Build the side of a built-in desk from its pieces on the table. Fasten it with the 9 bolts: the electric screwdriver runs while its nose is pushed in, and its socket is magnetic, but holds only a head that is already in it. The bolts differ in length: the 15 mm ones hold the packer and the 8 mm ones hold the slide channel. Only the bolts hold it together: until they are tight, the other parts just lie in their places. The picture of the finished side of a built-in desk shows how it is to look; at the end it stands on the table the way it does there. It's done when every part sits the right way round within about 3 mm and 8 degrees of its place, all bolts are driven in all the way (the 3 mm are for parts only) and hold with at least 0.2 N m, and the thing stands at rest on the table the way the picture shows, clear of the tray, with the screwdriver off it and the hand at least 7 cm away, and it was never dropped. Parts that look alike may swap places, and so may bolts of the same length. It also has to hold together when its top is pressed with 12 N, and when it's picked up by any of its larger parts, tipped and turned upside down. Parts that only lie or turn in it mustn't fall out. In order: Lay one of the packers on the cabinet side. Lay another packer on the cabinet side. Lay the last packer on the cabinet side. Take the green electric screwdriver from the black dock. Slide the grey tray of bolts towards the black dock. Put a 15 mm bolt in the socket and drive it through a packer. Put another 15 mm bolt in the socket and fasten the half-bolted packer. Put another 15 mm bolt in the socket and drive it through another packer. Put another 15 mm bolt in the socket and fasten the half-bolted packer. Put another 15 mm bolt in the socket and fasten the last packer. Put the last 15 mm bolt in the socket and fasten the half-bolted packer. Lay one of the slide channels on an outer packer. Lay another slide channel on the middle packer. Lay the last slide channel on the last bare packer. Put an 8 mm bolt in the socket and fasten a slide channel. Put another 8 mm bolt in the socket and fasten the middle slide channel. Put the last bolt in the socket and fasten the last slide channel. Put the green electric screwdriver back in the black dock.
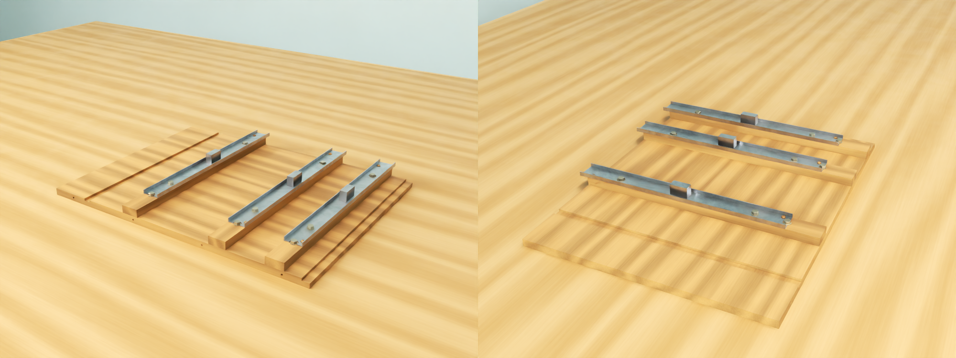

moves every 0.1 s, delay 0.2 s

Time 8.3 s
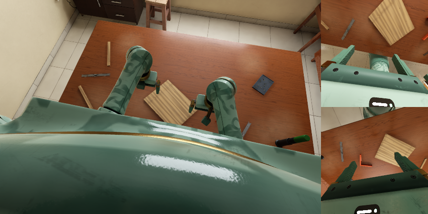C569 R549663307500600500402500522110e555608235 L483662336500600500598500479110e455606270 E512569

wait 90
E497497
E483482
E463461
E450447
E456453
hold
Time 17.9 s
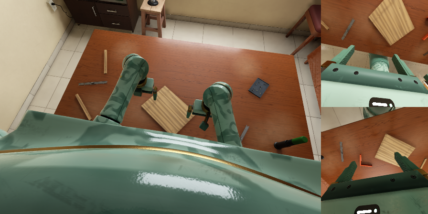C566 R545664309500600500401500517110e555609237 L478663334500600500599500484110e453607266 E509565

hold
hold
hold
hold
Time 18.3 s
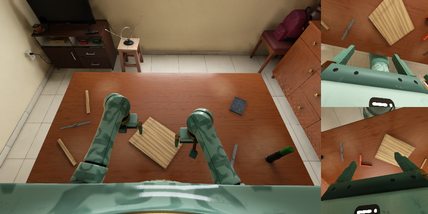C556 R533667311500600500400500501110e554612242 L463665326500600500600500499110e449609255 E500556

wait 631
R500498502501499500500
R498493509502495501500
R497486520505490502500e511499516
R495477531508484502500e520498525
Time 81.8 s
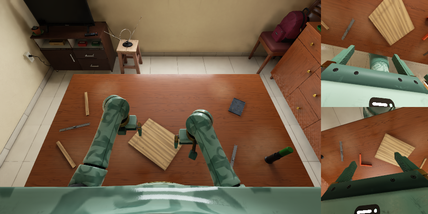C556 R533666312500600501400500500110e554612242 L463665326500600500600500500110e449609255 E500556

R494469539510477502500e527495533
R494461542511471502500e531490540
R496456541511467501500e536484545
R499452538510463499500e541477549
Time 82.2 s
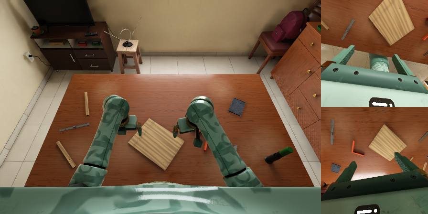C556 R531656326496599512404499473110e562611252 L463665326500600500600500500110e449609255 E500556

R504451533509461496500e545468550
R511451526507460493500e548460548
R520453518504461491500e549452543
R529456510501463490500e549447536
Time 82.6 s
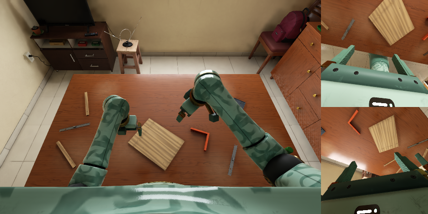C556 R532633342490597523438512423110e583597276 L463665326500600500600500500110e449609255 E500556

R536459503498466490500e547443528 L500499499
R541462497495470490500e544442519
R543464492493475491500e540444510
R543468488492480493500e535448502
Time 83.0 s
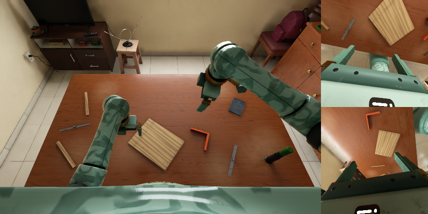C556 R546616344495598517485517403110e603574288 L463665326500600500600500500110e449609255 E500556

R540471485491484495500e531454496
R535475485492488497500e525461493
R528480486493492499500e520470492
R520484488494494500500
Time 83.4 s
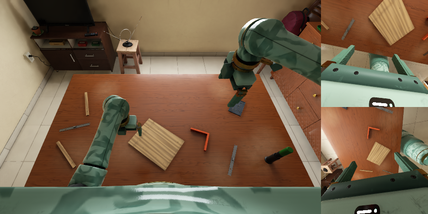C556 R563604339500600506510506401110e616555287 L463665326500600500600500500110e449609255 E500556

R512490491496496500500e508486495
R506495496
R502498499499500500500
hold
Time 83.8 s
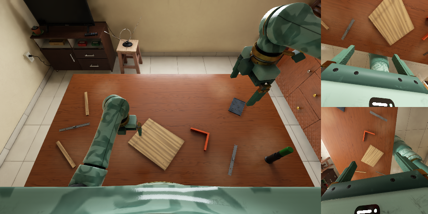C556 R569599335500600501516501401110e620548284 L463665326500600500600500500110e449609255 E500556

hold
hold
hold
hold
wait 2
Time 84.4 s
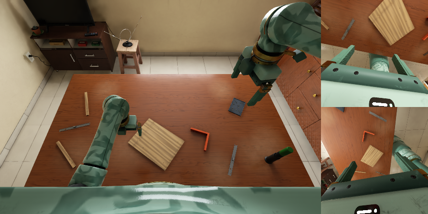C556 R569599335500600500516500401110e621548284 L463665326500600500600500500110e449609255 E500556

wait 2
L495497501
L489494503500499500500
L480488505500497500500
L471483506500496500500
L464479509500495500500
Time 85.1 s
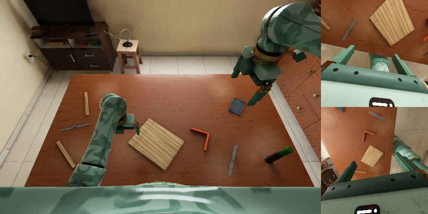C556 R569599335500600500516500401110e620548284 L459663327500600500600500502110e448609256 E500556

L460477511500494500500
L458475512500494500500
L457474511500494501500
L458474511500495501500
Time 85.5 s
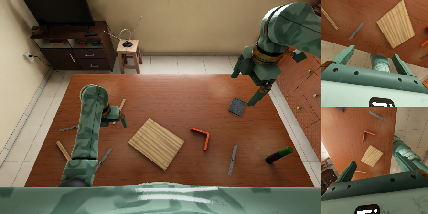C556 R569599335500600500516500401110e620548284 L442653332501600501600499510110e446608260 E500556

L458473511500495500500e489492521
L458473511499494500500
L457474512499494501500
L458475512500494501500
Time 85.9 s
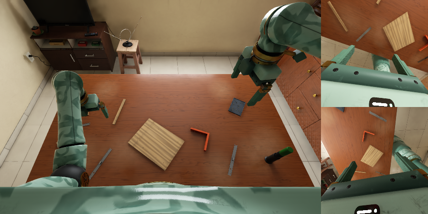C556 R569599335500600500516500401110e620548284 L425642336501600501598499518110e442605269 E500556

L458475511500494501500
L458475510500494501500
L458476510500494500500e477483522
L458475511500494500500
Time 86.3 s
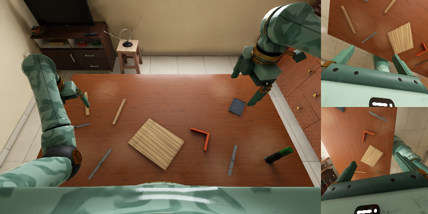C556 R569599335500600500516500401110e620548284 L407631341500600500597500526110e436599279 E500556

L457474511500495501500
L461475510500495501500
L466479508500495500500
L476484506501496500500
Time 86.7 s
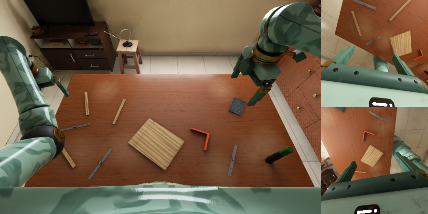C556 R569599335500600500516500401110e621548284 L389621346500600500594500534110e426590289 E500556

L484490503
L492495501500499501500
hold
hold
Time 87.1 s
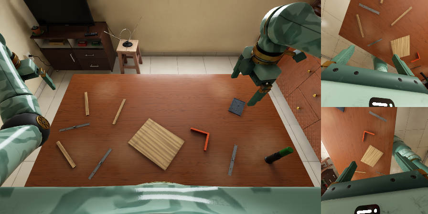C556 R569599335500600500516500401110e621548284 L382616348500600500593500537110e420585292 E500556

hold
hold
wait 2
B500501498
B498504489
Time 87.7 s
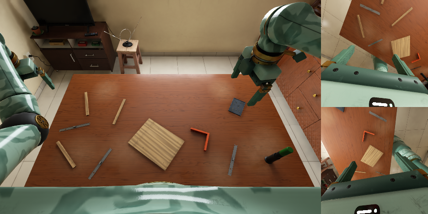C556 R569599335500600500516500401110e621548284 L382616348500600500593500538110e420585292 E500556

B496509476
B494515462
B492520450
B490523441
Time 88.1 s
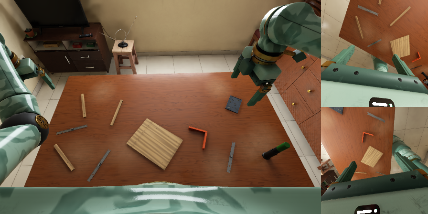C556 R569599335500600500516500401110e620548284 L381616348500600500593500538110e419585291 E500556

B489526432
B488529426
B488531423
B488531422
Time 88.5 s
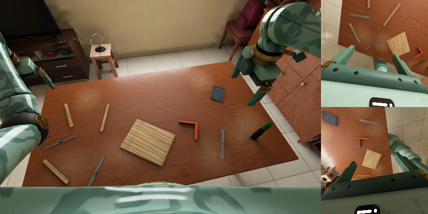C556 R569599335500600500516500401110e620548289 L382616348500600500593500538110e420585290 E500556

B488530424
B489528429
B490525436
B491521445
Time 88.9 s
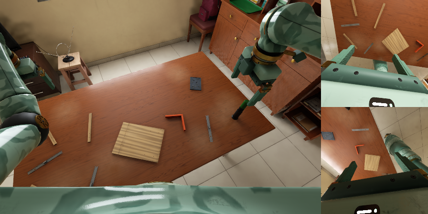C556 R569599335500600500516500401110e621548288 L382616348500600500593500538110e420585291 E500556

B493517458
B495512470
R500500500 B497506483
hold
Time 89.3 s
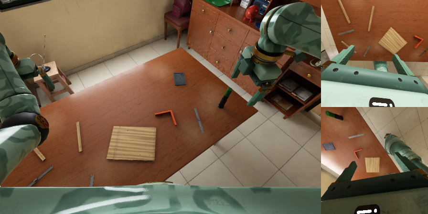C556 R569599335500600500516500401110e621548285 L382616348500600500593500538110e420585292 E500556

hold
hold
hold
hold
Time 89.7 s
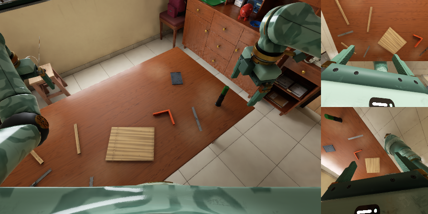C556 R569599335500600500516500401110e620548284 L382616348500600500593500538110e420585292 E500556

hold
hold
hold
hold
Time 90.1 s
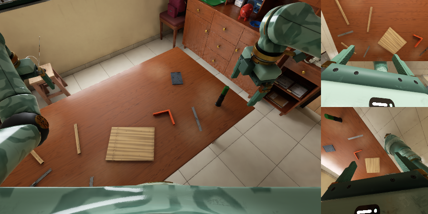C556 R569599335500600500516500401110e621548285 L382616348500600500593500538110e420585292 E500556

hold
hold
hold
hold
R500503500 L500502500e503502502
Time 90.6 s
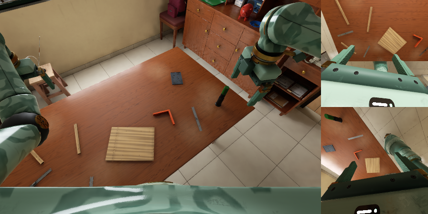C556 R569599335500600500516500401110e621548284 L382616348500600500593500538110e420585292 E500556

R500507500 L500507500e507506504
R500512499 L501512499e508511505
R500516499 L500516499e508515505
R500520499 L500521500e508518505
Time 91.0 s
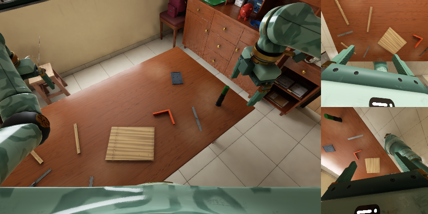C556 R569599335500600500516500401110e620548285 L382616348500600500593500538110e421584293 E500556

R500524500 L500525500e508522505
R500528500 L500528500e507526505
R500532500e501527501 L500531500e507530505
R500534499e502530501 L500534499e507535506
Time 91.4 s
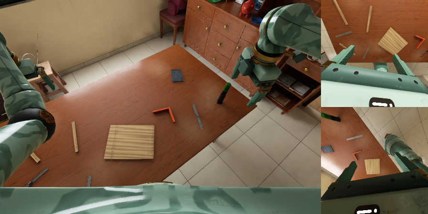C556 R569600335500600500516500401110e620550284 L382617348500600500593500538110e425585294 E500556

R500536499e502534501 L500535499e507539507
R500537499e502537502 L500537499e507543509
R500537500e503538503 L500538500e507547512
R500538500e504538504 L499538500e508551514
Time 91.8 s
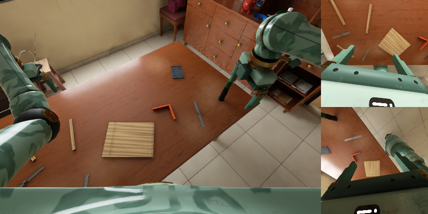C556 R569605335500600500516500401110e620554284 L382622348500600501593500538110e427586294 E500556

R500537500e506538505 L499537500e508554517
R501535499e507537506 L499535500e509556519
R500533499e508536508 L500532501e510558522
R500531499e509534509 L499529501e510558524
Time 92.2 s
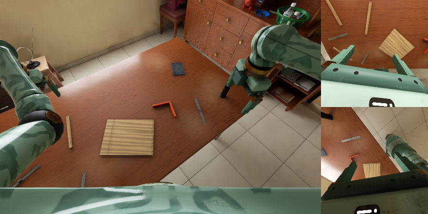C556 R569611335500600500516500401110e619558282 L382629347499600501593500538110e429587293 E500556

R500527500e510531510 L499526501e511557526
R500523500e511528511 L499523501e511555527
R500519499e511524511 L499519501e512552527
R500514499e512519511 L499514500e511546527
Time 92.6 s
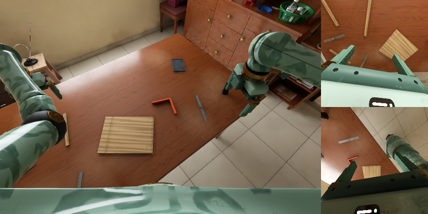C556 R569614335500600500516500401110e619559282 L382631347499600501593500538110e431586294 E500556

R500509500e511513511 L499508500e511539527
Re510508509 L499504501e510530525
Re508504508 Le508523521
Re506502506 Le506518517
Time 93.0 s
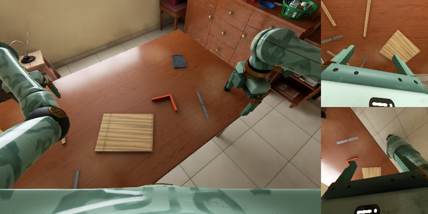C556 R569610334500600500516500401110e620556282 L382628346499600501593500538110e433583296 E500556

Le504513512
Re503500502
hold
hold
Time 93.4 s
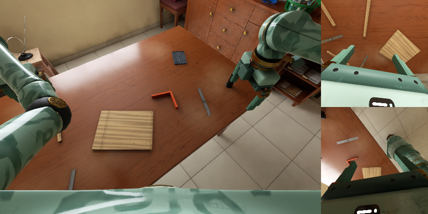C556 R569600333500600500516500401110e622546283 L382617345500600500593500538110e435578300 E500556

R500501498
R500502499
R500504500 L500504500
R500508500e500508501 L500508500e503506503
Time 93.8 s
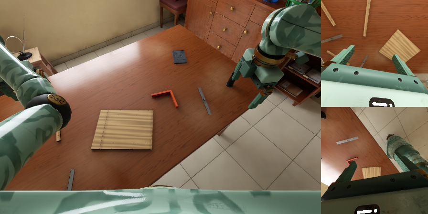C556 R569599333500600500516500401110e622545283 L382616346500600500593500538110e435578300 E500556

R500513499 L500513499e506510505
R500518499e501519501 L501518499e506515506
R500521500e501522502 L500521500e504519505
R500526500e501526502 L500526500e504524505
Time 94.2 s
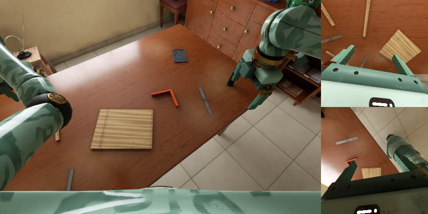C556 R569600332500600500516500401110e622545283 L382617345500600500593500537110e436577300 E500556

R500529500e502529502 L500529500e505528506
R500532500e502533503 L500532500e505532508
R500534500e503535504 L500534500e506536510
R500537499e504538505 L500537499e507540512
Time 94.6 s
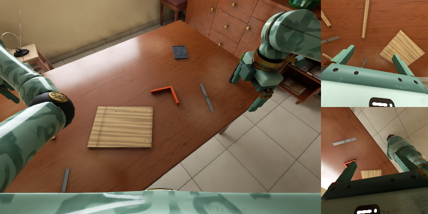C556 R569601331500600500516500401110e622548281 L382619343500600500593500538110e438578300 E500556

R500538500500500500500e505539507 L500538499499500500500e508544516
R500539499e507540509 L500538500e509548520
R500538500e509540510 L499538500e511552524
R500536500e511540512 L499537500e512555527
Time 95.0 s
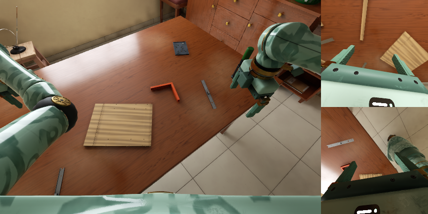C556 R569606329500600500516500401110e622551280 L382624341500600500593500538110e439579299 E500556

R500535499e512540514 L499535500e514557531
R500533499e514539515 L499532501e515557535
R500530499e515536517 L499529501e516557538
R500526499e517533518 L499526500e516556540
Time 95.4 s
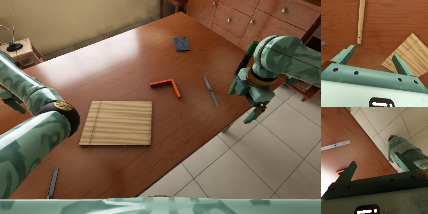C556 R569613326500600500516500401110e622558277 L382630338499600500593501538110e441582296 E500556

R501522499e517530519 L499522500e516554541
R501518500e517527519 L499518500e516549542
R500513499e516522518 L499513500500500499500e515543541
R500508499e516516517 L499508500e514537538
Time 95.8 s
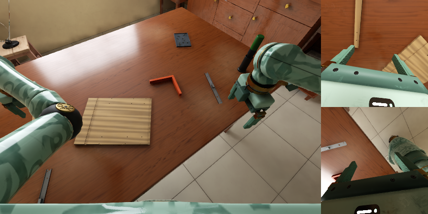C556 R569614323500600500516500401110e623558275 L382631335499600500593501538110e442581295 E500556

R500503499e514510515 Le512528535
Re511506512 L500500500e510521530
Re509503509 Le507516523
Re506502507 Le504512516
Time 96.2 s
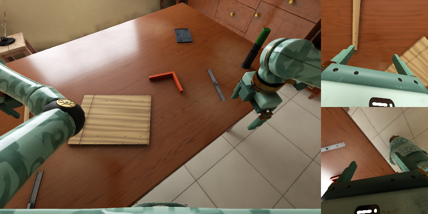C556 R569607319500600500516500401110e625553273 L382625332499600501593500537110e445578297 E500556

hold
hold
hold
hold
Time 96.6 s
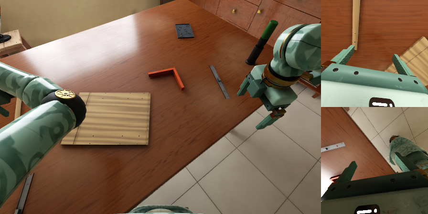C556 R569598315500600500516500401110e627545271 L382615328500600500593500537110e446572299 E500556

hold
hold
hold
hold
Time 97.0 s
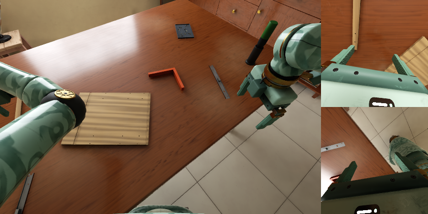C556 R569599315500600500516500401110e627545272 L382616328500600500593500537110e446573299 E500556

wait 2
L499500500500500500460
L494500502500500500460
L486501504500500500460
L475503508500499500470
L465505513
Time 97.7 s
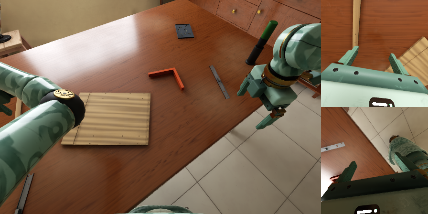C556 R569599315500600500516500401110e627545272 L381616329500600500593500537074e445573299 E500556

L459504515
L459503514501500500500
L468501510
L479500506501499500500
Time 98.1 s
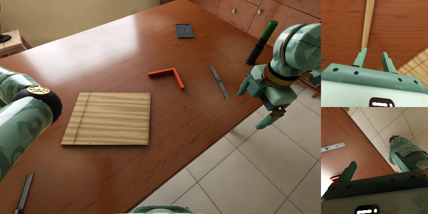C556 R569599315500600500516500401110e627545272 L365618334500600499592500538044e425569299 E500556

L490499503
hold
hold
hold
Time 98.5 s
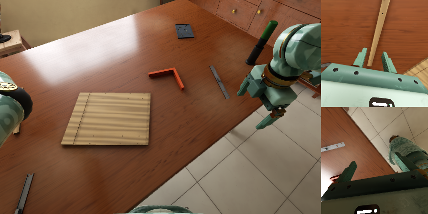C556 R569599315500600500516500401110e627545272 L358618337501600500592499539044e418567299 E500556

hold
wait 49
L500502500
L500505500
L500511499
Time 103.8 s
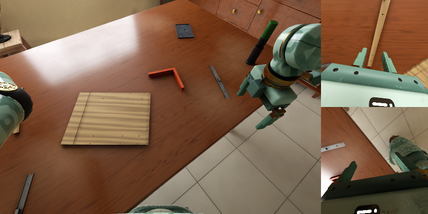C556 R569599315500600500516500401110e627545272 L358618337500600500592500539044e418567299 E500556

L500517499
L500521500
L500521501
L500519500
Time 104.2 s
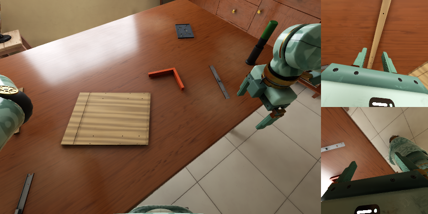C556 R569599315500600500516500401110e627545272 L358624337501600500592500539044e417570297 E500556

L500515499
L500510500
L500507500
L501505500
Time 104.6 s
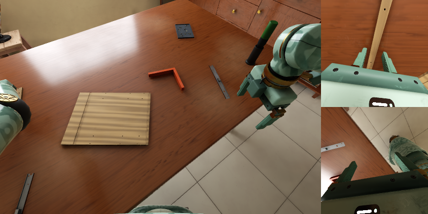C556 R569599315500600500516500401110e627545272 L358632337500600500592500539044e415572295 E500556

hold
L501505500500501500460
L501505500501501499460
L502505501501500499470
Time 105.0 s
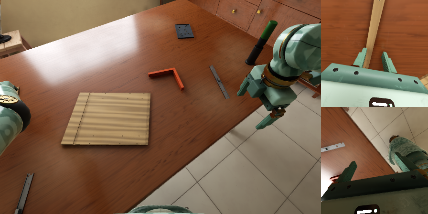C556 R569599316500600500516500401110e627545272 L357632337500600500592500539044e415573295 E500556

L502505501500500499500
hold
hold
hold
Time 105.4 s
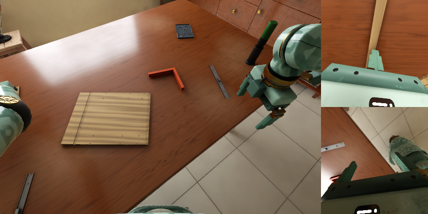C556 R569599316500600500516500401110e627545272 L357632337499600500592500539000e415573295 E500556

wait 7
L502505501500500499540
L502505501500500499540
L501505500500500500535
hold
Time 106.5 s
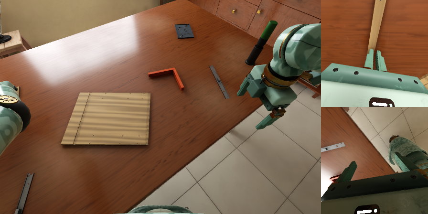C556 R569599316500600500516500401110e626545273 L357632338500600500592500539023e415573295 E500556

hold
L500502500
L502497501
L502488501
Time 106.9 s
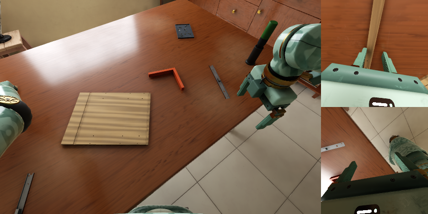C556 R569599316500600500516500401110e627545272 L357632337499600500592501539044e416573295 E500556

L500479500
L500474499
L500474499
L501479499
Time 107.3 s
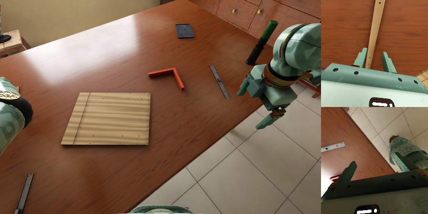C556 R569599315500600500516500401110e627545272 L357626337500600500592500539043e417571296 E500556

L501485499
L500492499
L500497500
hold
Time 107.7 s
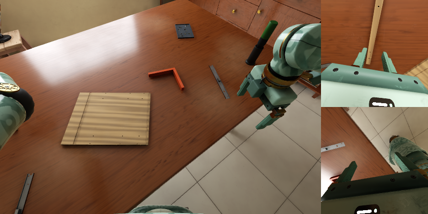C556 R569599315500600500516500401110e627545272 L358618337500600500592500539043e419567299 E500556

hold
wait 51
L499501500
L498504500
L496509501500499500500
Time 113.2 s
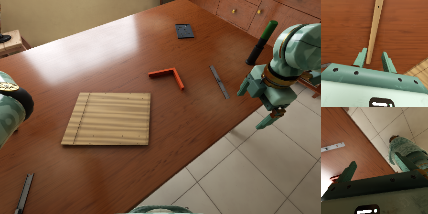C556 R569599315500600500516500401110e627545272 L358618337500600500592500539043e419567299 E500556

L493515503
L492519503500498500500
L493521502
L495520502501499500500
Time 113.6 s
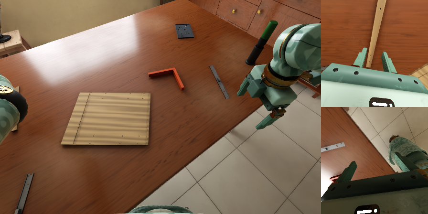C556 R569599315500600500516500401110e627545272 L355624338500600500591500541043e414568296 E500556

L498517502501499500500
L499513500
L500508500
L500504500
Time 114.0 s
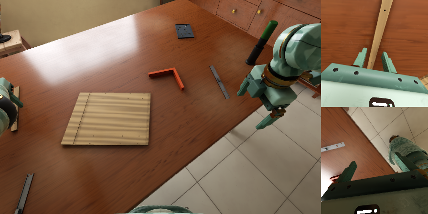C556 R569599315500600500516500401110e627545272 L354632339500600500591500542043e410569294 E500556

hold
hold
L500499500500500500460
L500500500500500500460
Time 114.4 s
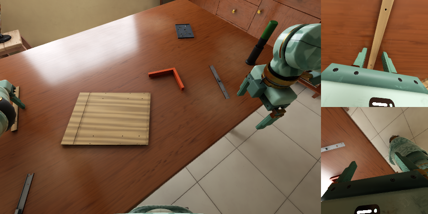C556 R569599315500600500516500401110e627545272 L354633339500600500591500542043e409570293 E500556

L500499500500500500471
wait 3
L500500499
hold
hold
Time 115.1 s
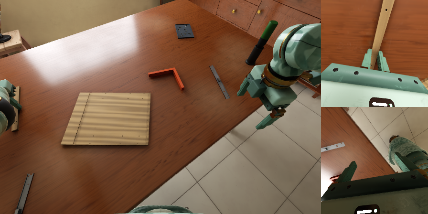C556 R569599315500600500516500401110e627545272 L354633339500600500591500542018e409569294 E500556

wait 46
Le497507496
Le494511492
Le492511490
Le491508490
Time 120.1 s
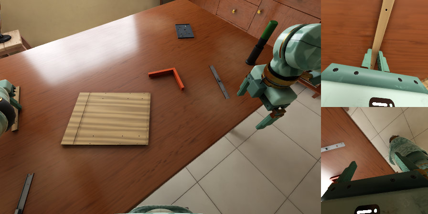C556 R569599315500600500516500401110e627545272 L354633339500600500591500542018e408572292 E500556

Le490507489
Le489506489
Le489505489
Le488504489
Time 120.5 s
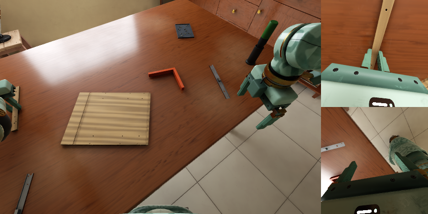C556 R569599315500600500516500401110e627545272 L354633339500600500591500542018e405574289 E500556

L499499500e488503489
Le487502489
Le486500489
Le486498489
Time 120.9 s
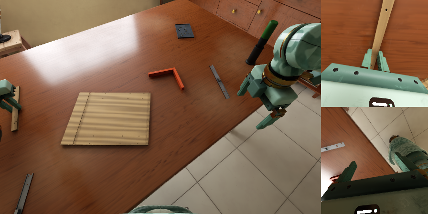C556 R569599315500600500516500401110e627545272 L354633339500600500591500542018e400576284 E500556

Le486496490
Le486495490
Le486493491
Le486492491
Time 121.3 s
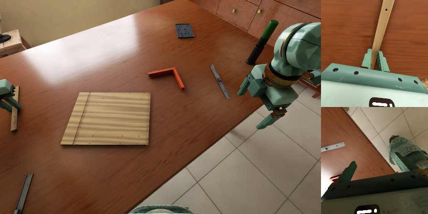C556 R569598315500600500516500401110e627545272 L354632339500600500591500542018e393574279 E500556

Le487491492
Le488490493
L500499500e488488494
Le489488495
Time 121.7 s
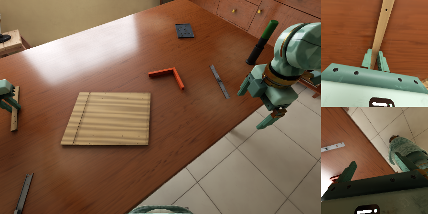C556 R569598315500600500516500401110e627545272 L354632339500600500591500542018e388571276 E500556

L500496500
L500491500
L500483499
L501476499
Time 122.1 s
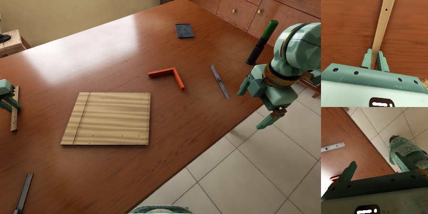C556 R569598315500600500516500401110e627545272 L354632339500600500591500542018e384567274 E500556

L506474499500501500500
L513476498500502499500
L525483496500504499500
L536490494500505500500
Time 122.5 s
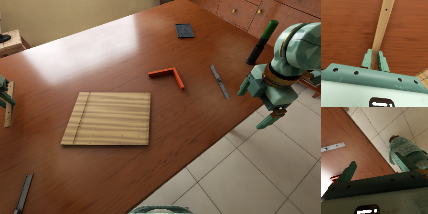C556 R569598315500600500516500401110e627545272 L356622339500600501591500541018e381566271 E500556

L544497492499506500500
L549499492499507499500
L551500493499508499500
L552499494500507499500
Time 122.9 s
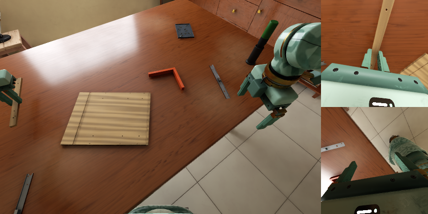C556 R569598315500600500516500401110e627545272 L371619336499600501594501534018e378569264 E500556

L551499494500507499500
L551500494500507499500
L550500493499507499500
L551499493499508499500
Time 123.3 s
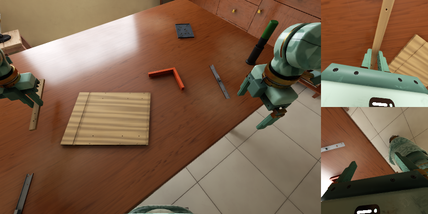C556 R569598315500600500516500401110e627545272 L392618334499600501597500524018e379571263 E500556

L551499494500508499500
L551499495500507499500
L550499494500507499500
L548499493500507500500e516509514
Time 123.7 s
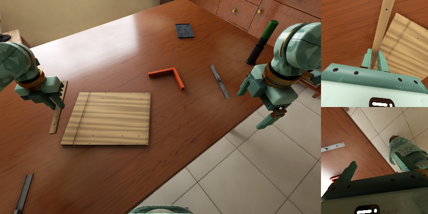C556 R569598315500600500516500401110e627545272 L414618331500600500599500513018e383573267 E500556

L545501492500507500500
L542503493500506500500
L531509495500504499500
L520514498500503499500
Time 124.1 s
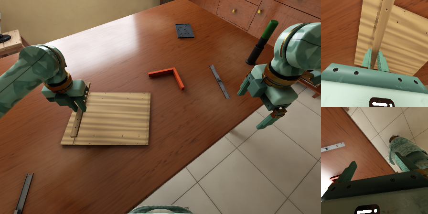C556 R569598315500600500516500401110e627545272 L433618328500600500600500503018e390576273 E500556

L510517499
L503517499e508513494
L500514499
L499509500
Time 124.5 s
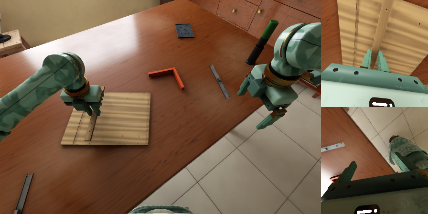C556 R569598315500600500516500401110e627545272 L441625327500600500600500499018e394581273 E500556

L499504500
hold
hold
hold
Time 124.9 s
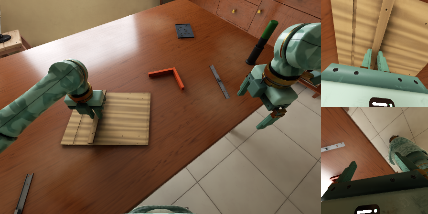C556 R569599315500600500516500401110e627545272 L441628327500600500600500499018e395583272 E500556

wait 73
L500500500
L500501500
L499502500
L499502500
L499502500
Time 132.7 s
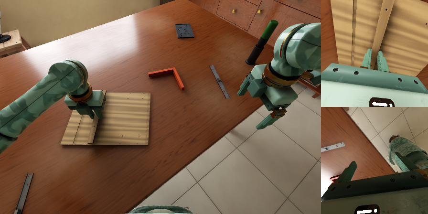C556 R569598315500600500516500401110e627545272 L441629327501600500600499499018e395583272 E500556

hold
L499501499
L499501499
L499501499
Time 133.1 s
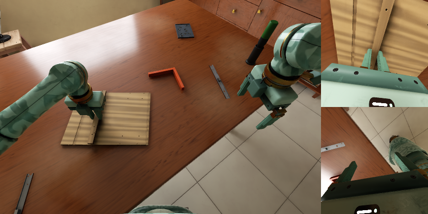C556 R569598315500600500516500401110e627545272 L440630327501600500600499499018e395583271 E500556

L500501500
L500502500
hold
L500501499
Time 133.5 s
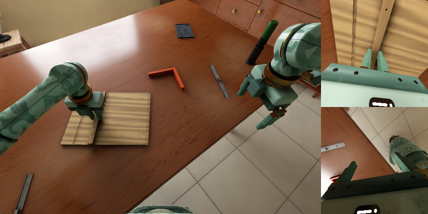C556 R569598315500600500516500401110e627545272 L440631327501600500600499499018e395584271 E500556

L500501499
L500502500
L500503500
hold
L500504500
L500500500
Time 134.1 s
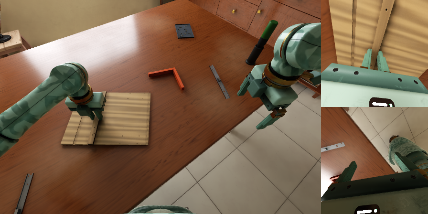C556 R569599315500600500516500401110e627545272 L440631327500600500600500499018e395584271 E500556

hold
hold
hold
hold
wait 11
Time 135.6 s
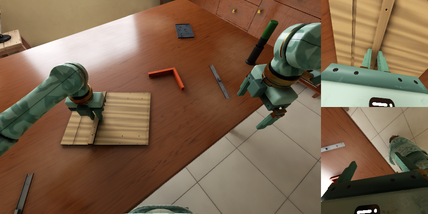C556 R569598315500600500516500401110e627545272 L440631327500600500600500499018e395584271 E500556

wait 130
L500500500500500500516
hold
hold
L500497499
L500493499
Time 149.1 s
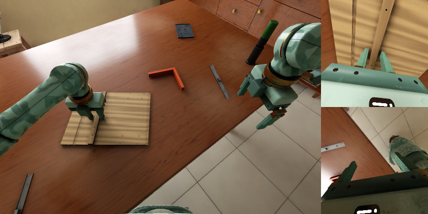C556 R569598315500600500516500401110e627545272 L440631327500600500600500499034e395584271 E500556

L500485499
L501477499
L500472500
L499472500
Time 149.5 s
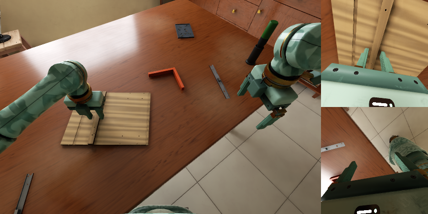C556 R569598315500600500516500401110e627545272 L440627327501600501600500499034e394581273 E500556

L500477501
L500484500
L500491500
hold
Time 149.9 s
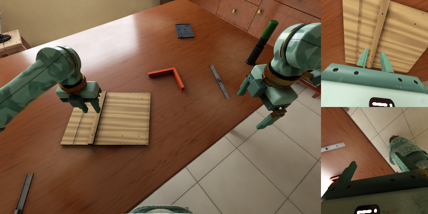C556 R569598315500600500516500401110e627545272 L440617327500600501600500499034e391576276 E500556

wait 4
L500499499
hold
B497504500
B492511500
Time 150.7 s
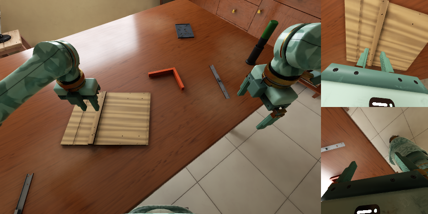C556 R569598315500600500516500401110e627545272 L440615327500600500600500499034e391574276 E500556

B486519500
B481527500
B476534500
B473538500
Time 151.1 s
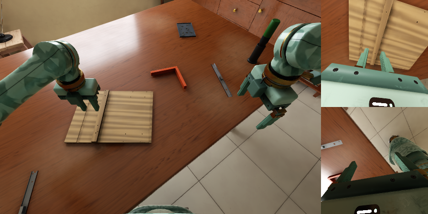C556 R569599315500600500516500401110e625545271 L440615327500600500600500499034e389574275 E500556

B471540500
B471540500
B473537499
B477533499
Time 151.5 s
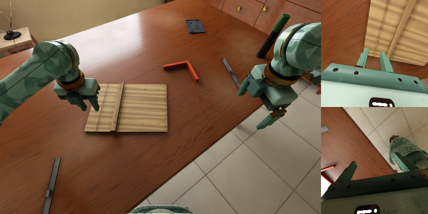C556 R569598315500600500516500401110e625545271 L440615327500600500600500499034e389574275 E500556

B481526500
B487518500
B494509500
hold
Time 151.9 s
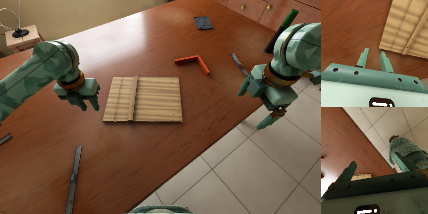C556 R569598315500600500516500401110e627545272 L440615327501600500600499499034e391574276 E500556

hold
hold
hold
hold
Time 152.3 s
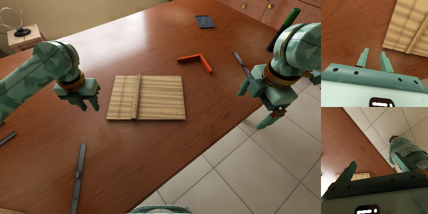C556 R569599315500600500516500401110e627545272 L440615327500600500600500499034e390574276 E500556

hold
hold
hold
hold
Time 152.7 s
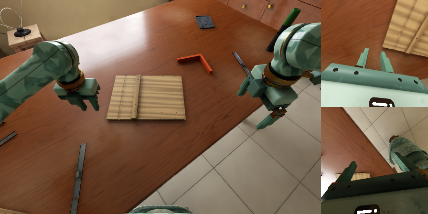C556 R569598315500600500516500401110e627545272 L440615327500600500600500499034e391574276 E500556

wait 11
L499500500500500500510
L494500499500498500500
L486500499500496500500
L473500499500493500500
L463501499500490500500
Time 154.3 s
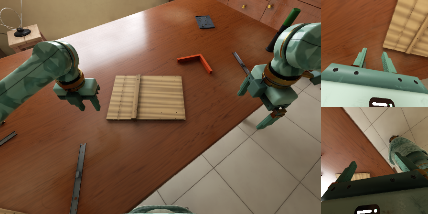C556 R569599315500600500516500401110e627545272 L439615327500600500600500500044e390574276 E500556

L456501499500488500500e480494479
L452501499500487500500
L450502499500486500500
L450502499500486500500
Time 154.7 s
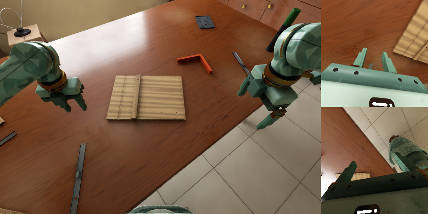C556 R569598315500600500516500401110e627545272 L422615327501600500599499516044e381570267 E500556

L450502499500486501500
L450501499500486501500e489491484
L450500499500486500500
L450500498500486500500
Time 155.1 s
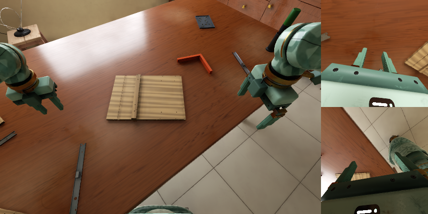C556 R569598315500600500516500401110e627545272 L404616327501600500594499534044e376566261 E500556

L451500498500486501500
L451499499500486501500
L451500498500486501500
L451501498500486500500
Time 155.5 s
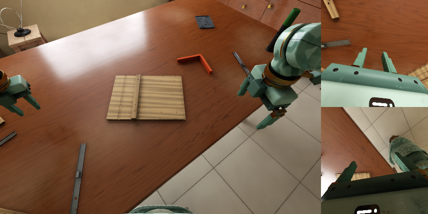C556 R569599315500600500516500401110e627545272 L380616327500600500584500555044e371562255 E500556

L450501498500486501500
L451501499501487501500
L455502499501488501500
L461502499500489501500
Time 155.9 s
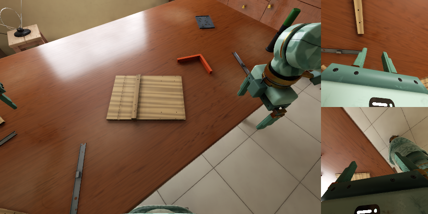C556 R569598315500600500516500401110e627545272 L359617326501600500571500571044e371560256 E500556

L472500500500492501500
L484500501500495501500
hold
L499499500
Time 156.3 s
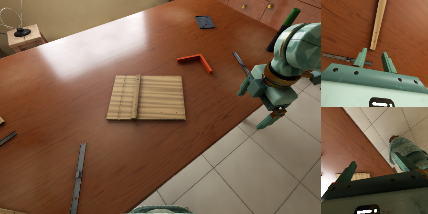C556 R569598315500600500516500401110e627545272 L345618326501600500560500580044e373560260 E500556

hold
hold
L500500500
hold
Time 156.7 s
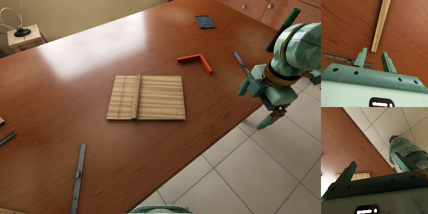C556 R569598315500600500516500401110e627545272 L344618326500600500559500580044e373560260 E500556

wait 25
L500500500
L501504500
L501509500
L500515500
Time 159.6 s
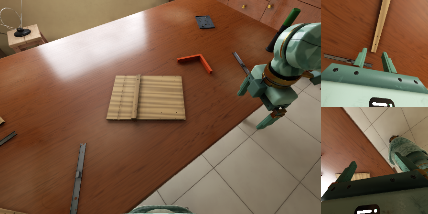C556 R569598315500600500516500401110e627545272 L344618326500600500559500580044e373560261 E500556

L499519500
L499521500
L500520500
L500517499
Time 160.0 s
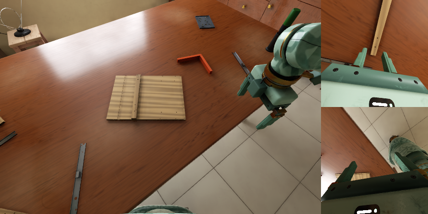C556 R569598315500600500516500401110e627545272 L344625326500600500559500580044e374562262 E500556

L501514500
L500509500
L500505500
hold
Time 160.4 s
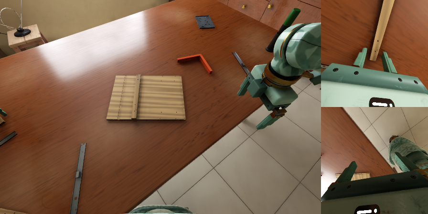C556 R569598315500600500516500401110e627545272 L344632327500600500559500580044e377566264 E500556

hold
L500499500500500500460
L500500500500500500460
L500500500500500500468
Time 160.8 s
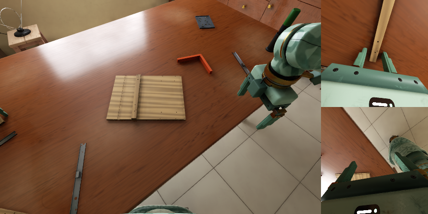C556 R569598315500600500516500401110e627545272 L344633327500600500559500581032e377566264 E500556

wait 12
L502500500
L506499501
L512499503
L517499506
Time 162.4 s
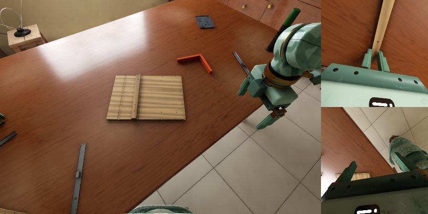C556 R569598315500600500516500401110e627545272 L344633327500600500559500581018e377566264 E500556

L522500508
L526500510
L527499509
L527499507
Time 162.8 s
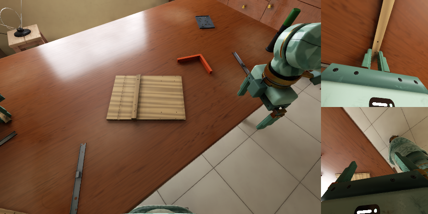C556 R569598315500600500516500401110e627545272 L351633329500600500559500581018e377567263 E500556

L527499504
L528499502
L527499499
L525500497
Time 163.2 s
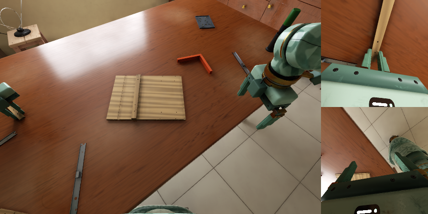C556 R569598315500600500516500401110e627545272 L364633332499600500559500581018e378569262 E500556

L522500496
L520500495e500505494
L516500496
L511500498
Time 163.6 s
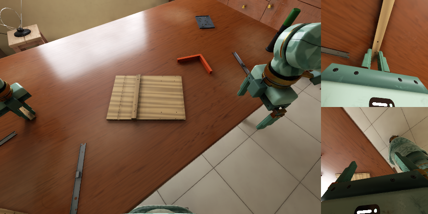C556 R569598315500600500516500401110e627545272 L374633331499600500559500581018e377570259 E500556

L506500500
hold
hold
hold
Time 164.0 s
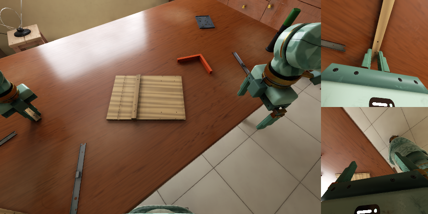C556 R569598315500600500516500401110e627545272 L378633331500600500559500581018e377571259 E500556

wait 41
L500500499501500500526
hold
hold
hold
L500499500
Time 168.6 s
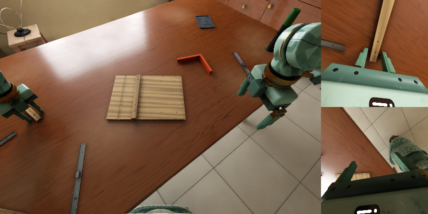C556 R569598315500600500516500401110e627545272 L378633330500600501559499581044e377571258 E500556

L500495500
L499491500
L496485502
L493480505
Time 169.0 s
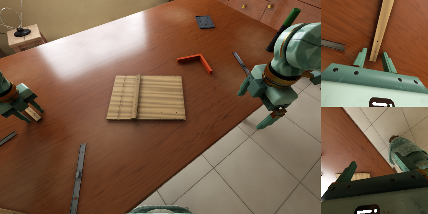C556 R569598315500600500516500401110e627545272 L378632331500600501559500580044e377571258 E500556

L484478511
L477479517
L473482520
L473486519
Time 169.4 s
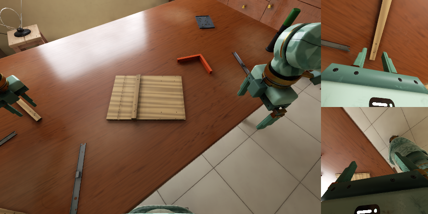C556 R569598315500600500516500401110e627545272 L372623335500600501559500581044e377567263 E500556

L479490514
L487493509
L494497504
hold
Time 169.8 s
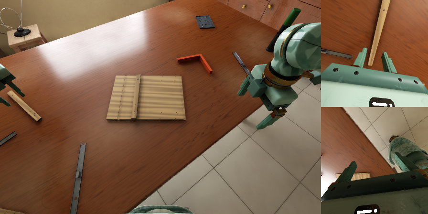C556 R569598315500600500516500401110e627545272 L363618341500600500559499580044e380564271 E500556

hold
hold
L500499500
hold
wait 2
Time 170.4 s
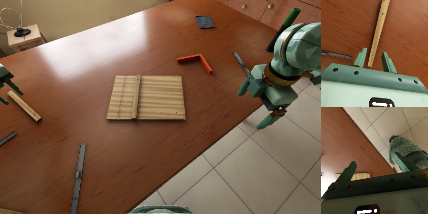C556 R569598315500600500516500401110e627545272 L362618342500600501559500581044e381564272 E500556

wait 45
L500500499
L500504499
L500508499
L499514500
L499519500
L500521500
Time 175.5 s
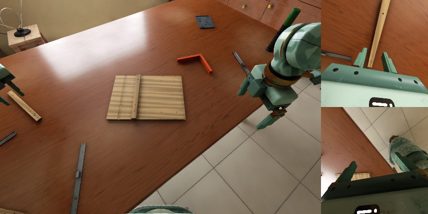C556 R569598315500600500516500401110e627545272 L362620342500600501559500580044e381565272 E500556

L500520500
L500517500
L500513500
L500508500
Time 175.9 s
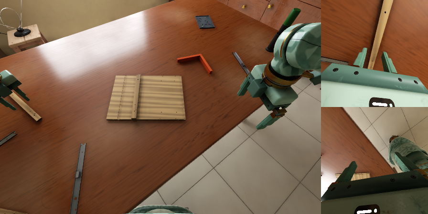C556 R569598315500600500516500401110e627545272 L362628342500600501559500581044e383567273 E500556

L500505499
hold
L500500500
L500499500500500500460
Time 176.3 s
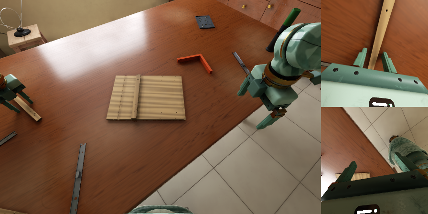C556 R569598315500600500516500401110e627545272 L362632342500600501559500581044e385569274 E500556

L501499500500500500460
L500499500500500500474
hold
hold
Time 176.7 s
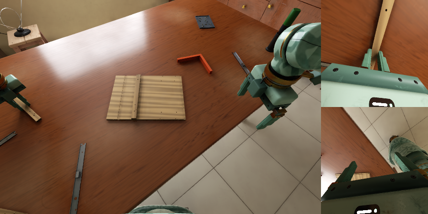C556 R569598315500600500516500401110e627545272 L362633342500600501559500581018e385569274 E500556

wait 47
L501497499
L501492500
L501485500
L501476501
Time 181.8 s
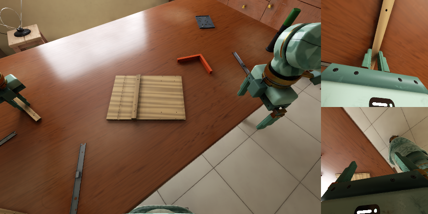C556 R569598315500600500516500401110e627545272 L362631342500600501559500580018e384568273 E500556

L506473501499501500500
L514474501499503500500
L527482501500505500500
L539490502500507500500
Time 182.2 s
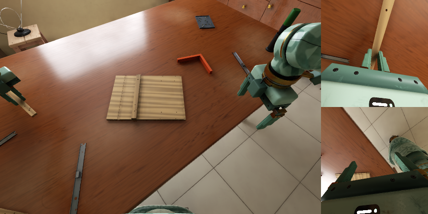C556 R569598315500600500516500401110e627545272 L365621343499600500561500579018e382566272 E500556

L548496502500509499500
L553497503499510499500
L555498503499510499500
L554499503500510499500
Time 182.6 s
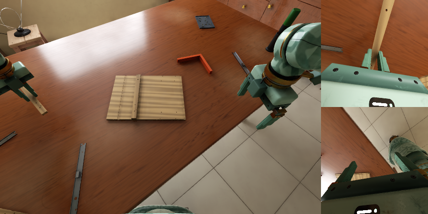C556 R569598315500600500516500401110e627545272 L381618343499600501569500573018e382567271 E500556

L553500504500511499500
L552500504500511500500
L552500504500510500500
L553500504500510499500
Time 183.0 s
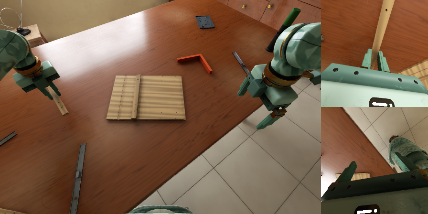C556 R569598315500600500516500401110e627545272 L406618345499600500580500560018e388571276 E500556

L554499505500510499500e524508517
L553499505500510500500
L553498505500511500500
L553499505500511500500
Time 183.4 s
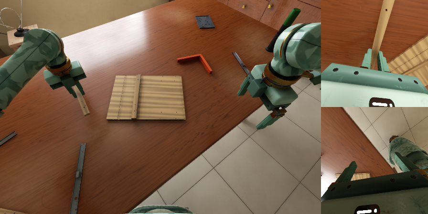C556 R569599315500600500516500401110e627545272 L428618347500600500588500548018e397574283 E500556

L553499505500510499500
L552499505500510499500e534505517
L552499504501510500500
L553500502501510500500
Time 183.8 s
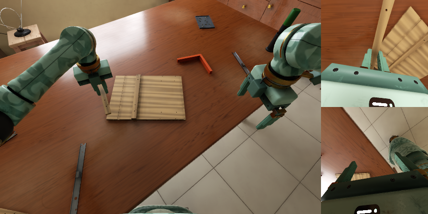C556 R569599315500600500516500401110e627545272 L451618349500600500594500533018e410575291 E500556

L553499502500510500500
L553500503500510500500
L554500504501510499500
L554499503501510499500
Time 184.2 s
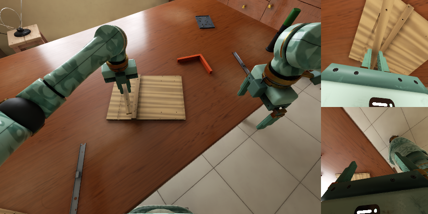C556 R569598315500600500516500401110e627545272 L473618350499600500598501519018e427574297 E500556

L551500502501510500500
L548501501501509500500
L539506501500508499500
L527511501500506499500
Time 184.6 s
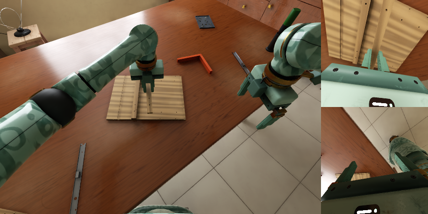C556 R569598315500600500516500401110e627545272 L495619351499600500600501505018e445571300 E500556

L514516501
L505518501
L500516501501500500500
L499512500
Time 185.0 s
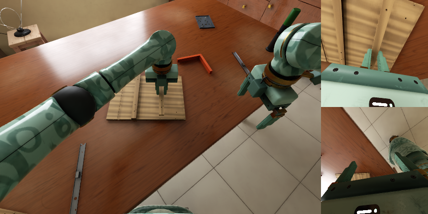C556 R569598315500600500516500401110e627545272 L503625352500600500600500500018e454570299 E500556

L500507500
hold
hold
hold
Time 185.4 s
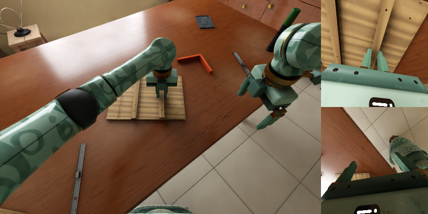C556 R569598315500600500516500401110e627545272 L503628352500600500600500499018e454571298 E500556

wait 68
L500500500
L500501500
L500502500
L499502500
L499502500
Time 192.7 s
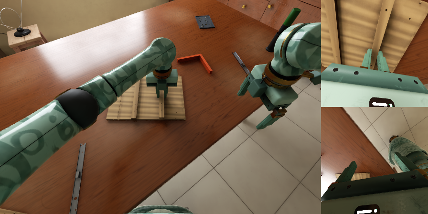C556 R569598315500600500516500401110e627545272 L503629352500600500600500499018e455571298 E500556

hold
L500501500
hold
L499501500
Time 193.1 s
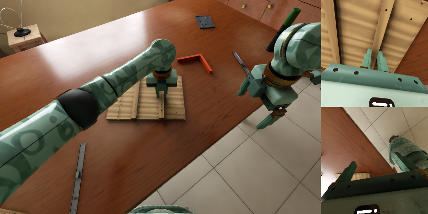C556 R569598315500600500516500401110e627545272 L502630352500600500600500500018e455572298 E500556

hold
L500501499
L500501499
L500501499
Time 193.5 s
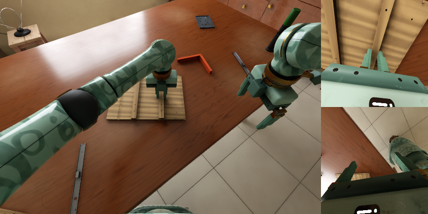C556 R569598315500600500516500401110e627545272 L502630352500600500600500499018e455572298 E500556

L500501499
L500501500
L500502500
hold
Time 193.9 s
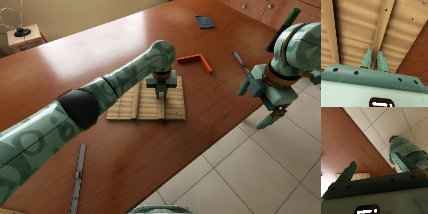C556 R569598315500600500516500401110e627545272 L502631353500600500600500499018e455572298 E500556

L500503500
L500504500
L500500500
hold
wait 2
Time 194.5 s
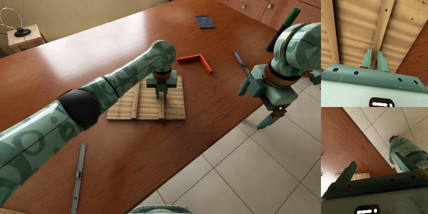C556 R569598315500600500516500401110e627545272 L502631352500600500600500499018e455572298 E500556

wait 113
L500500499500500500516
hold
hold
hold
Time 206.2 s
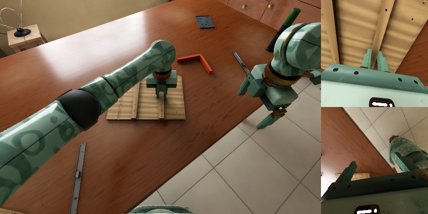C556 R569598315500600500516500401110e627545272 L502631352500600500600500499034e455572298 E500556

L500498500
L500495500
L500491500
L500483500
L501475500
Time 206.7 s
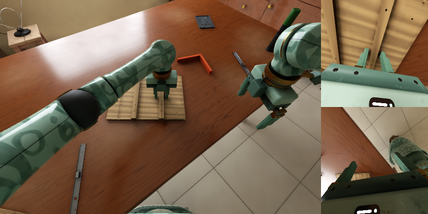C556 R569598315500600500516500401110e627545272 L502630352500600500600500499034e455571298 E500556

L501471500
L500473499
L500479499
L500487499
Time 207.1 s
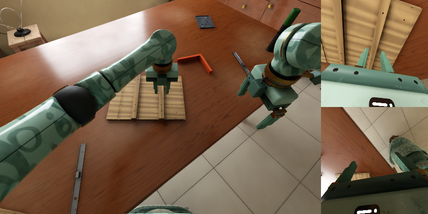C556 R569598315500600500516500401110e627545272 L503619353500600501600500499034e453569300 E500556

L499494499
hold
L500499500
hold
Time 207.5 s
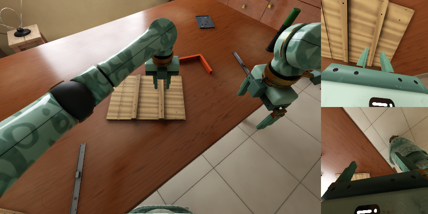C556 R569598315500600500516500401110e627545272 L503615352500600500600500499034e453568301 E500556

hold
hold
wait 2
B500500503
B500500511
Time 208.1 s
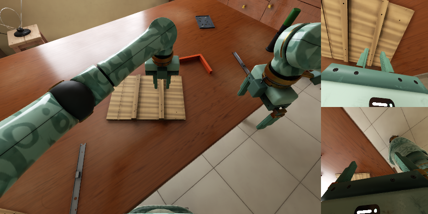C556 R569598315500600500516500401110e627545272 L503615353500600500600500499034e453567301 E500556

B500500524
B500500537
B500500549
B500500559
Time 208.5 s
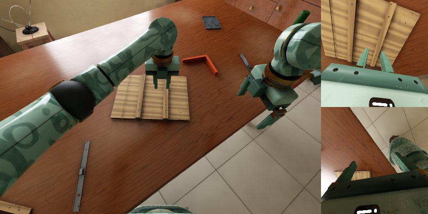C556 R569598315500600500516500401110e627545272 L503615353500600500600500499034e453567301 E500556

B500500568
B500500574
B500500576
B500500577
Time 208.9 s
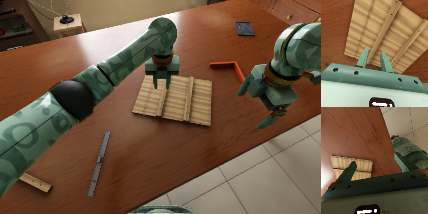C556 R569598315500600500516500401110e628545268 L503615353500600500600500499034e455567302 E500556

B500500575
B500500571
B500500563
B500500554
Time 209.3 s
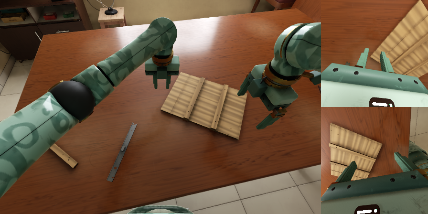C556 R569598315500600500516500401110e627545272 L503615352500600500600500499034e453567301 E500556

L500499499 B500500544
B500500531
B501500517
hold
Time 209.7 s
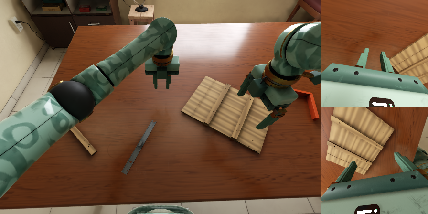C556 R569598315500600500516500401110e627545272 L503615352500600500600500499034e453567301 E500556

hold
hold
hold
hold
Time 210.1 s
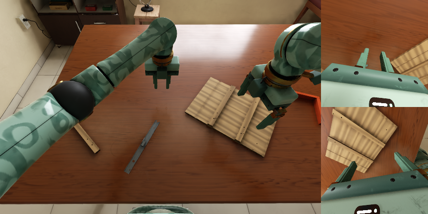C556 R569598315500600500516500401110e627545272 L503615352500600500600500499034e453567301 E500556

hold
hold
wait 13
L498499499500499500510
L493500496500498500500
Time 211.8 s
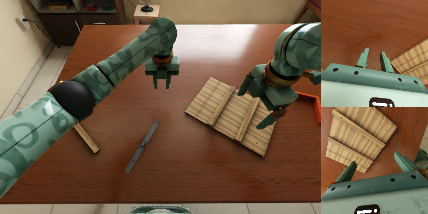C556 R569598315500600500516500401110e627545272 L503615352500600500600500499034e453567301 E500556

L486500492500496500500
L477500488500493500500
L468501484500490500500
L461502480500488500500
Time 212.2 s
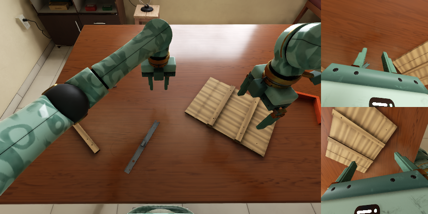C556 R569598315500600500516500401110e627545272 L499615350500600501600500504044e449569300 E500556

L457502477499487500500
L456502476499487500500
L457502476499487500500
L456501475499487500500
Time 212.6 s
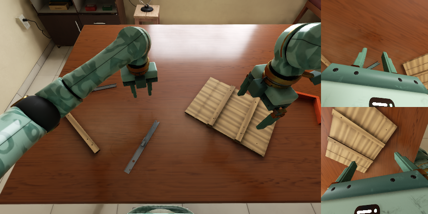C556 R569598315500600500516500401110e627545272 L482615342500600501598500521044e431575297 E500556

L456502475499486500500e455502479
L456502476499486500500
L456502476499486500500
L457502476499487500500
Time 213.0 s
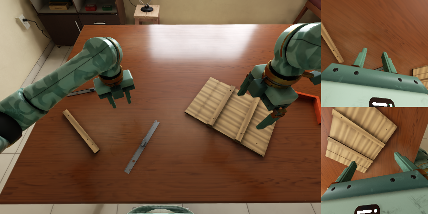C556 R569598315500600500516500401110e627545272 L462616331500600502591499542044e406576287 E500556

L457502476499487500500e463496470
L456502476499487500500
L456502476499487500500
L460502479499488500500
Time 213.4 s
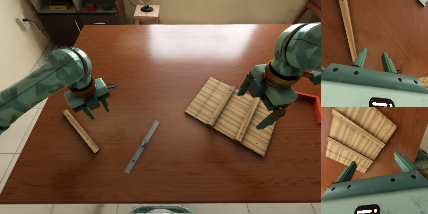C556 R569598315500600500516500401110e627545272 L443617321500600501581499559044e389574274 E500556

L467501483499490500500
L477500488499493500500
L487500493500496501500
L494500497500498501500
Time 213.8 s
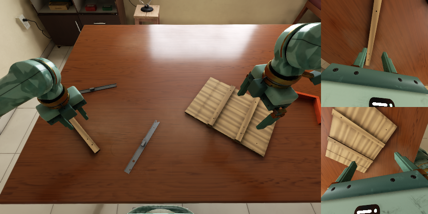C556 R569598315500600500516500401110e627545272 L429618314500600501572499570044e378569263 E500556

hold
hold
hold
hold
hold
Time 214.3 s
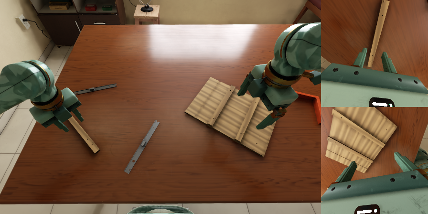C556 R569598315500600500516500401110e627545272 L428618313499600500570500571044e377568262 E500556

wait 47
L500501499
L500504499e502506497
L501510499
L501516499
L500520500
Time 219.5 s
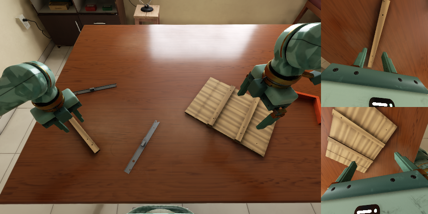C556 R569598315500600500516500401110e627545272 L428620313500600500570500571044e378571261 E500556

L500522500
L501520500
L500517500
L500512500
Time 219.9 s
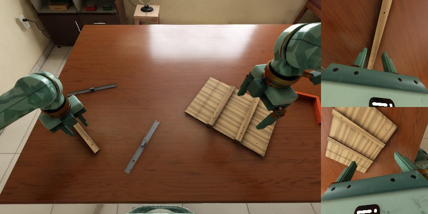C556 R569598315500600500516500401110e627545272 L428628313500600500570500571044e380574260 E500556

L500507500
L500503500500500499500
hold
hold
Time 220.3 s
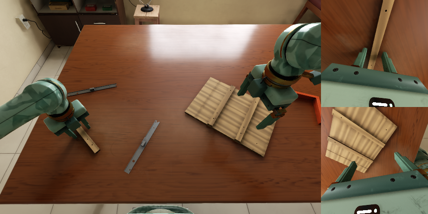C556 R569598315500600500516500401110e627545272 L428633314500600500570500571044e381577259 E500556

hold
L500500500500500500460
L500500500500500500460
L500500499500500500460
L500499499500500500482
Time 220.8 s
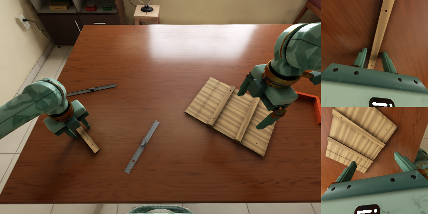C556 R569598315500600500516500401110e627545272 L428633314500600500570500571018e381577259 E500556

hold
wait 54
L500497500
L500493500
L500486499
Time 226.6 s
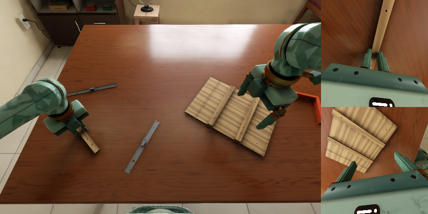C556 R569598315500600500516500401110e627545272 L428633314500600500570500571018e381576259 E500556

L501479499
L500476499
L500476500
L500482500
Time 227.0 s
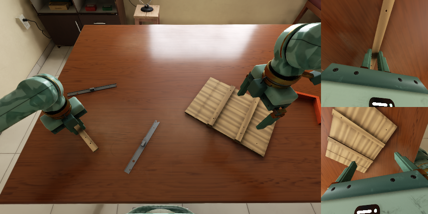C556 R569598315500600500516500401110e627545272 L428627313500600500570500571018e379574260 E500556

L500488499
L500493499
hold
hold
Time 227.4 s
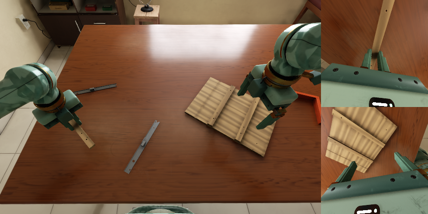C556 R569598315500600500516500401110e627545272 L428620313500600500570500571018e378570261 E500556

hold
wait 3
B500499498
B501493486
B501483468
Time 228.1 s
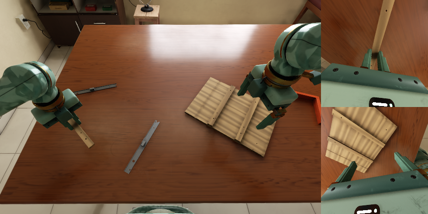C556 R569598315500600500516500401110e627545272 L428619313500600500570500571018e378569262 E500556

B501475452
B502471445
B502472447
B501478458
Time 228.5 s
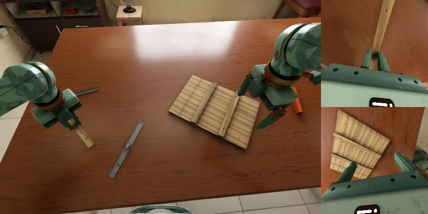C556 R569599315500600500516500401110e626545272 L428619313500600500570500571018e377569262 E500556

B501487475
B502492485
B503489478
B505480462
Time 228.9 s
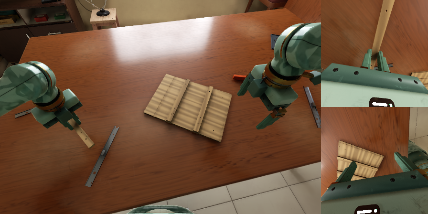C556 R569598315500600500516500401110e627545272 L428619313500600500570500571018e378569262 E500556

B507473449
B508471445
B508474451
B506481465
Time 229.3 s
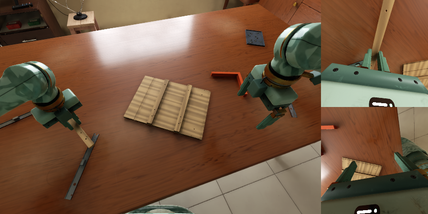C556 R569599315500600500516500401110e626545272 L428619313500600500570500571018e377569261 E500556

B502491483
hold
hold
hold
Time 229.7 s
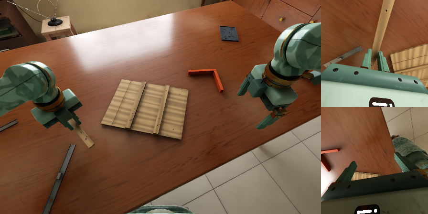C556 R569599315500600500516500401110e627545272 L428619313500600500570500571018e377569262 E500556

hold
hold
hold
hold
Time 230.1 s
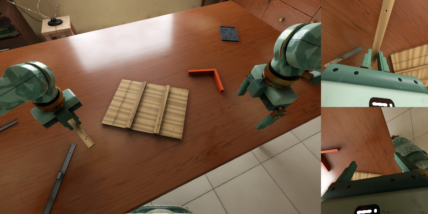C556 R569599315500600500516500401110e627545272 L428619313500600500570500571018e377569262 E500556

hold
hold
hold
hold
hold
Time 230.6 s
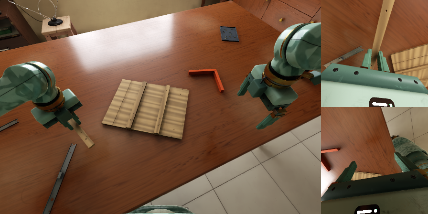C556 R569598315500600500516500401110e627545272 L428619313500600500570500571018e378569262 E500556

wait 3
L501499500
L507499501500502500500
L515500503500505500500
L526500506500509500500
L537499509500512500500
L545498511500515500500
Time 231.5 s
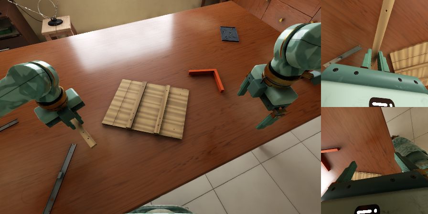C556 R569598315500600500516500401110e627545272 L433619314500600500574500567018e381572266 E500556

L550498511501516500500e536514531
L551499511501516500500
L551500511500516500500
L551499512500516499500
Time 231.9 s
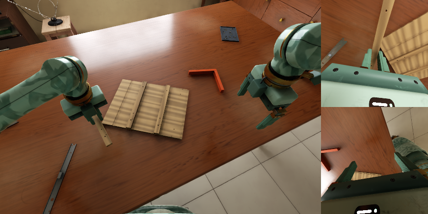C556 R569598315500600500516500401110e627545272 L452619319500600500587500550018e396577279 E500556

L552499511501516499500e545508523
L551498511501517500500
L551498511501517500500
L551498511501516499500e549502514
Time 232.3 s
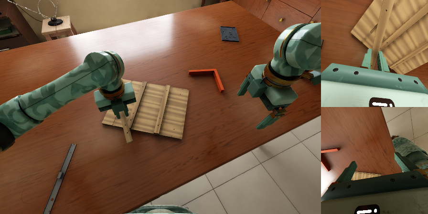C556 R569598315500600500516500401110e627545272 L473619324500600500596500528018e415579290 E500556

L551497510501516499500
L550498509500516499500
L549499509501516499500e550499504
L547502509501515499500
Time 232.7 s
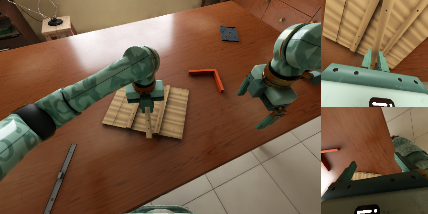C556 R569599315500600500516500401110e627545272 L495618328500600500600500504018e436578296 E500556

L542505508501513500500
L532509507501510500500
L521513504501507499500
L509517502
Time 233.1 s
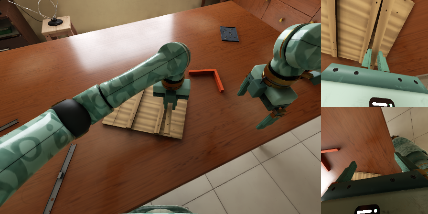C556 R569599315500600500516500401110e627545272 L512619332499600500599501485018e451577296 E500556

L502518501
L499515501
L500509500
L500504500
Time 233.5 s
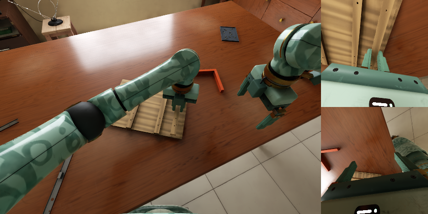C556 R569599315500600500516500401110e627545272 L518626333500600500598500479018e458578293 E500556

hold
L499500499
hold
hold
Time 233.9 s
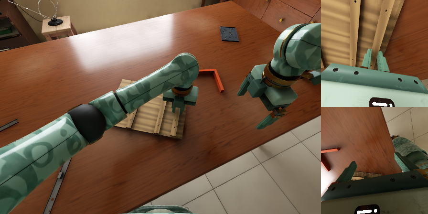C556 R569599315500600500516500401110e627545272 L518628333500600500598500479018e458579293 E500556

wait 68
L500500500
L500501501
L500502501
L500503501
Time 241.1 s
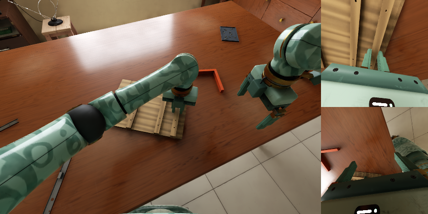C556 R569599315500600500516500401110e627545272 L518628333500600500598500479018e458579293 E500556

L501503501
L501502500
L500502500
hold
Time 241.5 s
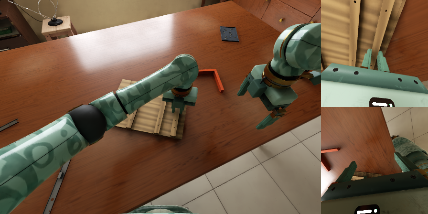C556 R569599315500600500516500401110e627545272 L518630334500600500598500479018e458579293 E500556

L499501500
L500501500
L500501499
L500501499
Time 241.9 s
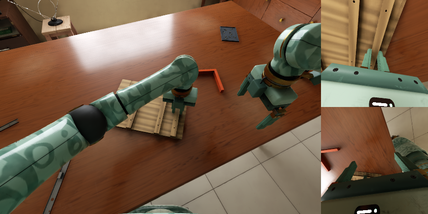C556 R569599315500600500516500401110e627545272 L518631334500600500598500479018e458579293 E500556

hold
L500501500
L500501500
L500502500
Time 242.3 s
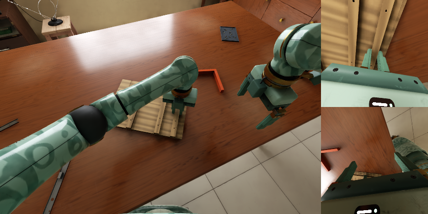C556 R569599315500600500516500401110e627545272 L518631334500600500598500479018e458579293 E500556

L500503500
hold
L500500500
hold
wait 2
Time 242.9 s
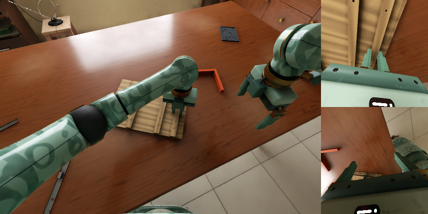C556 R569599315500600500516500401110e627545272 L518631334500600500598500479018e458579293 E500556

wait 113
L500500499500500500516
hold
hold
hold
L500499500
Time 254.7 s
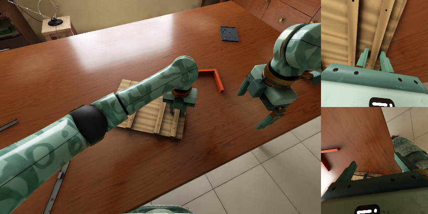C556 R569599315500600500516500401110e627545272 L518631334500600500598500479034e459579293 E500556

L500495500
L500490500
L500481500
L500472500
L499464500500503500500
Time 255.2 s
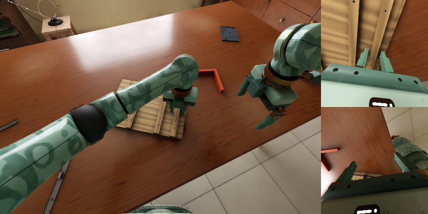C556 R569599315500600500516500401110e627545272 L518629334500600500598500479034e458578293 E500556

L499460499500506500500
L500457500500511500500
L501455500500517500500
L501452500500521501500e497466517
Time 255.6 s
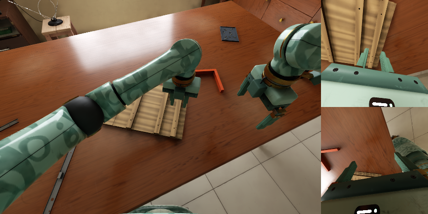C556 R569599315500600500516500401110e627545272 L518613334501600501596499473034e457572298 E500556

L501451499499523501500e495458519
L500449499499524500500e495454517
L500449500499525500500
L500451500500523500500e499456509
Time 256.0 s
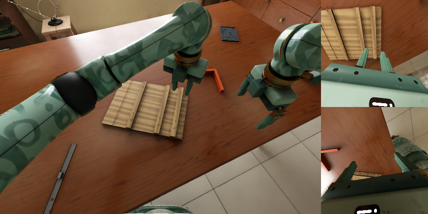C556 R569599315500600500516500401110e627545272 L518593334500600500584500445034e455556305 E500556

L500458499500520500500
L499468500499515500500e499467504
L500479500499510501500
L500489500
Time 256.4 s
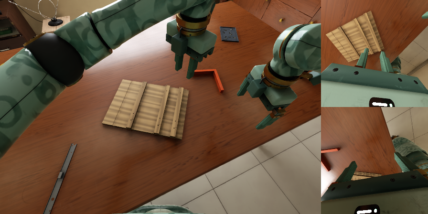C556 R569599316500600500516500401110e627545272 L518575334501600500562500422034e454540308 E500556

L500496499500501500500
hold
hold
hold
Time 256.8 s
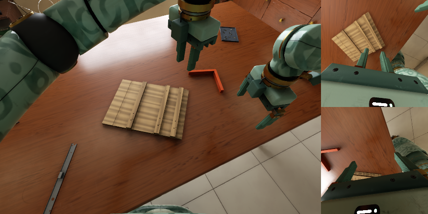C556 R569599316500600500516500401110e627545272 L518571334500600500557500418034e454537308 E500556

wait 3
B502495499
B507486497
B512476495
B515467493
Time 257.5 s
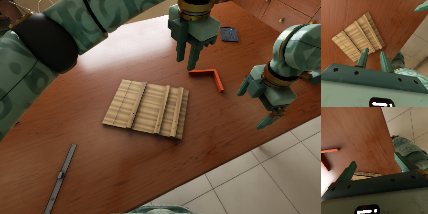C556 R569599316500600500516500401110e629545273 L518571334501600500557500418034e457538309 E500556

B518460492
B521456491
B522453490
B522453490
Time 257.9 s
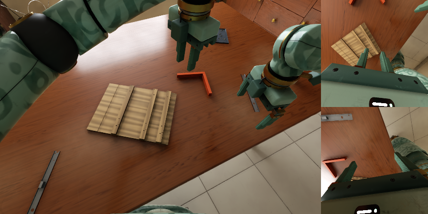C556 R569599316500600500516500401110e630545273 L518571334500600500557500418034e457538310 E500556

B521455491
B518460492
B515467493
B511476495
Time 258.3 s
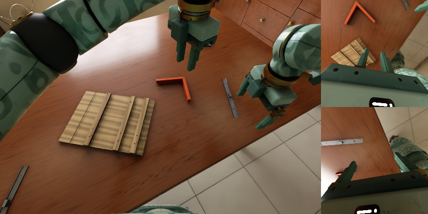C556 R569599316500600500516500401110e628545272 L518571334500600500557500418034e456537309 E500556

B507486497
B503493499
B504493498
B508486496
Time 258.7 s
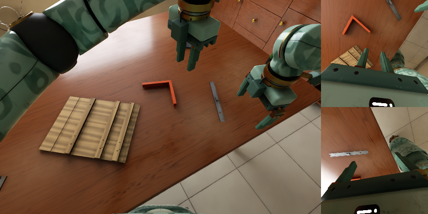C556 R569599316500600500516500401110e626545272 L518571334500600500557500418034e454537308 E500556

B512478495
B516471493
B519466492
B521462491
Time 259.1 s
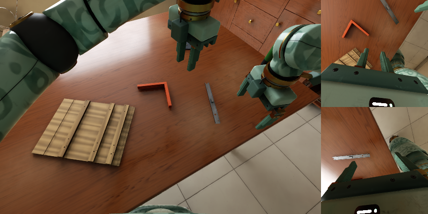C556 R569599316500600500516500401110e629545273 L518571334500600500557500418034e457538309 E500556

B522459491
B523458490
B522460490
B520464491
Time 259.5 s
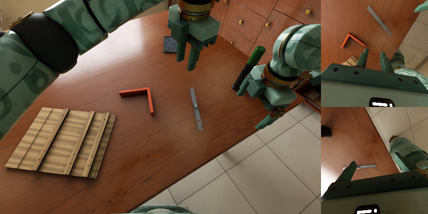C556 R569599316500600500516500401110e629545273 L518571334500600500557500418034e457538309 E500556

B518468493
B514475494
B510482496
B505490498
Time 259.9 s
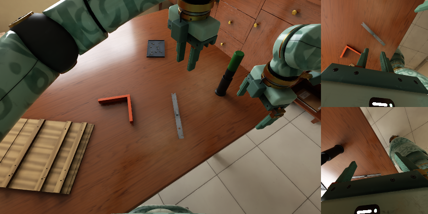C556 R569599316500600500516500401110e628545272 L518571334500600500557500418034e456537309 E500556

B503495499
B504494498
B508488497
B512482496
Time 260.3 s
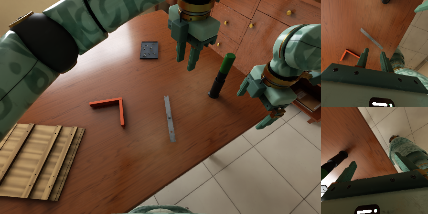C556 R569599316500600500516500401110e627545272 L518571334500600500557500418034e454537308 E500556

B516476494
B519472493
B521468493
B522466492
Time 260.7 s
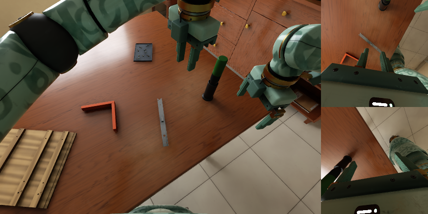C556 R569599316500600500516500401110e629545273 L518571334500600500557500418034e456538309 E500556

B523465492
B523465492
B523466492
B521468492
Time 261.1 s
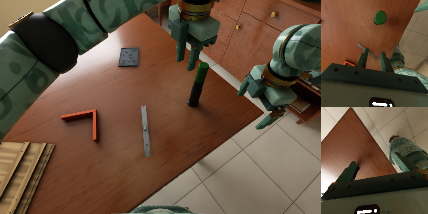C556 R569599316500600500516500401110e627545272 L518571334500600500557500418034e454538308 E500556

B518472493
B515477495
B511483496
B507489498
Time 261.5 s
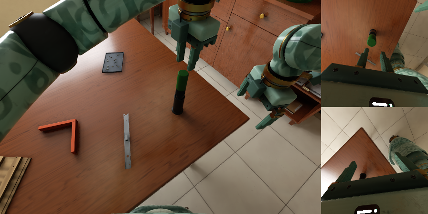C556 R569599315500600500516500401110e626545272 L518571334500600500557500418034e454537308 E500556

hold
hold
hold
hold
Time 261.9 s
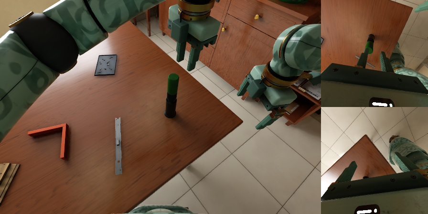C556 R569599316500600500516500401110e626545272 L518571334500600500557500418034e454537308 E500556

hold
hold
hold
hold
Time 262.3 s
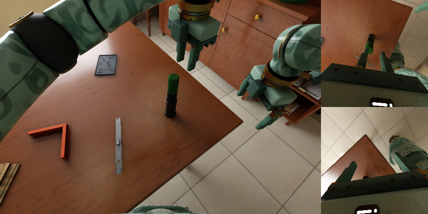C556 R569599316500600500516500401110e627545272 L518571334500600500557500418034e454538308 E500556

hold
hold
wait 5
L499500499500500500524
L496502499
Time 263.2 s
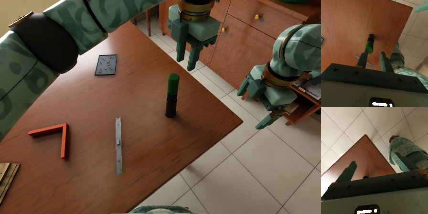C556 R569599316500600500516500401110e627545272 L518571334500600500557500418034e454538308 E500556

L492504499
L487506500
L485508500
L487507499
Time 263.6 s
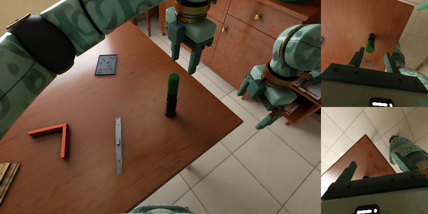C556 R569599316500600500516500401110e627545272 L515572334500600500557500418058e451539309 E500556

L490505498
L495502499
hold
hold
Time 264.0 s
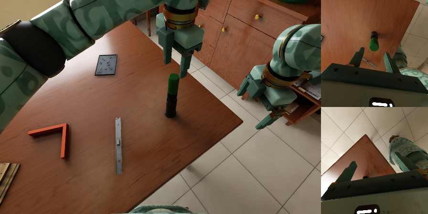C556 R569599316500600500516500401110e627545272 L511575334500600500557500418058e447541309 E500556

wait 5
L499500499
hold
hold
hold
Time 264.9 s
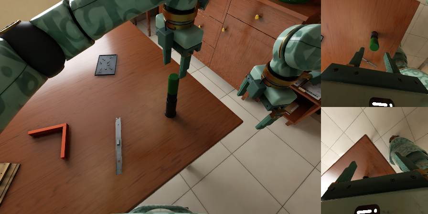C556 R569599316500600500516500401110e627545272 L511575334500600500557500418058e446541309 E500556

hold
L500499500
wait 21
L500501499
L500503500
L500508500
L500513501
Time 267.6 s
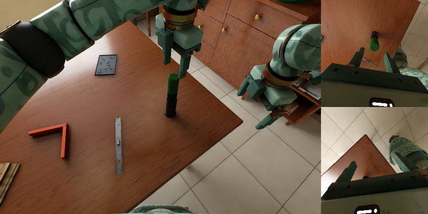C556 R569599316500600500516500401110e627545272 L511575334500600500557500418058e447541309 E500556

L500519501
L500524501501500499500e501525496
L500529500
L500533500
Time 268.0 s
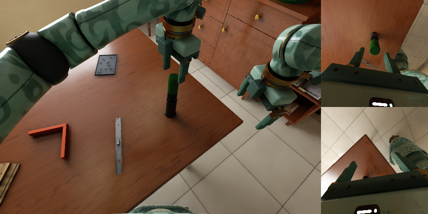C556 R569599316500600500516500401110e627545272 L511583335501600500557500418058e447548308 E500556

L500532500
L500528500
L500523499
L501518498e503516494
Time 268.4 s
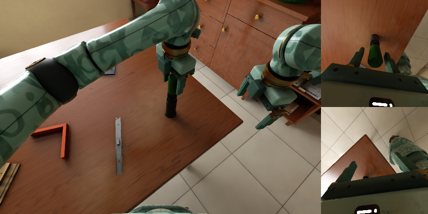C556 R569599316500600500516500401110e627545272 L511597335501600500557500418058e447559305 E500556

L500512499
L500507500
L500503500
hold
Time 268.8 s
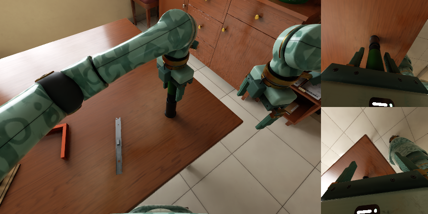C556 R569599316500600500516500401110e627545272 L511602335501600500557500418058e448563303 E500556

hold
L500500499500500500460
L500500499500500500460
L500499499500500500460
L500499500500500500490
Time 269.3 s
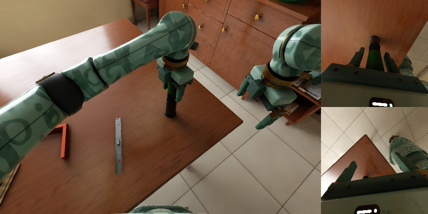C556 R569599316500600500516500401110e627545272 L511603335501600500557500418035e448564303 E500556

L500499500500500500490
L500499500500500500490
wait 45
R500498499500497500500 L500496499
R500495499500494500500 L499493499
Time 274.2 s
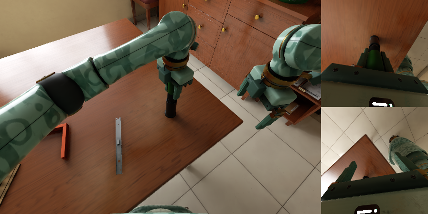C556 R569599316500600500516500401110e627545272 L511603335501600500557500418033e448564303 E500556

R500492500500490500500 L500485499
R500490500501486500500 L501476499
R499490500501486500500 L501469499
R499492499500490500500 L500466499
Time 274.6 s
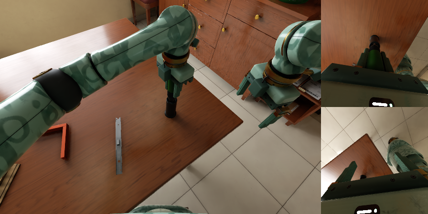C556 R569597316500600500530500405110e627545272 L511598335501600500557500418033e447560305 E500556

R500495499500495500500 L499463499e500474507
R500498500500498500500 L499462500
L500463500
L500466500
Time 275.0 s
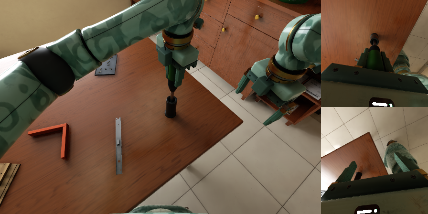C556 R569594316500600500539500408110e627544272 L511583335501600500557500418033e447549308 E500556

L499473500
L499481500
L500489500
hold
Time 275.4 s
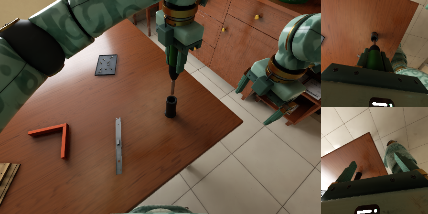C556 R569594316500600500539500408110e627544272 L511572335501600500557500418033e447540309 E500556

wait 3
R500499499
hold
hold
B500499502
B500498508
B500496517
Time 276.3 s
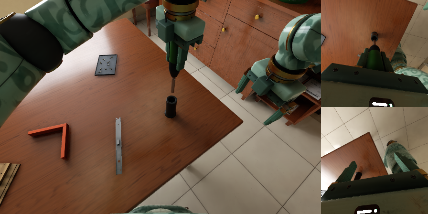C556 R569594316500600500539500408110e627544273 L511571335501600500557500418033e447538309 E500556

B500494525
B500492533
B501491542
B501489549
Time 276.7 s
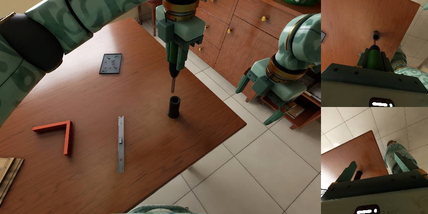C556 R569594316500600500539500408110e627544272 L511571335501600500557500418033e447538309 E500556

B500487556
B500486563
B501484568
B502483573
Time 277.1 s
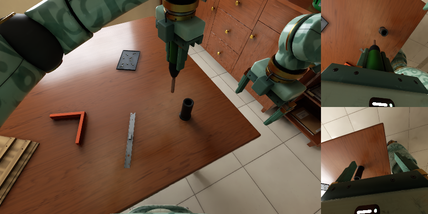C556 R569594316500600500539500408110e626544275 L511571335501600500557500418033e445538307 E500556

B502482577
B501482580
B501481583
B501480585
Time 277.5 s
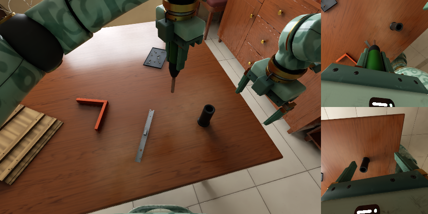C556 R569594316500600500539500408110e626544276 L511571335501600500557500418033e445538307 E500556

B502480585
L500499499 B502481585
B501481584
B501481582
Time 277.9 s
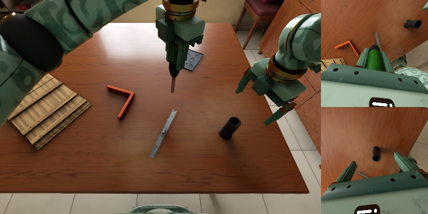C556 R569594316500600500539500408110e626544276 L511571335501600500557500418033e445538307 E500556

B501482578
B501483575
B501484571
B501485566
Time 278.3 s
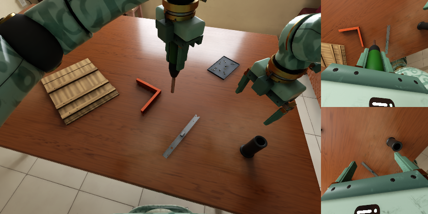C556 R569594316500600500539500408110e627544272 L511571335501600500557500418033e447538309 E500556

B501486560
B501487554
B501489546
B500491538
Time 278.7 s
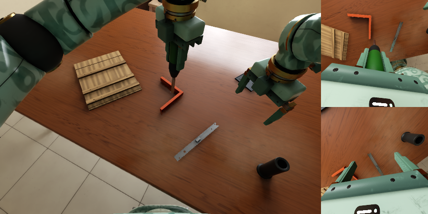C556 R569594316500600500539500408110e626544275 L511571335501600500557500418033e446538308 E500556

B500493530
B500495522
B500497514
hold
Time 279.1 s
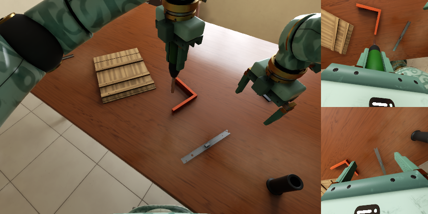C556 R569594316500600500539500408110e627544273 L511571335501600500557500418033e447538309 E500556

hold
hold
hold
hold
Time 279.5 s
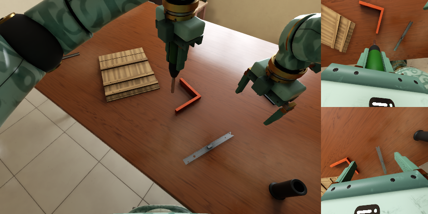C556 R569594316500600500539500408110e627544272 L511571335501600500557500418033e447538309 E500556

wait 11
R501500500
R505502504
R511505509
R520509517
R528513523
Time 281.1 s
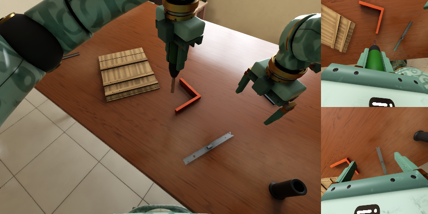C556 R570595317500600500539500408110e627544272 L511571335501600500557500418033e447538309 E500556

R534516526
R536518528
R538517529
R538517530
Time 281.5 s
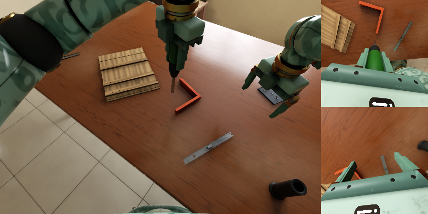C556 R582601327500600500539500408110e627547270 L511571335501600500557500418033e447538309 E500556

R539517531
R538517532
R539518532
R538518531
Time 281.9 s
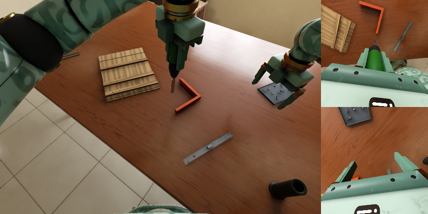C556 R599609340500600499539500408110e625551273 L511571335501600500557500418033e447538309 E500556

R536516530
R532514528
R522510520
R513506512
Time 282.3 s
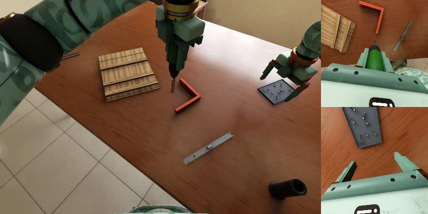C556 R613616351499600499539500408110e619554279 L511571335501600500557500418033e447538309 E500556

R506502506
hold
R500499500
hold
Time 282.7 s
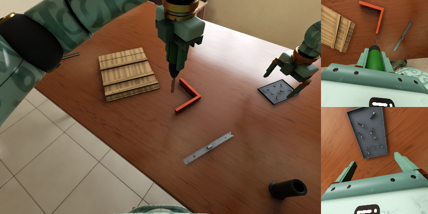C556 R619619357500600500539500408110e613555286 L511571335501600500557500418033e447538309 E500556

hold
hold
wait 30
R500501499
R501505499
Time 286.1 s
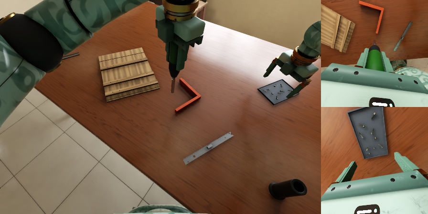C556 R619619357500600500539500408110e613555285 L511571335501600500557500418033e447538309 E500556

R501511499
R501518499
R501521499
R502521499
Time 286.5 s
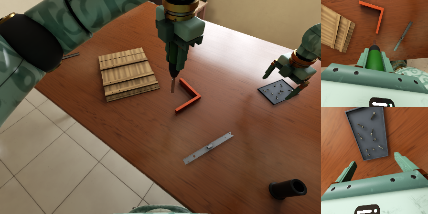C556 R620623357500600500539500408110e612556286 L511571335501600500557500418033e447538309 E500556

R502518499
R500514500
R499510499
R500506499
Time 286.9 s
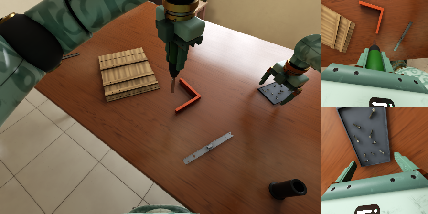C556 R620632357500600500539500408110e608560287 L511571335501600500557500418033e447538309 E500556

hold
R499500500
R499499499500501500460
R500499499500501500460
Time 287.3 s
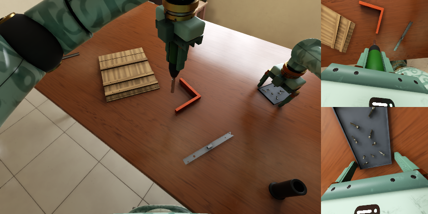C556 R620634357500600500539500408110e608561287 L511571335501600500557500418033e447538309 E500556

R501499499500500500460
R501499499500500499490
R501499500500500499490
R501499500500500500490
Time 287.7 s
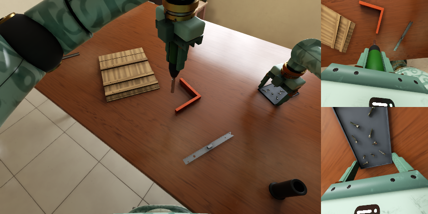C556 R620634357500600500539500408096e608561287 L511571335501600500557500418033e447538309 E500556

hold
hold
hold
hold
hold
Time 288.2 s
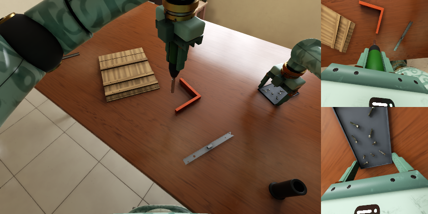C556 R620634357500600500539500408096e608561287 L511571335501600500557500418033e447538309 E500556

hold
hold
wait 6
R500499499
R499499498
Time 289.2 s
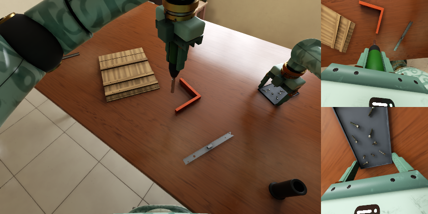C556 R620634357500600500539500408096e608561287 L511571335501600500557500418033e447538309 E500556

R497499495
R493499491
R488499487
R484499482
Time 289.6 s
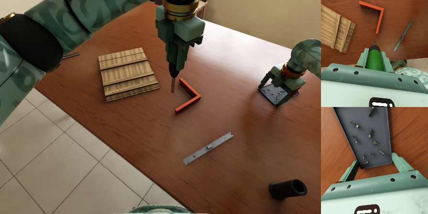C556 R619634355501600500539500408096e610562285 L511571335501600500557500418033e447538309 E500556

R481499478
R479499476e519496481
R478498475
R478498475
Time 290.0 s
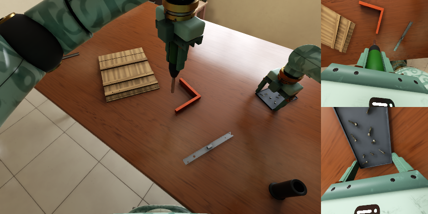C556 R613634348501600501539501408096e618561277 L511571335501600500557500418033e447538309 E500556

R479498476
R479498476
R479498475
R479495475
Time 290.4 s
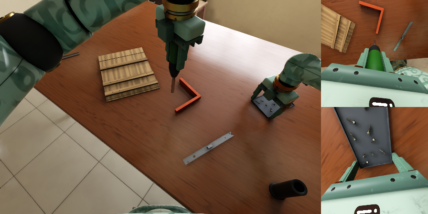C556 R605634339501600500539500408096e622560272 L511571335501600500557500418033e447538309 E500556

R479496475
R481496477
R483497478
R485497480
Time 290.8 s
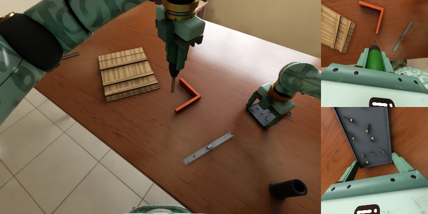C556 R597633329501600500539500408096e626559266 L511571335501600500557500418033e447538309 E500556

R487498483
R490497488
R493497492
R497498496
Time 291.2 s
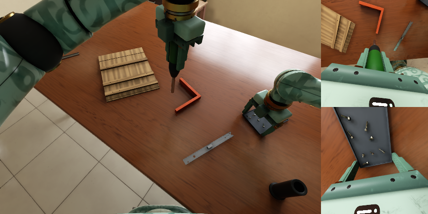C556 R591633322500600500539500408096e628558263 L511571335501600500557500418033e447538309 E500556

hold
hold
hold
hold
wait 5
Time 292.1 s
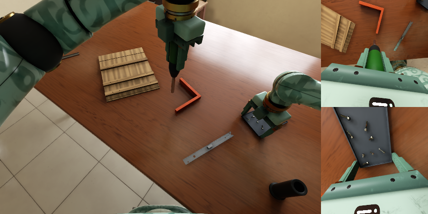C556 R590633321500600500539500408096e628558262 L511571335501600500557500418033e447538309 E500556

hold
hold
hold
hold
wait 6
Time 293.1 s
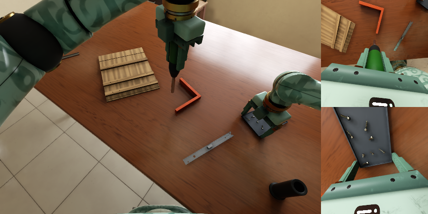C556 R590633321500600500539500408096e629558262 L511571335501600500557500418033e447538309 E500556

hold
hold
hold
hold
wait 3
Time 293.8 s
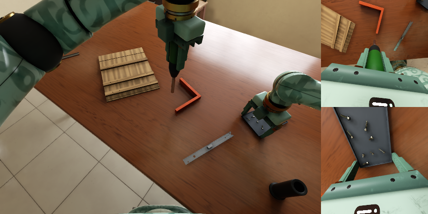C556 R590633321500600500539500408096e629558262 L511571335501600500557500418033e447538309 E500556

hold
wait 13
R500500499500500500514
hold
hold
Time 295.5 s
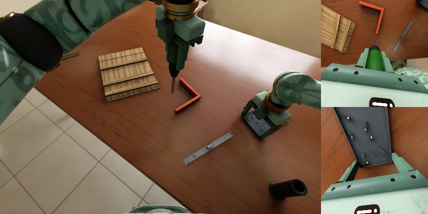C556 R590633321500600500539500408096e629558262 L511571335501600500557500418033e447538309 E500556

hold
hold
R499496500
R500492500
R500484500
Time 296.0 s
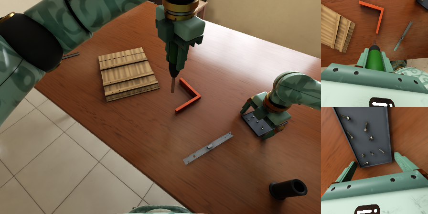C556 R590633321500600500539500408110e629558262 L511571335501600500557500418033e447538309 E500556

R499477500
R499472500
R499472500
R500477500500500500500
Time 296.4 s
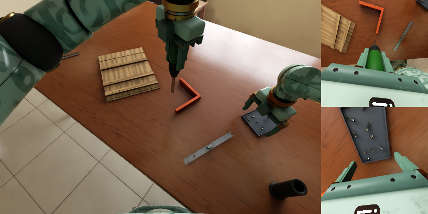C556 R590624321500600501539500408110e630555262 L511571335501600500557500418033e447538309 E500556

R499484500
hold
R500497500
hold
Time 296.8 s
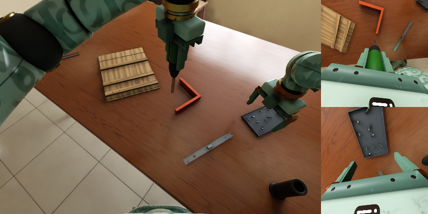C556 R590617321500600501539501408110e631552262 L511571335501600500557500418033e447538309 E500556

R500499499
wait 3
B501501499
B503507493
B507516482
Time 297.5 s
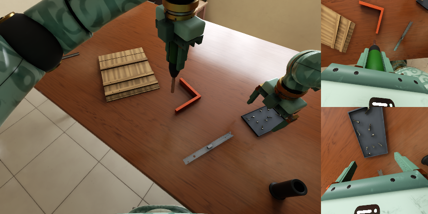C556 R590617321500600501539500408110e631552262 L511571335501600500557500418033e447538309 E500556

B512526471
B517535461
B521542453
B524547448
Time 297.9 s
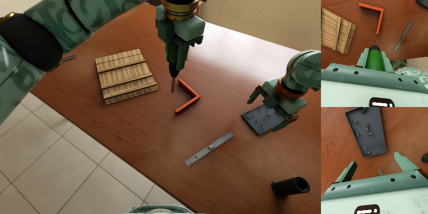C556 R590617321500600501539501408110e630552262 L511571335501600500557500418033e447538309 E500556

B525550445
B526551443
B525550445
B523546449
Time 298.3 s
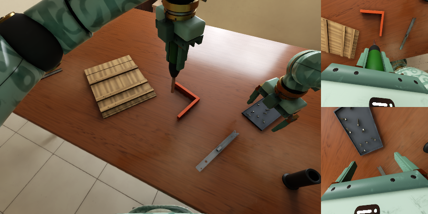C556 R590617321500600501539500408110e631552262 L511571335501600500557500418033e447538309 E500556

B519540456
B515531466
B510522476
B506512487
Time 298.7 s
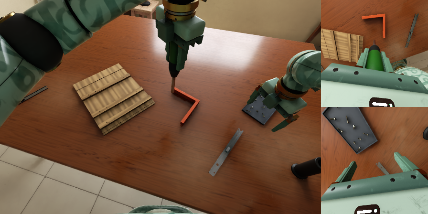C556 R590617321500600501539500408110e630552261 L511571335501600500557499418033e447538310 E500556

hold
hold
hold
hold
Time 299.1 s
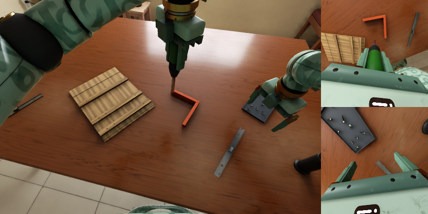C556 R590617321500600501539500408110e631552262 L511571335501600500557500418033e447538309 E500556

hold
hold
hold
hold
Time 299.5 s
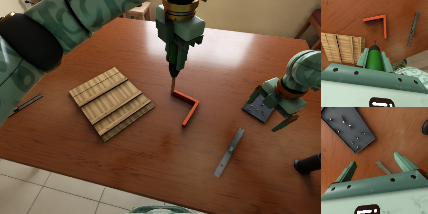C556 R590617321500600501539500408110e631552262 L511571335501600500557500418033e447538309 E500556

hold
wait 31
R500499501500502500460 L499498499500502500500
R502499503500505500460 L497496498500505500500
R503498506500509500460 L493493498500510500500
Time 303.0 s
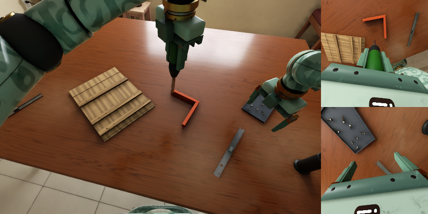C556 R590617321500600501538500407105e631552262 L511571335501600500556500417033e447538309 E500556

R505496511500515500460 L489490497500516500500e488491501
R506495515500520500460 L485487496500522500500
R507494517500524500475 L483486496500525500500e481485500
R508494518500526500500 L482485496500526500500e480482499
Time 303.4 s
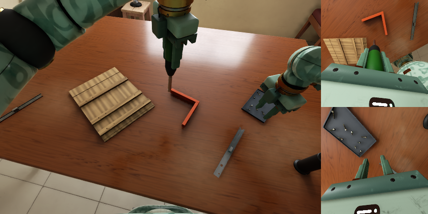C556 R592616326500600500518500402025e630552264 L506567334501600500537500407033e442536309 E500556

R509494519500526500500 L482485495500526501500
R509494520501526500500 L483486495500526501500e483487499
R508494520501525499500 L484487496500524500500
R508493520500525499500 L487489497500519500500e487489498
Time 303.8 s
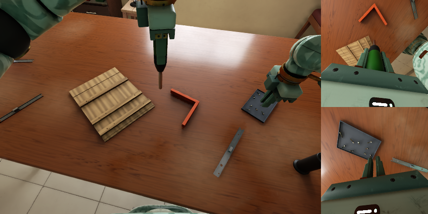C556 R596614334500600500480500402010e627552269 L499562332501600500499500400033e435530309 E500556

R508493520500526500500 L491490498500513500500
R508494518500525500500 L495494498500507500500
R507495516501522500500 L499497499500503500500e498496499
R505496514501518500500
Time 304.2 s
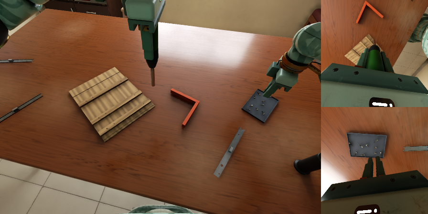C556 R599611343500600500445500416010e624551275 L495558332501600500478500402033e430527309 E500556

R504496509500512500500
R502498504500507499500
hold
R500499500
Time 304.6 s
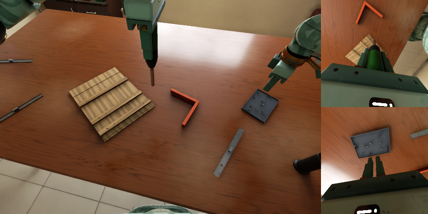C556 R601610347500600500430499428010e622551278 L495559332501600500477500403033e430526308 E500556

hold
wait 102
R501500499500501500500 L502499498
R501500499500505500500 L507498497
R502502499500512500500 L514498496
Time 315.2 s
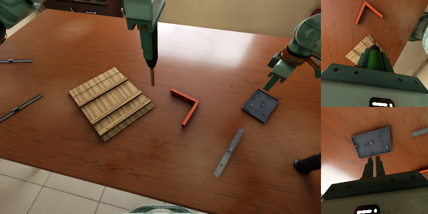C556 R601610347501600500429500429010e621550278 L495559332501600500477500403033e430526308 E500556

R504503500500520500500 L522497494
R506504500500527500500 L525498493
R507504500501532500500 L521498494500500500500
R506505500501535500500 L514499495
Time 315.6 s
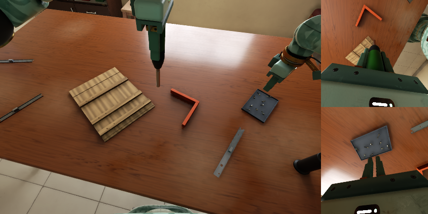C556 R602612347501600500416500446010e622550278 L502558330501600500477500403033e438525309 E500556

R506505501500535500500
R506505501500535500500
R506505501500535500500
R506506500500536500500 L500498499
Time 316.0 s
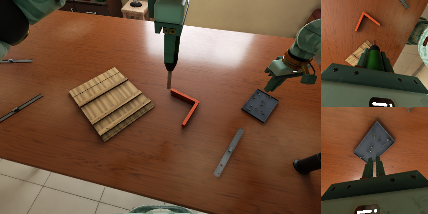C556 R605614348500600500400500494010e622550278 L507559329500600500477500403033e441524309 E500556

R507506500500535500500
R507506500501535500500
R507506500501536500500
R506506500500535500500
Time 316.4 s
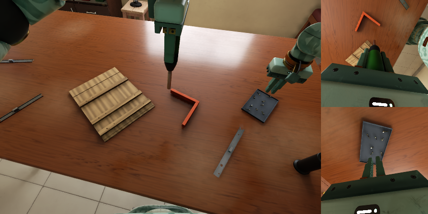C556 R608617348500600500408500539010e621551278 L507558329501600500477500403033e441524309 E500556

R506506500500535500500
R506507501500532500500
R505510500500526500500
R503514500500519500500
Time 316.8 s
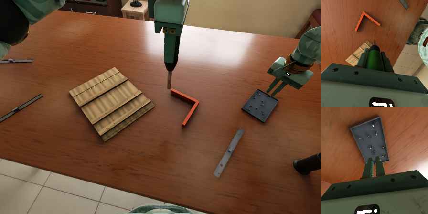C556 R610619349500600500439500579010e621551278 L507558329501600500477500403033e441524309 E500556

R502517499500511500500
R501517499501505500500
R500512499e499502501
R500507499
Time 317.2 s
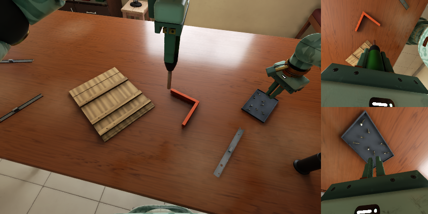C556 R612626349500600500466500594010e620554279 L507558329501600500477500403033e441524309 E500556

hold
hold
hold
hold
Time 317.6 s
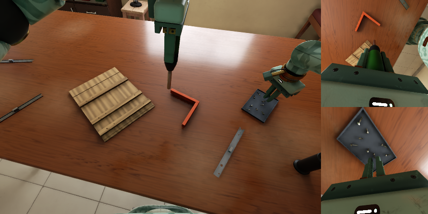C556 R612629349500600500467500594010e620554279 L507558329501600500477500403033e441524309 E500556

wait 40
R500501500
R500502500
R500503500
R500503499
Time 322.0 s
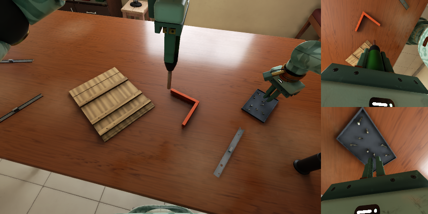C556 R612630349500600501466499594010e619554279 L507558329501600500477500403033e441524309 E500556

R500503499
R500503499
R500503500
R500503500
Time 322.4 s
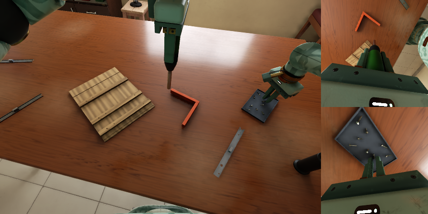C556 R612631349500600501466499594010e619555279 L507558329501600500477500403033e441524309 E500556

R500502500
R500501499
R500500499
R500500499
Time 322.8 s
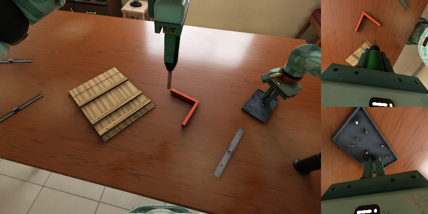C556 R612632349500600500466499594010e618555280 L507558329501600500477500403033e441524309 E500556

R500501500
R500501500
R500501500
R500501499
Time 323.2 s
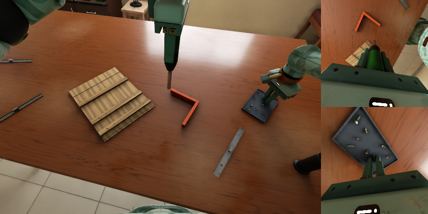C556 R612633349500600501466499594010e618556280 L507558329501600500477500403033e441524309 E500556

R500501499
hold
R500499499
hold
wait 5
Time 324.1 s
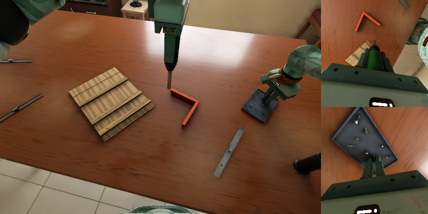C556 R612633349500600501466499594010e618556280 L507558329501600500477500403033e441524309 E500556

hold
hold
hold
hold
hold
hold
hold
hold
hold
hold
hold
hold
hold
hold
R499499499
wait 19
R500499499500500500497
hold
R500499500500500500497
hold
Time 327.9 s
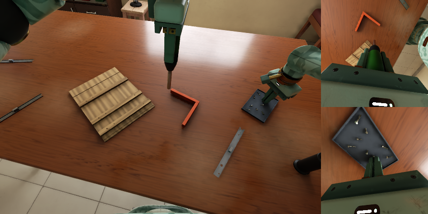C556 R612633349500600501466499594003e618556279 L507558329501600500477500403033e441524309 E500556

hold
R500499499
hold
R500499499500500500504
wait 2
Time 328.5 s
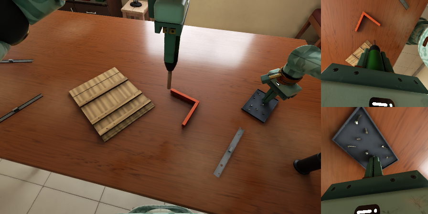C556 R612633349500600500466500594002e618556280 L507558329501600500477500403033e441524309 E500556

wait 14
R500498500
R500494500
R500489499
R500482498
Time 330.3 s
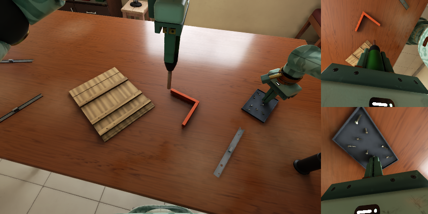C556 R612632349500600500466500594002e618555280 L507558329501600500477500403033e441524309 E500556

R499477498500497500500
R495477497500491500500
R490482495500484500500
R486490493500476500500
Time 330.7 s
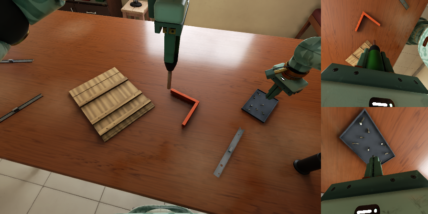C556 R612625349500600501463499593002e620553278 L507558329501600500477500403033e441524309 E500556

R483495493500469500500
R481497492500466500500
R480497490500465500500
R479498490501465500500
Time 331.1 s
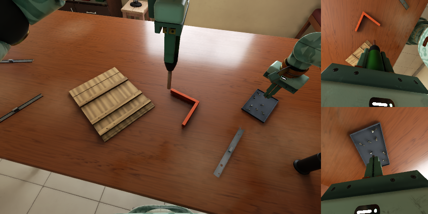C556 R606621346500600501431499573002e622551276 L507558329501600500477500403033e441524309 E500556

R479498490501465500500
R479498491501465500500
R479499491501465500500
R479499491502465500500
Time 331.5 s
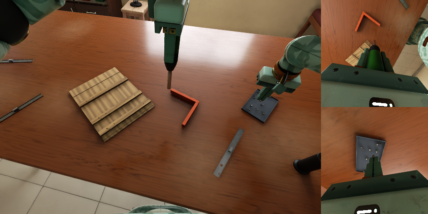C556 R597620342500600503404499529002e623552275 L507558329501600500477500403033e441524309 E500556

R480498491502465500500
R480498491502465499500
R480499491503465499500
R480498491503466499500e501499498
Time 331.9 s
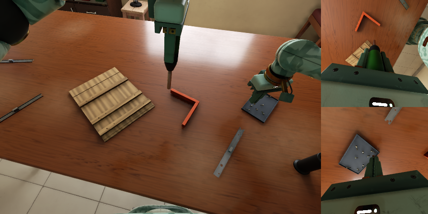C556 R587620338499600505404500471002e624554273 L507558329501600500477500403033e441524309 E500556

R480497491503466499500
R480497491504465499500
R479498491505465498500
R480498491505465498500
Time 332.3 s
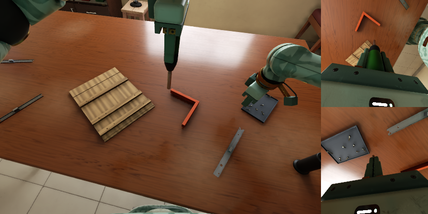C556 R579620335497600509431504428002e624554273 L507559329501600500477500403033e441525309 E500556

R480498491505466498500
R480498492506466497500
R479498492507466496500
R479498492508466496500
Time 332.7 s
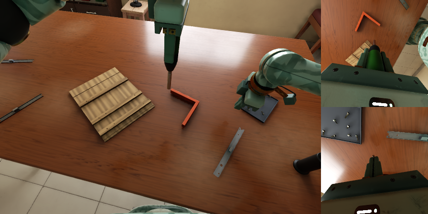C556 R571619332495599514469512406002e624555272 L507559329501600500477500403033e441525309 E500556

R479497493508466496500
R479497492509466495500
R479497492510467495500
R479498492511468494500
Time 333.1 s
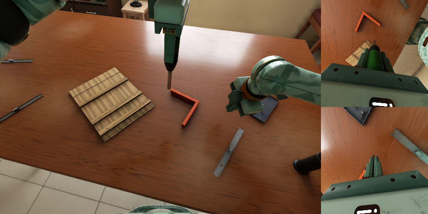C556 R562618329492597522519523405002e623557272 L507559329501600500477500403033e441525309 E500556

R479498493512468493500
R480497493513468492500
R480497493514469492500
R480497493516470492500
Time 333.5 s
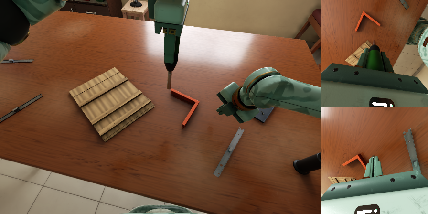C556 R553617326488593535567534434002e623560272 L507559329501600500477500403033e441525309 E500556

R479497493518471491500
R480496494520473490500
R479496495522475490500
R479496495524477490500e496512498
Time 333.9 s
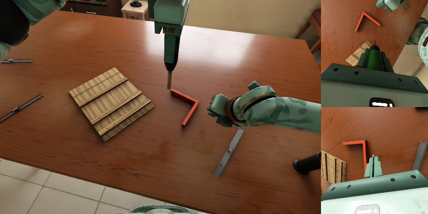C556 R544616323482584552592533477002e622564270 L507559329501600500477500403033e441525309 E500556

R478496495526479490500
R478494495529483490500
R479492495531486492500
R479491494533490496500
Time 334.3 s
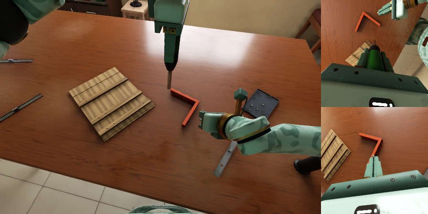C556 R536614321476567570597521513002e621567269 L507558328501600500477500403033e441524309 E500556

R479491494533493499500 L501499499
R479491497529496501500 L503501499
R478491501524498503500e481519501 L506504498
R478494508516499503500 L511510497
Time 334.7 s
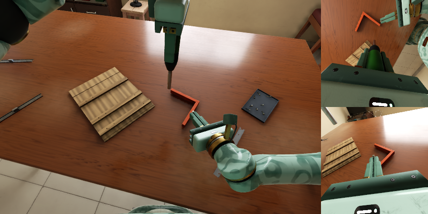C556 R526610319468528591594503533002e614580265 L508558328501600500477500403033e441524309 E500556

R479497513508500502500 L515516497
R481499517503500501500 L515520497
R484499516 L511518498
R488499511 L506513498
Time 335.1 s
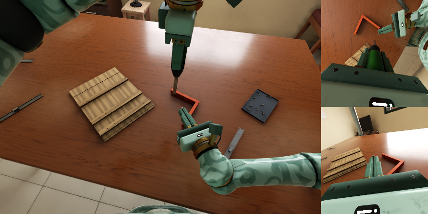C556 R517609324467512593594501534002e606586269 L513566328500600500477500403033e446529309 E500556

R493499506 L501507499
R497499502 L500502499
R499499500
hold
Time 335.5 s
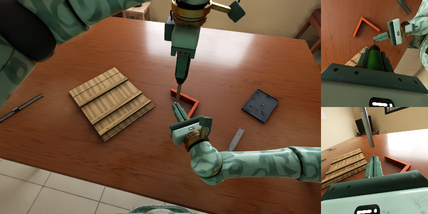C556 R514609328466512593594501534002e603587271 L515570327501600500477500403033e447532309 E500556

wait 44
L499500499
L498503499
L497507500
L496510500
L497510500
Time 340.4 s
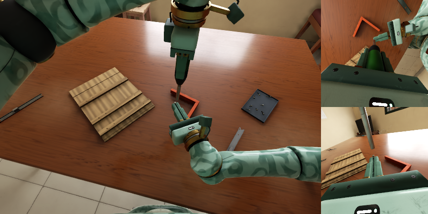C556 R513609328466512593594501534002e603587271 L514571327501600500477500403033e447533309 E500556

L498507500
L500504499
L500503499
L500503499
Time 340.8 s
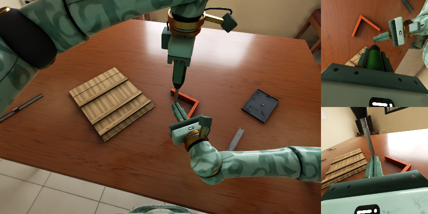C556 R514609328466512593594501534002e603587271 L513575328501600500477500403033e445537309 E500556

L500504499e500508500
L500504499
L500504499
L500503500
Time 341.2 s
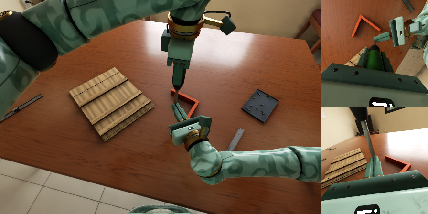C556 R514609328466513593594501534002e603587271 L513576328501600500477500403033e445538309 E500556

hold
hold
L499502499
hold
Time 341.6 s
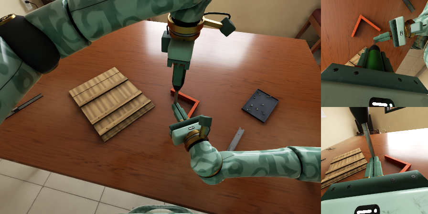C556 R514609328467513593594501534002e603587271 L513577328500600500477500403033e446539309 E500556

hold
L500501498
L501501499
hold
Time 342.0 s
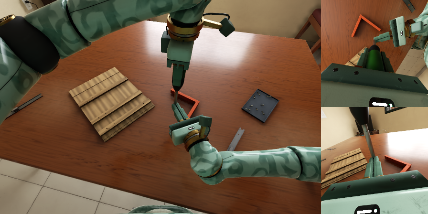C556 R513609328466513593594501534002e603587271 L513577328501600500477500403033e445539309 E500556

L500499499
L499497499
hold
hold
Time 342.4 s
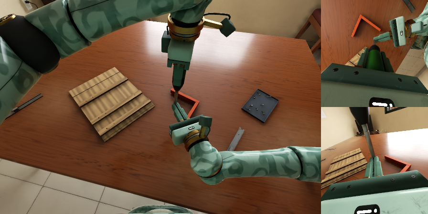C556 R513609328466513593594501534002e603587271 L513577327501600500477500403033e445538309 E500556

L500499499
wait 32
R500500500500500500514
R500500500500500500510
hold
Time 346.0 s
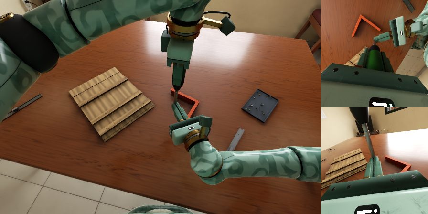C556 R513609328466512593594501534004e603587271 L513576327501600500477500403033e445538309 E500556

R500499499
R500500498
R501501495
R503503492499500499500 L500497499
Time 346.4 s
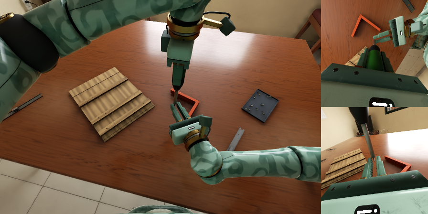C556 R514609328466512593594501534012e603587271 L513576327501600500477500403033e445538309 E500556

R507506489497500499503 L500495499
R512508488492500498500 L499492500
R516509491484501497495 L494489504
R521509496476502496500e517481502 L486489510
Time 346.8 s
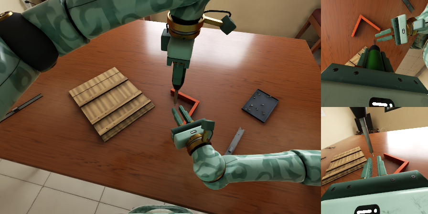C556 R516611324466516593594501534015e604587269 L513575327501600500477500403033e445538309 E500556

R524508500469504497500 L476494519
R526507501466507500500 L467501527
R527508501466510503500 L462506531
R527506502467514505500e511475510 L460506533
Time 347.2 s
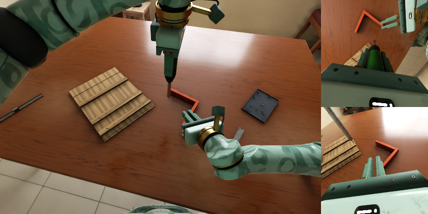C556 R526615323473555579596511526010e613578270 L504573335501600500477500403033e439537309 E500556

R528504502469518507500 L459506533
R528503502472522508500 L458506534e485513497
R528504502475525508500 L459507534
R527503502477527508500 L459507535
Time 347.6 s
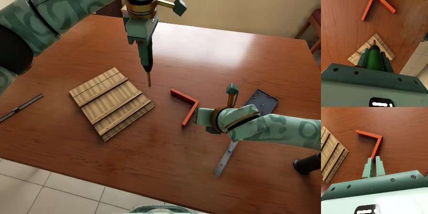C556 R538618324482582554596526493010e617569273 L487577350501600500477500403033e431542308 E500556

R528502503479529507500 L459507535
R527501503481531507500 L458508533
R527502503484533506500 L459508532
R528502503486533505500 L463509528
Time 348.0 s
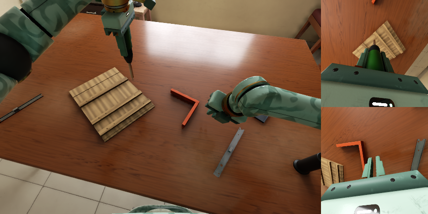C556 R548619325488593535584528453010e619565273 L471580363501600499477499403033e429544308 E500556

R527501503487534505500 L471512522
R527500503489534504500 L481514515
R527501504491535503500 L490517508
R527501504492535503500 L497516503
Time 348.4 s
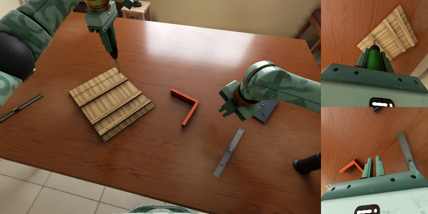C556 R561620327494598518542519411010e622560272 L456586374501600499477499403033e431545308 E500556

R526500504492535502500 L501512501
R526500504493535502500 L501506500
R526501504494536501500 L501502499
R526501504495536501500
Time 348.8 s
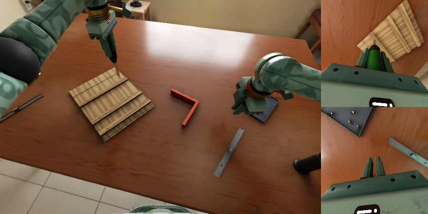C556 R572620329497600509491509401010e624558271 L455592376501600500477500403033e431547308 E500556

R527500505496536501500
R527500505497536500500
R527500505497536500500
R527500504498536500500
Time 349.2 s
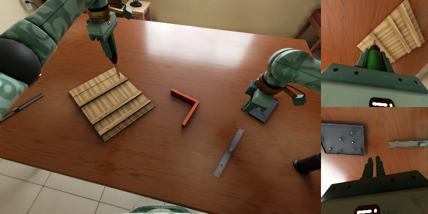C556 R582621331498600504447503415010e625556270 L456592375501600500477500403033e431548308 E500556

R527500505499536500500
R526499505499536500500
R525498505499536500500
R524500505499534499500
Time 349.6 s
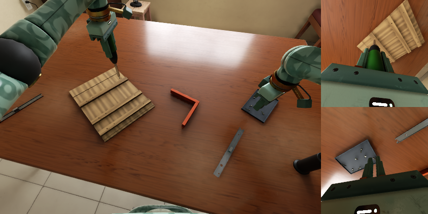C556 R595621333499600501408500460010e627554268 L456592375501600500477500403033e431548308 E500556

R520505504499528499500
R515510503500520500500
R508515501500512500500
R504516500501505500500
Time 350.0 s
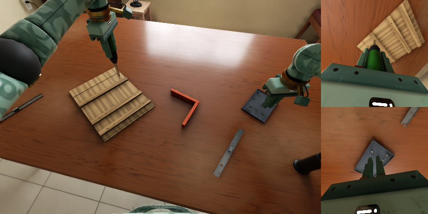C556 R603623335500600500400500498010e627553268 L456592375501600500477500403033e431548308 E500556

R501513500
R500509499500500500500
hold
hold
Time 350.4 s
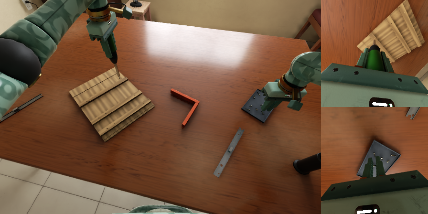C556 R605629335500600500400500506010e626556268 L456592375501600500477500403033e431547308 E500556

hold
hold
hold
hold
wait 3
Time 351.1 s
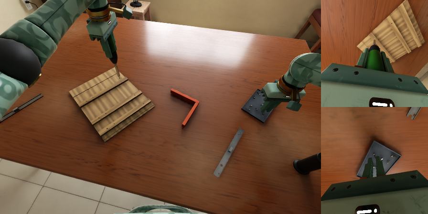C556 R605629335500600500400500506010e626556268 L456592375501600500477500403033e431547308 E500556

hold
hold
hold
hold
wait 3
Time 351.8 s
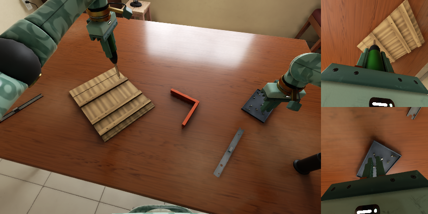C556 R605629335500600500400500506010e626556268 L456592375501600500477500403033e431547308 E500556

hold
hold
hold
hold
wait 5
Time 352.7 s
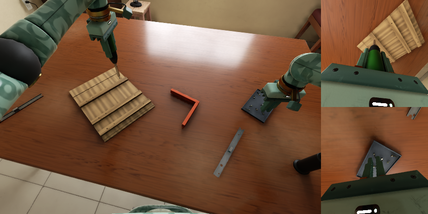C556 R605629335500600500400500506010e626556268 L456592375501600500477500403033e431547308 E500556

hold
hold
hold
hold
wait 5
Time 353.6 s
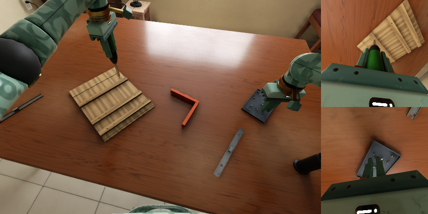C556 R605629335500600500400500506010e626556268 L456592375501600500477500403033e431547308 E500556

hold
hold
hold
hold
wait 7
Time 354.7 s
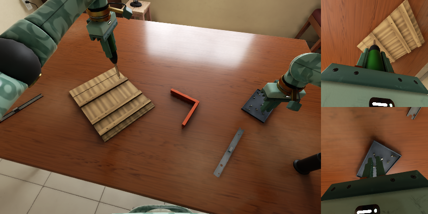C556 R605629335500600500400500506010e626556268 L456592375501600500477500403033e431547308 E500556

hold
hold
hold
hold
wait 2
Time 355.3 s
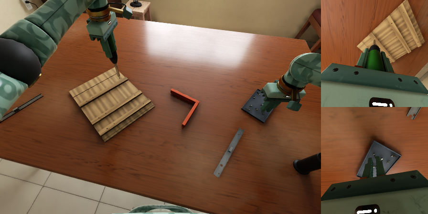C556 R605629335500600500400500506010e626556268 L456592375501600500477500403033e431547308 E500556

hold
hold
hold
hold
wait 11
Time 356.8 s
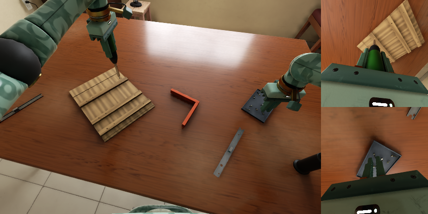C556 R605629335500600500400500506010e626556268 L456592375501600500477500403033e431547308 E500556

hold
hold
hold
hold
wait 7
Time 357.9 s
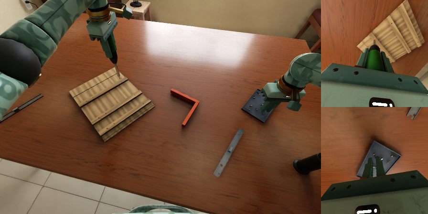C556 R605629335500600500400500506010e626556268 L456592375501600500477500403033e431547308 E500556

hold
hold
hold
hold
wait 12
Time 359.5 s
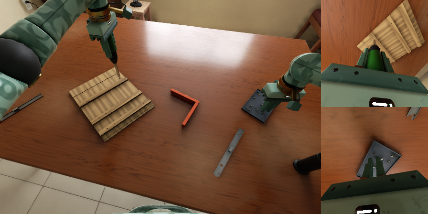C556 R605629335500600500400500506010e626556268 L456592375501600500477500403033e431547308 E500556

hold
L500500500
L501502500
L501503499
L501503499
L500503499
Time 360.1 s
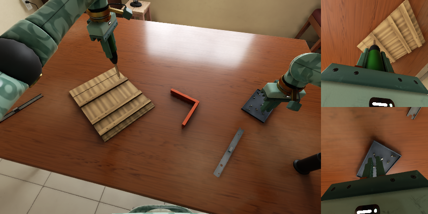C556 R605629335500600500400500506010e626556268 L456593376501600500477500403033e432548308 E500556

L501503500
L501502500
L501501500
L500501499
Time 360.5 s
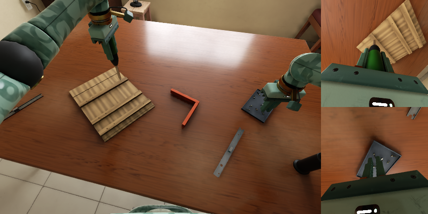C556 R605629335500600500400500506010e626556268 L456596376501600500477500403033e432549308 E500556

hold
L500500499
L500500499
L500501499
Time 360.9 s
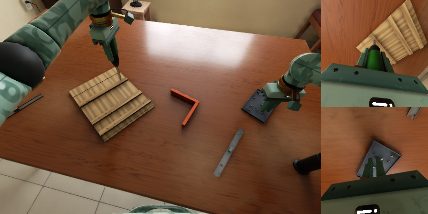C556 R605629335500600500400500506010e626556268 L456596376501600500477500403033e432549307 E500556

hold
L500501500
L500502500
L500502499
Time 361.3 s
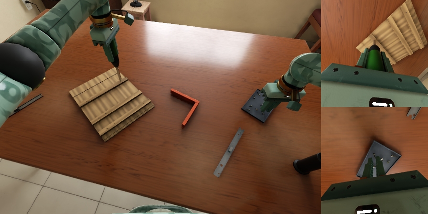C556 R605629335500600500400500506010e626556268 L456597376501600500477500403033e432550307 E500556

L500502499
L500501499
L500500499
L500500499
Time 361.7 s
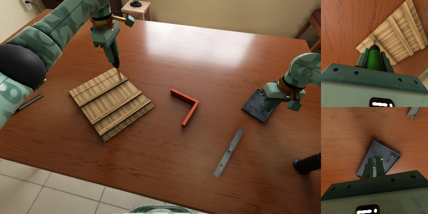C556 R605629335500600500400500506010e626556268 L456599376501600500477500403033e433550307 E500556

L500501500
L500498499
hold
hold
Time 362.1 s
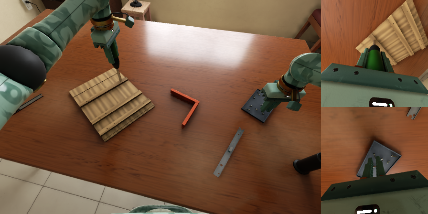C556 R605629335500600500400500506010e626556268 L456599376500600500477500403033e433550307 E500556

hold
hold
hold
hold
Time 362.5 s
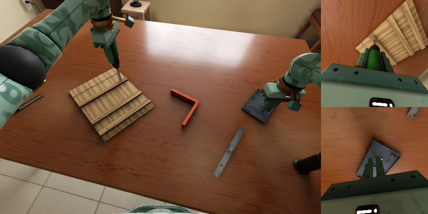C556 R605629335500600500400500506010e626556268 L456599376500600500477500403033e432551307 E500556

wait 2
L501500500
L501502500
L501503499
L500503499
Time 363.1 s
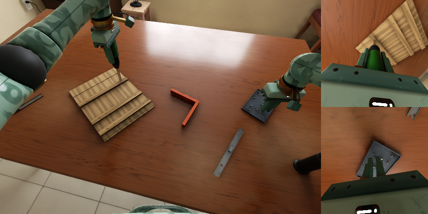C556 R605629335500600500400500506010e626556268 L456599376500600500477500403033e433550307 E500556

hold
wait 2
L500503499
L500504499
hold
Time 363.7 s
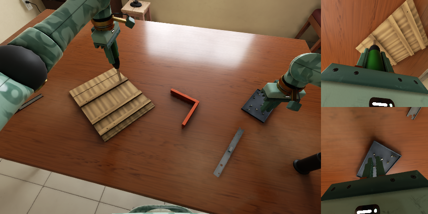C556 R605629335500600500400500506010e626556268 L456599376500600500477500403033e433551307 E500556

hold
L500504500
hold
hold
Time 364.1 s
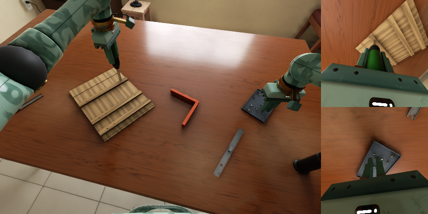C556 R605629335500600500400500506010e626556269 L456600376500600500477500403033e433551307 E500556

hold
L500504499
hold
hold
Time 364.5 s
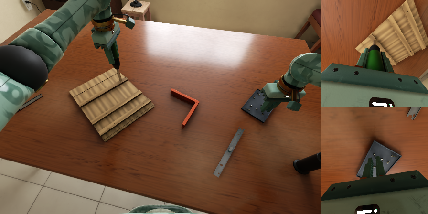C556 R605629335500600500400500506010e626556269 L456600376500600500477500403033e433551307 E500556

hold
hold
L500504500
hold
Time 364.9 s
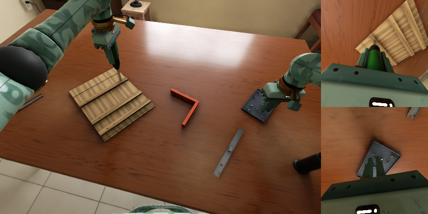C556 R605629335500600500400500506010e626556269 L456600376500600500477500403033e433551307 E500556

hold
hold
L500504499
hold
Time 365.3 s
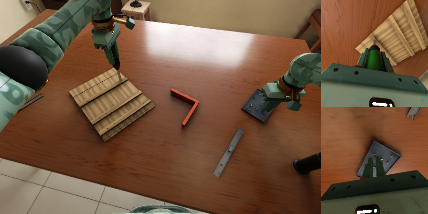C556 R605629335500600500400500506010e626556269 L456600376500600500477500403033e433551307 E500556

hold
hold
R500501500500502500500
R499502499500505500500 L500504500
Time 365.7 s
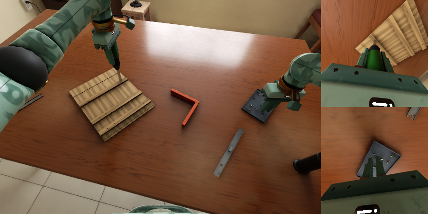C556 R605629335500600500400500506010e626556269 L456601376500600500477500403033e433551307 E500556

R499503499500507500500
R499504500500508500500
R499505500500506500500 L500504499
R500505500500503500500
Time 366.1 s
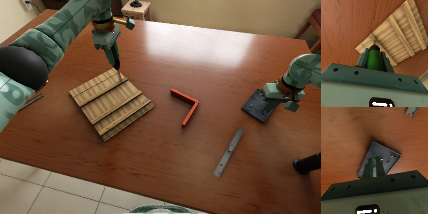C556 R605630335500600500401500512010e626556269 L456601376500600500477500403033e433551307 E500556

R500504500
R500504500
hold
R500501500 L500504500
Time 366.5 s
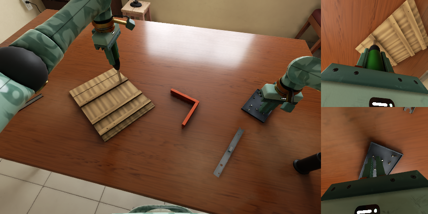C556 R604632335500600500402500518010e626557269 L456601376500600500477500403033e433551307 E500556

R500501500
hold
R500501500 L500504499
R500502500
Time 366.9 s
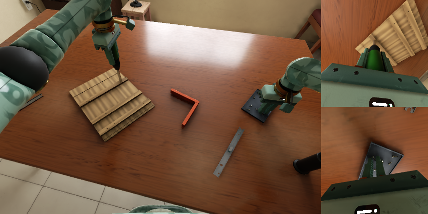C556 R604633335500600500402500518010e626557269 L456601376500600500477500403033e433551307 E500556

hold
R500500500
hold
hold
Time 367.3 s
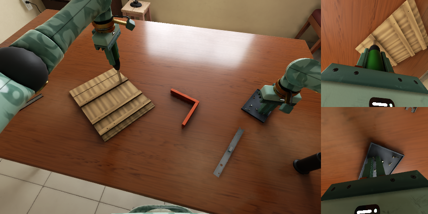C556 R605634335500600500402500517010e626558269 L456601376500600500477500403033e433551307 E500556

hold
hold
hold
hold
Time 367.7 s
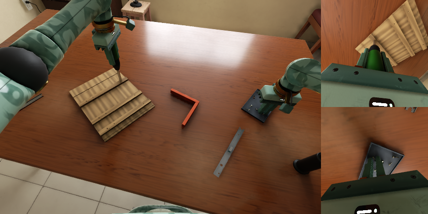C556 R605634335500600500402500517010e625558269 L456601376500600500478500402033e433551307 E500556

L500504500
hold
hold
L500504499
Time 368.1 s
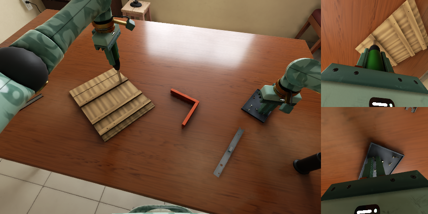C556 R605634335500600500402500517010e625558269 L456601376500600500477500403033e433551307 E500556

hold
hold
hold
hold
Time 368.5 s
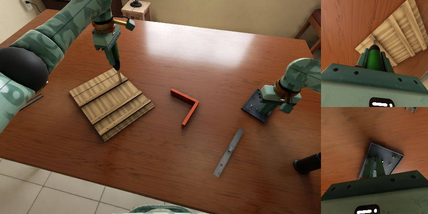C556 R605634335500600500402500517010e625558269 L456601376500600500477500403033e433551307 E500556

hold
hold
hold
hold
hold
hold
R500500501
hold
hold
R500500500
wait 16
R501499500500500500497
hold
hold
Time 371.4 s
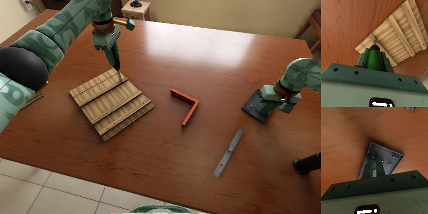C556 R605634335500600500402500517010e625558269 L456601376500600500477500403033e433551307 E500556

hold
R500499500500500500497
hold
hold
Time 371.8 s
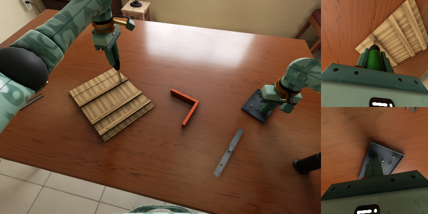C556 R605633335500600500402500517004e626558269 L456601376500600500477500403033e433551307 E500556

hold
hold
R500500500500500500504
hold
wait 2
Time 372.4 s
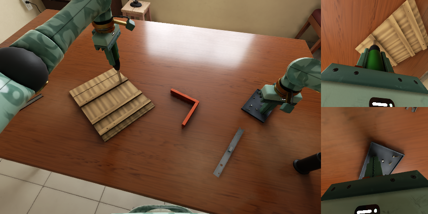C556 R605633335500600500402500517002e626557269 L456601376500600500477500403033e433551307 E500556

R499500500
hold
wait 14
R500497500 L503501497502500501500
R500493500 L505498493505500503500
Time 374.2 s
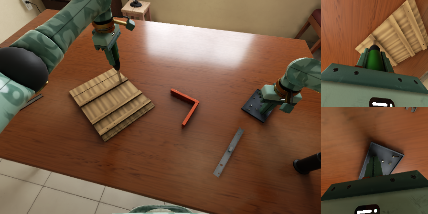C556 R605633335500600500402500517002e626558269 L456601376500600500477500403033e433551307 E500556

R500487500 L508499490508500506500
R499480499500499500500 L511501487510500508500
R497478498500495500500 L512502486511500510500
R494480498500490500500 L512502486511500509500
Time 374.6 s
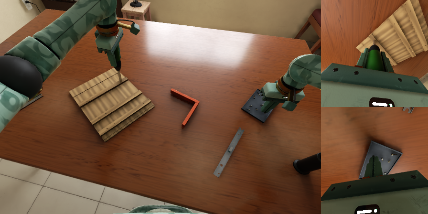C556 R605628335500600500401500517002e627555268 L459601372490599512477509403033e427556305 E500556

R488485496500482500500 L512503487511500509500
R482491495500474500500 L511503488510500508500
R480496494500469500500 L508501490507501506500
R479498493501467500500 L504497494503501503500
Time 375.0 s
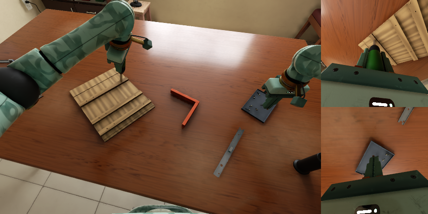C556 R601622334500600501400500497002e628553268 L464602368477593527475521405033e425560303 E500556

R478498492501466501500 L501493498500500501500
R478499492501466501500 L499490501499500499500
R478499493502466500500 L497485503497500497500
R478498494502466500500 L495481504495500496500
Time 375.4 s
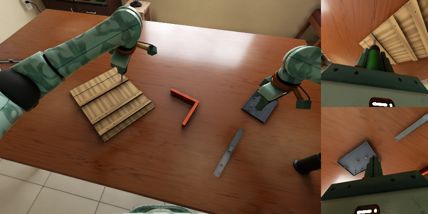C556 R591621331499600502416500445002e627555268 L465600366474592531474524407033e424560303 E500556

R478497494503467500500 L495480504495500496500
R478498493503467500500 L496482503497500497500
R478498492504466499500 L498488502498500499500
R478498492504466499500 L498493501
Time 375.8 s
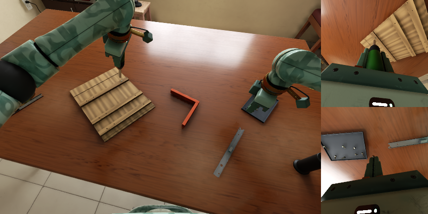C556 R581620329498600505453503412002e626556268 L463593368479595525475519405033e424556304 E500556

R478498493505467499500
R478498494506467499500
R478497494507467498500
R478497494507467498500
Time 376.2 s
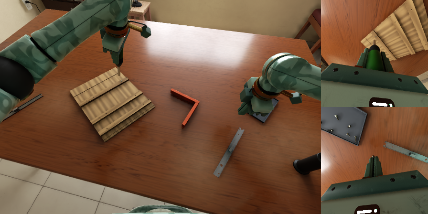C556 R573620326496599510495510401002e625558269 L463592368479595524475518405033e424555305 E500556

R477497493508467497500
R477497493509468497500
R477497493511468496500
R478497494512469496500
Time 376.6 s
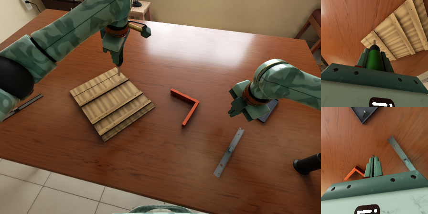C556 R562619323493598520547521414002e624561269 L463592368479595524475518405033e424555305 E500556

R479497495513469495500
R478496496514470494500 L501498499500500499500
R478496496516471493500 L505496496
R478497495518472493500 L511493491499500499500
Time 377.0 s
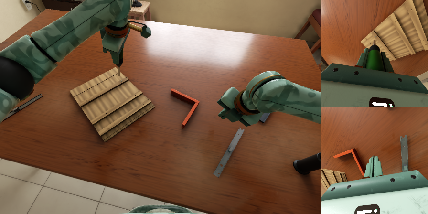C556 R553617322488593534581528449002e623563269 L463592368480595524475518405033e424555305 E500556

R478496495520474493500 L520488484497500498500
R477496494521476493500 L528484478496500497500
R476496495524478492500e496512495 L535481472495500496500
R477495497527481492500 L538479469495500496500
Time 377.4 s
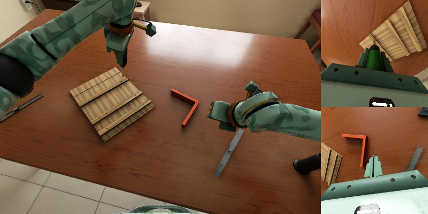C556 R544616320482583553596526492002e622568267 L470588362483596520476516404033e426552306 E500556

R478493498529484494500 L539478467495500495500
R478492499531487496500 L539477467494500495500
R478491499533491498500 L539478467494500495500
R478490498533494500500 L540479468495500495500
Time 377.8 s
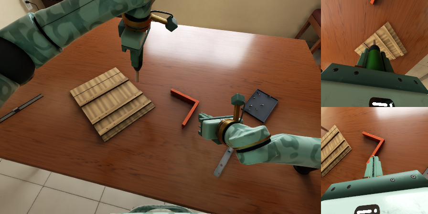C556 R534614319473558577596512524002e619575263 L486580349489599513476510403033e431543308 E500556

R478490498530496503500 L540479469495500495500
R478492501525498504500 L539478469494500496500e524483502
R479495506518499504500e481517505 L538480470495500496500
R480497511510500502500 L535484473495500496500
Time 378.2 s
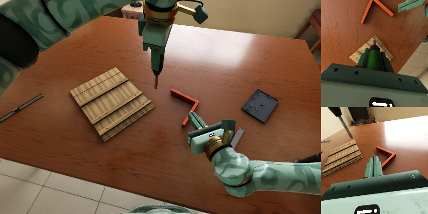C556 R526610319468525591594502533002e615583260 L501572338495600507477505403033e437536309 E500556

R482497516504500501500 L526491479496500496500
R483499516 L516501486
R486499514 L508506493
R490500509 L503506498
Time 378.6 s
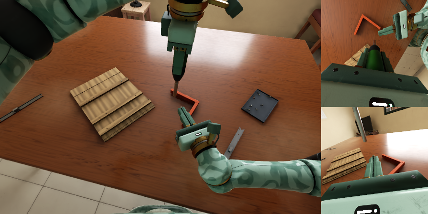C556 R517609324467512594594500534002e607589263 L513568328500600500477500403033e446531309 E500556

R495500504 L501503499
hold
hold
L500499500
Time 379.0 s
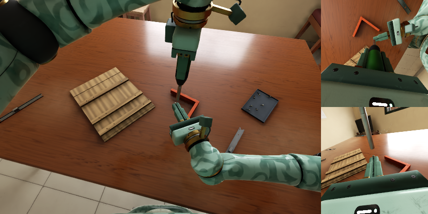C556 R514609328467512593594500534002e603590266 L515570327500600500477500403033e448533309 E500556

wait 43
L499501499
L498505500
L497508501
L497510502
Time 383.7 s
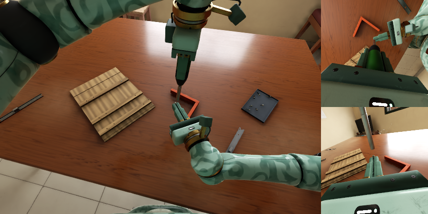C556 R514609328467512593594500534002e603590266 L515571327500600500477500403033e447535309 E500556

L498508501
L499505499
L500503499
L500503499
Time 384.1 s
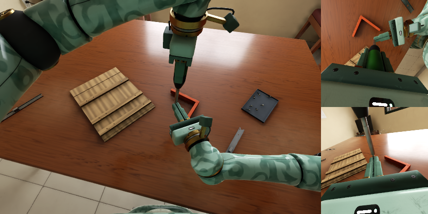C556 R514609328467512593594500534002e603590266 L514575328500600500477500403033e446538309 E500556

L500503499
L500504498
L499504499
hold
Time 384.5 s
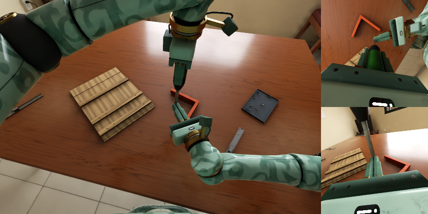C556 R514609328467513593594500534002e603590266 L514576327500600500477500403033e446538309 E500556

L500503500
hold
hold
L499501499
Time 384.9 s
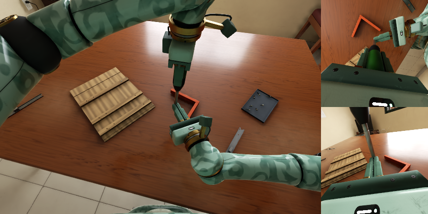C556 R514609328467513593594500534002e603590266 L514577327500600500477500403033e446539309 E500556

hold
hold
hold
L501501499
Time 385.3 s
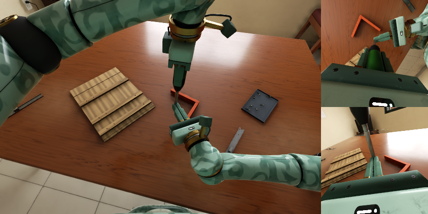C556 R514609328467513593594500534001e603590266 L514577327500600500477500403033e446539309 E500556

L500499499
L500498500
L500498500
hold
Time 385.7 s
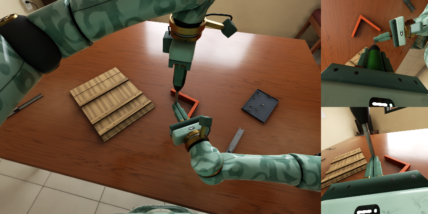C556 R514609328467513593594500534001e603590266 L514577327500600500477500403033e446539309 E500556

hold
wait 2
R500499499501500500500
hold
hold
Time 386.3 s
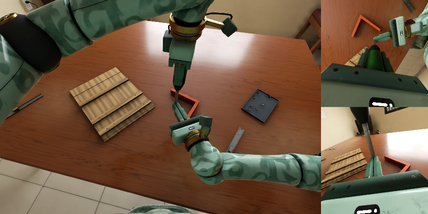C556 R514609328467512594594500533001e603590266 L514577328500600500477500403033e446538309 E500556

hold
hold
hold
hold
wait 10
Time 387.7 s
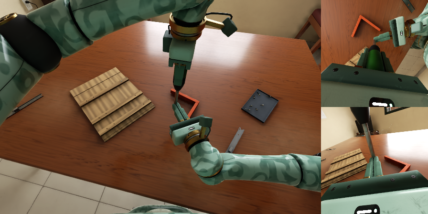C556 R514609328467512594594500533001e603590266 L514577328500600500477500403033e446538309 E500556

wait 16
R500499499500500500514
R500499499500500500511
hold
hold
hold
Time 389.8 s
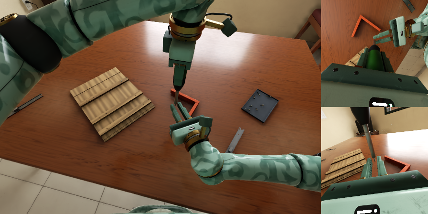C556 R514609328467512594594500533012e603590266 L514577328500600500477500403033e446539309 E500556

R501501497
R502503494
R506505490498500499500 L500495499
R512508489494500498500 L499492499
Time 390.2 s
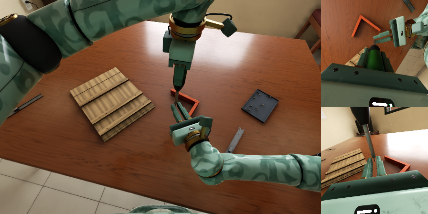C556 R514609327467512594594500533012e603590266 L514577328500600500477500403033e446539309 E500556

R522509495486500496500 L494489500
R530509503477501495500 L488488502
R538509510470503494500e528464510 L477492505e480499500
R542509512466504495500 L466497507
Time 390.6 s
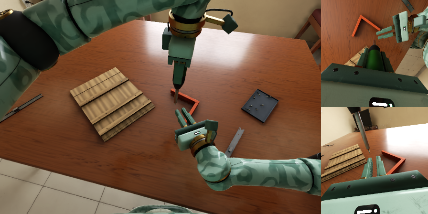C556 R519612324467523592594501533012e608588263 L513574328500600500477500403033e445537309 E500556

R544508513464507497500 L456502509
R545508512464511499500 L451505510
R545506512466515501500 L450506510e458511493
R545504511468519503500 L450505511
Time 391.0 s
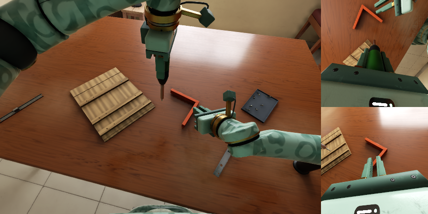C556 R539617330476568569597510523012e621568269 L497574331500600501477501403033e429538308 E500556

R545503512470523504500 L450506511
R546502514473527504500 L450505510
R546501514477530503500 L450506509
R545500515480532503500 L451506509e469512484
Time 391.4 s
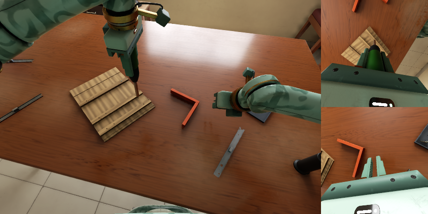C556 R558619334487592538597519487012e623558272 L476576336500600500477501403033e412542304 E500556

R544500514484533502500 L451506509
R543501514486534501500 L450506510
R543500514489535501500 L449505511
R544500515491536500500e496491508 L450505513
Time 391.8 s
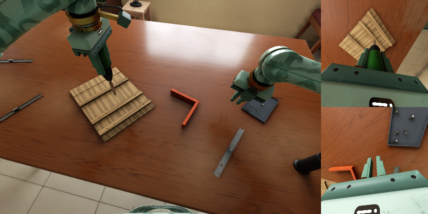C556 R577620340495599515579513440012e623555275 L455579340500600500477500403033e399547296 E500556

R544500515493537500500 L452506512
R543499515495537499500 L455507510500499500500e486510486
R544500516496537499500 L462510506
R543501517497536499500 L472513504
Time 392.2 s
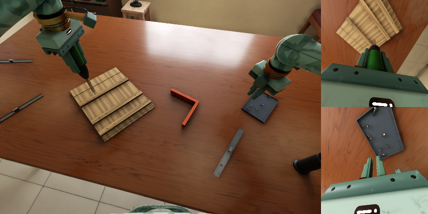C556 R593620346498600505543505410012e621552277 L437582345500600500477500403033e393549292 E500556

R538504515499531499500 L484515502
R531508512500526499500 L494517500
R520514508500517499500 L499513499
R510518504501508499500 L501508499
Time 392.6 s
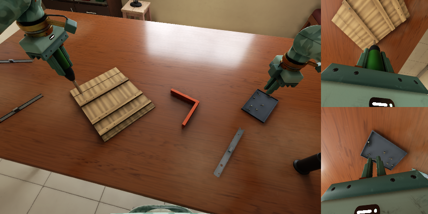C556 R613621353500600500488500401012e616552283 L424589348501600500478500403033e390555287 E500556

R503516501501502499500
R501511499 L501500499
R500506499
hold
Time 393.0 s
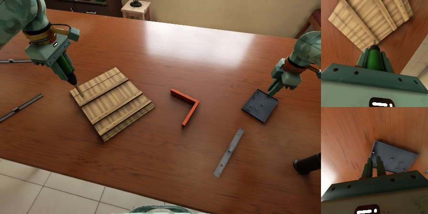C556 R617628355500600500476500403012e614555285 L424592348500600500478500403033e390557286 E500556

R499499499500500500500
R500499499
hold
hold
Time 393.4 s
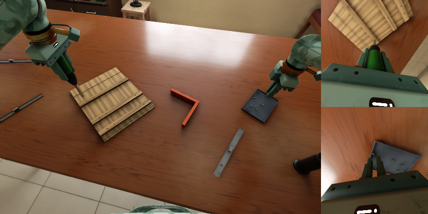C556 R616629355500600500476500403012e614556285 L424593348500600500478500403033e390557286 E500556

hold
hold
hold
hold
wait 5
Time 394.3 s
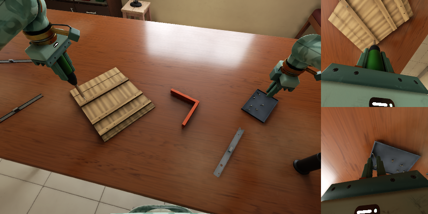C556 R617629355500600500476500403012e613556285 L424593348500600500478500403033e390557286 E500556

hold
hold
hold
hold
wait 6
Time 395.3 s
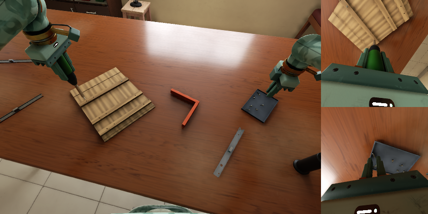C556 R617629355500600500476500403012e613556285 L424593348500600500478500403033e390557286 E500556

hold
hold
hold
hold
hold
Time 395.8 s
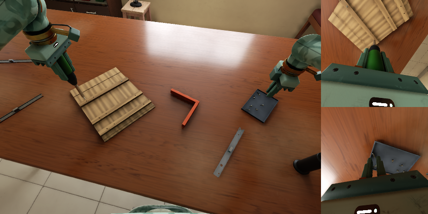C556 R617629355500600500476500403012e613556285 L424593348500600500478500403033e390557286 E500556

hold
hold
hold
hold
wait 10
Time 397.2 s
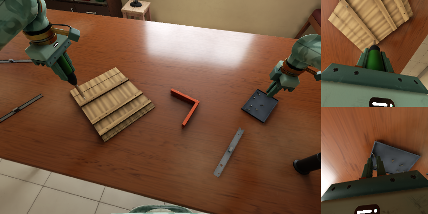C556 R617629355500600500476500403012e613556285 L424593348500600500478500403033e390557286 E500556

hold
hold
hold
hold
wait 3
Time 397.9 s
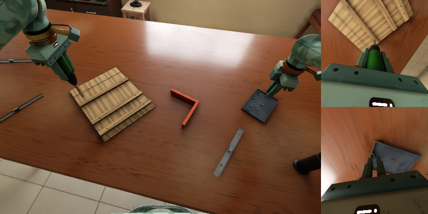C556 R617629355500600500476500403012e613556285 L424593348500600500478500403033e390557286 E500556

hold
hold
hold
hold
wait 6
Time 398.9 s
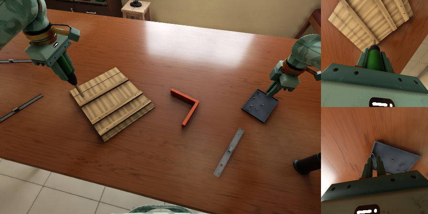C556 R617629355500600500476500403012e613556285 L424593348500600500478500403033e390557286 E500556

hold
hold
hold
hold
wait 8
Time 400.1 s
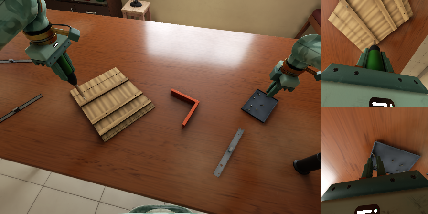C556 R617629355500600500476500403012e613556285 L424593348500600500478500403033e390557286 E500556

hold
hold
hold
hold
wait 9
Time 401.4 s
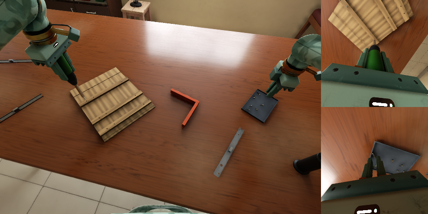C556 R617629355500600500476500403012e613556285 L424593348500600500478500403033e390557286 E500556

hold
hold
hold
hold
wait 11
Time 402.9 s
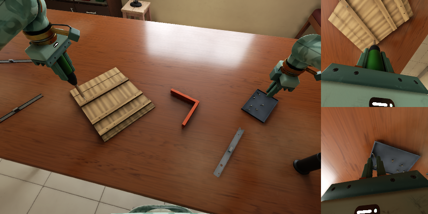C556 R617629355500600500476500403012e613556285 L424593348500600500478500403033e390557286 E500556

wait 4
L500500500
L500501500
L500502500
L500503500
L501504500
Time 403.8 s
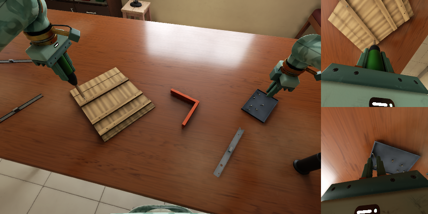C556 R617629355500600500476500403012e613556285 L424593348500600500478500403033e390558286 E500556

L502503500
L501503499
L500503499
hold
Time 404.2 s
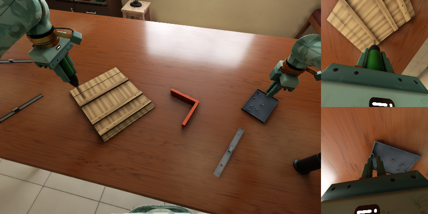C556 R617629355500600500476500403012e613556285 L424596348500600500478500403033e391559286 E500556

L500500500
L500500500
L500500499
L500500499
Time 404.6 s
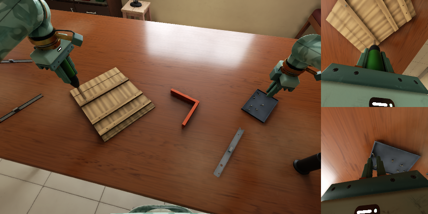C556 R617629355500600500476500403012e613556285 L424597348500600500478500403033e391560286 E500556

L499500499
L499501499
L500502499
L500502500
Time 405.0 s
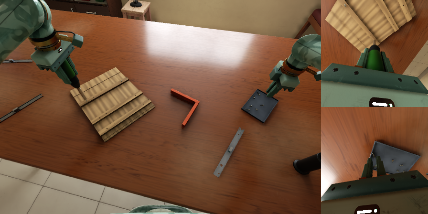C556 R617629355500600500476500403012e613556285 L424597348500600500478500403033e391560286 E500556

L500502500e503505500
L500501499
L500501499
L500498499
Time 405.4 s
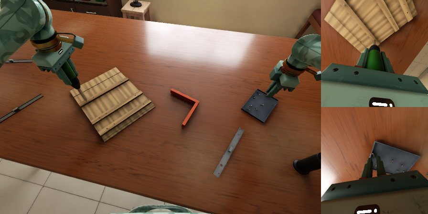C556 R617629355500600500476500403012e613556285 L424599348501600500478500403033e392562286 E500556

hold
hold
hold
hold
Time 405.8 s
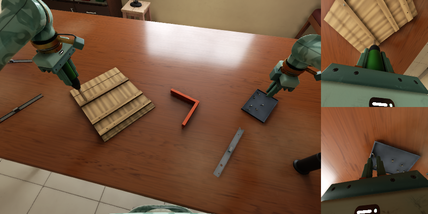C556 R617629355500600500476500403012e613556285 L424599348500600500478500403033e392562285 E500556

L500499500
hold
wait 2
L500499499
L500501499
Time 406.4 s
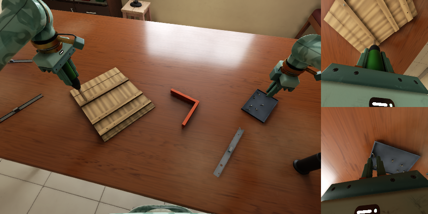C556 R617629355500600500476500403012e613556285 L424599348500600500478500403033e392562286 E500556

L500502499
hold
hold
hold
hold
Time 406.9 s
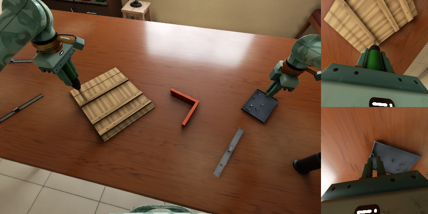C556 R617629355500600500476500403012e613556285 L424599348500600500478500403033e392562286 E500556

L500502500e499498500
L500503500
L500503500
L500504499
hold
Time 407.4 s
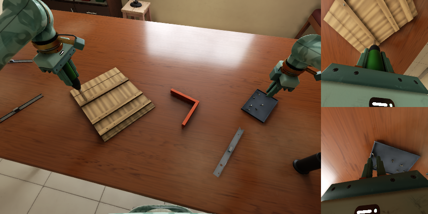C556 R617629355500600500476500403012e613556285 L424600348500600500478500403033e391562286 E500556

hold
hold
L500504500
hold
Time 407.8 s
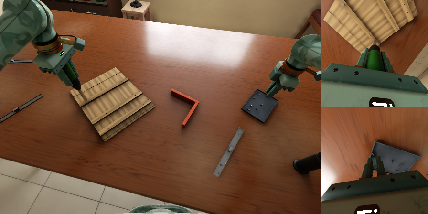C556 R616629355500600500476500403012e613556285 L424600348500600500478500402033e391562286 E500556

hold
hold
hold
L500504499
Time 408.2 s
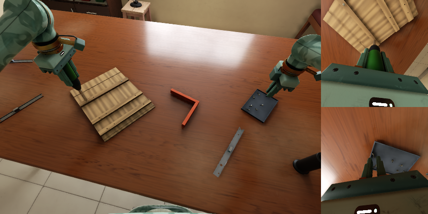C556 R616629355500600500476500403012e613556285 L424600348500600500478500403033e392562286 E500556

hold
hold
hold
hold
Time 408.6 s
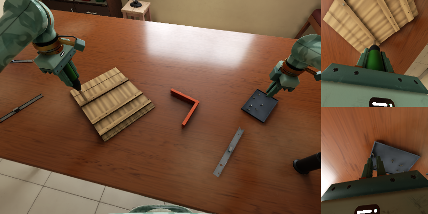C556 R617629355500600500476500403012e613556285 L424600348500600500478500403033e391562286 E500556

hold
L500504500
hold
hold
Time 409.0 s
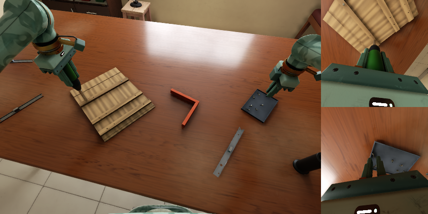C556 R617629355500600500476500403012e613556285 L424601348500600500478500403033e391562286 E500556

hold
L500504499
hold
hold
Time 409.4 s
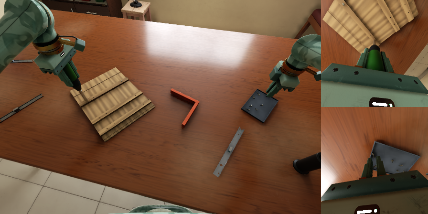C556 R617629355500600500476500403012e613556285 L424601348500600500478500403033e392562286 E500556

hold
hold
L500504500
hold
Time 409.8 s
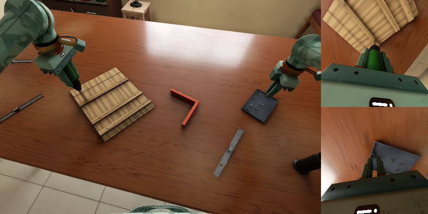C556 R617629355500600500476500403012e613556285 L424601348500600500478500403033e391562286 E500556

R501500500
R502503500500499500500
R504506499 L500504499
R505508499500498500500
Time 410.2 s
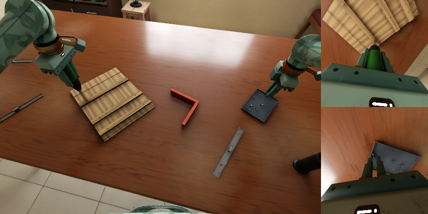C556 R617629355500600500476500403012e613556285 L424601348500600500478500403033e392562286 E500556

R504507500
R502505500
R500503500500500500497
R499501499 L500504500
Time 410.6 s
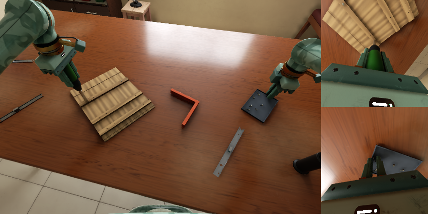C556 R619633355500600500478500402012e612558286 L424601348500600500478500403033e392563285 E500556

hold
R498500498
R497500497 L500504499
R497500496
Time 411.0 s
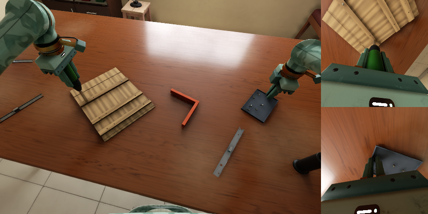C556 R618633355500600500478500402009e612558285 L424601348500600500478500403033e392563286 E500556

R497501496
R497501496
R497501496 L500504500500500500490
R498502497 L500504500500501500490
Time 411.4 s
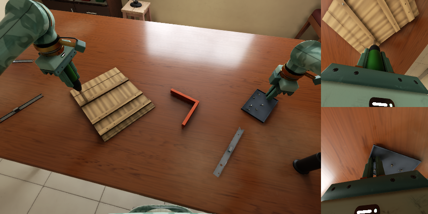C556 R617633353500600500478500402009e614558284 L424601348500600500478500402033e392563285 E500556

L500504499500501500490
R499503499 L500504499500500500490
R500502499500500500503
R500502499500500500503
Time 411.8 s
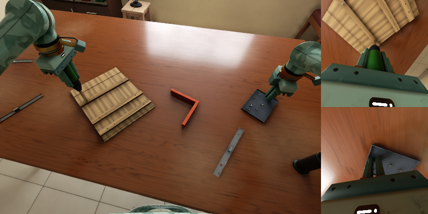C556 R617633353500600500479500402009e615558283 L424602348501600500478500403033e392563286 E500556

R500502500500500500503
R499502500499500500497
hold
L500505500
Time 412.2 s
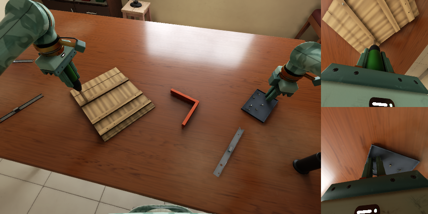C556 R617633353500600500479500402008e615558283 L424602348501600500478500402033e392563286 E500556

R500502499500500500497
hold
R500502499500500500504
hold
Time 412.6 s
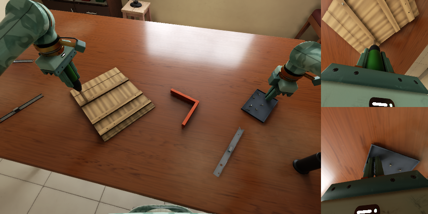C556 R617633353500600500479500402006e615558283 L424602348501600500478500402033e392563286 E500556

R499502499
R497501500
R495499500
R494498501
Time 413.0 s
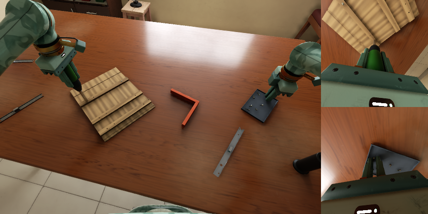C556 R616633352501600500479501402010e615558283 L424602348501600500478500402033e392563286 E500556

R496498501
L500504499
hold
hold
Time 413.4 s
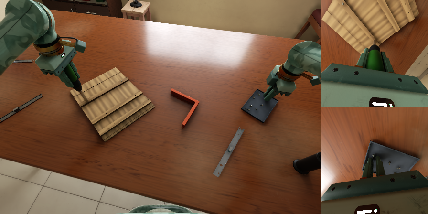C556 R614633353500600500479500402010e615557283 L424602348501600500478500402033e392563286 E500556

hold
hold
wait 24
R500498500500502500500
R500497500500504500500
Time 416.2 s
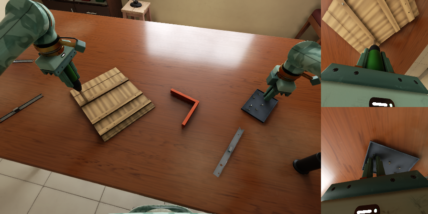C556 R615633353500600500479500402010e615557283 L424602348501600500478500402033e392563285 E500556

R500496501500509500500
R500495502500516500500
R501495502500521500500
R501496502500522500500
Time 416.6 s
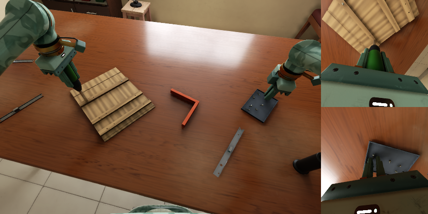C556 R615631353500600500465500406010e615557283 L424602348501600500478500402033e392563285 E500556

R501497501500518500500
R500498501500512500500
R500499500500506500500
R500500500
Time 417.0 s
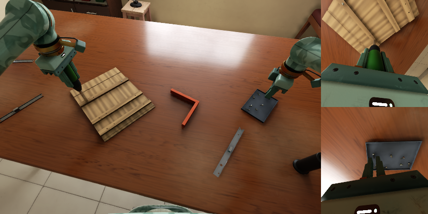C556 R615630354500600500442500418010e615556283 L424602348501600500478500402033e392563285 E500556

hold
R500500500500500500500
hold
hold
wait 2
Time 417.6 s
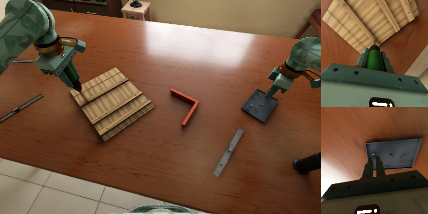C556 R615630354500600500441500419010e615556283 L424602348501600500478500402033e392563285 E500556

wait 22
R500502500500501500500
R500504500500502500500
R499504500
R499504500500501500500
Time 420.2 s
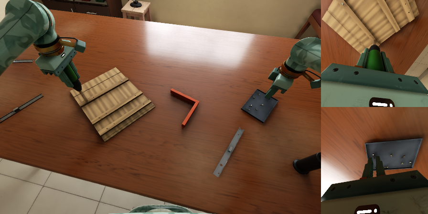C556 R615631354500600500440500420010e615556284 L424602348501600500478500402033e392563285 E500556

R500504500500501500500
R500504500
R500503500
R499502500
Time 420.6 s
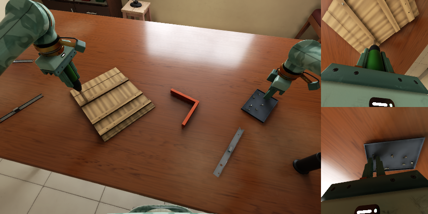C556 R615633354500600500439500421010e614557284 L424602348501600500478500402033e392563285 E500556

R499502500
R500502500
hold
R500501500
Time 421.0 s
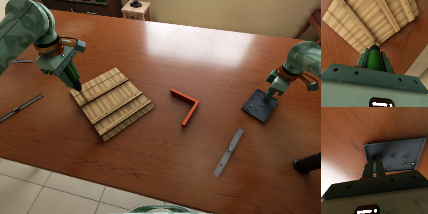C556 R615634354500600500439500421010e613558284 L424602348501600500478500402033e392563285 E500556

R499501500
R499502500
hold
R500500500
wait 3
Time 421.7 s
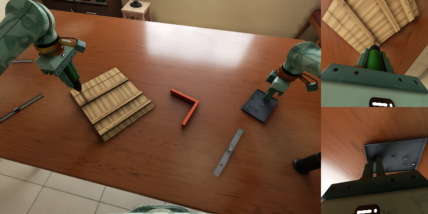C556 R615634354500600500439500421010e613558284 L424602348501600500478500402033e392563285 E500556

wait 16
R500499500500500500497
hold
hold
hold
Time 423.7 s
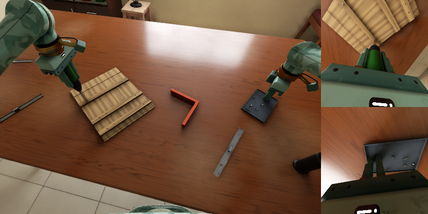C556 R615634354500600500439500421004e613558284 L424602348501600500478500402033e392563285 E500556

R499500500500500500497
hold
hold
hold
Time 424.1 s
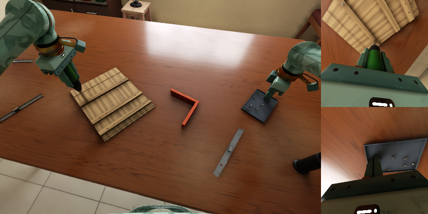C556 R615634354500600500439500421002e613558284 L424602348501600500478500402033e392563285 E500556

hold
R500500500500500500504
hold
hold
hold
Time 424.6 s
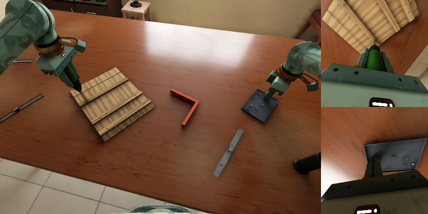C556 R615634354500600500439500421002e613558284 L424602348501600500478500402033e392563285 E500556

hold
hold
hold
hold
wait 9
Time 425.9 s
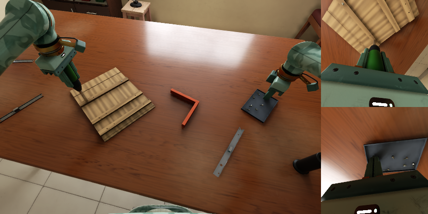C556 R615634354500600500439500421002e613558284 L424602348501600500478500402033e392563285 E500556

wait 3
R500498500 L501502497502500501500
R500494500 L502499493505500502500
R500487500 L503499488509500504500
R499481500 L505500485512501505500
R496478498500496500500 L506502483514500506500
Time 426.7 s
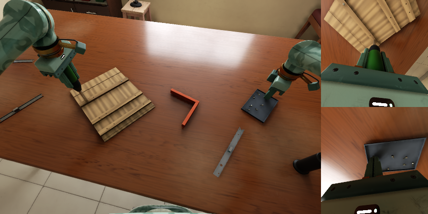C556 R615631353500600500439500421002e614557283 L425601346498600508478508403033e389564282 E500556

R491479496500490500500 L506503482514500506500
R485484492500483500500 L506504482513500505500
R477490489500476500500 L505504484511500505500
R472495486501470500500 L505501488508500504500
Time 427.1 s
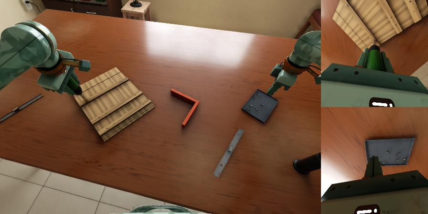C556 R613624352500600501447501415002e617554282 L427602340490595529477526406033e384567275 E500556

R469497485501467501500 L503497493504500502490
R469497484502466501500 L501494497500500500490
R468498484502466500500 L499492500498500499490
R468497485503466500500 L498488502496500499490
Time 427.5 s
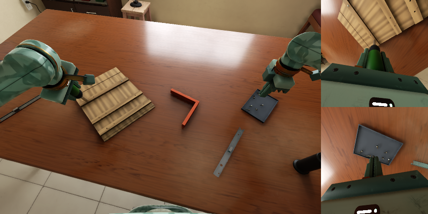C556 R599621346500600503494503400002e622554277 L429602336486591539475535410033e382568270 E500556

R467497485504466500500 L498482505494500498500
R467498485506466500500 L499480506493500497500
R467499485507467500500e504500494 L499481505494500498500
R467499485508468499500 L504484502496500499500
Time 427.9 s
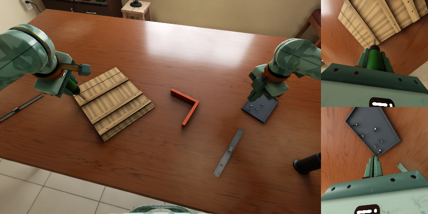C556 R587620341498600508538508408002e623554274 L428596337488594533476529407033e382565273 E500556

R467498486510468499500 L513487500497500499500
R467498486512468498500 L525489497498500499500
R467497487513469497500 L537487495497500498500e518492524
R467496488515470497500 L545485493496500498500
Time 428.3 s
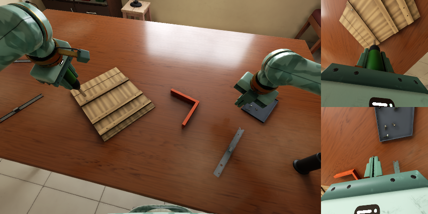C556 R571620334494598521580518442002e625556271 L433590338490596527477524406033e385560280 E500556

R467495487517471496500 L549485494496500498500
R468495487520473496500 L550484494496500498500
R467496488523476496500 L549483493495500498500
R467495489526478496500 L548483492495500498500e533481526
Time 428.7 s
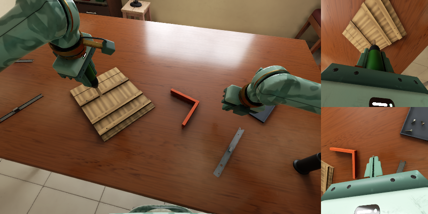C556 R557618329487590541597520485002e625559268 L453585336492598521477518404033e396553293 E500556

R466494489528481496500 L548485492495501498500
R467493489530485497500 L548484491496501498500
R467491490532488499500 L548482491496500498500
R467490489533491501500 L549482491496500497500e540483515
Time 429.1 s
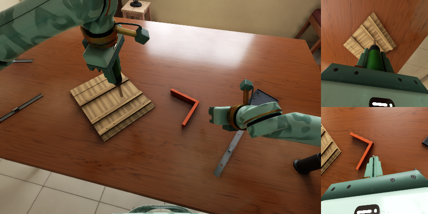C556 R545616325478573564598514517002e625565265 L471579333494599514477512403033e407546301 E500556

R467490488534495503500 L549483493495500497500
R468491490531497505500 L549484494495500498500
R470492493526498506500 L548484495496500498500
R473494500519499505500 L546485495497500498500e542491504
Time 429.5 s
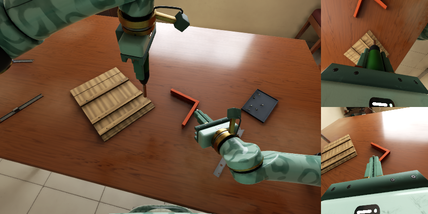C556 R531612321469537588595503532002e619578259 L491572330497600507478506403033e424538308 E500556

R475496508512500503500e477517509 L542489495497501498500
R479498514 L533495496497500498500
R481499516 L522502496498500498500
R485500513500500500500 L512507497
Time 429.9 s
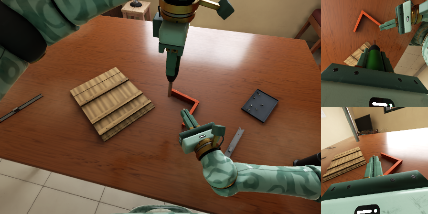C556 R518609323467512593594500534002e607590260 L512567327499600500477500403033e445533309 E500556

R490499509 L504507499
R494499505 L500504500
hold
hold
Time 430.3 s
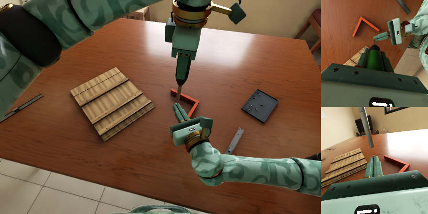C556 R514609328467512594594500533002e603592263 L515570327500600500477500403033e448535309 E500556

L500499499
hold
hold
hold
hold
hold
hold
hold
hold
hold
R500499500
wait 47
L500500500
L499503500
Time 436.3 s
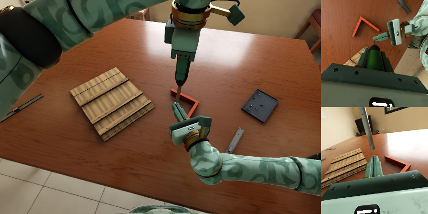C556 R514609328467512593594500533002e602592264 L515571327500600500477500403033e448536309 E500556

L497506501
L495509501
L496510501
L498507501
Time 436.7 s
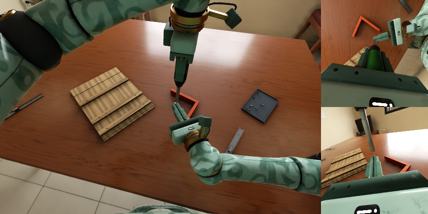C556 R514609328467512593594500534002e602592264 L514573327500600500477500403033e447537309 E500556

L500504500
L500503499
L500503499
L500504499
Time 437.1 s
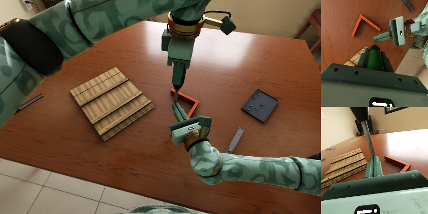C556 R514610328467513593594500533002e602592264 L513576328500600500477500403033e446540309 E500556

L500504500
L500504499
L500504499
hold
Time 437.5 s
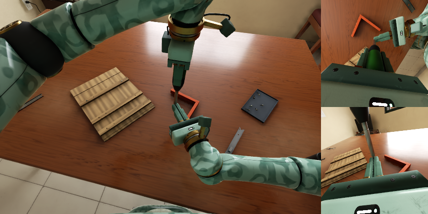C556 R514610328467513593594500533002e602592264 L513577328500600500477500403033e446541309 E500556

hold
hold
hold
hold
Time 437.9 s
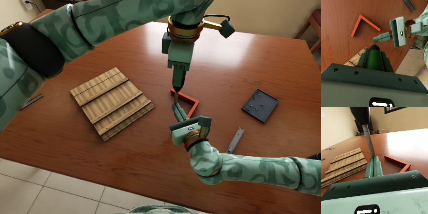C556 R514610328467513593594500533002e602592264 L513578328500600500478500403033e446541309 E500556

L500501499
L501501499
R499497499501499501490 L501501498
L501499498
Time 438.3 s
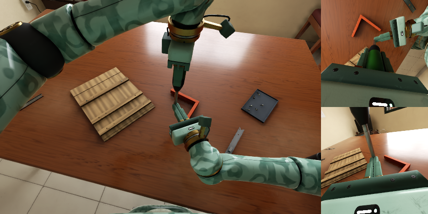C556 R514610328467513593594500533000e602592264 L513578328500600500478500403033e447541309 E500556

L500498498
R499499500501500500500
R500499499500500500500 L500499499500500500500
hold
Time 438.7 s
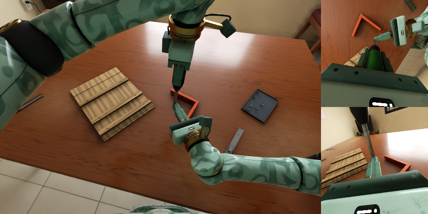C556 R514609328466512593594500534000e603592264 L513577328499600501477501403033e446541309 E500556

hold
hold
hold
R500500500
hold
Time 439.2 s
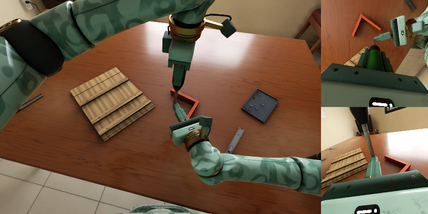C556 R514609328466513593594501534000e603592264 L513577328499600501477501403033e447540309 E500556

hold
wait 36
R500499499500500500514
R500499499500500500512
hold
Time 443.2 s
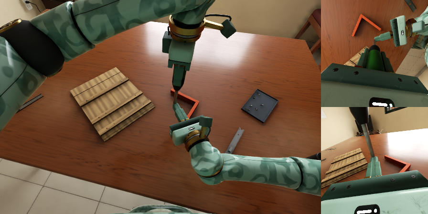C556 R514610328466513593594501534000e603592264 L513577328499600501477501403033e447540309 E500556

hold
R500500498
R501501496
R504504492499500500500 L500496500
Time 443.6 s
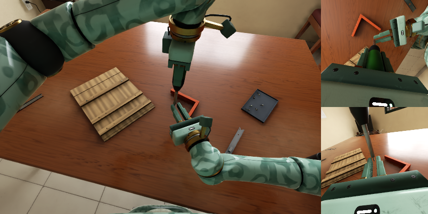C556 R514610328466513593594501534012e603592264 L513577328499600501477501403033e447541309 E500556

R507506489497500499503 L500493500
R512508490491500497500 L498491501
R517509494482501496495 L493490504
R522509500474502495500 L484492511
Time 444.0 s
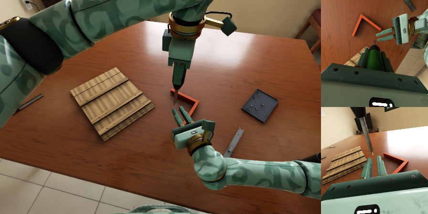C556 R516612324466516593594501534015e604591262 L513576328499600501477501403033e447540309 E500556

R525510503469503496500 L475497518
R527509504466506497500e513475518 L466504523
R528507504465509500500 L461509525
R528505504466513502500 L458511526500500500500e474517497
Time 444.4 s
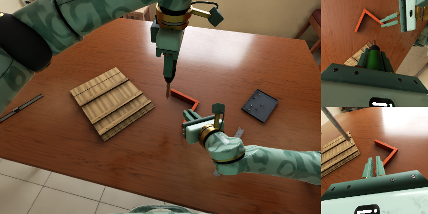C556 R526616325472552580596508529010e611585263 L505574334499600501477501403033e442538309 E500556

R528505503468517504500 L459511525
R528504503470521505500 L460511524499500500500
R529503504473525505500 L461511524
R529502505476528505500 L466513523
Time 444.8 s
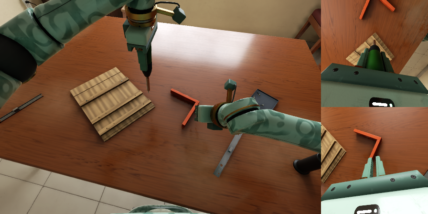C556 R538618326482583552598520502010e615575270 L488579345500600500477500403033e431545308 E500556

R528502506479530505500 L474516519
R528502507482532504500 L483517513
R527501507484533503500 L492518506
R527501507486534503500 L498515501
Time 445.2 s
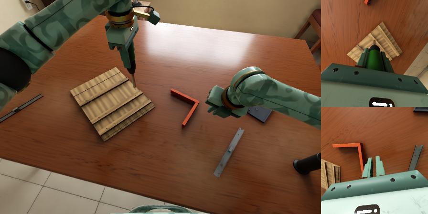C556 R550620328490596528587522456010e616570274 L475586354500600499477499403033e425550306 E500556

R527501507489535503500 L501511499e503513497
R528500507491535502500 L501505500
R528500507492535501500
R528500507493535500500
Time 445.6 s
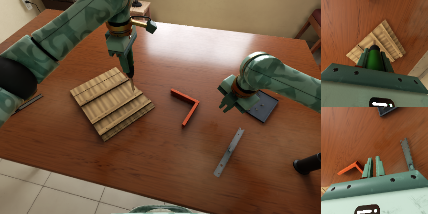C556 R563620332496599511548512413010e618565275 L474592355500600500477500403033e426556305 E500556

R527501506494536500500
R527501507496536500500
R527500508497536500500
R527500508497536500500
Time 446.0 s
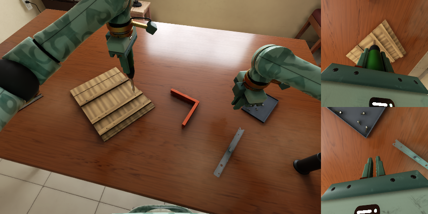C556 R574621335499600504497504400010e619562275 L474592355500600500477500403033e426556305 E500556

R526500508498536500500 L500498499
R524502507499532499500 L500498499500500499500
R519507505500526499500
R513512503500519500500
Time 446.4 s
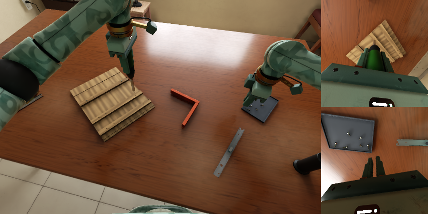C556 R584621338499600501453500412010e620560275 L474592355500600500477500403033e426556305 E500556

R508516502500511500500
R504515501
R501512500
R500507500
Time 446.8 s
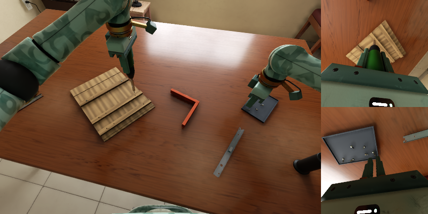C556 R589627339500600500433500426010e620561274 L474592355501600500477500403033e426557305 E500556

hold
hold
hold
R500499499
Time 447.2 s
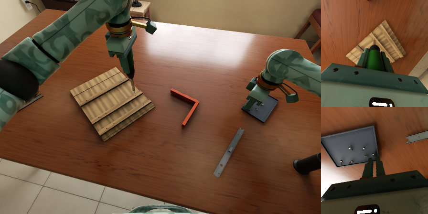C556 R589630340500600500433500426010e620563274 L474592355501600500477500403033e426556305 E500556

hold
hold
hold
hold
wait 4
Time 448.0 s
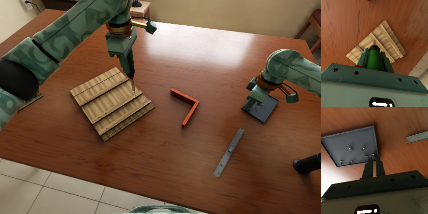C556 R589629340500600500433500426010e620562274 L474592355501600500477500403033e426557305 E500556

hold
hold
hold
hold
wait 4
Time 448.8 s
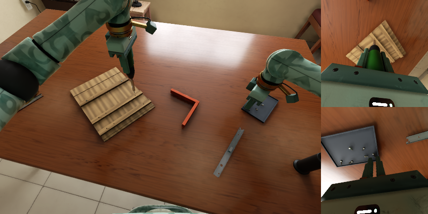C556 R589629340500600501433500426010e620562274 L474592355501600500477500403033e426557305 E500556

hold
hold
hold
hold
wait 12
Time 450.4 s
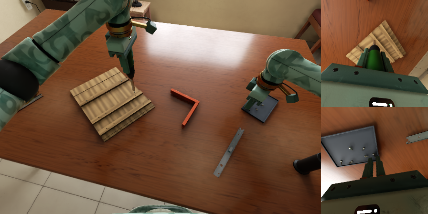C556 R589629340500600501433500426010e620562274 L474592355501600500477500403033e426557305 E500556

hold
hold
hold
hold
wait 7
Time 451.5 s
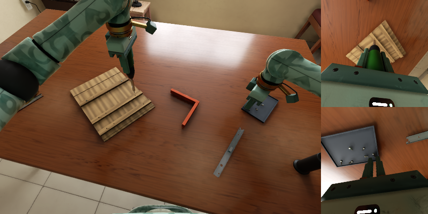C556 R589629340500600500433500426010e620562274 L474592355501600500477500403033e426557305 E500556

hold
hold
hold
hold
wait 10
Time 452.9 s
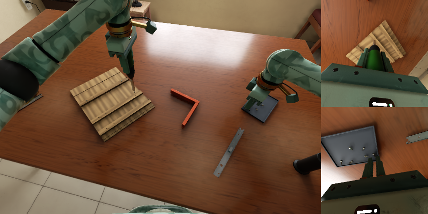C556 R589629340500600501433500426010e620562274 L474592355501600500477500403033e426557305 E500556

hold
hold
hold
hold
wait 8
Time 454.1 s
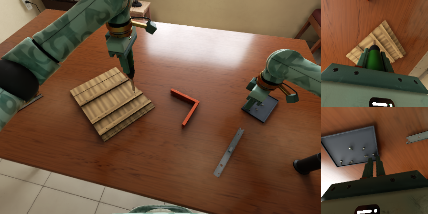C556 R589629340500600500433500426010e620562274 L474592355501600500477500403033e426557305 E500556

hold
hold
hold
hold
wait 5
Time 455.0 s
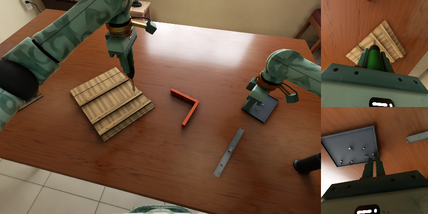C556 R589629340500600501433500426010e620562274 L474592355501600500477500403033e426557305 E500556

hold
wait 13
L500499499
L500501500
L500503500
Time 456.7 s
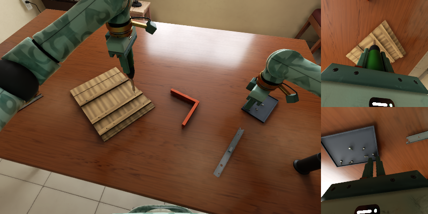C556 R589629340500600501433500426010e620562274 L474592355501600500477500403033e426557305 E500556

L500503500
L500503500
L500503500
L500503499
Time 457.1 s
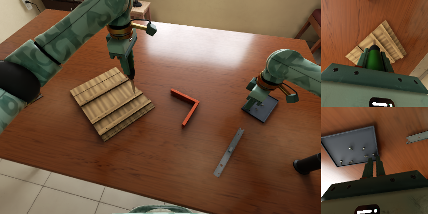C556 R589629340500600501433500426010e620562274 L474594355501600500477500403033e426558304 E500556

L500503499
L500502499
L501502499
L501501499
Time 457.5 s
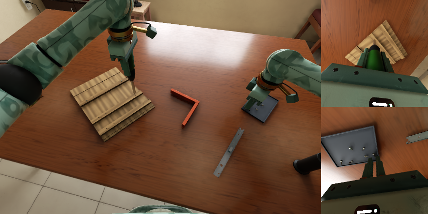C556 R589629340500600501433500426010e620562274 L474596355501600500477500403033e426559304 E500556

hold
L500500500
hold
L500501499
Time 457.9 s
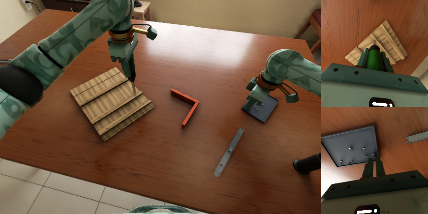C556 R589629340500600501433500426010e620562274 L474597356500600500477500403033e427559304 E500556

L500501499
L500502499
L500501500
L500501500
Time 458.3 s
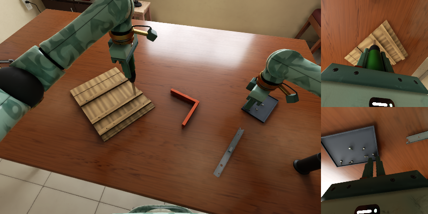C556 R589629340500600501433500426010e620562274 L474598355501600500477500403033e427560304 E500556

L500501500
L500501499
L500498499
hold
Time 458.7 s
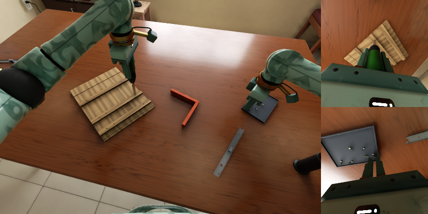C556 R589629340500600501433500426010e620563274 L474599356500600499477500403033e427561304 E500556

hold
hold
hold
hold
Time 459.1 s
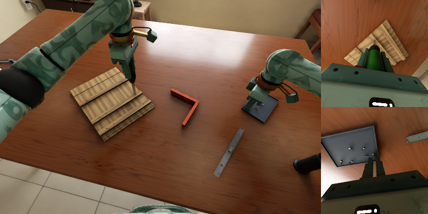C556 R589629340500600501433500426010e620563274 L474599356500600500477500403033e427561303 E500556

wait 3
L500500500
L500502499
L500503499
hold
hold
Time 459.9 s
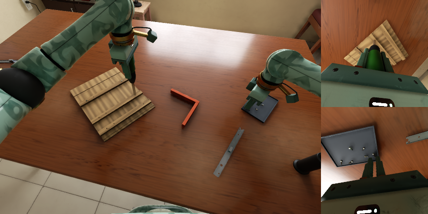C556 R589629340500600501433500426010e620563274 L474599356500600499477500403033e427561304 E500556

hold
hold
hold
L500503500
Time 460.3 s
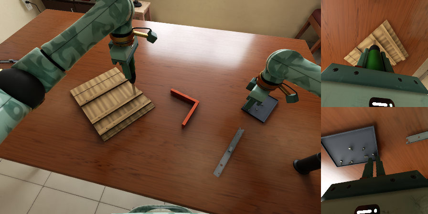C556 R589629340500600501433500426010e620563275 L474599356500600500477500403033e427561304 E500556

L500504500
hold
hold
L500503499
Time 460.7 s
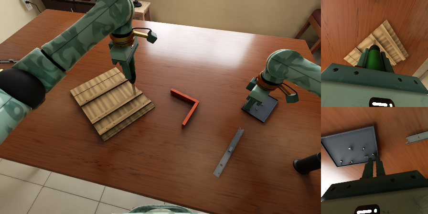C556 R589629340500600501433500426010e620563275 L474600356500600499477499403033e427561304 E500556

hold
L500504499
hold
hold
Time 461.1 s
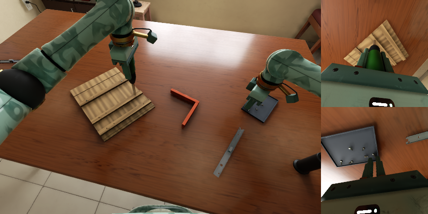C556 R589629340500600501433500426010e620563275 L474600356500600500477500403033e427561304 E500556

hold
hold
L500504500
hold
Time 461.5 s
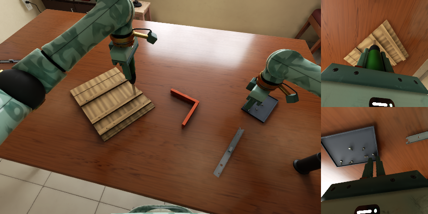C556 R589629340500600501433500426010e620563275 L474600356500600500477500403033e427561303 E500556

hold
hold
hold
L500504499
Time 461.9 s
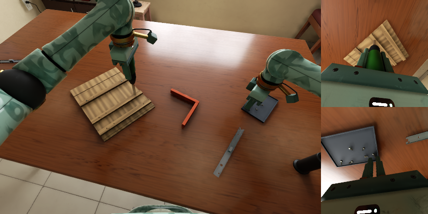C556 R589629340500600501433500426010e620563275 L474600356500600499477499403033e427561303 E500556

hold
hold
hold
hold
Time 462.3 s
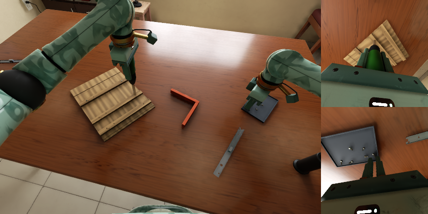C556 R589629340500600501433500426010e620563275 L474600356500600500477500403033e427562303 E500556

L500504500
hold
hold
hold
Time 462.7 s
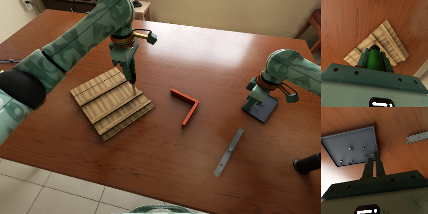C556 R589629340500600501433500426010e620563275 L474601356500600499477499403033e427562303 E500556

hold
L500504499
hold
hold
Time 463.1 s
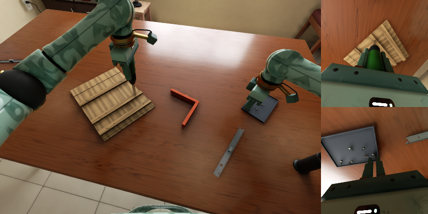C556 R589629340500600501433500426010e620563275 L474601356500600499477499403033e427562303 E500556

hold
L500504500
hold
hold
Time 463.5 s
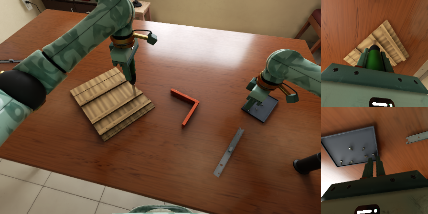C556 R589629340500600501433500426010e620563275 L474601356500600499477500403033e427562303 E500556

hold
hold
hold
L500504499
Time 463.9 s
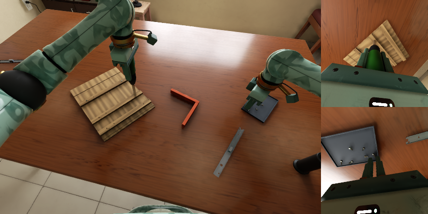C556 R589629340500600501433500426010e620563275 L474601356500600499477499403033e427562303 E500556

hold
hold
R500501500
R500502499500499500500
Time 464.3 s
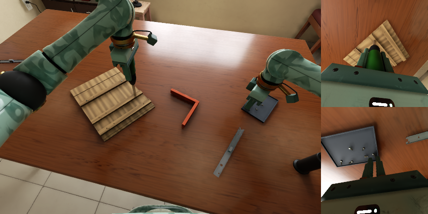C556 R589629340500600501433500426010e620563275 L474601356500600500477500403033e427562303 E500556

R499503499 L500504500
R500504499500499500500
R500504500500498500500
R500504500
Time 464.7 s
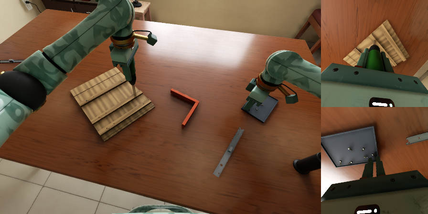C556 R589630339500600501434500425010e620563274 L474601356500600499477500403033e427562303 E500556

R499504500
R499504500
R500503501
R500502500
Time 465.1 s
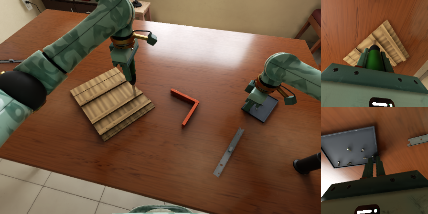C556 R589632339500600501435500424010e619564274 L474601356500600499477500403033e427562303 E500556

R500502500
R500503500
R500500500
hold
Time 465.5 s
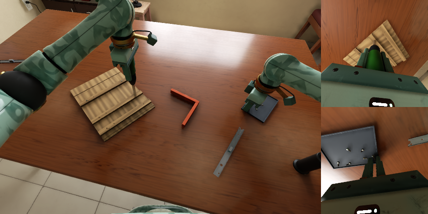C556 R589633340500600501435500424010e619564275 L474601356500600500477500403033e427562303 E500556

hold
hold
hold
hold
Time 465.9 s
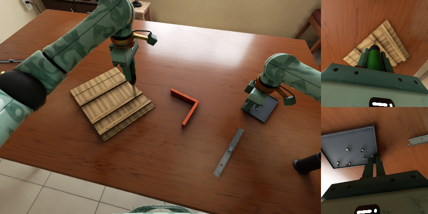C556 R589633339500600501435500424010e619564274 L474601356500600499477500403033e427562303 E500556

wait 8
R500499500
R500497500
R500496501
R500496501
R500497500
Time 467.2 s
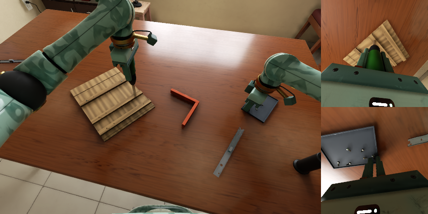C556 R589632339500600501435501424010e619564274 L474601356500600499477499403033e427562303 E500556

R500498500
hold
hold
hold
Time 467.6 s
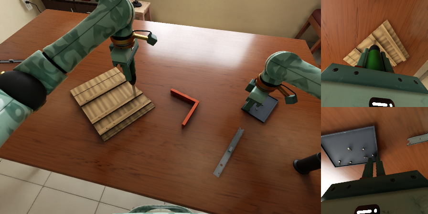C556 R589631340500600501435501424010e619563275 L474601356500600499477500403033e427562303 E500556

hold
hold
hold
hold
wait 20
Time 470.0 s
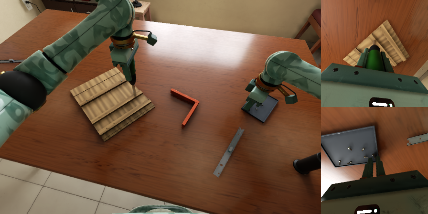C556 R589631340500600501435500424010e619563275 L474601356500600499477500403033e427562303 E500556

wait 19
R499500500
R499502499
R499503499
R500504500
R500504501
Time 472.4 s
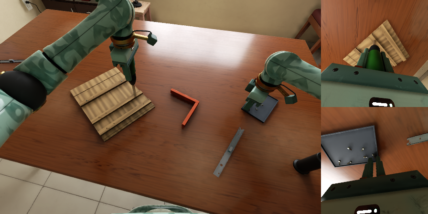C556 R589631339500600501435500424010e619564274 L474601356500600499477499403033e427562303 E500556

R500504500
R500503500
R500500500
hold
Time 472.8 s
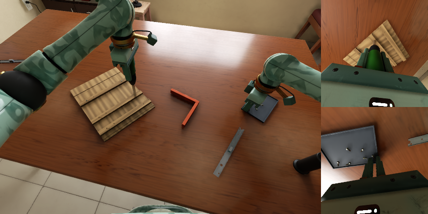C556 R589633340500600501435500424010e619564275 L474601356500600499477500403033e427562303 E500556

hold
hold
hold
hold
hold
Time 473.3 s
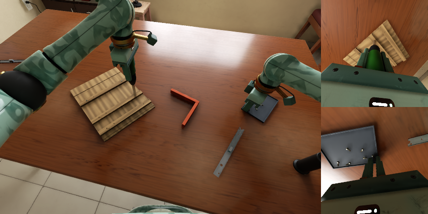C556 R589633339500600501435500424010e619564275 L474601356500600499477500403033e427562303 E500556

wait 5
R501499500
R501498500
R500497500
R500496500
R500496500
R499497500
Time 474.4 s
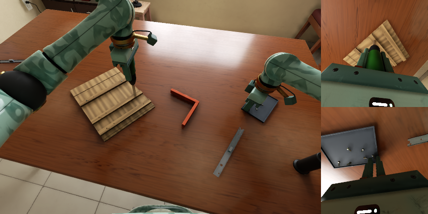C556 R589632339500600501435501424010e619564274 L474601356500600499477500403033e427562303 E500556

R499498500
hold
hold
hold
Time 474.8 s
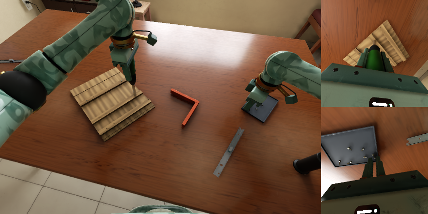C556 R589631339500600501435501424010e619563274 L474601356500600499477500403033e427562303 E500556

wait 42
R500502500
R500503500
R500504500
R500504500
R500504500
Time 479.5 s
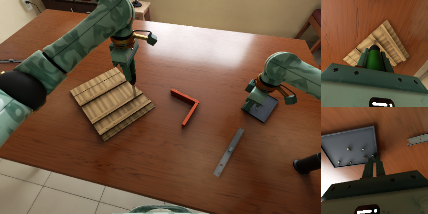C556 R589632339500600501435500424010e619564274 L474601356500600499477499403033e427562303 E500556

R500503500
R500503500
R500500500
hold
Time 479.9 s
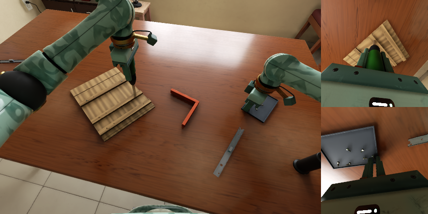C556 R589633339500600501435500424010e619564275 L474601356500600500477500403033e427562303 E500556

hold
hold
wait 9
R500498500
R500497500
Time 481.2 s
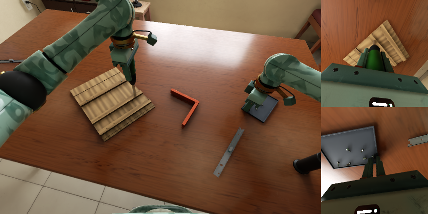C556 R589633339500600501435500424010e619564274 L474601356500600499477500403033e427562303 E500556

R500496500
R499496500
R499496500
R500498500499500500500
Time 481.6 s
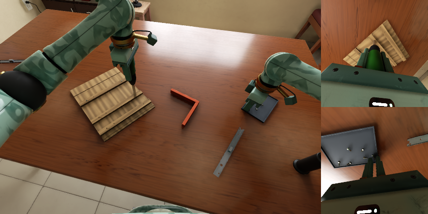C556 R589631339500600501435501424010e619563274 L474601356500600499477500403033e427562303 E500556

R500499500
hold
hold
hold
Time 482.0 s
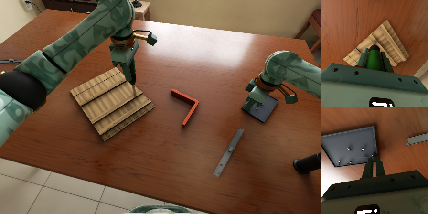C556 R589631339500600500435500424010e619563275 L474601356500600499477500403033e427562303 E500556

hold
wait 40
R500501500
R501502500
R500504500
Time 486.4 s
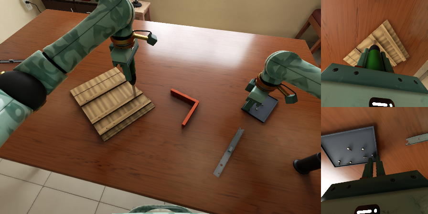C556 R589631339500600500435500424010e619563275 L474601356500600499477500403033e427562303 E500556

R500504500
R500504500
R500504500
hold
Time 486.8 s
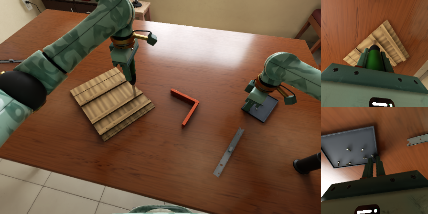C556 R589632339500600500435500424010e619564275 L474601356500600499477500403033e427562303 E500556

R500500500
hold
hold
hold
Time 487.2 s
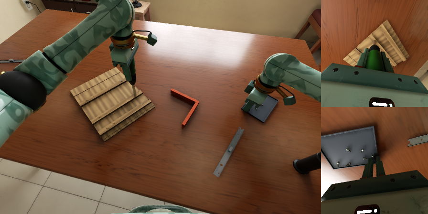C556 R589633339500600500435500424010e619564275 L474601356500600499477500403033e427562303 E500556

hold
hold
hold
hold
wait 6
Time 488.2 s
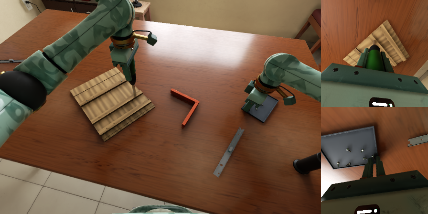C556 R589633339500600500435500424010e619564275 L474601356500600499477500403033e427562303 E500556

hold
R500499500
R500497501
R499496501
R499495500
R500496500
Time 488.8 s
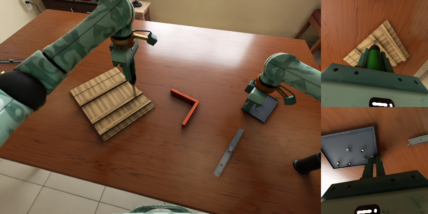C556 R589632339500600500435500424010e619564275 L474601356500600499477500403033e427562303 E500556

R500497500
R500499500
hold
hold
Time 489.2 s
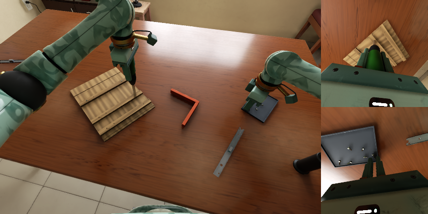C556 R589630339500600500435500424010e619563275 L474601356500600499477500403033e427562303 E500556

hold
hold
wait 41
R500502500
R500503501
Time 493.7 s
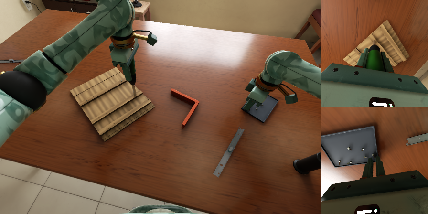C556 R589631339500600500435500424010e619563275 L474601356500600499477500403033e427562303 E500556

R500504501
R500504500
R500504499
R500503500
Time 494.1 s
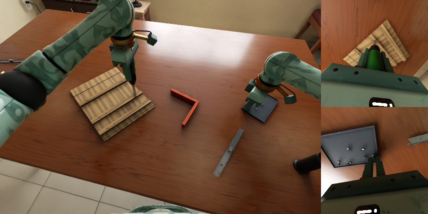C556 R589632340500600500435500424010e619564275 L474601356500600499477499403033e427562303 E500556

R500502501
R500500500
hold
hold
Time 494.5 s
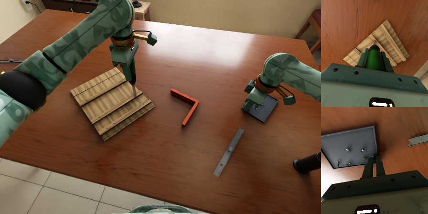C556 R589633340500600500435500424010e619564275 L474601356500600500477500403033e427562303 E500556

hold
hold
hold
hold
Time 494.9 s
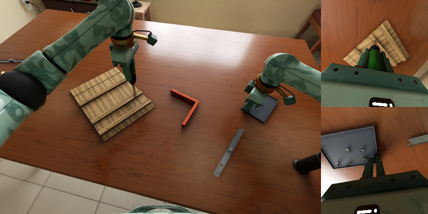C556 R589633339500600500435500424010e619564275 L474601356500600499477500403033e427562303 E500556

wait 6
R500499500
R500497500
R500496500
R500496500
R500497500
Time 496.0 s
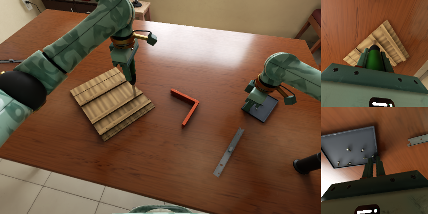C556 R589632339500600500435500424010e619564275 L474601356500600499477500403033e427562303 E500556

R500497500
hold
hold
hold
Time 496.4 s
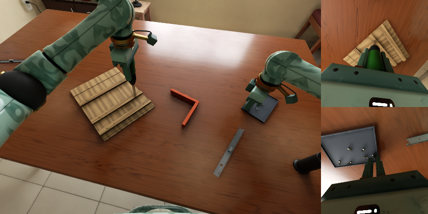C556 R589631339500600500435500424010e619563275 L474601356500600499477500403033e427562303 E500556

hold
hold
hold
hold
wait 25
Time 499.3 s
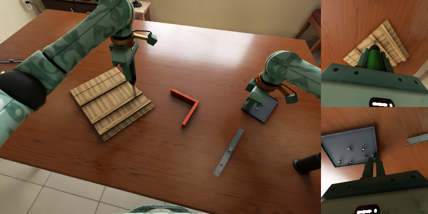C556 R589631339500600500435500424010e619563275 L474601356500600499477500403033e427562303 E500556

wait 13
R499501500
R499502500
R499504500
R500504500
R500504500
R500503501
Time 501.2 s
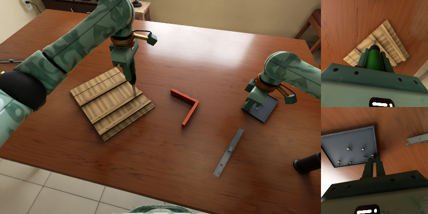C556 R589632339500600500435500424010e619564275 L474601356500600499477500403033e427562303 E500556

R500502501
R500500500
hold
hold
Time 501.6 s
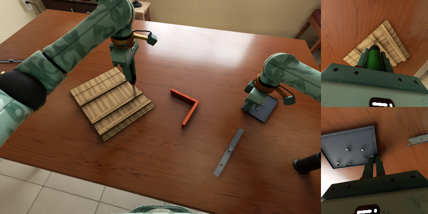C556 R589633340500600500435500424010e619564275 L474601356500600500477500403033e427562303 E500556

hold
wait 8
R500499501
R500498501
R500497501
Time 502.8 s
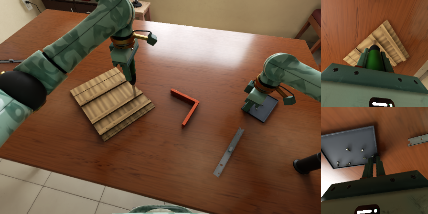C556 R589633339500600500435500424010e619564275 L474601356500600499477500403033e427562303 E500556

R500497500
R500497500
R500497500
R500497500
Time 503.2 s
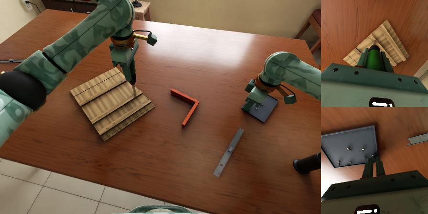C556 R589631340500600500435500424010e619564275 L474601356500600499477500403033e427562303 E500556

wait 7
R500500500
hold
hold
hold
hold
hold
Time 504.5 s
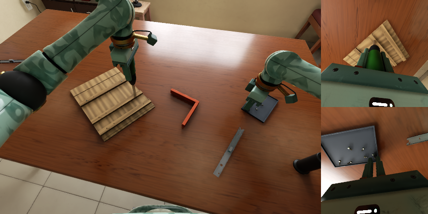C556 R589631340500600500435500424010e619563275 L474601356500600499477500403033e427562303 E500556

hold
hold
hold
hold
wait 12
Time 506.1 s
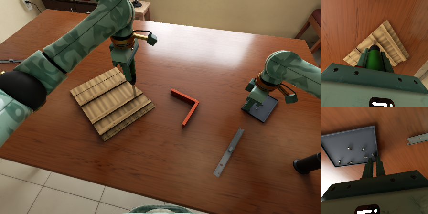C556 R589631340500600500435500424010e619563275 L474601356500600499477500403033e427562303 E500556

hold
hold
hold
hold
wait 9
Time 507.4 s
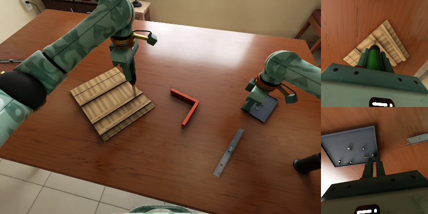C556 R589631340500600500435500424010e619563275 L474601356500600499477500403033e427562303 E500556

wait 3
R500501500
R500503500
R499504500
R499504500501500499500
R500504500
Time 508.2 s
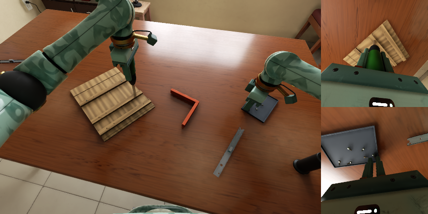C556 R589632340500600500435500424010e619564275 L474601356500600499477500403033e427562303 E500556

R501503500500500500500
R500503500
R500500500
hold
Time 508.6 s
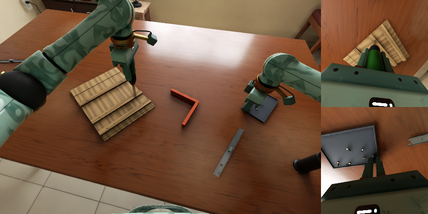C556 R589633340500600500435500424010e619564275 L474601356501600500477500403033e427562303 E500556

hold
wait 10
R500499500
R500498500
R500497500
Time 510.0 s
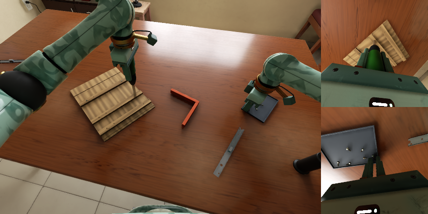C556 R589633340500600500435500424010e619564275 L474601356500600499477500403033e427562303 E500556

R500496500
R500496500
R500497500
hold
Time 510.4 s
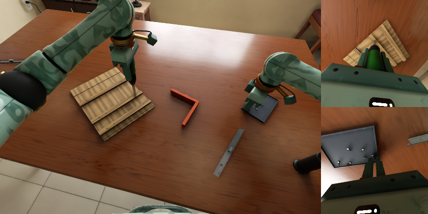C556 R589631340500600501435501424010e619564275 L474601356500600499477500403033e427562303 E500556

hold
hold
hold
hold
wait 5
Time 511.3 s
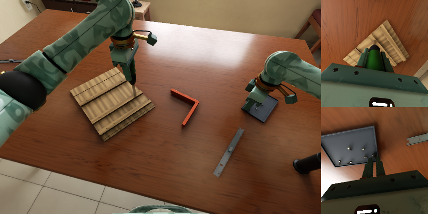C556 R589631340500600500435501424010e619563275 L474601356500600499477500403033e427562303 E500556

hold
hold
hold
hold
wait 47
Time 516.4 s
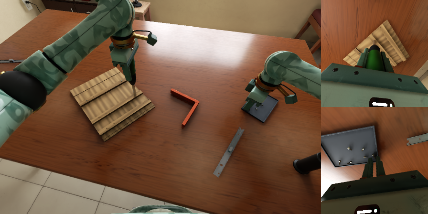C556 R589631340500600500435501424010e619563275 L474601356500600499477500403033e427562303 E500556

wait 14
R499499501 L502502499501500501500
R499496501 L506499496503500504500
R502493502500502500505 L510498494505500507500
R507490506500507500500 L513500492507500510500
R513488513500514500500 L516501490508500512500
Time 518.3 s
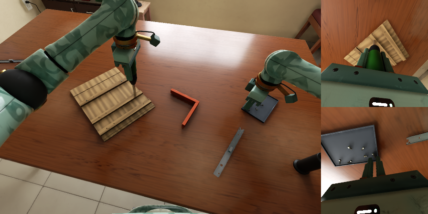C556 R589630340500600500435500424010e619563275 L476601355495600502477501403033e428561303 E500556

R520486522500521500497 L516502490508500513500
R526486528500527500500 L516503490508500512500
R529488531500531500500 L515503491507501511500
R527492531500531499500 L513501493506501509500
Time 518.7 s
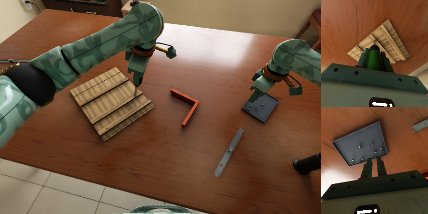C556 R597624348500600500416500446012e617560279 L482602351473595515477509403033e436558305 E500556

R524497526501526499500 L508497495503500505500e509489503
R518504518501518499500 L503494498
R510512510501510499500 L499492500
R504516504 L497490501498500498500
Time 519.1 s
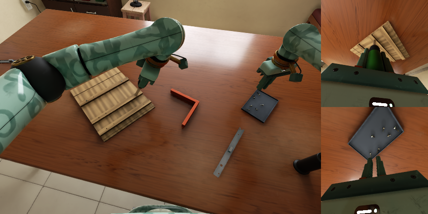C556 R606623358500600499402500478012e611558286 L486602349464591521475512404033e440556306 E500556

R501514501 L495484502497500495500
R501508500 L496477500497500494500
L500472496496500493500
R500500499500501500500 L508469491495500492500
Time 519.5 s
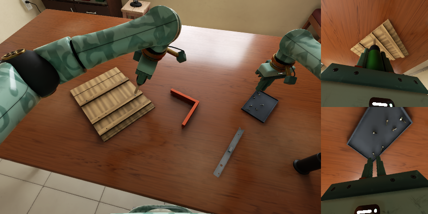C556 R608629360500600500401500484012e606560289 L484595349470594517476510404033e437551307 E500556

L516466486495500491500
L522465481495500492500
L525464476495500492500
L527463474495500492500
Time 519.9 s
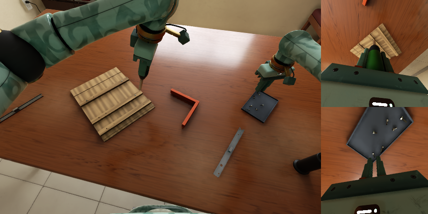C556 R608629360500600500401500485012e606560289 L489584345480597511476507403033e435544308 E500556

L527463474495500492500
L526465476496500492500
L524468478496500492500e509483500
L520473482496500493500
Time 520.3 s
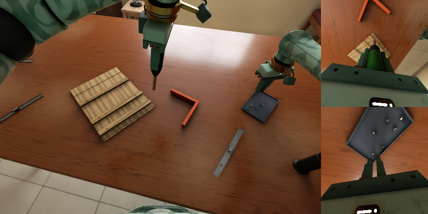C556 R608629360500600500401500485012e606561289 L501568334493600504477502403033e438530309 E500556

L514481488497499495500
L509487492
L504493495499500499500
hold
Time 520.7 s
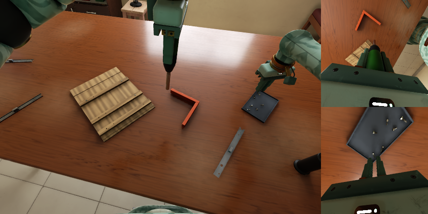C556 R608628360500600500401500485012e606560289 L507559329500600500478500403033e441526309 E500556

hold
hold
hold
hold
hold
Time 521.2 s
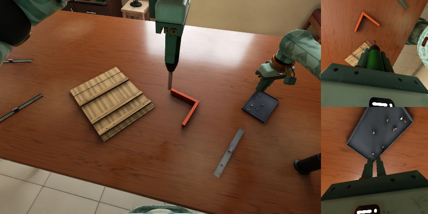C556 R608628360500600500401500485012e606560289 L508558328500600499477499403033e441525309 E500556

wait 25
R500500499
R500501498500499500500
R501502496500498500500
R502504492500497500500
R502506490500497500500
R502506491500497500500
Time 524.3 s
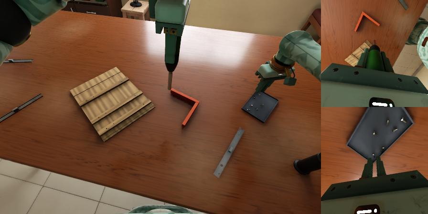C556 R608629360500600500401500483012e607561288 L508558328500600499477499403033e441525309 E500556

R501506494
R500505496
R499503498
hold
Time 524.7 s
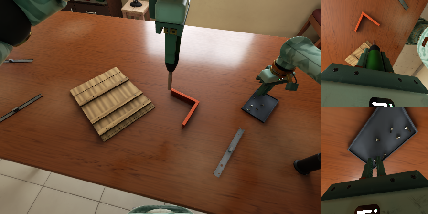C556 R609632356501600500402501480012e610563285 L508558328500600499477499403033e441525309 E500556

hold
R500499500501499500497
R500499500501499500504
R500499499500500500500
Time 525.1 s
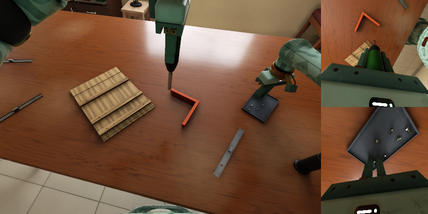C556 R609633356501600500402500479012e610563285 L508558328500600499477499403033e441525309 E500556

R500499499500501500508
hold
R500499500500500500500
hold
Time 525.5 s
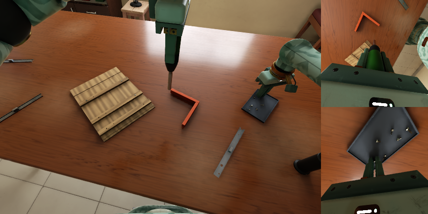C556 R609633356501600500402501479007e610563285 L508558328500600499477499403033e441525309 E500556

R500499498
R501500496
R503500493
R503500492
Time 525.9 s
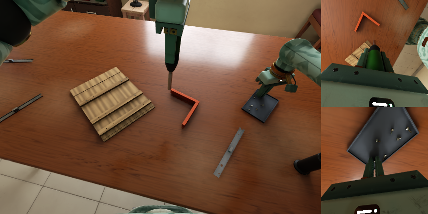C556 R609633356501600500402501479007e610563284 L508558328500600499477499403033e441525309 E500556

R503499493
R502499494
hold
R501500499500500500514
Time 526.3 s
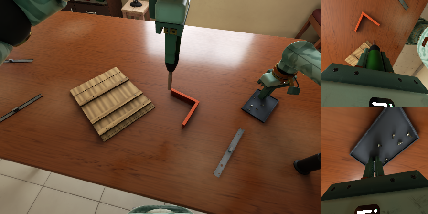C556 R610633353501600500402501479007e613563282 L508558328500600499477499403033e441525309 E500556

R500499500500500500503
R500499500500500500495
R500499499
R500499499500500500495
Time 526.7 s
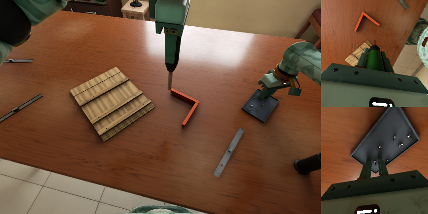C556 R611633353500600500402500479009e613563282 L508558328500600499477499403033e441525309 E500556

R499498501
R499498504500500500495
R498497506
R498497508
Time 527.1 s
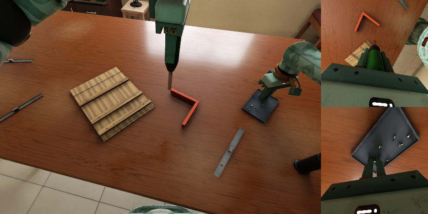C556 R611633353500600500402500479011e612563282 L508558328500600499477499403033e441525309 E500556

R498497507
R499498505
R499498503500500500503
hold
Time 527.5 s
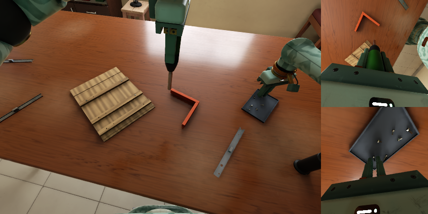C556 R610632356500600500402500479011e610562285 L508558328500600499477499403033e441525309 E500556

R500499499501500500496
hold
R500499499500500500500
hold
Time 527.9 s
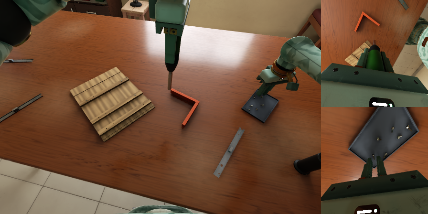C556 R610632357500600500402500479010e610562285 L508558328500600499477499403033e441525309 E500556

hold
hold
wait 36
R500501499
R501502498
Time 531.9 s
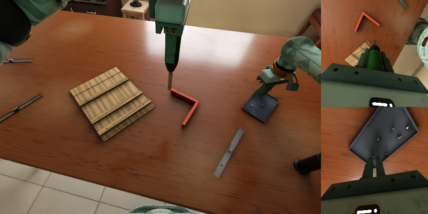C556 R610632357500600500402500479010e609562285 L508558328500600499477499403033e441525309 E500556

R500502498
R500501499
R500501499
R500501499
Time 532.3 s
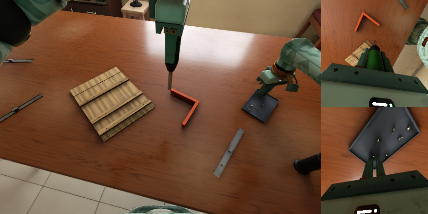C556 R610633356500600500402500479010e609563285 L508558328500600499477499403033e441525309 E500556

R500501500
hold
R500501500
hold
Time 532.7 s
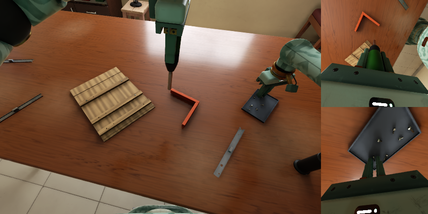C556 R610633356500600500402500479010e609563285 L508558328500600499477499403033e441525309 E500556

R500499500
hold
hold
hold
hold
R500500499
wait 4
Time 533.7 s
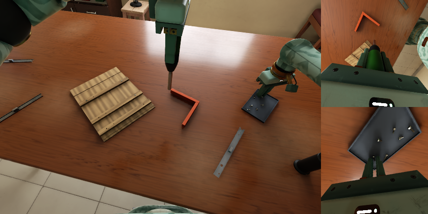C556 R610633356500600500402500479010e609563285 L508558328500600499477499403033e441525309 E500556

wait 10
R500499499
R500499499500500500497
hold
hold
hold
R499499500500500500497
hold
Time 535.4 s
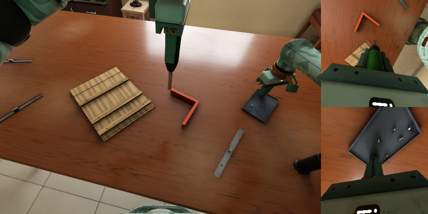C556 R610633356500600500402500479004e609563285 L508558328500600499477499403033e441525309 E500556

hold
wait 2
R500499499500500500504
hold
hold
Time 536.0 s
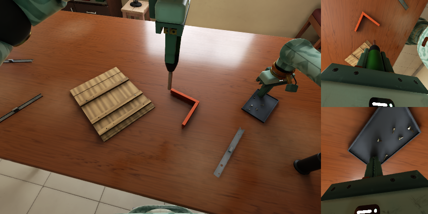C556 R610633356500600500402500479002e609563285 L508558328500600499477499403033e441525309 E500556

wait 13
R500498500
R500495500
R500491499
R500484499
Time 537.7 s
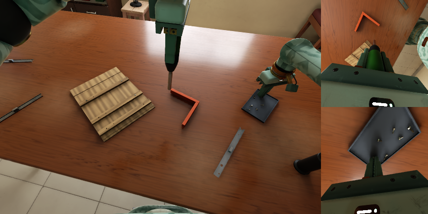C556 R610632356500600500402500479002e609563285 L508558328500600499477499403033e441525309 E500556

R498478498500498500500
R494477495500492500500
R489481492500485500500
R482488490500476500500
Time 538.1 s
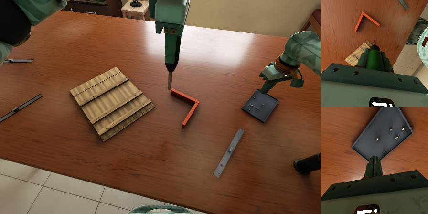C556 R609625356500600500403501474002e613560283 L508558328500600499477499403033e441525309 E500556

R476493488500470500500
R474497486501467500500
R474498486501466501500
R474497486501465501500
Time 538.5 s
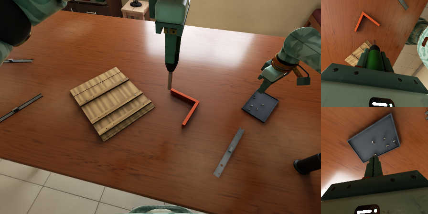C556 R600621351501600502421502438002e616560280 L508558328501600499477499403033e441525309 E500556

R474497486502465500500
R474498487503465500500
R474498487503466500500
R474497487503466500500
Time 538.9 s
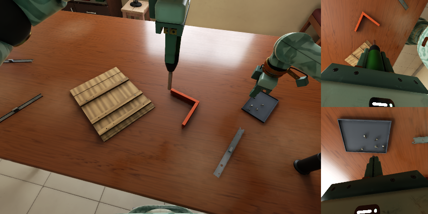C556 R589620345499600505462504407002e618561276 L508558328500600499477499403033e441525309 E500556

R474498486504465499500
R474498487505466499500
R474498487506466499500
R474498487508466498500
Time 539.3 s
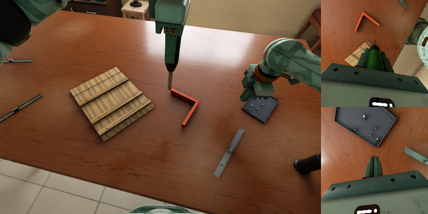C556 R579620341498600509506509401002e619563275 L508558328500600499477499403033e441525309 E500556

R473498487509466498500
R474497487510467497500
R474497487511467496500
R474496488512468496500
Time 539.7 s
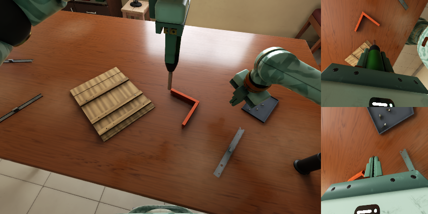C556 R567619335494598520559520421002e620566271 L508558328500600499477499403033e441525309 E500556

R473496487514469496500
R473496488516470495500
R472495488518471494500
R472495488520473493500
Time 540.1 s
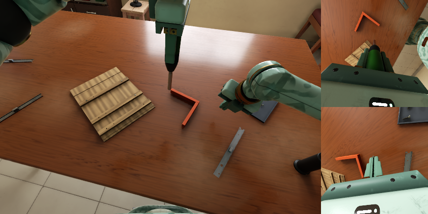C556 R556617330488593536588526461002e621568268 L508558328500600499477499403033e441525309 E500556

R472495489523475493500
R473495489526478493500
R473494489528481494500
R473493489530484495500
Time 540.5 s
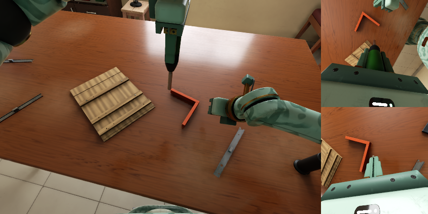C556 R545616326481581555597523500002e621572265 L508558328501600499477499403033e441525309 E500556

R473492490532488497500
R474491490534492499500
R473490491534494502500
R474491494530497504500 L502500499
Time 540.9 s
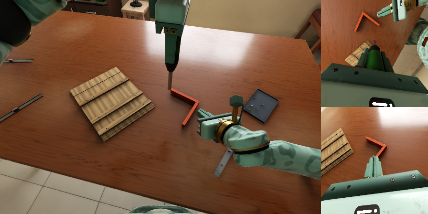C556 R532612322471548583595507529002e618583255 L508558328501600499477499403033e441525309 E500556

R475492498524498505500e481521494 L505504499
R476495505516499504500 L511510498
R478498512509500502500 L515515497
R481500515 L515518497
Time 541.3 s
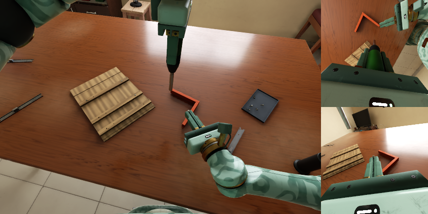C556 R522609321466515593594501534002e610592252 L510561328500600499477499403033e443526309 E500556

R483500515 L512518497
R487500512 L506513498
R492500507 L501508498
R497500503
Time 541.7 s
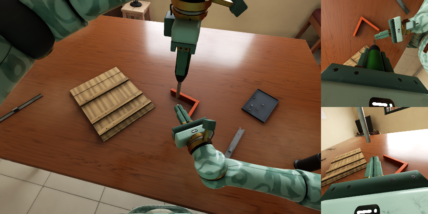C556 R514609327467512594594500534002e602596256 L515568327500600499477499403033e448532309 E500556

hold
hold
hold
hold
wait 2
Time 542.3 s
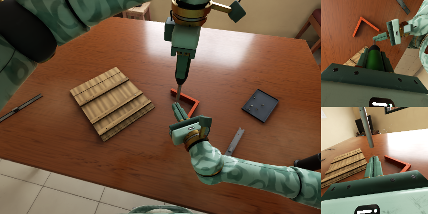C556 R514609328467512593594500534002e601596257 L515569327500600499477499403033e447533309 E500556

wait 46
L500501500
L499503500
L498507500
L497510501
L497509501
L498507501
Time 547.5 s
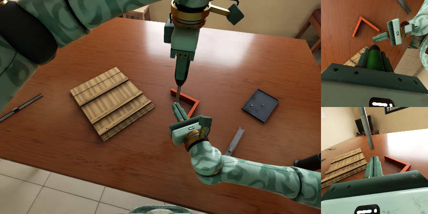C556 R514609328467512593594500534002e602596257 L514572327500600499477499403033e446535309 E500556

L499505500
L500504499
L500503499
L501503499e502507499
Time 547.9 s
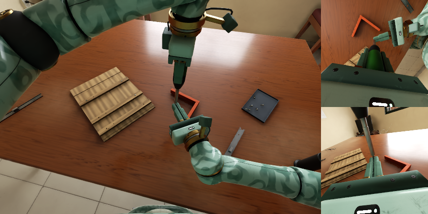C556 R514609328467512593594500534002e602596257 L514575327500600499477499403033e446538309 E500556

L501503499
R499497500 L500504499
hold
L500503499
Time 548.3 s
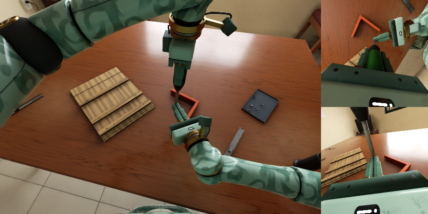C556 R514610328467513593594500534002e601596257 L514577328500600499477500403033e447540309 E500556

L500503499
R500497499
hold
L500502499
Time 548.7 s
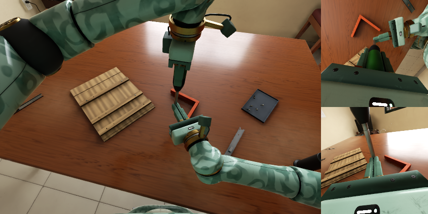C556 R514610328467513593594500533002e601596257 L514577328500600500477500403033e446540309 E500556

hold
L500502498
hold
L501501499
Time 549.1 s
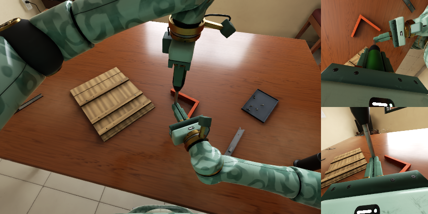C556 R514610328467513593594500533002e601596257 L514578328500600500477500403033e446540309 E500556

L501500499
L500499499
L500499498
L500499499
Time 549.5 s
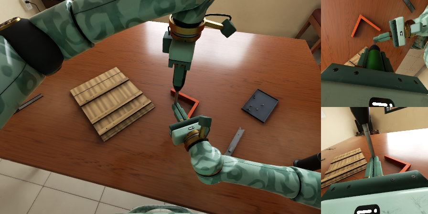C556 R514610328467513593594500533002e601596257 L514577328500600500477500403033e447540309 E500556

hold
hold
hold
hold
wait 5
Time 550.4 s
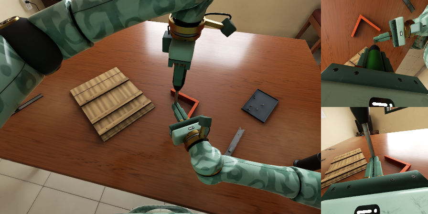C556 R514609328467513593594500533002e601596257 L514577328500600500477500403033e446539309 E500556

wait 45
R500498500501499500515
R500499500501499500510
R500500499500500500500
R500502497
R501502495
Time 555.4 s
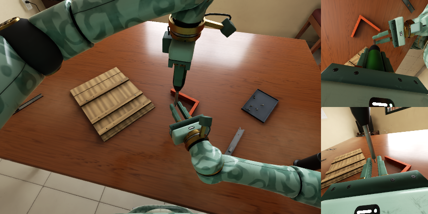C556 R514609328466512593594500534013e602596257 L514577328500600499477499403033e446540309 E500556

R504504491498500500500 L500496499
R508507488496500499500 L500493499
R512509491490501497500 L496489499
R517509496481501496500 L489488500
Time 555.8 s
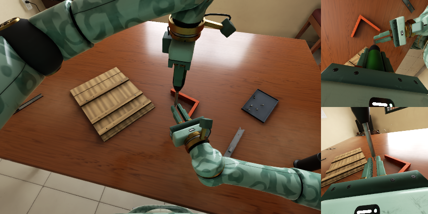C556 R515610326466514593594501534012e603595255 L514577327500600499477499403033e446539309 E500556

R521508502473503497500 L478491500
R523508505468505499500e512483517 L467496500
R524507506466508502500 L457501500
R526506506466512504500 L452505499
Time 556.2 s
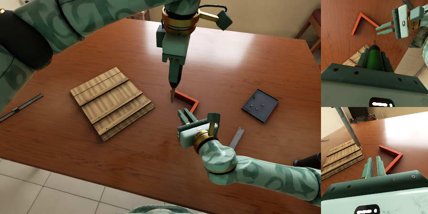C556 R522615325470542586595507530012e609590258 L507573328501600500477500403033e437537309 E500556

R526505506468516507500 L449508499e454512491
R526503507470520508500 L448509499
R525503508473523509500 L448509499
R524503508475526509500 L448507499
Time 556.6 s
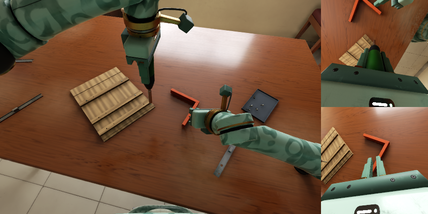C556 R532617327478573565597522509012e611586263 L490575328501600500477500403033e423540307 E500556

R525502508478529509500 L448506499e458510479
R526501508480530508500 L448507499
R526502508483532507500 L448508499
R526501509485533506500 L449508499
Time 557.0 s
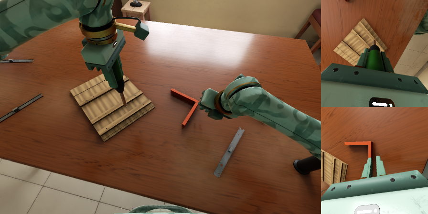C556 R543618330485590542588531464012e610582268 L468579327501600500477500403033e404544300 E500556

R525501509486534506500 L456510499
R525501509487534505500 L466513499
R525501509489534504500 L478516500e489516486
R525501509491535504500 L490517501
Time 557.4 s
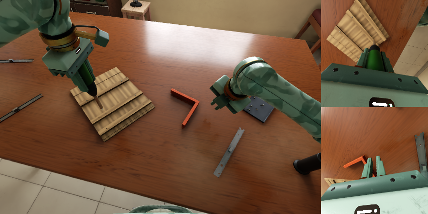C556 R555619335492597524552524418012e611577273 L446584327501600499477500403033e388549287 E500556

R525500509492536503500 L497515501
R525499510493536503500 L500509500
R524500509493536502500 L500505499
R525500510494536502500 L500501499
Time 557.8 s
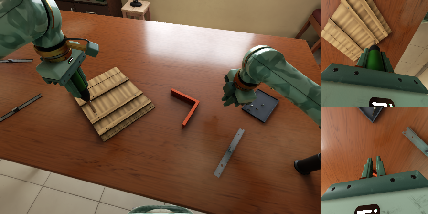C556 R565619338496599513502513401012e612573275 L441591328500600499477499403033e387555284 E500556

R525500510495536501500
R525499510496536501500
R525499510497536501500
R524500510497536500500
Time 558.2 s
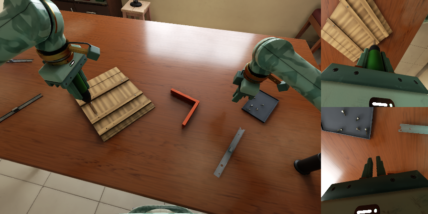C556 R576620343498600506451504413012e613570277 L442592328501600499477500403033e387555284 E500556

R524501511497536500500
R523501511498536500500
R523500511499537500500
R524499510499537500500
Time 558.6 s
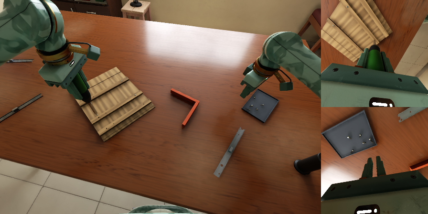C556 R586620348499600502413500450012e613567279 L442592328500600499477500403033e387555284 E500556

R524499510499536500500
R524499511499536499500
R521502510500532499500
R518506508500526499500
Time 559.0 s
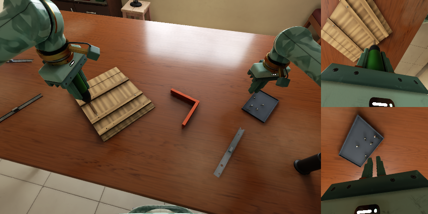C556 R595620352500600500400500495012e613565281 L442592328500600499477500403033e387555284 E500556

R512512504501518500500
R506517502501510500500
R502516500
R500511500500501500500
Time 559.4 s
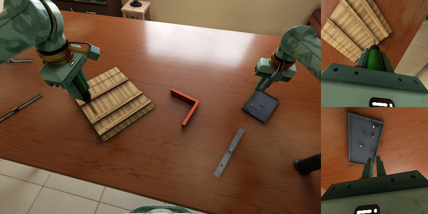C556 R603624355500600500407500536012e610565283 L442592328500600499477500403033e387555284 E500556

R500506500
hold
hold
R500499499
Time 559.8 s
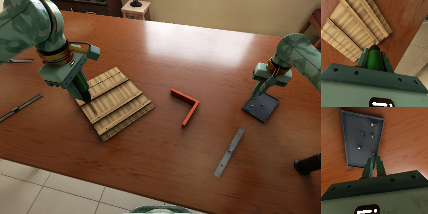C556 R603628356500600500407500538012e609566284 L442592328500600499477500403033e387555284 E500556

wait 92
L500499499
L500501499
L500502499
L500503500
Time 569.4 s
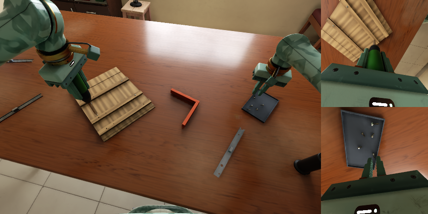C556 R603628355500600500407500538012e609566283 L442592328500600499477500403033e387555284 E500556

L500503500
L500503500
L499503500
L499503500
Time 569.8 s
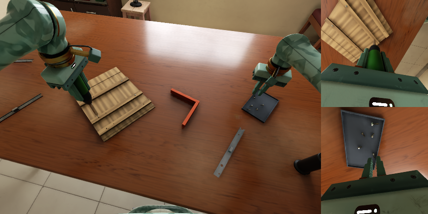C556 R603628355500600500407500538012e609566283 L442594328500600499477500403033e387557284 E500556

L500503500
hold
L500500499
hold
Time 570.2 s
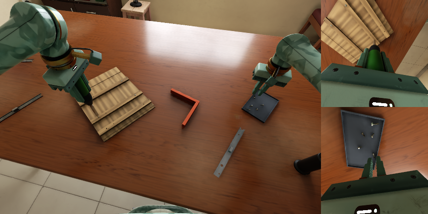C556 R603628355500600500407500538012e609566283 L441596328500600499477499403033e387558283 E500556

L500500499
L500500499
L500501499
L500501499
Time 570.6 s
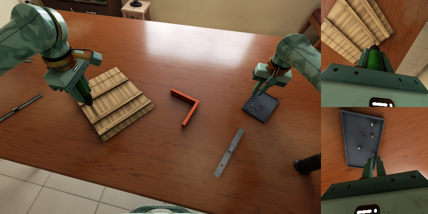C556 R603628355500600500407500538012e609566283 L441597328501600499477500403033e387558283 E500556

L500502499
L500502499
L500502499
L500502499
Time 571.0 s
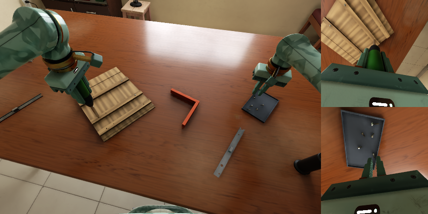C556 R603628355500600500407500538012e609566283 L441598328501600500477500403033e387559283 E500556

hold
L500498499
hold
hold
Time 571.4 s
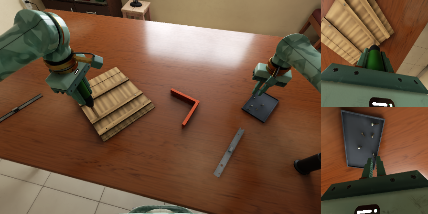C556 R603628355500600500407500538012e609566284 L441599328500600500477500403033e387560282 E500556

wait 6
L500500500
L500502500
L500503499
hold
hold
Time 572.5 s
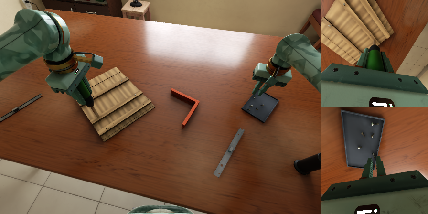C556 R603628356500600500407500538012e609567284 L441599328500600499477500403033e387560283 E500556

hold
hold
Le498498499
L500503499
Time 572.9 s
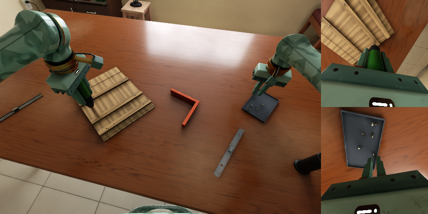C556 R603628355500600500407500538012e609567284 L441599328500600500477500403033e387560283 E500556

hold
L500503500
L500503500
hold
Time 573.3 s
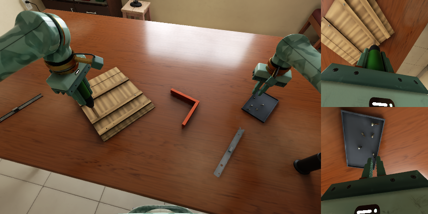C556 R603628356500600500407500538012e609567284 L441599328500600500478500403033e387559283 E500556

L500503499
L500504499
hold
hold
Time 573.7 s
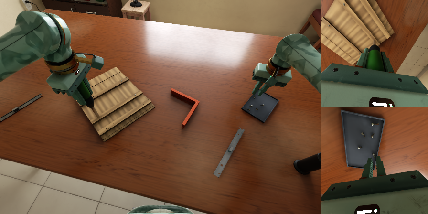C556 R603628356500600500407500537012e609567284 L441599328500600499478500403033e387559283 E500556

hold
hold
hold
L500503499
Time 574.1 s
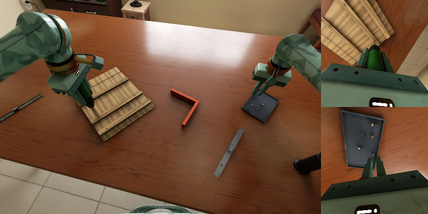C556 R603628356500600500407500538012e609567284 L441600328500600499478500403033e387559283 E500556

hold
L500504499
hold
hold
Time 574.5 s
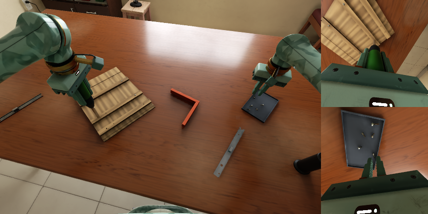C556 R603628356500600500407500538012e609567284 L441600328500600500478500403033e387559283 E500556

hold
hold
hold
hold
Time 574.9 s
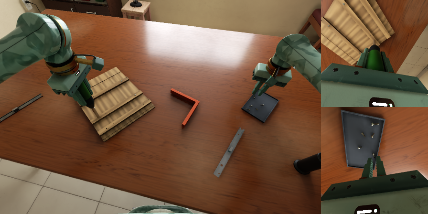C556 R603628356500600500407500538012e609567284 L441600328500600500478500403033e387560283 E500556

L500504499
hold
hold
hold
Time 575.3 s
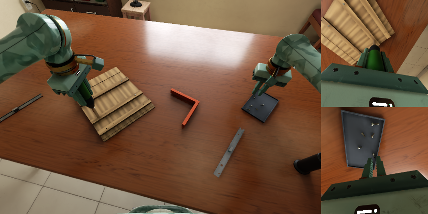C556 R603628356500600500407500538012e609567284 L441600328500600500477500403033e387560282 E500556

R499501498
R499503497
R499506496
R499508495 L500504499
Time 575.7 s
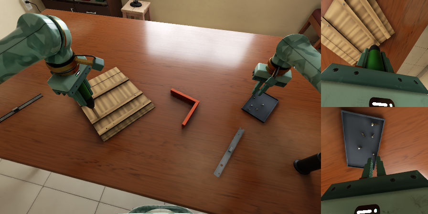C556 R603629355500600500407500537012e609567283 L441600328500600500477500403033e387560282 E500556

R499507496
R499504498
R500502500
hold
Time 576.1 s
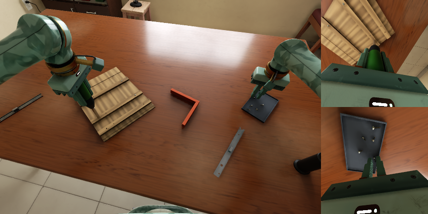C556 R602632354500600500407500538012e610568282 L441601328500600500477500403033e387560282 E500556

hold
R500500500500500500503 L500504500
hold
R500500499500500500495
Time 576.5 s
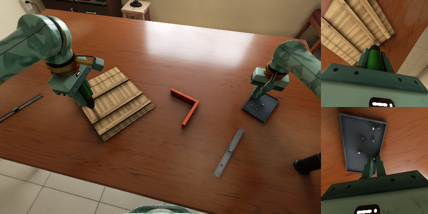C556 R602632354500600500407500537012e609568282 L441601328500600500477500403033e387560282 E500556

R501500498
R502499498
R503499498 L500504499
R503500497
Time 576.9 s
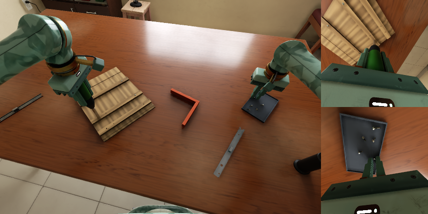C556 R603632353500600500407500537010e610568282 L441601328501600499478499403033e387560283 E500556

R502500497
R502500497
R501501498
R500502499
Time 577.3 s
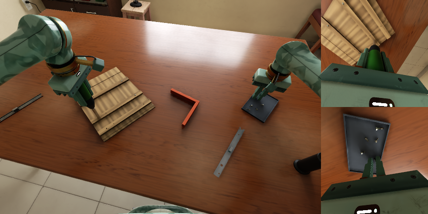C556 R604632352500600500407500537010e611568280 L441601328500600499478500403033e387560282 E500556

hold
hold
R500501500500500500503
R500500500500500500503
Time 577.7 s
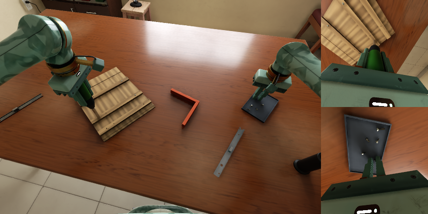C556 R604632352500600500407500538010e611568280 L441601328501600500478500403033e387560282 E500556

R500499500500500500497
hold
hold
R501500499
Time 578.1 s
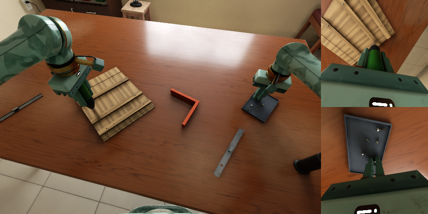C556 R604633352500600500407500537007e611568280 L441601328500600499478500403033e387560282 E500556

R503501497
R503501497
R503500498500500500503
R501499499500500500503
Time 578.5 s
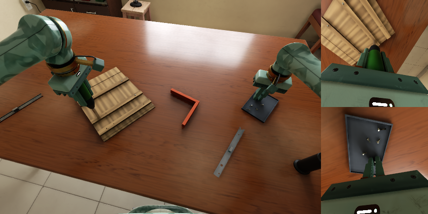C556 R605633351500600500407500537007e612569279 L441601328500600499478500403033e387560282 E500556

hold
hold
hold
R501498502
R502497504
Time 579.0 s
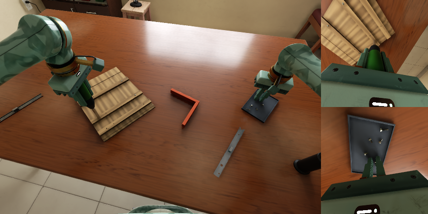C556 R605633351500600500407500537010e612568279 L441601328500600499478500403033e387560282 E500556

R502496505
R501497504
R501499502
hold
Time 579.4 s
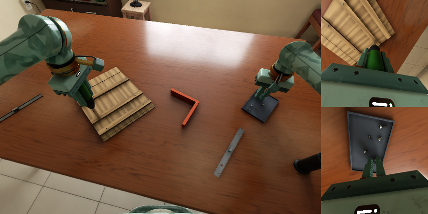C556 R606632352500600500407500538010e612568280 L441601328500600499478500403033e387560282 E500556

hold
hold
hold
hold
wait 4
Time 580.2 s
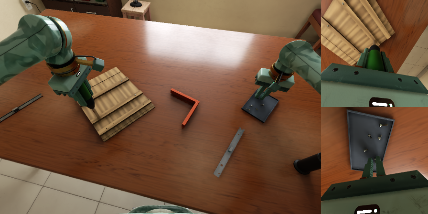C556 R606632353500600500407500537010e611568281 L441601328500600499478500403033e387560282 E500556

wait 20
R500499501500501500500
R500499501500504500500
R500499501500506500500
R500500501500507500500
R501500502500507500500
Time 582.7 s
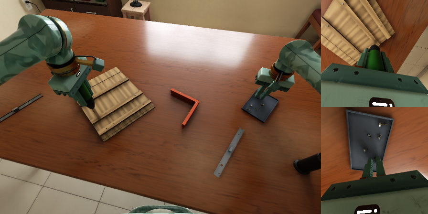C556 R606632353500600500409500541010e611568281 L441601328500600499477500403033e387560282 E500556

R501501502500506500500
R500501501500504500500
R500502500
hold
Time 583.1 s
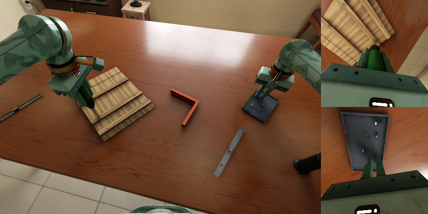C556 R607632353500600500413500549010e610568282 L441601328500600499477500403033e387560282 E500556

R500502500
R500502500
hold
R500501500
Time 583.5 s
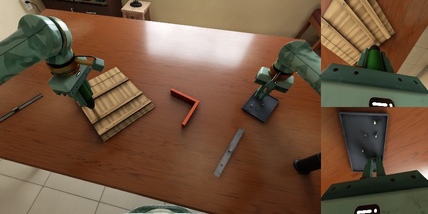C556 R607633353500600500413500550010e610568282 L441601328500600499477500403033e387560282 E500556

hold
R500501500
hold
R500500500
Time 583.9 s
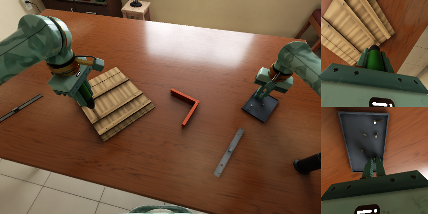C556 R607633354500600500413500550010e610568282 L441601328501600500477500403033e387560282 E500556

hold
hold
hold
hold
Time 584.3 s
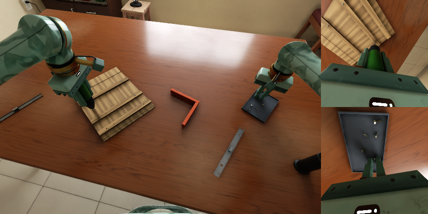C556 R607633353500600500413500550010e610568282 L441601328500600499477500403033e387560282 E500556

hold
hold
hold
hold
hold
hold
hold
hold
hold
hold
hold
hold
hold
hold
hold
R501500502
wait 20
R501500501
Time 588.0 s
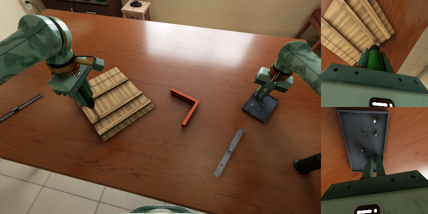C556 R607633354500600500413500550010e609568282 L441601328500600499477500403033e387560282 E500556

R502501503
hold
hold
hold
hold
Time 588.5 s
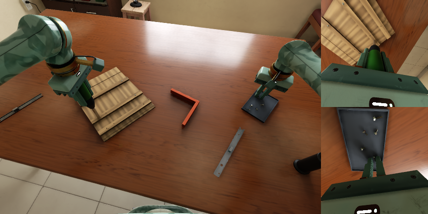C556 R608633355500600500413500550011e609568283 L441601328501600500477500403033e387560282 E500556

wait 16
R499500500
R499500500500500500497
hold
hold
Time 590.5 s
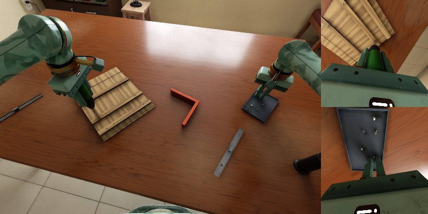C556 R607633355500600500413500550005e609568283 L441601328500600499477500403033e387560282 E500556

hold
R500500500500500500497
hold
hold
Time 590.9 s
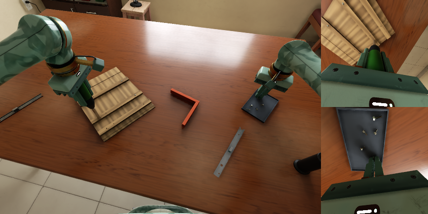C556 R607633355500600500413500550002e609568283 L441601328500600499477500403033e387560282 E500556

hold
hold
R500500500500500500504
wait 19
R500498500 L501501502498500501500
R500494500 L502498506494500502500
R499488500 L503498510490500503500
R499481500 L505500513488500504500
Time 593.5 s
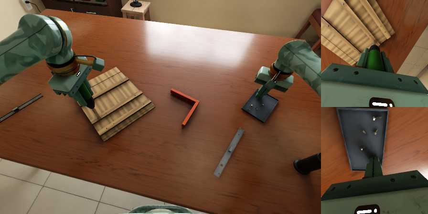C556 R607633355500600500413500550002e609568283 L441601328500600498478498403033e388560283 E500556

R498477499500496500500 L506501515487500505500
R495479497500490500500 L507502516487500505500
R489484494500482500500 L507502515487500505500
R484491491499475501500 L506502514488501505500e532484521
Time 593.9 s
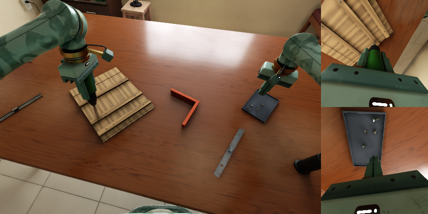C556 R607626355500600500412500548002e611565282 L443601333493598479478478405033e397554293 E500556

R481496489500469501500 L504499511492500503500
R479498488500466500500 L503495508496500502500e515486509
R478498488501466500500 L501492502
R478498488501466500500 L499491498501500500500
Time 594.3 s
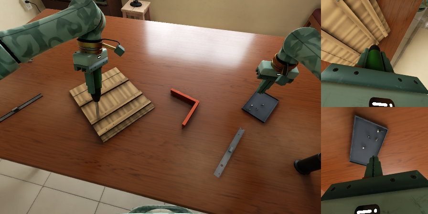C556 R600621351500600501400500509002e614565279 L445602339487591460481458411033e411547302 E500556

R479498488501466500500 L499488495504500499500
R480499487501466500500 L499482493506500498500
R481498487502466500500 L499479492507500497500
R480498488503466500500 L498481493506500498500
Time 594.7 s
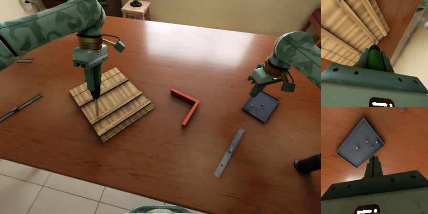C556 R592621347500600502406500465002e615567277 L445598339487592462480460410033e409545302 E500556

R479498489503466500500 L498487496503500499500
R478498489503466500500 L499493498
R478498488504466499500
R479497488504466499500
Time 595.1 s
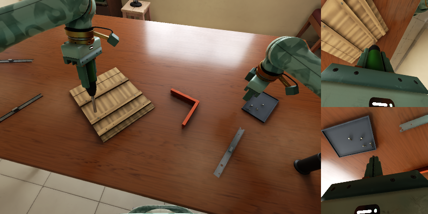C556 R583620342499600505435503424002e616568274 L445591337489595470479469407033e403541299 E500556

R479497488505466499500
R479497489506467498500
R479498489506467498500
R478498489507466497500
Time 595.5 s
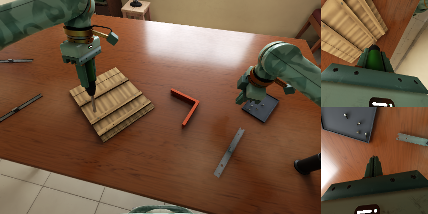C556 R573619337496599511485511402002e617571271 L445591336489595470479468407033e402541299 E500556

R478498489508467497500e498509493
R479498489509467497500
R479498490510468496500
R479498491511468495500
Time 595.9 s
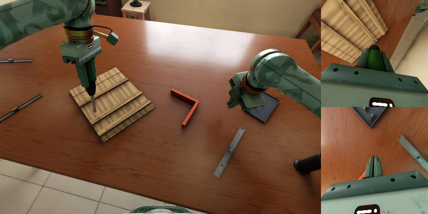C556 R564618332493598520534521408002e617574269 L445591337489595470479468407033e403541299 E500556

R478497491513469494500 L501499500501500500500
R478497490514469494500 L501498500
R479497490515470493500 L507495498501500499500
R479496491517472493500 L517492497502500499500
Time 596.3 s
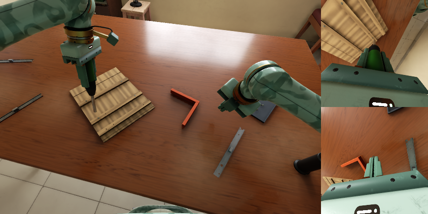C556 R556618329490595530569529433002e617576267 L445591337489595470479469407033e403541299 E500556

R478495492519473492500 L529488495503500499500
R478496492521474492500 L539484494505500498500
R478495491523477492500 L545480493506500497500
R477494491526479492500 L548478494506500498500
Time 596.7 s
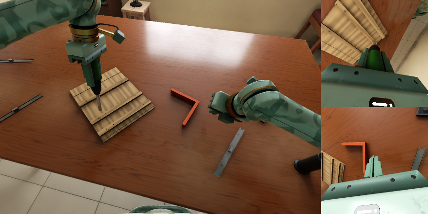C556 R545616325483585550594529481002e617580261 L454588335491596474479473406033e407538301 E500556

R477493492528482492500 L549479494506500498500
R478493493530486493500 L549480494506500497500e529491510
R478492492532490496500 L549481493506500497500
R478491491533492499500 L549481492506500497500
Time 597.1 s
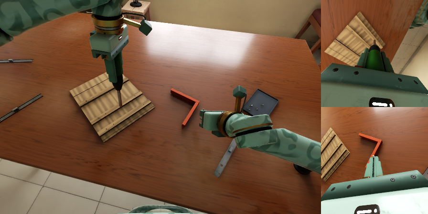C556 R536614322475564572597516519002e616585254 L474580333494598483478482404033e417533306 E500556

R478491493532495502500 L550480491506500498500
R479492496527497503500 L550479491506500498500
R478494502520499504500 L548481492506500497500
R479497509512499503500 L545485492506500497500e534493501
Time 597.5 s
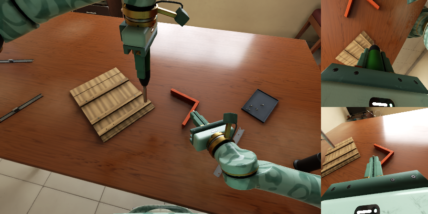C556 R528611320469532589595504532002e613590247 L492573330497599490477490403033e428529308 E500556

R480498514 L537491494505500498500
R482499515 L525499496503500498500
R485499513500500500500 L513505499
R489500510 L504507500
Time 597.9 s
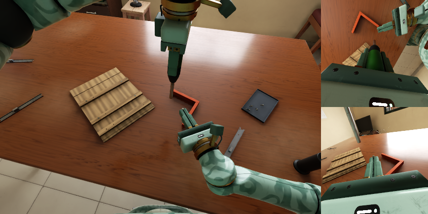C556 R519609323466512593594500534002e605597248 L511567327499600498477498403033e443525309 E500556

R495500506 L501505500
hold
hold
L499498499
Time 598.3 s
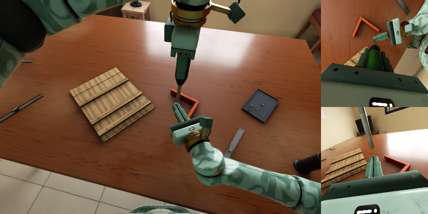C556 R514609328466512593594500534002e600599251 L515570327501600499477499403033e446528309 E500556

hold
hold
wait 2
L500499500501500500500
hold
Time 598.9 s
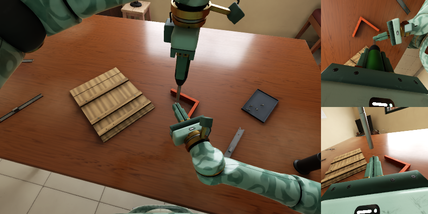C556 R514609328466512593594500534002e600599251 L514570327501600499477499403033e446528309 E500556

hold
hold
hold
hold
hold
L500498499
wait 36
L499501499
L498504500
L498508500
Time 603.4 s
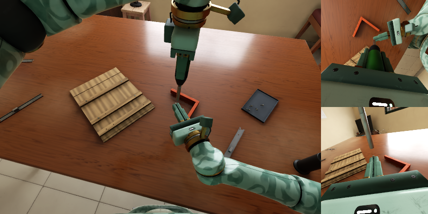C556 R514609328466512593594500534002e600599251 L515570327501600500477500403033e445528309 E500556

L498510500
L498509500
R499499499 L499506500
L499504499
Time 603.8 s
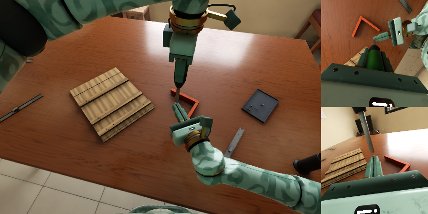C556 R514609328466512593594500534002e600599251 L514574327501600500477500403033e445530309 E500556

L500503499
L500503499
R500499500501500500500 L500503500
L500504500
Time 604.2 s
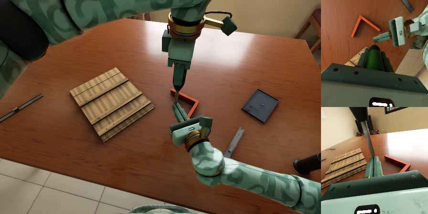C556 R514609327467513593594500534002e600599251 L514576327501600500477500403033e444532309 E500556

L500504499
L500504499
L500503500
hold
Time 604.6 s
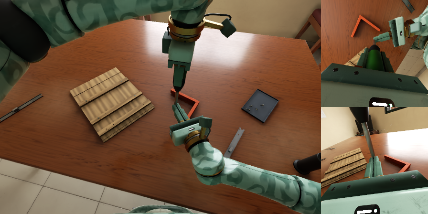C556 R514610328467513593594500534002e600599251 L514577327501600500477500403033e444533309 E500556

L499501499
R500497499
L500501498
hold
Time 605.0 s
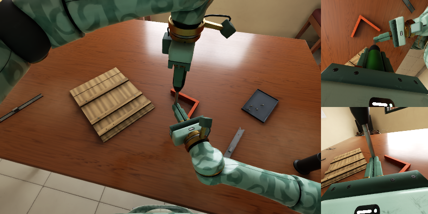C556 R514610328467512593594500534002e600599251 L514578327501600500477500403033e444533309 E500556

L501501500
L500500500
L499498500
L499498499
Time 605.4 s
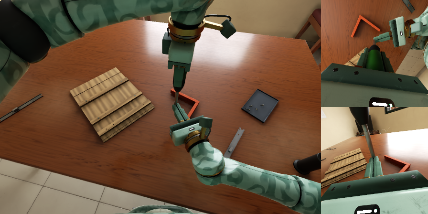C556 R514610328467512593594500534002e600599251 L514577327501600500477500403033e444533309 E500556

hold
hold
hold
hold
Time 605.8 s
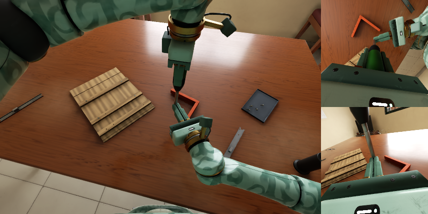C556 R514609328467512593594500534002e600599251 L514577327501600500477500403033e444532309 E500556

hold
hold
hold
hold
hold
L500499499
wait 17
R500499500500500500514
R500499500500500500510
R500500499
R500501497
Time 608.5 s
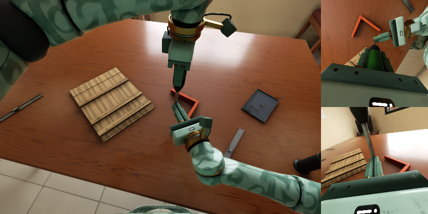C556 R514609328467512593594500534016e600599251 L514577327501600500477500403033e444532309 E500556

R501503495500500500518
R504504492499500500500 L500496500
R508505489497500499500 L499494500
R513505490492500497500 L496491501
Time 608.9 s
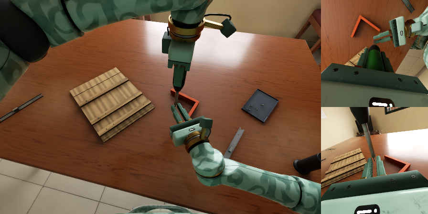C556 R514610326467512593594500534029e601599250 L514577327501600500477500403033e444532309 E500556

R518505493486500495500 L492490503
R522503498480501494500 L483494508
R524502501476501494500 L474501513e480508500
R526500502474502494500 L465508519
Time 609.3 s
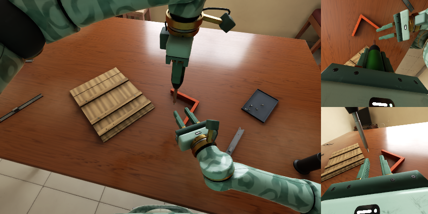C556 R521612323468528590594501533030e608594249 L511574328501600500477500403033e441530309 E500556

R527499502474502494500 L461513522
R527499502473503495500 L460515522
R527498502473505495500 L462515520
R528497502474507496500 L468516516
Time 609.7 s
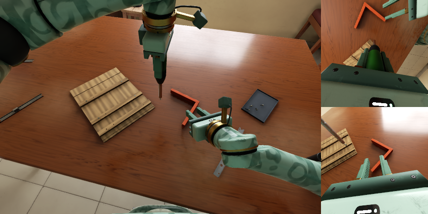C556 R532613324473561575595505530030e614586257 L497579337501600500477500403033e429537308 E500556

R528496501475509497500 L477518511
R528495501475511498500 L488519506
R528495501476513498500 L495519502
R528495502478516499500 L498515500
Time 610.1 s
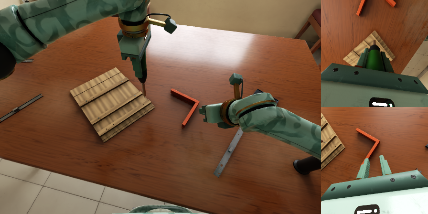C556 R544612324483585549598510517030e616578266 L484586343501600500477500403033e423544307 E500556

R528494503479518499500 L500509499
R528493503482520499500
R528493503484522499500 L501500499
R527493503487524499500
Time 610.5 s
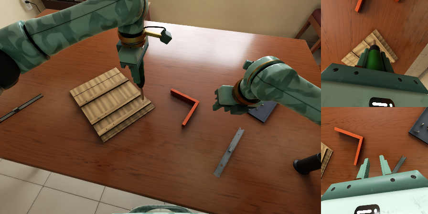C556 R554610325491596526599511494030e617571271 L484592344501600500477500403033e422547306 E500556

R527492503489525499500
R527493503491525499500
R526494504493525499500
R525494504496524499500
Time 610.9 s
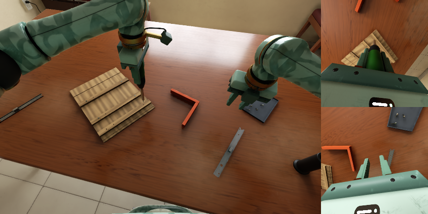C556 R565607326497600508591506459030e620563274 L484593344501600500477500403033e422547306 E500556

R522494503498522499500
R517496502498517499500
R512497502499512499500
R506498501500506500500
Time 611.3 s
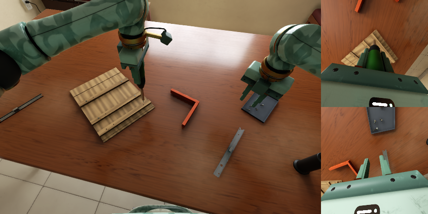C556 R577605328500600501569501428030e623557272 L484593343501600500477500403033e422547306 E500556

hold
hold
hold
hold
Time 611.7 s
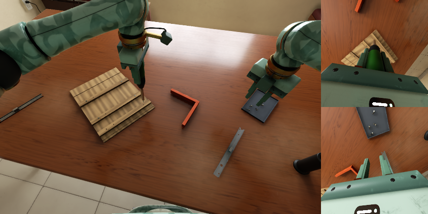C556 R579604328500600500564500423030e624557272 L484593343501600500477500403033e422547306 E500556

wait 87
L499499499
L499500499
L499502499
L499503499
L499503498
L500503498
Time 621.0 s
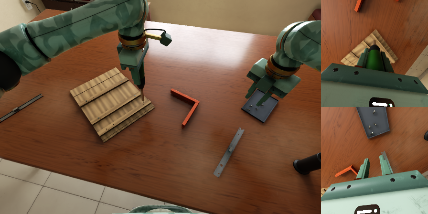C556 R579604328500600500564500423030e624557272 L484594343501600500477500403033e422548306 E500556

L500502499
L500502499
L500501499
L500501499
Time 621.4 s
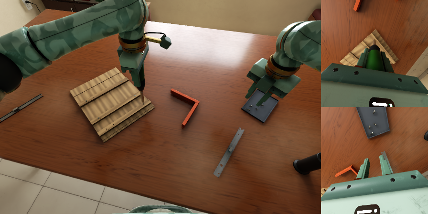C556 R579604328500600500564500423030e624557272 L484596343501600500477500403033e422549306 E500556

hold
L500500499
L500500499
L500501499
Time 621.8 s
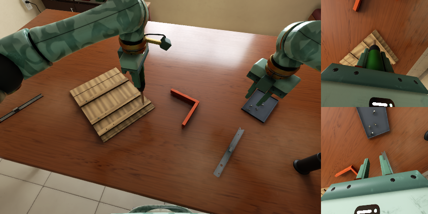C556 R579604328500600500564500423030e624557272 L484596343501600500477500403033e422550306 E500556

L500501500
L500501500
L500501500
L500502499
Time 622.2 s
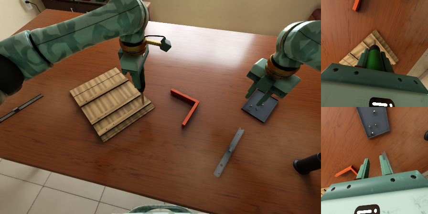C556 R579604328500600500564500423030e624557272 L484598343501600500477500403033e422550305 E500556

L500502499
L500501499
L500501499
hold
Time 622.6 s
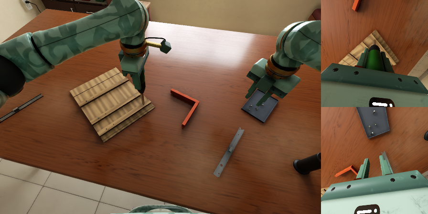C556 R579604328500600500564500423030e624557272 L484599343501600500477500403033e422551305 E500556

L500498499
hold
hold
hold
hold
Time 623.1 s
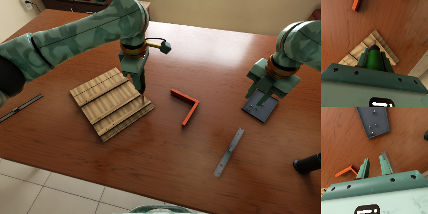C556 R579604328500600500564500423030e624557272 L484599343501600500477500403033e422551305 E500556

hold
L500499500
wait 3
L500501499
L500502499
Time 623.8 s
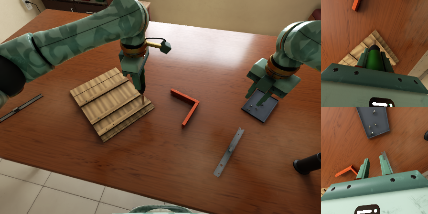C556 R579604328500600500564500423030e624557272 L484599343501600500477500403033e422551305 E500556

hold
L500502500
hold
hold
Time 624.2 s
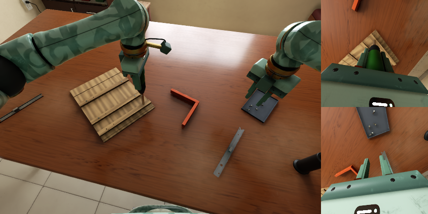C556 R579604329500600500564500423030e624557272 L484599343501600500477500403033e422551305 E500556

hold
L500503499
hold
L500503500
L500503500
hold
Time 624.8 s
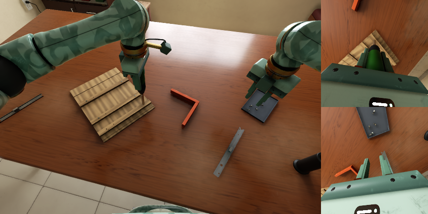C556 R579604329500600500564500423030e624557272 L484600343500600500477500403033e422552305 E500556

L500503499
hold
L500504500
hold
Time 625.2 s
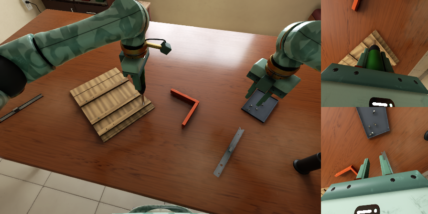C556 R579604329500600500564500423030e624557272 L484600343500600500477500403033e422552305 E500556

hold
hold
L500503499
hold
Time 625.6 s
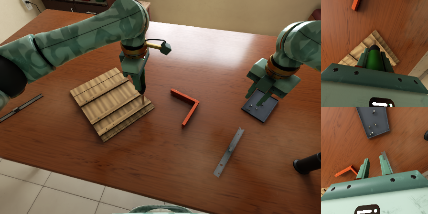C556 R579604329500600501564500423030e624557272 L484600343500600500477500403033e423552305 E500556

L500504499
hold
hold
hold
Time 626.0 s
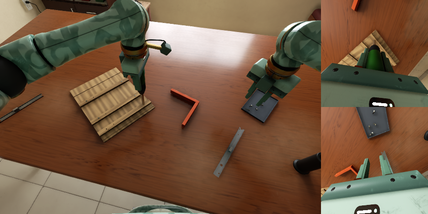C556 R579604329500600501564500423030e624557272 L484600343500600500477500403033e422552305 E500556

hold
L500504500
hold
hold
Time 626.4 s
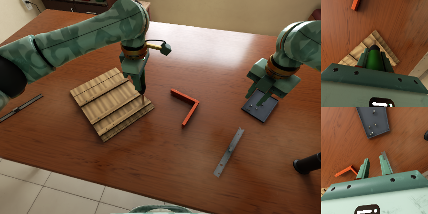C556 R579604329500600501564500423030e624557272 L484600343500600500477500403033e422552305 E500556

hold
hold
hold
L500504499
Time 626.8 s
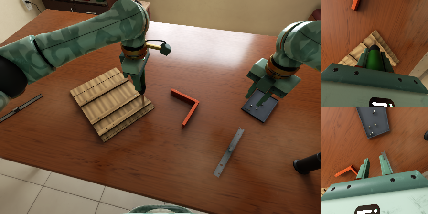C556 R579604329500600501564500423030e624557272 L484601343500600500477500403033e422552305 E500556

hold
hold
hold
hold
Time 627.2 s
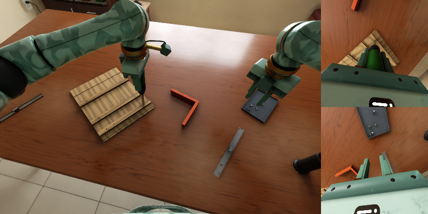C556 R579604329500600501564500423030e624557272 L484601343500600500477500403033e422552305 E500556

L500504500
hold
hold
hold
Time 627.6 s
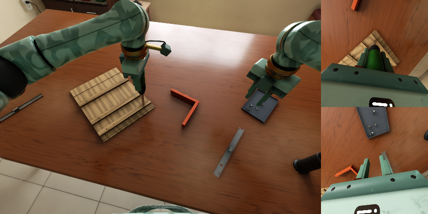C556 R579604329500600501564500423030e624557272 L484601343501600500477500403033e423553305 E500556

hold
hold
hold
hold
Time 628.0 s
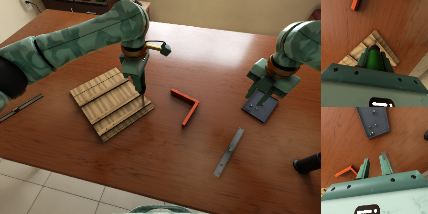C556 R579604329500600501564500423030e624557272 L484601343500600500477500403033e422553305 E500556

L500504499
hold
hold
hold
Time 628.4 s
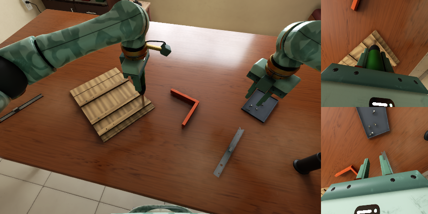C556 R579604329500600501564500423030e624557272 L484601343500600500477500403033e422553305 E500556

hold
hold
hold
hold
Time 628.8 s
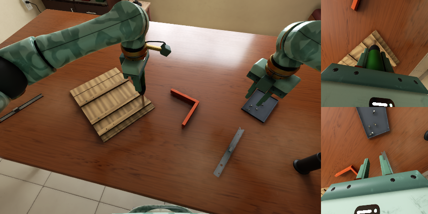C556 R579604329500600501564500423030e624557272 L484601343501600500478500403033e422553305 E500556

L500504500
hold
hold
hold
hold
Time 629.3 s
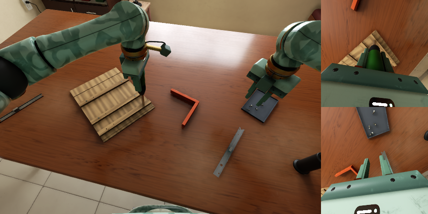C556 R579604329500600501564500423030e624557272 L484601343501600500477500403033e422553305 E500556

hold
hold
hold
hold
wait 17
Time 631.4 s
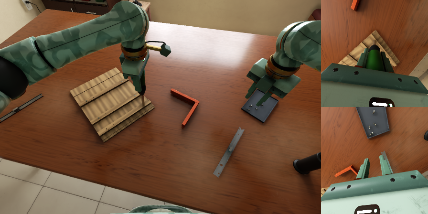C556 R579604329500600501564500423030e624557272 L484601343501600500477500403033e422553305 E500556

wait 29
R500500500500500500495 L500503499
R502502502500504500500 L500500496503500500500
R505505506500509500495 L500497491507500500500
R511512511500517500500 L500498486512500500500
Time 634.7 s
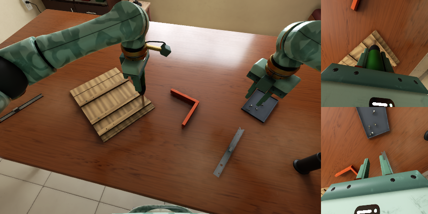C556 R579604329500600501564500423025e624557272 L484601343501600500477500403033e422553305 E500556

R516519516500524500495 L500501483514500500500
R520523520500531500500 L500502482515500500500
R521525522501534500500 L500502482514500500500
R520526519501531500500 L499503483514500500500
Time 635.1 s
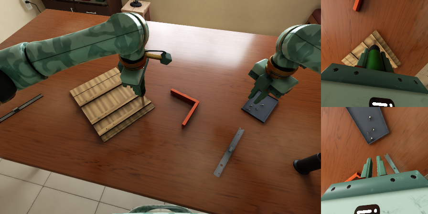C556 R584610334500600500539500408015e622559273 L484601337501598520477520405033e415555302 E500556

R517526515501525499500 L499503484513500500500
R512525510501517499500 L500499488508500501500
R507524506501509500503 L500495494503500501500
R503518503500504500500 L500493499500500500500
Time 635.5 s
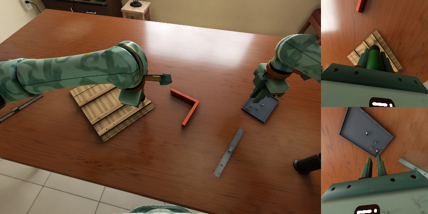C556 R592622342500600500499500400015e619563275 L483602331501591540478540411033e412557300 E500556

R501512500500501500496 L500491501498500500500
R500506499 L500486504496500500500
R500502499501500500500 L500480505494500500500
L502472505492500500500
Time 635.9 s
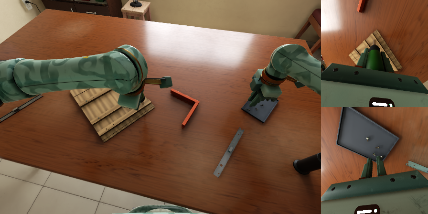C556 R593629342500600500494500400012e618566275 L484599330501592539477538411033e412554301 E500556

L504466504490500500500
L508461502489500500500
L512458501488500500500
L515455499488500500500
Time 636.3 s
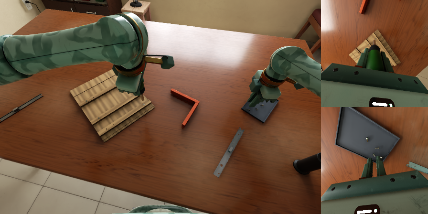C556 R593629342500600500493500400012e618566275 L484590333500596529477528407033e414546304 E500556

L516455498489500500500
L515457497490500500500
L513461497491500500500
L510470498493500500500
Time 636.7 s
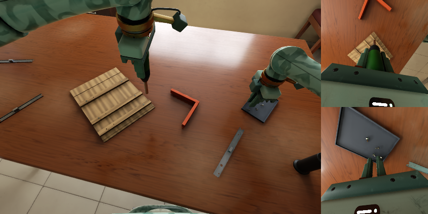C556 R593629342500600500493500400012e618566275 L491570332500600510477510403033e424526307 E500556

L507481499495500500500
L503490499
hold
hold
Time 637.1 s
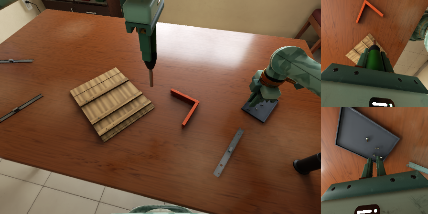C556 R593629343500600500493500400012e618566275 L495559332500600500477500403033e428519307 E500556

hold
hold
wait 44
R502501499
R504504498500501500500
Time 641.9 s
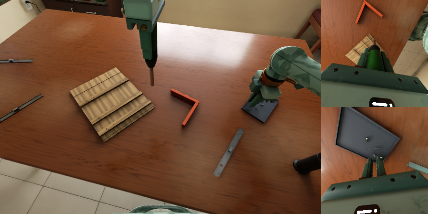C556 R593629342500600500493500400012e618566275 L495559332500600500477500403033e429519307 E500556

R506506498500502500500
R507508498500502500500
R505507499
R502505500500501499500
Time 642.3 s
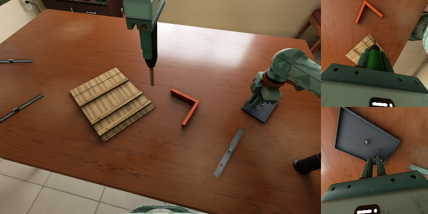C556 R595632342500600500491500400012e618566274 L495559332500600500477500403033e429519307 E500556

R500502500
hold
hold
R500499499500500500496
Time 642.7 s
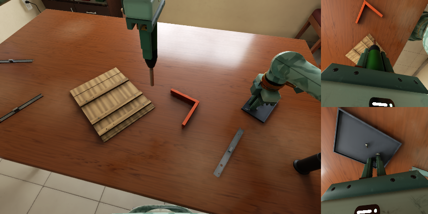C556 R596633342501600500490500400012e618567274 L495559332500600500477500403033e429519307 E500556

hold
R500499500500500500497
hold
hold
R499499500500500500509
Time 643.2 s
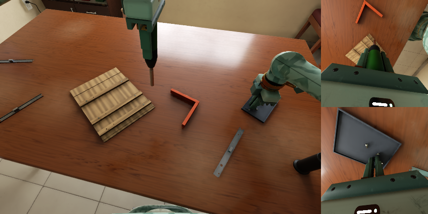C556 R596633342501600500490500400006e618567274 L495559332500600500477500403033e429519307 E500556

R499499501500499500500
R500499503500497500500
R500499503501494500500
R501499503501489500500
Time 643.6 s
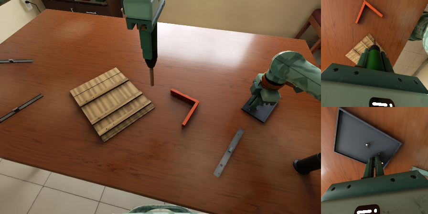C556 R596633343501600500492500400007e617567275 L495559332500600500477500403033e429519307 E500556

R502499502500485500500
R503499502500482500500
R503499501500482500500
R503499501500482500500
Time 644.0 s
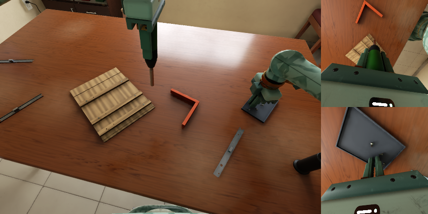C556 R596633344500600500509500400007e616567275 L495559332500600500477500403033e429519307 E500556

R504499502500483500500
R505500504500484500500
R506500505500485500500
R508499506500486500500
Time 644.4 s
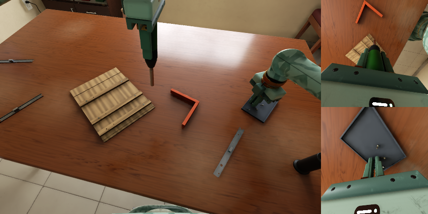C556 R598633345500600500535500406007e616567276 L495559332500600500477500403033e429519307 E500556

R508499506501487500500
R506500505501489500500
R504500503500493500500
R502499501500497500500
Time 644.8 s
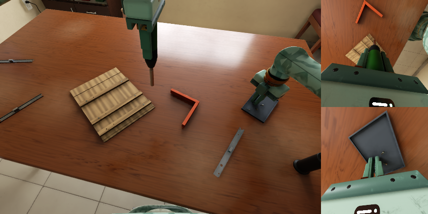C556 R601633347500600500551500414007e615567277 L495559332500600500477500403033e429519307 E500556

R500499500500499500515
R500499499500500500506
R500499499500500500495
hold
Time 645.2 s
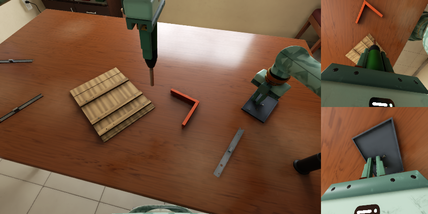C556 R602633348500600500557500418022e614568278 L495559332500600500477500403033e429519307 E500556

R500498500501500500495
R500496500
R500494499
R500491500
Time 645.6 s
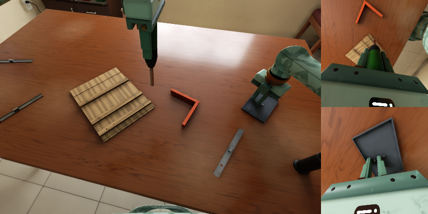C556 R602633348500600500557500418015e614567277 L495559332500600500477500403033e429519307 E500556

R500489500
R500491500
R500494499
hold
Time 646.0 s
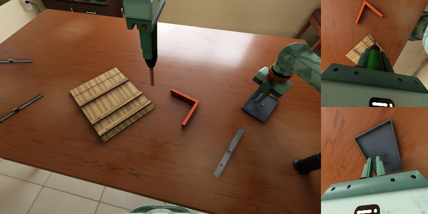C556 R602630348500600501557501418012e615566277 L495559332500600500477500403033e429519307 E500556

hold
hold
hold
hold
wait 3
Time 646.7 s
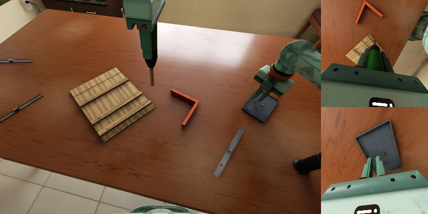C556 R602628348500600501557501418012e616566277 L495559332500600500477500403033e429519307 E500556

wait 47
R499498499500502499500
R498497498500506500500 L500499499
R495496496500513500500 L501499499
R492495493500521500500 L501499499
R489493491500527500500
R487491490500531500500
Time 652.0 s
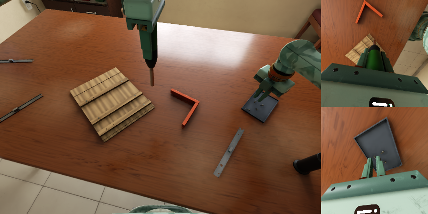C556 R601628348500600501549500413012e616565277 L495559332500600500477500403033e429519307 E500556

R487491491500534500500
R487491491499535500500
R487492491499534501500
R486491491500534501500
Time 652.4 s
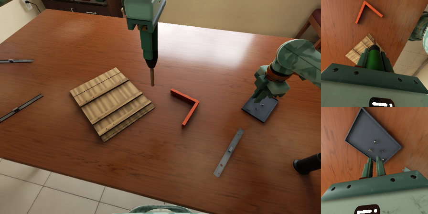C556 R595624344501600501500501400012e619563275 L495559332500600500477500403033e429519307 E500556

R487495491500530500500
R490502493500524500500
R494509496500517500500
R497514497499509500500
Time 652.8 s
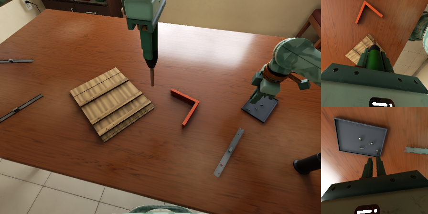C556 R590622340501600501456501410012e620562274 L495559332500600500477500403033e429519307 E500556

R499515498
R499511499500501500500
R499506499
R500502499
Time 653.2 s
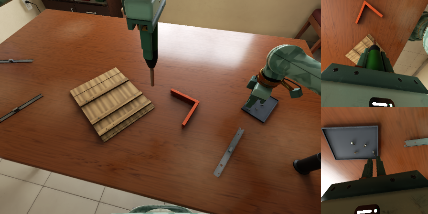C556 R589628339501600500445500416012e619564274 L495559332500600500477500403033e429519307 E500556

hold
hold
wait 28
R501500499500499500500
R503502498500498501500
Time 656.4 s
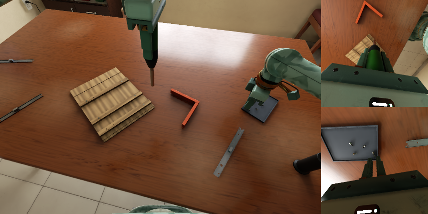C556 R588629339501600500445500417012e619565274 L495559332500600500477500403033e429519307 E500556

R504506496500497501500
R504508496501496500500
R503507497
R502505498500499500500
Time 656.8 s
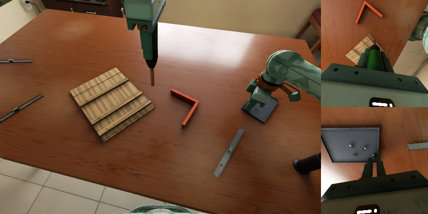C556 R590631338500600500448500414012e619565273 L495559332500600500477500403033e429519307 E500556

R501503499
hold
R499499499500499500503
hold
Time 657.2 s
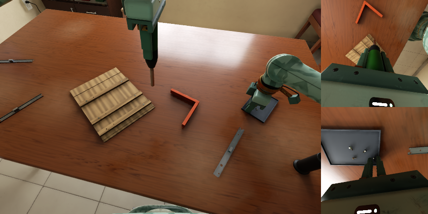C556 R591633338500600500449500414012e619566272 L495559332500600500477500403033e429519307 E500556

R500500500500500500495
hold
hold
R501500500
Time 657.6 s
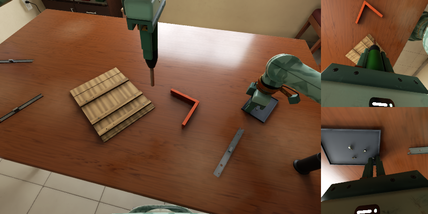C556 R590633338500600500450500414010e619566272 L495559332500600500477500403033e429519307 E500556

R503499501
R504499501
R504500501
R504500500
R504500500
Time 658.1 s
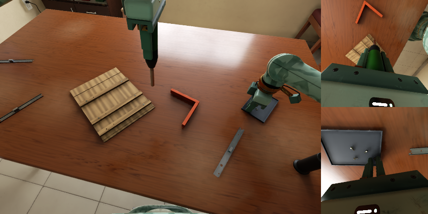C556 R592633339500600500449500414010e619566272 L495559332500600500477500403033e429519307 E500556

R503501500
hold
R500501500
R499500500500500500503
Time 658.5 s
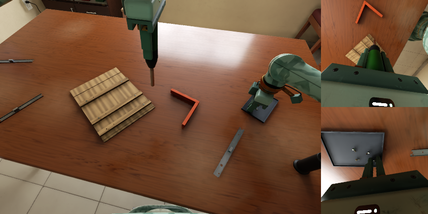C556 R593633339500600500449500414010e619566272 L495559332500600500477500403033e429519307 E500556

R500499500500500500503
R500499500501500500496
R500499499
R500499499500500500500
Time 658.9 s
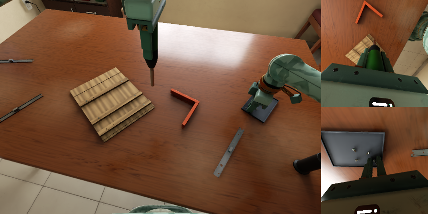C556 R593633339500600500450500414008e619566272 L495559332500600500477500403033e429519307 E500556

hold
R502499500
R503499500
R504499501500500500503
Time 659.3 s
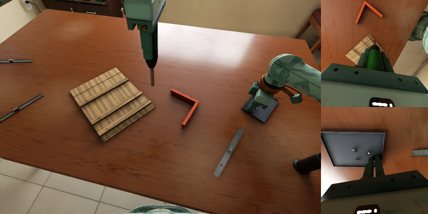C556 R593633339500600500450500414008e619566272 L495559332500600500477500403033e429519307 E500556

R503499501500500500503
hold
hold
hold
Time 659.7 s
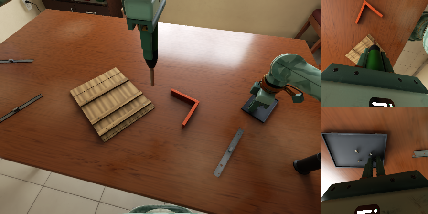C556 R594633339500600500450500414011e619566272 L495559332500600500477500403033e429519307 E500556

R499499500
R497498501500500500503
R496497502500500500503
R496496502500500500496
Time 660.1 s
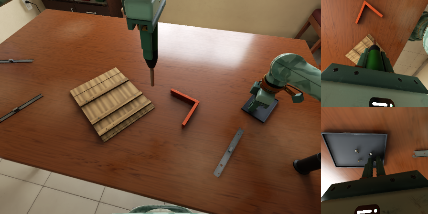C556 R594633340500600500449500414014e619566273 L495559332500600500477500403033e429519307 E500556

hold
hold
R499499499
hold
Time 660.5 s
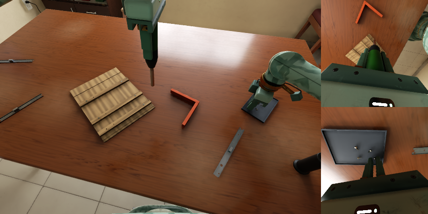C556 R593632340500600500450500414009e619566273 L495559332500600500477500403033e429519307 E500556

hold
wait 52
R500499500500500500503
R500499499500497500500
R499499499500493500500
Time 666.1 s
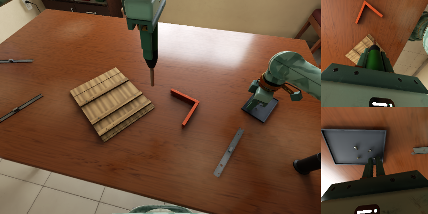C556 R593632340500600500449500414013e619566273 L495559332500600500477500403033e429519307 E500556

R499498499501488500500
R498498499501485500500
R498499499500487500500
R498502499500491500500
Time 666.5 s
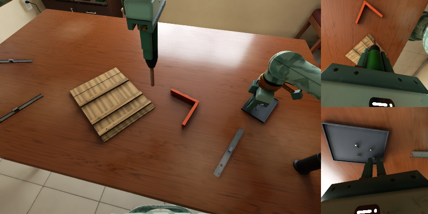C556 R592631340500600501461501408012e619566273 L495559332500600500477500403033e429519307 E500556

R499502499500495500500
R500502499500498500497
R500501499
hold
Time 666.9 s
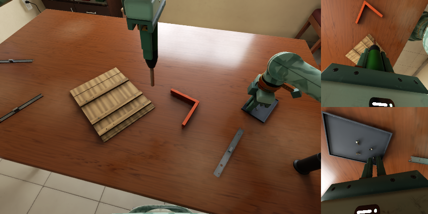C556 R592632340500600500472500404012e619566273 L495559332500600500477500403033e429519307 E500556

R501500499
R501501499
hold
hold
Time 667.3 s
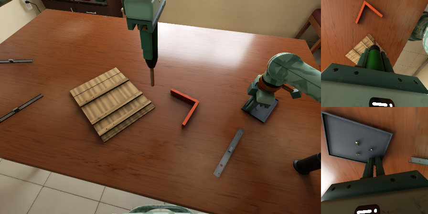C556 R592633340500600500472500404009e619566273 L495559332500600500477500403033e429519307 E500556

R500499499500500500503
R500499499500500500503
R500499499500500500497
hold
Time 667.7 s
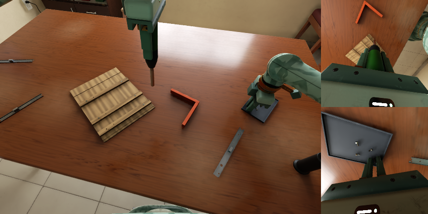C556 R592633340500600500472500404012e619567273 L495559332500600500477500403033e429519307 E500556

hold
R502499500
R503499499
R505499499
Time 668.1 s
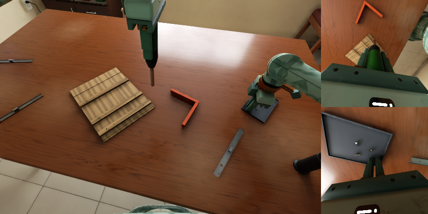C556 R592633340500600500472500404007e619567273 L495559332500600500477500403033e429519307 E500556

R507499498500500500503
R507499498500500500503
R504500498500500500497
R502500499
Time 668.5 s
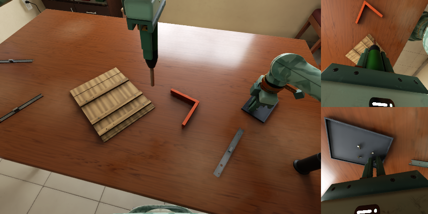C556 R595633339500600500472500404010e619566272 L495559332500600500477500403033e429519307 E500556

R501500500500500499503
hold
R500500499500500500500
R498498499
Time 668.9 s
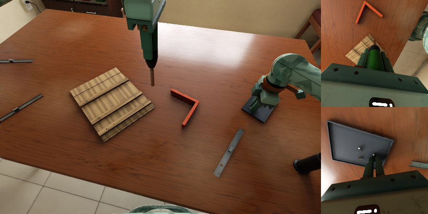C556 R596633339501600500472500404009e620566272 L495559332500600500477500403033e429519307 E500556

R496497500
R495496501
R495497501
hold
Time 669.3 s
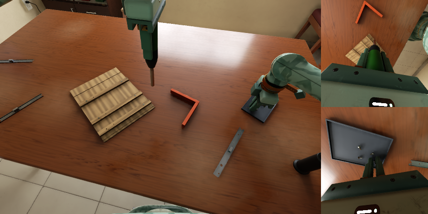C556 R594632339500600500472500404009e619566272 L495559332500600500477500403033e429519307 E500556

hold
hold
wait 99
R499498499500500500504
R499497500
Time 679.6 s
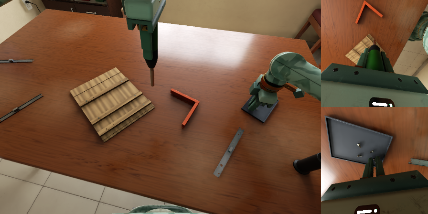C556 R594632340500600500472500404009e619566273 L495559332500600500477500403033e429519307 E500556

R499496500
R497494500500498500500
R494493500500497500500
R493494501500497500500
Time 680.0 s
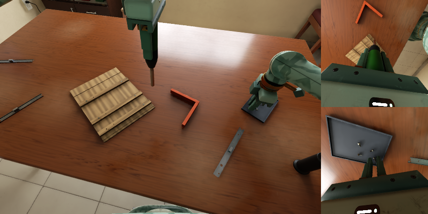C556 R593631340500600500473500404013e619565273 L495559332500600500477500403033e429519307 E500556

R493496501500497500500
R496497500
hold
hold
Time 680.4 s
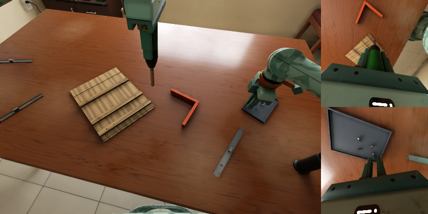C556 R591629340500600500477500403013e619565274 L495559332500600500477500403033e429519307 E500556

R500499500
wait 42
R501501499
R503503498
R505506498
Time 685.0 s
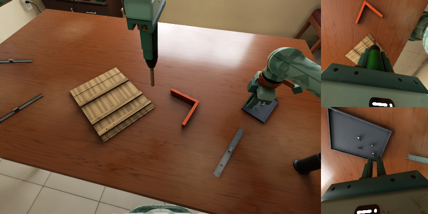C556 R590629340500600500477500403013e618565274 L495559332500600500477500403033e429519307 E500556

R506508498
R505508498
R504506499
hold
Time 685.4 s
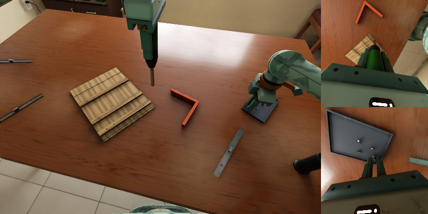C556 R593632340500600500477500403013e619566273 L495559332500600500477500403033e429519307 E500556

hold
R499499499501500500496
hold
R500500499
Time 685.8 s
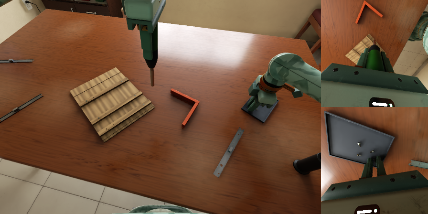C556 R593633340500600500477500403012e619567273 L495559332500600500477500403033e429519307 E500556

R501500499500500500497
R502500499
R504499499
R506499498
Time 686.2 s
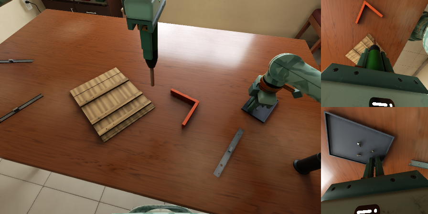C556 R593633340500600501477501403006e619566272 L495559332500600500477500403033e429519307 E500556

R506499498
R504500498
R503500498
R501499499500500500505
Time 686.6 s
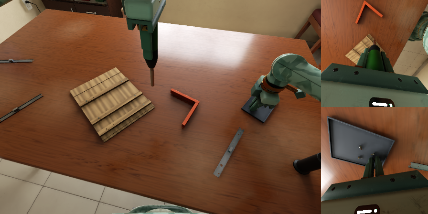C556 R595633339500600501477501403006e620566272 L495559332500600500477500403033e429519307 E500556

R500499500500500500503
hold
R499499499
R498499499
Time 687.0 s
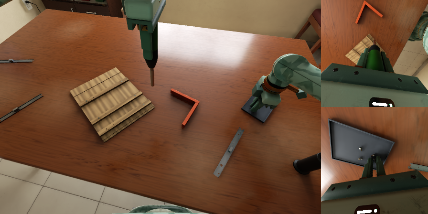C556 R596633339500600501476501403008e620566271 L495559332500600500477500403033e429519307 E500556

R497498500
R495497501
R494497501
R495498500
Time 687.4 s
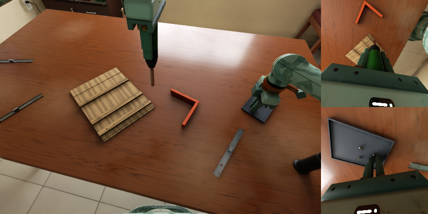C556 R595633339500600501477501403008e620566272 L495559332500600500477500403033e429519307 E500556

R497498500
hold
R499499500
hold
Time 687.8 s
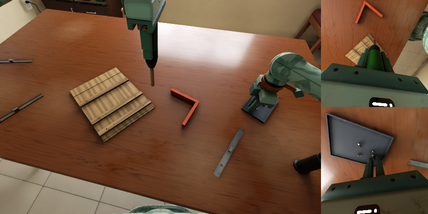C556 R594632340500600501476501403008e619566272 L495559332500600500477500403033e429519307 E500556

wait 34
R500500499
R500501499
R500501499
R500501499
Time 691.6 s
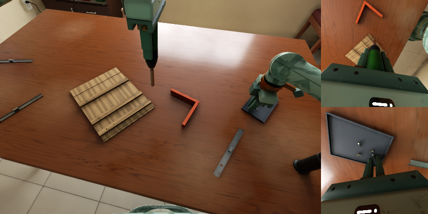C556 R593632340500600501476501403008e619566272 L495559332500600500477500403033e429519307 E500556

R501502499
hold
R500501499
hold
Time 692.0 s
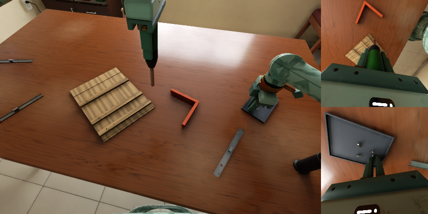C556 R594633340500600501476501403008e619567272 L495559332500600500477500403033e429519307 E500556

R500501500
R500502500
hold
R500499499
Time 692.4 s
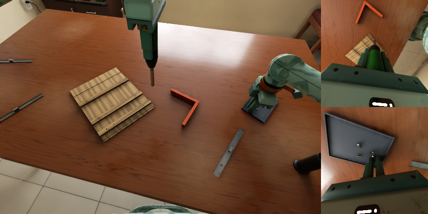C556 R594634340500600501477501403008e619567273 L495559332500600500477500403033e429519307 E500556

hold
hold
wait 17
R500499500500500500503
R500499500500500500503
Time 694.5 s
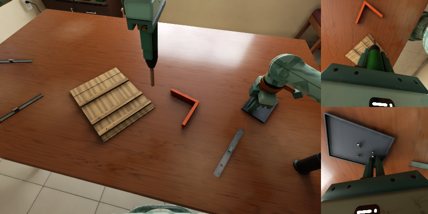C556 R594633340500600501476501403008e619567272 L495559332500600500477500403033e429519307 E500556

R499499500500500500497
R499499499500500500497
R500499499500500500503
hold
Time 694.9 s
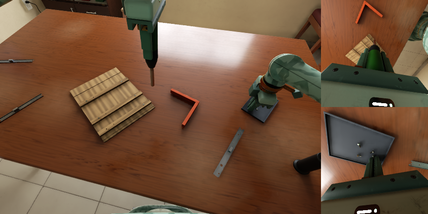C556 R593633340500600500476500403006e619567272 L495559332500600500477500403033e429519307 E500556

R500499499500500500497
hold
hold
hold
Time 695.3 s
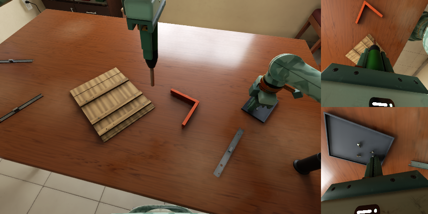C556 R593633340500600500476500403002e619567272 L495559332500600500477500403033e429519307 E500556

hold
R500500500500500500504
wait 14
R500499499
R500496499
R500493499
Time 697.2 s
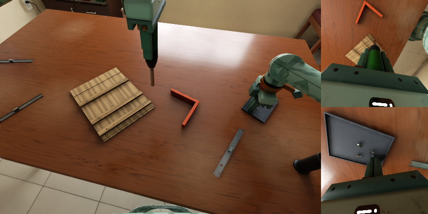C556 R594633340500600500476500403002e619567273 L495559332500600500477500403033e429519307 E500556

R500486499500499500500
R499479500
R495477498500494500500
R489480495500488500500
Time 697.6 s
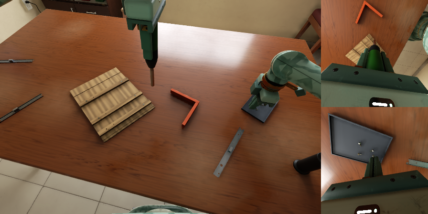C556 R593629339500600500477500403002e620565272 L495559332500600500477500403033e429519307 E500556

R482485492501480500500
R477491490501472500500
R474495489502467500500
R472496489502466501500
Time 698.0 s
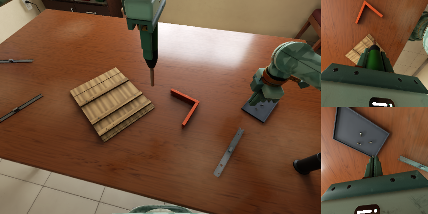C556 R587622337500600502505502400002e621563272 L495559332500600500477500403033e429519307 E500556

R472496489504465501500
R472496489505465500500
R472497489507466500500
R472497489509467499500
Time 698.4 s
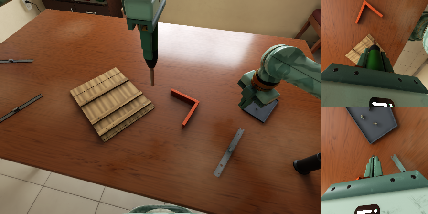C556 R575620332498600507554507416002e621565272 L495559332500600500477500403033e429519307 E500556

R472496490511467499500
R471497491512468499500
R470496492515469498500
R471496492518470498500
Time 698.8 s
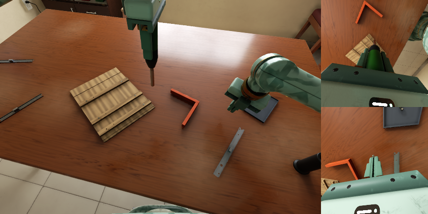C556 R563619329494598520587515453002e620568269 L495559332500600500477500403033e429519307 E500556

R471495491521472497500
R471494492523475497500
R471494492526478497500
R470495493529481498500
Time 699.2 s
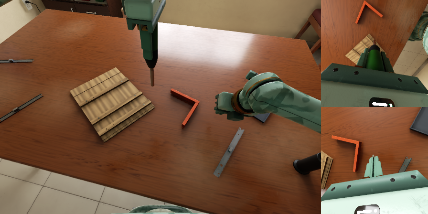C556 R550617326486589543598517497002e621572265 L495559332500600500477500403033e429519307 E500556

R470494493531485499500
R470492492533488500500
R470490492535492502500 L502499499
R470489492535495504500 L505500498
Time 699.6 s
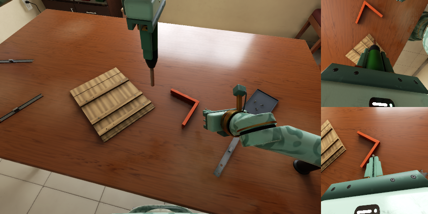C556 R538614323475564573596508526002e619580256 L495559332500600500477500403033e429519307 E500556

R472490493532497506500 L514503495
R473492496528498507500 L525506493
R474495502520499506500 L533510491
R476497508511500503500 L536513490
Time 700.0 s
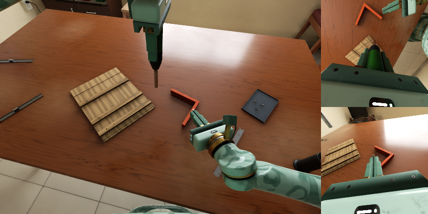C556 R526610321467523592594501534002e612591247 L501560330500600500477500403033e434519308 E500556

R479498513505500501500 L530514492
R481498515 L520515495
R485499513 L510513497
R490500509 L503509499
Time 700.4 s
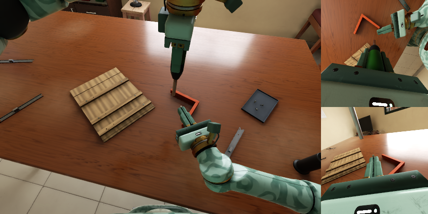C556 R517609325467512593594499534002e605597248 L512566327500600500477500403033e443521308 E500556

R495500504 L501504499
hold
R500499500
hold
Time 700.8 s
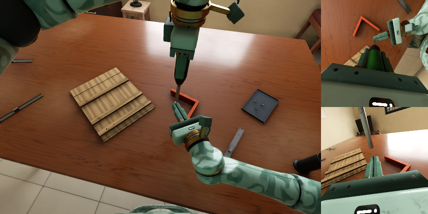C556 R514609328466512593594500534002e600599252 L514570327500600500477500403033e445525309 E500556

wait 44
L500499500
L499502500
L499505500
L498508501
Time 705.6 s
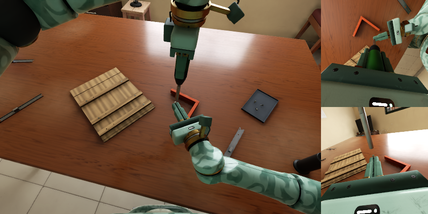C556 R514609328466512593594500534002e600599252 L514570327500600500477500403033e445525309 E500556

L498510501
L499508501
L499505500
L500504500
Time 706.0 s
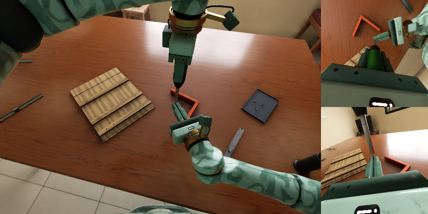C556 R514609328466512593594500534002e600599252 L514574328500600500477500403033e445527309 E500556

L500504500
L499504500
L499504499
L499504499
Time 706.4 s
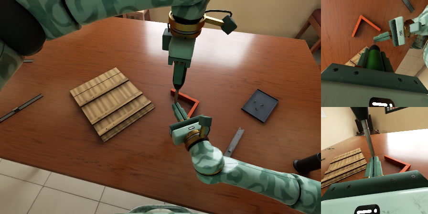C556 R514610328467513593594500534002e600599252 L514576328500600500477500403033e444529309 E500556

R500496499501500501500 L500504499
L500504500
hold
L499502500
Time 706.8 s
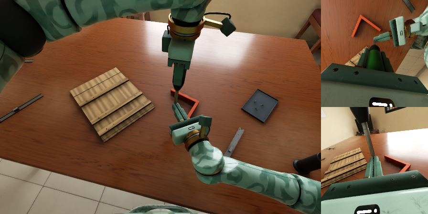C556 R514610328466513593594500534002e600599252 L514577328500600500477500403033e444530309 E500556

hold
L499501499
L500501498
hold
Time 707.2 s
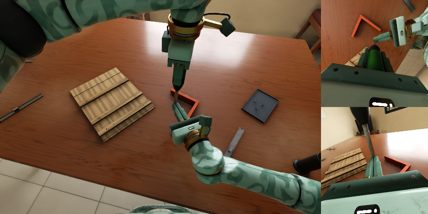C556 R514609328466513593594500534001e600599252 L513577328500600500477500403033e444530309 E500556

L501501499
L500499500
L500498499
L499498499e499504500
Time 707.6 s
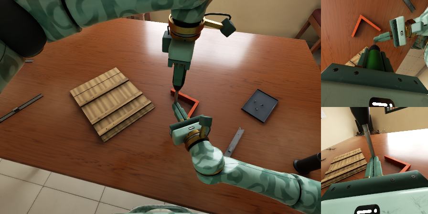C556 R514609328466513593594500534001e600599252 L514577328500600500477500403033e444530309 E500556

hold
hold
R500500500
hold
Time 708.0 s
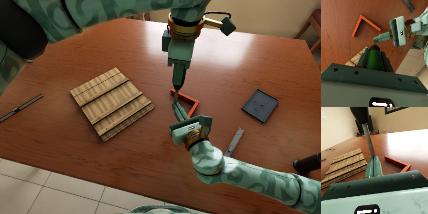C556 R514609328466512593594500534001e600599252 L513577328500600500477500403033e444531309 E500556

L500499499
hold
hold
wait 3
R500499499500500500490
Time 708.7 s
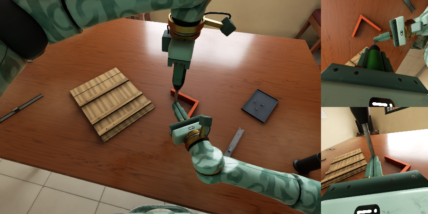C556 R514609328466512593594500534001e600599252 L513577328500600500477500403033e444531309 E500556

hold
hold
R500500500
hold
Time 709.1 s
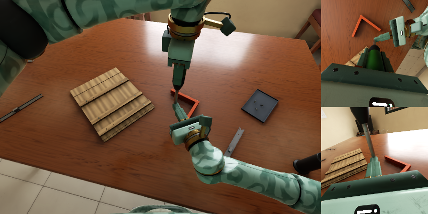C556 R514609328466512593594500534000e600599252 L513577328501600501477501403033e444531309 E500556

hold
hold
hold
hold
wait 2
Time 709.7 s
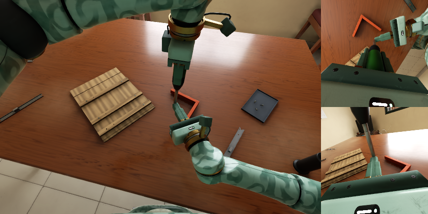C556 R514609328466512593594500534000e600599252 L513577328500600501477501403033e444531309 E500556

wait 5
R500499500500500500514
R500499500500500500512
hold
hold
R500500498
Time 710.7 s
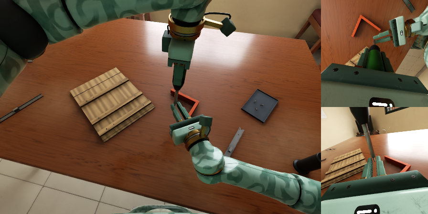C556 R514609328466512593594500534012e600599252 L513577328500600500477500403033e444531309 E500556

R501501496
R503503493500500500518 L500497499
R506505489498500499500 L500495499
R510505489494500498500 L497492499
R516504492489500496500 L492489498
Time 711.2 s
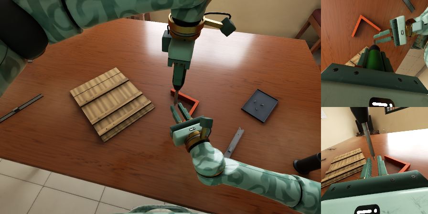C556 R515610326466513593594500534030e602598250 L513576328500600500477500403033e444530309 E500556

R521502496484501495500 L482489496
R523501499479501494500 L470495493
R525501501475501493500 L459502491
R526500501473502494500 L452506490
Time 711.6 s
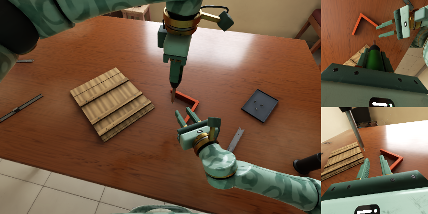C556 R521612324468528591594501533030e607595250 L510573327500600500477500403033e440528309 E500556

R527499501473503495500 L449508490
R527499501473504495500 L447508489
R528498501473506496500 L446508489e449511482
R528498502474508497500 L446509489
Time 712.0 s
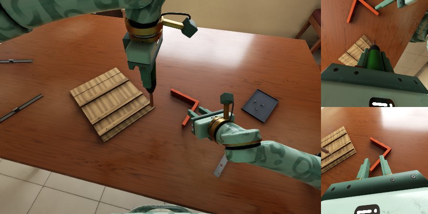C556 R532612324473561575595505530030e614587256 L491576324501600501477501403033e421530307 E500556

R528497502475510497500 L447510488
R528496502475512498500 L449511488
R529495502477514498500 L453512490
R529494502479517499500 L463514492
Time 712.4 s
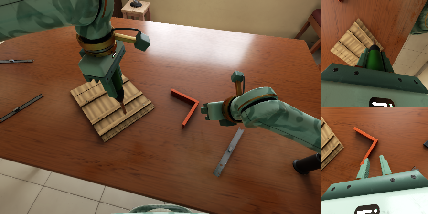C556 R545612325484588546598510515030e617576267 L466581319501600501477501403033e395536295 E500556

R529494502480520499500 L474516494
R530495502482522499500 L486518497
R529495502485523499500 L494517498
R528495502488524499500 L498512499
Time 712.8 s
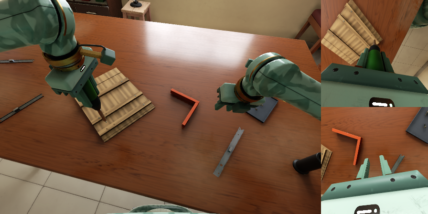C556 R557610325493598520599510486030e619568272 L452587316500600500477500403033e386541287 E500556

R527494503491525499500 L500506500
R527493504493526498500 L500502500
R526494505494525499500
R523494505496524499500
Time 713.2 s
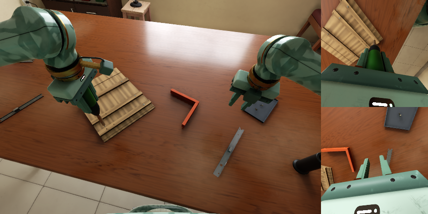C556 R569608326498600506587504451030e622561273 L451593316500600500477500403033e386543286 E500556

R520495504498520499500
R514496502499514499500
R509497501500508500500
R504498500500504500500
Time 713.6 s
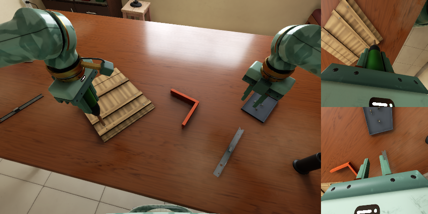C556 R578605328500600500567500426030e624557272 L451593316500600500477500403033e386543286 E500556

hold
hold
hold
hold
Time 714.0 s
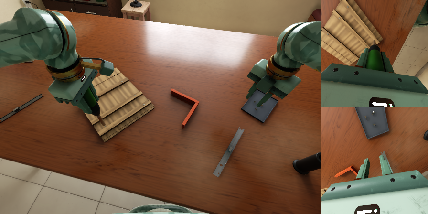C556 R579605328500600500563500422030e624557272 L451593316500600500477500403033e386543286 E500556

hold
hold
hold
hold
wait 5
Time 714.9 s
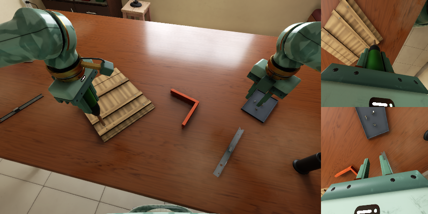C556 R579605328500600500563500423030e624557272 L451593316500600500477500403033e386543286 E500556

hold
hold
hold
hold
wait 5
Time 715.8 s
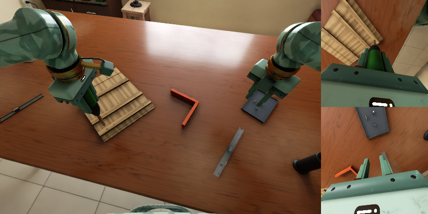C556 R579605328500600500563500423030e624557272 L451593316500600500477500403033e386543286 E500556

hold
hold
hold
hold
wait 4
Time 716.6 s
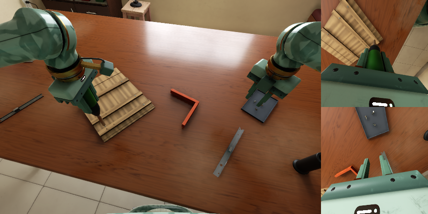C556 R579605328500600500563500423030e624557272 L451593316500600500477500403033e386543286 E500556

hold
hold
hold
hold
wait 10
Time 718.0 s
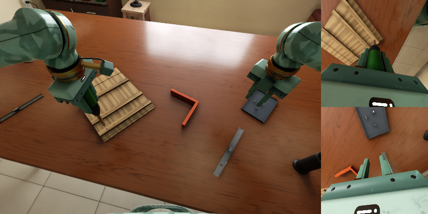C556 R579605328500600500563500423030e624557272 L451593316500600500477500403033e386543286 E500556

hold
hold
hold
hold
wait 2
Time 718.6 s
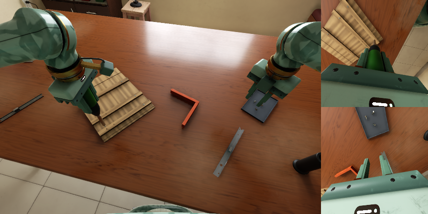C556 R579605328500600500563500423030e624557272 L451593316500600500477500403033e386543286 E500556

hold
hold
hold
hold
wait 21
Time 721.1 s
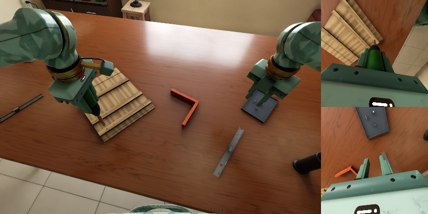C556 R579605328500600500563500423030e624557272 L451593316500600500477500403033e386543286 E500556

hold
hold
hold
hold
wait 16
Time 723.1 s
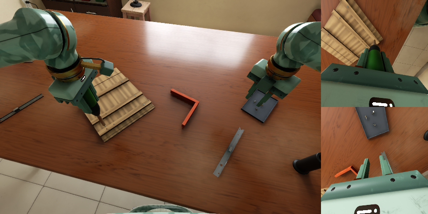C556 R579605328500600500563500423030e624557272 L451593316500600500477500403033e386543286 E500556

L500500499
L500501499
L500503499
L500504500
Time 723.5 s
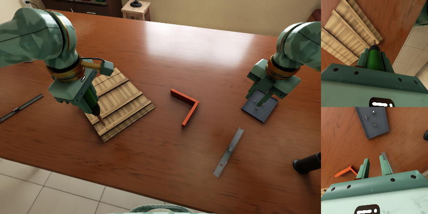C556 R579605328500600500563500423030e624557272 L451593316500600500477500403033e386544286 E500556

L500504500
L500503500
L500503499
L500502499
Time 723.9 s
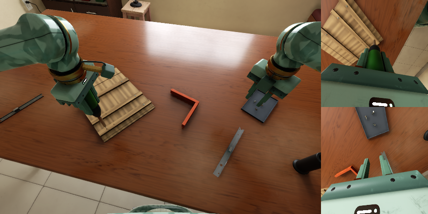C556 R579605328500600500563500423030e624557272 L451595316500600500477500403033e386545286 E500556

L500501499
L500501500
hold
L500500499
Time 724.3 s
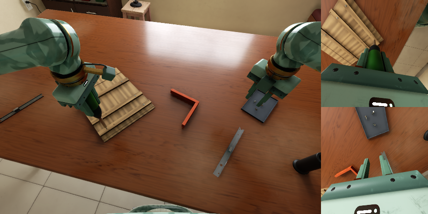C556 R579605328500600500563500423030e624557272 L451597316500600500477500403033e386546286 E500556

L500500499
L500500499
L500501500
L500502500
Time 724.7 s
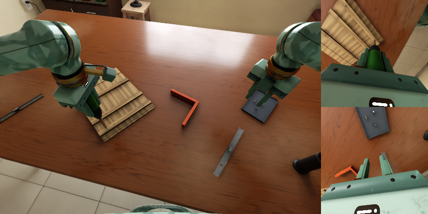C556 R579605328500600500563500423030e624557272 L451597316500600500477500403033e386546286 E500556

L500502500
L500502499
L500502499e499506499
L500502499
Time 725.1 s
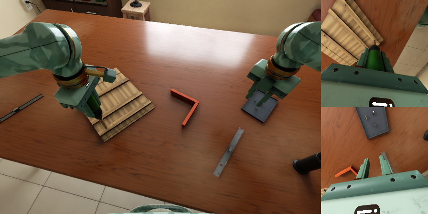C556 R579605328500600500563500423030e624557272 L451599316500600500477500403033e386547286 E500556

hold
L500499500
hold
hold
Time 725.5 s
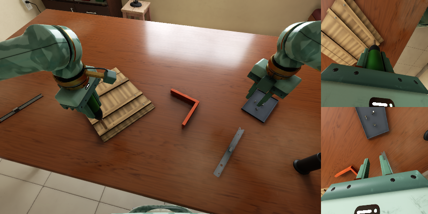C556 R579604328500600500563500423030e624556272 L451599316500600500477500403033e386548285 E500556

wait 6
L500500500
L500502500
hold
hold
hold
hold
hold
L499502499
L499503499
hold
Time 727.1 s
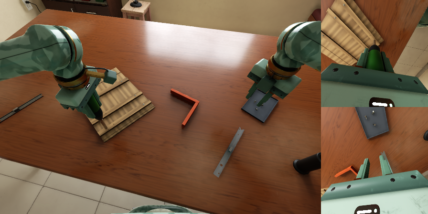C556 R579605328500600500563500423030e624556272 L451599316500600500477500403033e386548286 E500556

hold
R500500500 L500503500
hold
hold
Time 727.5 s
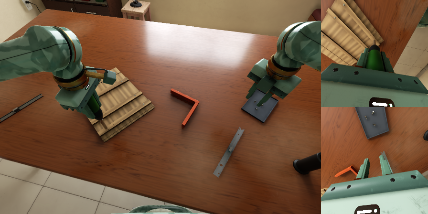C556 R579605328500600500563500423030e624556272 L451600316500600500477500403033e386549285 E500556

hold
L500503500
hold
hold
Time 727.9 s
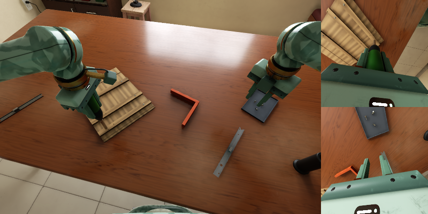C556 R579605328500600500563500423030e624556272 L451600316500600500477500403033e386549285 E500556

L499503500
hold
hold
hold
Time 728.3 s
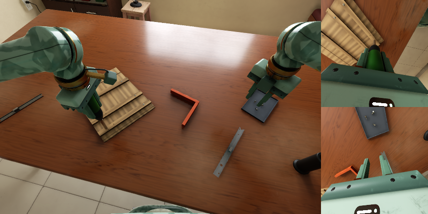C556 R579605328500600500563500423030e624556272 L451600316500600500477500403033e386549285 E500556

L500503500
hold
hold
L500503500
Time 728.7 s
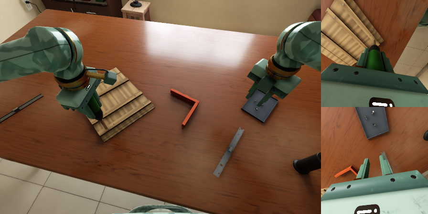C556 R579605328500600500563500423030e624556272 L451600316500600500477500403033e386549285 E500556

hold
hold
L499503499
hold
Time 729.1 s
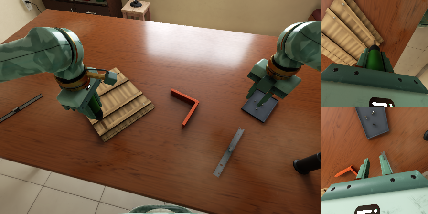C556 R579605328500600500563500423030e624556272 L451600316500600500477500403033e386549286 E500556

hold
L500503500
hold
L500503500
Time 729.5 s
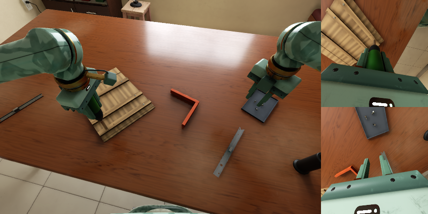C556 R579605328500600500563500423030e624556272 L451601316500600500477500403033e386549285 E500556

hold
hold
hold
L500503500
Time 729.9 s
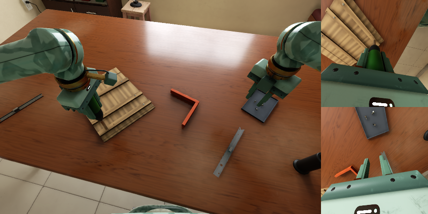C556 R579605328500600500563500423030e624556272 L451601316500600500477500403033e386549285 E500556

hold
hold
L499503500
hold
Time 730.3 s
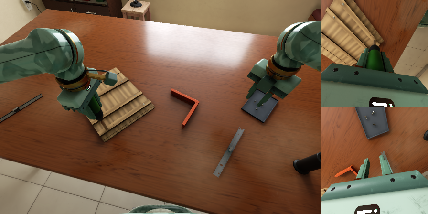C556 R579605328500600500563500423030e624556272 L451601316500600500477500403033e386549285 E500556

hold
L500503500
hold
hold
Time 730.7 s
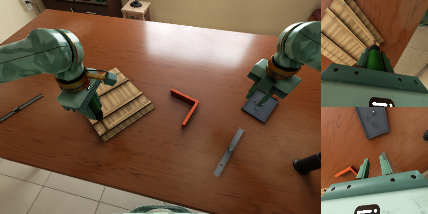C556 R579605328500600500563500423030e624556272 L451601316500600500477500403033e386549285 E500556

hold
hold
L500503499
hold
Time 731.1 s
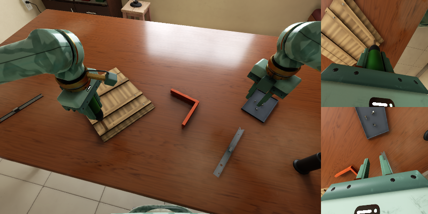C556 R579605328500600500563500423030e624556272 L451601316500600500477500403033e386549285 E500556

hold
L500503500
hold
hold
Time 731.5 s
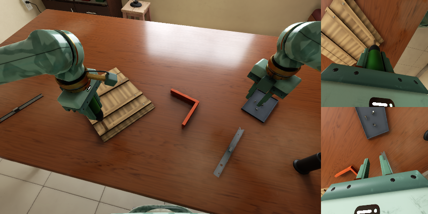C556 R579605328500600500563500423030e624556272 L451601316500600500477500403033e386550285 E500556

hold
hold
hold
hold
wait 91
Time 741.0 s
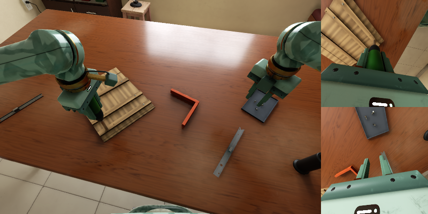C556 R579605328500600500563500423030e624556272 L451601316500600500477500403033e386550285 E500556

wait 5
R499500498500500500514 L500502501499500500500
R497502495500499500500 L502499505496500501500
R494505489500498500500 L504497509492500503500
R490508480500496500500 L505499513488500504500
R487510473500495500500 L506501516487500505500
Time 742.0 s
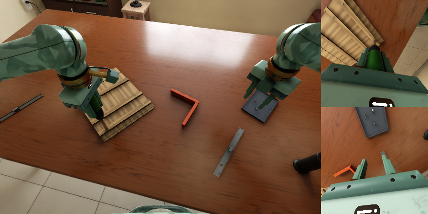C556 R578605327500600500564500423044e624557271 L452600317499600495477495403033e387549287 E500556

R484512467500494500500 L506501517487500505500
R482514464500494500500 L506502516488500505500
R481516463499493500500 L506503515488500504500
R481516464499493500500 L505502513490500504500
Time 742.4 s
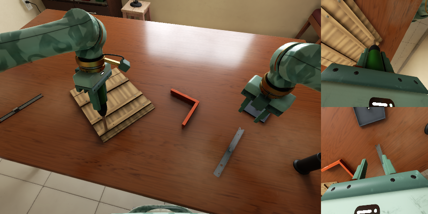C556 R572611313500600501570500429044e627559266 L454602324490595470479469407033e401545298 E500556

R483515467500494501500 L503498508495500502500
R486511473500495501500 L502493504
R490507481 L500490499
R494504489500498500500 L500488496503500499500
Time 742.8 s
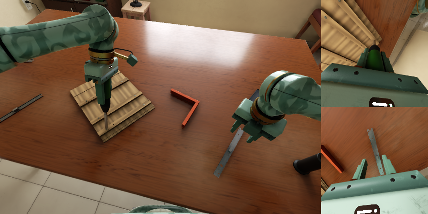C556 R564617300500600501577501436044e627562263 L455601328487591461480459411033e409543302 E500556

R498502495 L499483494506500498500
L498476494509500497500
R500500499 L498472496513500495500
L499471499516500494500
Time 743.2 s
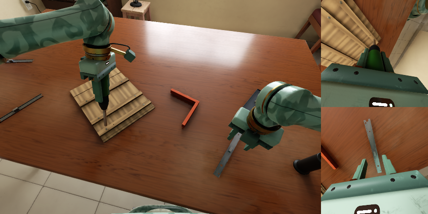C556 R563618297500600501578501437044e627563262 L455595326489595469479468408033e403540300 E500556

L501474501517501493500
L502478502516501494500
L501484502512500496500
L500490501507500497500
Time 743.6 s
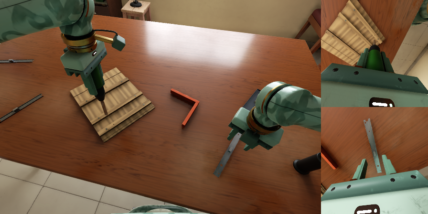C556 R563618297500600501578501437044e627563262 L455584327498600493477493403033e394537294 E500556

L500495501503500498500
hold
hold
hold
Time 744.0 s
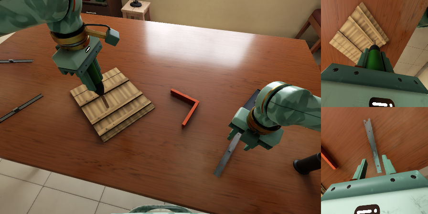C556 R563618297500600501578501437044e627563262 L455582327501600500477500403033e392537293 E500556

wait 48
R500501499
R500505499
R500511498
R499516498
R499520498
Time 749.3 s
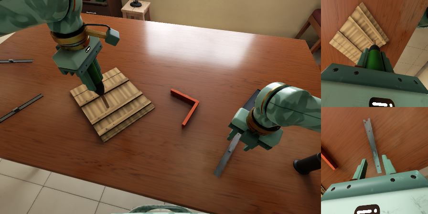C556 R563620297500600501578500437044e627564262 L455582327501600500477500403033e392537293 E500556

R500521498
R500519498
R500515499500500500500
R500510500
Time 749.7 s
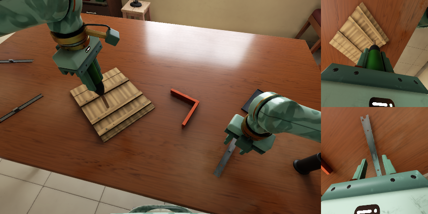C556 R563628296500600500578500437044e625568260 L455582327501600500477500403033e392537293 E500556

R499506499
R500503499
hold
R500500500
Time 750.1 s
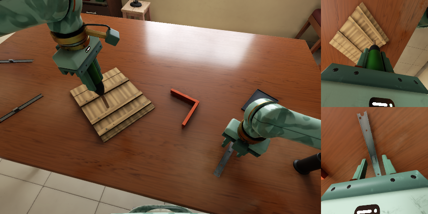C556 R562633296500600500578500437044e625570260 L455582327501600500477500403033e392537293 E500556

R500500500500500500495
hold
hold
R500499499500500500495
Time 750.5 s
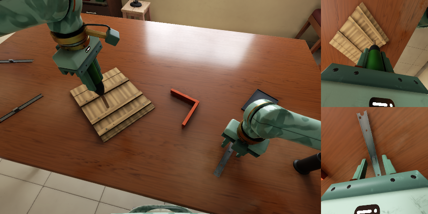C556 R563633296500600500578500437039e625570260 L455582327501600500477500403033e392537293 E500556

hold
R500499500500500500495
hold
R500500499500500500495
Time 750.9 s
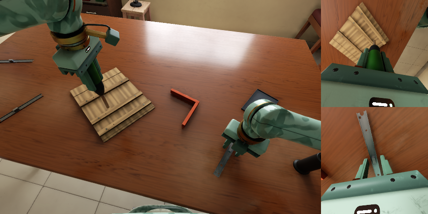C556 R563633296500600500578500437029e625570260 L455582327501600500477500403033e392537293 E500556

R500500499
R500500499500500500495
hold
R500499500500500500495
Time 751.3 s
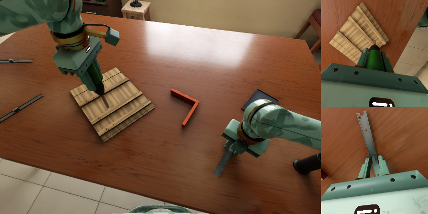C556 R563633296500600500578500437019e625570260 L455582327501600500477500403033e392537293 E500556

hold
R500499500500500500496
hold
R500500499500500500497
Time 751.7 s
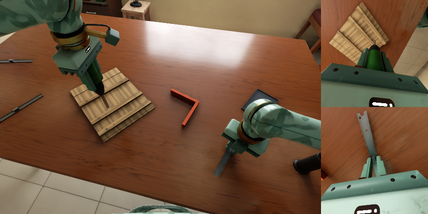C556 R563633296500600500578500437010e625570260 L455582327501600500477500403033e392537293 E500556

hold
R500500499500500500497
hold
hold
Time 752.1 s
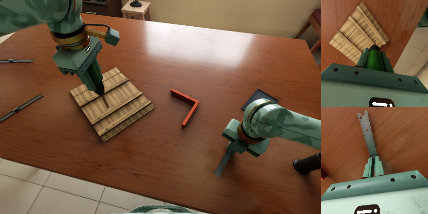C556 R563633296500600500578500437007e625570260 L455582327501600500477500403033e392537293 E500556

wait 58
R500497499
R500494499
R500487500
R500479500
R499476500
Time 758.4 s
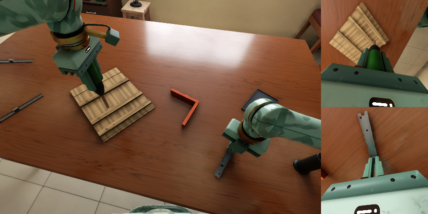C556 R563631296500600500578500437007e625568260 L455582327501600500477500403033e392537293 E500556

R498476500
R498481500
R500487500
R500493499
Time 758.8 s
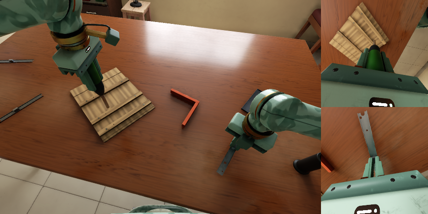C556 R562623296500600500578500437007e626565262 L455582327501600500477500403033e392537293 E500556

hold
hold
hold
hold
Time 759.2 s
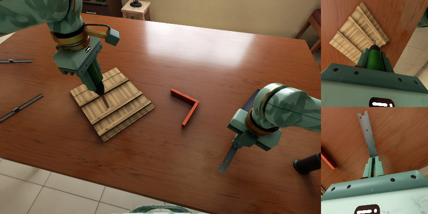C556 R562619296500600500578500437007e626563263 L455582327501600500477500403033e392537293 E500556

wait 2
B500501499
B501507497
B502517494
B503528490
B505537486
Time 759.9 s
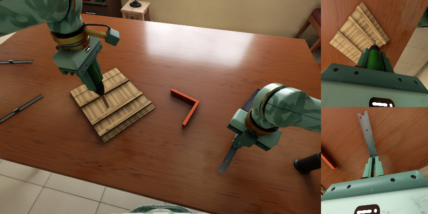C556 R562619296500600500578500437007e625564263 L455582327501600500477500403033e391537293 E500556

B506546483
B507553480
B508559477
B508563476
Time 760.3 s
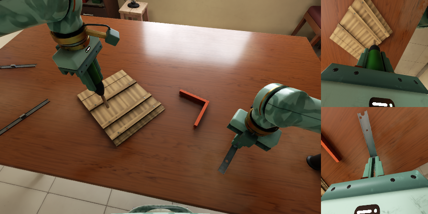C556 R562619296500600500578500437007e626564263 L455582327501600500477500403033e392537293 E500556

B509566475
B509567475
B509566475
B509563477
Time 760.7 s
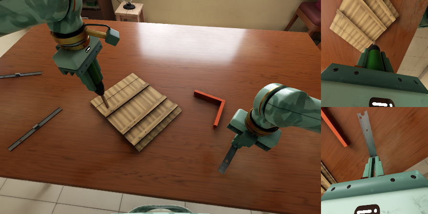C556 R562619296500600500578500437007e629564264 L455582327501600500477500403033e395537291 E500556

B508559478
B507553480
B506546482
B505538486
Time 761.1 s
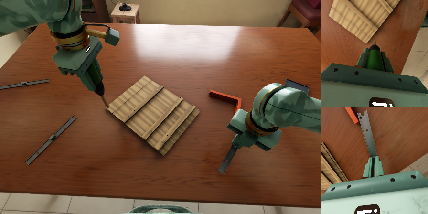C556 R562619296500600500578500437007e629563263 L455582327501600500477500403033e395537291 E500556

B503529490
B502518493
B501508497
hold
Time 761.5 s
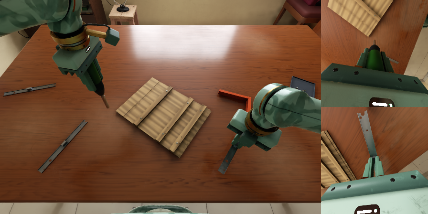C556 R562619296500600500578500437007e627564263 L455582327501600500477500403033e393537293 E500556

hold
hold
hold
hold
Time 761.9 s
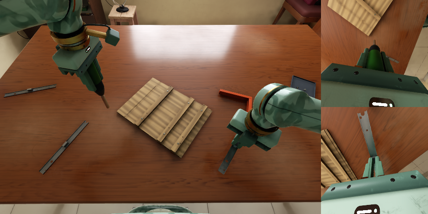C556 R562619296500600500578500437007e626564263 L455582327501600500477500403033e392537293 E500556

hold
hold
hold
hold
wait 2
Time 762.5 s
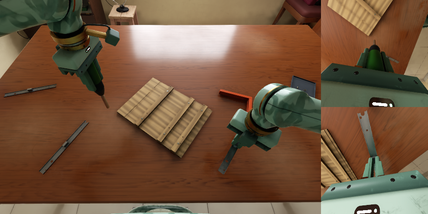C556 R562619296500600500578500437007e626564263 L455582327501600500477500403033e392537293 E500556

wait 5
R499499500500501500500
R497499502500504500500
R495499504500510500500
R491499508500517500500
R486498511500522500500
R484498512500525500500
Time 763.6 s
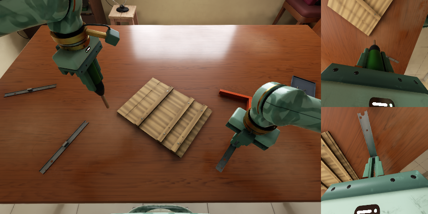C556 R560619297500600500571500429007e624564266 L455582327501600500477500403033e392537293 E500556

R483498512500527500500
R483499513500528500500
R482499514501528500500
R482499513501527500500
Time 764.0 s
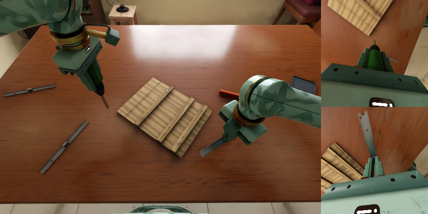C556 R554619303500600499540500408007e619566274 L455582327501600500477500403033e392537293 E500556

R483498513500527500500
R483497514500528500500
R483497515500528500500
R484498514500528500500
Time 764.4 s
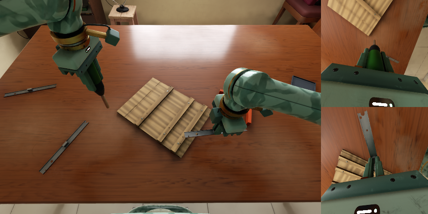C556 R547619308500600500506500400007e614566279 L455582327501600500477500403033e392537293 E500556

R484498513501528500500e484501514
R483497513501527500500
R482498513500527500500
R482498514500528500500
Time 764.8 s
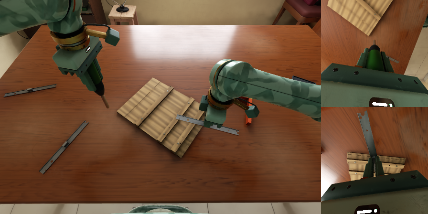C556 R539617315500600500460500408007e605565288 L455582327501600500477500403033e392537293 E500556

R482498514500528500500
R483498514501528500500
R483498514501528500500
R483498514501528500500
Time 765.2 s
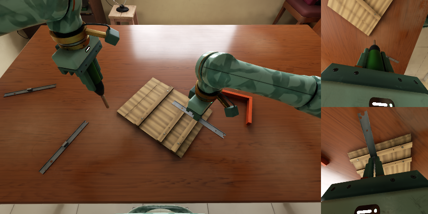C556 R532617321500600499427500432007e597563294 L455582327501600500477500403033e392536293 E500556

R483498514500527501500e481498509
R483498513500527501500
R483498512501528500500
R483499513501528500500
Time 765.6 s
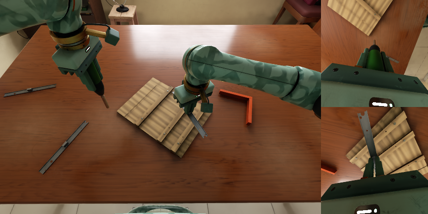C556 R524617328500600499406500467007e589562298 L455582327501600500477500403033e392537293 E500556

R482499513501527500500
R482499513500527500500
R483498513500528500500
R483498513501528501500
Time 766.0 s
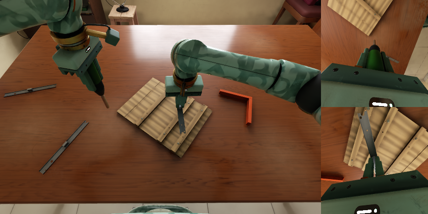C556 R518617333500600500400500502007e583560301 L455582327501600500477500403033e392537293 E500556

R483499513501526501500
R484501513501524500500
R486504511501520500500
R488510510501513500500
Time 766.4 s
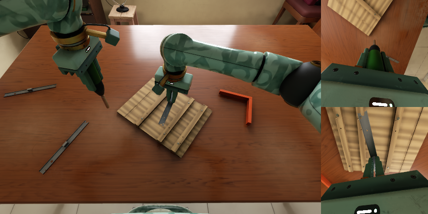C556 R510617339500600500411500546007e572557305 L455582327501600500477500403033e392537293 E500556

R490515508500507500500
R491517506500503500500
R493516505
R495511503
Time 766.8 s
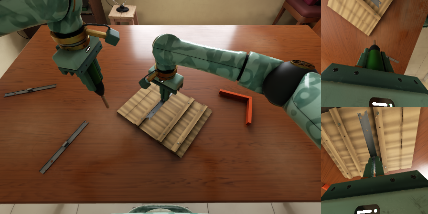C556 R505622344500600500420501561007e564559304 L455582327501600500477500403033e392537293 E500556

R497506501
hold
hold
hold
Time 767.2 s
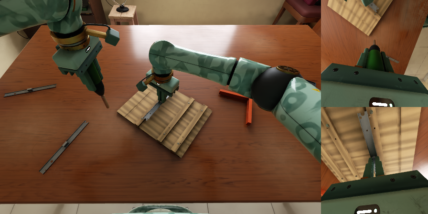C556 R503626345500600500421500561007e562561304 L455582327501600500477500403033e392537293 E500556

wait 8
R500500499
hold
hold
hold
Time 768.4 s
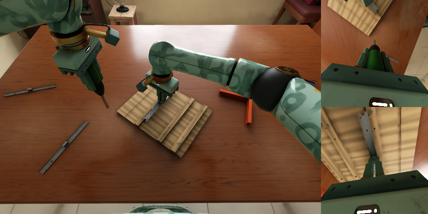C556 R503626345500600500421500561007e562561304 L455582327501600500477500403033e392537293 E500556

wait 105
R500499500
R499499501
R497499502
R497499502
R497500502
R497500502
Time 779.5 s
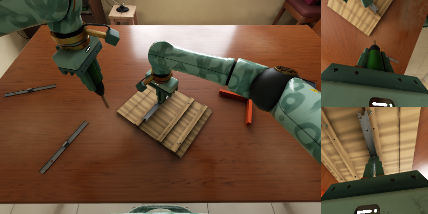C556 R502626346500600500420500561007e560561304 L455582327501600500477500403033e392537293 E500556

R497501502
R496500502
R496500502
R497500501
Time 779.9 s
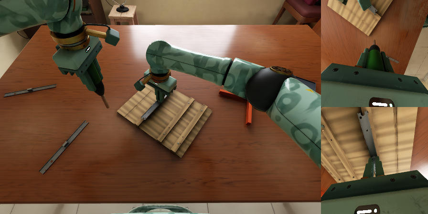C556 R501627347500600500420500561007e558561304 L455582327501600500477500403033e392537293 E500556

R498501501
R499502500
hold
R500501499
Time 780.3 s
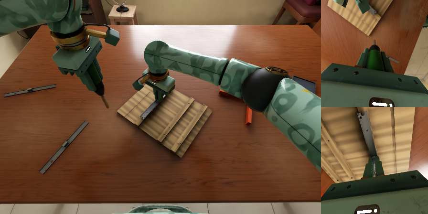C556 R500627348500600500421500561007e556562304 L455582327501600500477500403033e392537293 E500556

hold
R500501499
R501501499
R501501500
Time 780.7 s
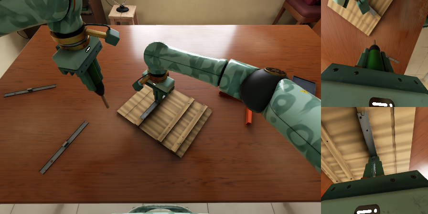C556 R499628347500600500421500561007e556562303 L455582327501600500477500403033e392537293 E500556

R501501500
R501502500
hold
R500502499
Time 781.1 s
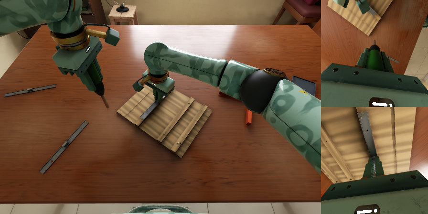C556 R500629348500600500421500561007e556562303 L455582327501600500477500403033e392537293 E500556

R500503499
R500504499
R500499500
R500499499
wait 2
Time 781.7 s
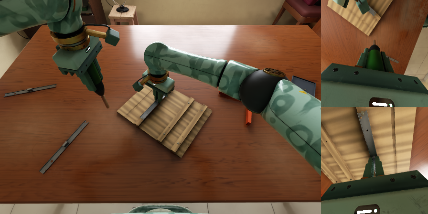C556 R499629347500600500421500561007e556562303 L455582327501600500477500403033e392537293 E500556

hold
hold
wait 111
R500500499500500500515
L499498501
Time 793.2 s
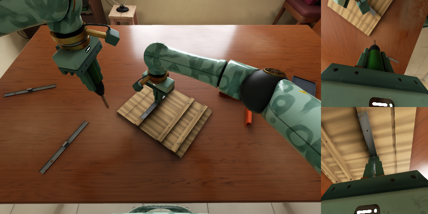C556 R499629347500600500421500561007e556562303 L455582327501600500477500403033e392537293 E500556

L496496503
R501497500 L494495505
R501492500 L493493506
R501485500 L493493506
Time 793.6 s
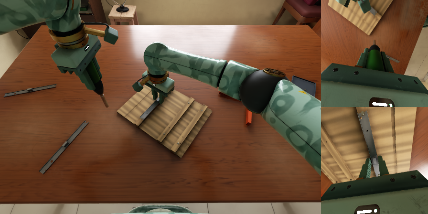C556 R500629347500600500421500561022e556562303 L454581329501600500477500403033e392536292 E500556

R500477500 L494494506
R500472499 L496496504
R499472499
R500477499
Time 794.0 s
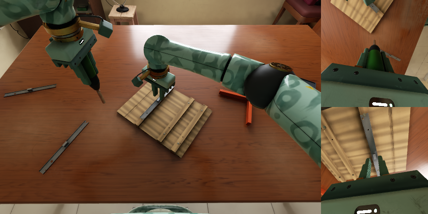C556 R500622348500600500421500561022e557559304 L452579331501600500477500403033e392536292 E500556

R501483499
R501491498
R500496499
hold
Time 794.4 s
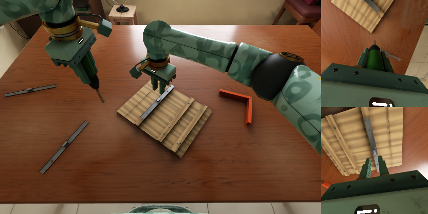C556 R500613347500600500421500561022e559555306 L451579331501600500477500403033e392535292 E500556

hold
R500499499
L500498499
hold
B500501500
B500505500
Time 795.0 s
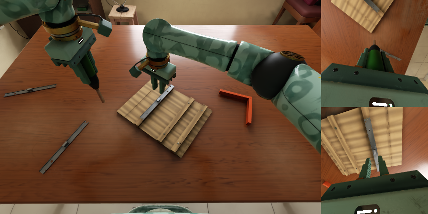C556 R500613347500600500421500561022e559554306 L451579331501600500477500403033e391535292 E500556

B500512500
B500519500
L498499499500500500500 B500526500
B500534500
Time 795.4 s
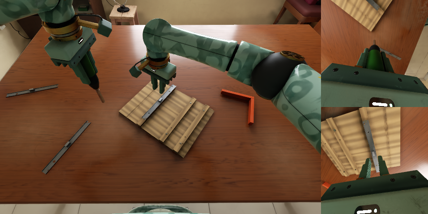C556 R500613347500600500421500561022e559554306 L451579331501600500477500403033e391535292 E500556

B499541500
B499546500
B500550500
B500554500
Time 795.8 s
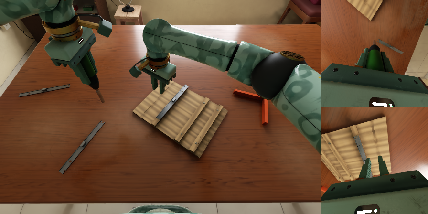C556 R500613347500600500421500561022e562554306 L451579331501600500477500403033e394535292 E500556

B499558500
B499560500
B500562500
B500561501
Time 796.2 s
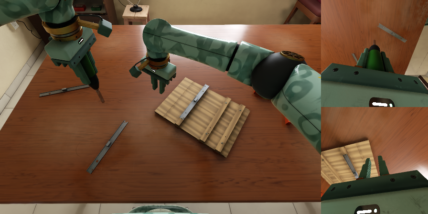C556 R500613347500600500421500561022e559554306 L451579331501600500477500403033e391535292 E500556

B499561500
B499559500
L500498499 B500556500
B500552500
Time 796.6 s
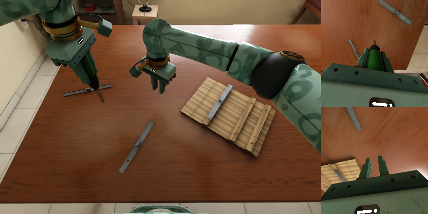C556 R500613347500600500421500561022e560554306 L451579331501600500477500403033e392535292 E500556

B500547500
B499542501
B499536500
B500529500
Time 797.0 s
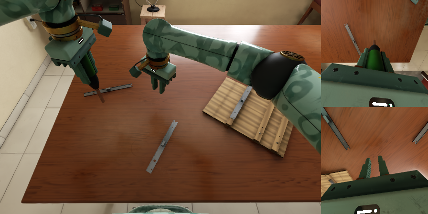C556 R500613347500600500421500561022e559554306 L451579331501600500477500403033e392535292 E500556

B500522500
B500515500
hold
hold
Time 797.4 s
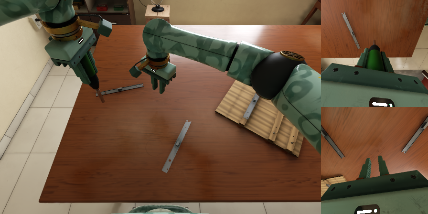C556 R500613347500600500421500561022e560554306 L451579331501600500477500403033e392535292 E500556

hold
hold
hold
hold
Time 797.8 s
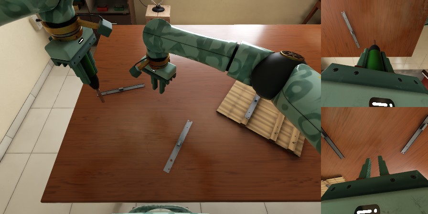C556 R500613347500600500421500561022e559554306 L451579331501600500477500403033e391535292 E500556

hold
hold
hold
hold
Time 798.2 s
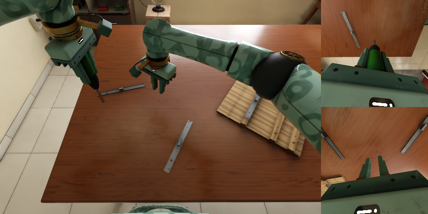C556 R500613347500600500421500561022e559554306 L451579331501600500477500403033e392535292 E500556

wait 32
R500499499500500500522
R501500498500498500500
R501500497500494500500
R502500494500488500500
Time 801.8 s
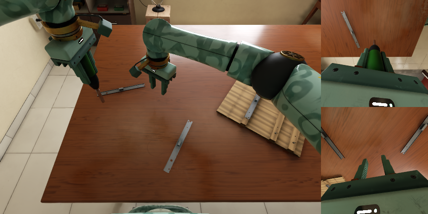C556 R500613347500600500420500560044e559554306 L451579331501600500477500403033e392535292 E500556

R503500490500482500500
R505500488500477500500
R506501487500474500500
R506501487500472500500
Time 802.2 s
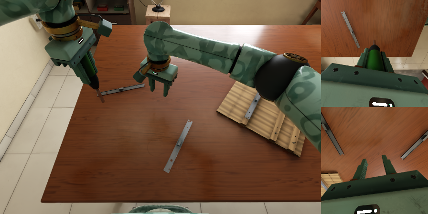C556 R501613344500600500408500539044e563555306 L451579331501600500477500403033e392535292 E500556

R506501487500472500500
R506500487500473500500
R506500487499473500500
R506501487499473500500
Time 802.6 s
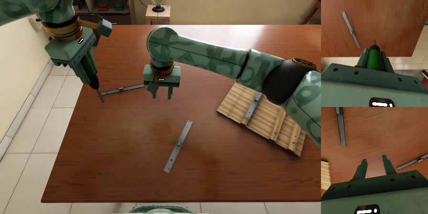C556 R503614338500600501400500499044e568558305 L451579331501600500477500403033e392535292 E500556

R506502486500473500500
R506502486500473500500
R506502486500473500500
R506501486500473500500e508509495
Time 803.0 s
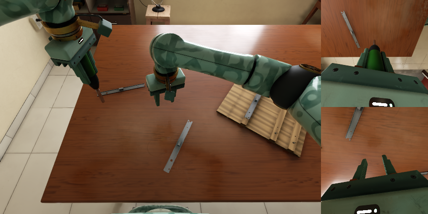C556 R506614333500600500408500460044e572560303 L451579331501600500477500403033e392535292 E500556

R506500487500473500500
R505501486499473500500
R505501486499472499500
R505501487500473499500
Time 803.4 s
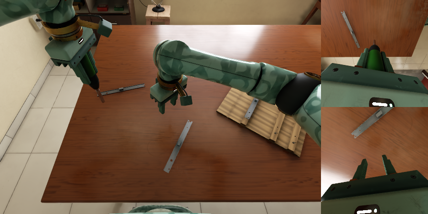C556 R508615327500600500432500427044e576564301 L451579332501600500477500403033e392535292 E500556

R505501487500473500500
R506501487500473500500
R506501486500473500500e507509494
R506501486500473500500
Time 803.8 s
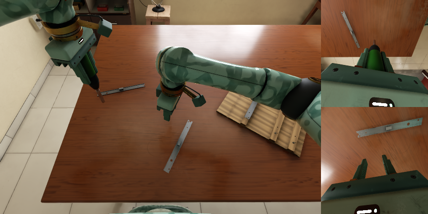C556 R510616322500600500466500406044e579566300 L451579332501600500477500403033e392535292 E500556

R506502487500473500500
R506502487500473500500
R505501487500473500500
R505501487500473500500e505508494
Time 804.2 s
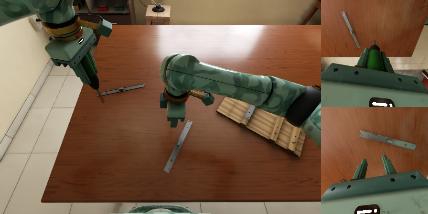C556 R513617316500600501506501400044e583569297 L451579332501600500477500403033e392535292 E500556

R505502487500473500500
R505501487500472499500
R506501486500472499500
R506501486500473500500
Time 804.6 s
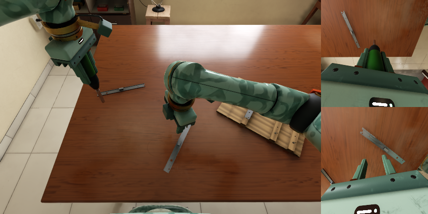C556 R515617312499600501540501409044e584572295 L451579331501600500477500403033e392535292 E500556

R506501486499473500500e506509492
R505501487499474500500
R504501488500476500500
R504501490501482500500
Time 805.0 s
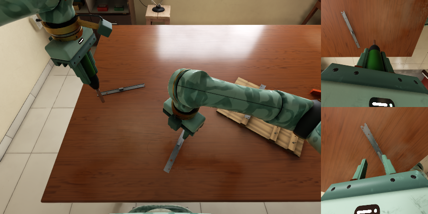C556 R517618305500600500576500436044e587575292 L451579332501600500477500403033e392535292 E500556

R502500493500488500500
R501500497500494500500
R500500499500498500500
hold
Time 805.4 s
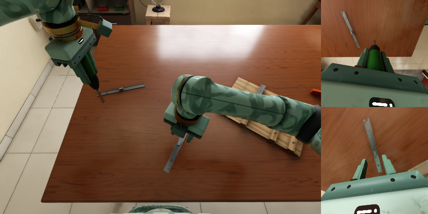C556 R518618303500600500588500452044e589576291 L451579332501600500477500403033e392535292 E500556

R500499499
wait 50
R500501499
R500504499
R500509498
R500514498
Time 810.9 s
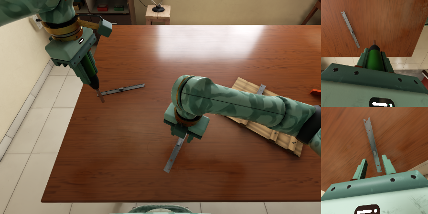C556 R518619303500600500588500452044e589577290 L451579332501600500477500403033e392535292 E500556

R500519498e497516489
R500521498
R500519499
R500516499
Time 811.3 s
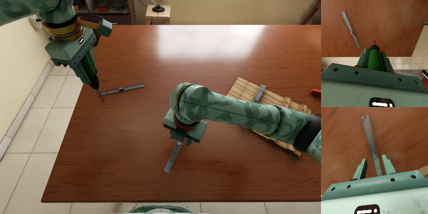C556 R518626302500600500588500452044e588583286 L451579331501600500477500403033e392535292 E500556

R500513499
R500508500
R500504500
hold
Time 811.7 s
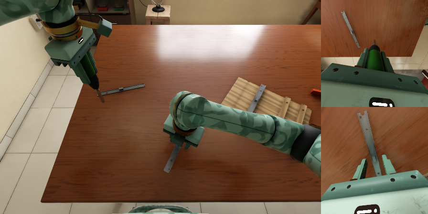C556 R518632302500600500588500452044e588586283 L451579331501600500477500403033e392535292 E500556

hold
R501500500500500500495
hold
R500500499500500499495
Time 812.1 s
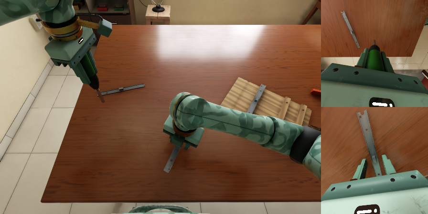C556 R518633302500600500588500452039e588586283 L451579331501600500477500403033e392535292 E500556

R500499499
R500499499500500500495
hold
R500500500500500500495
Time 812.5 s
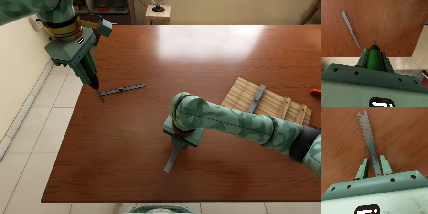C556 R518633302501600500588500452028e587586283 L451579331501600500477500403033e392535292 E500556

R500499500
R500499499500499500495
hold
R500500500500500500495
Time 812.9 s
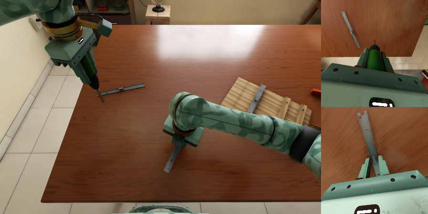C556 R518633302500600500588500452018e587586283 L451579331501600500477500403033e392535292 E500556

hold
R500499500500500500496
hold
R500499499500500500497
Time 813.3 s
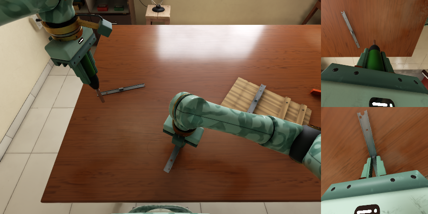C556 R518633302500600500588500453009e587586283 L451579331501600500477500403033e392535292 E500556

R500500499
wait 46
R500499499
R500495500
R501489500
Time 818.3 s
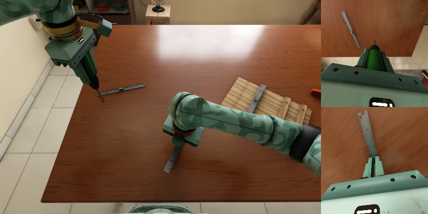C556 R518633302500600500588499453007e587586283 L451579331501600500477500403033e392535292 E500556

R501481500e502491507
R503475500500501500500
R506473501500505500500
R512477502500510500500
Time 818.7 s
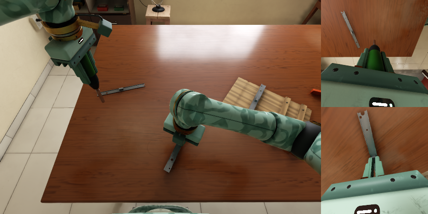C556 R518627302500600500588500452007e588582286 L451579331501600500477500403033e392535292 E500556

R519485504500517500500
R526492505500522500500
R531497506500525500500e527493489
R533498507500527500500
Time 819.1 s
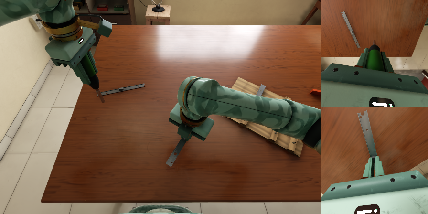C556 R523619303500600500580500440007e593576288 L451579331501600500477500403033e392535292 E500556

R534499506500528500500
R533499506500528500500
R532500506500527500500
R532500507500527499500
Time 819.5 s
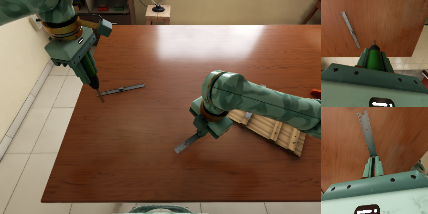C556 R539618306500600500547501412007e608572281 L451579331501600500477500403033e391535292 E500556

R531499507500527499500
R531498507500527500500e519492484
R532498507500527500500
R533499507500527500500
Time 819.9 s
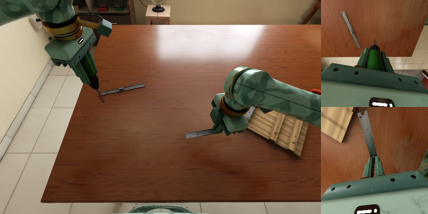C556 R550618309500600500514500401007e615568276 L451579331501600500477500403033e391535292 E500556

R532499507500527500500
R532499506500527500500
R532499506500528499500
R532499505500527499500
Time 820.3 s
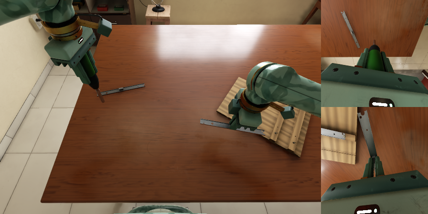C556 R564618312500600500474500404007e623564269 L451579331501600500477500403033e391535292 E500556

R532499506500527500500
R532498506500527500500
R532498506500527500500
R532498506500527500500
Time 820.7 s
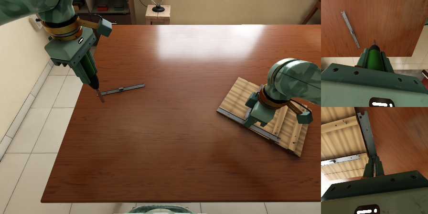C556 R577618315500600500438500422007e628559263 L451579331501600500477500403033e391535292 E500556

R533498506500528500500
R533499506501528500500
R533499506501527500500
R532498506500527500500
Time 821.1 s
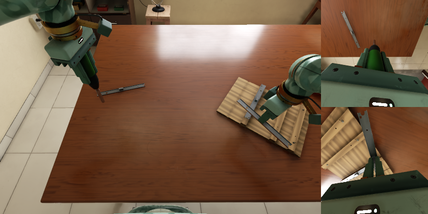C556 R593617318500600500409500458007e633553256 L451579331501600500477500403033e391535292 E500556

R532498506500527499500
R532498507500527499500
R533498507500527500500
R533498507501527500500
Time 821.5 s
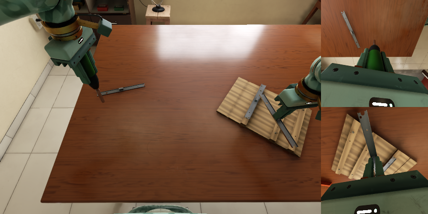C556 R605617320500600500400500492007e634551254 L451579331501600500477500403033e391535292 E500556

R533498507501528500500
R531499507500527500500
R527501506500524499500
R522504506500520499500
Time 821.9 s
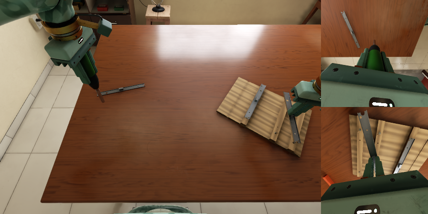C556 R619616323500600501405500532007e635550253 L451579331501600500477500403033e391535292 E500556

R512508506500514500500
R502513506500508500500
R496517505
R493517504
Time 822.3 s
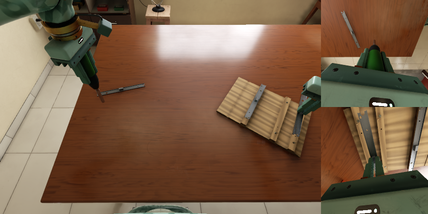C556 R628619326500600500420500560007e633552256 L451579331501600500477500403033e391535292 E500556

R494512503
R496507502501500500500
R499503500
hold
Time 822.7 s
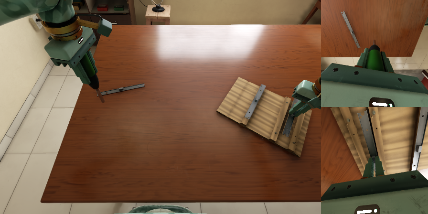C556 R626625328500600500420500561007e632555258 L451579331501600500477500403033e391535292 E500556

hold
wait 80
R500499500
R498500501
R497500502
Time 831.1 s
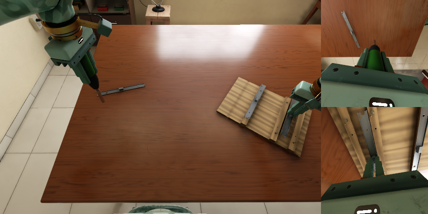C556 R626626328500600500421500561007e632555258 L451579331501600500477500403033e391535292 E500556

R496501503
R496500503
R496500503
R497500503
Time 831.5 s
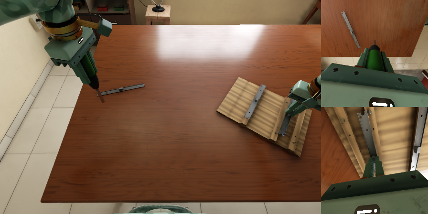C556 R624627330500600500420500561007e631556259 L451579331501600500477500403033e391535292 E500556

R497501503
R496500502
R496500502
R497500501
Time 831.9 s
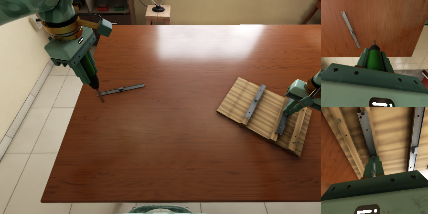C556 R623627331500600500421500561007e630556260 L451579331501600500477500403033e391535292 E500556

R499501500
R500501500
R500501499
R500501499
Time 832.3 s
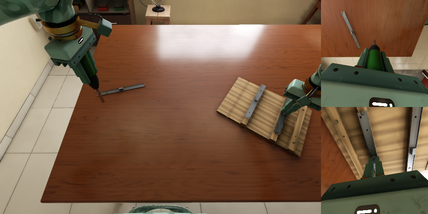C556 R622628332500600500421500561007e630557261 L451579331501600500477500403033e391535292 E500556

hold
R500501500
R500501500
R501501500
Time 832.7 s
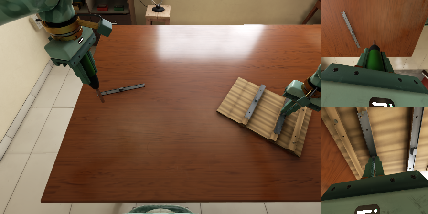C556 R622628332500600500421500561007e630557261 L451579331501600500477500403033e391535292 E500556

R501501500
hold
R501502500
R501503500
R501504500
hold
R501500500
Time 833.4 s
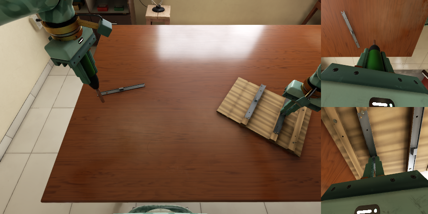C556 R623629332500600500421499561007e630557261 L451579331501600500477500403033e392535292 E500556

hold
hold
hold
hold
hold
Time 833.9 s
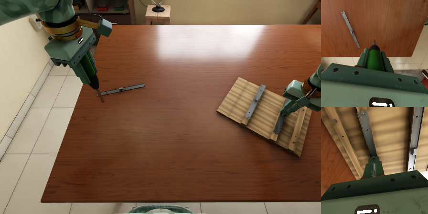C556 R622628332500600500420500561007e630557261 L451579331501600500477500403033e392535292 E500556

hold
hold
hold
hold
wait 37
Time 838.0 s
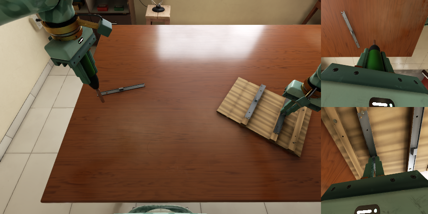C556 R622628332500600500421500561007e630557261 L451579331501600500477500403033e392535292 E500556

hold
hold
hold
hold
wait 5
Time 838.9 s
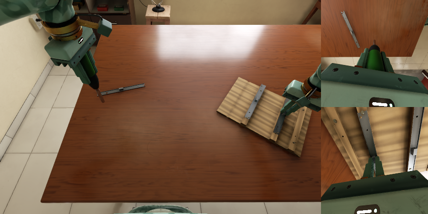C556 R622628332500600500421500561007e630557261 L451579331501600500477500403033e392535292 E500556

hold
hold
hold
hold
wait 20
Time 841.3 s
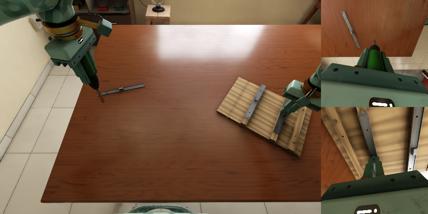C556 R622628332500600500421500561007e630557261 L451579331501600500477500403033e392535292 E500556

hold
hold
hold
hold
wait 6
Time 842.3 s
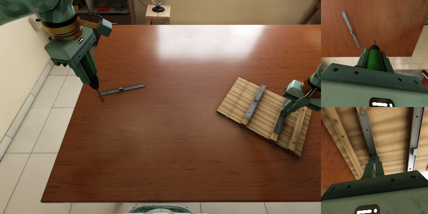C556 R622628332500600500421500561007e630557261 L451579331501600500477500403033e392535292 E500556

hold
hold
hold
hold
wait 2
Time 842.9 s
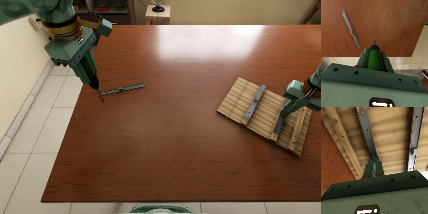C556 R622628332500600500421500561007e630557261 L451579331501600500477500403033e392535292 E500556

hold
hold
hold
hold
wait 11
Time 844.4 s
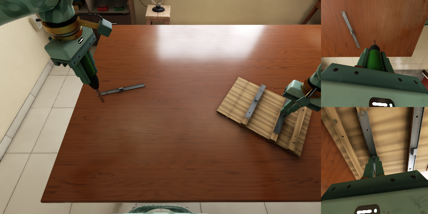C556 R622628332500600500421500561007e630557261 L451579331501600500477500403033e392535292 E500556

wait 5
R500500500500500500515 L502499499
L506498499
R500499500 L513498499
R500495500 L521497499
R500488499 L527498499
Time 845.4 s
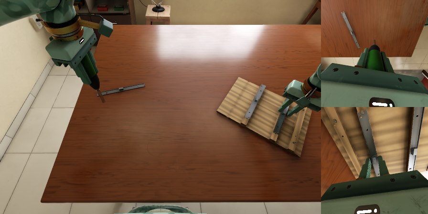C556 R622629332500600500421500561022e630557261 L452579331501600500477500403033e392535293 E500556

R500479499 L530499499
R500473500 L527499500
R500470500 L520498499
R500473500500500500500 L512498499
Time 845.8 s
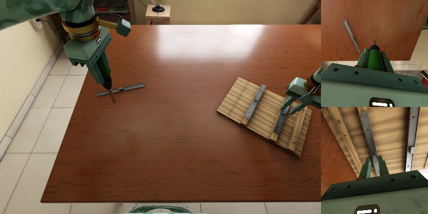C556 R622622332500600500421500561022e631554260 L464579331500600500477500403033e401534299 E500556

R500481499 L505498499
R499489499
R499495499
hold
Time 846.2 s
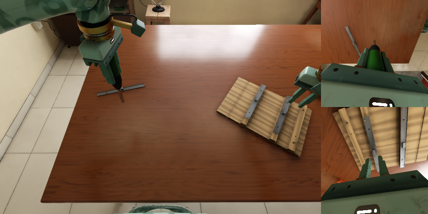C556 R622613332500600501421499561022e632551260 L469579331501600500477500403033e404533300 E500556

hold
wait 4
B500500503
B499498511
B499496524
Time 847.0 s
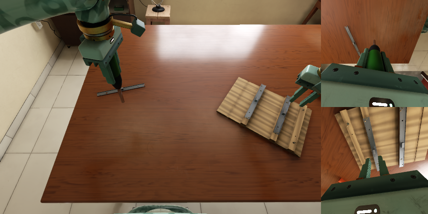C556 R622612332500600500421500561022e632551260 L469579331501600500477500403033e404533300 E500556

B499495538
B498493550
B498492560
B498491568
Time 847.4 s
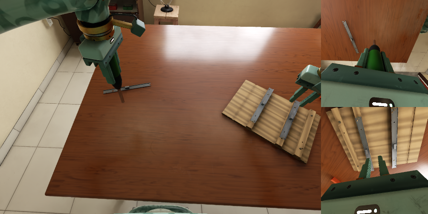C556 R622612332500600501421499561022e632551260 L468579331500600500477500403033e403533300 E500556

B497490574
B497489577
B498489577
B498489575
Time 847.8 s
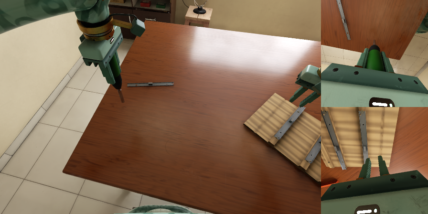C556 R622612332500600500421500561022e631551263 L469579331501600500477500403033e402533297 E500556

B497490569
B498492561
B498493551
B498494539
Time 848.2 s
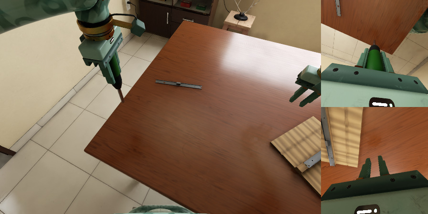C556 R622612332500600500421500561022e631551262 L469579331501600500477500403033e402533298 E500556

B499496525
B500499512
hold
hold
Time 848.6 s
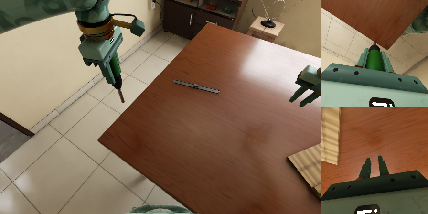C556 R622612332500600500421500561022e632551260 L469579331501600500477500403033e404533300 E500556

hold
hold
hold
hold
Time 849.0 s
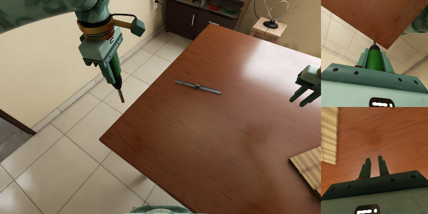C556 R622612332500600500421500561022e632551260 L469579331501600500477500403033e404533300 E500556

hold
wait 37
R498499500500499500522
R493500502500496500500
R486500506500491500500
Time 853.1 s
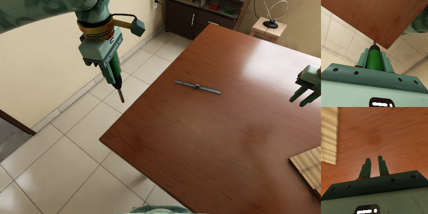C556 R622612332500600500420500560031e632551260 L469579331501600500477500403033e404533300 E500556

R477501510500484500500
R470501513500478500500
R463502517500475500500
R459502519500473500500
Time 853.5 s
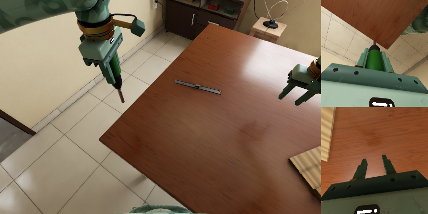C556 R613613336500600500409500542044e629554265 L469579331501600500477500403033e404533300 E500556

R459502519501473500500
R460502519501473500500
R460502518500472500500
R460502518500472500500
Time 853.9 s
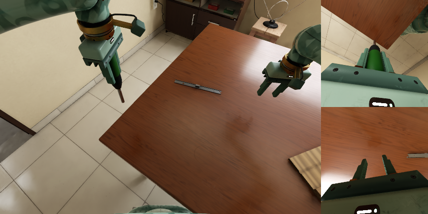C556 R596614344500600500400500503044e620558276 L469579331501600500477500403033e404533300 E500556

R460502518501473500500
R460503518501473500500
R461502519501473500500
R461501519500473499500
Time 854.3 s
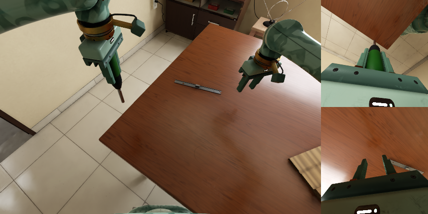C556 R579615352499600500407500463044e609562286 L469579331501600500477500403033e404533300 E500556

R460501519500473499500
R460501520501473500500
R460501520501473500500
R462501519501474500500
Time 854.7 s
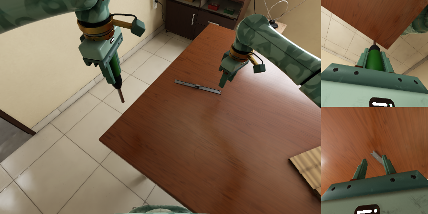C556 R564616360500600499425500433044e598563293 L469579331501600500477500403033e404533300 E500556

R464501517501475500500
R469501515501479500500
R478501510501485500500
R487501506501491500500
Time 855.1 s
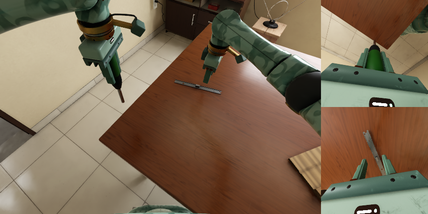C556 R547617368500600500459500409044e577561302 L469579331501600500477500403033e404533300 E500556

hold
hold
hold
hold
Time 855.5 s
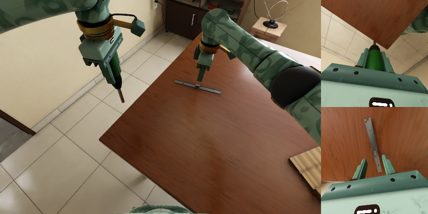C556 R544618370501600500466500406044e572560303 L469579331501600500477500403033e404533300 E500556

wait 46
R499501499
R499505499
R499511499
R499517499
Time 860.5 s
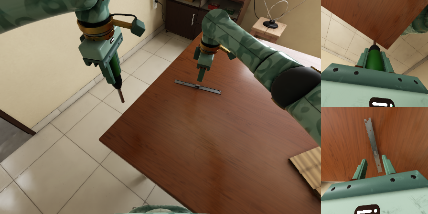C556 R544618370500600500466501406044e572561303 L469579331501600500477500403033e404533300 E500556

R499520499
R499521499
R499519499
R500515499
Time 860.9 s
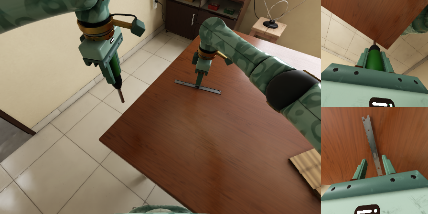C556 R544626370501600500466500406044e569563303 L469579331501600500477500403033e404533300 E500556

R501511499
R500507499
R500504499
R500501499
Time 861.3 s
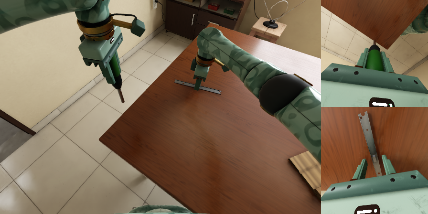C556 R543632370500600500466500406044e567565302 L469579331501600500477500403033e404533300 E500556

hold
hold
R500499499500499501495
hold
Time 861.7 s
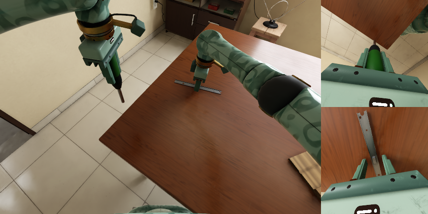C556 R543633370501600500466501406044e567565302 L469579331501600500477500403033e404533300 E500556

R500499499500500500500
R500499500500500500495
R500499500500500500500
R500499499500500500495
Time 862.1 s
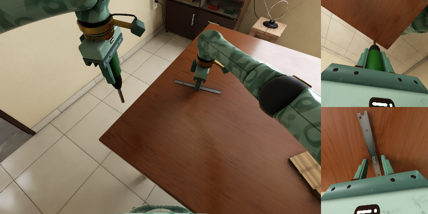C556 R543633369500600500466500406034e567565302 L469579331501600500477500403033e404533300 E500556

R500499499
R500499499500500500495
R500499500
R500499500500500500495
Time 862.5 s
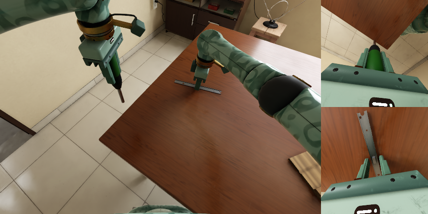C556 R543633370500600500467500406024e567565302 L469579331501600500477500403033e404533300 E500556

hold
R500499499500500500495
hold
R501500499500500500496
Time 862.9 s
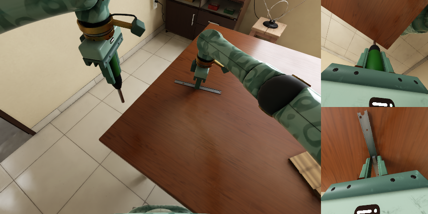C556 R543633370500600500467500406014e567565302 L469579331501600500477500403033e404533300 E500556

hold
R500499499500500500497
hold
hold
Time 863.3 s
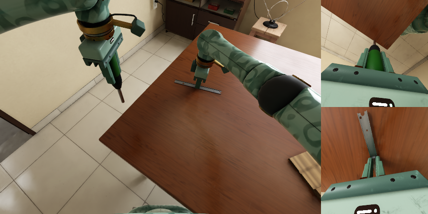C556 R544633370500600500467500406007e567565302 L469579331501600500477500403033e404533300 E500556

hold
R500499500501500500497
hold
hold
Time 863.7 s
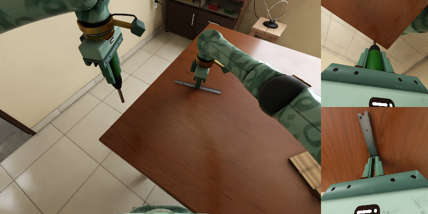C556 R543633370500600500467500406007e568565302 L469579331501600500477500403033e404533300 E500556

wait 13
R500498499
R500494499
R500488499
R500481499
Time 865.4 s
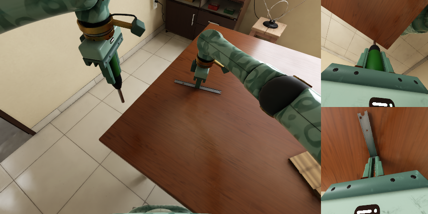C556 R543632370500600501467500406007e568565302 L469579331501600500477500403033e404533300 E500556

R501477499
R500475498
R500478499
R500484499
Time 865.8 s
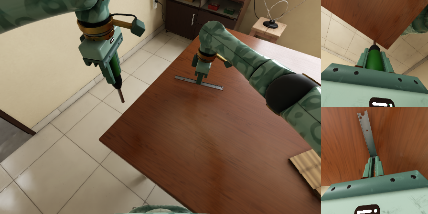C556 R543623369500600501467501406007e572563302 L469579331501600500477500403033e404533300 E500556

R500490499
hold
hold
hold
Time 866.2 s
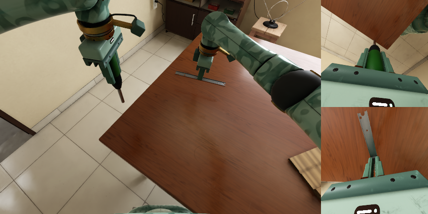C556 R543619369500600501466501406007e573562303 L469579331501600500477500403033e404533300 E500556

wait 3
B500500499
B498496490
B495490474
B491483457
B488478444
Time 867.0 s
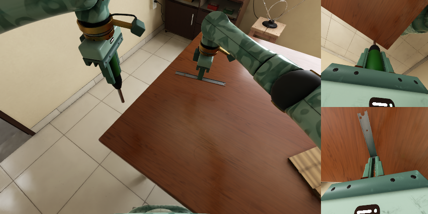C556 R544619369500600500467500406007e574562302 L469579331501600500477500403033e405533300 E500556

B487476437
B487476437
B488478442
B490482454
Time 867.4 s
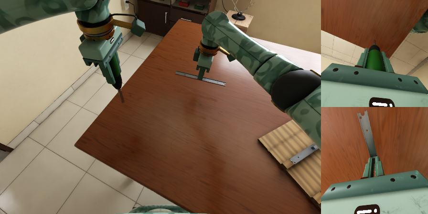C556 R543619369500600501466500406007e576562300 L469579331501600500477500403033e407533302 E500556

B494488470
B498494485
B499494485
B498487472
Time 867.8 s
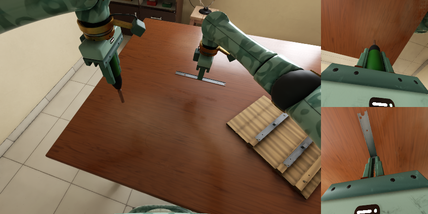C556 R543619369499600501467500406007e572562303 L468579331500600500477500403033e403533301 E500556

B496480455
B495475442
B495473436
B495474438
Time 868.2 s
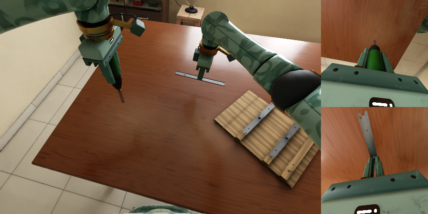C556 R543619369500600501466500406007e577562300 L469579331501600500477500403033e407533302 E500556

B495477445
B496482457
B498489474
hold
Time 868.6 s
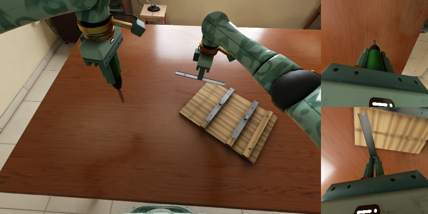C556 R543619369500600501466500406007e575562302 L468579331500600500477500403033e405533301 E500556

hold
hold
hold
hold
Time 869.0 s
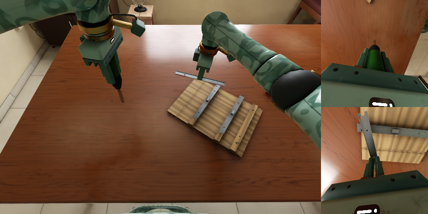C556 R543619369500600501467500406007e574562303 L469579331501600500477500403033e404533300 E500556

hold
hold
hold
hold
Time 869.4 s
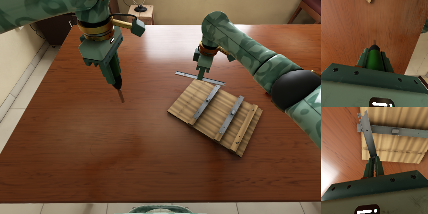C556 R543619369500600501467500406007e573562303 L469579331501600500477500403033e404533300 E500556

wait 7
R501499498500502500500
R504499494500505500500
R510499489500510500500
R516499483500517500500
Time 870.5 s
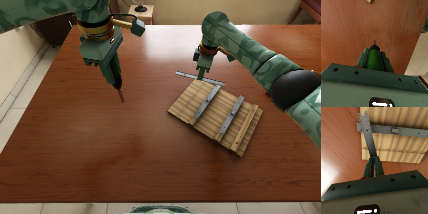C556 R544619369500600501465500406007e575563302 L469579331501600500477500403033e404533300 E500556

R521498477500522500500
R524498473499526500500
R526498472499528500500
R526498472499528500500
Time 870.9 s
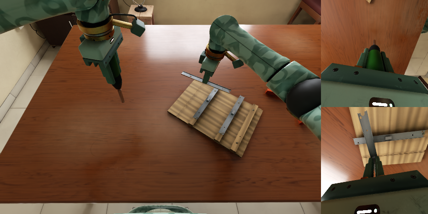C556 R549618363500600501446501416007e584565298 L469579331501600500477500403033e404533300 E500556

R525498472499528500500
R525498472499528501500
R524498472499528501500
R524499471499528500500
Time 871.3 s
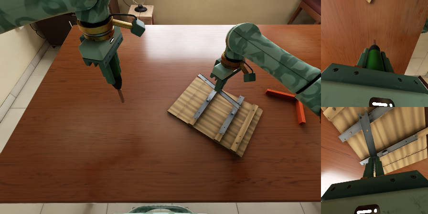C556 R561618350500600501414501449007e604566288 L469579331501600500477500403033e404533300 E500556

R524499471499528500500
R524499472499529500500
R525497473500528500500
R526497473500528500500
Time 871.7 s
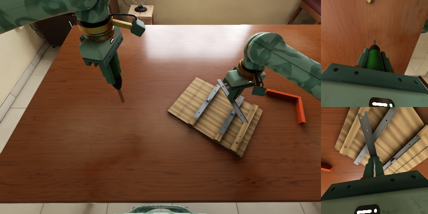C556 R571617338500600501401500487007e616563278 L469579331501600500477500403033e404533300 E500556

R527497473499528500500
R527498473499528500500
R526499474499527500500
R523501477500525500500
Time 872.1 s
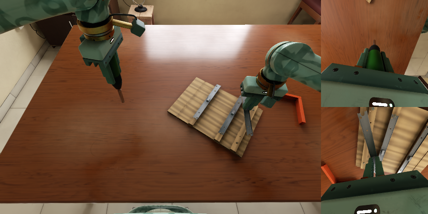C556 R582617327500600500404500528007e626558267 L469579331501600500477500403033e404533300 E500556

R515505483500520500500
R506510491500513500500
R499514497499506500500
R495517502
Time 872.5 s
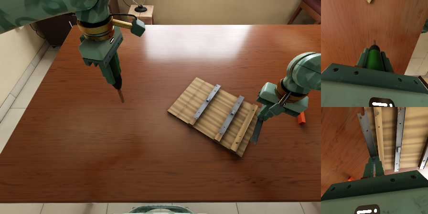C556 R590618319501600501419500558007e631555259 L469579331501600500477500403033e404533300 E500556

R494516503500501500500
R494511502
R497505501
R499502500
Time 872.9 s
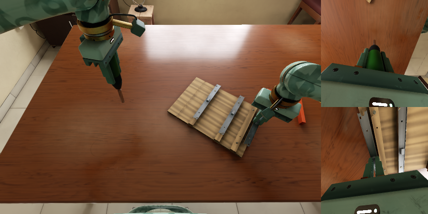C556 R588625319500600500421500561007e629558261 L469579331501600500477500403033e404533300 E500556

hold
hold
hold
hold
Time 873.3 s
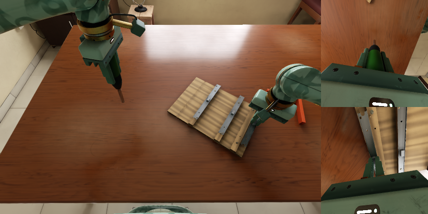C556 R588626319500600500421500561007e629559261 L469579331501600500477500403033e404533300 E500556

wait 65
R499500500
R498500501
R497501502
R496501503
R496500503
R496500503
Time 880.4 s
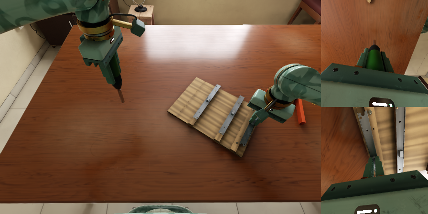C556 R587627320500600500421500561007e628560262 L469579331501600500477500403033e404533300 E500556

R496500502
R496500502
R496500502
R497500502
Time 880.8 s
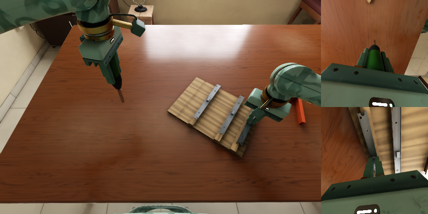C556 R585627322500600500421500561007e627561264 L469579331501600500477500403033e404533300 E500556

R498500501
R499501500
R499502499
hold
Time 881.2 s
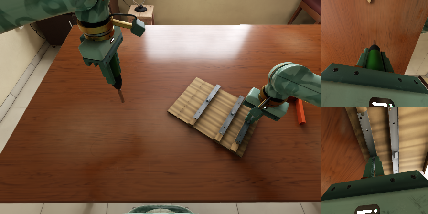C556 R584628322500600500421500561007e626561265 L469579331501600500477500403033e404533300 E500556

R500501500
R500501500
R500501499
R501501499
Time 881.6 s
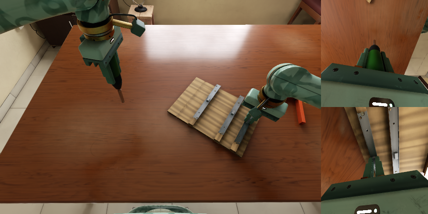C556 R584628322500600500421500561007e626562265 L469579331501600500477500403033e404533300 E500556

R501502499
hold
R500502499
R500503499
R500504499
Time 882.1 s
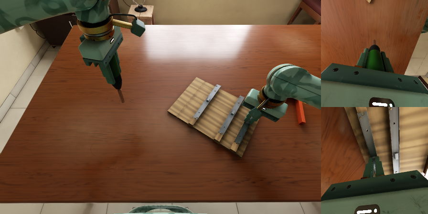C556 R584629322500600500421500561007e626562265 L469579331501600500477500403033e404533300 E500556

R500499500
hold
hold
R500500499
hold
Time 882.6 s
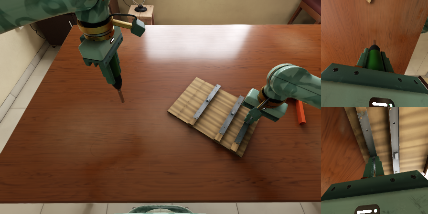C556 R584629322500600500421500561007e626562265 L469579331501600500477500403033e404533300 E500556

hold
hold
hold
hold
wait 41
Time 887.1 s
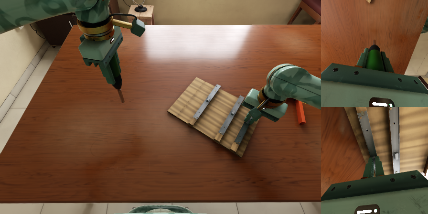C556 R584629322500600500421500561007e626562264 L469579331501600500477500403033e404533300 E500556

hold
hold
hold
hold
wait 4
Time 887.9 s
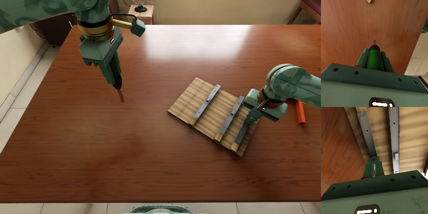C556 R584629322500600500421500561007e626562265 L469579331501600500477500403033e404533300 E500556

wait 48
R500499499500500500515
hold
hold
hold
R500498500
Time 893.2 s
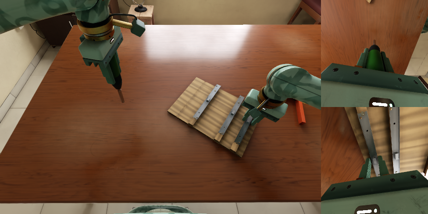C556 R584629322500600500421500561022e626562264 L469579331501600500477500403033e404533300 E500556

R501494500
R501486500
R500477499
R499472499
R500471499
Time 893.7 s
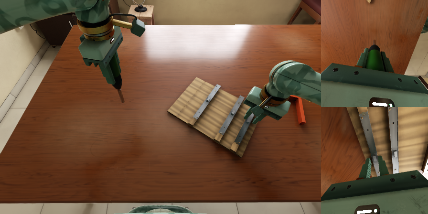C556 R584625322500600500421500561022e627561264 L469579331501600500477500403033e404533300 E500556

R500476500
R500483500
R500490500
hold
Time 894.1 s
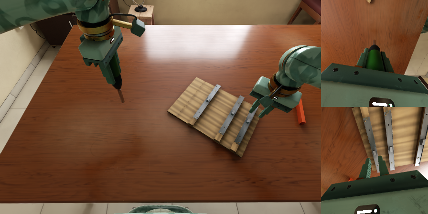C556 R584613322500600500421500561022e629555265 L469579331501600500477500403033e404533300 E500556

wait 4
R500499499
hold
B500498500
B499494501
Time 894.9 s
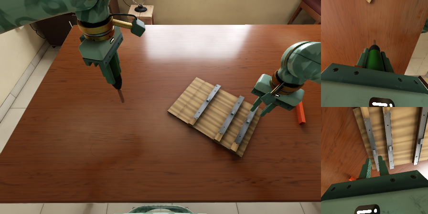C556 R584612322500600500421500561022e629555265 L469579331501600500477500403033e404533300 E500556

B499489503
B499484504
B498479504
B497474505
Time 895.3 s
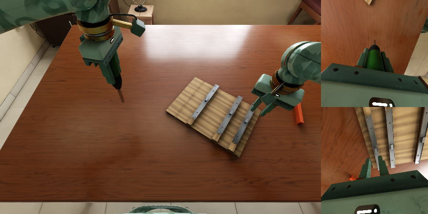C556 R584612322501600500421500561022e629555265 L469579331501600500477500403033e404533300 E500556

B497469507
B497464508
B496460509
B495457509
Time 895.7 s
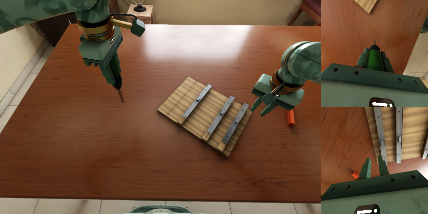C556 R584612322501600500421500561022e629555265 L469579331501600500477500403033e404533300 E500556

B495452510
B495449511
B495447512
B495445512
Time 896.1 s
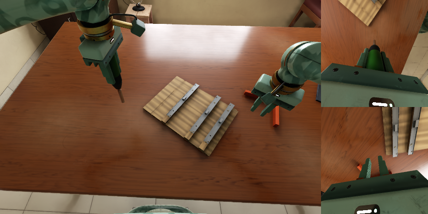C556 R584612322500600500421500561022e629555265 L469579331501600500477500403033e404533300 E500556

B495443512
B495441512
B495440513
B494440513
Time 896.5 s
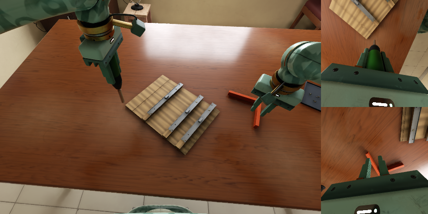C556 R584612322500600500421500561022e629555265 L469579331501600500477500403033e404533300 E500556

B494439513
B494440513
B495441513
B495442512
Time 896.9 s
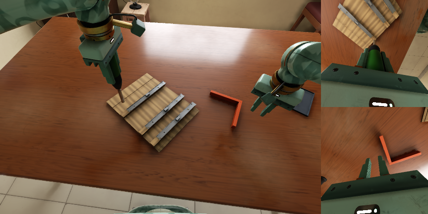C556 R584612322500600500421500561022e628555265 L469579331501600500477500403033e404533300 E500556

B495444512
B495447511
B495450511
B495454510
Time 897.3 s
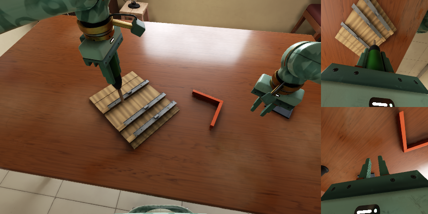C556 R584612322500600500421500561022e628555265 L468579331501600500477500403033e404533300 E500556

B496457509
B496461508
B497465508
B497469507
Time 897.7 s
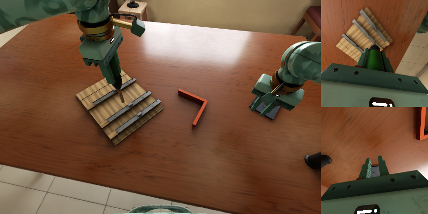C556 R584612322500600500421500561022e628555265 L468579331501600500477500403033e404533300 E500556

B497474505
B498479504
B499485503
B499490502
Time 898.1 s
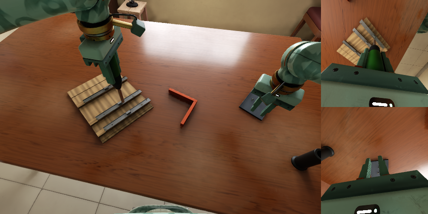C556 R584612322500600500421500561022e627555265 L468579331501600500477500403033e403533300 E500556

hold
R499499499
hold
hold
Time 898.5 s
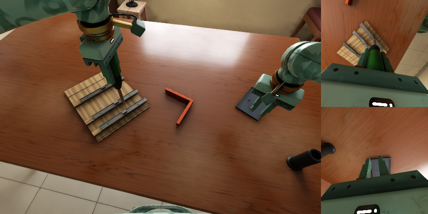C556 R584612322500600500421500561022e628555265 L468579331501600500477500403033e404533300 E500556

hold
hold
hold
hold
hold
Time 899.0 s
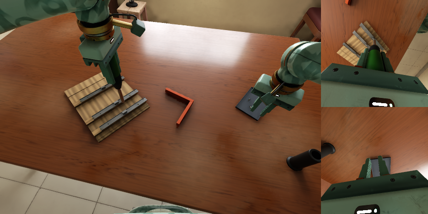C556 R584612322500600500421500561022e629555265 L469579331501600500477500403033e404533300 E500556

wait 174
R501500502500498500495 L502496499
R503502506500494500500 L507493499
R506506514500487500495 L515487499
R510509522500480500500 L524479499500499500500
R515511530500474500500 L532473500
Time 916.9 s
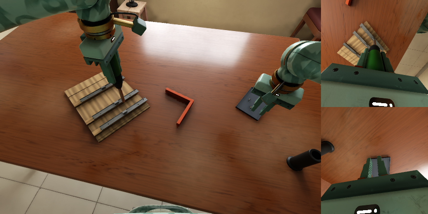C556 R585613324500600500417500556011e628556266 L470577331501600500477500403033e406531302 E500556

R517513534501469501500 L538471500
R516515532501470501500 L538471501
R513517526501476500500 L535472500501499500500
R508519517501484499503 L527477499
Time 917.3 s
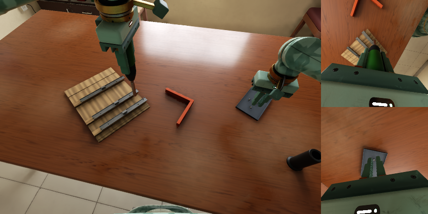C556 R590618335500600499403500526011e623559271 L482568331500600499478499403033e416524305 E500556

R504519509501491499500 L519484499
R502516504501496500495 L510491499
R500512501 L504496499
R499507500
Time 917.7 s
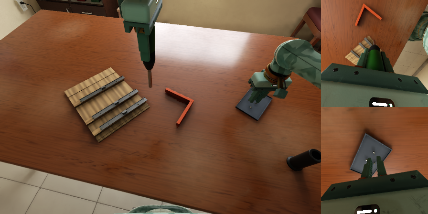C556 R594626344500600499400500499014e618565275 L495559331500600500479500402033e428516306 E500556

hold
hold
hold
hold
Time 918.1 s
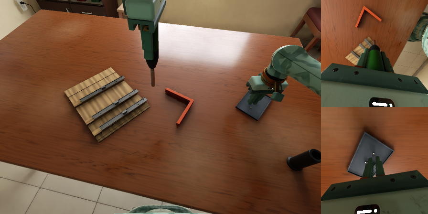C556 R594629344500600500400500499009e617566275 L495558331500600500479500402033e429516306 E500556

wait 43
R500500499
R499501499500501500500
R499502499
R499503499500501499500
R500503499500502499500
R500504499
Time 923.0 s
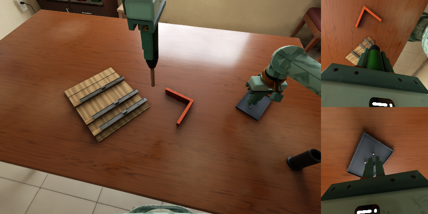C556 R594630344500600500400500500009e617566275 L495558331500600500479500402033e429516306 E500556

R500504500
R500503500
R500502499
R500502499
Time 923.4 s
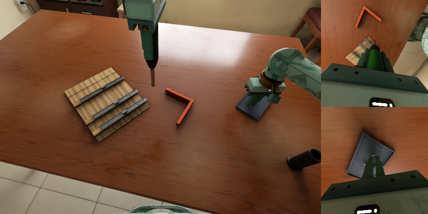C556 R594632344500600500400500502009e616567275 L495558331500600500479500402033e429516306 E500556

hold
R500501500
hold
R499501499
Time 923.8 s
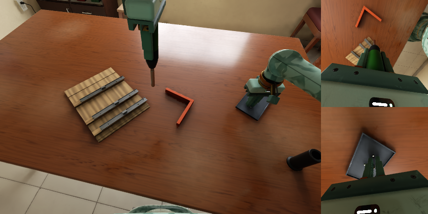C556 R594633344500600500400500502009e616567275 L495558331500600500479500402033e429516306 E500556

hold
R500501499
hold
R500501500
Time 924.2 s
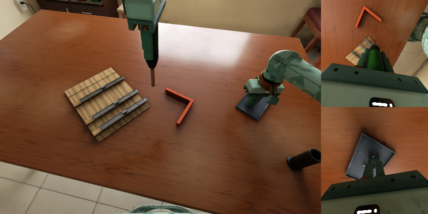C556 R594633344500600500400500502009e616568275 L495558331500600500479500402033e429516306 E500556

hold
R500499500
hold
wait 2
R500500499
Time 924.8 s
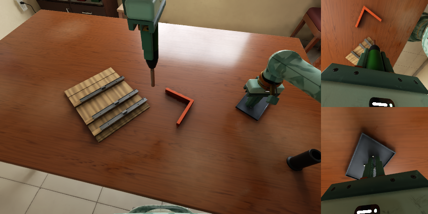C556 R594633344500600500400500502009e616568275 L495558331500600500479500402033e429516306 E500556

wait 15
R500500498
hold
R500500498
hold
hold
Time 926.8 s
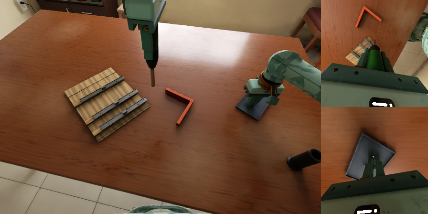C556 R594633343500600500400500502009e616568275 L495558331500600500479500402033e429516306 E500556

hold
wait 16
R500499499500500500503
R500499499500500500503
R500499500500500500497
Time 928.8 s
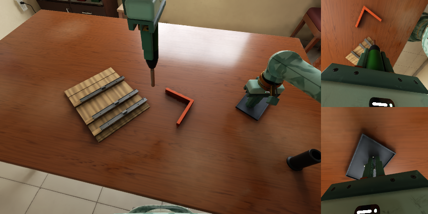C556 R594633343500600500400500502012e616567275 L495558331500600500479500402033e429516306 E500556

hold
R500499500500500500497
hold
R500499499501500500497
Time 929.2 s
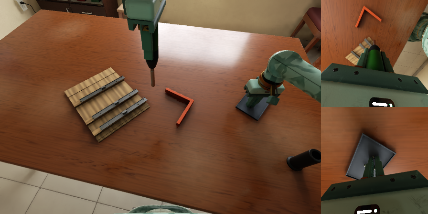C556 R594633343500600500400500502007e616567275 L495558331500600500479500402033e429516306 E500556

hold
R500500499500500500500
R500500500500500500504
R500499500
R500499499500500500504
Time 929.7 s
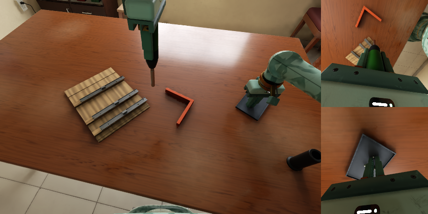C556 R594633343500600500400500502004e616567275 L495558331500600500479500402033e429516306 E500556

hold
hold
hold
hold
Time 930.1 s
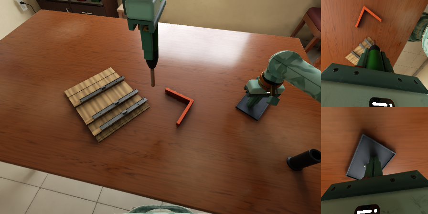C556 R594633343500600500400500502002e617567275 L495558331500600500479500402033e429516306 E500556

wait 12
R500497500
R500493500
R500487499
R499481499
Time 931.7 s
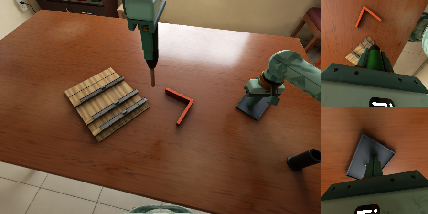C556 R594633343500600500400500502002e617567275 L495558331500600500479500402033e429516306 E500556

R497478499500496500500
R494479497500489500500
R490485494500482500500
R485490492500474500500
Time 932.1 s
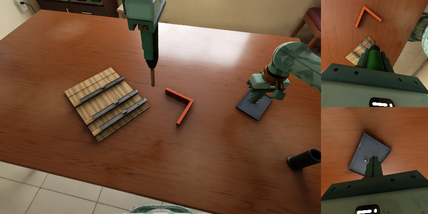C556 R593625343500600501400500498002e618564275 L495558331500600500479500402033e429516306 E500556

R482495491500469500500
R480497490500467500500
R480497489501466500500
R480497489501466500500
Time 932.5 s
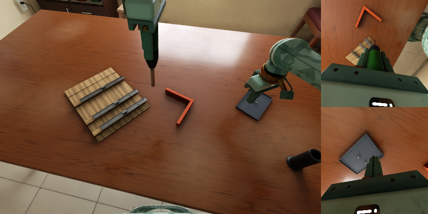C556 R586621339500600501411501454002e619564274 L495558331500600500479500402033e429516306 E500556

R481497490502466501500
R480498490502466500500
R480498490503466500500
R479498490503466500500
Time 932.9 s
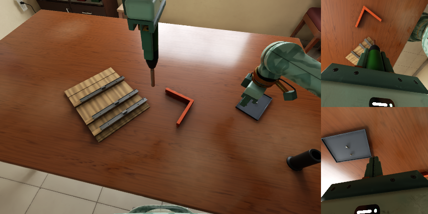C556 R579620336499600503440502420002e619565274 L495558331500600500479500402033e429516306 E500556

R480497491504466499500
R480497492505466499500
R480497492505466499500
R481497491506466498500
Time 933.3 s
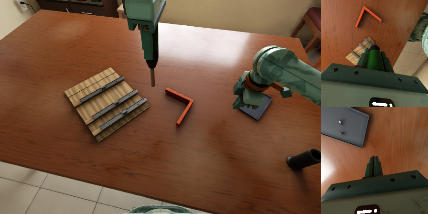C556 R569619332497600509492509401002e618567273 L495558331500600500479500402033e429516306 E500556

R481497491507467498500
R480498491508467498500
R479498492509467497500e497510495
R479497493510468496500
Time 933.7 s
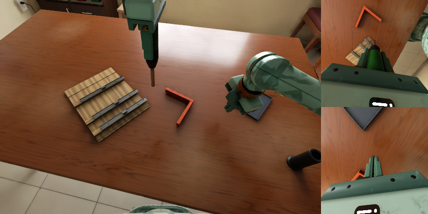C556 R561619328494598517541517410002e618570271 L495558331500600500479500402033e429516306 E500556

R480497493512469496500
R480498492513469495500
R480498493515469494500
R479497493516470494500
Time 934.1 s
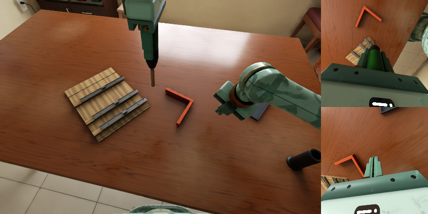C556 R552618326490595529578526442002e617573269 L495559331500600500479500402033e429516306 E500556

R479495493519472494500
R479495493521474493500
R479495494523476493500
R479494494525479493500
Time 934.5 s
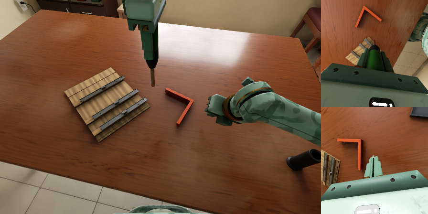C556 R544617323485588546595527481002e617576266 L495559331500600500479500402033e429516306 E500556

R480494495528482494500
R479493495530485495500
R479492495532489497500 L502499499
R478490494534493500500 L504499499
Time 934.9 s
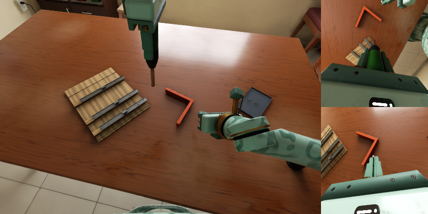C556 R534614321475564572597514521002e617582258 L495559331500600500479500402033e429516306 E500556

R479490495532495502500 L511502497
R480491498528497504500 L521505494
R480494504521498504500 L531509492
R479497510512499503500 L538512492
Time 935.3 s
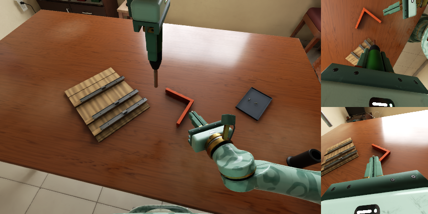C556 R526610320468531590595502532002e614588252 L499560331500600500479500402033e431516307 E500556

R479499515506500502500 L534515493
R481499516 L523516495
R485499514 L512514497
R491500509 L504509498
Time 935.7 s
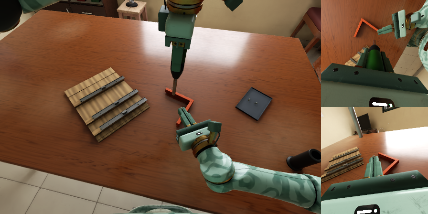C556 R516609325467514593594501534002e604595254 L513566327500600500479500402033e444519308 E500556

R495500504 L501505498
hold
L500499499
R500499500
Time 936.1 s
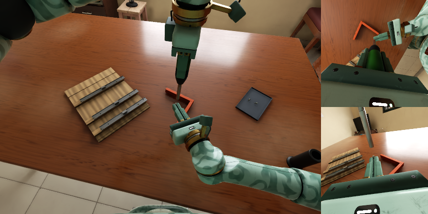C556 R514609328467515593594501534002e602596256 L515570327500600500479500402033e445521308 E500556

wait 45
L500500499
L499504499
L498507500
L497510500
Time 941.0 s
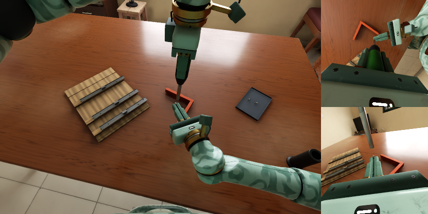C556 R514609328467515593594501534002e602596256 L515571327500600500479500402033e445522308 E500556

L498509499
L499507499
L499505500
L500504500
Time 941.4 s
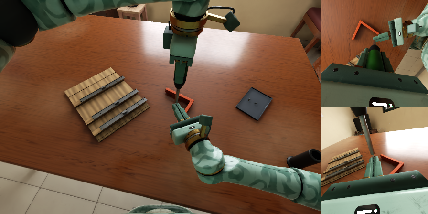C556 R514609328467515593594501534002e602596256 L514574327500600500479500402033e444525309 E500556

L500503499
L500503499
L500504499
L500504500
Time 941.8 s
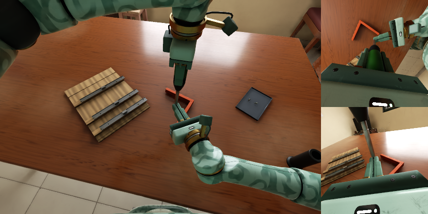C556 R514610328467515593594501534002e602596256 L514576327500600500479500402033e444526309 E500556

L500504500
L500503499
hold
hold
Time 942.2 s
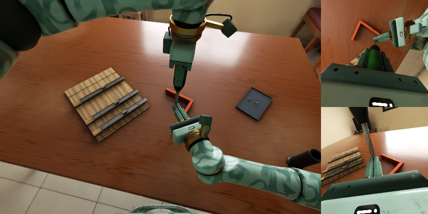C556 R514610328467516593594501533002e602596256 L514577327500600501479501402033e444527309 E500556

L500501499
L501499499
L501498499
L500498498
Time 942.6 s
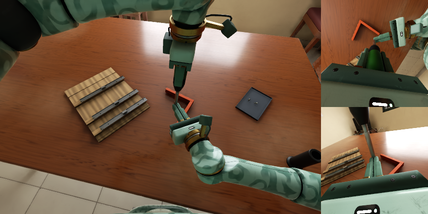C556 R514610328467515593594501533002e602596256 L514577327500600501479501402033e444527309 E500556

hold
hold
L500499499
hold
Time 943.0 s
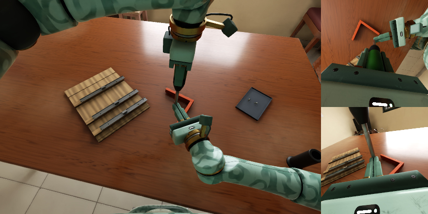C556 R514609328467515593594501534002e602596256 L514577327500600501479501402033e444526309 E500556

hold
hold
hold
hold
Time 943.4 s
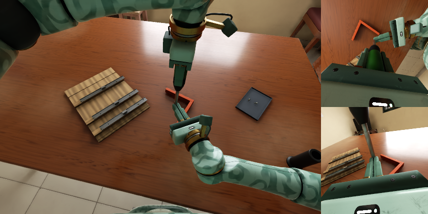C556 R514609328467515593594501534002e602596256 L514577327500600501479501402033e444526309 E500556

hold
hold
hold
hold
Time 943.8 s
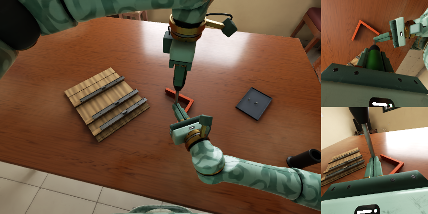C556 R514609328467515593594501534002e602596256 L514577327500600501479501402033e444526309 E500556

hold
hold
hold
hold
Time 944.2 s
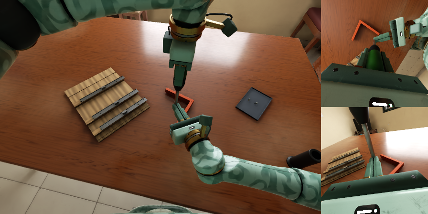C556 R514609328467515593594501534002e602596256 L514577327500600501479501402033e444526309 E500556

hold
hold
hold
hold
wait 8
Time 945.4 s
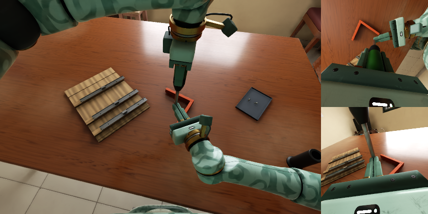C556 R514609328467515593594501534002e602596256 L514577327500600501479501402033e444526309 E500556

R500499500500500500514
R500499500500500500511
R500500499
R500501497
R501502494500500500497
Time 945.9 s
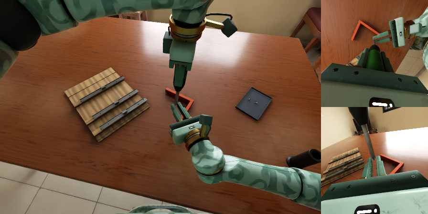C556 R514609328467515593594501534013e602596256 L514577327500600500479500402033e444526309 E500556

R505504491498500499500 L500496500
R511507490495500498500 L499493500
R522509495488500496500 L495490501
R532511502480501494500e526476508 L489489502
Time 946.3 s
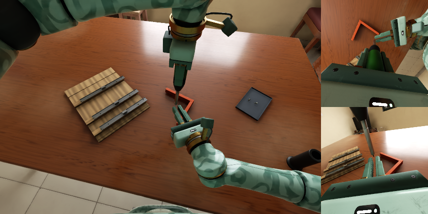C556 R516611325467518593594501534009e604596254 L514576327500600500479500402033e444526309 E500556

R540510509472501492500 L478491505
R544509515467502491500 L467496508
R546508516464504492500 L458500511e464508498
R548507515463506494500 L452503513
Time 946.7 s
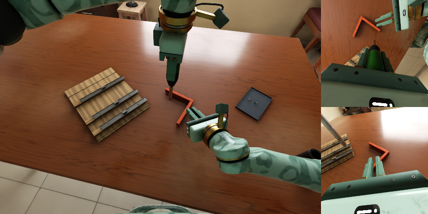C556 R530615327471548583595503532009e613587257 L507573329500600501478501402033e439524309 E500556

R549506513464510496500 L450504514
R549506513465513496500 L451504514
R549504513467518497500 L451505514
R549502513470522498500 L451506513
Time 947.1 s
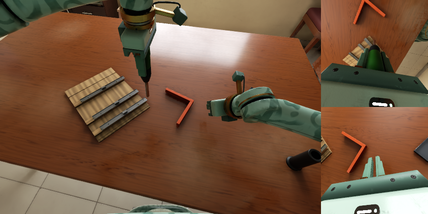C556 R550619333483585550598509518009e621571266 L487575335501600500479501402033e423528307 E500556

R548501514475526499500 L451506513
R548502516479529499500 L451505513
R548502517484532499500 L451506512
R547502517488534498500 L451506513
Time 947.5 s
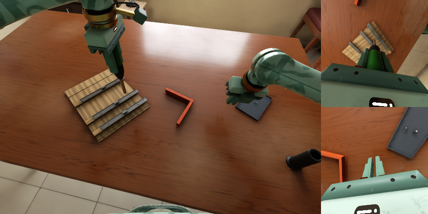C556 R573621340496599513597507476009e619561275 L464578342501600500479500402033e405533301 E500556

R541504515492531498500 L451505512
R534508513496526499500 L451504511
R522514509499517499500 L452506511
R512517505500509499500 L453508512
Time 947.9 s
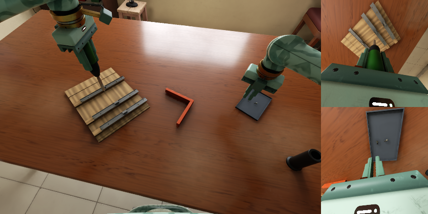C556 R591623346499600500577501436009e617560279 L443581347501600500478500402033e394536294 E500556

R505515502 L461511511
R502511500 L471513507
R500506500 L484515504
L493515502
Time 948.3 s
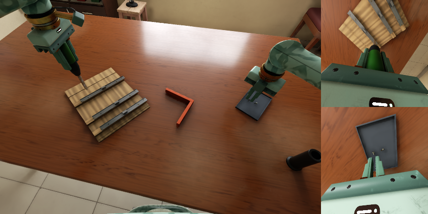C556 R594629348500600500571500430009e616562280 L428586352501600500479500402033e390539291 E500556

L499513500
L500508499
L500503499
R501499499500501500500
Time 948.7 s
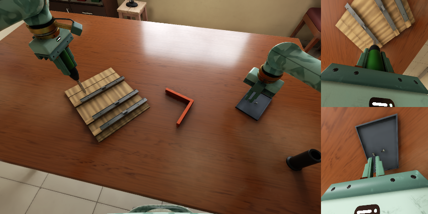C556 R594630348500600500572500430009e615562280 L425592352500600500478500402033e389543289 E500556

hold
hold
hold
hold
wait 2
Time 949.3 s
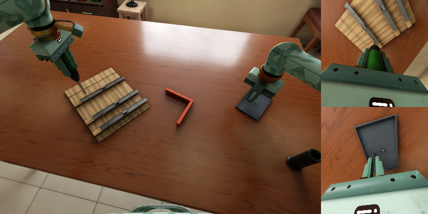C556 R594630348500600500571500430009e615562280 L425593352500600500479500402033e389543289 E500556

hold
hold
hold
hold
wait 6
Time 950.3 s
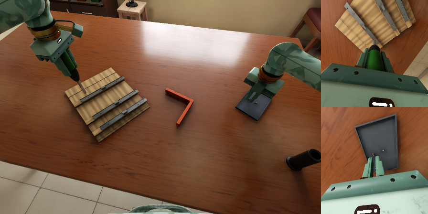C556 R594630348500600500571500430009e615562280 L425593352500600500479500402033e389543289 E500556

hold
hold
hold
hold
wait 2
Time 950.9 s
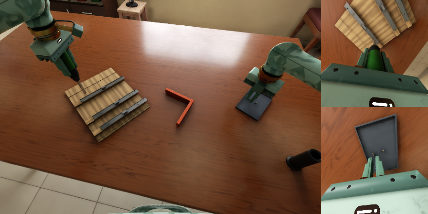C556 R594630348500600500571500430009e615562280 L425593352500600500479500402033e389543289 E500556

hold
hold
hold
hold
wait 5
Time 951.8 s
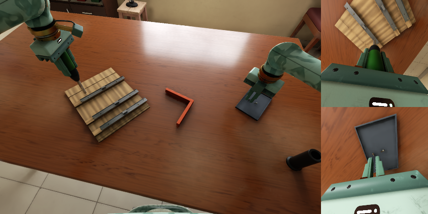C556 R594630348500600500571500430009e615562280 L425593352500600500479500402033e389543289 E500556

hold
hold
hold
hold
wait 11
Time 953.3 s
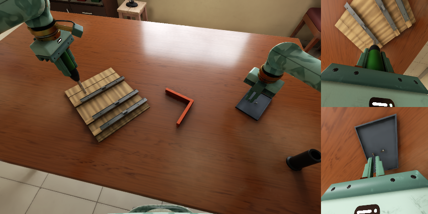C556 R594630348500600500571500430009e615562280 L425593352500600500479500402033e389543289 E500556

hold
hold
hold
hold
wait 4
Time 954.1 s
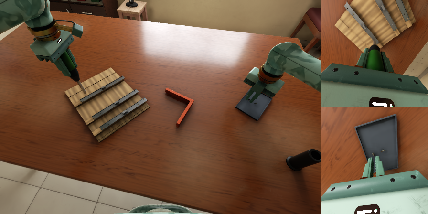C556 R594630348500600500571500430009e615562280 L425593352500600500479500402033e389543289 E500556

hold
hold
hold
hold
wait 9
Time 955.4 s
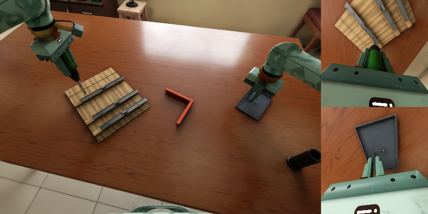C556 R594630348500600500571500430009e615562280 L425593352500600500479500402033e389543289 E500556

hold
hold
hold
hold
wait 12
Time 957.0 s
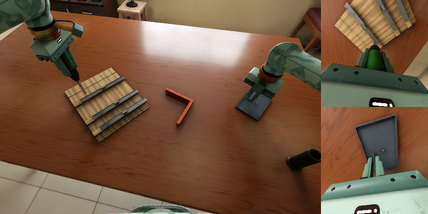C556 R594630348500600500571500430009e615562280 L425593352500600500479500402033e389543289 E500556

hold
hold
hold
hold
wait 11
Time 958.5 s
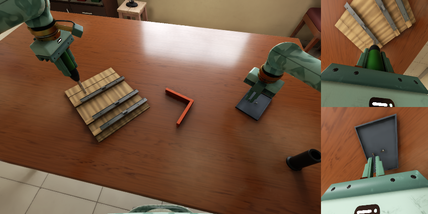C556 R594630348500600500571500430009e615562280 L425593352500600500479500402033e389543289 E500556

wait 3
L500499499
L500501499
L500503499
L501503499
L501503499
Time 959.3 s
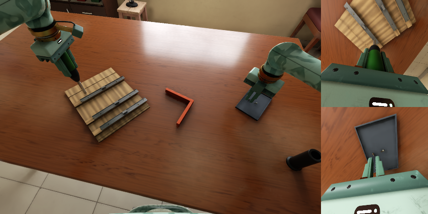C556 R594630348500600500571500430009e615562280 L425594352500600500479500402033e389544289 E500556

L500503500
L499504500
L499504500
L500503499
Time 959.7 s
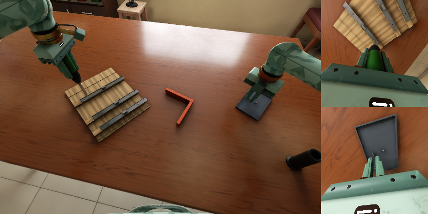C556 R594630348500600500571500430009e615562280 L425596353500600500479500402033e389545289 E500556

L500502498
L500502498
L500501499
L501500500
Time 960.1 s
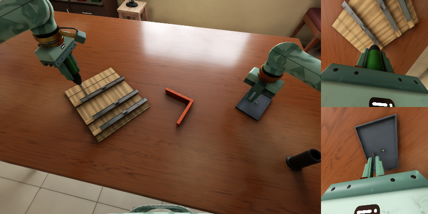C556 R594630348500600500571500430009e615562280 L425598352500600500479500402033e389546289 E500556

L501500500
L500500499
L499500499
hold
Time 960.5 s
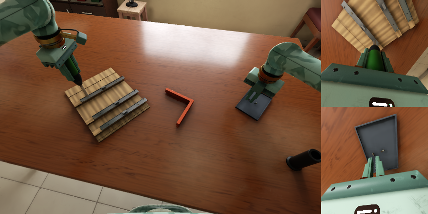C556 R594630348500600500571500430009e615562280 L425599352500600500479500402033e389546289 E500556

L500498499
hold
hold
hold
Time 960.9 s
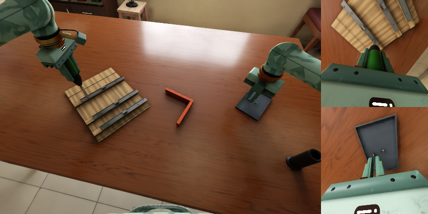C556 R594630348500600500571500430009e615562280 L425599352500600500479500402033e389546289 E500556

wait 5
L500499500
hold
L500500500
L499500500
hold
L499499499
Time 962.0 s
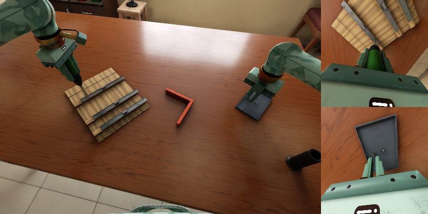C556 R594630348500600500571500430009e615562280 L425599353500600500479500402033e389546289 E500556

L499500498
L500500498
L501500498
hold
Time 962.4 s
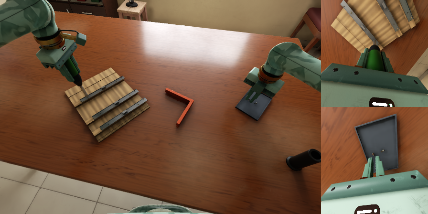C556 R594630348500600500571500430009e615562280 L424600352501600500479501402033e389547289 E500556

L502500499
L501500500
L501500501
hold
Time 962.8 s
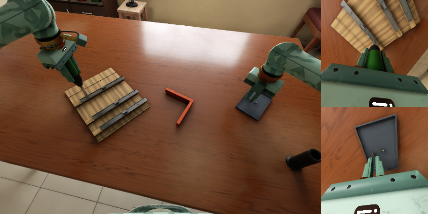C556 R594630348500600500571500430009e615562280 L425600352500600501479501402033e389547289 E500556

L500500500
L499499500
hold
L499499499
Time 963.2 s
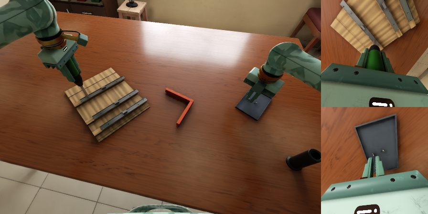C556 R594630348500600500571500430009e615562280 L425600353500600500479500402033e390547289 E500556

hold
L500500499
hold
hold
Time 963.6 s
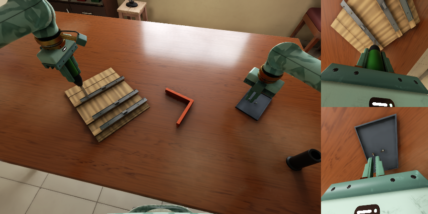C556 R594630348500600500571500430009e615562280 L425600353501600500479500402033e389547289 E500556

hold
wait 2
Le501505500
hold
hold
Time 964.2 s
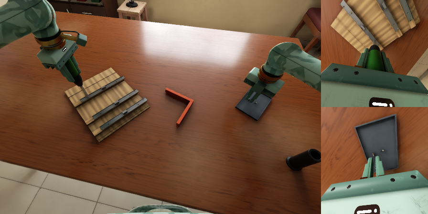C556 R594630348500600500571500430009e615562280 L425600353500600500479500402033e389548289 E500556

hold
hold
L500501499
L500502499
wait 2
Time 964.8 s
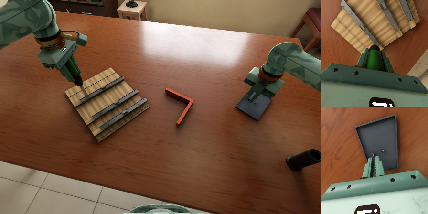C556 R594630348500600500571500430009e615562280 L425600352500600501479501402033e389548289 E500556

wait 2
L500502500
hold
L500503500
hold
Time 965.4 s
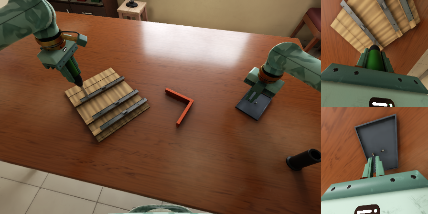C556 R594630348500600500571500430009e615562280 L425600353500600500479500402033e390548289 E500556

L500503499
hold
hold
L500503500
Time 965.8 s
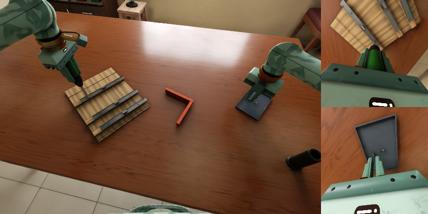C556 R594630348500600500571500430009e615562280 L425600353500600501479501402033e389548289 E500556

hold
hold
L500503499
hold
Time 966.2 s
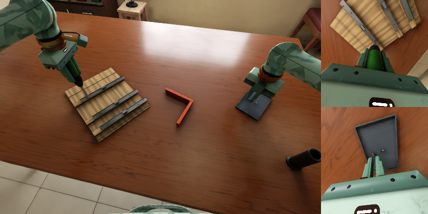C556 R594630348500600500571500430009e615562280 L425600353500600500479500402033e390548289 E500556

hold
L500503500
hold
L500504499
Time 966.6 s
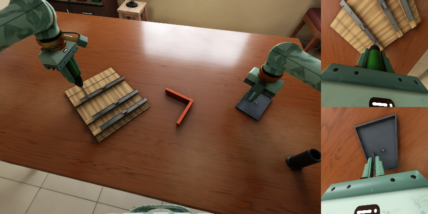C556 R594630348500600500571500430009e615562280 L425601353500600500479500402033e390549289 E500556

hold
hold
hold
hold
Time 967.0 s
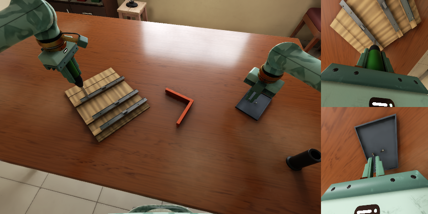C556 R594630348500600500571500430009e615562280 L425601353500600501479501402033e390549289 E500556

hold
L500503500
R500501500500499500500 L500504500
R500503500500497500500
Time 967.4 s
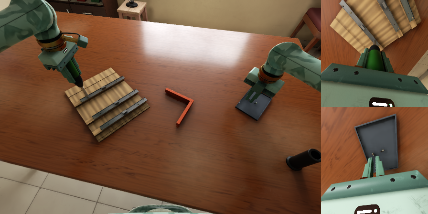C556 R594630348500600500571500430009e615562280 L425601353500600500479500402033e390549289 E500556

R500504500500496500500
R500504500500497500500
R500504500500498500500
R501504500
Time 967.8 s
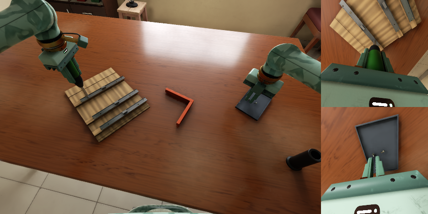C556 R594631348500600500574500433009e615563280 L425601353500600500479500402033e390549289 E500556

R501504500 L500504499
R500503500
R500502500
R500501500
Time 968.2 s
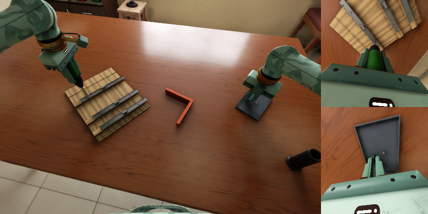C556 R594633348500600500575500433009e614564280 L425601353500600500479501402033e390549289 E500556

R499501500
R499501500
R500501500
R500501500
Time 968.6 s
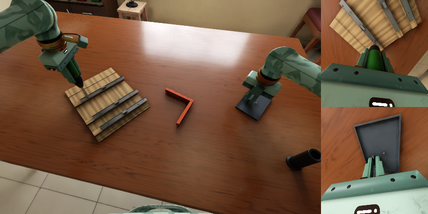C556 R594634348500600500575500433009e614564280 L425601353500600501479501402033e390549289 E500556

R500501500
R500502500
hold
R500500500
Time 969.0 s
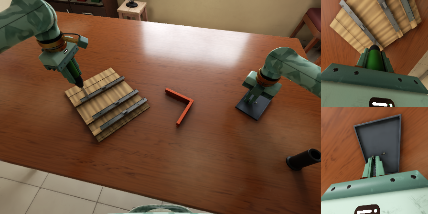C556 R594634348500600500575500433009e614564280 L425601353500600501479501402033e390549289 E500556

hold
hold
hold
hold
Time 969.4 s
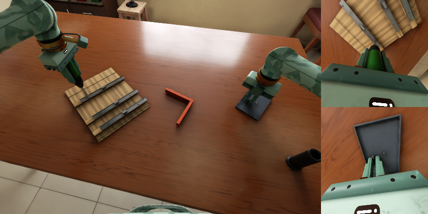C556 R594634348500600500575500433009e614564280 L425601353500600501479501402033e390549289 E500556

hold
hold
hold
hold
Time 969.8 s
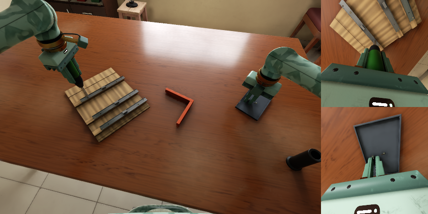C556 R594634348500600500575500433009e614564280 L425601353500600501479501402033e390549289 E500556

hold
hold
hold
hold
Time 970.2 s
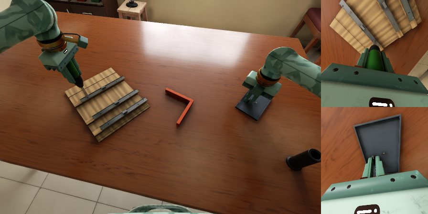C556 R594634348500600500575500433009e614564280 L425601353500600501479501402033e390549289 E500556

hold
hold
hold
hold
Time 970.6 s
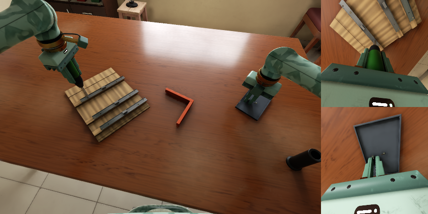C556 R594634348500600500575500433009e614564280 L425601353500600501479501402033e390549289 E500556

hold
hold
hold
hold
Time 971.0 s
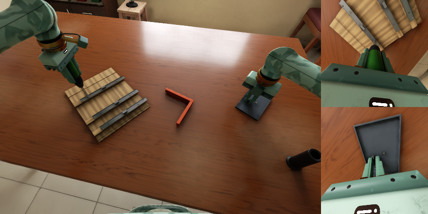C556 R594634348500600500575500433009e614564280 L425601353500600501479501402033e390549289 E500556

R500499500500500500503
R500499500500500500503
R500500500500500500497
hold
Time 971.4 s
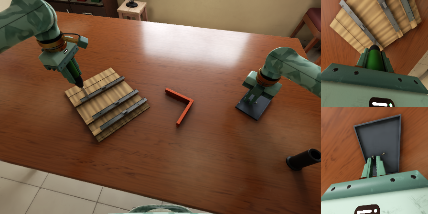C556 R594634348500600500575500433012e614564280 L425601353500600501479501402033e390549289 E500556

hold
hold
hold
hold
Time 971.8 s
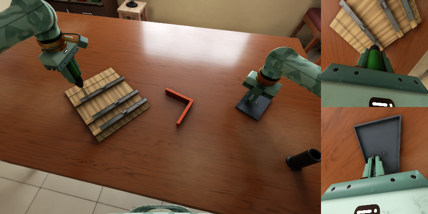C556 R594634348500600500575500433008e614564280 L425601353500600501479501402033e390549289 E500556

R499499500500500500503
R499499500500500500503
R500500500500500500497
hold
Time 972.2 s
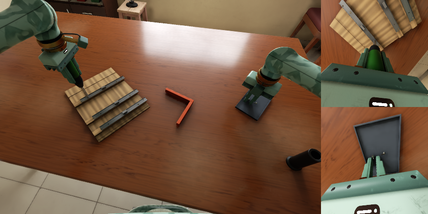C556 R594634348500600500575500433011e614564280 L425601353500600501479501402033e390549289 E500556

hold
R500499500500500500497
hold
hold
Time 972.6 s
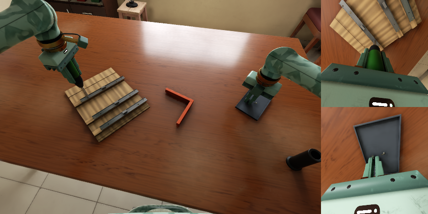C556 R594634348500600500575500433002e614564280 L425601353500600501479501402033e390549289 E500556

hold
R500500500500500500497
hold
hold
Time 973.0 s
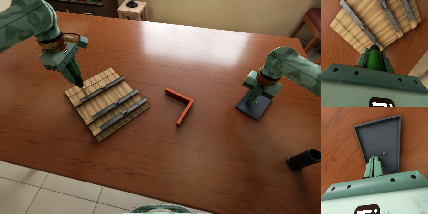C556 R594634348500600500575500433002e614564280 L425601353500600501479501402033e390549289 E500556

R499500500500500500504
hold
hold
hold
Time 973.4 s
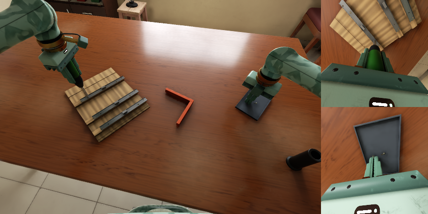C556 R594634348500600500575500433002e614564280 L425601353500600501479501402033e390549289 E500556

hold
hold
hold
hold
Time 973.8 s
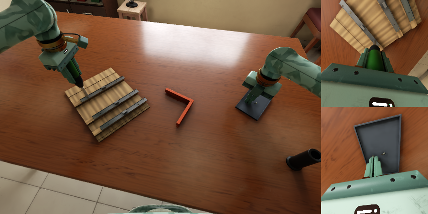C556 R594634348500600500575500433002e614564280 L425601353500600501479501402033e390549289 E500556

hold
hold
hold
hold
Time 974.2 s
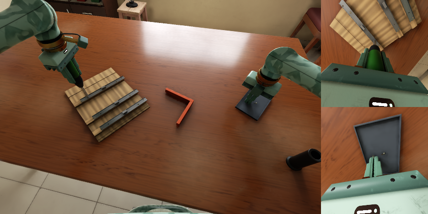C556 R594634348500600500575500433002e614564280 L425601353500600501479501402033e390549289 E500556

R500499500 L499503499500500499500
R500496500 L496500496502500497500
R499491500 L492498493505500493500
R499483499 L489499490508500490500
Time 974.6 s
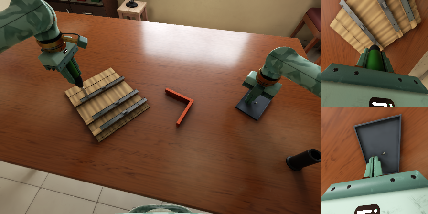C556 R594633348500600500575500433002e614564280 L424601352502600502479502402033e388549287 E500556

R498478498500498500500 L487501488509500489500
R493479495500493500500 L487502488509500489500
R485482491501487500500 L487503488509500489500
R475487487503480500500 L488503488508500490500
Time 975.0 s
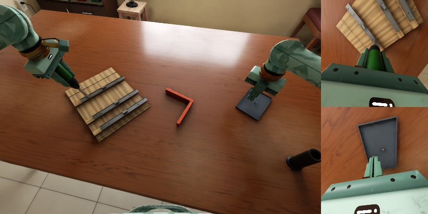C556 R593625347500600500577500437002e617561279 L419601348519597517481521404033e377551274 E500556

R467491483505474501500 L489501489507500491500
R463494482509470501500 L492497493504500495500
R462494482512470502500 L496493496502500498500
R460495482516472502500 L501491500500501500500
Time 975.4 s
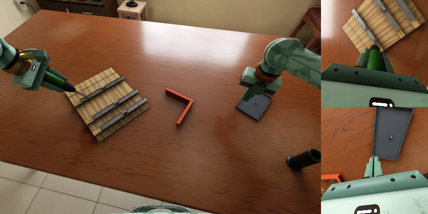C556 R582621342499600506593503462002e619560277 L415603344532591527484533407033e371551263 E500556

R460496482520475502500 L503490501498500502500
R460496482524478502500 L505485502497500504500
R460495483527482503500 L509479503496500506500
R460493483530486503500 L516477501495500506500
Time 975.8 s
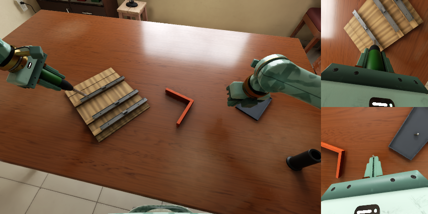C556 R565619335491595530600509503002e623563270 L415599344530592526484532407033e371550263 E500556

R459491484532489504500 L525478498495500505500
R458490484533491505500 L536480495496500504500
R459489484533494507500 L544482492497500504500
R460489484533496508500 L548484492497500504500
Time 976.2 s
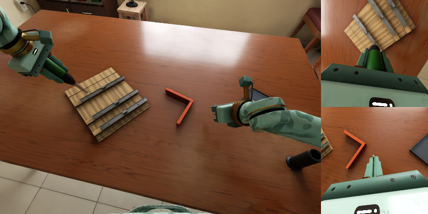C556 R546616327477569568596504528002e624573258 L426589344522596519481523404033e376548273 E500556

R461488484532498508500 L549485492497500503500
R462490487528499508500 L550485491497500503500
R465492492523500507500 L550485490497500503500
R469496502515500505500 L549486490497500503500
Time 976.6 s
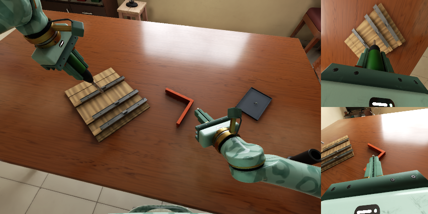C556 R529610321468530590594501533002e615589248 L446583341516598515480518404033e385544285 E500556

R474499510508500503500 L548486490497500503500
R479499515 L547486491497500503500
R484500514 L547486490497500502500
R489500510500500500500 L548486490497501502500
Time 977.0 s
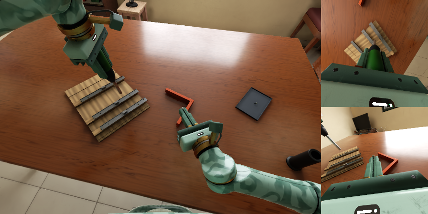C556 R517609324467515593594500533002e604597249 L467578337511599510480512403033e399538297 E500556

R493500507 L549486489497501503500
R496500503 L549486490497500503500
L548485490498500503500
L547484490498500503500
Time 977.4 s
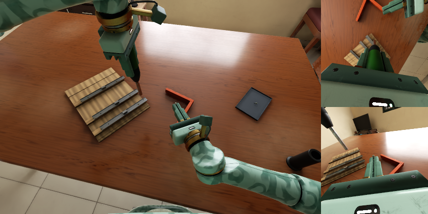C556 R514609328467515593594500533002e600599252 L485573333507600506479507403033e412532304 E500556

L546484489497500503500
L543488490497500502500
L537493493498500502500
L526501496
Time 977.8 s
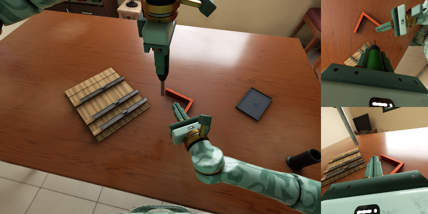C556 R514609328467515593594501533002e600599252 L507567328502600501479501402033e437521308 E500556

L516506498
L507507499500500500500
L501506499
hold
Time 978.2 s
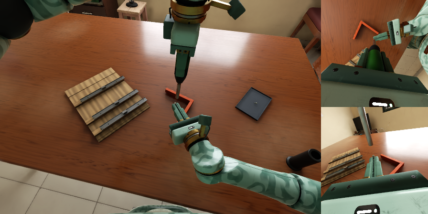C556 R514609328467515593594501533002e600599252 L515569327500600500479500402033e445521308 E500556

hold
hold
hold
hold
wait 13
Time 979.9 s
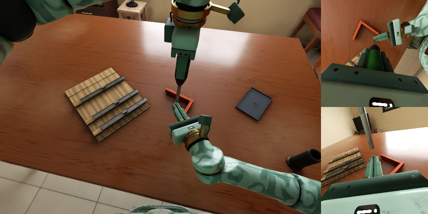C556 R514609328467515593594501533002e600599252 L515570327500600500479500402033e445522308 E500556

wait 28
L500499500
L499502500
L498506500
L498509500e497511502
Re502498502 L497510500
L498508500
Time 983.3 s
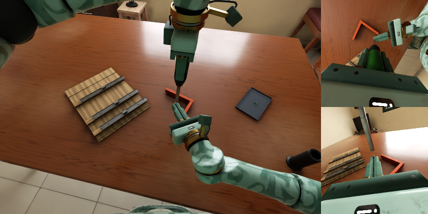C556 R514609328467515593594501533002e600599252 L514572327500600500479500402033e445525309 E500556

L499504500
L500504499
L500503500
L500504500
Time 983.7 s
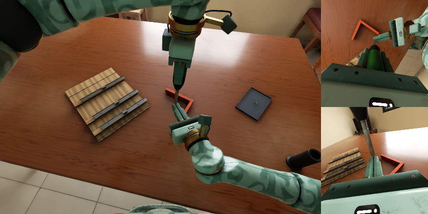C556 R514610328467515593594501533002e600598253 L514576328500600500479500402033e444527309 E500556

L500505499
L500504499
L500504500
hold
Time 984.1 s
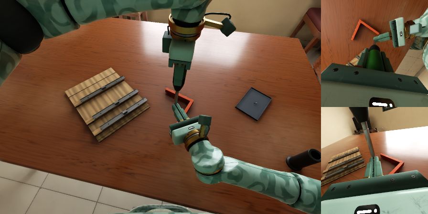C556 R514610328467516593594500533002e600598253 L514577328500600500479500402033e444528309 E500556

hold
R500497499
hold
L500500499
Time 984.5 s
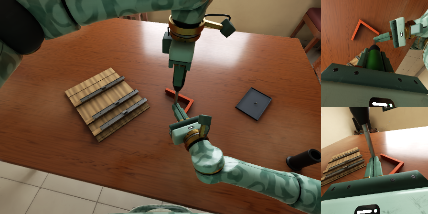C556 R514610328467516593594501533002e600598253 L514578328500600500479500402033e444528309 E500556

L500498499
L500498499
L500499499
hold
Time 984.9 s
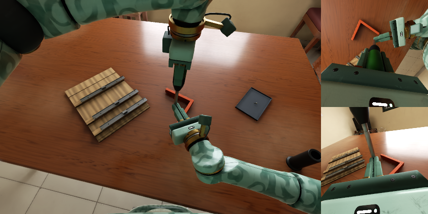C556 R514610328467515593594501533002e600598253 L514577328500600500479500402033e444528309 E500556

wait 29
R500499499501500500515
R500499499501500500510
hold
hold
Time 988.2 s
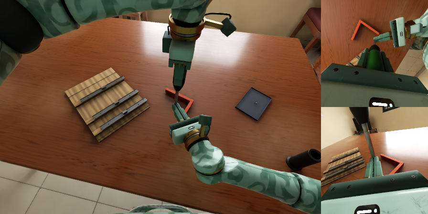C556 R514609328467515593594500533017e600598252 L514577328500600500479500402033e444528309 E500556

hold
R500501498
R501502495
R505504491498500500503 L500495500
R509506488495500499500 L500492499
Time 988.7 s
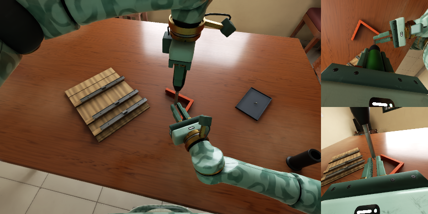C556 R514610328467515593594500533012e600598252 L514577328500600500479500402033e444528309 E500556

R517509492487500497495 L496490500
R524510498479501495500 L489489500
R531510505472502494500 L477492501
R535511508466504495500 L466497501
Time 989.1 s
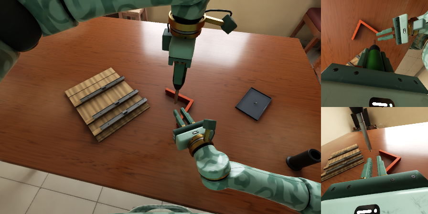C556 R518613324467524591594502533010e604597250 L513575328500600500479500402033e444527309 E500556

R536509508464507497500 L457502502
R536506507464510499500 L450505503
R537504507466515501500 L448507503e453512491
R538504508468519502500 L449508502
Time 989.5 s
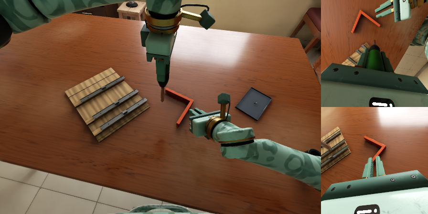C556 R534618327476568569597511523010e613585260 L497574329501600500479500402033e426527308 E500556

R538503508470523504500 L449509502
R538502509473527504500 L448509502
R538502510477530503500 L447508502
R538502511480532503500 L447508502
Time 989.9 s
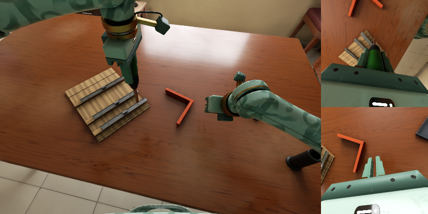C556 R550619330487592538597519487010e615578267 L476578330501600500479500402033e407532302 E500556

R538502511484534502500 L449508501
R538503511486535501500 L451508502
R537503511489536501500 L459510502
R536501512491536501500 L469513502
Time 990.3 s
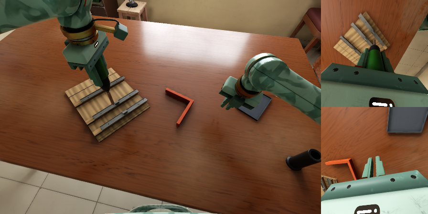C556 R566621335495599516579514440010e616572272 L454582331501600500479500402033e391536292 E500556

R536500513493536500500 L481516501
R536500512495537499500 L491517501
R536500512496537499500 L497514500
R537499513497537500500 L499509499
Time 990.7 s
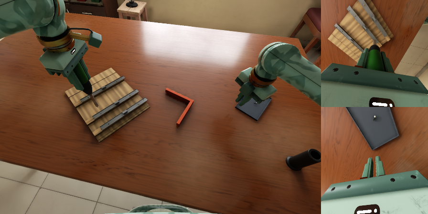C556 R581622340498600504537504407010e617568274 L442589332500600500479500402033e386541287 E500556

R532502512498533500500 L500504499
R526507510500527499500
R517513507500518499500
R509517503500510499500
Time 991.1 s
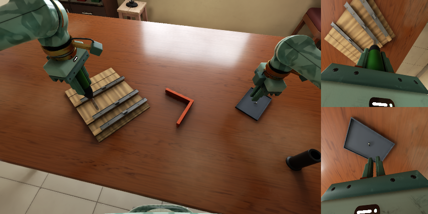C556 R595622345499600500486500401010e617566276 L442593332500600500479500402033e386542287 E500556

R503516501
R501512500
R500506499501500500500
hold
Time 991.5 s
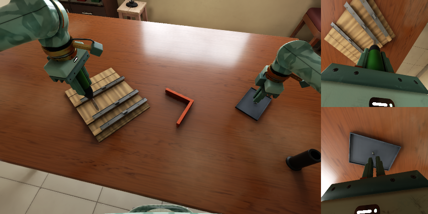C556 R599629347500600500473500404010e615568276 L442593332500600500479500402033e386542287 E500556

hold
hold
hold
hold
hold
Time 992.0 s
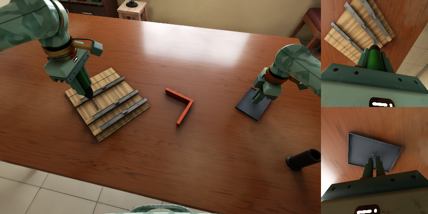C556 R599630347500600501473501404010e615569276 L442593332500600500479500402033e386542287 E500556

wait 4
R500499500
hold
hold
hold
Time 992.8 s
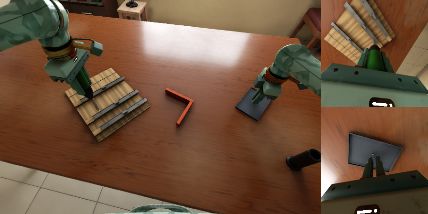C556 R599630347500600500473501404010e615568276 L442593332500600500479500402033e386542287 E500556

hold
hold
hold
hold
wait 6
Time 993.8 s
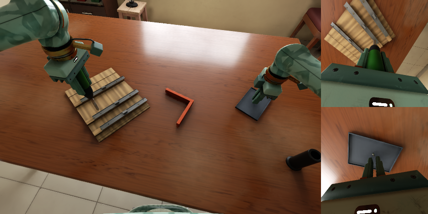C556 R599630347500600501473501404010e615569276 L442593332500600500479500402033e386542287 E500556

hold
hold
hold
hold
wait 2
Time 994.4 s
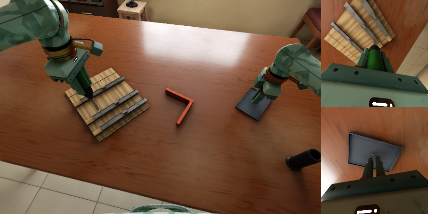C556 R599630347500600501473501404010e615569276 L442593332500600500479500402033e386542287 E500556

hold
hold
hold
hold
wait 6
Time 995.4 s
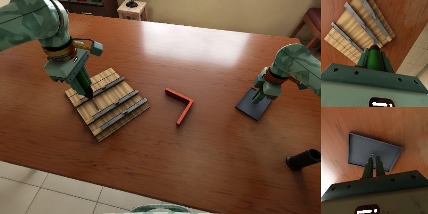C556 R599630347500600501473501404010e615568276 L442593332500600500479500402033e386542287 E500556

hold
hold
hold
hold
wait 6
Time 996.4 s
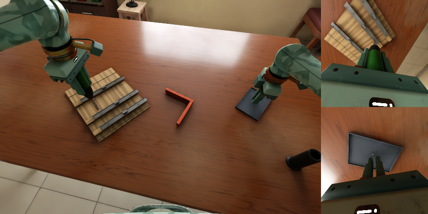C556 R599630347500600501473501404010e615569276 L442593332500600500479500402033e386542287 E500556

hold
hold
hold
hold
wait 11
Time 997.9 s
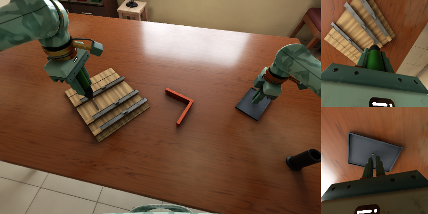C556 R599630347500600501473501404010e615569276 L442593332500600500479500402033e386542287 E500556

hold
hold
hold
hold
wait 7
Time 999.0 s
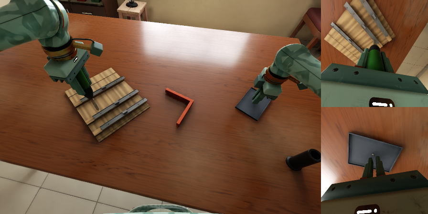C556 R599630347500600501473501404010e615569276 L442593332500600500479500402033e386542287 E500556

hold
hold
hold
hold
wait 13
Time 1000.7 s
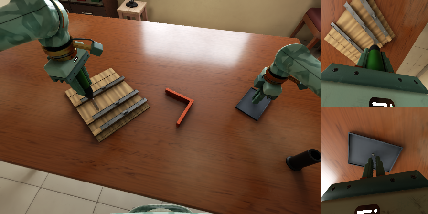C556 R599630347500600501473501404010e615569276 L442593332500600500479500402033e386542287 E500556

hold
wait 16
L500499499
L500500499
L500502499
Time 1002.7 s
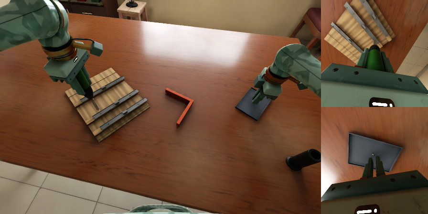C556 R599630347500600501473501404010e615569276 L442593332500600500479500402033e386542287 E500556

L500503499
L500504499
L500504500
L500504500
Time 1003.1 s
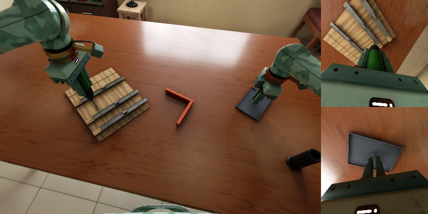C556 R599630347500600501473501404010e615568276 L442595332500600500479500402033e386543287 E500556

L501503499
L501503499
L501503500
L500503500
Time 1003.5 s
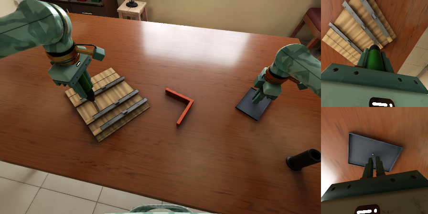C556 R599630347500600501473501404010e615569276 L442597332500600500479500402033e386545287 E500556

L500502500
hold
L500500499
L500500499
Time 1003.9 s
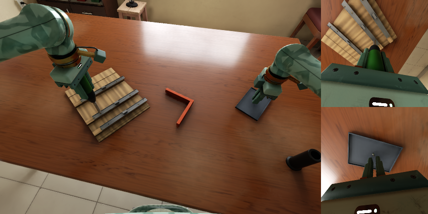C556 R599630347500600501473501404010e615569276 L442598333500600500479500402033e386545287 E500556

L500501499
hold
L500500499
L500500499
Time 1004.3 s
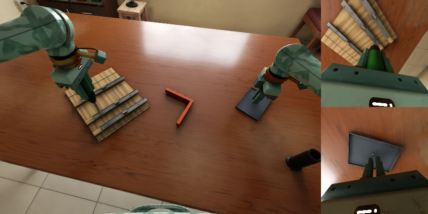C556 R599630347500600501473501404010e615569276 L442599333500600500479500402033e386546286 E500556

L500500499
L500500500
L501500500
L501500500
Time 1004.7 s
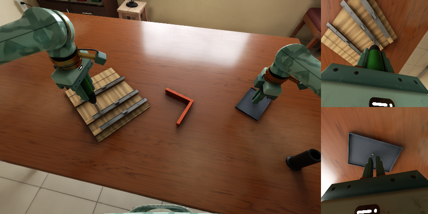C556 R599630347500600501473501404010e615569276 L442600333500600500479500402033e386546286 E500556

L500498499
hold
hold
hold
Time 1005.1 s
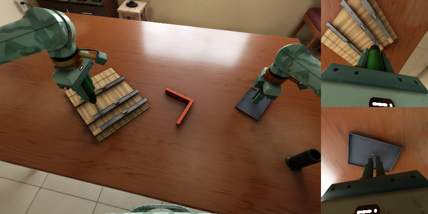C556 R599630347500600500473501404010e615569276 L442600332500600500479500402033e386546286 E500556

hold
L500499500
hold
hold
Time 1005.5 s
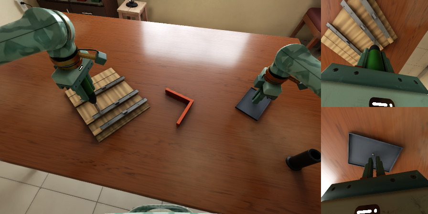C556 R599630347500600501473501404010e615569276 L442600333500600500479500402033e386546286 E500556

hold
L501499499
L501501499
L500502499
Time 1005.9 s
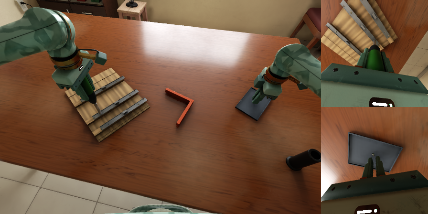C556 R599630347500600501473501404010e615569276 L442600333500600500479500402033e387546287 E500556

L500502499500500499500
hold
hold
hold
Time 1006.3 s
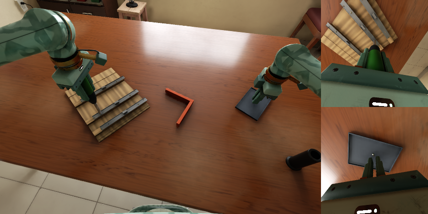C556 R599630347500600501473501404010e615569276 L442600333500600500479500402033e386546287 E500556

L500502500
L500503500
hold
L501503499
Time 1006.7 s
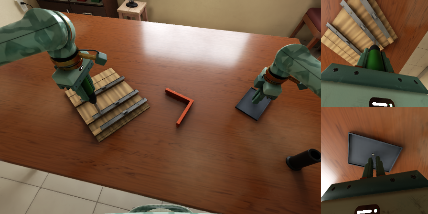C556 R599630347500600501473501404010e615569276 L442600333500600500479500402033e387547287 E500556

hold
hold
L500503499
hold
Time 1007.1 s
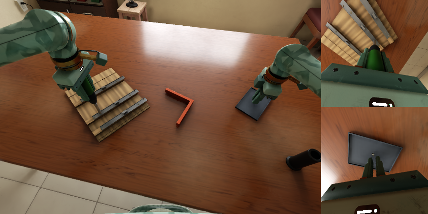C556 R599630347500600501473501404010e615569276 L442601333500600500479500402033e387547287 E500556

hold
L501503500
hold
L500503499
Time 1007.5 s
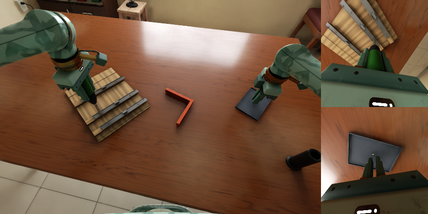C556 R599630347500600501473501404010e615569276 L442601333500600500479500402033e387547287 E500556

L500503499
hold
hold
R500500500 L501504499
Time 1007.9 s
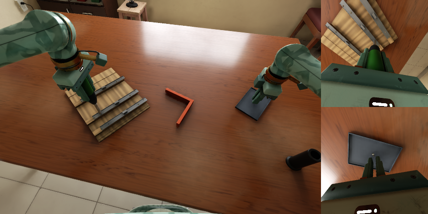C556 R599630347500600501473501404010e615569276 L442601333500600500479500402033e386547287 E500556

R500501500
R500503500500501500500
R500504500500502500500
R500504500
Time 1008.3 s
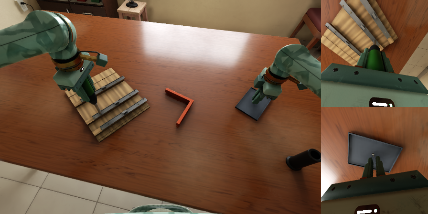C556 R599631347500600501472501404010e615569276 L442601333500600500479500402033e387547287 E500556

R500504500500501500500 L500504500
R500504499
R500504499
R500503500
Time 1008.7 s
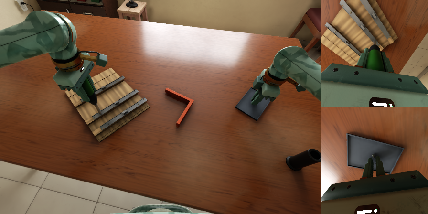C556 R599633347500600500471501404010e614570276 L442601333500600500479500402033e387547287 E500556

R500502501
R500502500
L501504499
R500501500
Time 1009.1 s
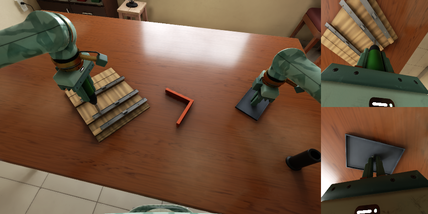C556 R599634347500600500471501404010e614570276 L442601333500600500479500402033e387547287 E500556

hold
R500501500
R500501500
hold
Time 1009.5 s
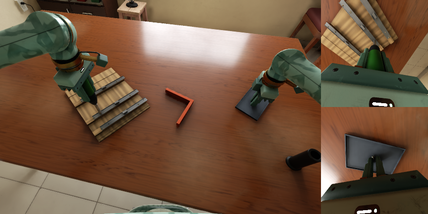C556 R599634347500600500471501404010e614570276 L442602333500600500479500402033e387547287 E500556

R500500500
hold
hold
hold
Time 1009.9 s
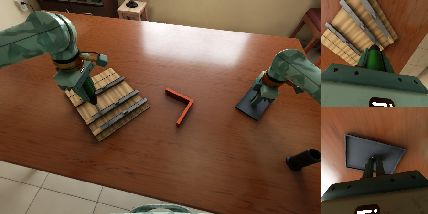C556 R599634347500600500471501404010e614570276 L442602333500600500479500402033e387547287 E500556

hold
hold
hold
hold
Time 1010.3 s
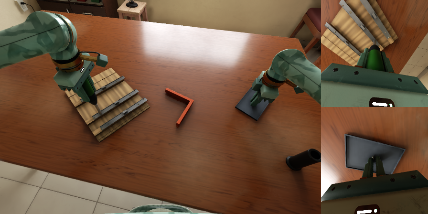C556 R599634347500600501471501404010e614570276 L442602333500600500479500402033e387547287 E500556

hold
hold
hold
hold
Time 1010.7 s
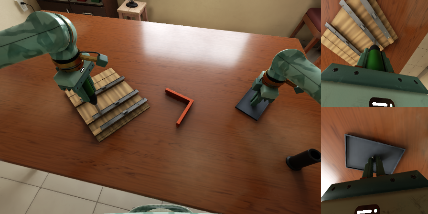C556 R599634347500600501471501404010e614570276 L442602333500600500479500402033e387547287 E500556

hold
hold
hold
hold
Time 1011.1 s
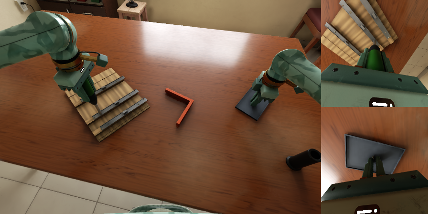C556 R599634347500600501471501404010e614570276 L442602333500600500479500402033e387547287 E500556

hold
hold
hold
hold
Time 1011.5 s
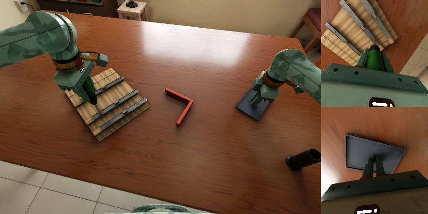C556 R599634347500600501471501404010e614570276 L442602333500600500479500402033e387547287 E500556

hold
R500499500500500500497
hold
hold
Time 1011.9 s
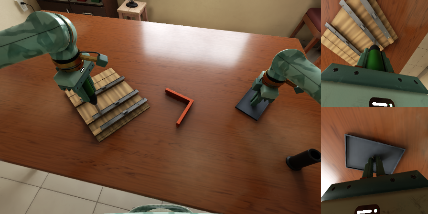C556 R599634347500600500471501404009e614570276 L442602333500600500479500402033e387547287 E500556

R500500500500500500497
hold
hold
hold
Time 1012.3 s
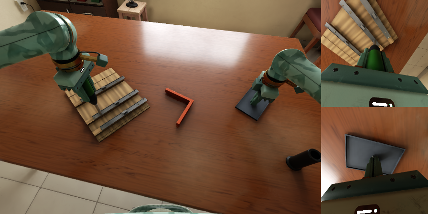C556 R599634347500600501471501404002e614570276 L442602333500600500479500402033e387547287 E500556

hold
R500500500500500500504
hold
hold
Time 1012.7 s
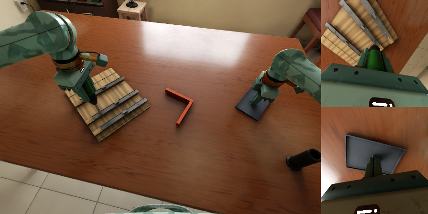C556 R599634347500600501471501404002e614570276 L442602333500600500479500402033e387547287 E500556

hold
hold
hold
hold
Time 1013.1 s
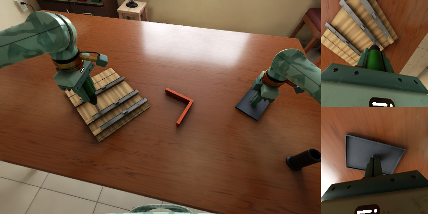C556 R599634347500600501471501404002e614570276 L442602333500600500479500402033e387547287 E500556

hold
hold
hold
hold
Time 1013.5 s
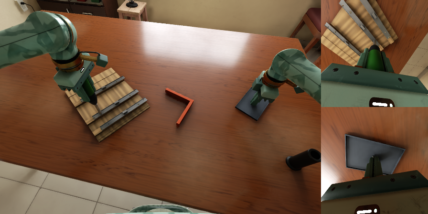C556 R599634347500600501471501404002e614570276 L442602333500600500479500402033e387547287 E500556

hold
hold
hold
hold
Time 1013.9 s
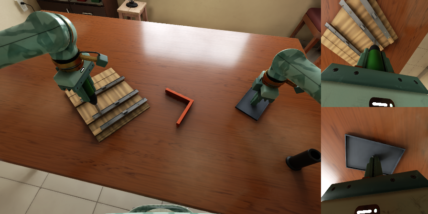C556 R599634347500600501471501404002e614570276 L442602333500600500479500402033e387547287 E500556

hold
hold
hold
hold
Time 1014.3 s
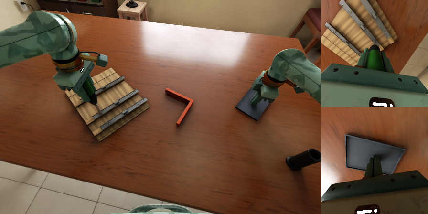C556 R599634347500600501471501404002e614570276 L442602333500600500479500402033e387547287 E500556

hold
R500498500 L502502501499500500500
R500494500 L505499504496500503500
R500488500 L509498507494500507500
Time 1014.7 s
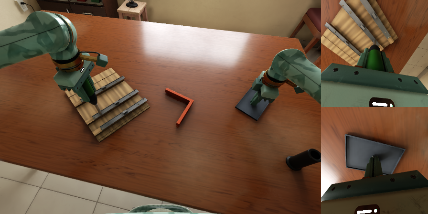C556 R599634347500600501471501404002e614570276 L442601333499600499479499402033e387547287 E500556

R500481500 L513500509492500509500
R497478498500496500500 L514501511491500510500
R492479495500490500500 L515501511491500510500
R485484491500482500500 L514502511492500511500
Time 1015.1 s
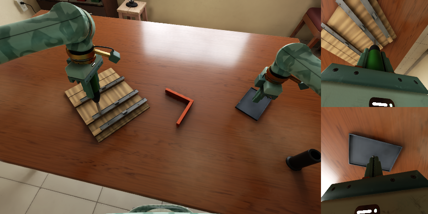C556 R599628347500600501471501404002e615568276 L446601336487598488480485403033e396544294 E500556

R478490488500474500500 L513503510492501510500
R474494486501468501500 L510501508494501508500
R471496485502466501500 L507497504497501505500
R469496485503465500500 L503493501500500502500
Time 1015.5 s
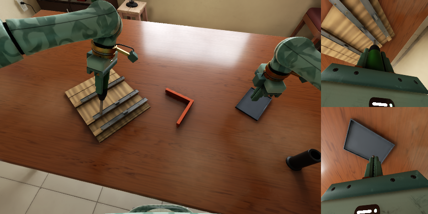C556 R590622342500600502508502400002e618566274 L451603340470592473484467407033e417541305 E500556

R469497485504465500500 L499491499501500499500
R469497486506466500500 L496488497502500497500
R469497485508466500500 L495483496504500496500
R469496486509466500500 L496479495505500495500
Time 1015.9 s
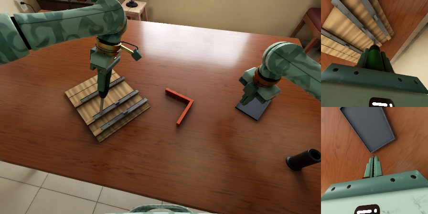C556 R577621336498600508556508417002e618569271 L452599340471592474483468407033e416539305 E500556

R469496487511467499500 L497481495504500496500
R469496488513468498500 L502484495503500496500
R469496487515469498500 L512486496502500497500
R468496487518471497500 L524486495502500497500
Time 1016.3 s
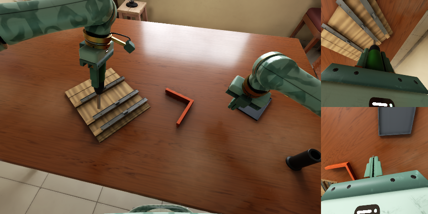C556 R564619331493597522588516456002e619572268 L451592339477595480482476405033e409535303 E500556

R469496489521473497500 L536485494503500496500
R469495490524475497500 L543483492504500495500
R469495490527478497500 L546480491504500495500
R469494490530482498500e498520473 L547478491504500495500
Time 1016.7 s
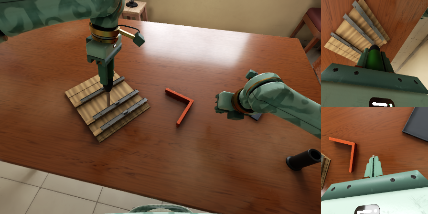C556 R551617327485588545599517500002e619577262 L464586336482597484480481404033e414531305 E500556

R469493490532486499500 L548479491504500495500
R468491490534490501500 L548480491504500495500e527493506
R467489490535493503500 L546480491504500494500
R467489490534495505500 L546479492505500494500
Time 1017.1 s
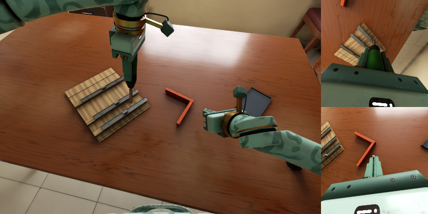C556 R537614323474561575596508527002e617585251 L484578333489599490479488403033e425526308 E500556

R469491492530497506500 L546479491505500495500
R471494496524498506500 L546481491504500495500
R474496505516499504500 L542484492504500495500
R476498512508500503500 L533490493503500496500
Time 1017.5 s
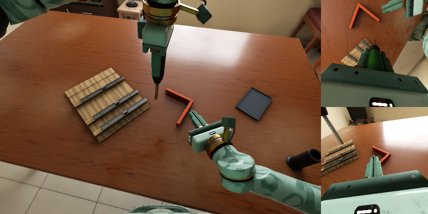C556 R524610320467522592594501534002e609595241 L504569329496600496479495402033e438521308 E500556

R478499516 L522499495502500497500
R482500514 L512506497
R488500511 L504507499501500499500
R493500506 L500505500
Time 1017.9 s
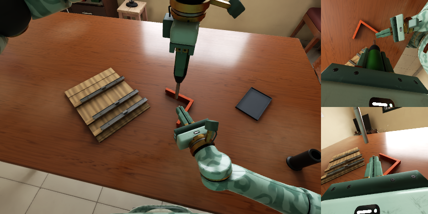C556 R516609325467514593594501534002e601600243 L514568327500600499479499402033e445520308 E500556

hold
hold
hold
hold
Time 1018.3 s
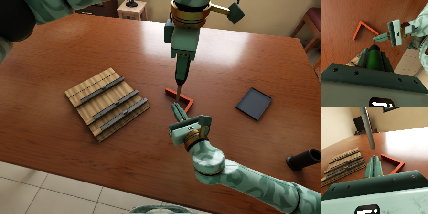C556 R513609327466515593594501534002e598602246 L515570327501600500479500402033e445522308 E500556

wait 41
L499501500
L499504500
L498507501
L497509501
L497509500
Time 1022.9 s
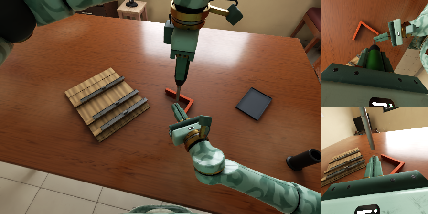C556 R513609327466515593594501534002e598602246 L514572327501600500479500402033e445524309 E500556

R500499500 L498506499
L499503499
L500503499
L500503499
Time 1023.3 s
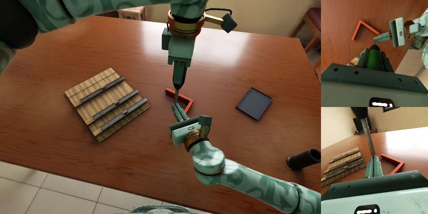C556 R514609327466515593594501534002e598602246 L513575327501600500479500402033e444526309 E500556

L500504499
R500497499501500500500 L499504499
L499504499
hold
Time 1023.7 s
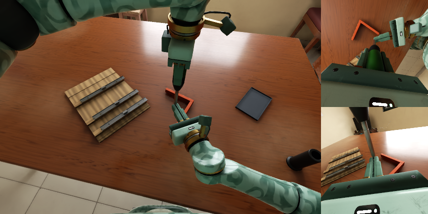C556 R514610327467516593594501534002e598602246 L513577327501600500479500402033e443527309 E500556

hold
hold
hold
L500500499
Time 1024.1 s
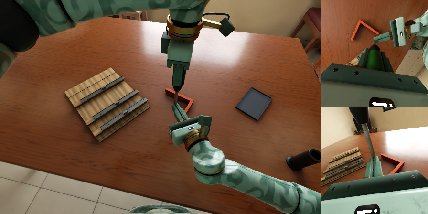C556 R514610327467516593594501534002e598602246 L513577327501600500479500402033e443527309 E500556

R500498500 L500498499
hold
L500499500
hold
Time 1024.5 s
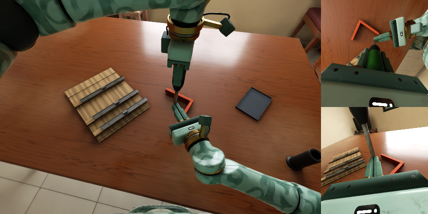C556 R514609328467515593594501534002e598602246 L513577327501600500479500402033e443527309 E500556

hold
hold
hold
hold
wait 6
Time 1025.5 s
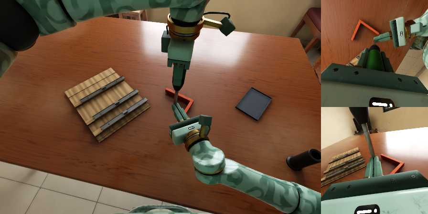C556 R514609328467515593594501534002e598602246 L513577327501600500479500402033e443527309 E500556

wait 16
R500499499500500500514
R500499499500500500510
L500499499
hold
R500501499
R501501496
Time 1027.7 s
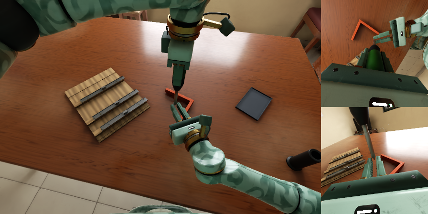C556 R514609327467515593594501534012e598602246 L513577327501600500479500402033e443527309 E500556

R503502493500500500518 L500497499
R506504489499500499500 L500495499
R509506488495500498500 L498492499
R514505491490500497500 L492489498
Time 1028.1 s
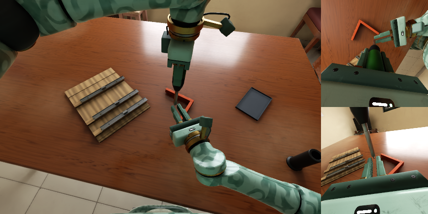C556 R515610326467516593594501534029e600601244 L513577327501600500479500402033e443526309 E500556

R519503496484500495500 L484489497
R523502500479501494500 L472494497
R525501502476501494500 L461501496e461505497
R527501502474502494500 L452506495
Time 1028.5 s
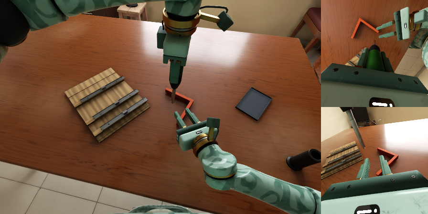C556 R520612323468530590594501534030e604598244 L510573327501600500478500402033e440524309 E500556

R528499502473503494500 L448508494
R528499501473504495500 L447509493
R527497501474506496500 L447510493
R527496501474508497500 L448510492
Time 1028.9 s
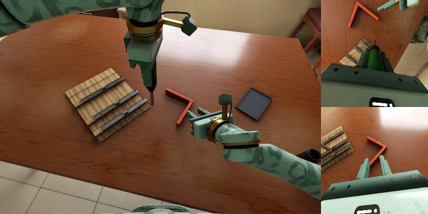C556 R533613324475566571596506529030e611590255 L489577325501600500479501402033e416528305 E500556

R528495502475510497500 L448510493
R529495502476512498500 L450510495
R529494501477514499500 L454511496e464514475
R529494502479517499500 L463512496
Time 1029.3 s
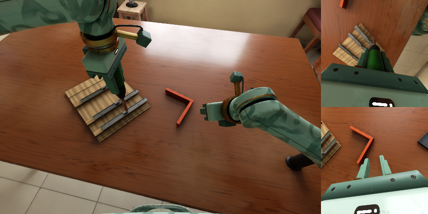C556 R543612324483586549598510517030e613584262 L469581323501600500479501402033e401531299 E500556

R529494503481519499500 L473515496
R528495503483521499500 L485517497
R528494504485523499500 L494517498
R528494504488524499500 L499512498
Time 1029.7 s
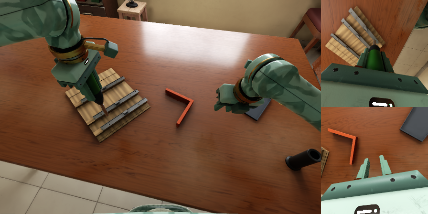C556 R556610325492598521599510487030e616573271 L453588322501600500479500402033e388539289 E500556

R527493504490525499500 L500507499
R527493503492525499500
R526493504495525499500
R524494504497524499500
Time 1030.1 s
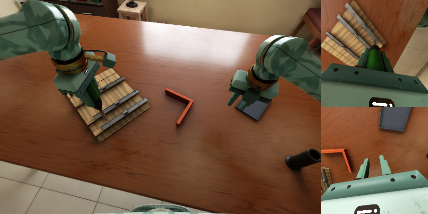C556 R568608327498600505587504452030e619565273 L452593321501600500479500402033e387541288 E500556

R521495504498521499500
R515497503499515499500 L500499499
R509498502499508500500
R503499500500503500500
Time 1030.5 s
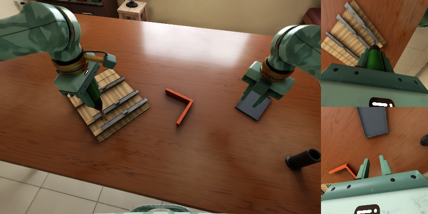C556 R577605328500600501567501426030e622561272 L452593321501600500479500402033e387541288 E500556

R501499500500501500500
hold
hold
hold
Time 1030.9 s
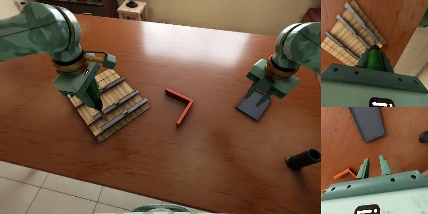C556 R579605329500600500563500423030e623560272 L452593321501600500479500402033e387541288 E500556

hold
hold
hold
hold
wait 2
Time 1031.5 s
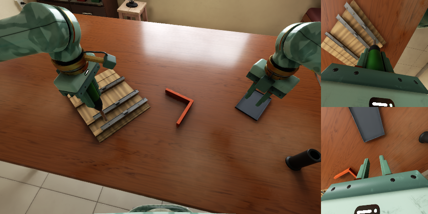C556 R579605329500600500564500423030e623560272 L452593321501600500479500402033e387541288 E500556

hold
hold
hold
hold
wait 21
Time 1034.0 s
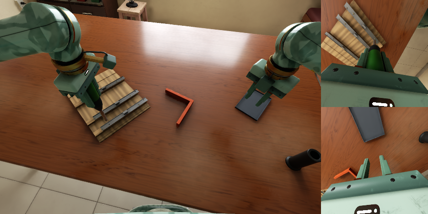C556 R579605329500600500564500423030e623560272 L452593321501600500479500402033e387541288 E500556

hold
hold
hold
hold
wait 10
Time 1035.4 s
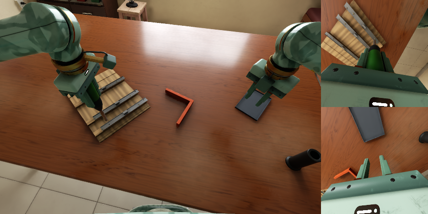C556 R579605329500600500564500423030e623560272 L452593321501600500479500402033e387541288 E500556

hold
hold
hold
hold
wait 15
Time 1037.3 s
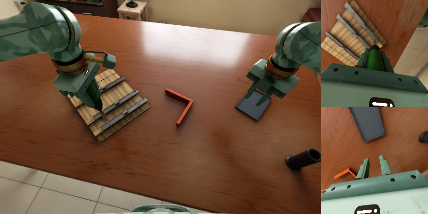C556 R579605329500600500564500423030e623560272 L452593321501600500479500402033e387541288 E500556

hold
hold
hold
hold
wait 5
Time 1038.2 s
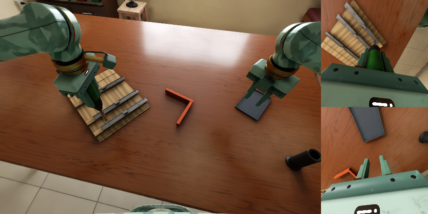C556 R579605329500600500564500423030e623560272 L452593321501600500479500402033e387541288 E500556

hold
hold
hold
hold
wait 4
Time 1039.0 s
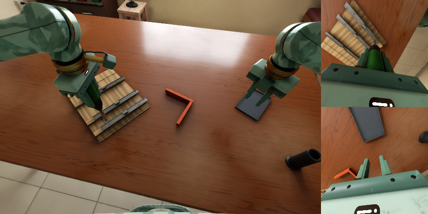C556 R579605329500600500564500423030e623560272 L452593321501600500479500402033e387541288 E500556

hold
hold
hold
hold
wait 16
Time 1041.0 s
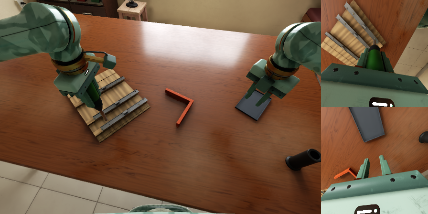C556 R579605329500600500564500423030e623560272 L452593321501600500479500402033e387541288 E500556

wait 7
L500499500
L501501500
L501503499
L501504499
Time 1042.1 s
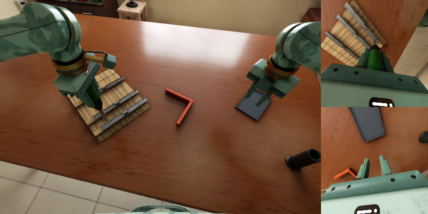C556 R579605329500600500564500423030e623560272 L452593321501600500479500402033e387541288 E500556

L501504499
L501504499
L501505499
L500505499
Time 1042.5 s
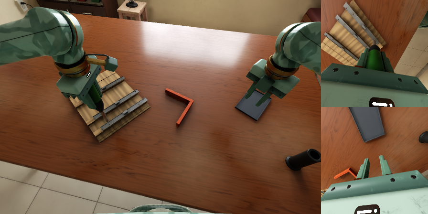C556 R579605329500600500564500423030e623560272 L452595321501600500479500402033e388543288 E500556

L500504499
L500503499
L500502499
L500501499
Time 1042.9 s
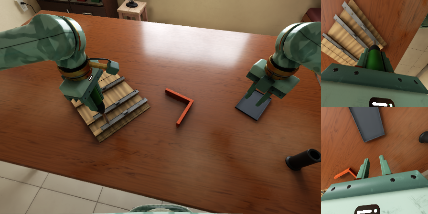C556 R579605329500600500564500423030e623560272 L452598321501600500479500402033e388544288 E500556

L500501499
hold
L500500500
L500500500
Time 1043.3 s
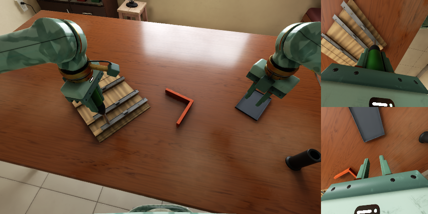C556 R579605329500600500564500423030e623560272 L452599321501600500479500402033e388545288 E500556

L500500500
L500500500
L500500500
L500500500
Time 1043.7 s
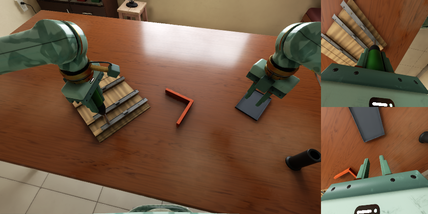C556 R579605329500600500564500423030e623560272 L452600321501600500479500402033e388545288 E500556

L500500500
L500501499
hold
L500499500
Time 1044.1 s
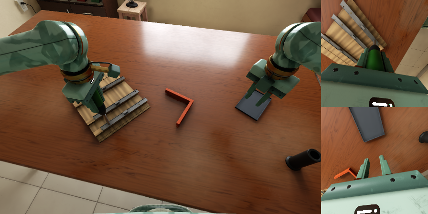C556 R579605329500600500564500423030e623560272 L452600321501600499479499402033e388546288 E500556

hold
hold
hold
hold
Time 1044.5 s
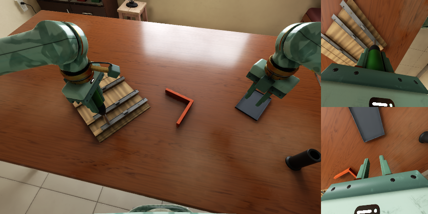C556 R579605329500600500564500423030e623560272 L452600321501600499479499402033e388546288 E500556

hold
hold
hold
hold
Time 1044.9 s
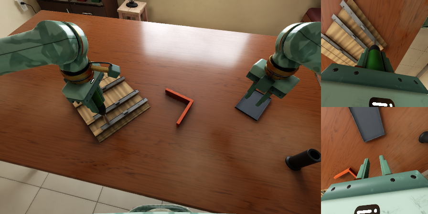C556 R579605329500600500564500423030e623560272 L452600321501600499479499402033e388546288 E500556

hold
hold
hold
L501501499
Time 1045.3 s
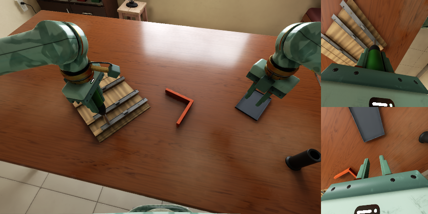C556 R579605329500600500564500423030e623560272 L452600321501600499479499402033e388546288 E500556

L501502499
hold
L500501500
hold
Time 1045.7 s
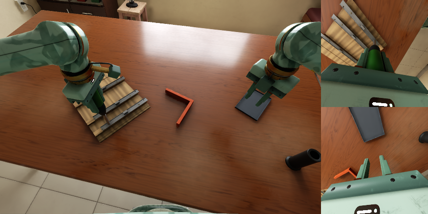C556 R579605329500600500564500423030e623560272 L452601321500600500479500402033e388546288 E500556

hold
L500502500
L500503500
hold
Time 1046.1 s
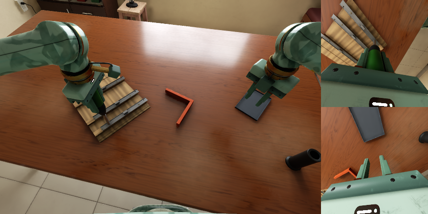C556 R579605329500600500564500423030e623560272 L452600321500600499479500402033e388546288 E500556

hold
hold
L501503499
hold
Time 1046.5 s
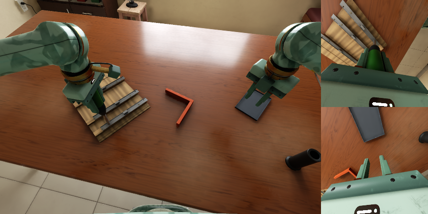C556 R579605329500600500564500423030e623560272 L452601321500600499479499402033e388546288 E500556

hold
L500503500
hold
hold
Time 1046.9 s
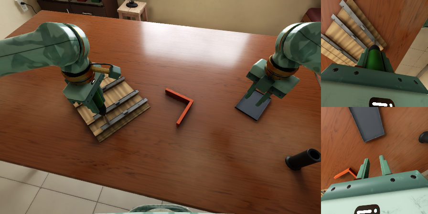C556 R579605329500600500564500423030e623560272 L452601321500600500479500402033e388546288 E500556

hold
hold
L500503500
hold
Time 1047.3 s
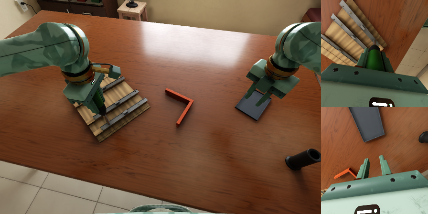C556 R579605329500600500564500423030e623560272 L452601321500600499479499402033e388546288 E500556

hold
hold
L501503499
hold
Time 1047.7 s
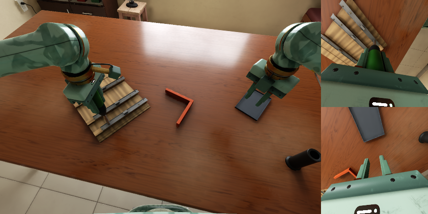C556 R579605329500600500564500423030e623560272 L452601321500600499479499402033e388546288 E500556

hold
L500503500
hold
hold
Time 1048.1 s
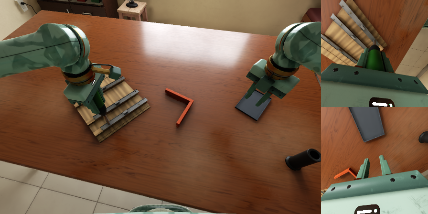C556 R579605329500600500564500423030e623560272 L452602321500600500479500402033e388546288 E500556

hold
hold
L500503500
hold
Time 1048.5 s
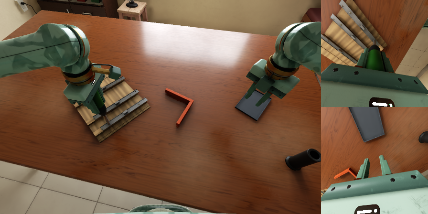C556 R579605329500600500564500423030e623560272 L452602321500600499479499402033e388546288 E500556

hold
L501503499
L501503499
hold
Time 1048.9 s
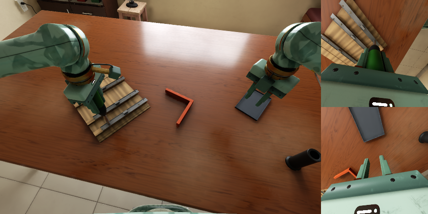C556 R579605329500600500564500423030e623560272 L452602321501600499479499402033e388547288 E500556

L500503500
hold
hold
hold
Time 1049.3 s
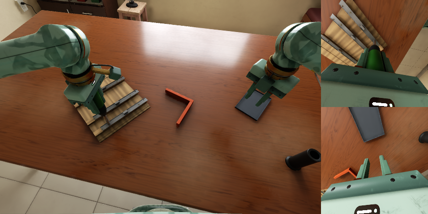C556 R579605329500600500564500423030e623560272 L452602321500600500479500402033e388547288 E500556

hold
hold
hold
hold
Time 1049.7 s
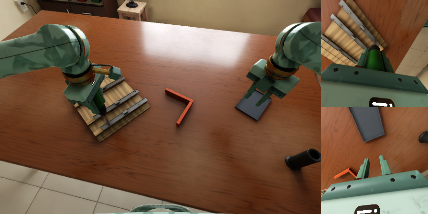C556 R579605329500600500564500423030e623560272 L452602321500600499479500402033e388547288 E500556

hold
hold
hold
hold
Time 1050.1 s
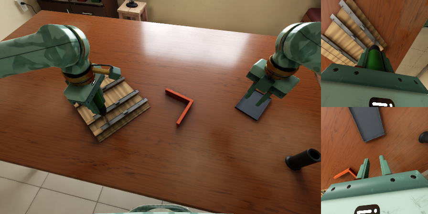C556 R579605329500600500564500423030e623560272 L452602321500600499479500402033e388547288 E500556

hold
hold
hold
hold
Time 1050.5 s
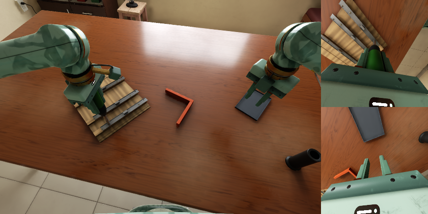C556 R579605329500600500564500423030e623560272 L452602321500600499479500402033e388547288 E500556

hold
hold
hold
hold
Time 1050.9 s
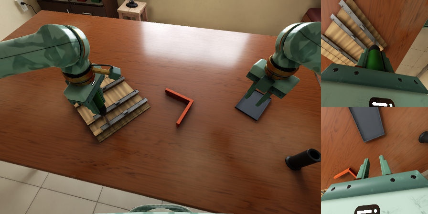C556 R579605329500600500564500423030e623560272 L452602321500600499479500402033e388547288 E500556

hold
hold
hold
hold
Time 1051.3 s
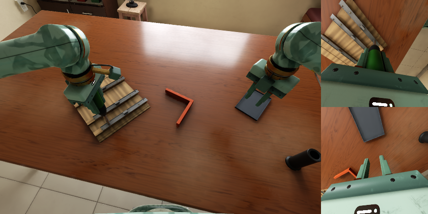C556 R579605329500600500564500423030e623560272 L452602321500600499479500402033e388547288 E500556

hold
hold
hold
hold
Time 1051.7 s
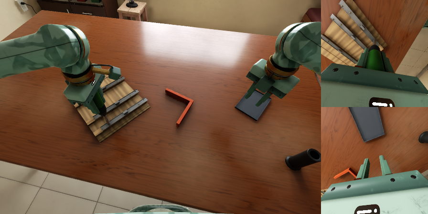C556 R579605329500600500564500423030e623560272 L452602321500600499479500402033e388547288 E500556

hold
hold
hold
hold
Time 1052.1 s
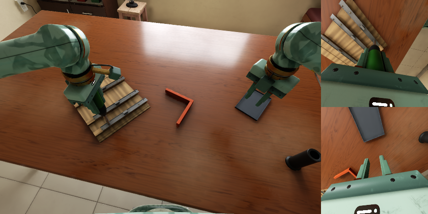C556 R579605329500600500564500423030e623560272 L452602321500600499479500402033e388547288 E500556

hold
hold
hold
hold
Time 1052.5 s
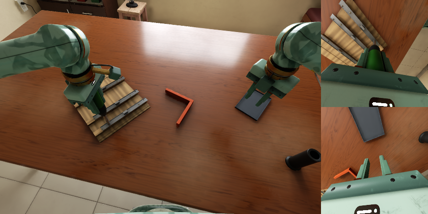C556 R579605329500600500564500423030e623560272 L452602321500600499479500402033e388547288 E500556

hold
hold
hold
hold
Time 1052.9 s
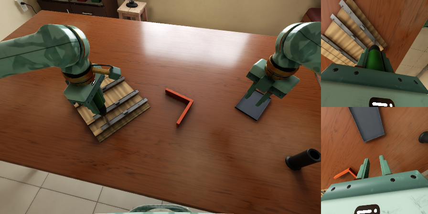C556 R579605329500600500564500423030e623560272 L452602321500600499479500402033e388547288 E500556

hold
hold
hold
hold
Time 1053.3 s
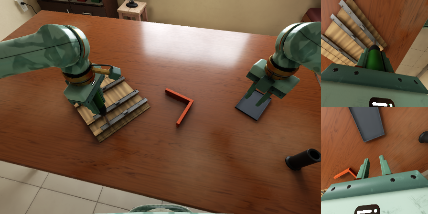C556 R579605329500600500564500423030e623560272 L452602321500600499479500402033e388547288 E500556

hold
hold
hold
hold
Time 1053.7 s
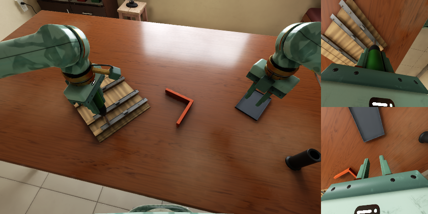C556 R579605329500600500564500423030e623560272 L452602321500600499479500402033e388547288 E500556

hold
hold
hold
hold
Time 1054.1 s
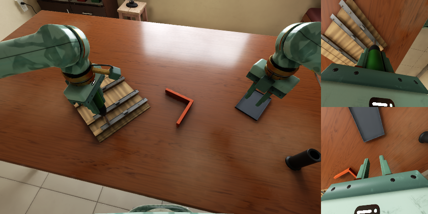C556 R579605329500600500564500423030e623560272 L452602321500600499479500402033e388547288 E500556

hold
L501503500
L504500502498500502500
L507498506495500505500
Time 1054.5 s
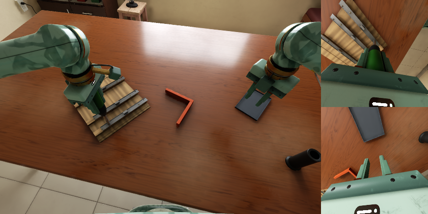C556 R579605329500600500564500423030e623560272 L452602321500600499479500402033e388547288 E500556

L511499509493500508500
L514501510491500510500
L515502511491500511500
L515502511491500510500
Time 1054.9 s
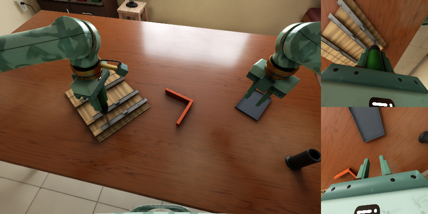C556 R579605329500600500564500423030e623560272 L455601324490599489480488403033e400542297 E500556

L514503511492500509500
L513502509493501509500
L509499507496501506500
L505495503499500503500
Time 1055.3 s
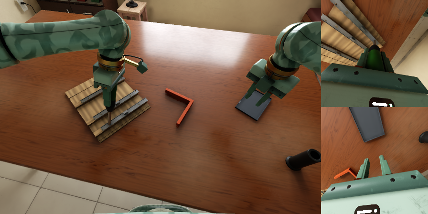C556 R579605329500600500564500423030e623560272 L460603328475594476483471406033e413540304 E500556

L500493500
L498491498501500499500
L497488497502500497500
L496484496503500496500
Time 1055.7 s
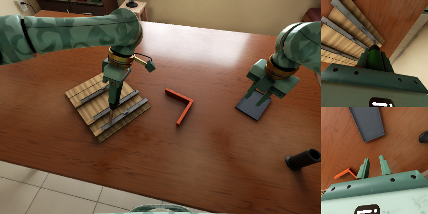C556 R579605329500600500564500423030e623560272 L462601330470591473484467407033e419538306 E500556

L495483495503500496500
L495484495503500496500
L496487497503500497500
L498490499
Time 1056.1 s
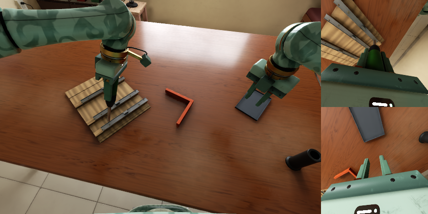C556 R579605329500600500564500423030e623560272 L461595328475594477482472406033e412534304 E500556

L499494499
L500498499500500500500
hold
hold
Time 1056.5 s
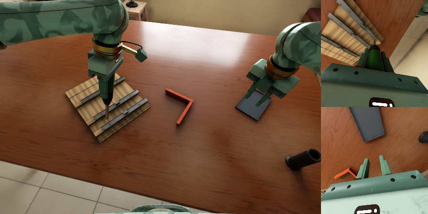C556 R579605329500600500563500423030e623560272 L460592328477595479482474405033e410533303 E500556

hold
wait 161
R499499498 L500498500501499500500
R497498493 L501496500502497499500
R494496485 L503494501504493498500
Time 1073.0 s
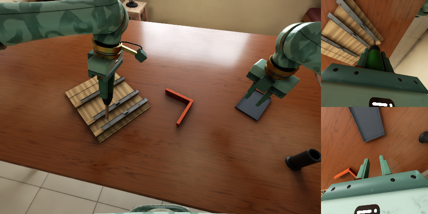C556 R579605329500600500563500423030e623560272 L460593328477595479482475405033e410533303 E500556

R489493473 L506491502507487496500
R485491464 L509488503510482495500
R483491460 L509486504511478495500
R484492462 L510485504510476495500
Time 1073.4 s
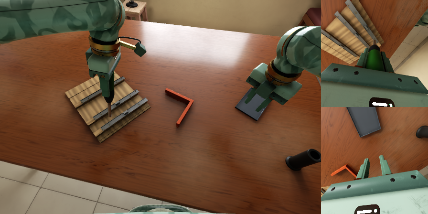C556 R574603319500600501563501423030e626558268 L462590329485598485499485401033e407531302 E500556

R488494471 L510485504509475495500
R493496482 L509486503508474495500
R497497491 L508487503506475496500
L507487503505478496500
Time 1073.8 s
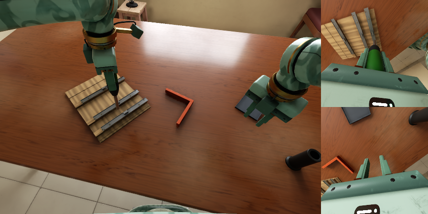C556 R569600307500600501563501423030e628555265 L466584330496600496534497406033e404527300 E500556

R500500499 L506490501503484497500
L504493500502490498500
hold
L500497500500499500500
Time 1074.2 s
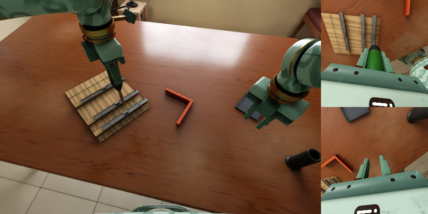C556 R569600306500600501564501423030e628555265 L469581331500600500555500416033e404524300 E500556

hold
hold
L500499499
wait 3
B500500498
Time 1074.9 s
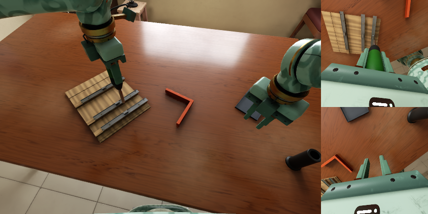C556 R569600306500600500564500423030e628555265 L469580331500600500557500418033e404523300 E500556

B500498488
B500495472
B500493456
B500491443
B499489434
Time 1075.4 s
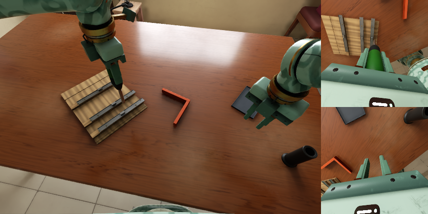C556 R569600306500600500563500423030e630555263 L469580331501600500557500418033e406523301 E500556

B499489429
B499489429
B499489434
B500491444
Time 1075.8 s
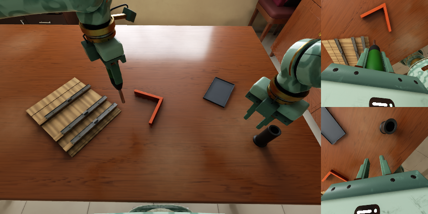C556 R569600306500600500564501423030e630555262 L469580331500600500557500418033e407523302 E500556

B500493456
B500495471
B500498487
B501498488
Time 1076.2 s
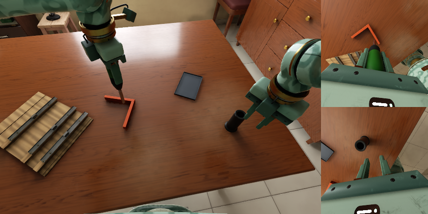C556 R569600306500600500564501423030e629555264 L469580331500600500557500418033e405523300 E500556

B502496476
B502494461
B503492447
B504491437
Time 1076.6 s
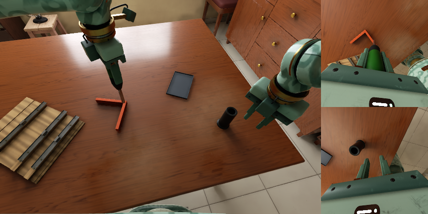C556 R569600306500600500563500423030e630555263 L469580331501600500557500418033e407523301 E500556

B504490431
B504490430
B503490433
B503491441
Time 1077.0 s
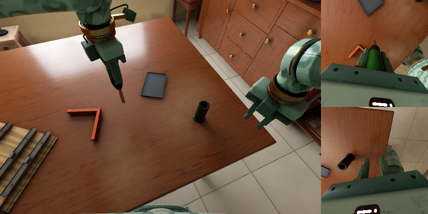C556 R569600306500600500564500423030e630555262 L469580331500600500557500418033e407523302 E500556

B503493452
B502496468
B501498484
hold
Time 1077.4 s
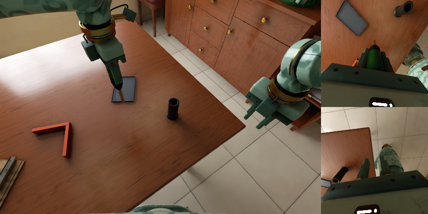C556 R569600306500600500564501423030e628555264 L469580331500600500557500418033e404523300 E500556

hold
hold
hold
hold
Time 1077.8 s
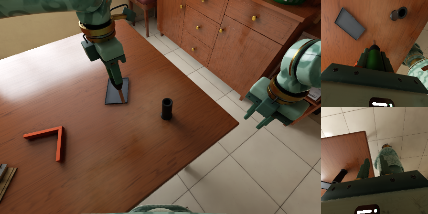C556 R569600306500600500564500423030e628555265 L469580331500600500557500418033e404523300 E500556

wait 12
L501498499
L507498500
L515497500
L528495501
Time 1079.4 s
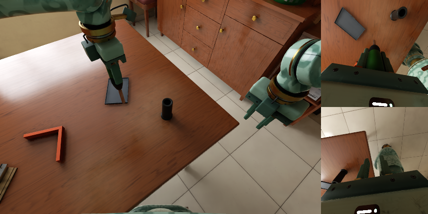C556 R569600306500600500564500423030e628555265 L470580331500600500557500418033e405523300 E500556

L538493501
L546493501
L550495501
L550495501
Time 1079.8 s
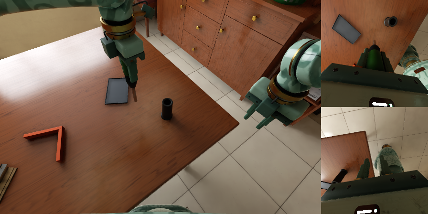C556 R569600306500600500564500423030e628555265 L485578332500600500557500418033e418521305 E500556

L546495501501499499500
L537497501
L527502500
L514507500
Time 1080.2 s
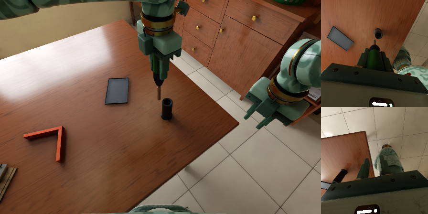C556 R569600306500600500564500423030e628555265 L503577333500600500558500418033e436519308 E500556

L505512500
L500516500
L499519500
L499522499
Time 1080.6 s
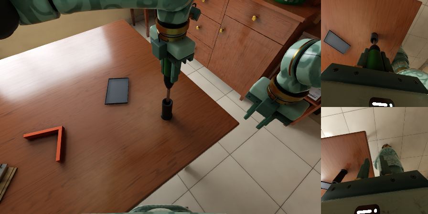C556 R569600306500600500564500423030e628555265 L508582333501600500558500418033e439523309 E500556

L499523499
L499522499
L499520500
L500517500
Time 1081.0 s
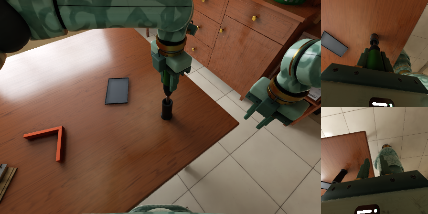C556 R569600306500600500564500423030e628555265 L507591333501600500558500418033e439528309 E500556

L500515499
L500510499
L500505499
L500501499
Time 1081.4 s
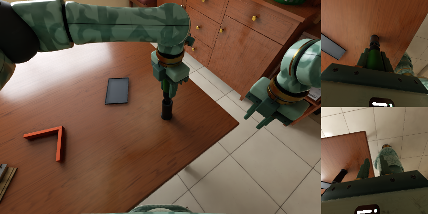C556 R569600306500600500564500423030e628555265 L507599333501600500558500418033e439533309 E500556

hold
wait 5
L500500499
L500502499
L500503499
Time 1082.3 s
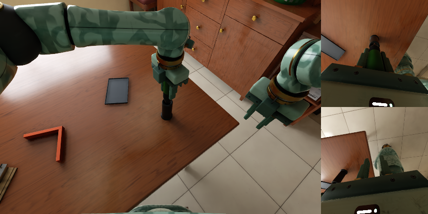C556 R569600306500600500564500423030e628555265 L507600333501600500558500418033e439534309 E500556

L500503499
L500503500
L500503500
L499503500
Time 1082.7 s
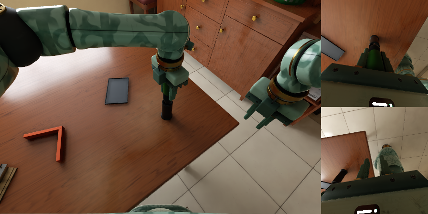C556 R569600306500600500564500423030e628555265 L507602333501600500558500418033e440535309 E500556

L499503499
L500502499
L500502499
L500503499
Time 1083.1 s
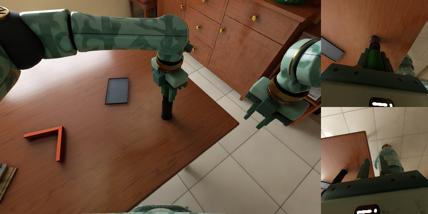C556 R569600306500600500564500423030e628555265 L507604333501600500558500418033e440536309 E500556

L500505499
L500499500
hold
L500499499
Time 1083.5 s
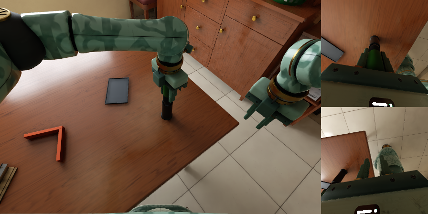C556 R569600306500600500564501423030e628555266 L507604333501600501558500418033e440537310 E500556

hold
hold
hold
hold
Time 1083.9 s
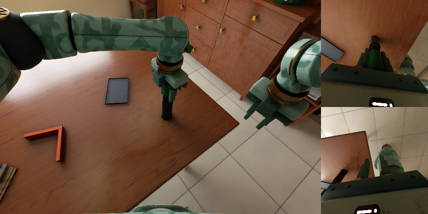C556 R569600306500600500564500423030e628555265 L507604333501600501558500418033e440537309 E500556

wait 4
L500499499500500500524
L500500499
hold
hold
hold
L500496500
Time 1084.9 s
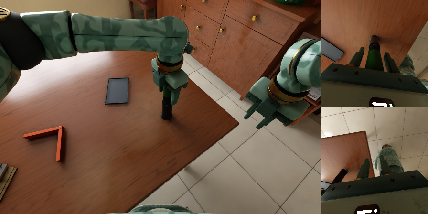C556 R569600306500600500564500423030e628555265 L507604333501600501558500418057e440537309 E500556

L500491500
L500482500
L500473499
L500465499
L500460500
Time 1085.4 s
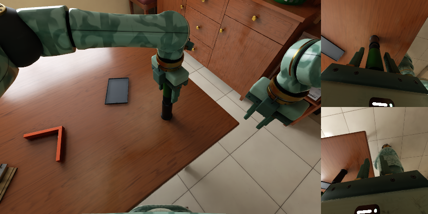C556 R569600306500600500564500423030e628555265 L507599333501600501558500418057e439532309 E500556

L499460500
L499463500
L500471500
L501480499
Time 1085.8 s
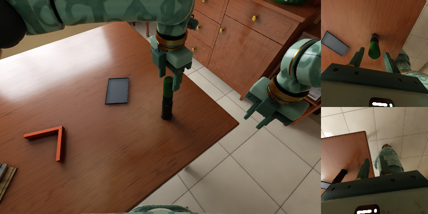C556 R569600306500600500564501423030e628555265 L507583333501600501557500418057e439522309 E500556

L500489499
hold
hold
hold
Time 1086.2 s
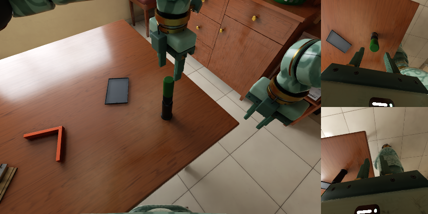C556 R569600306500600500564500423030e628555265 L507575333501600501558500418057e439518308 E500556

L500500499
hold
hold
hold
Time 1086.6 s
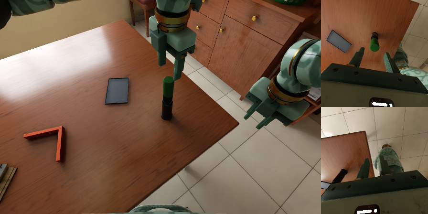C556 R569600306500600500564501423030e628555265 L507575333501600501558500418057e439518308 E500556

hold
hold
hold
hold
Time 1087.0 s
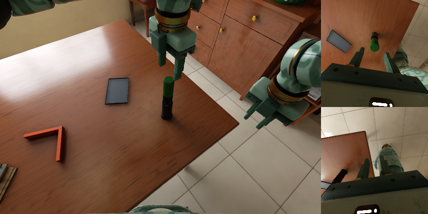C556 R569600306500600500564501423030e628555265 L507575333501600501558500418057e439518308 E500556

done
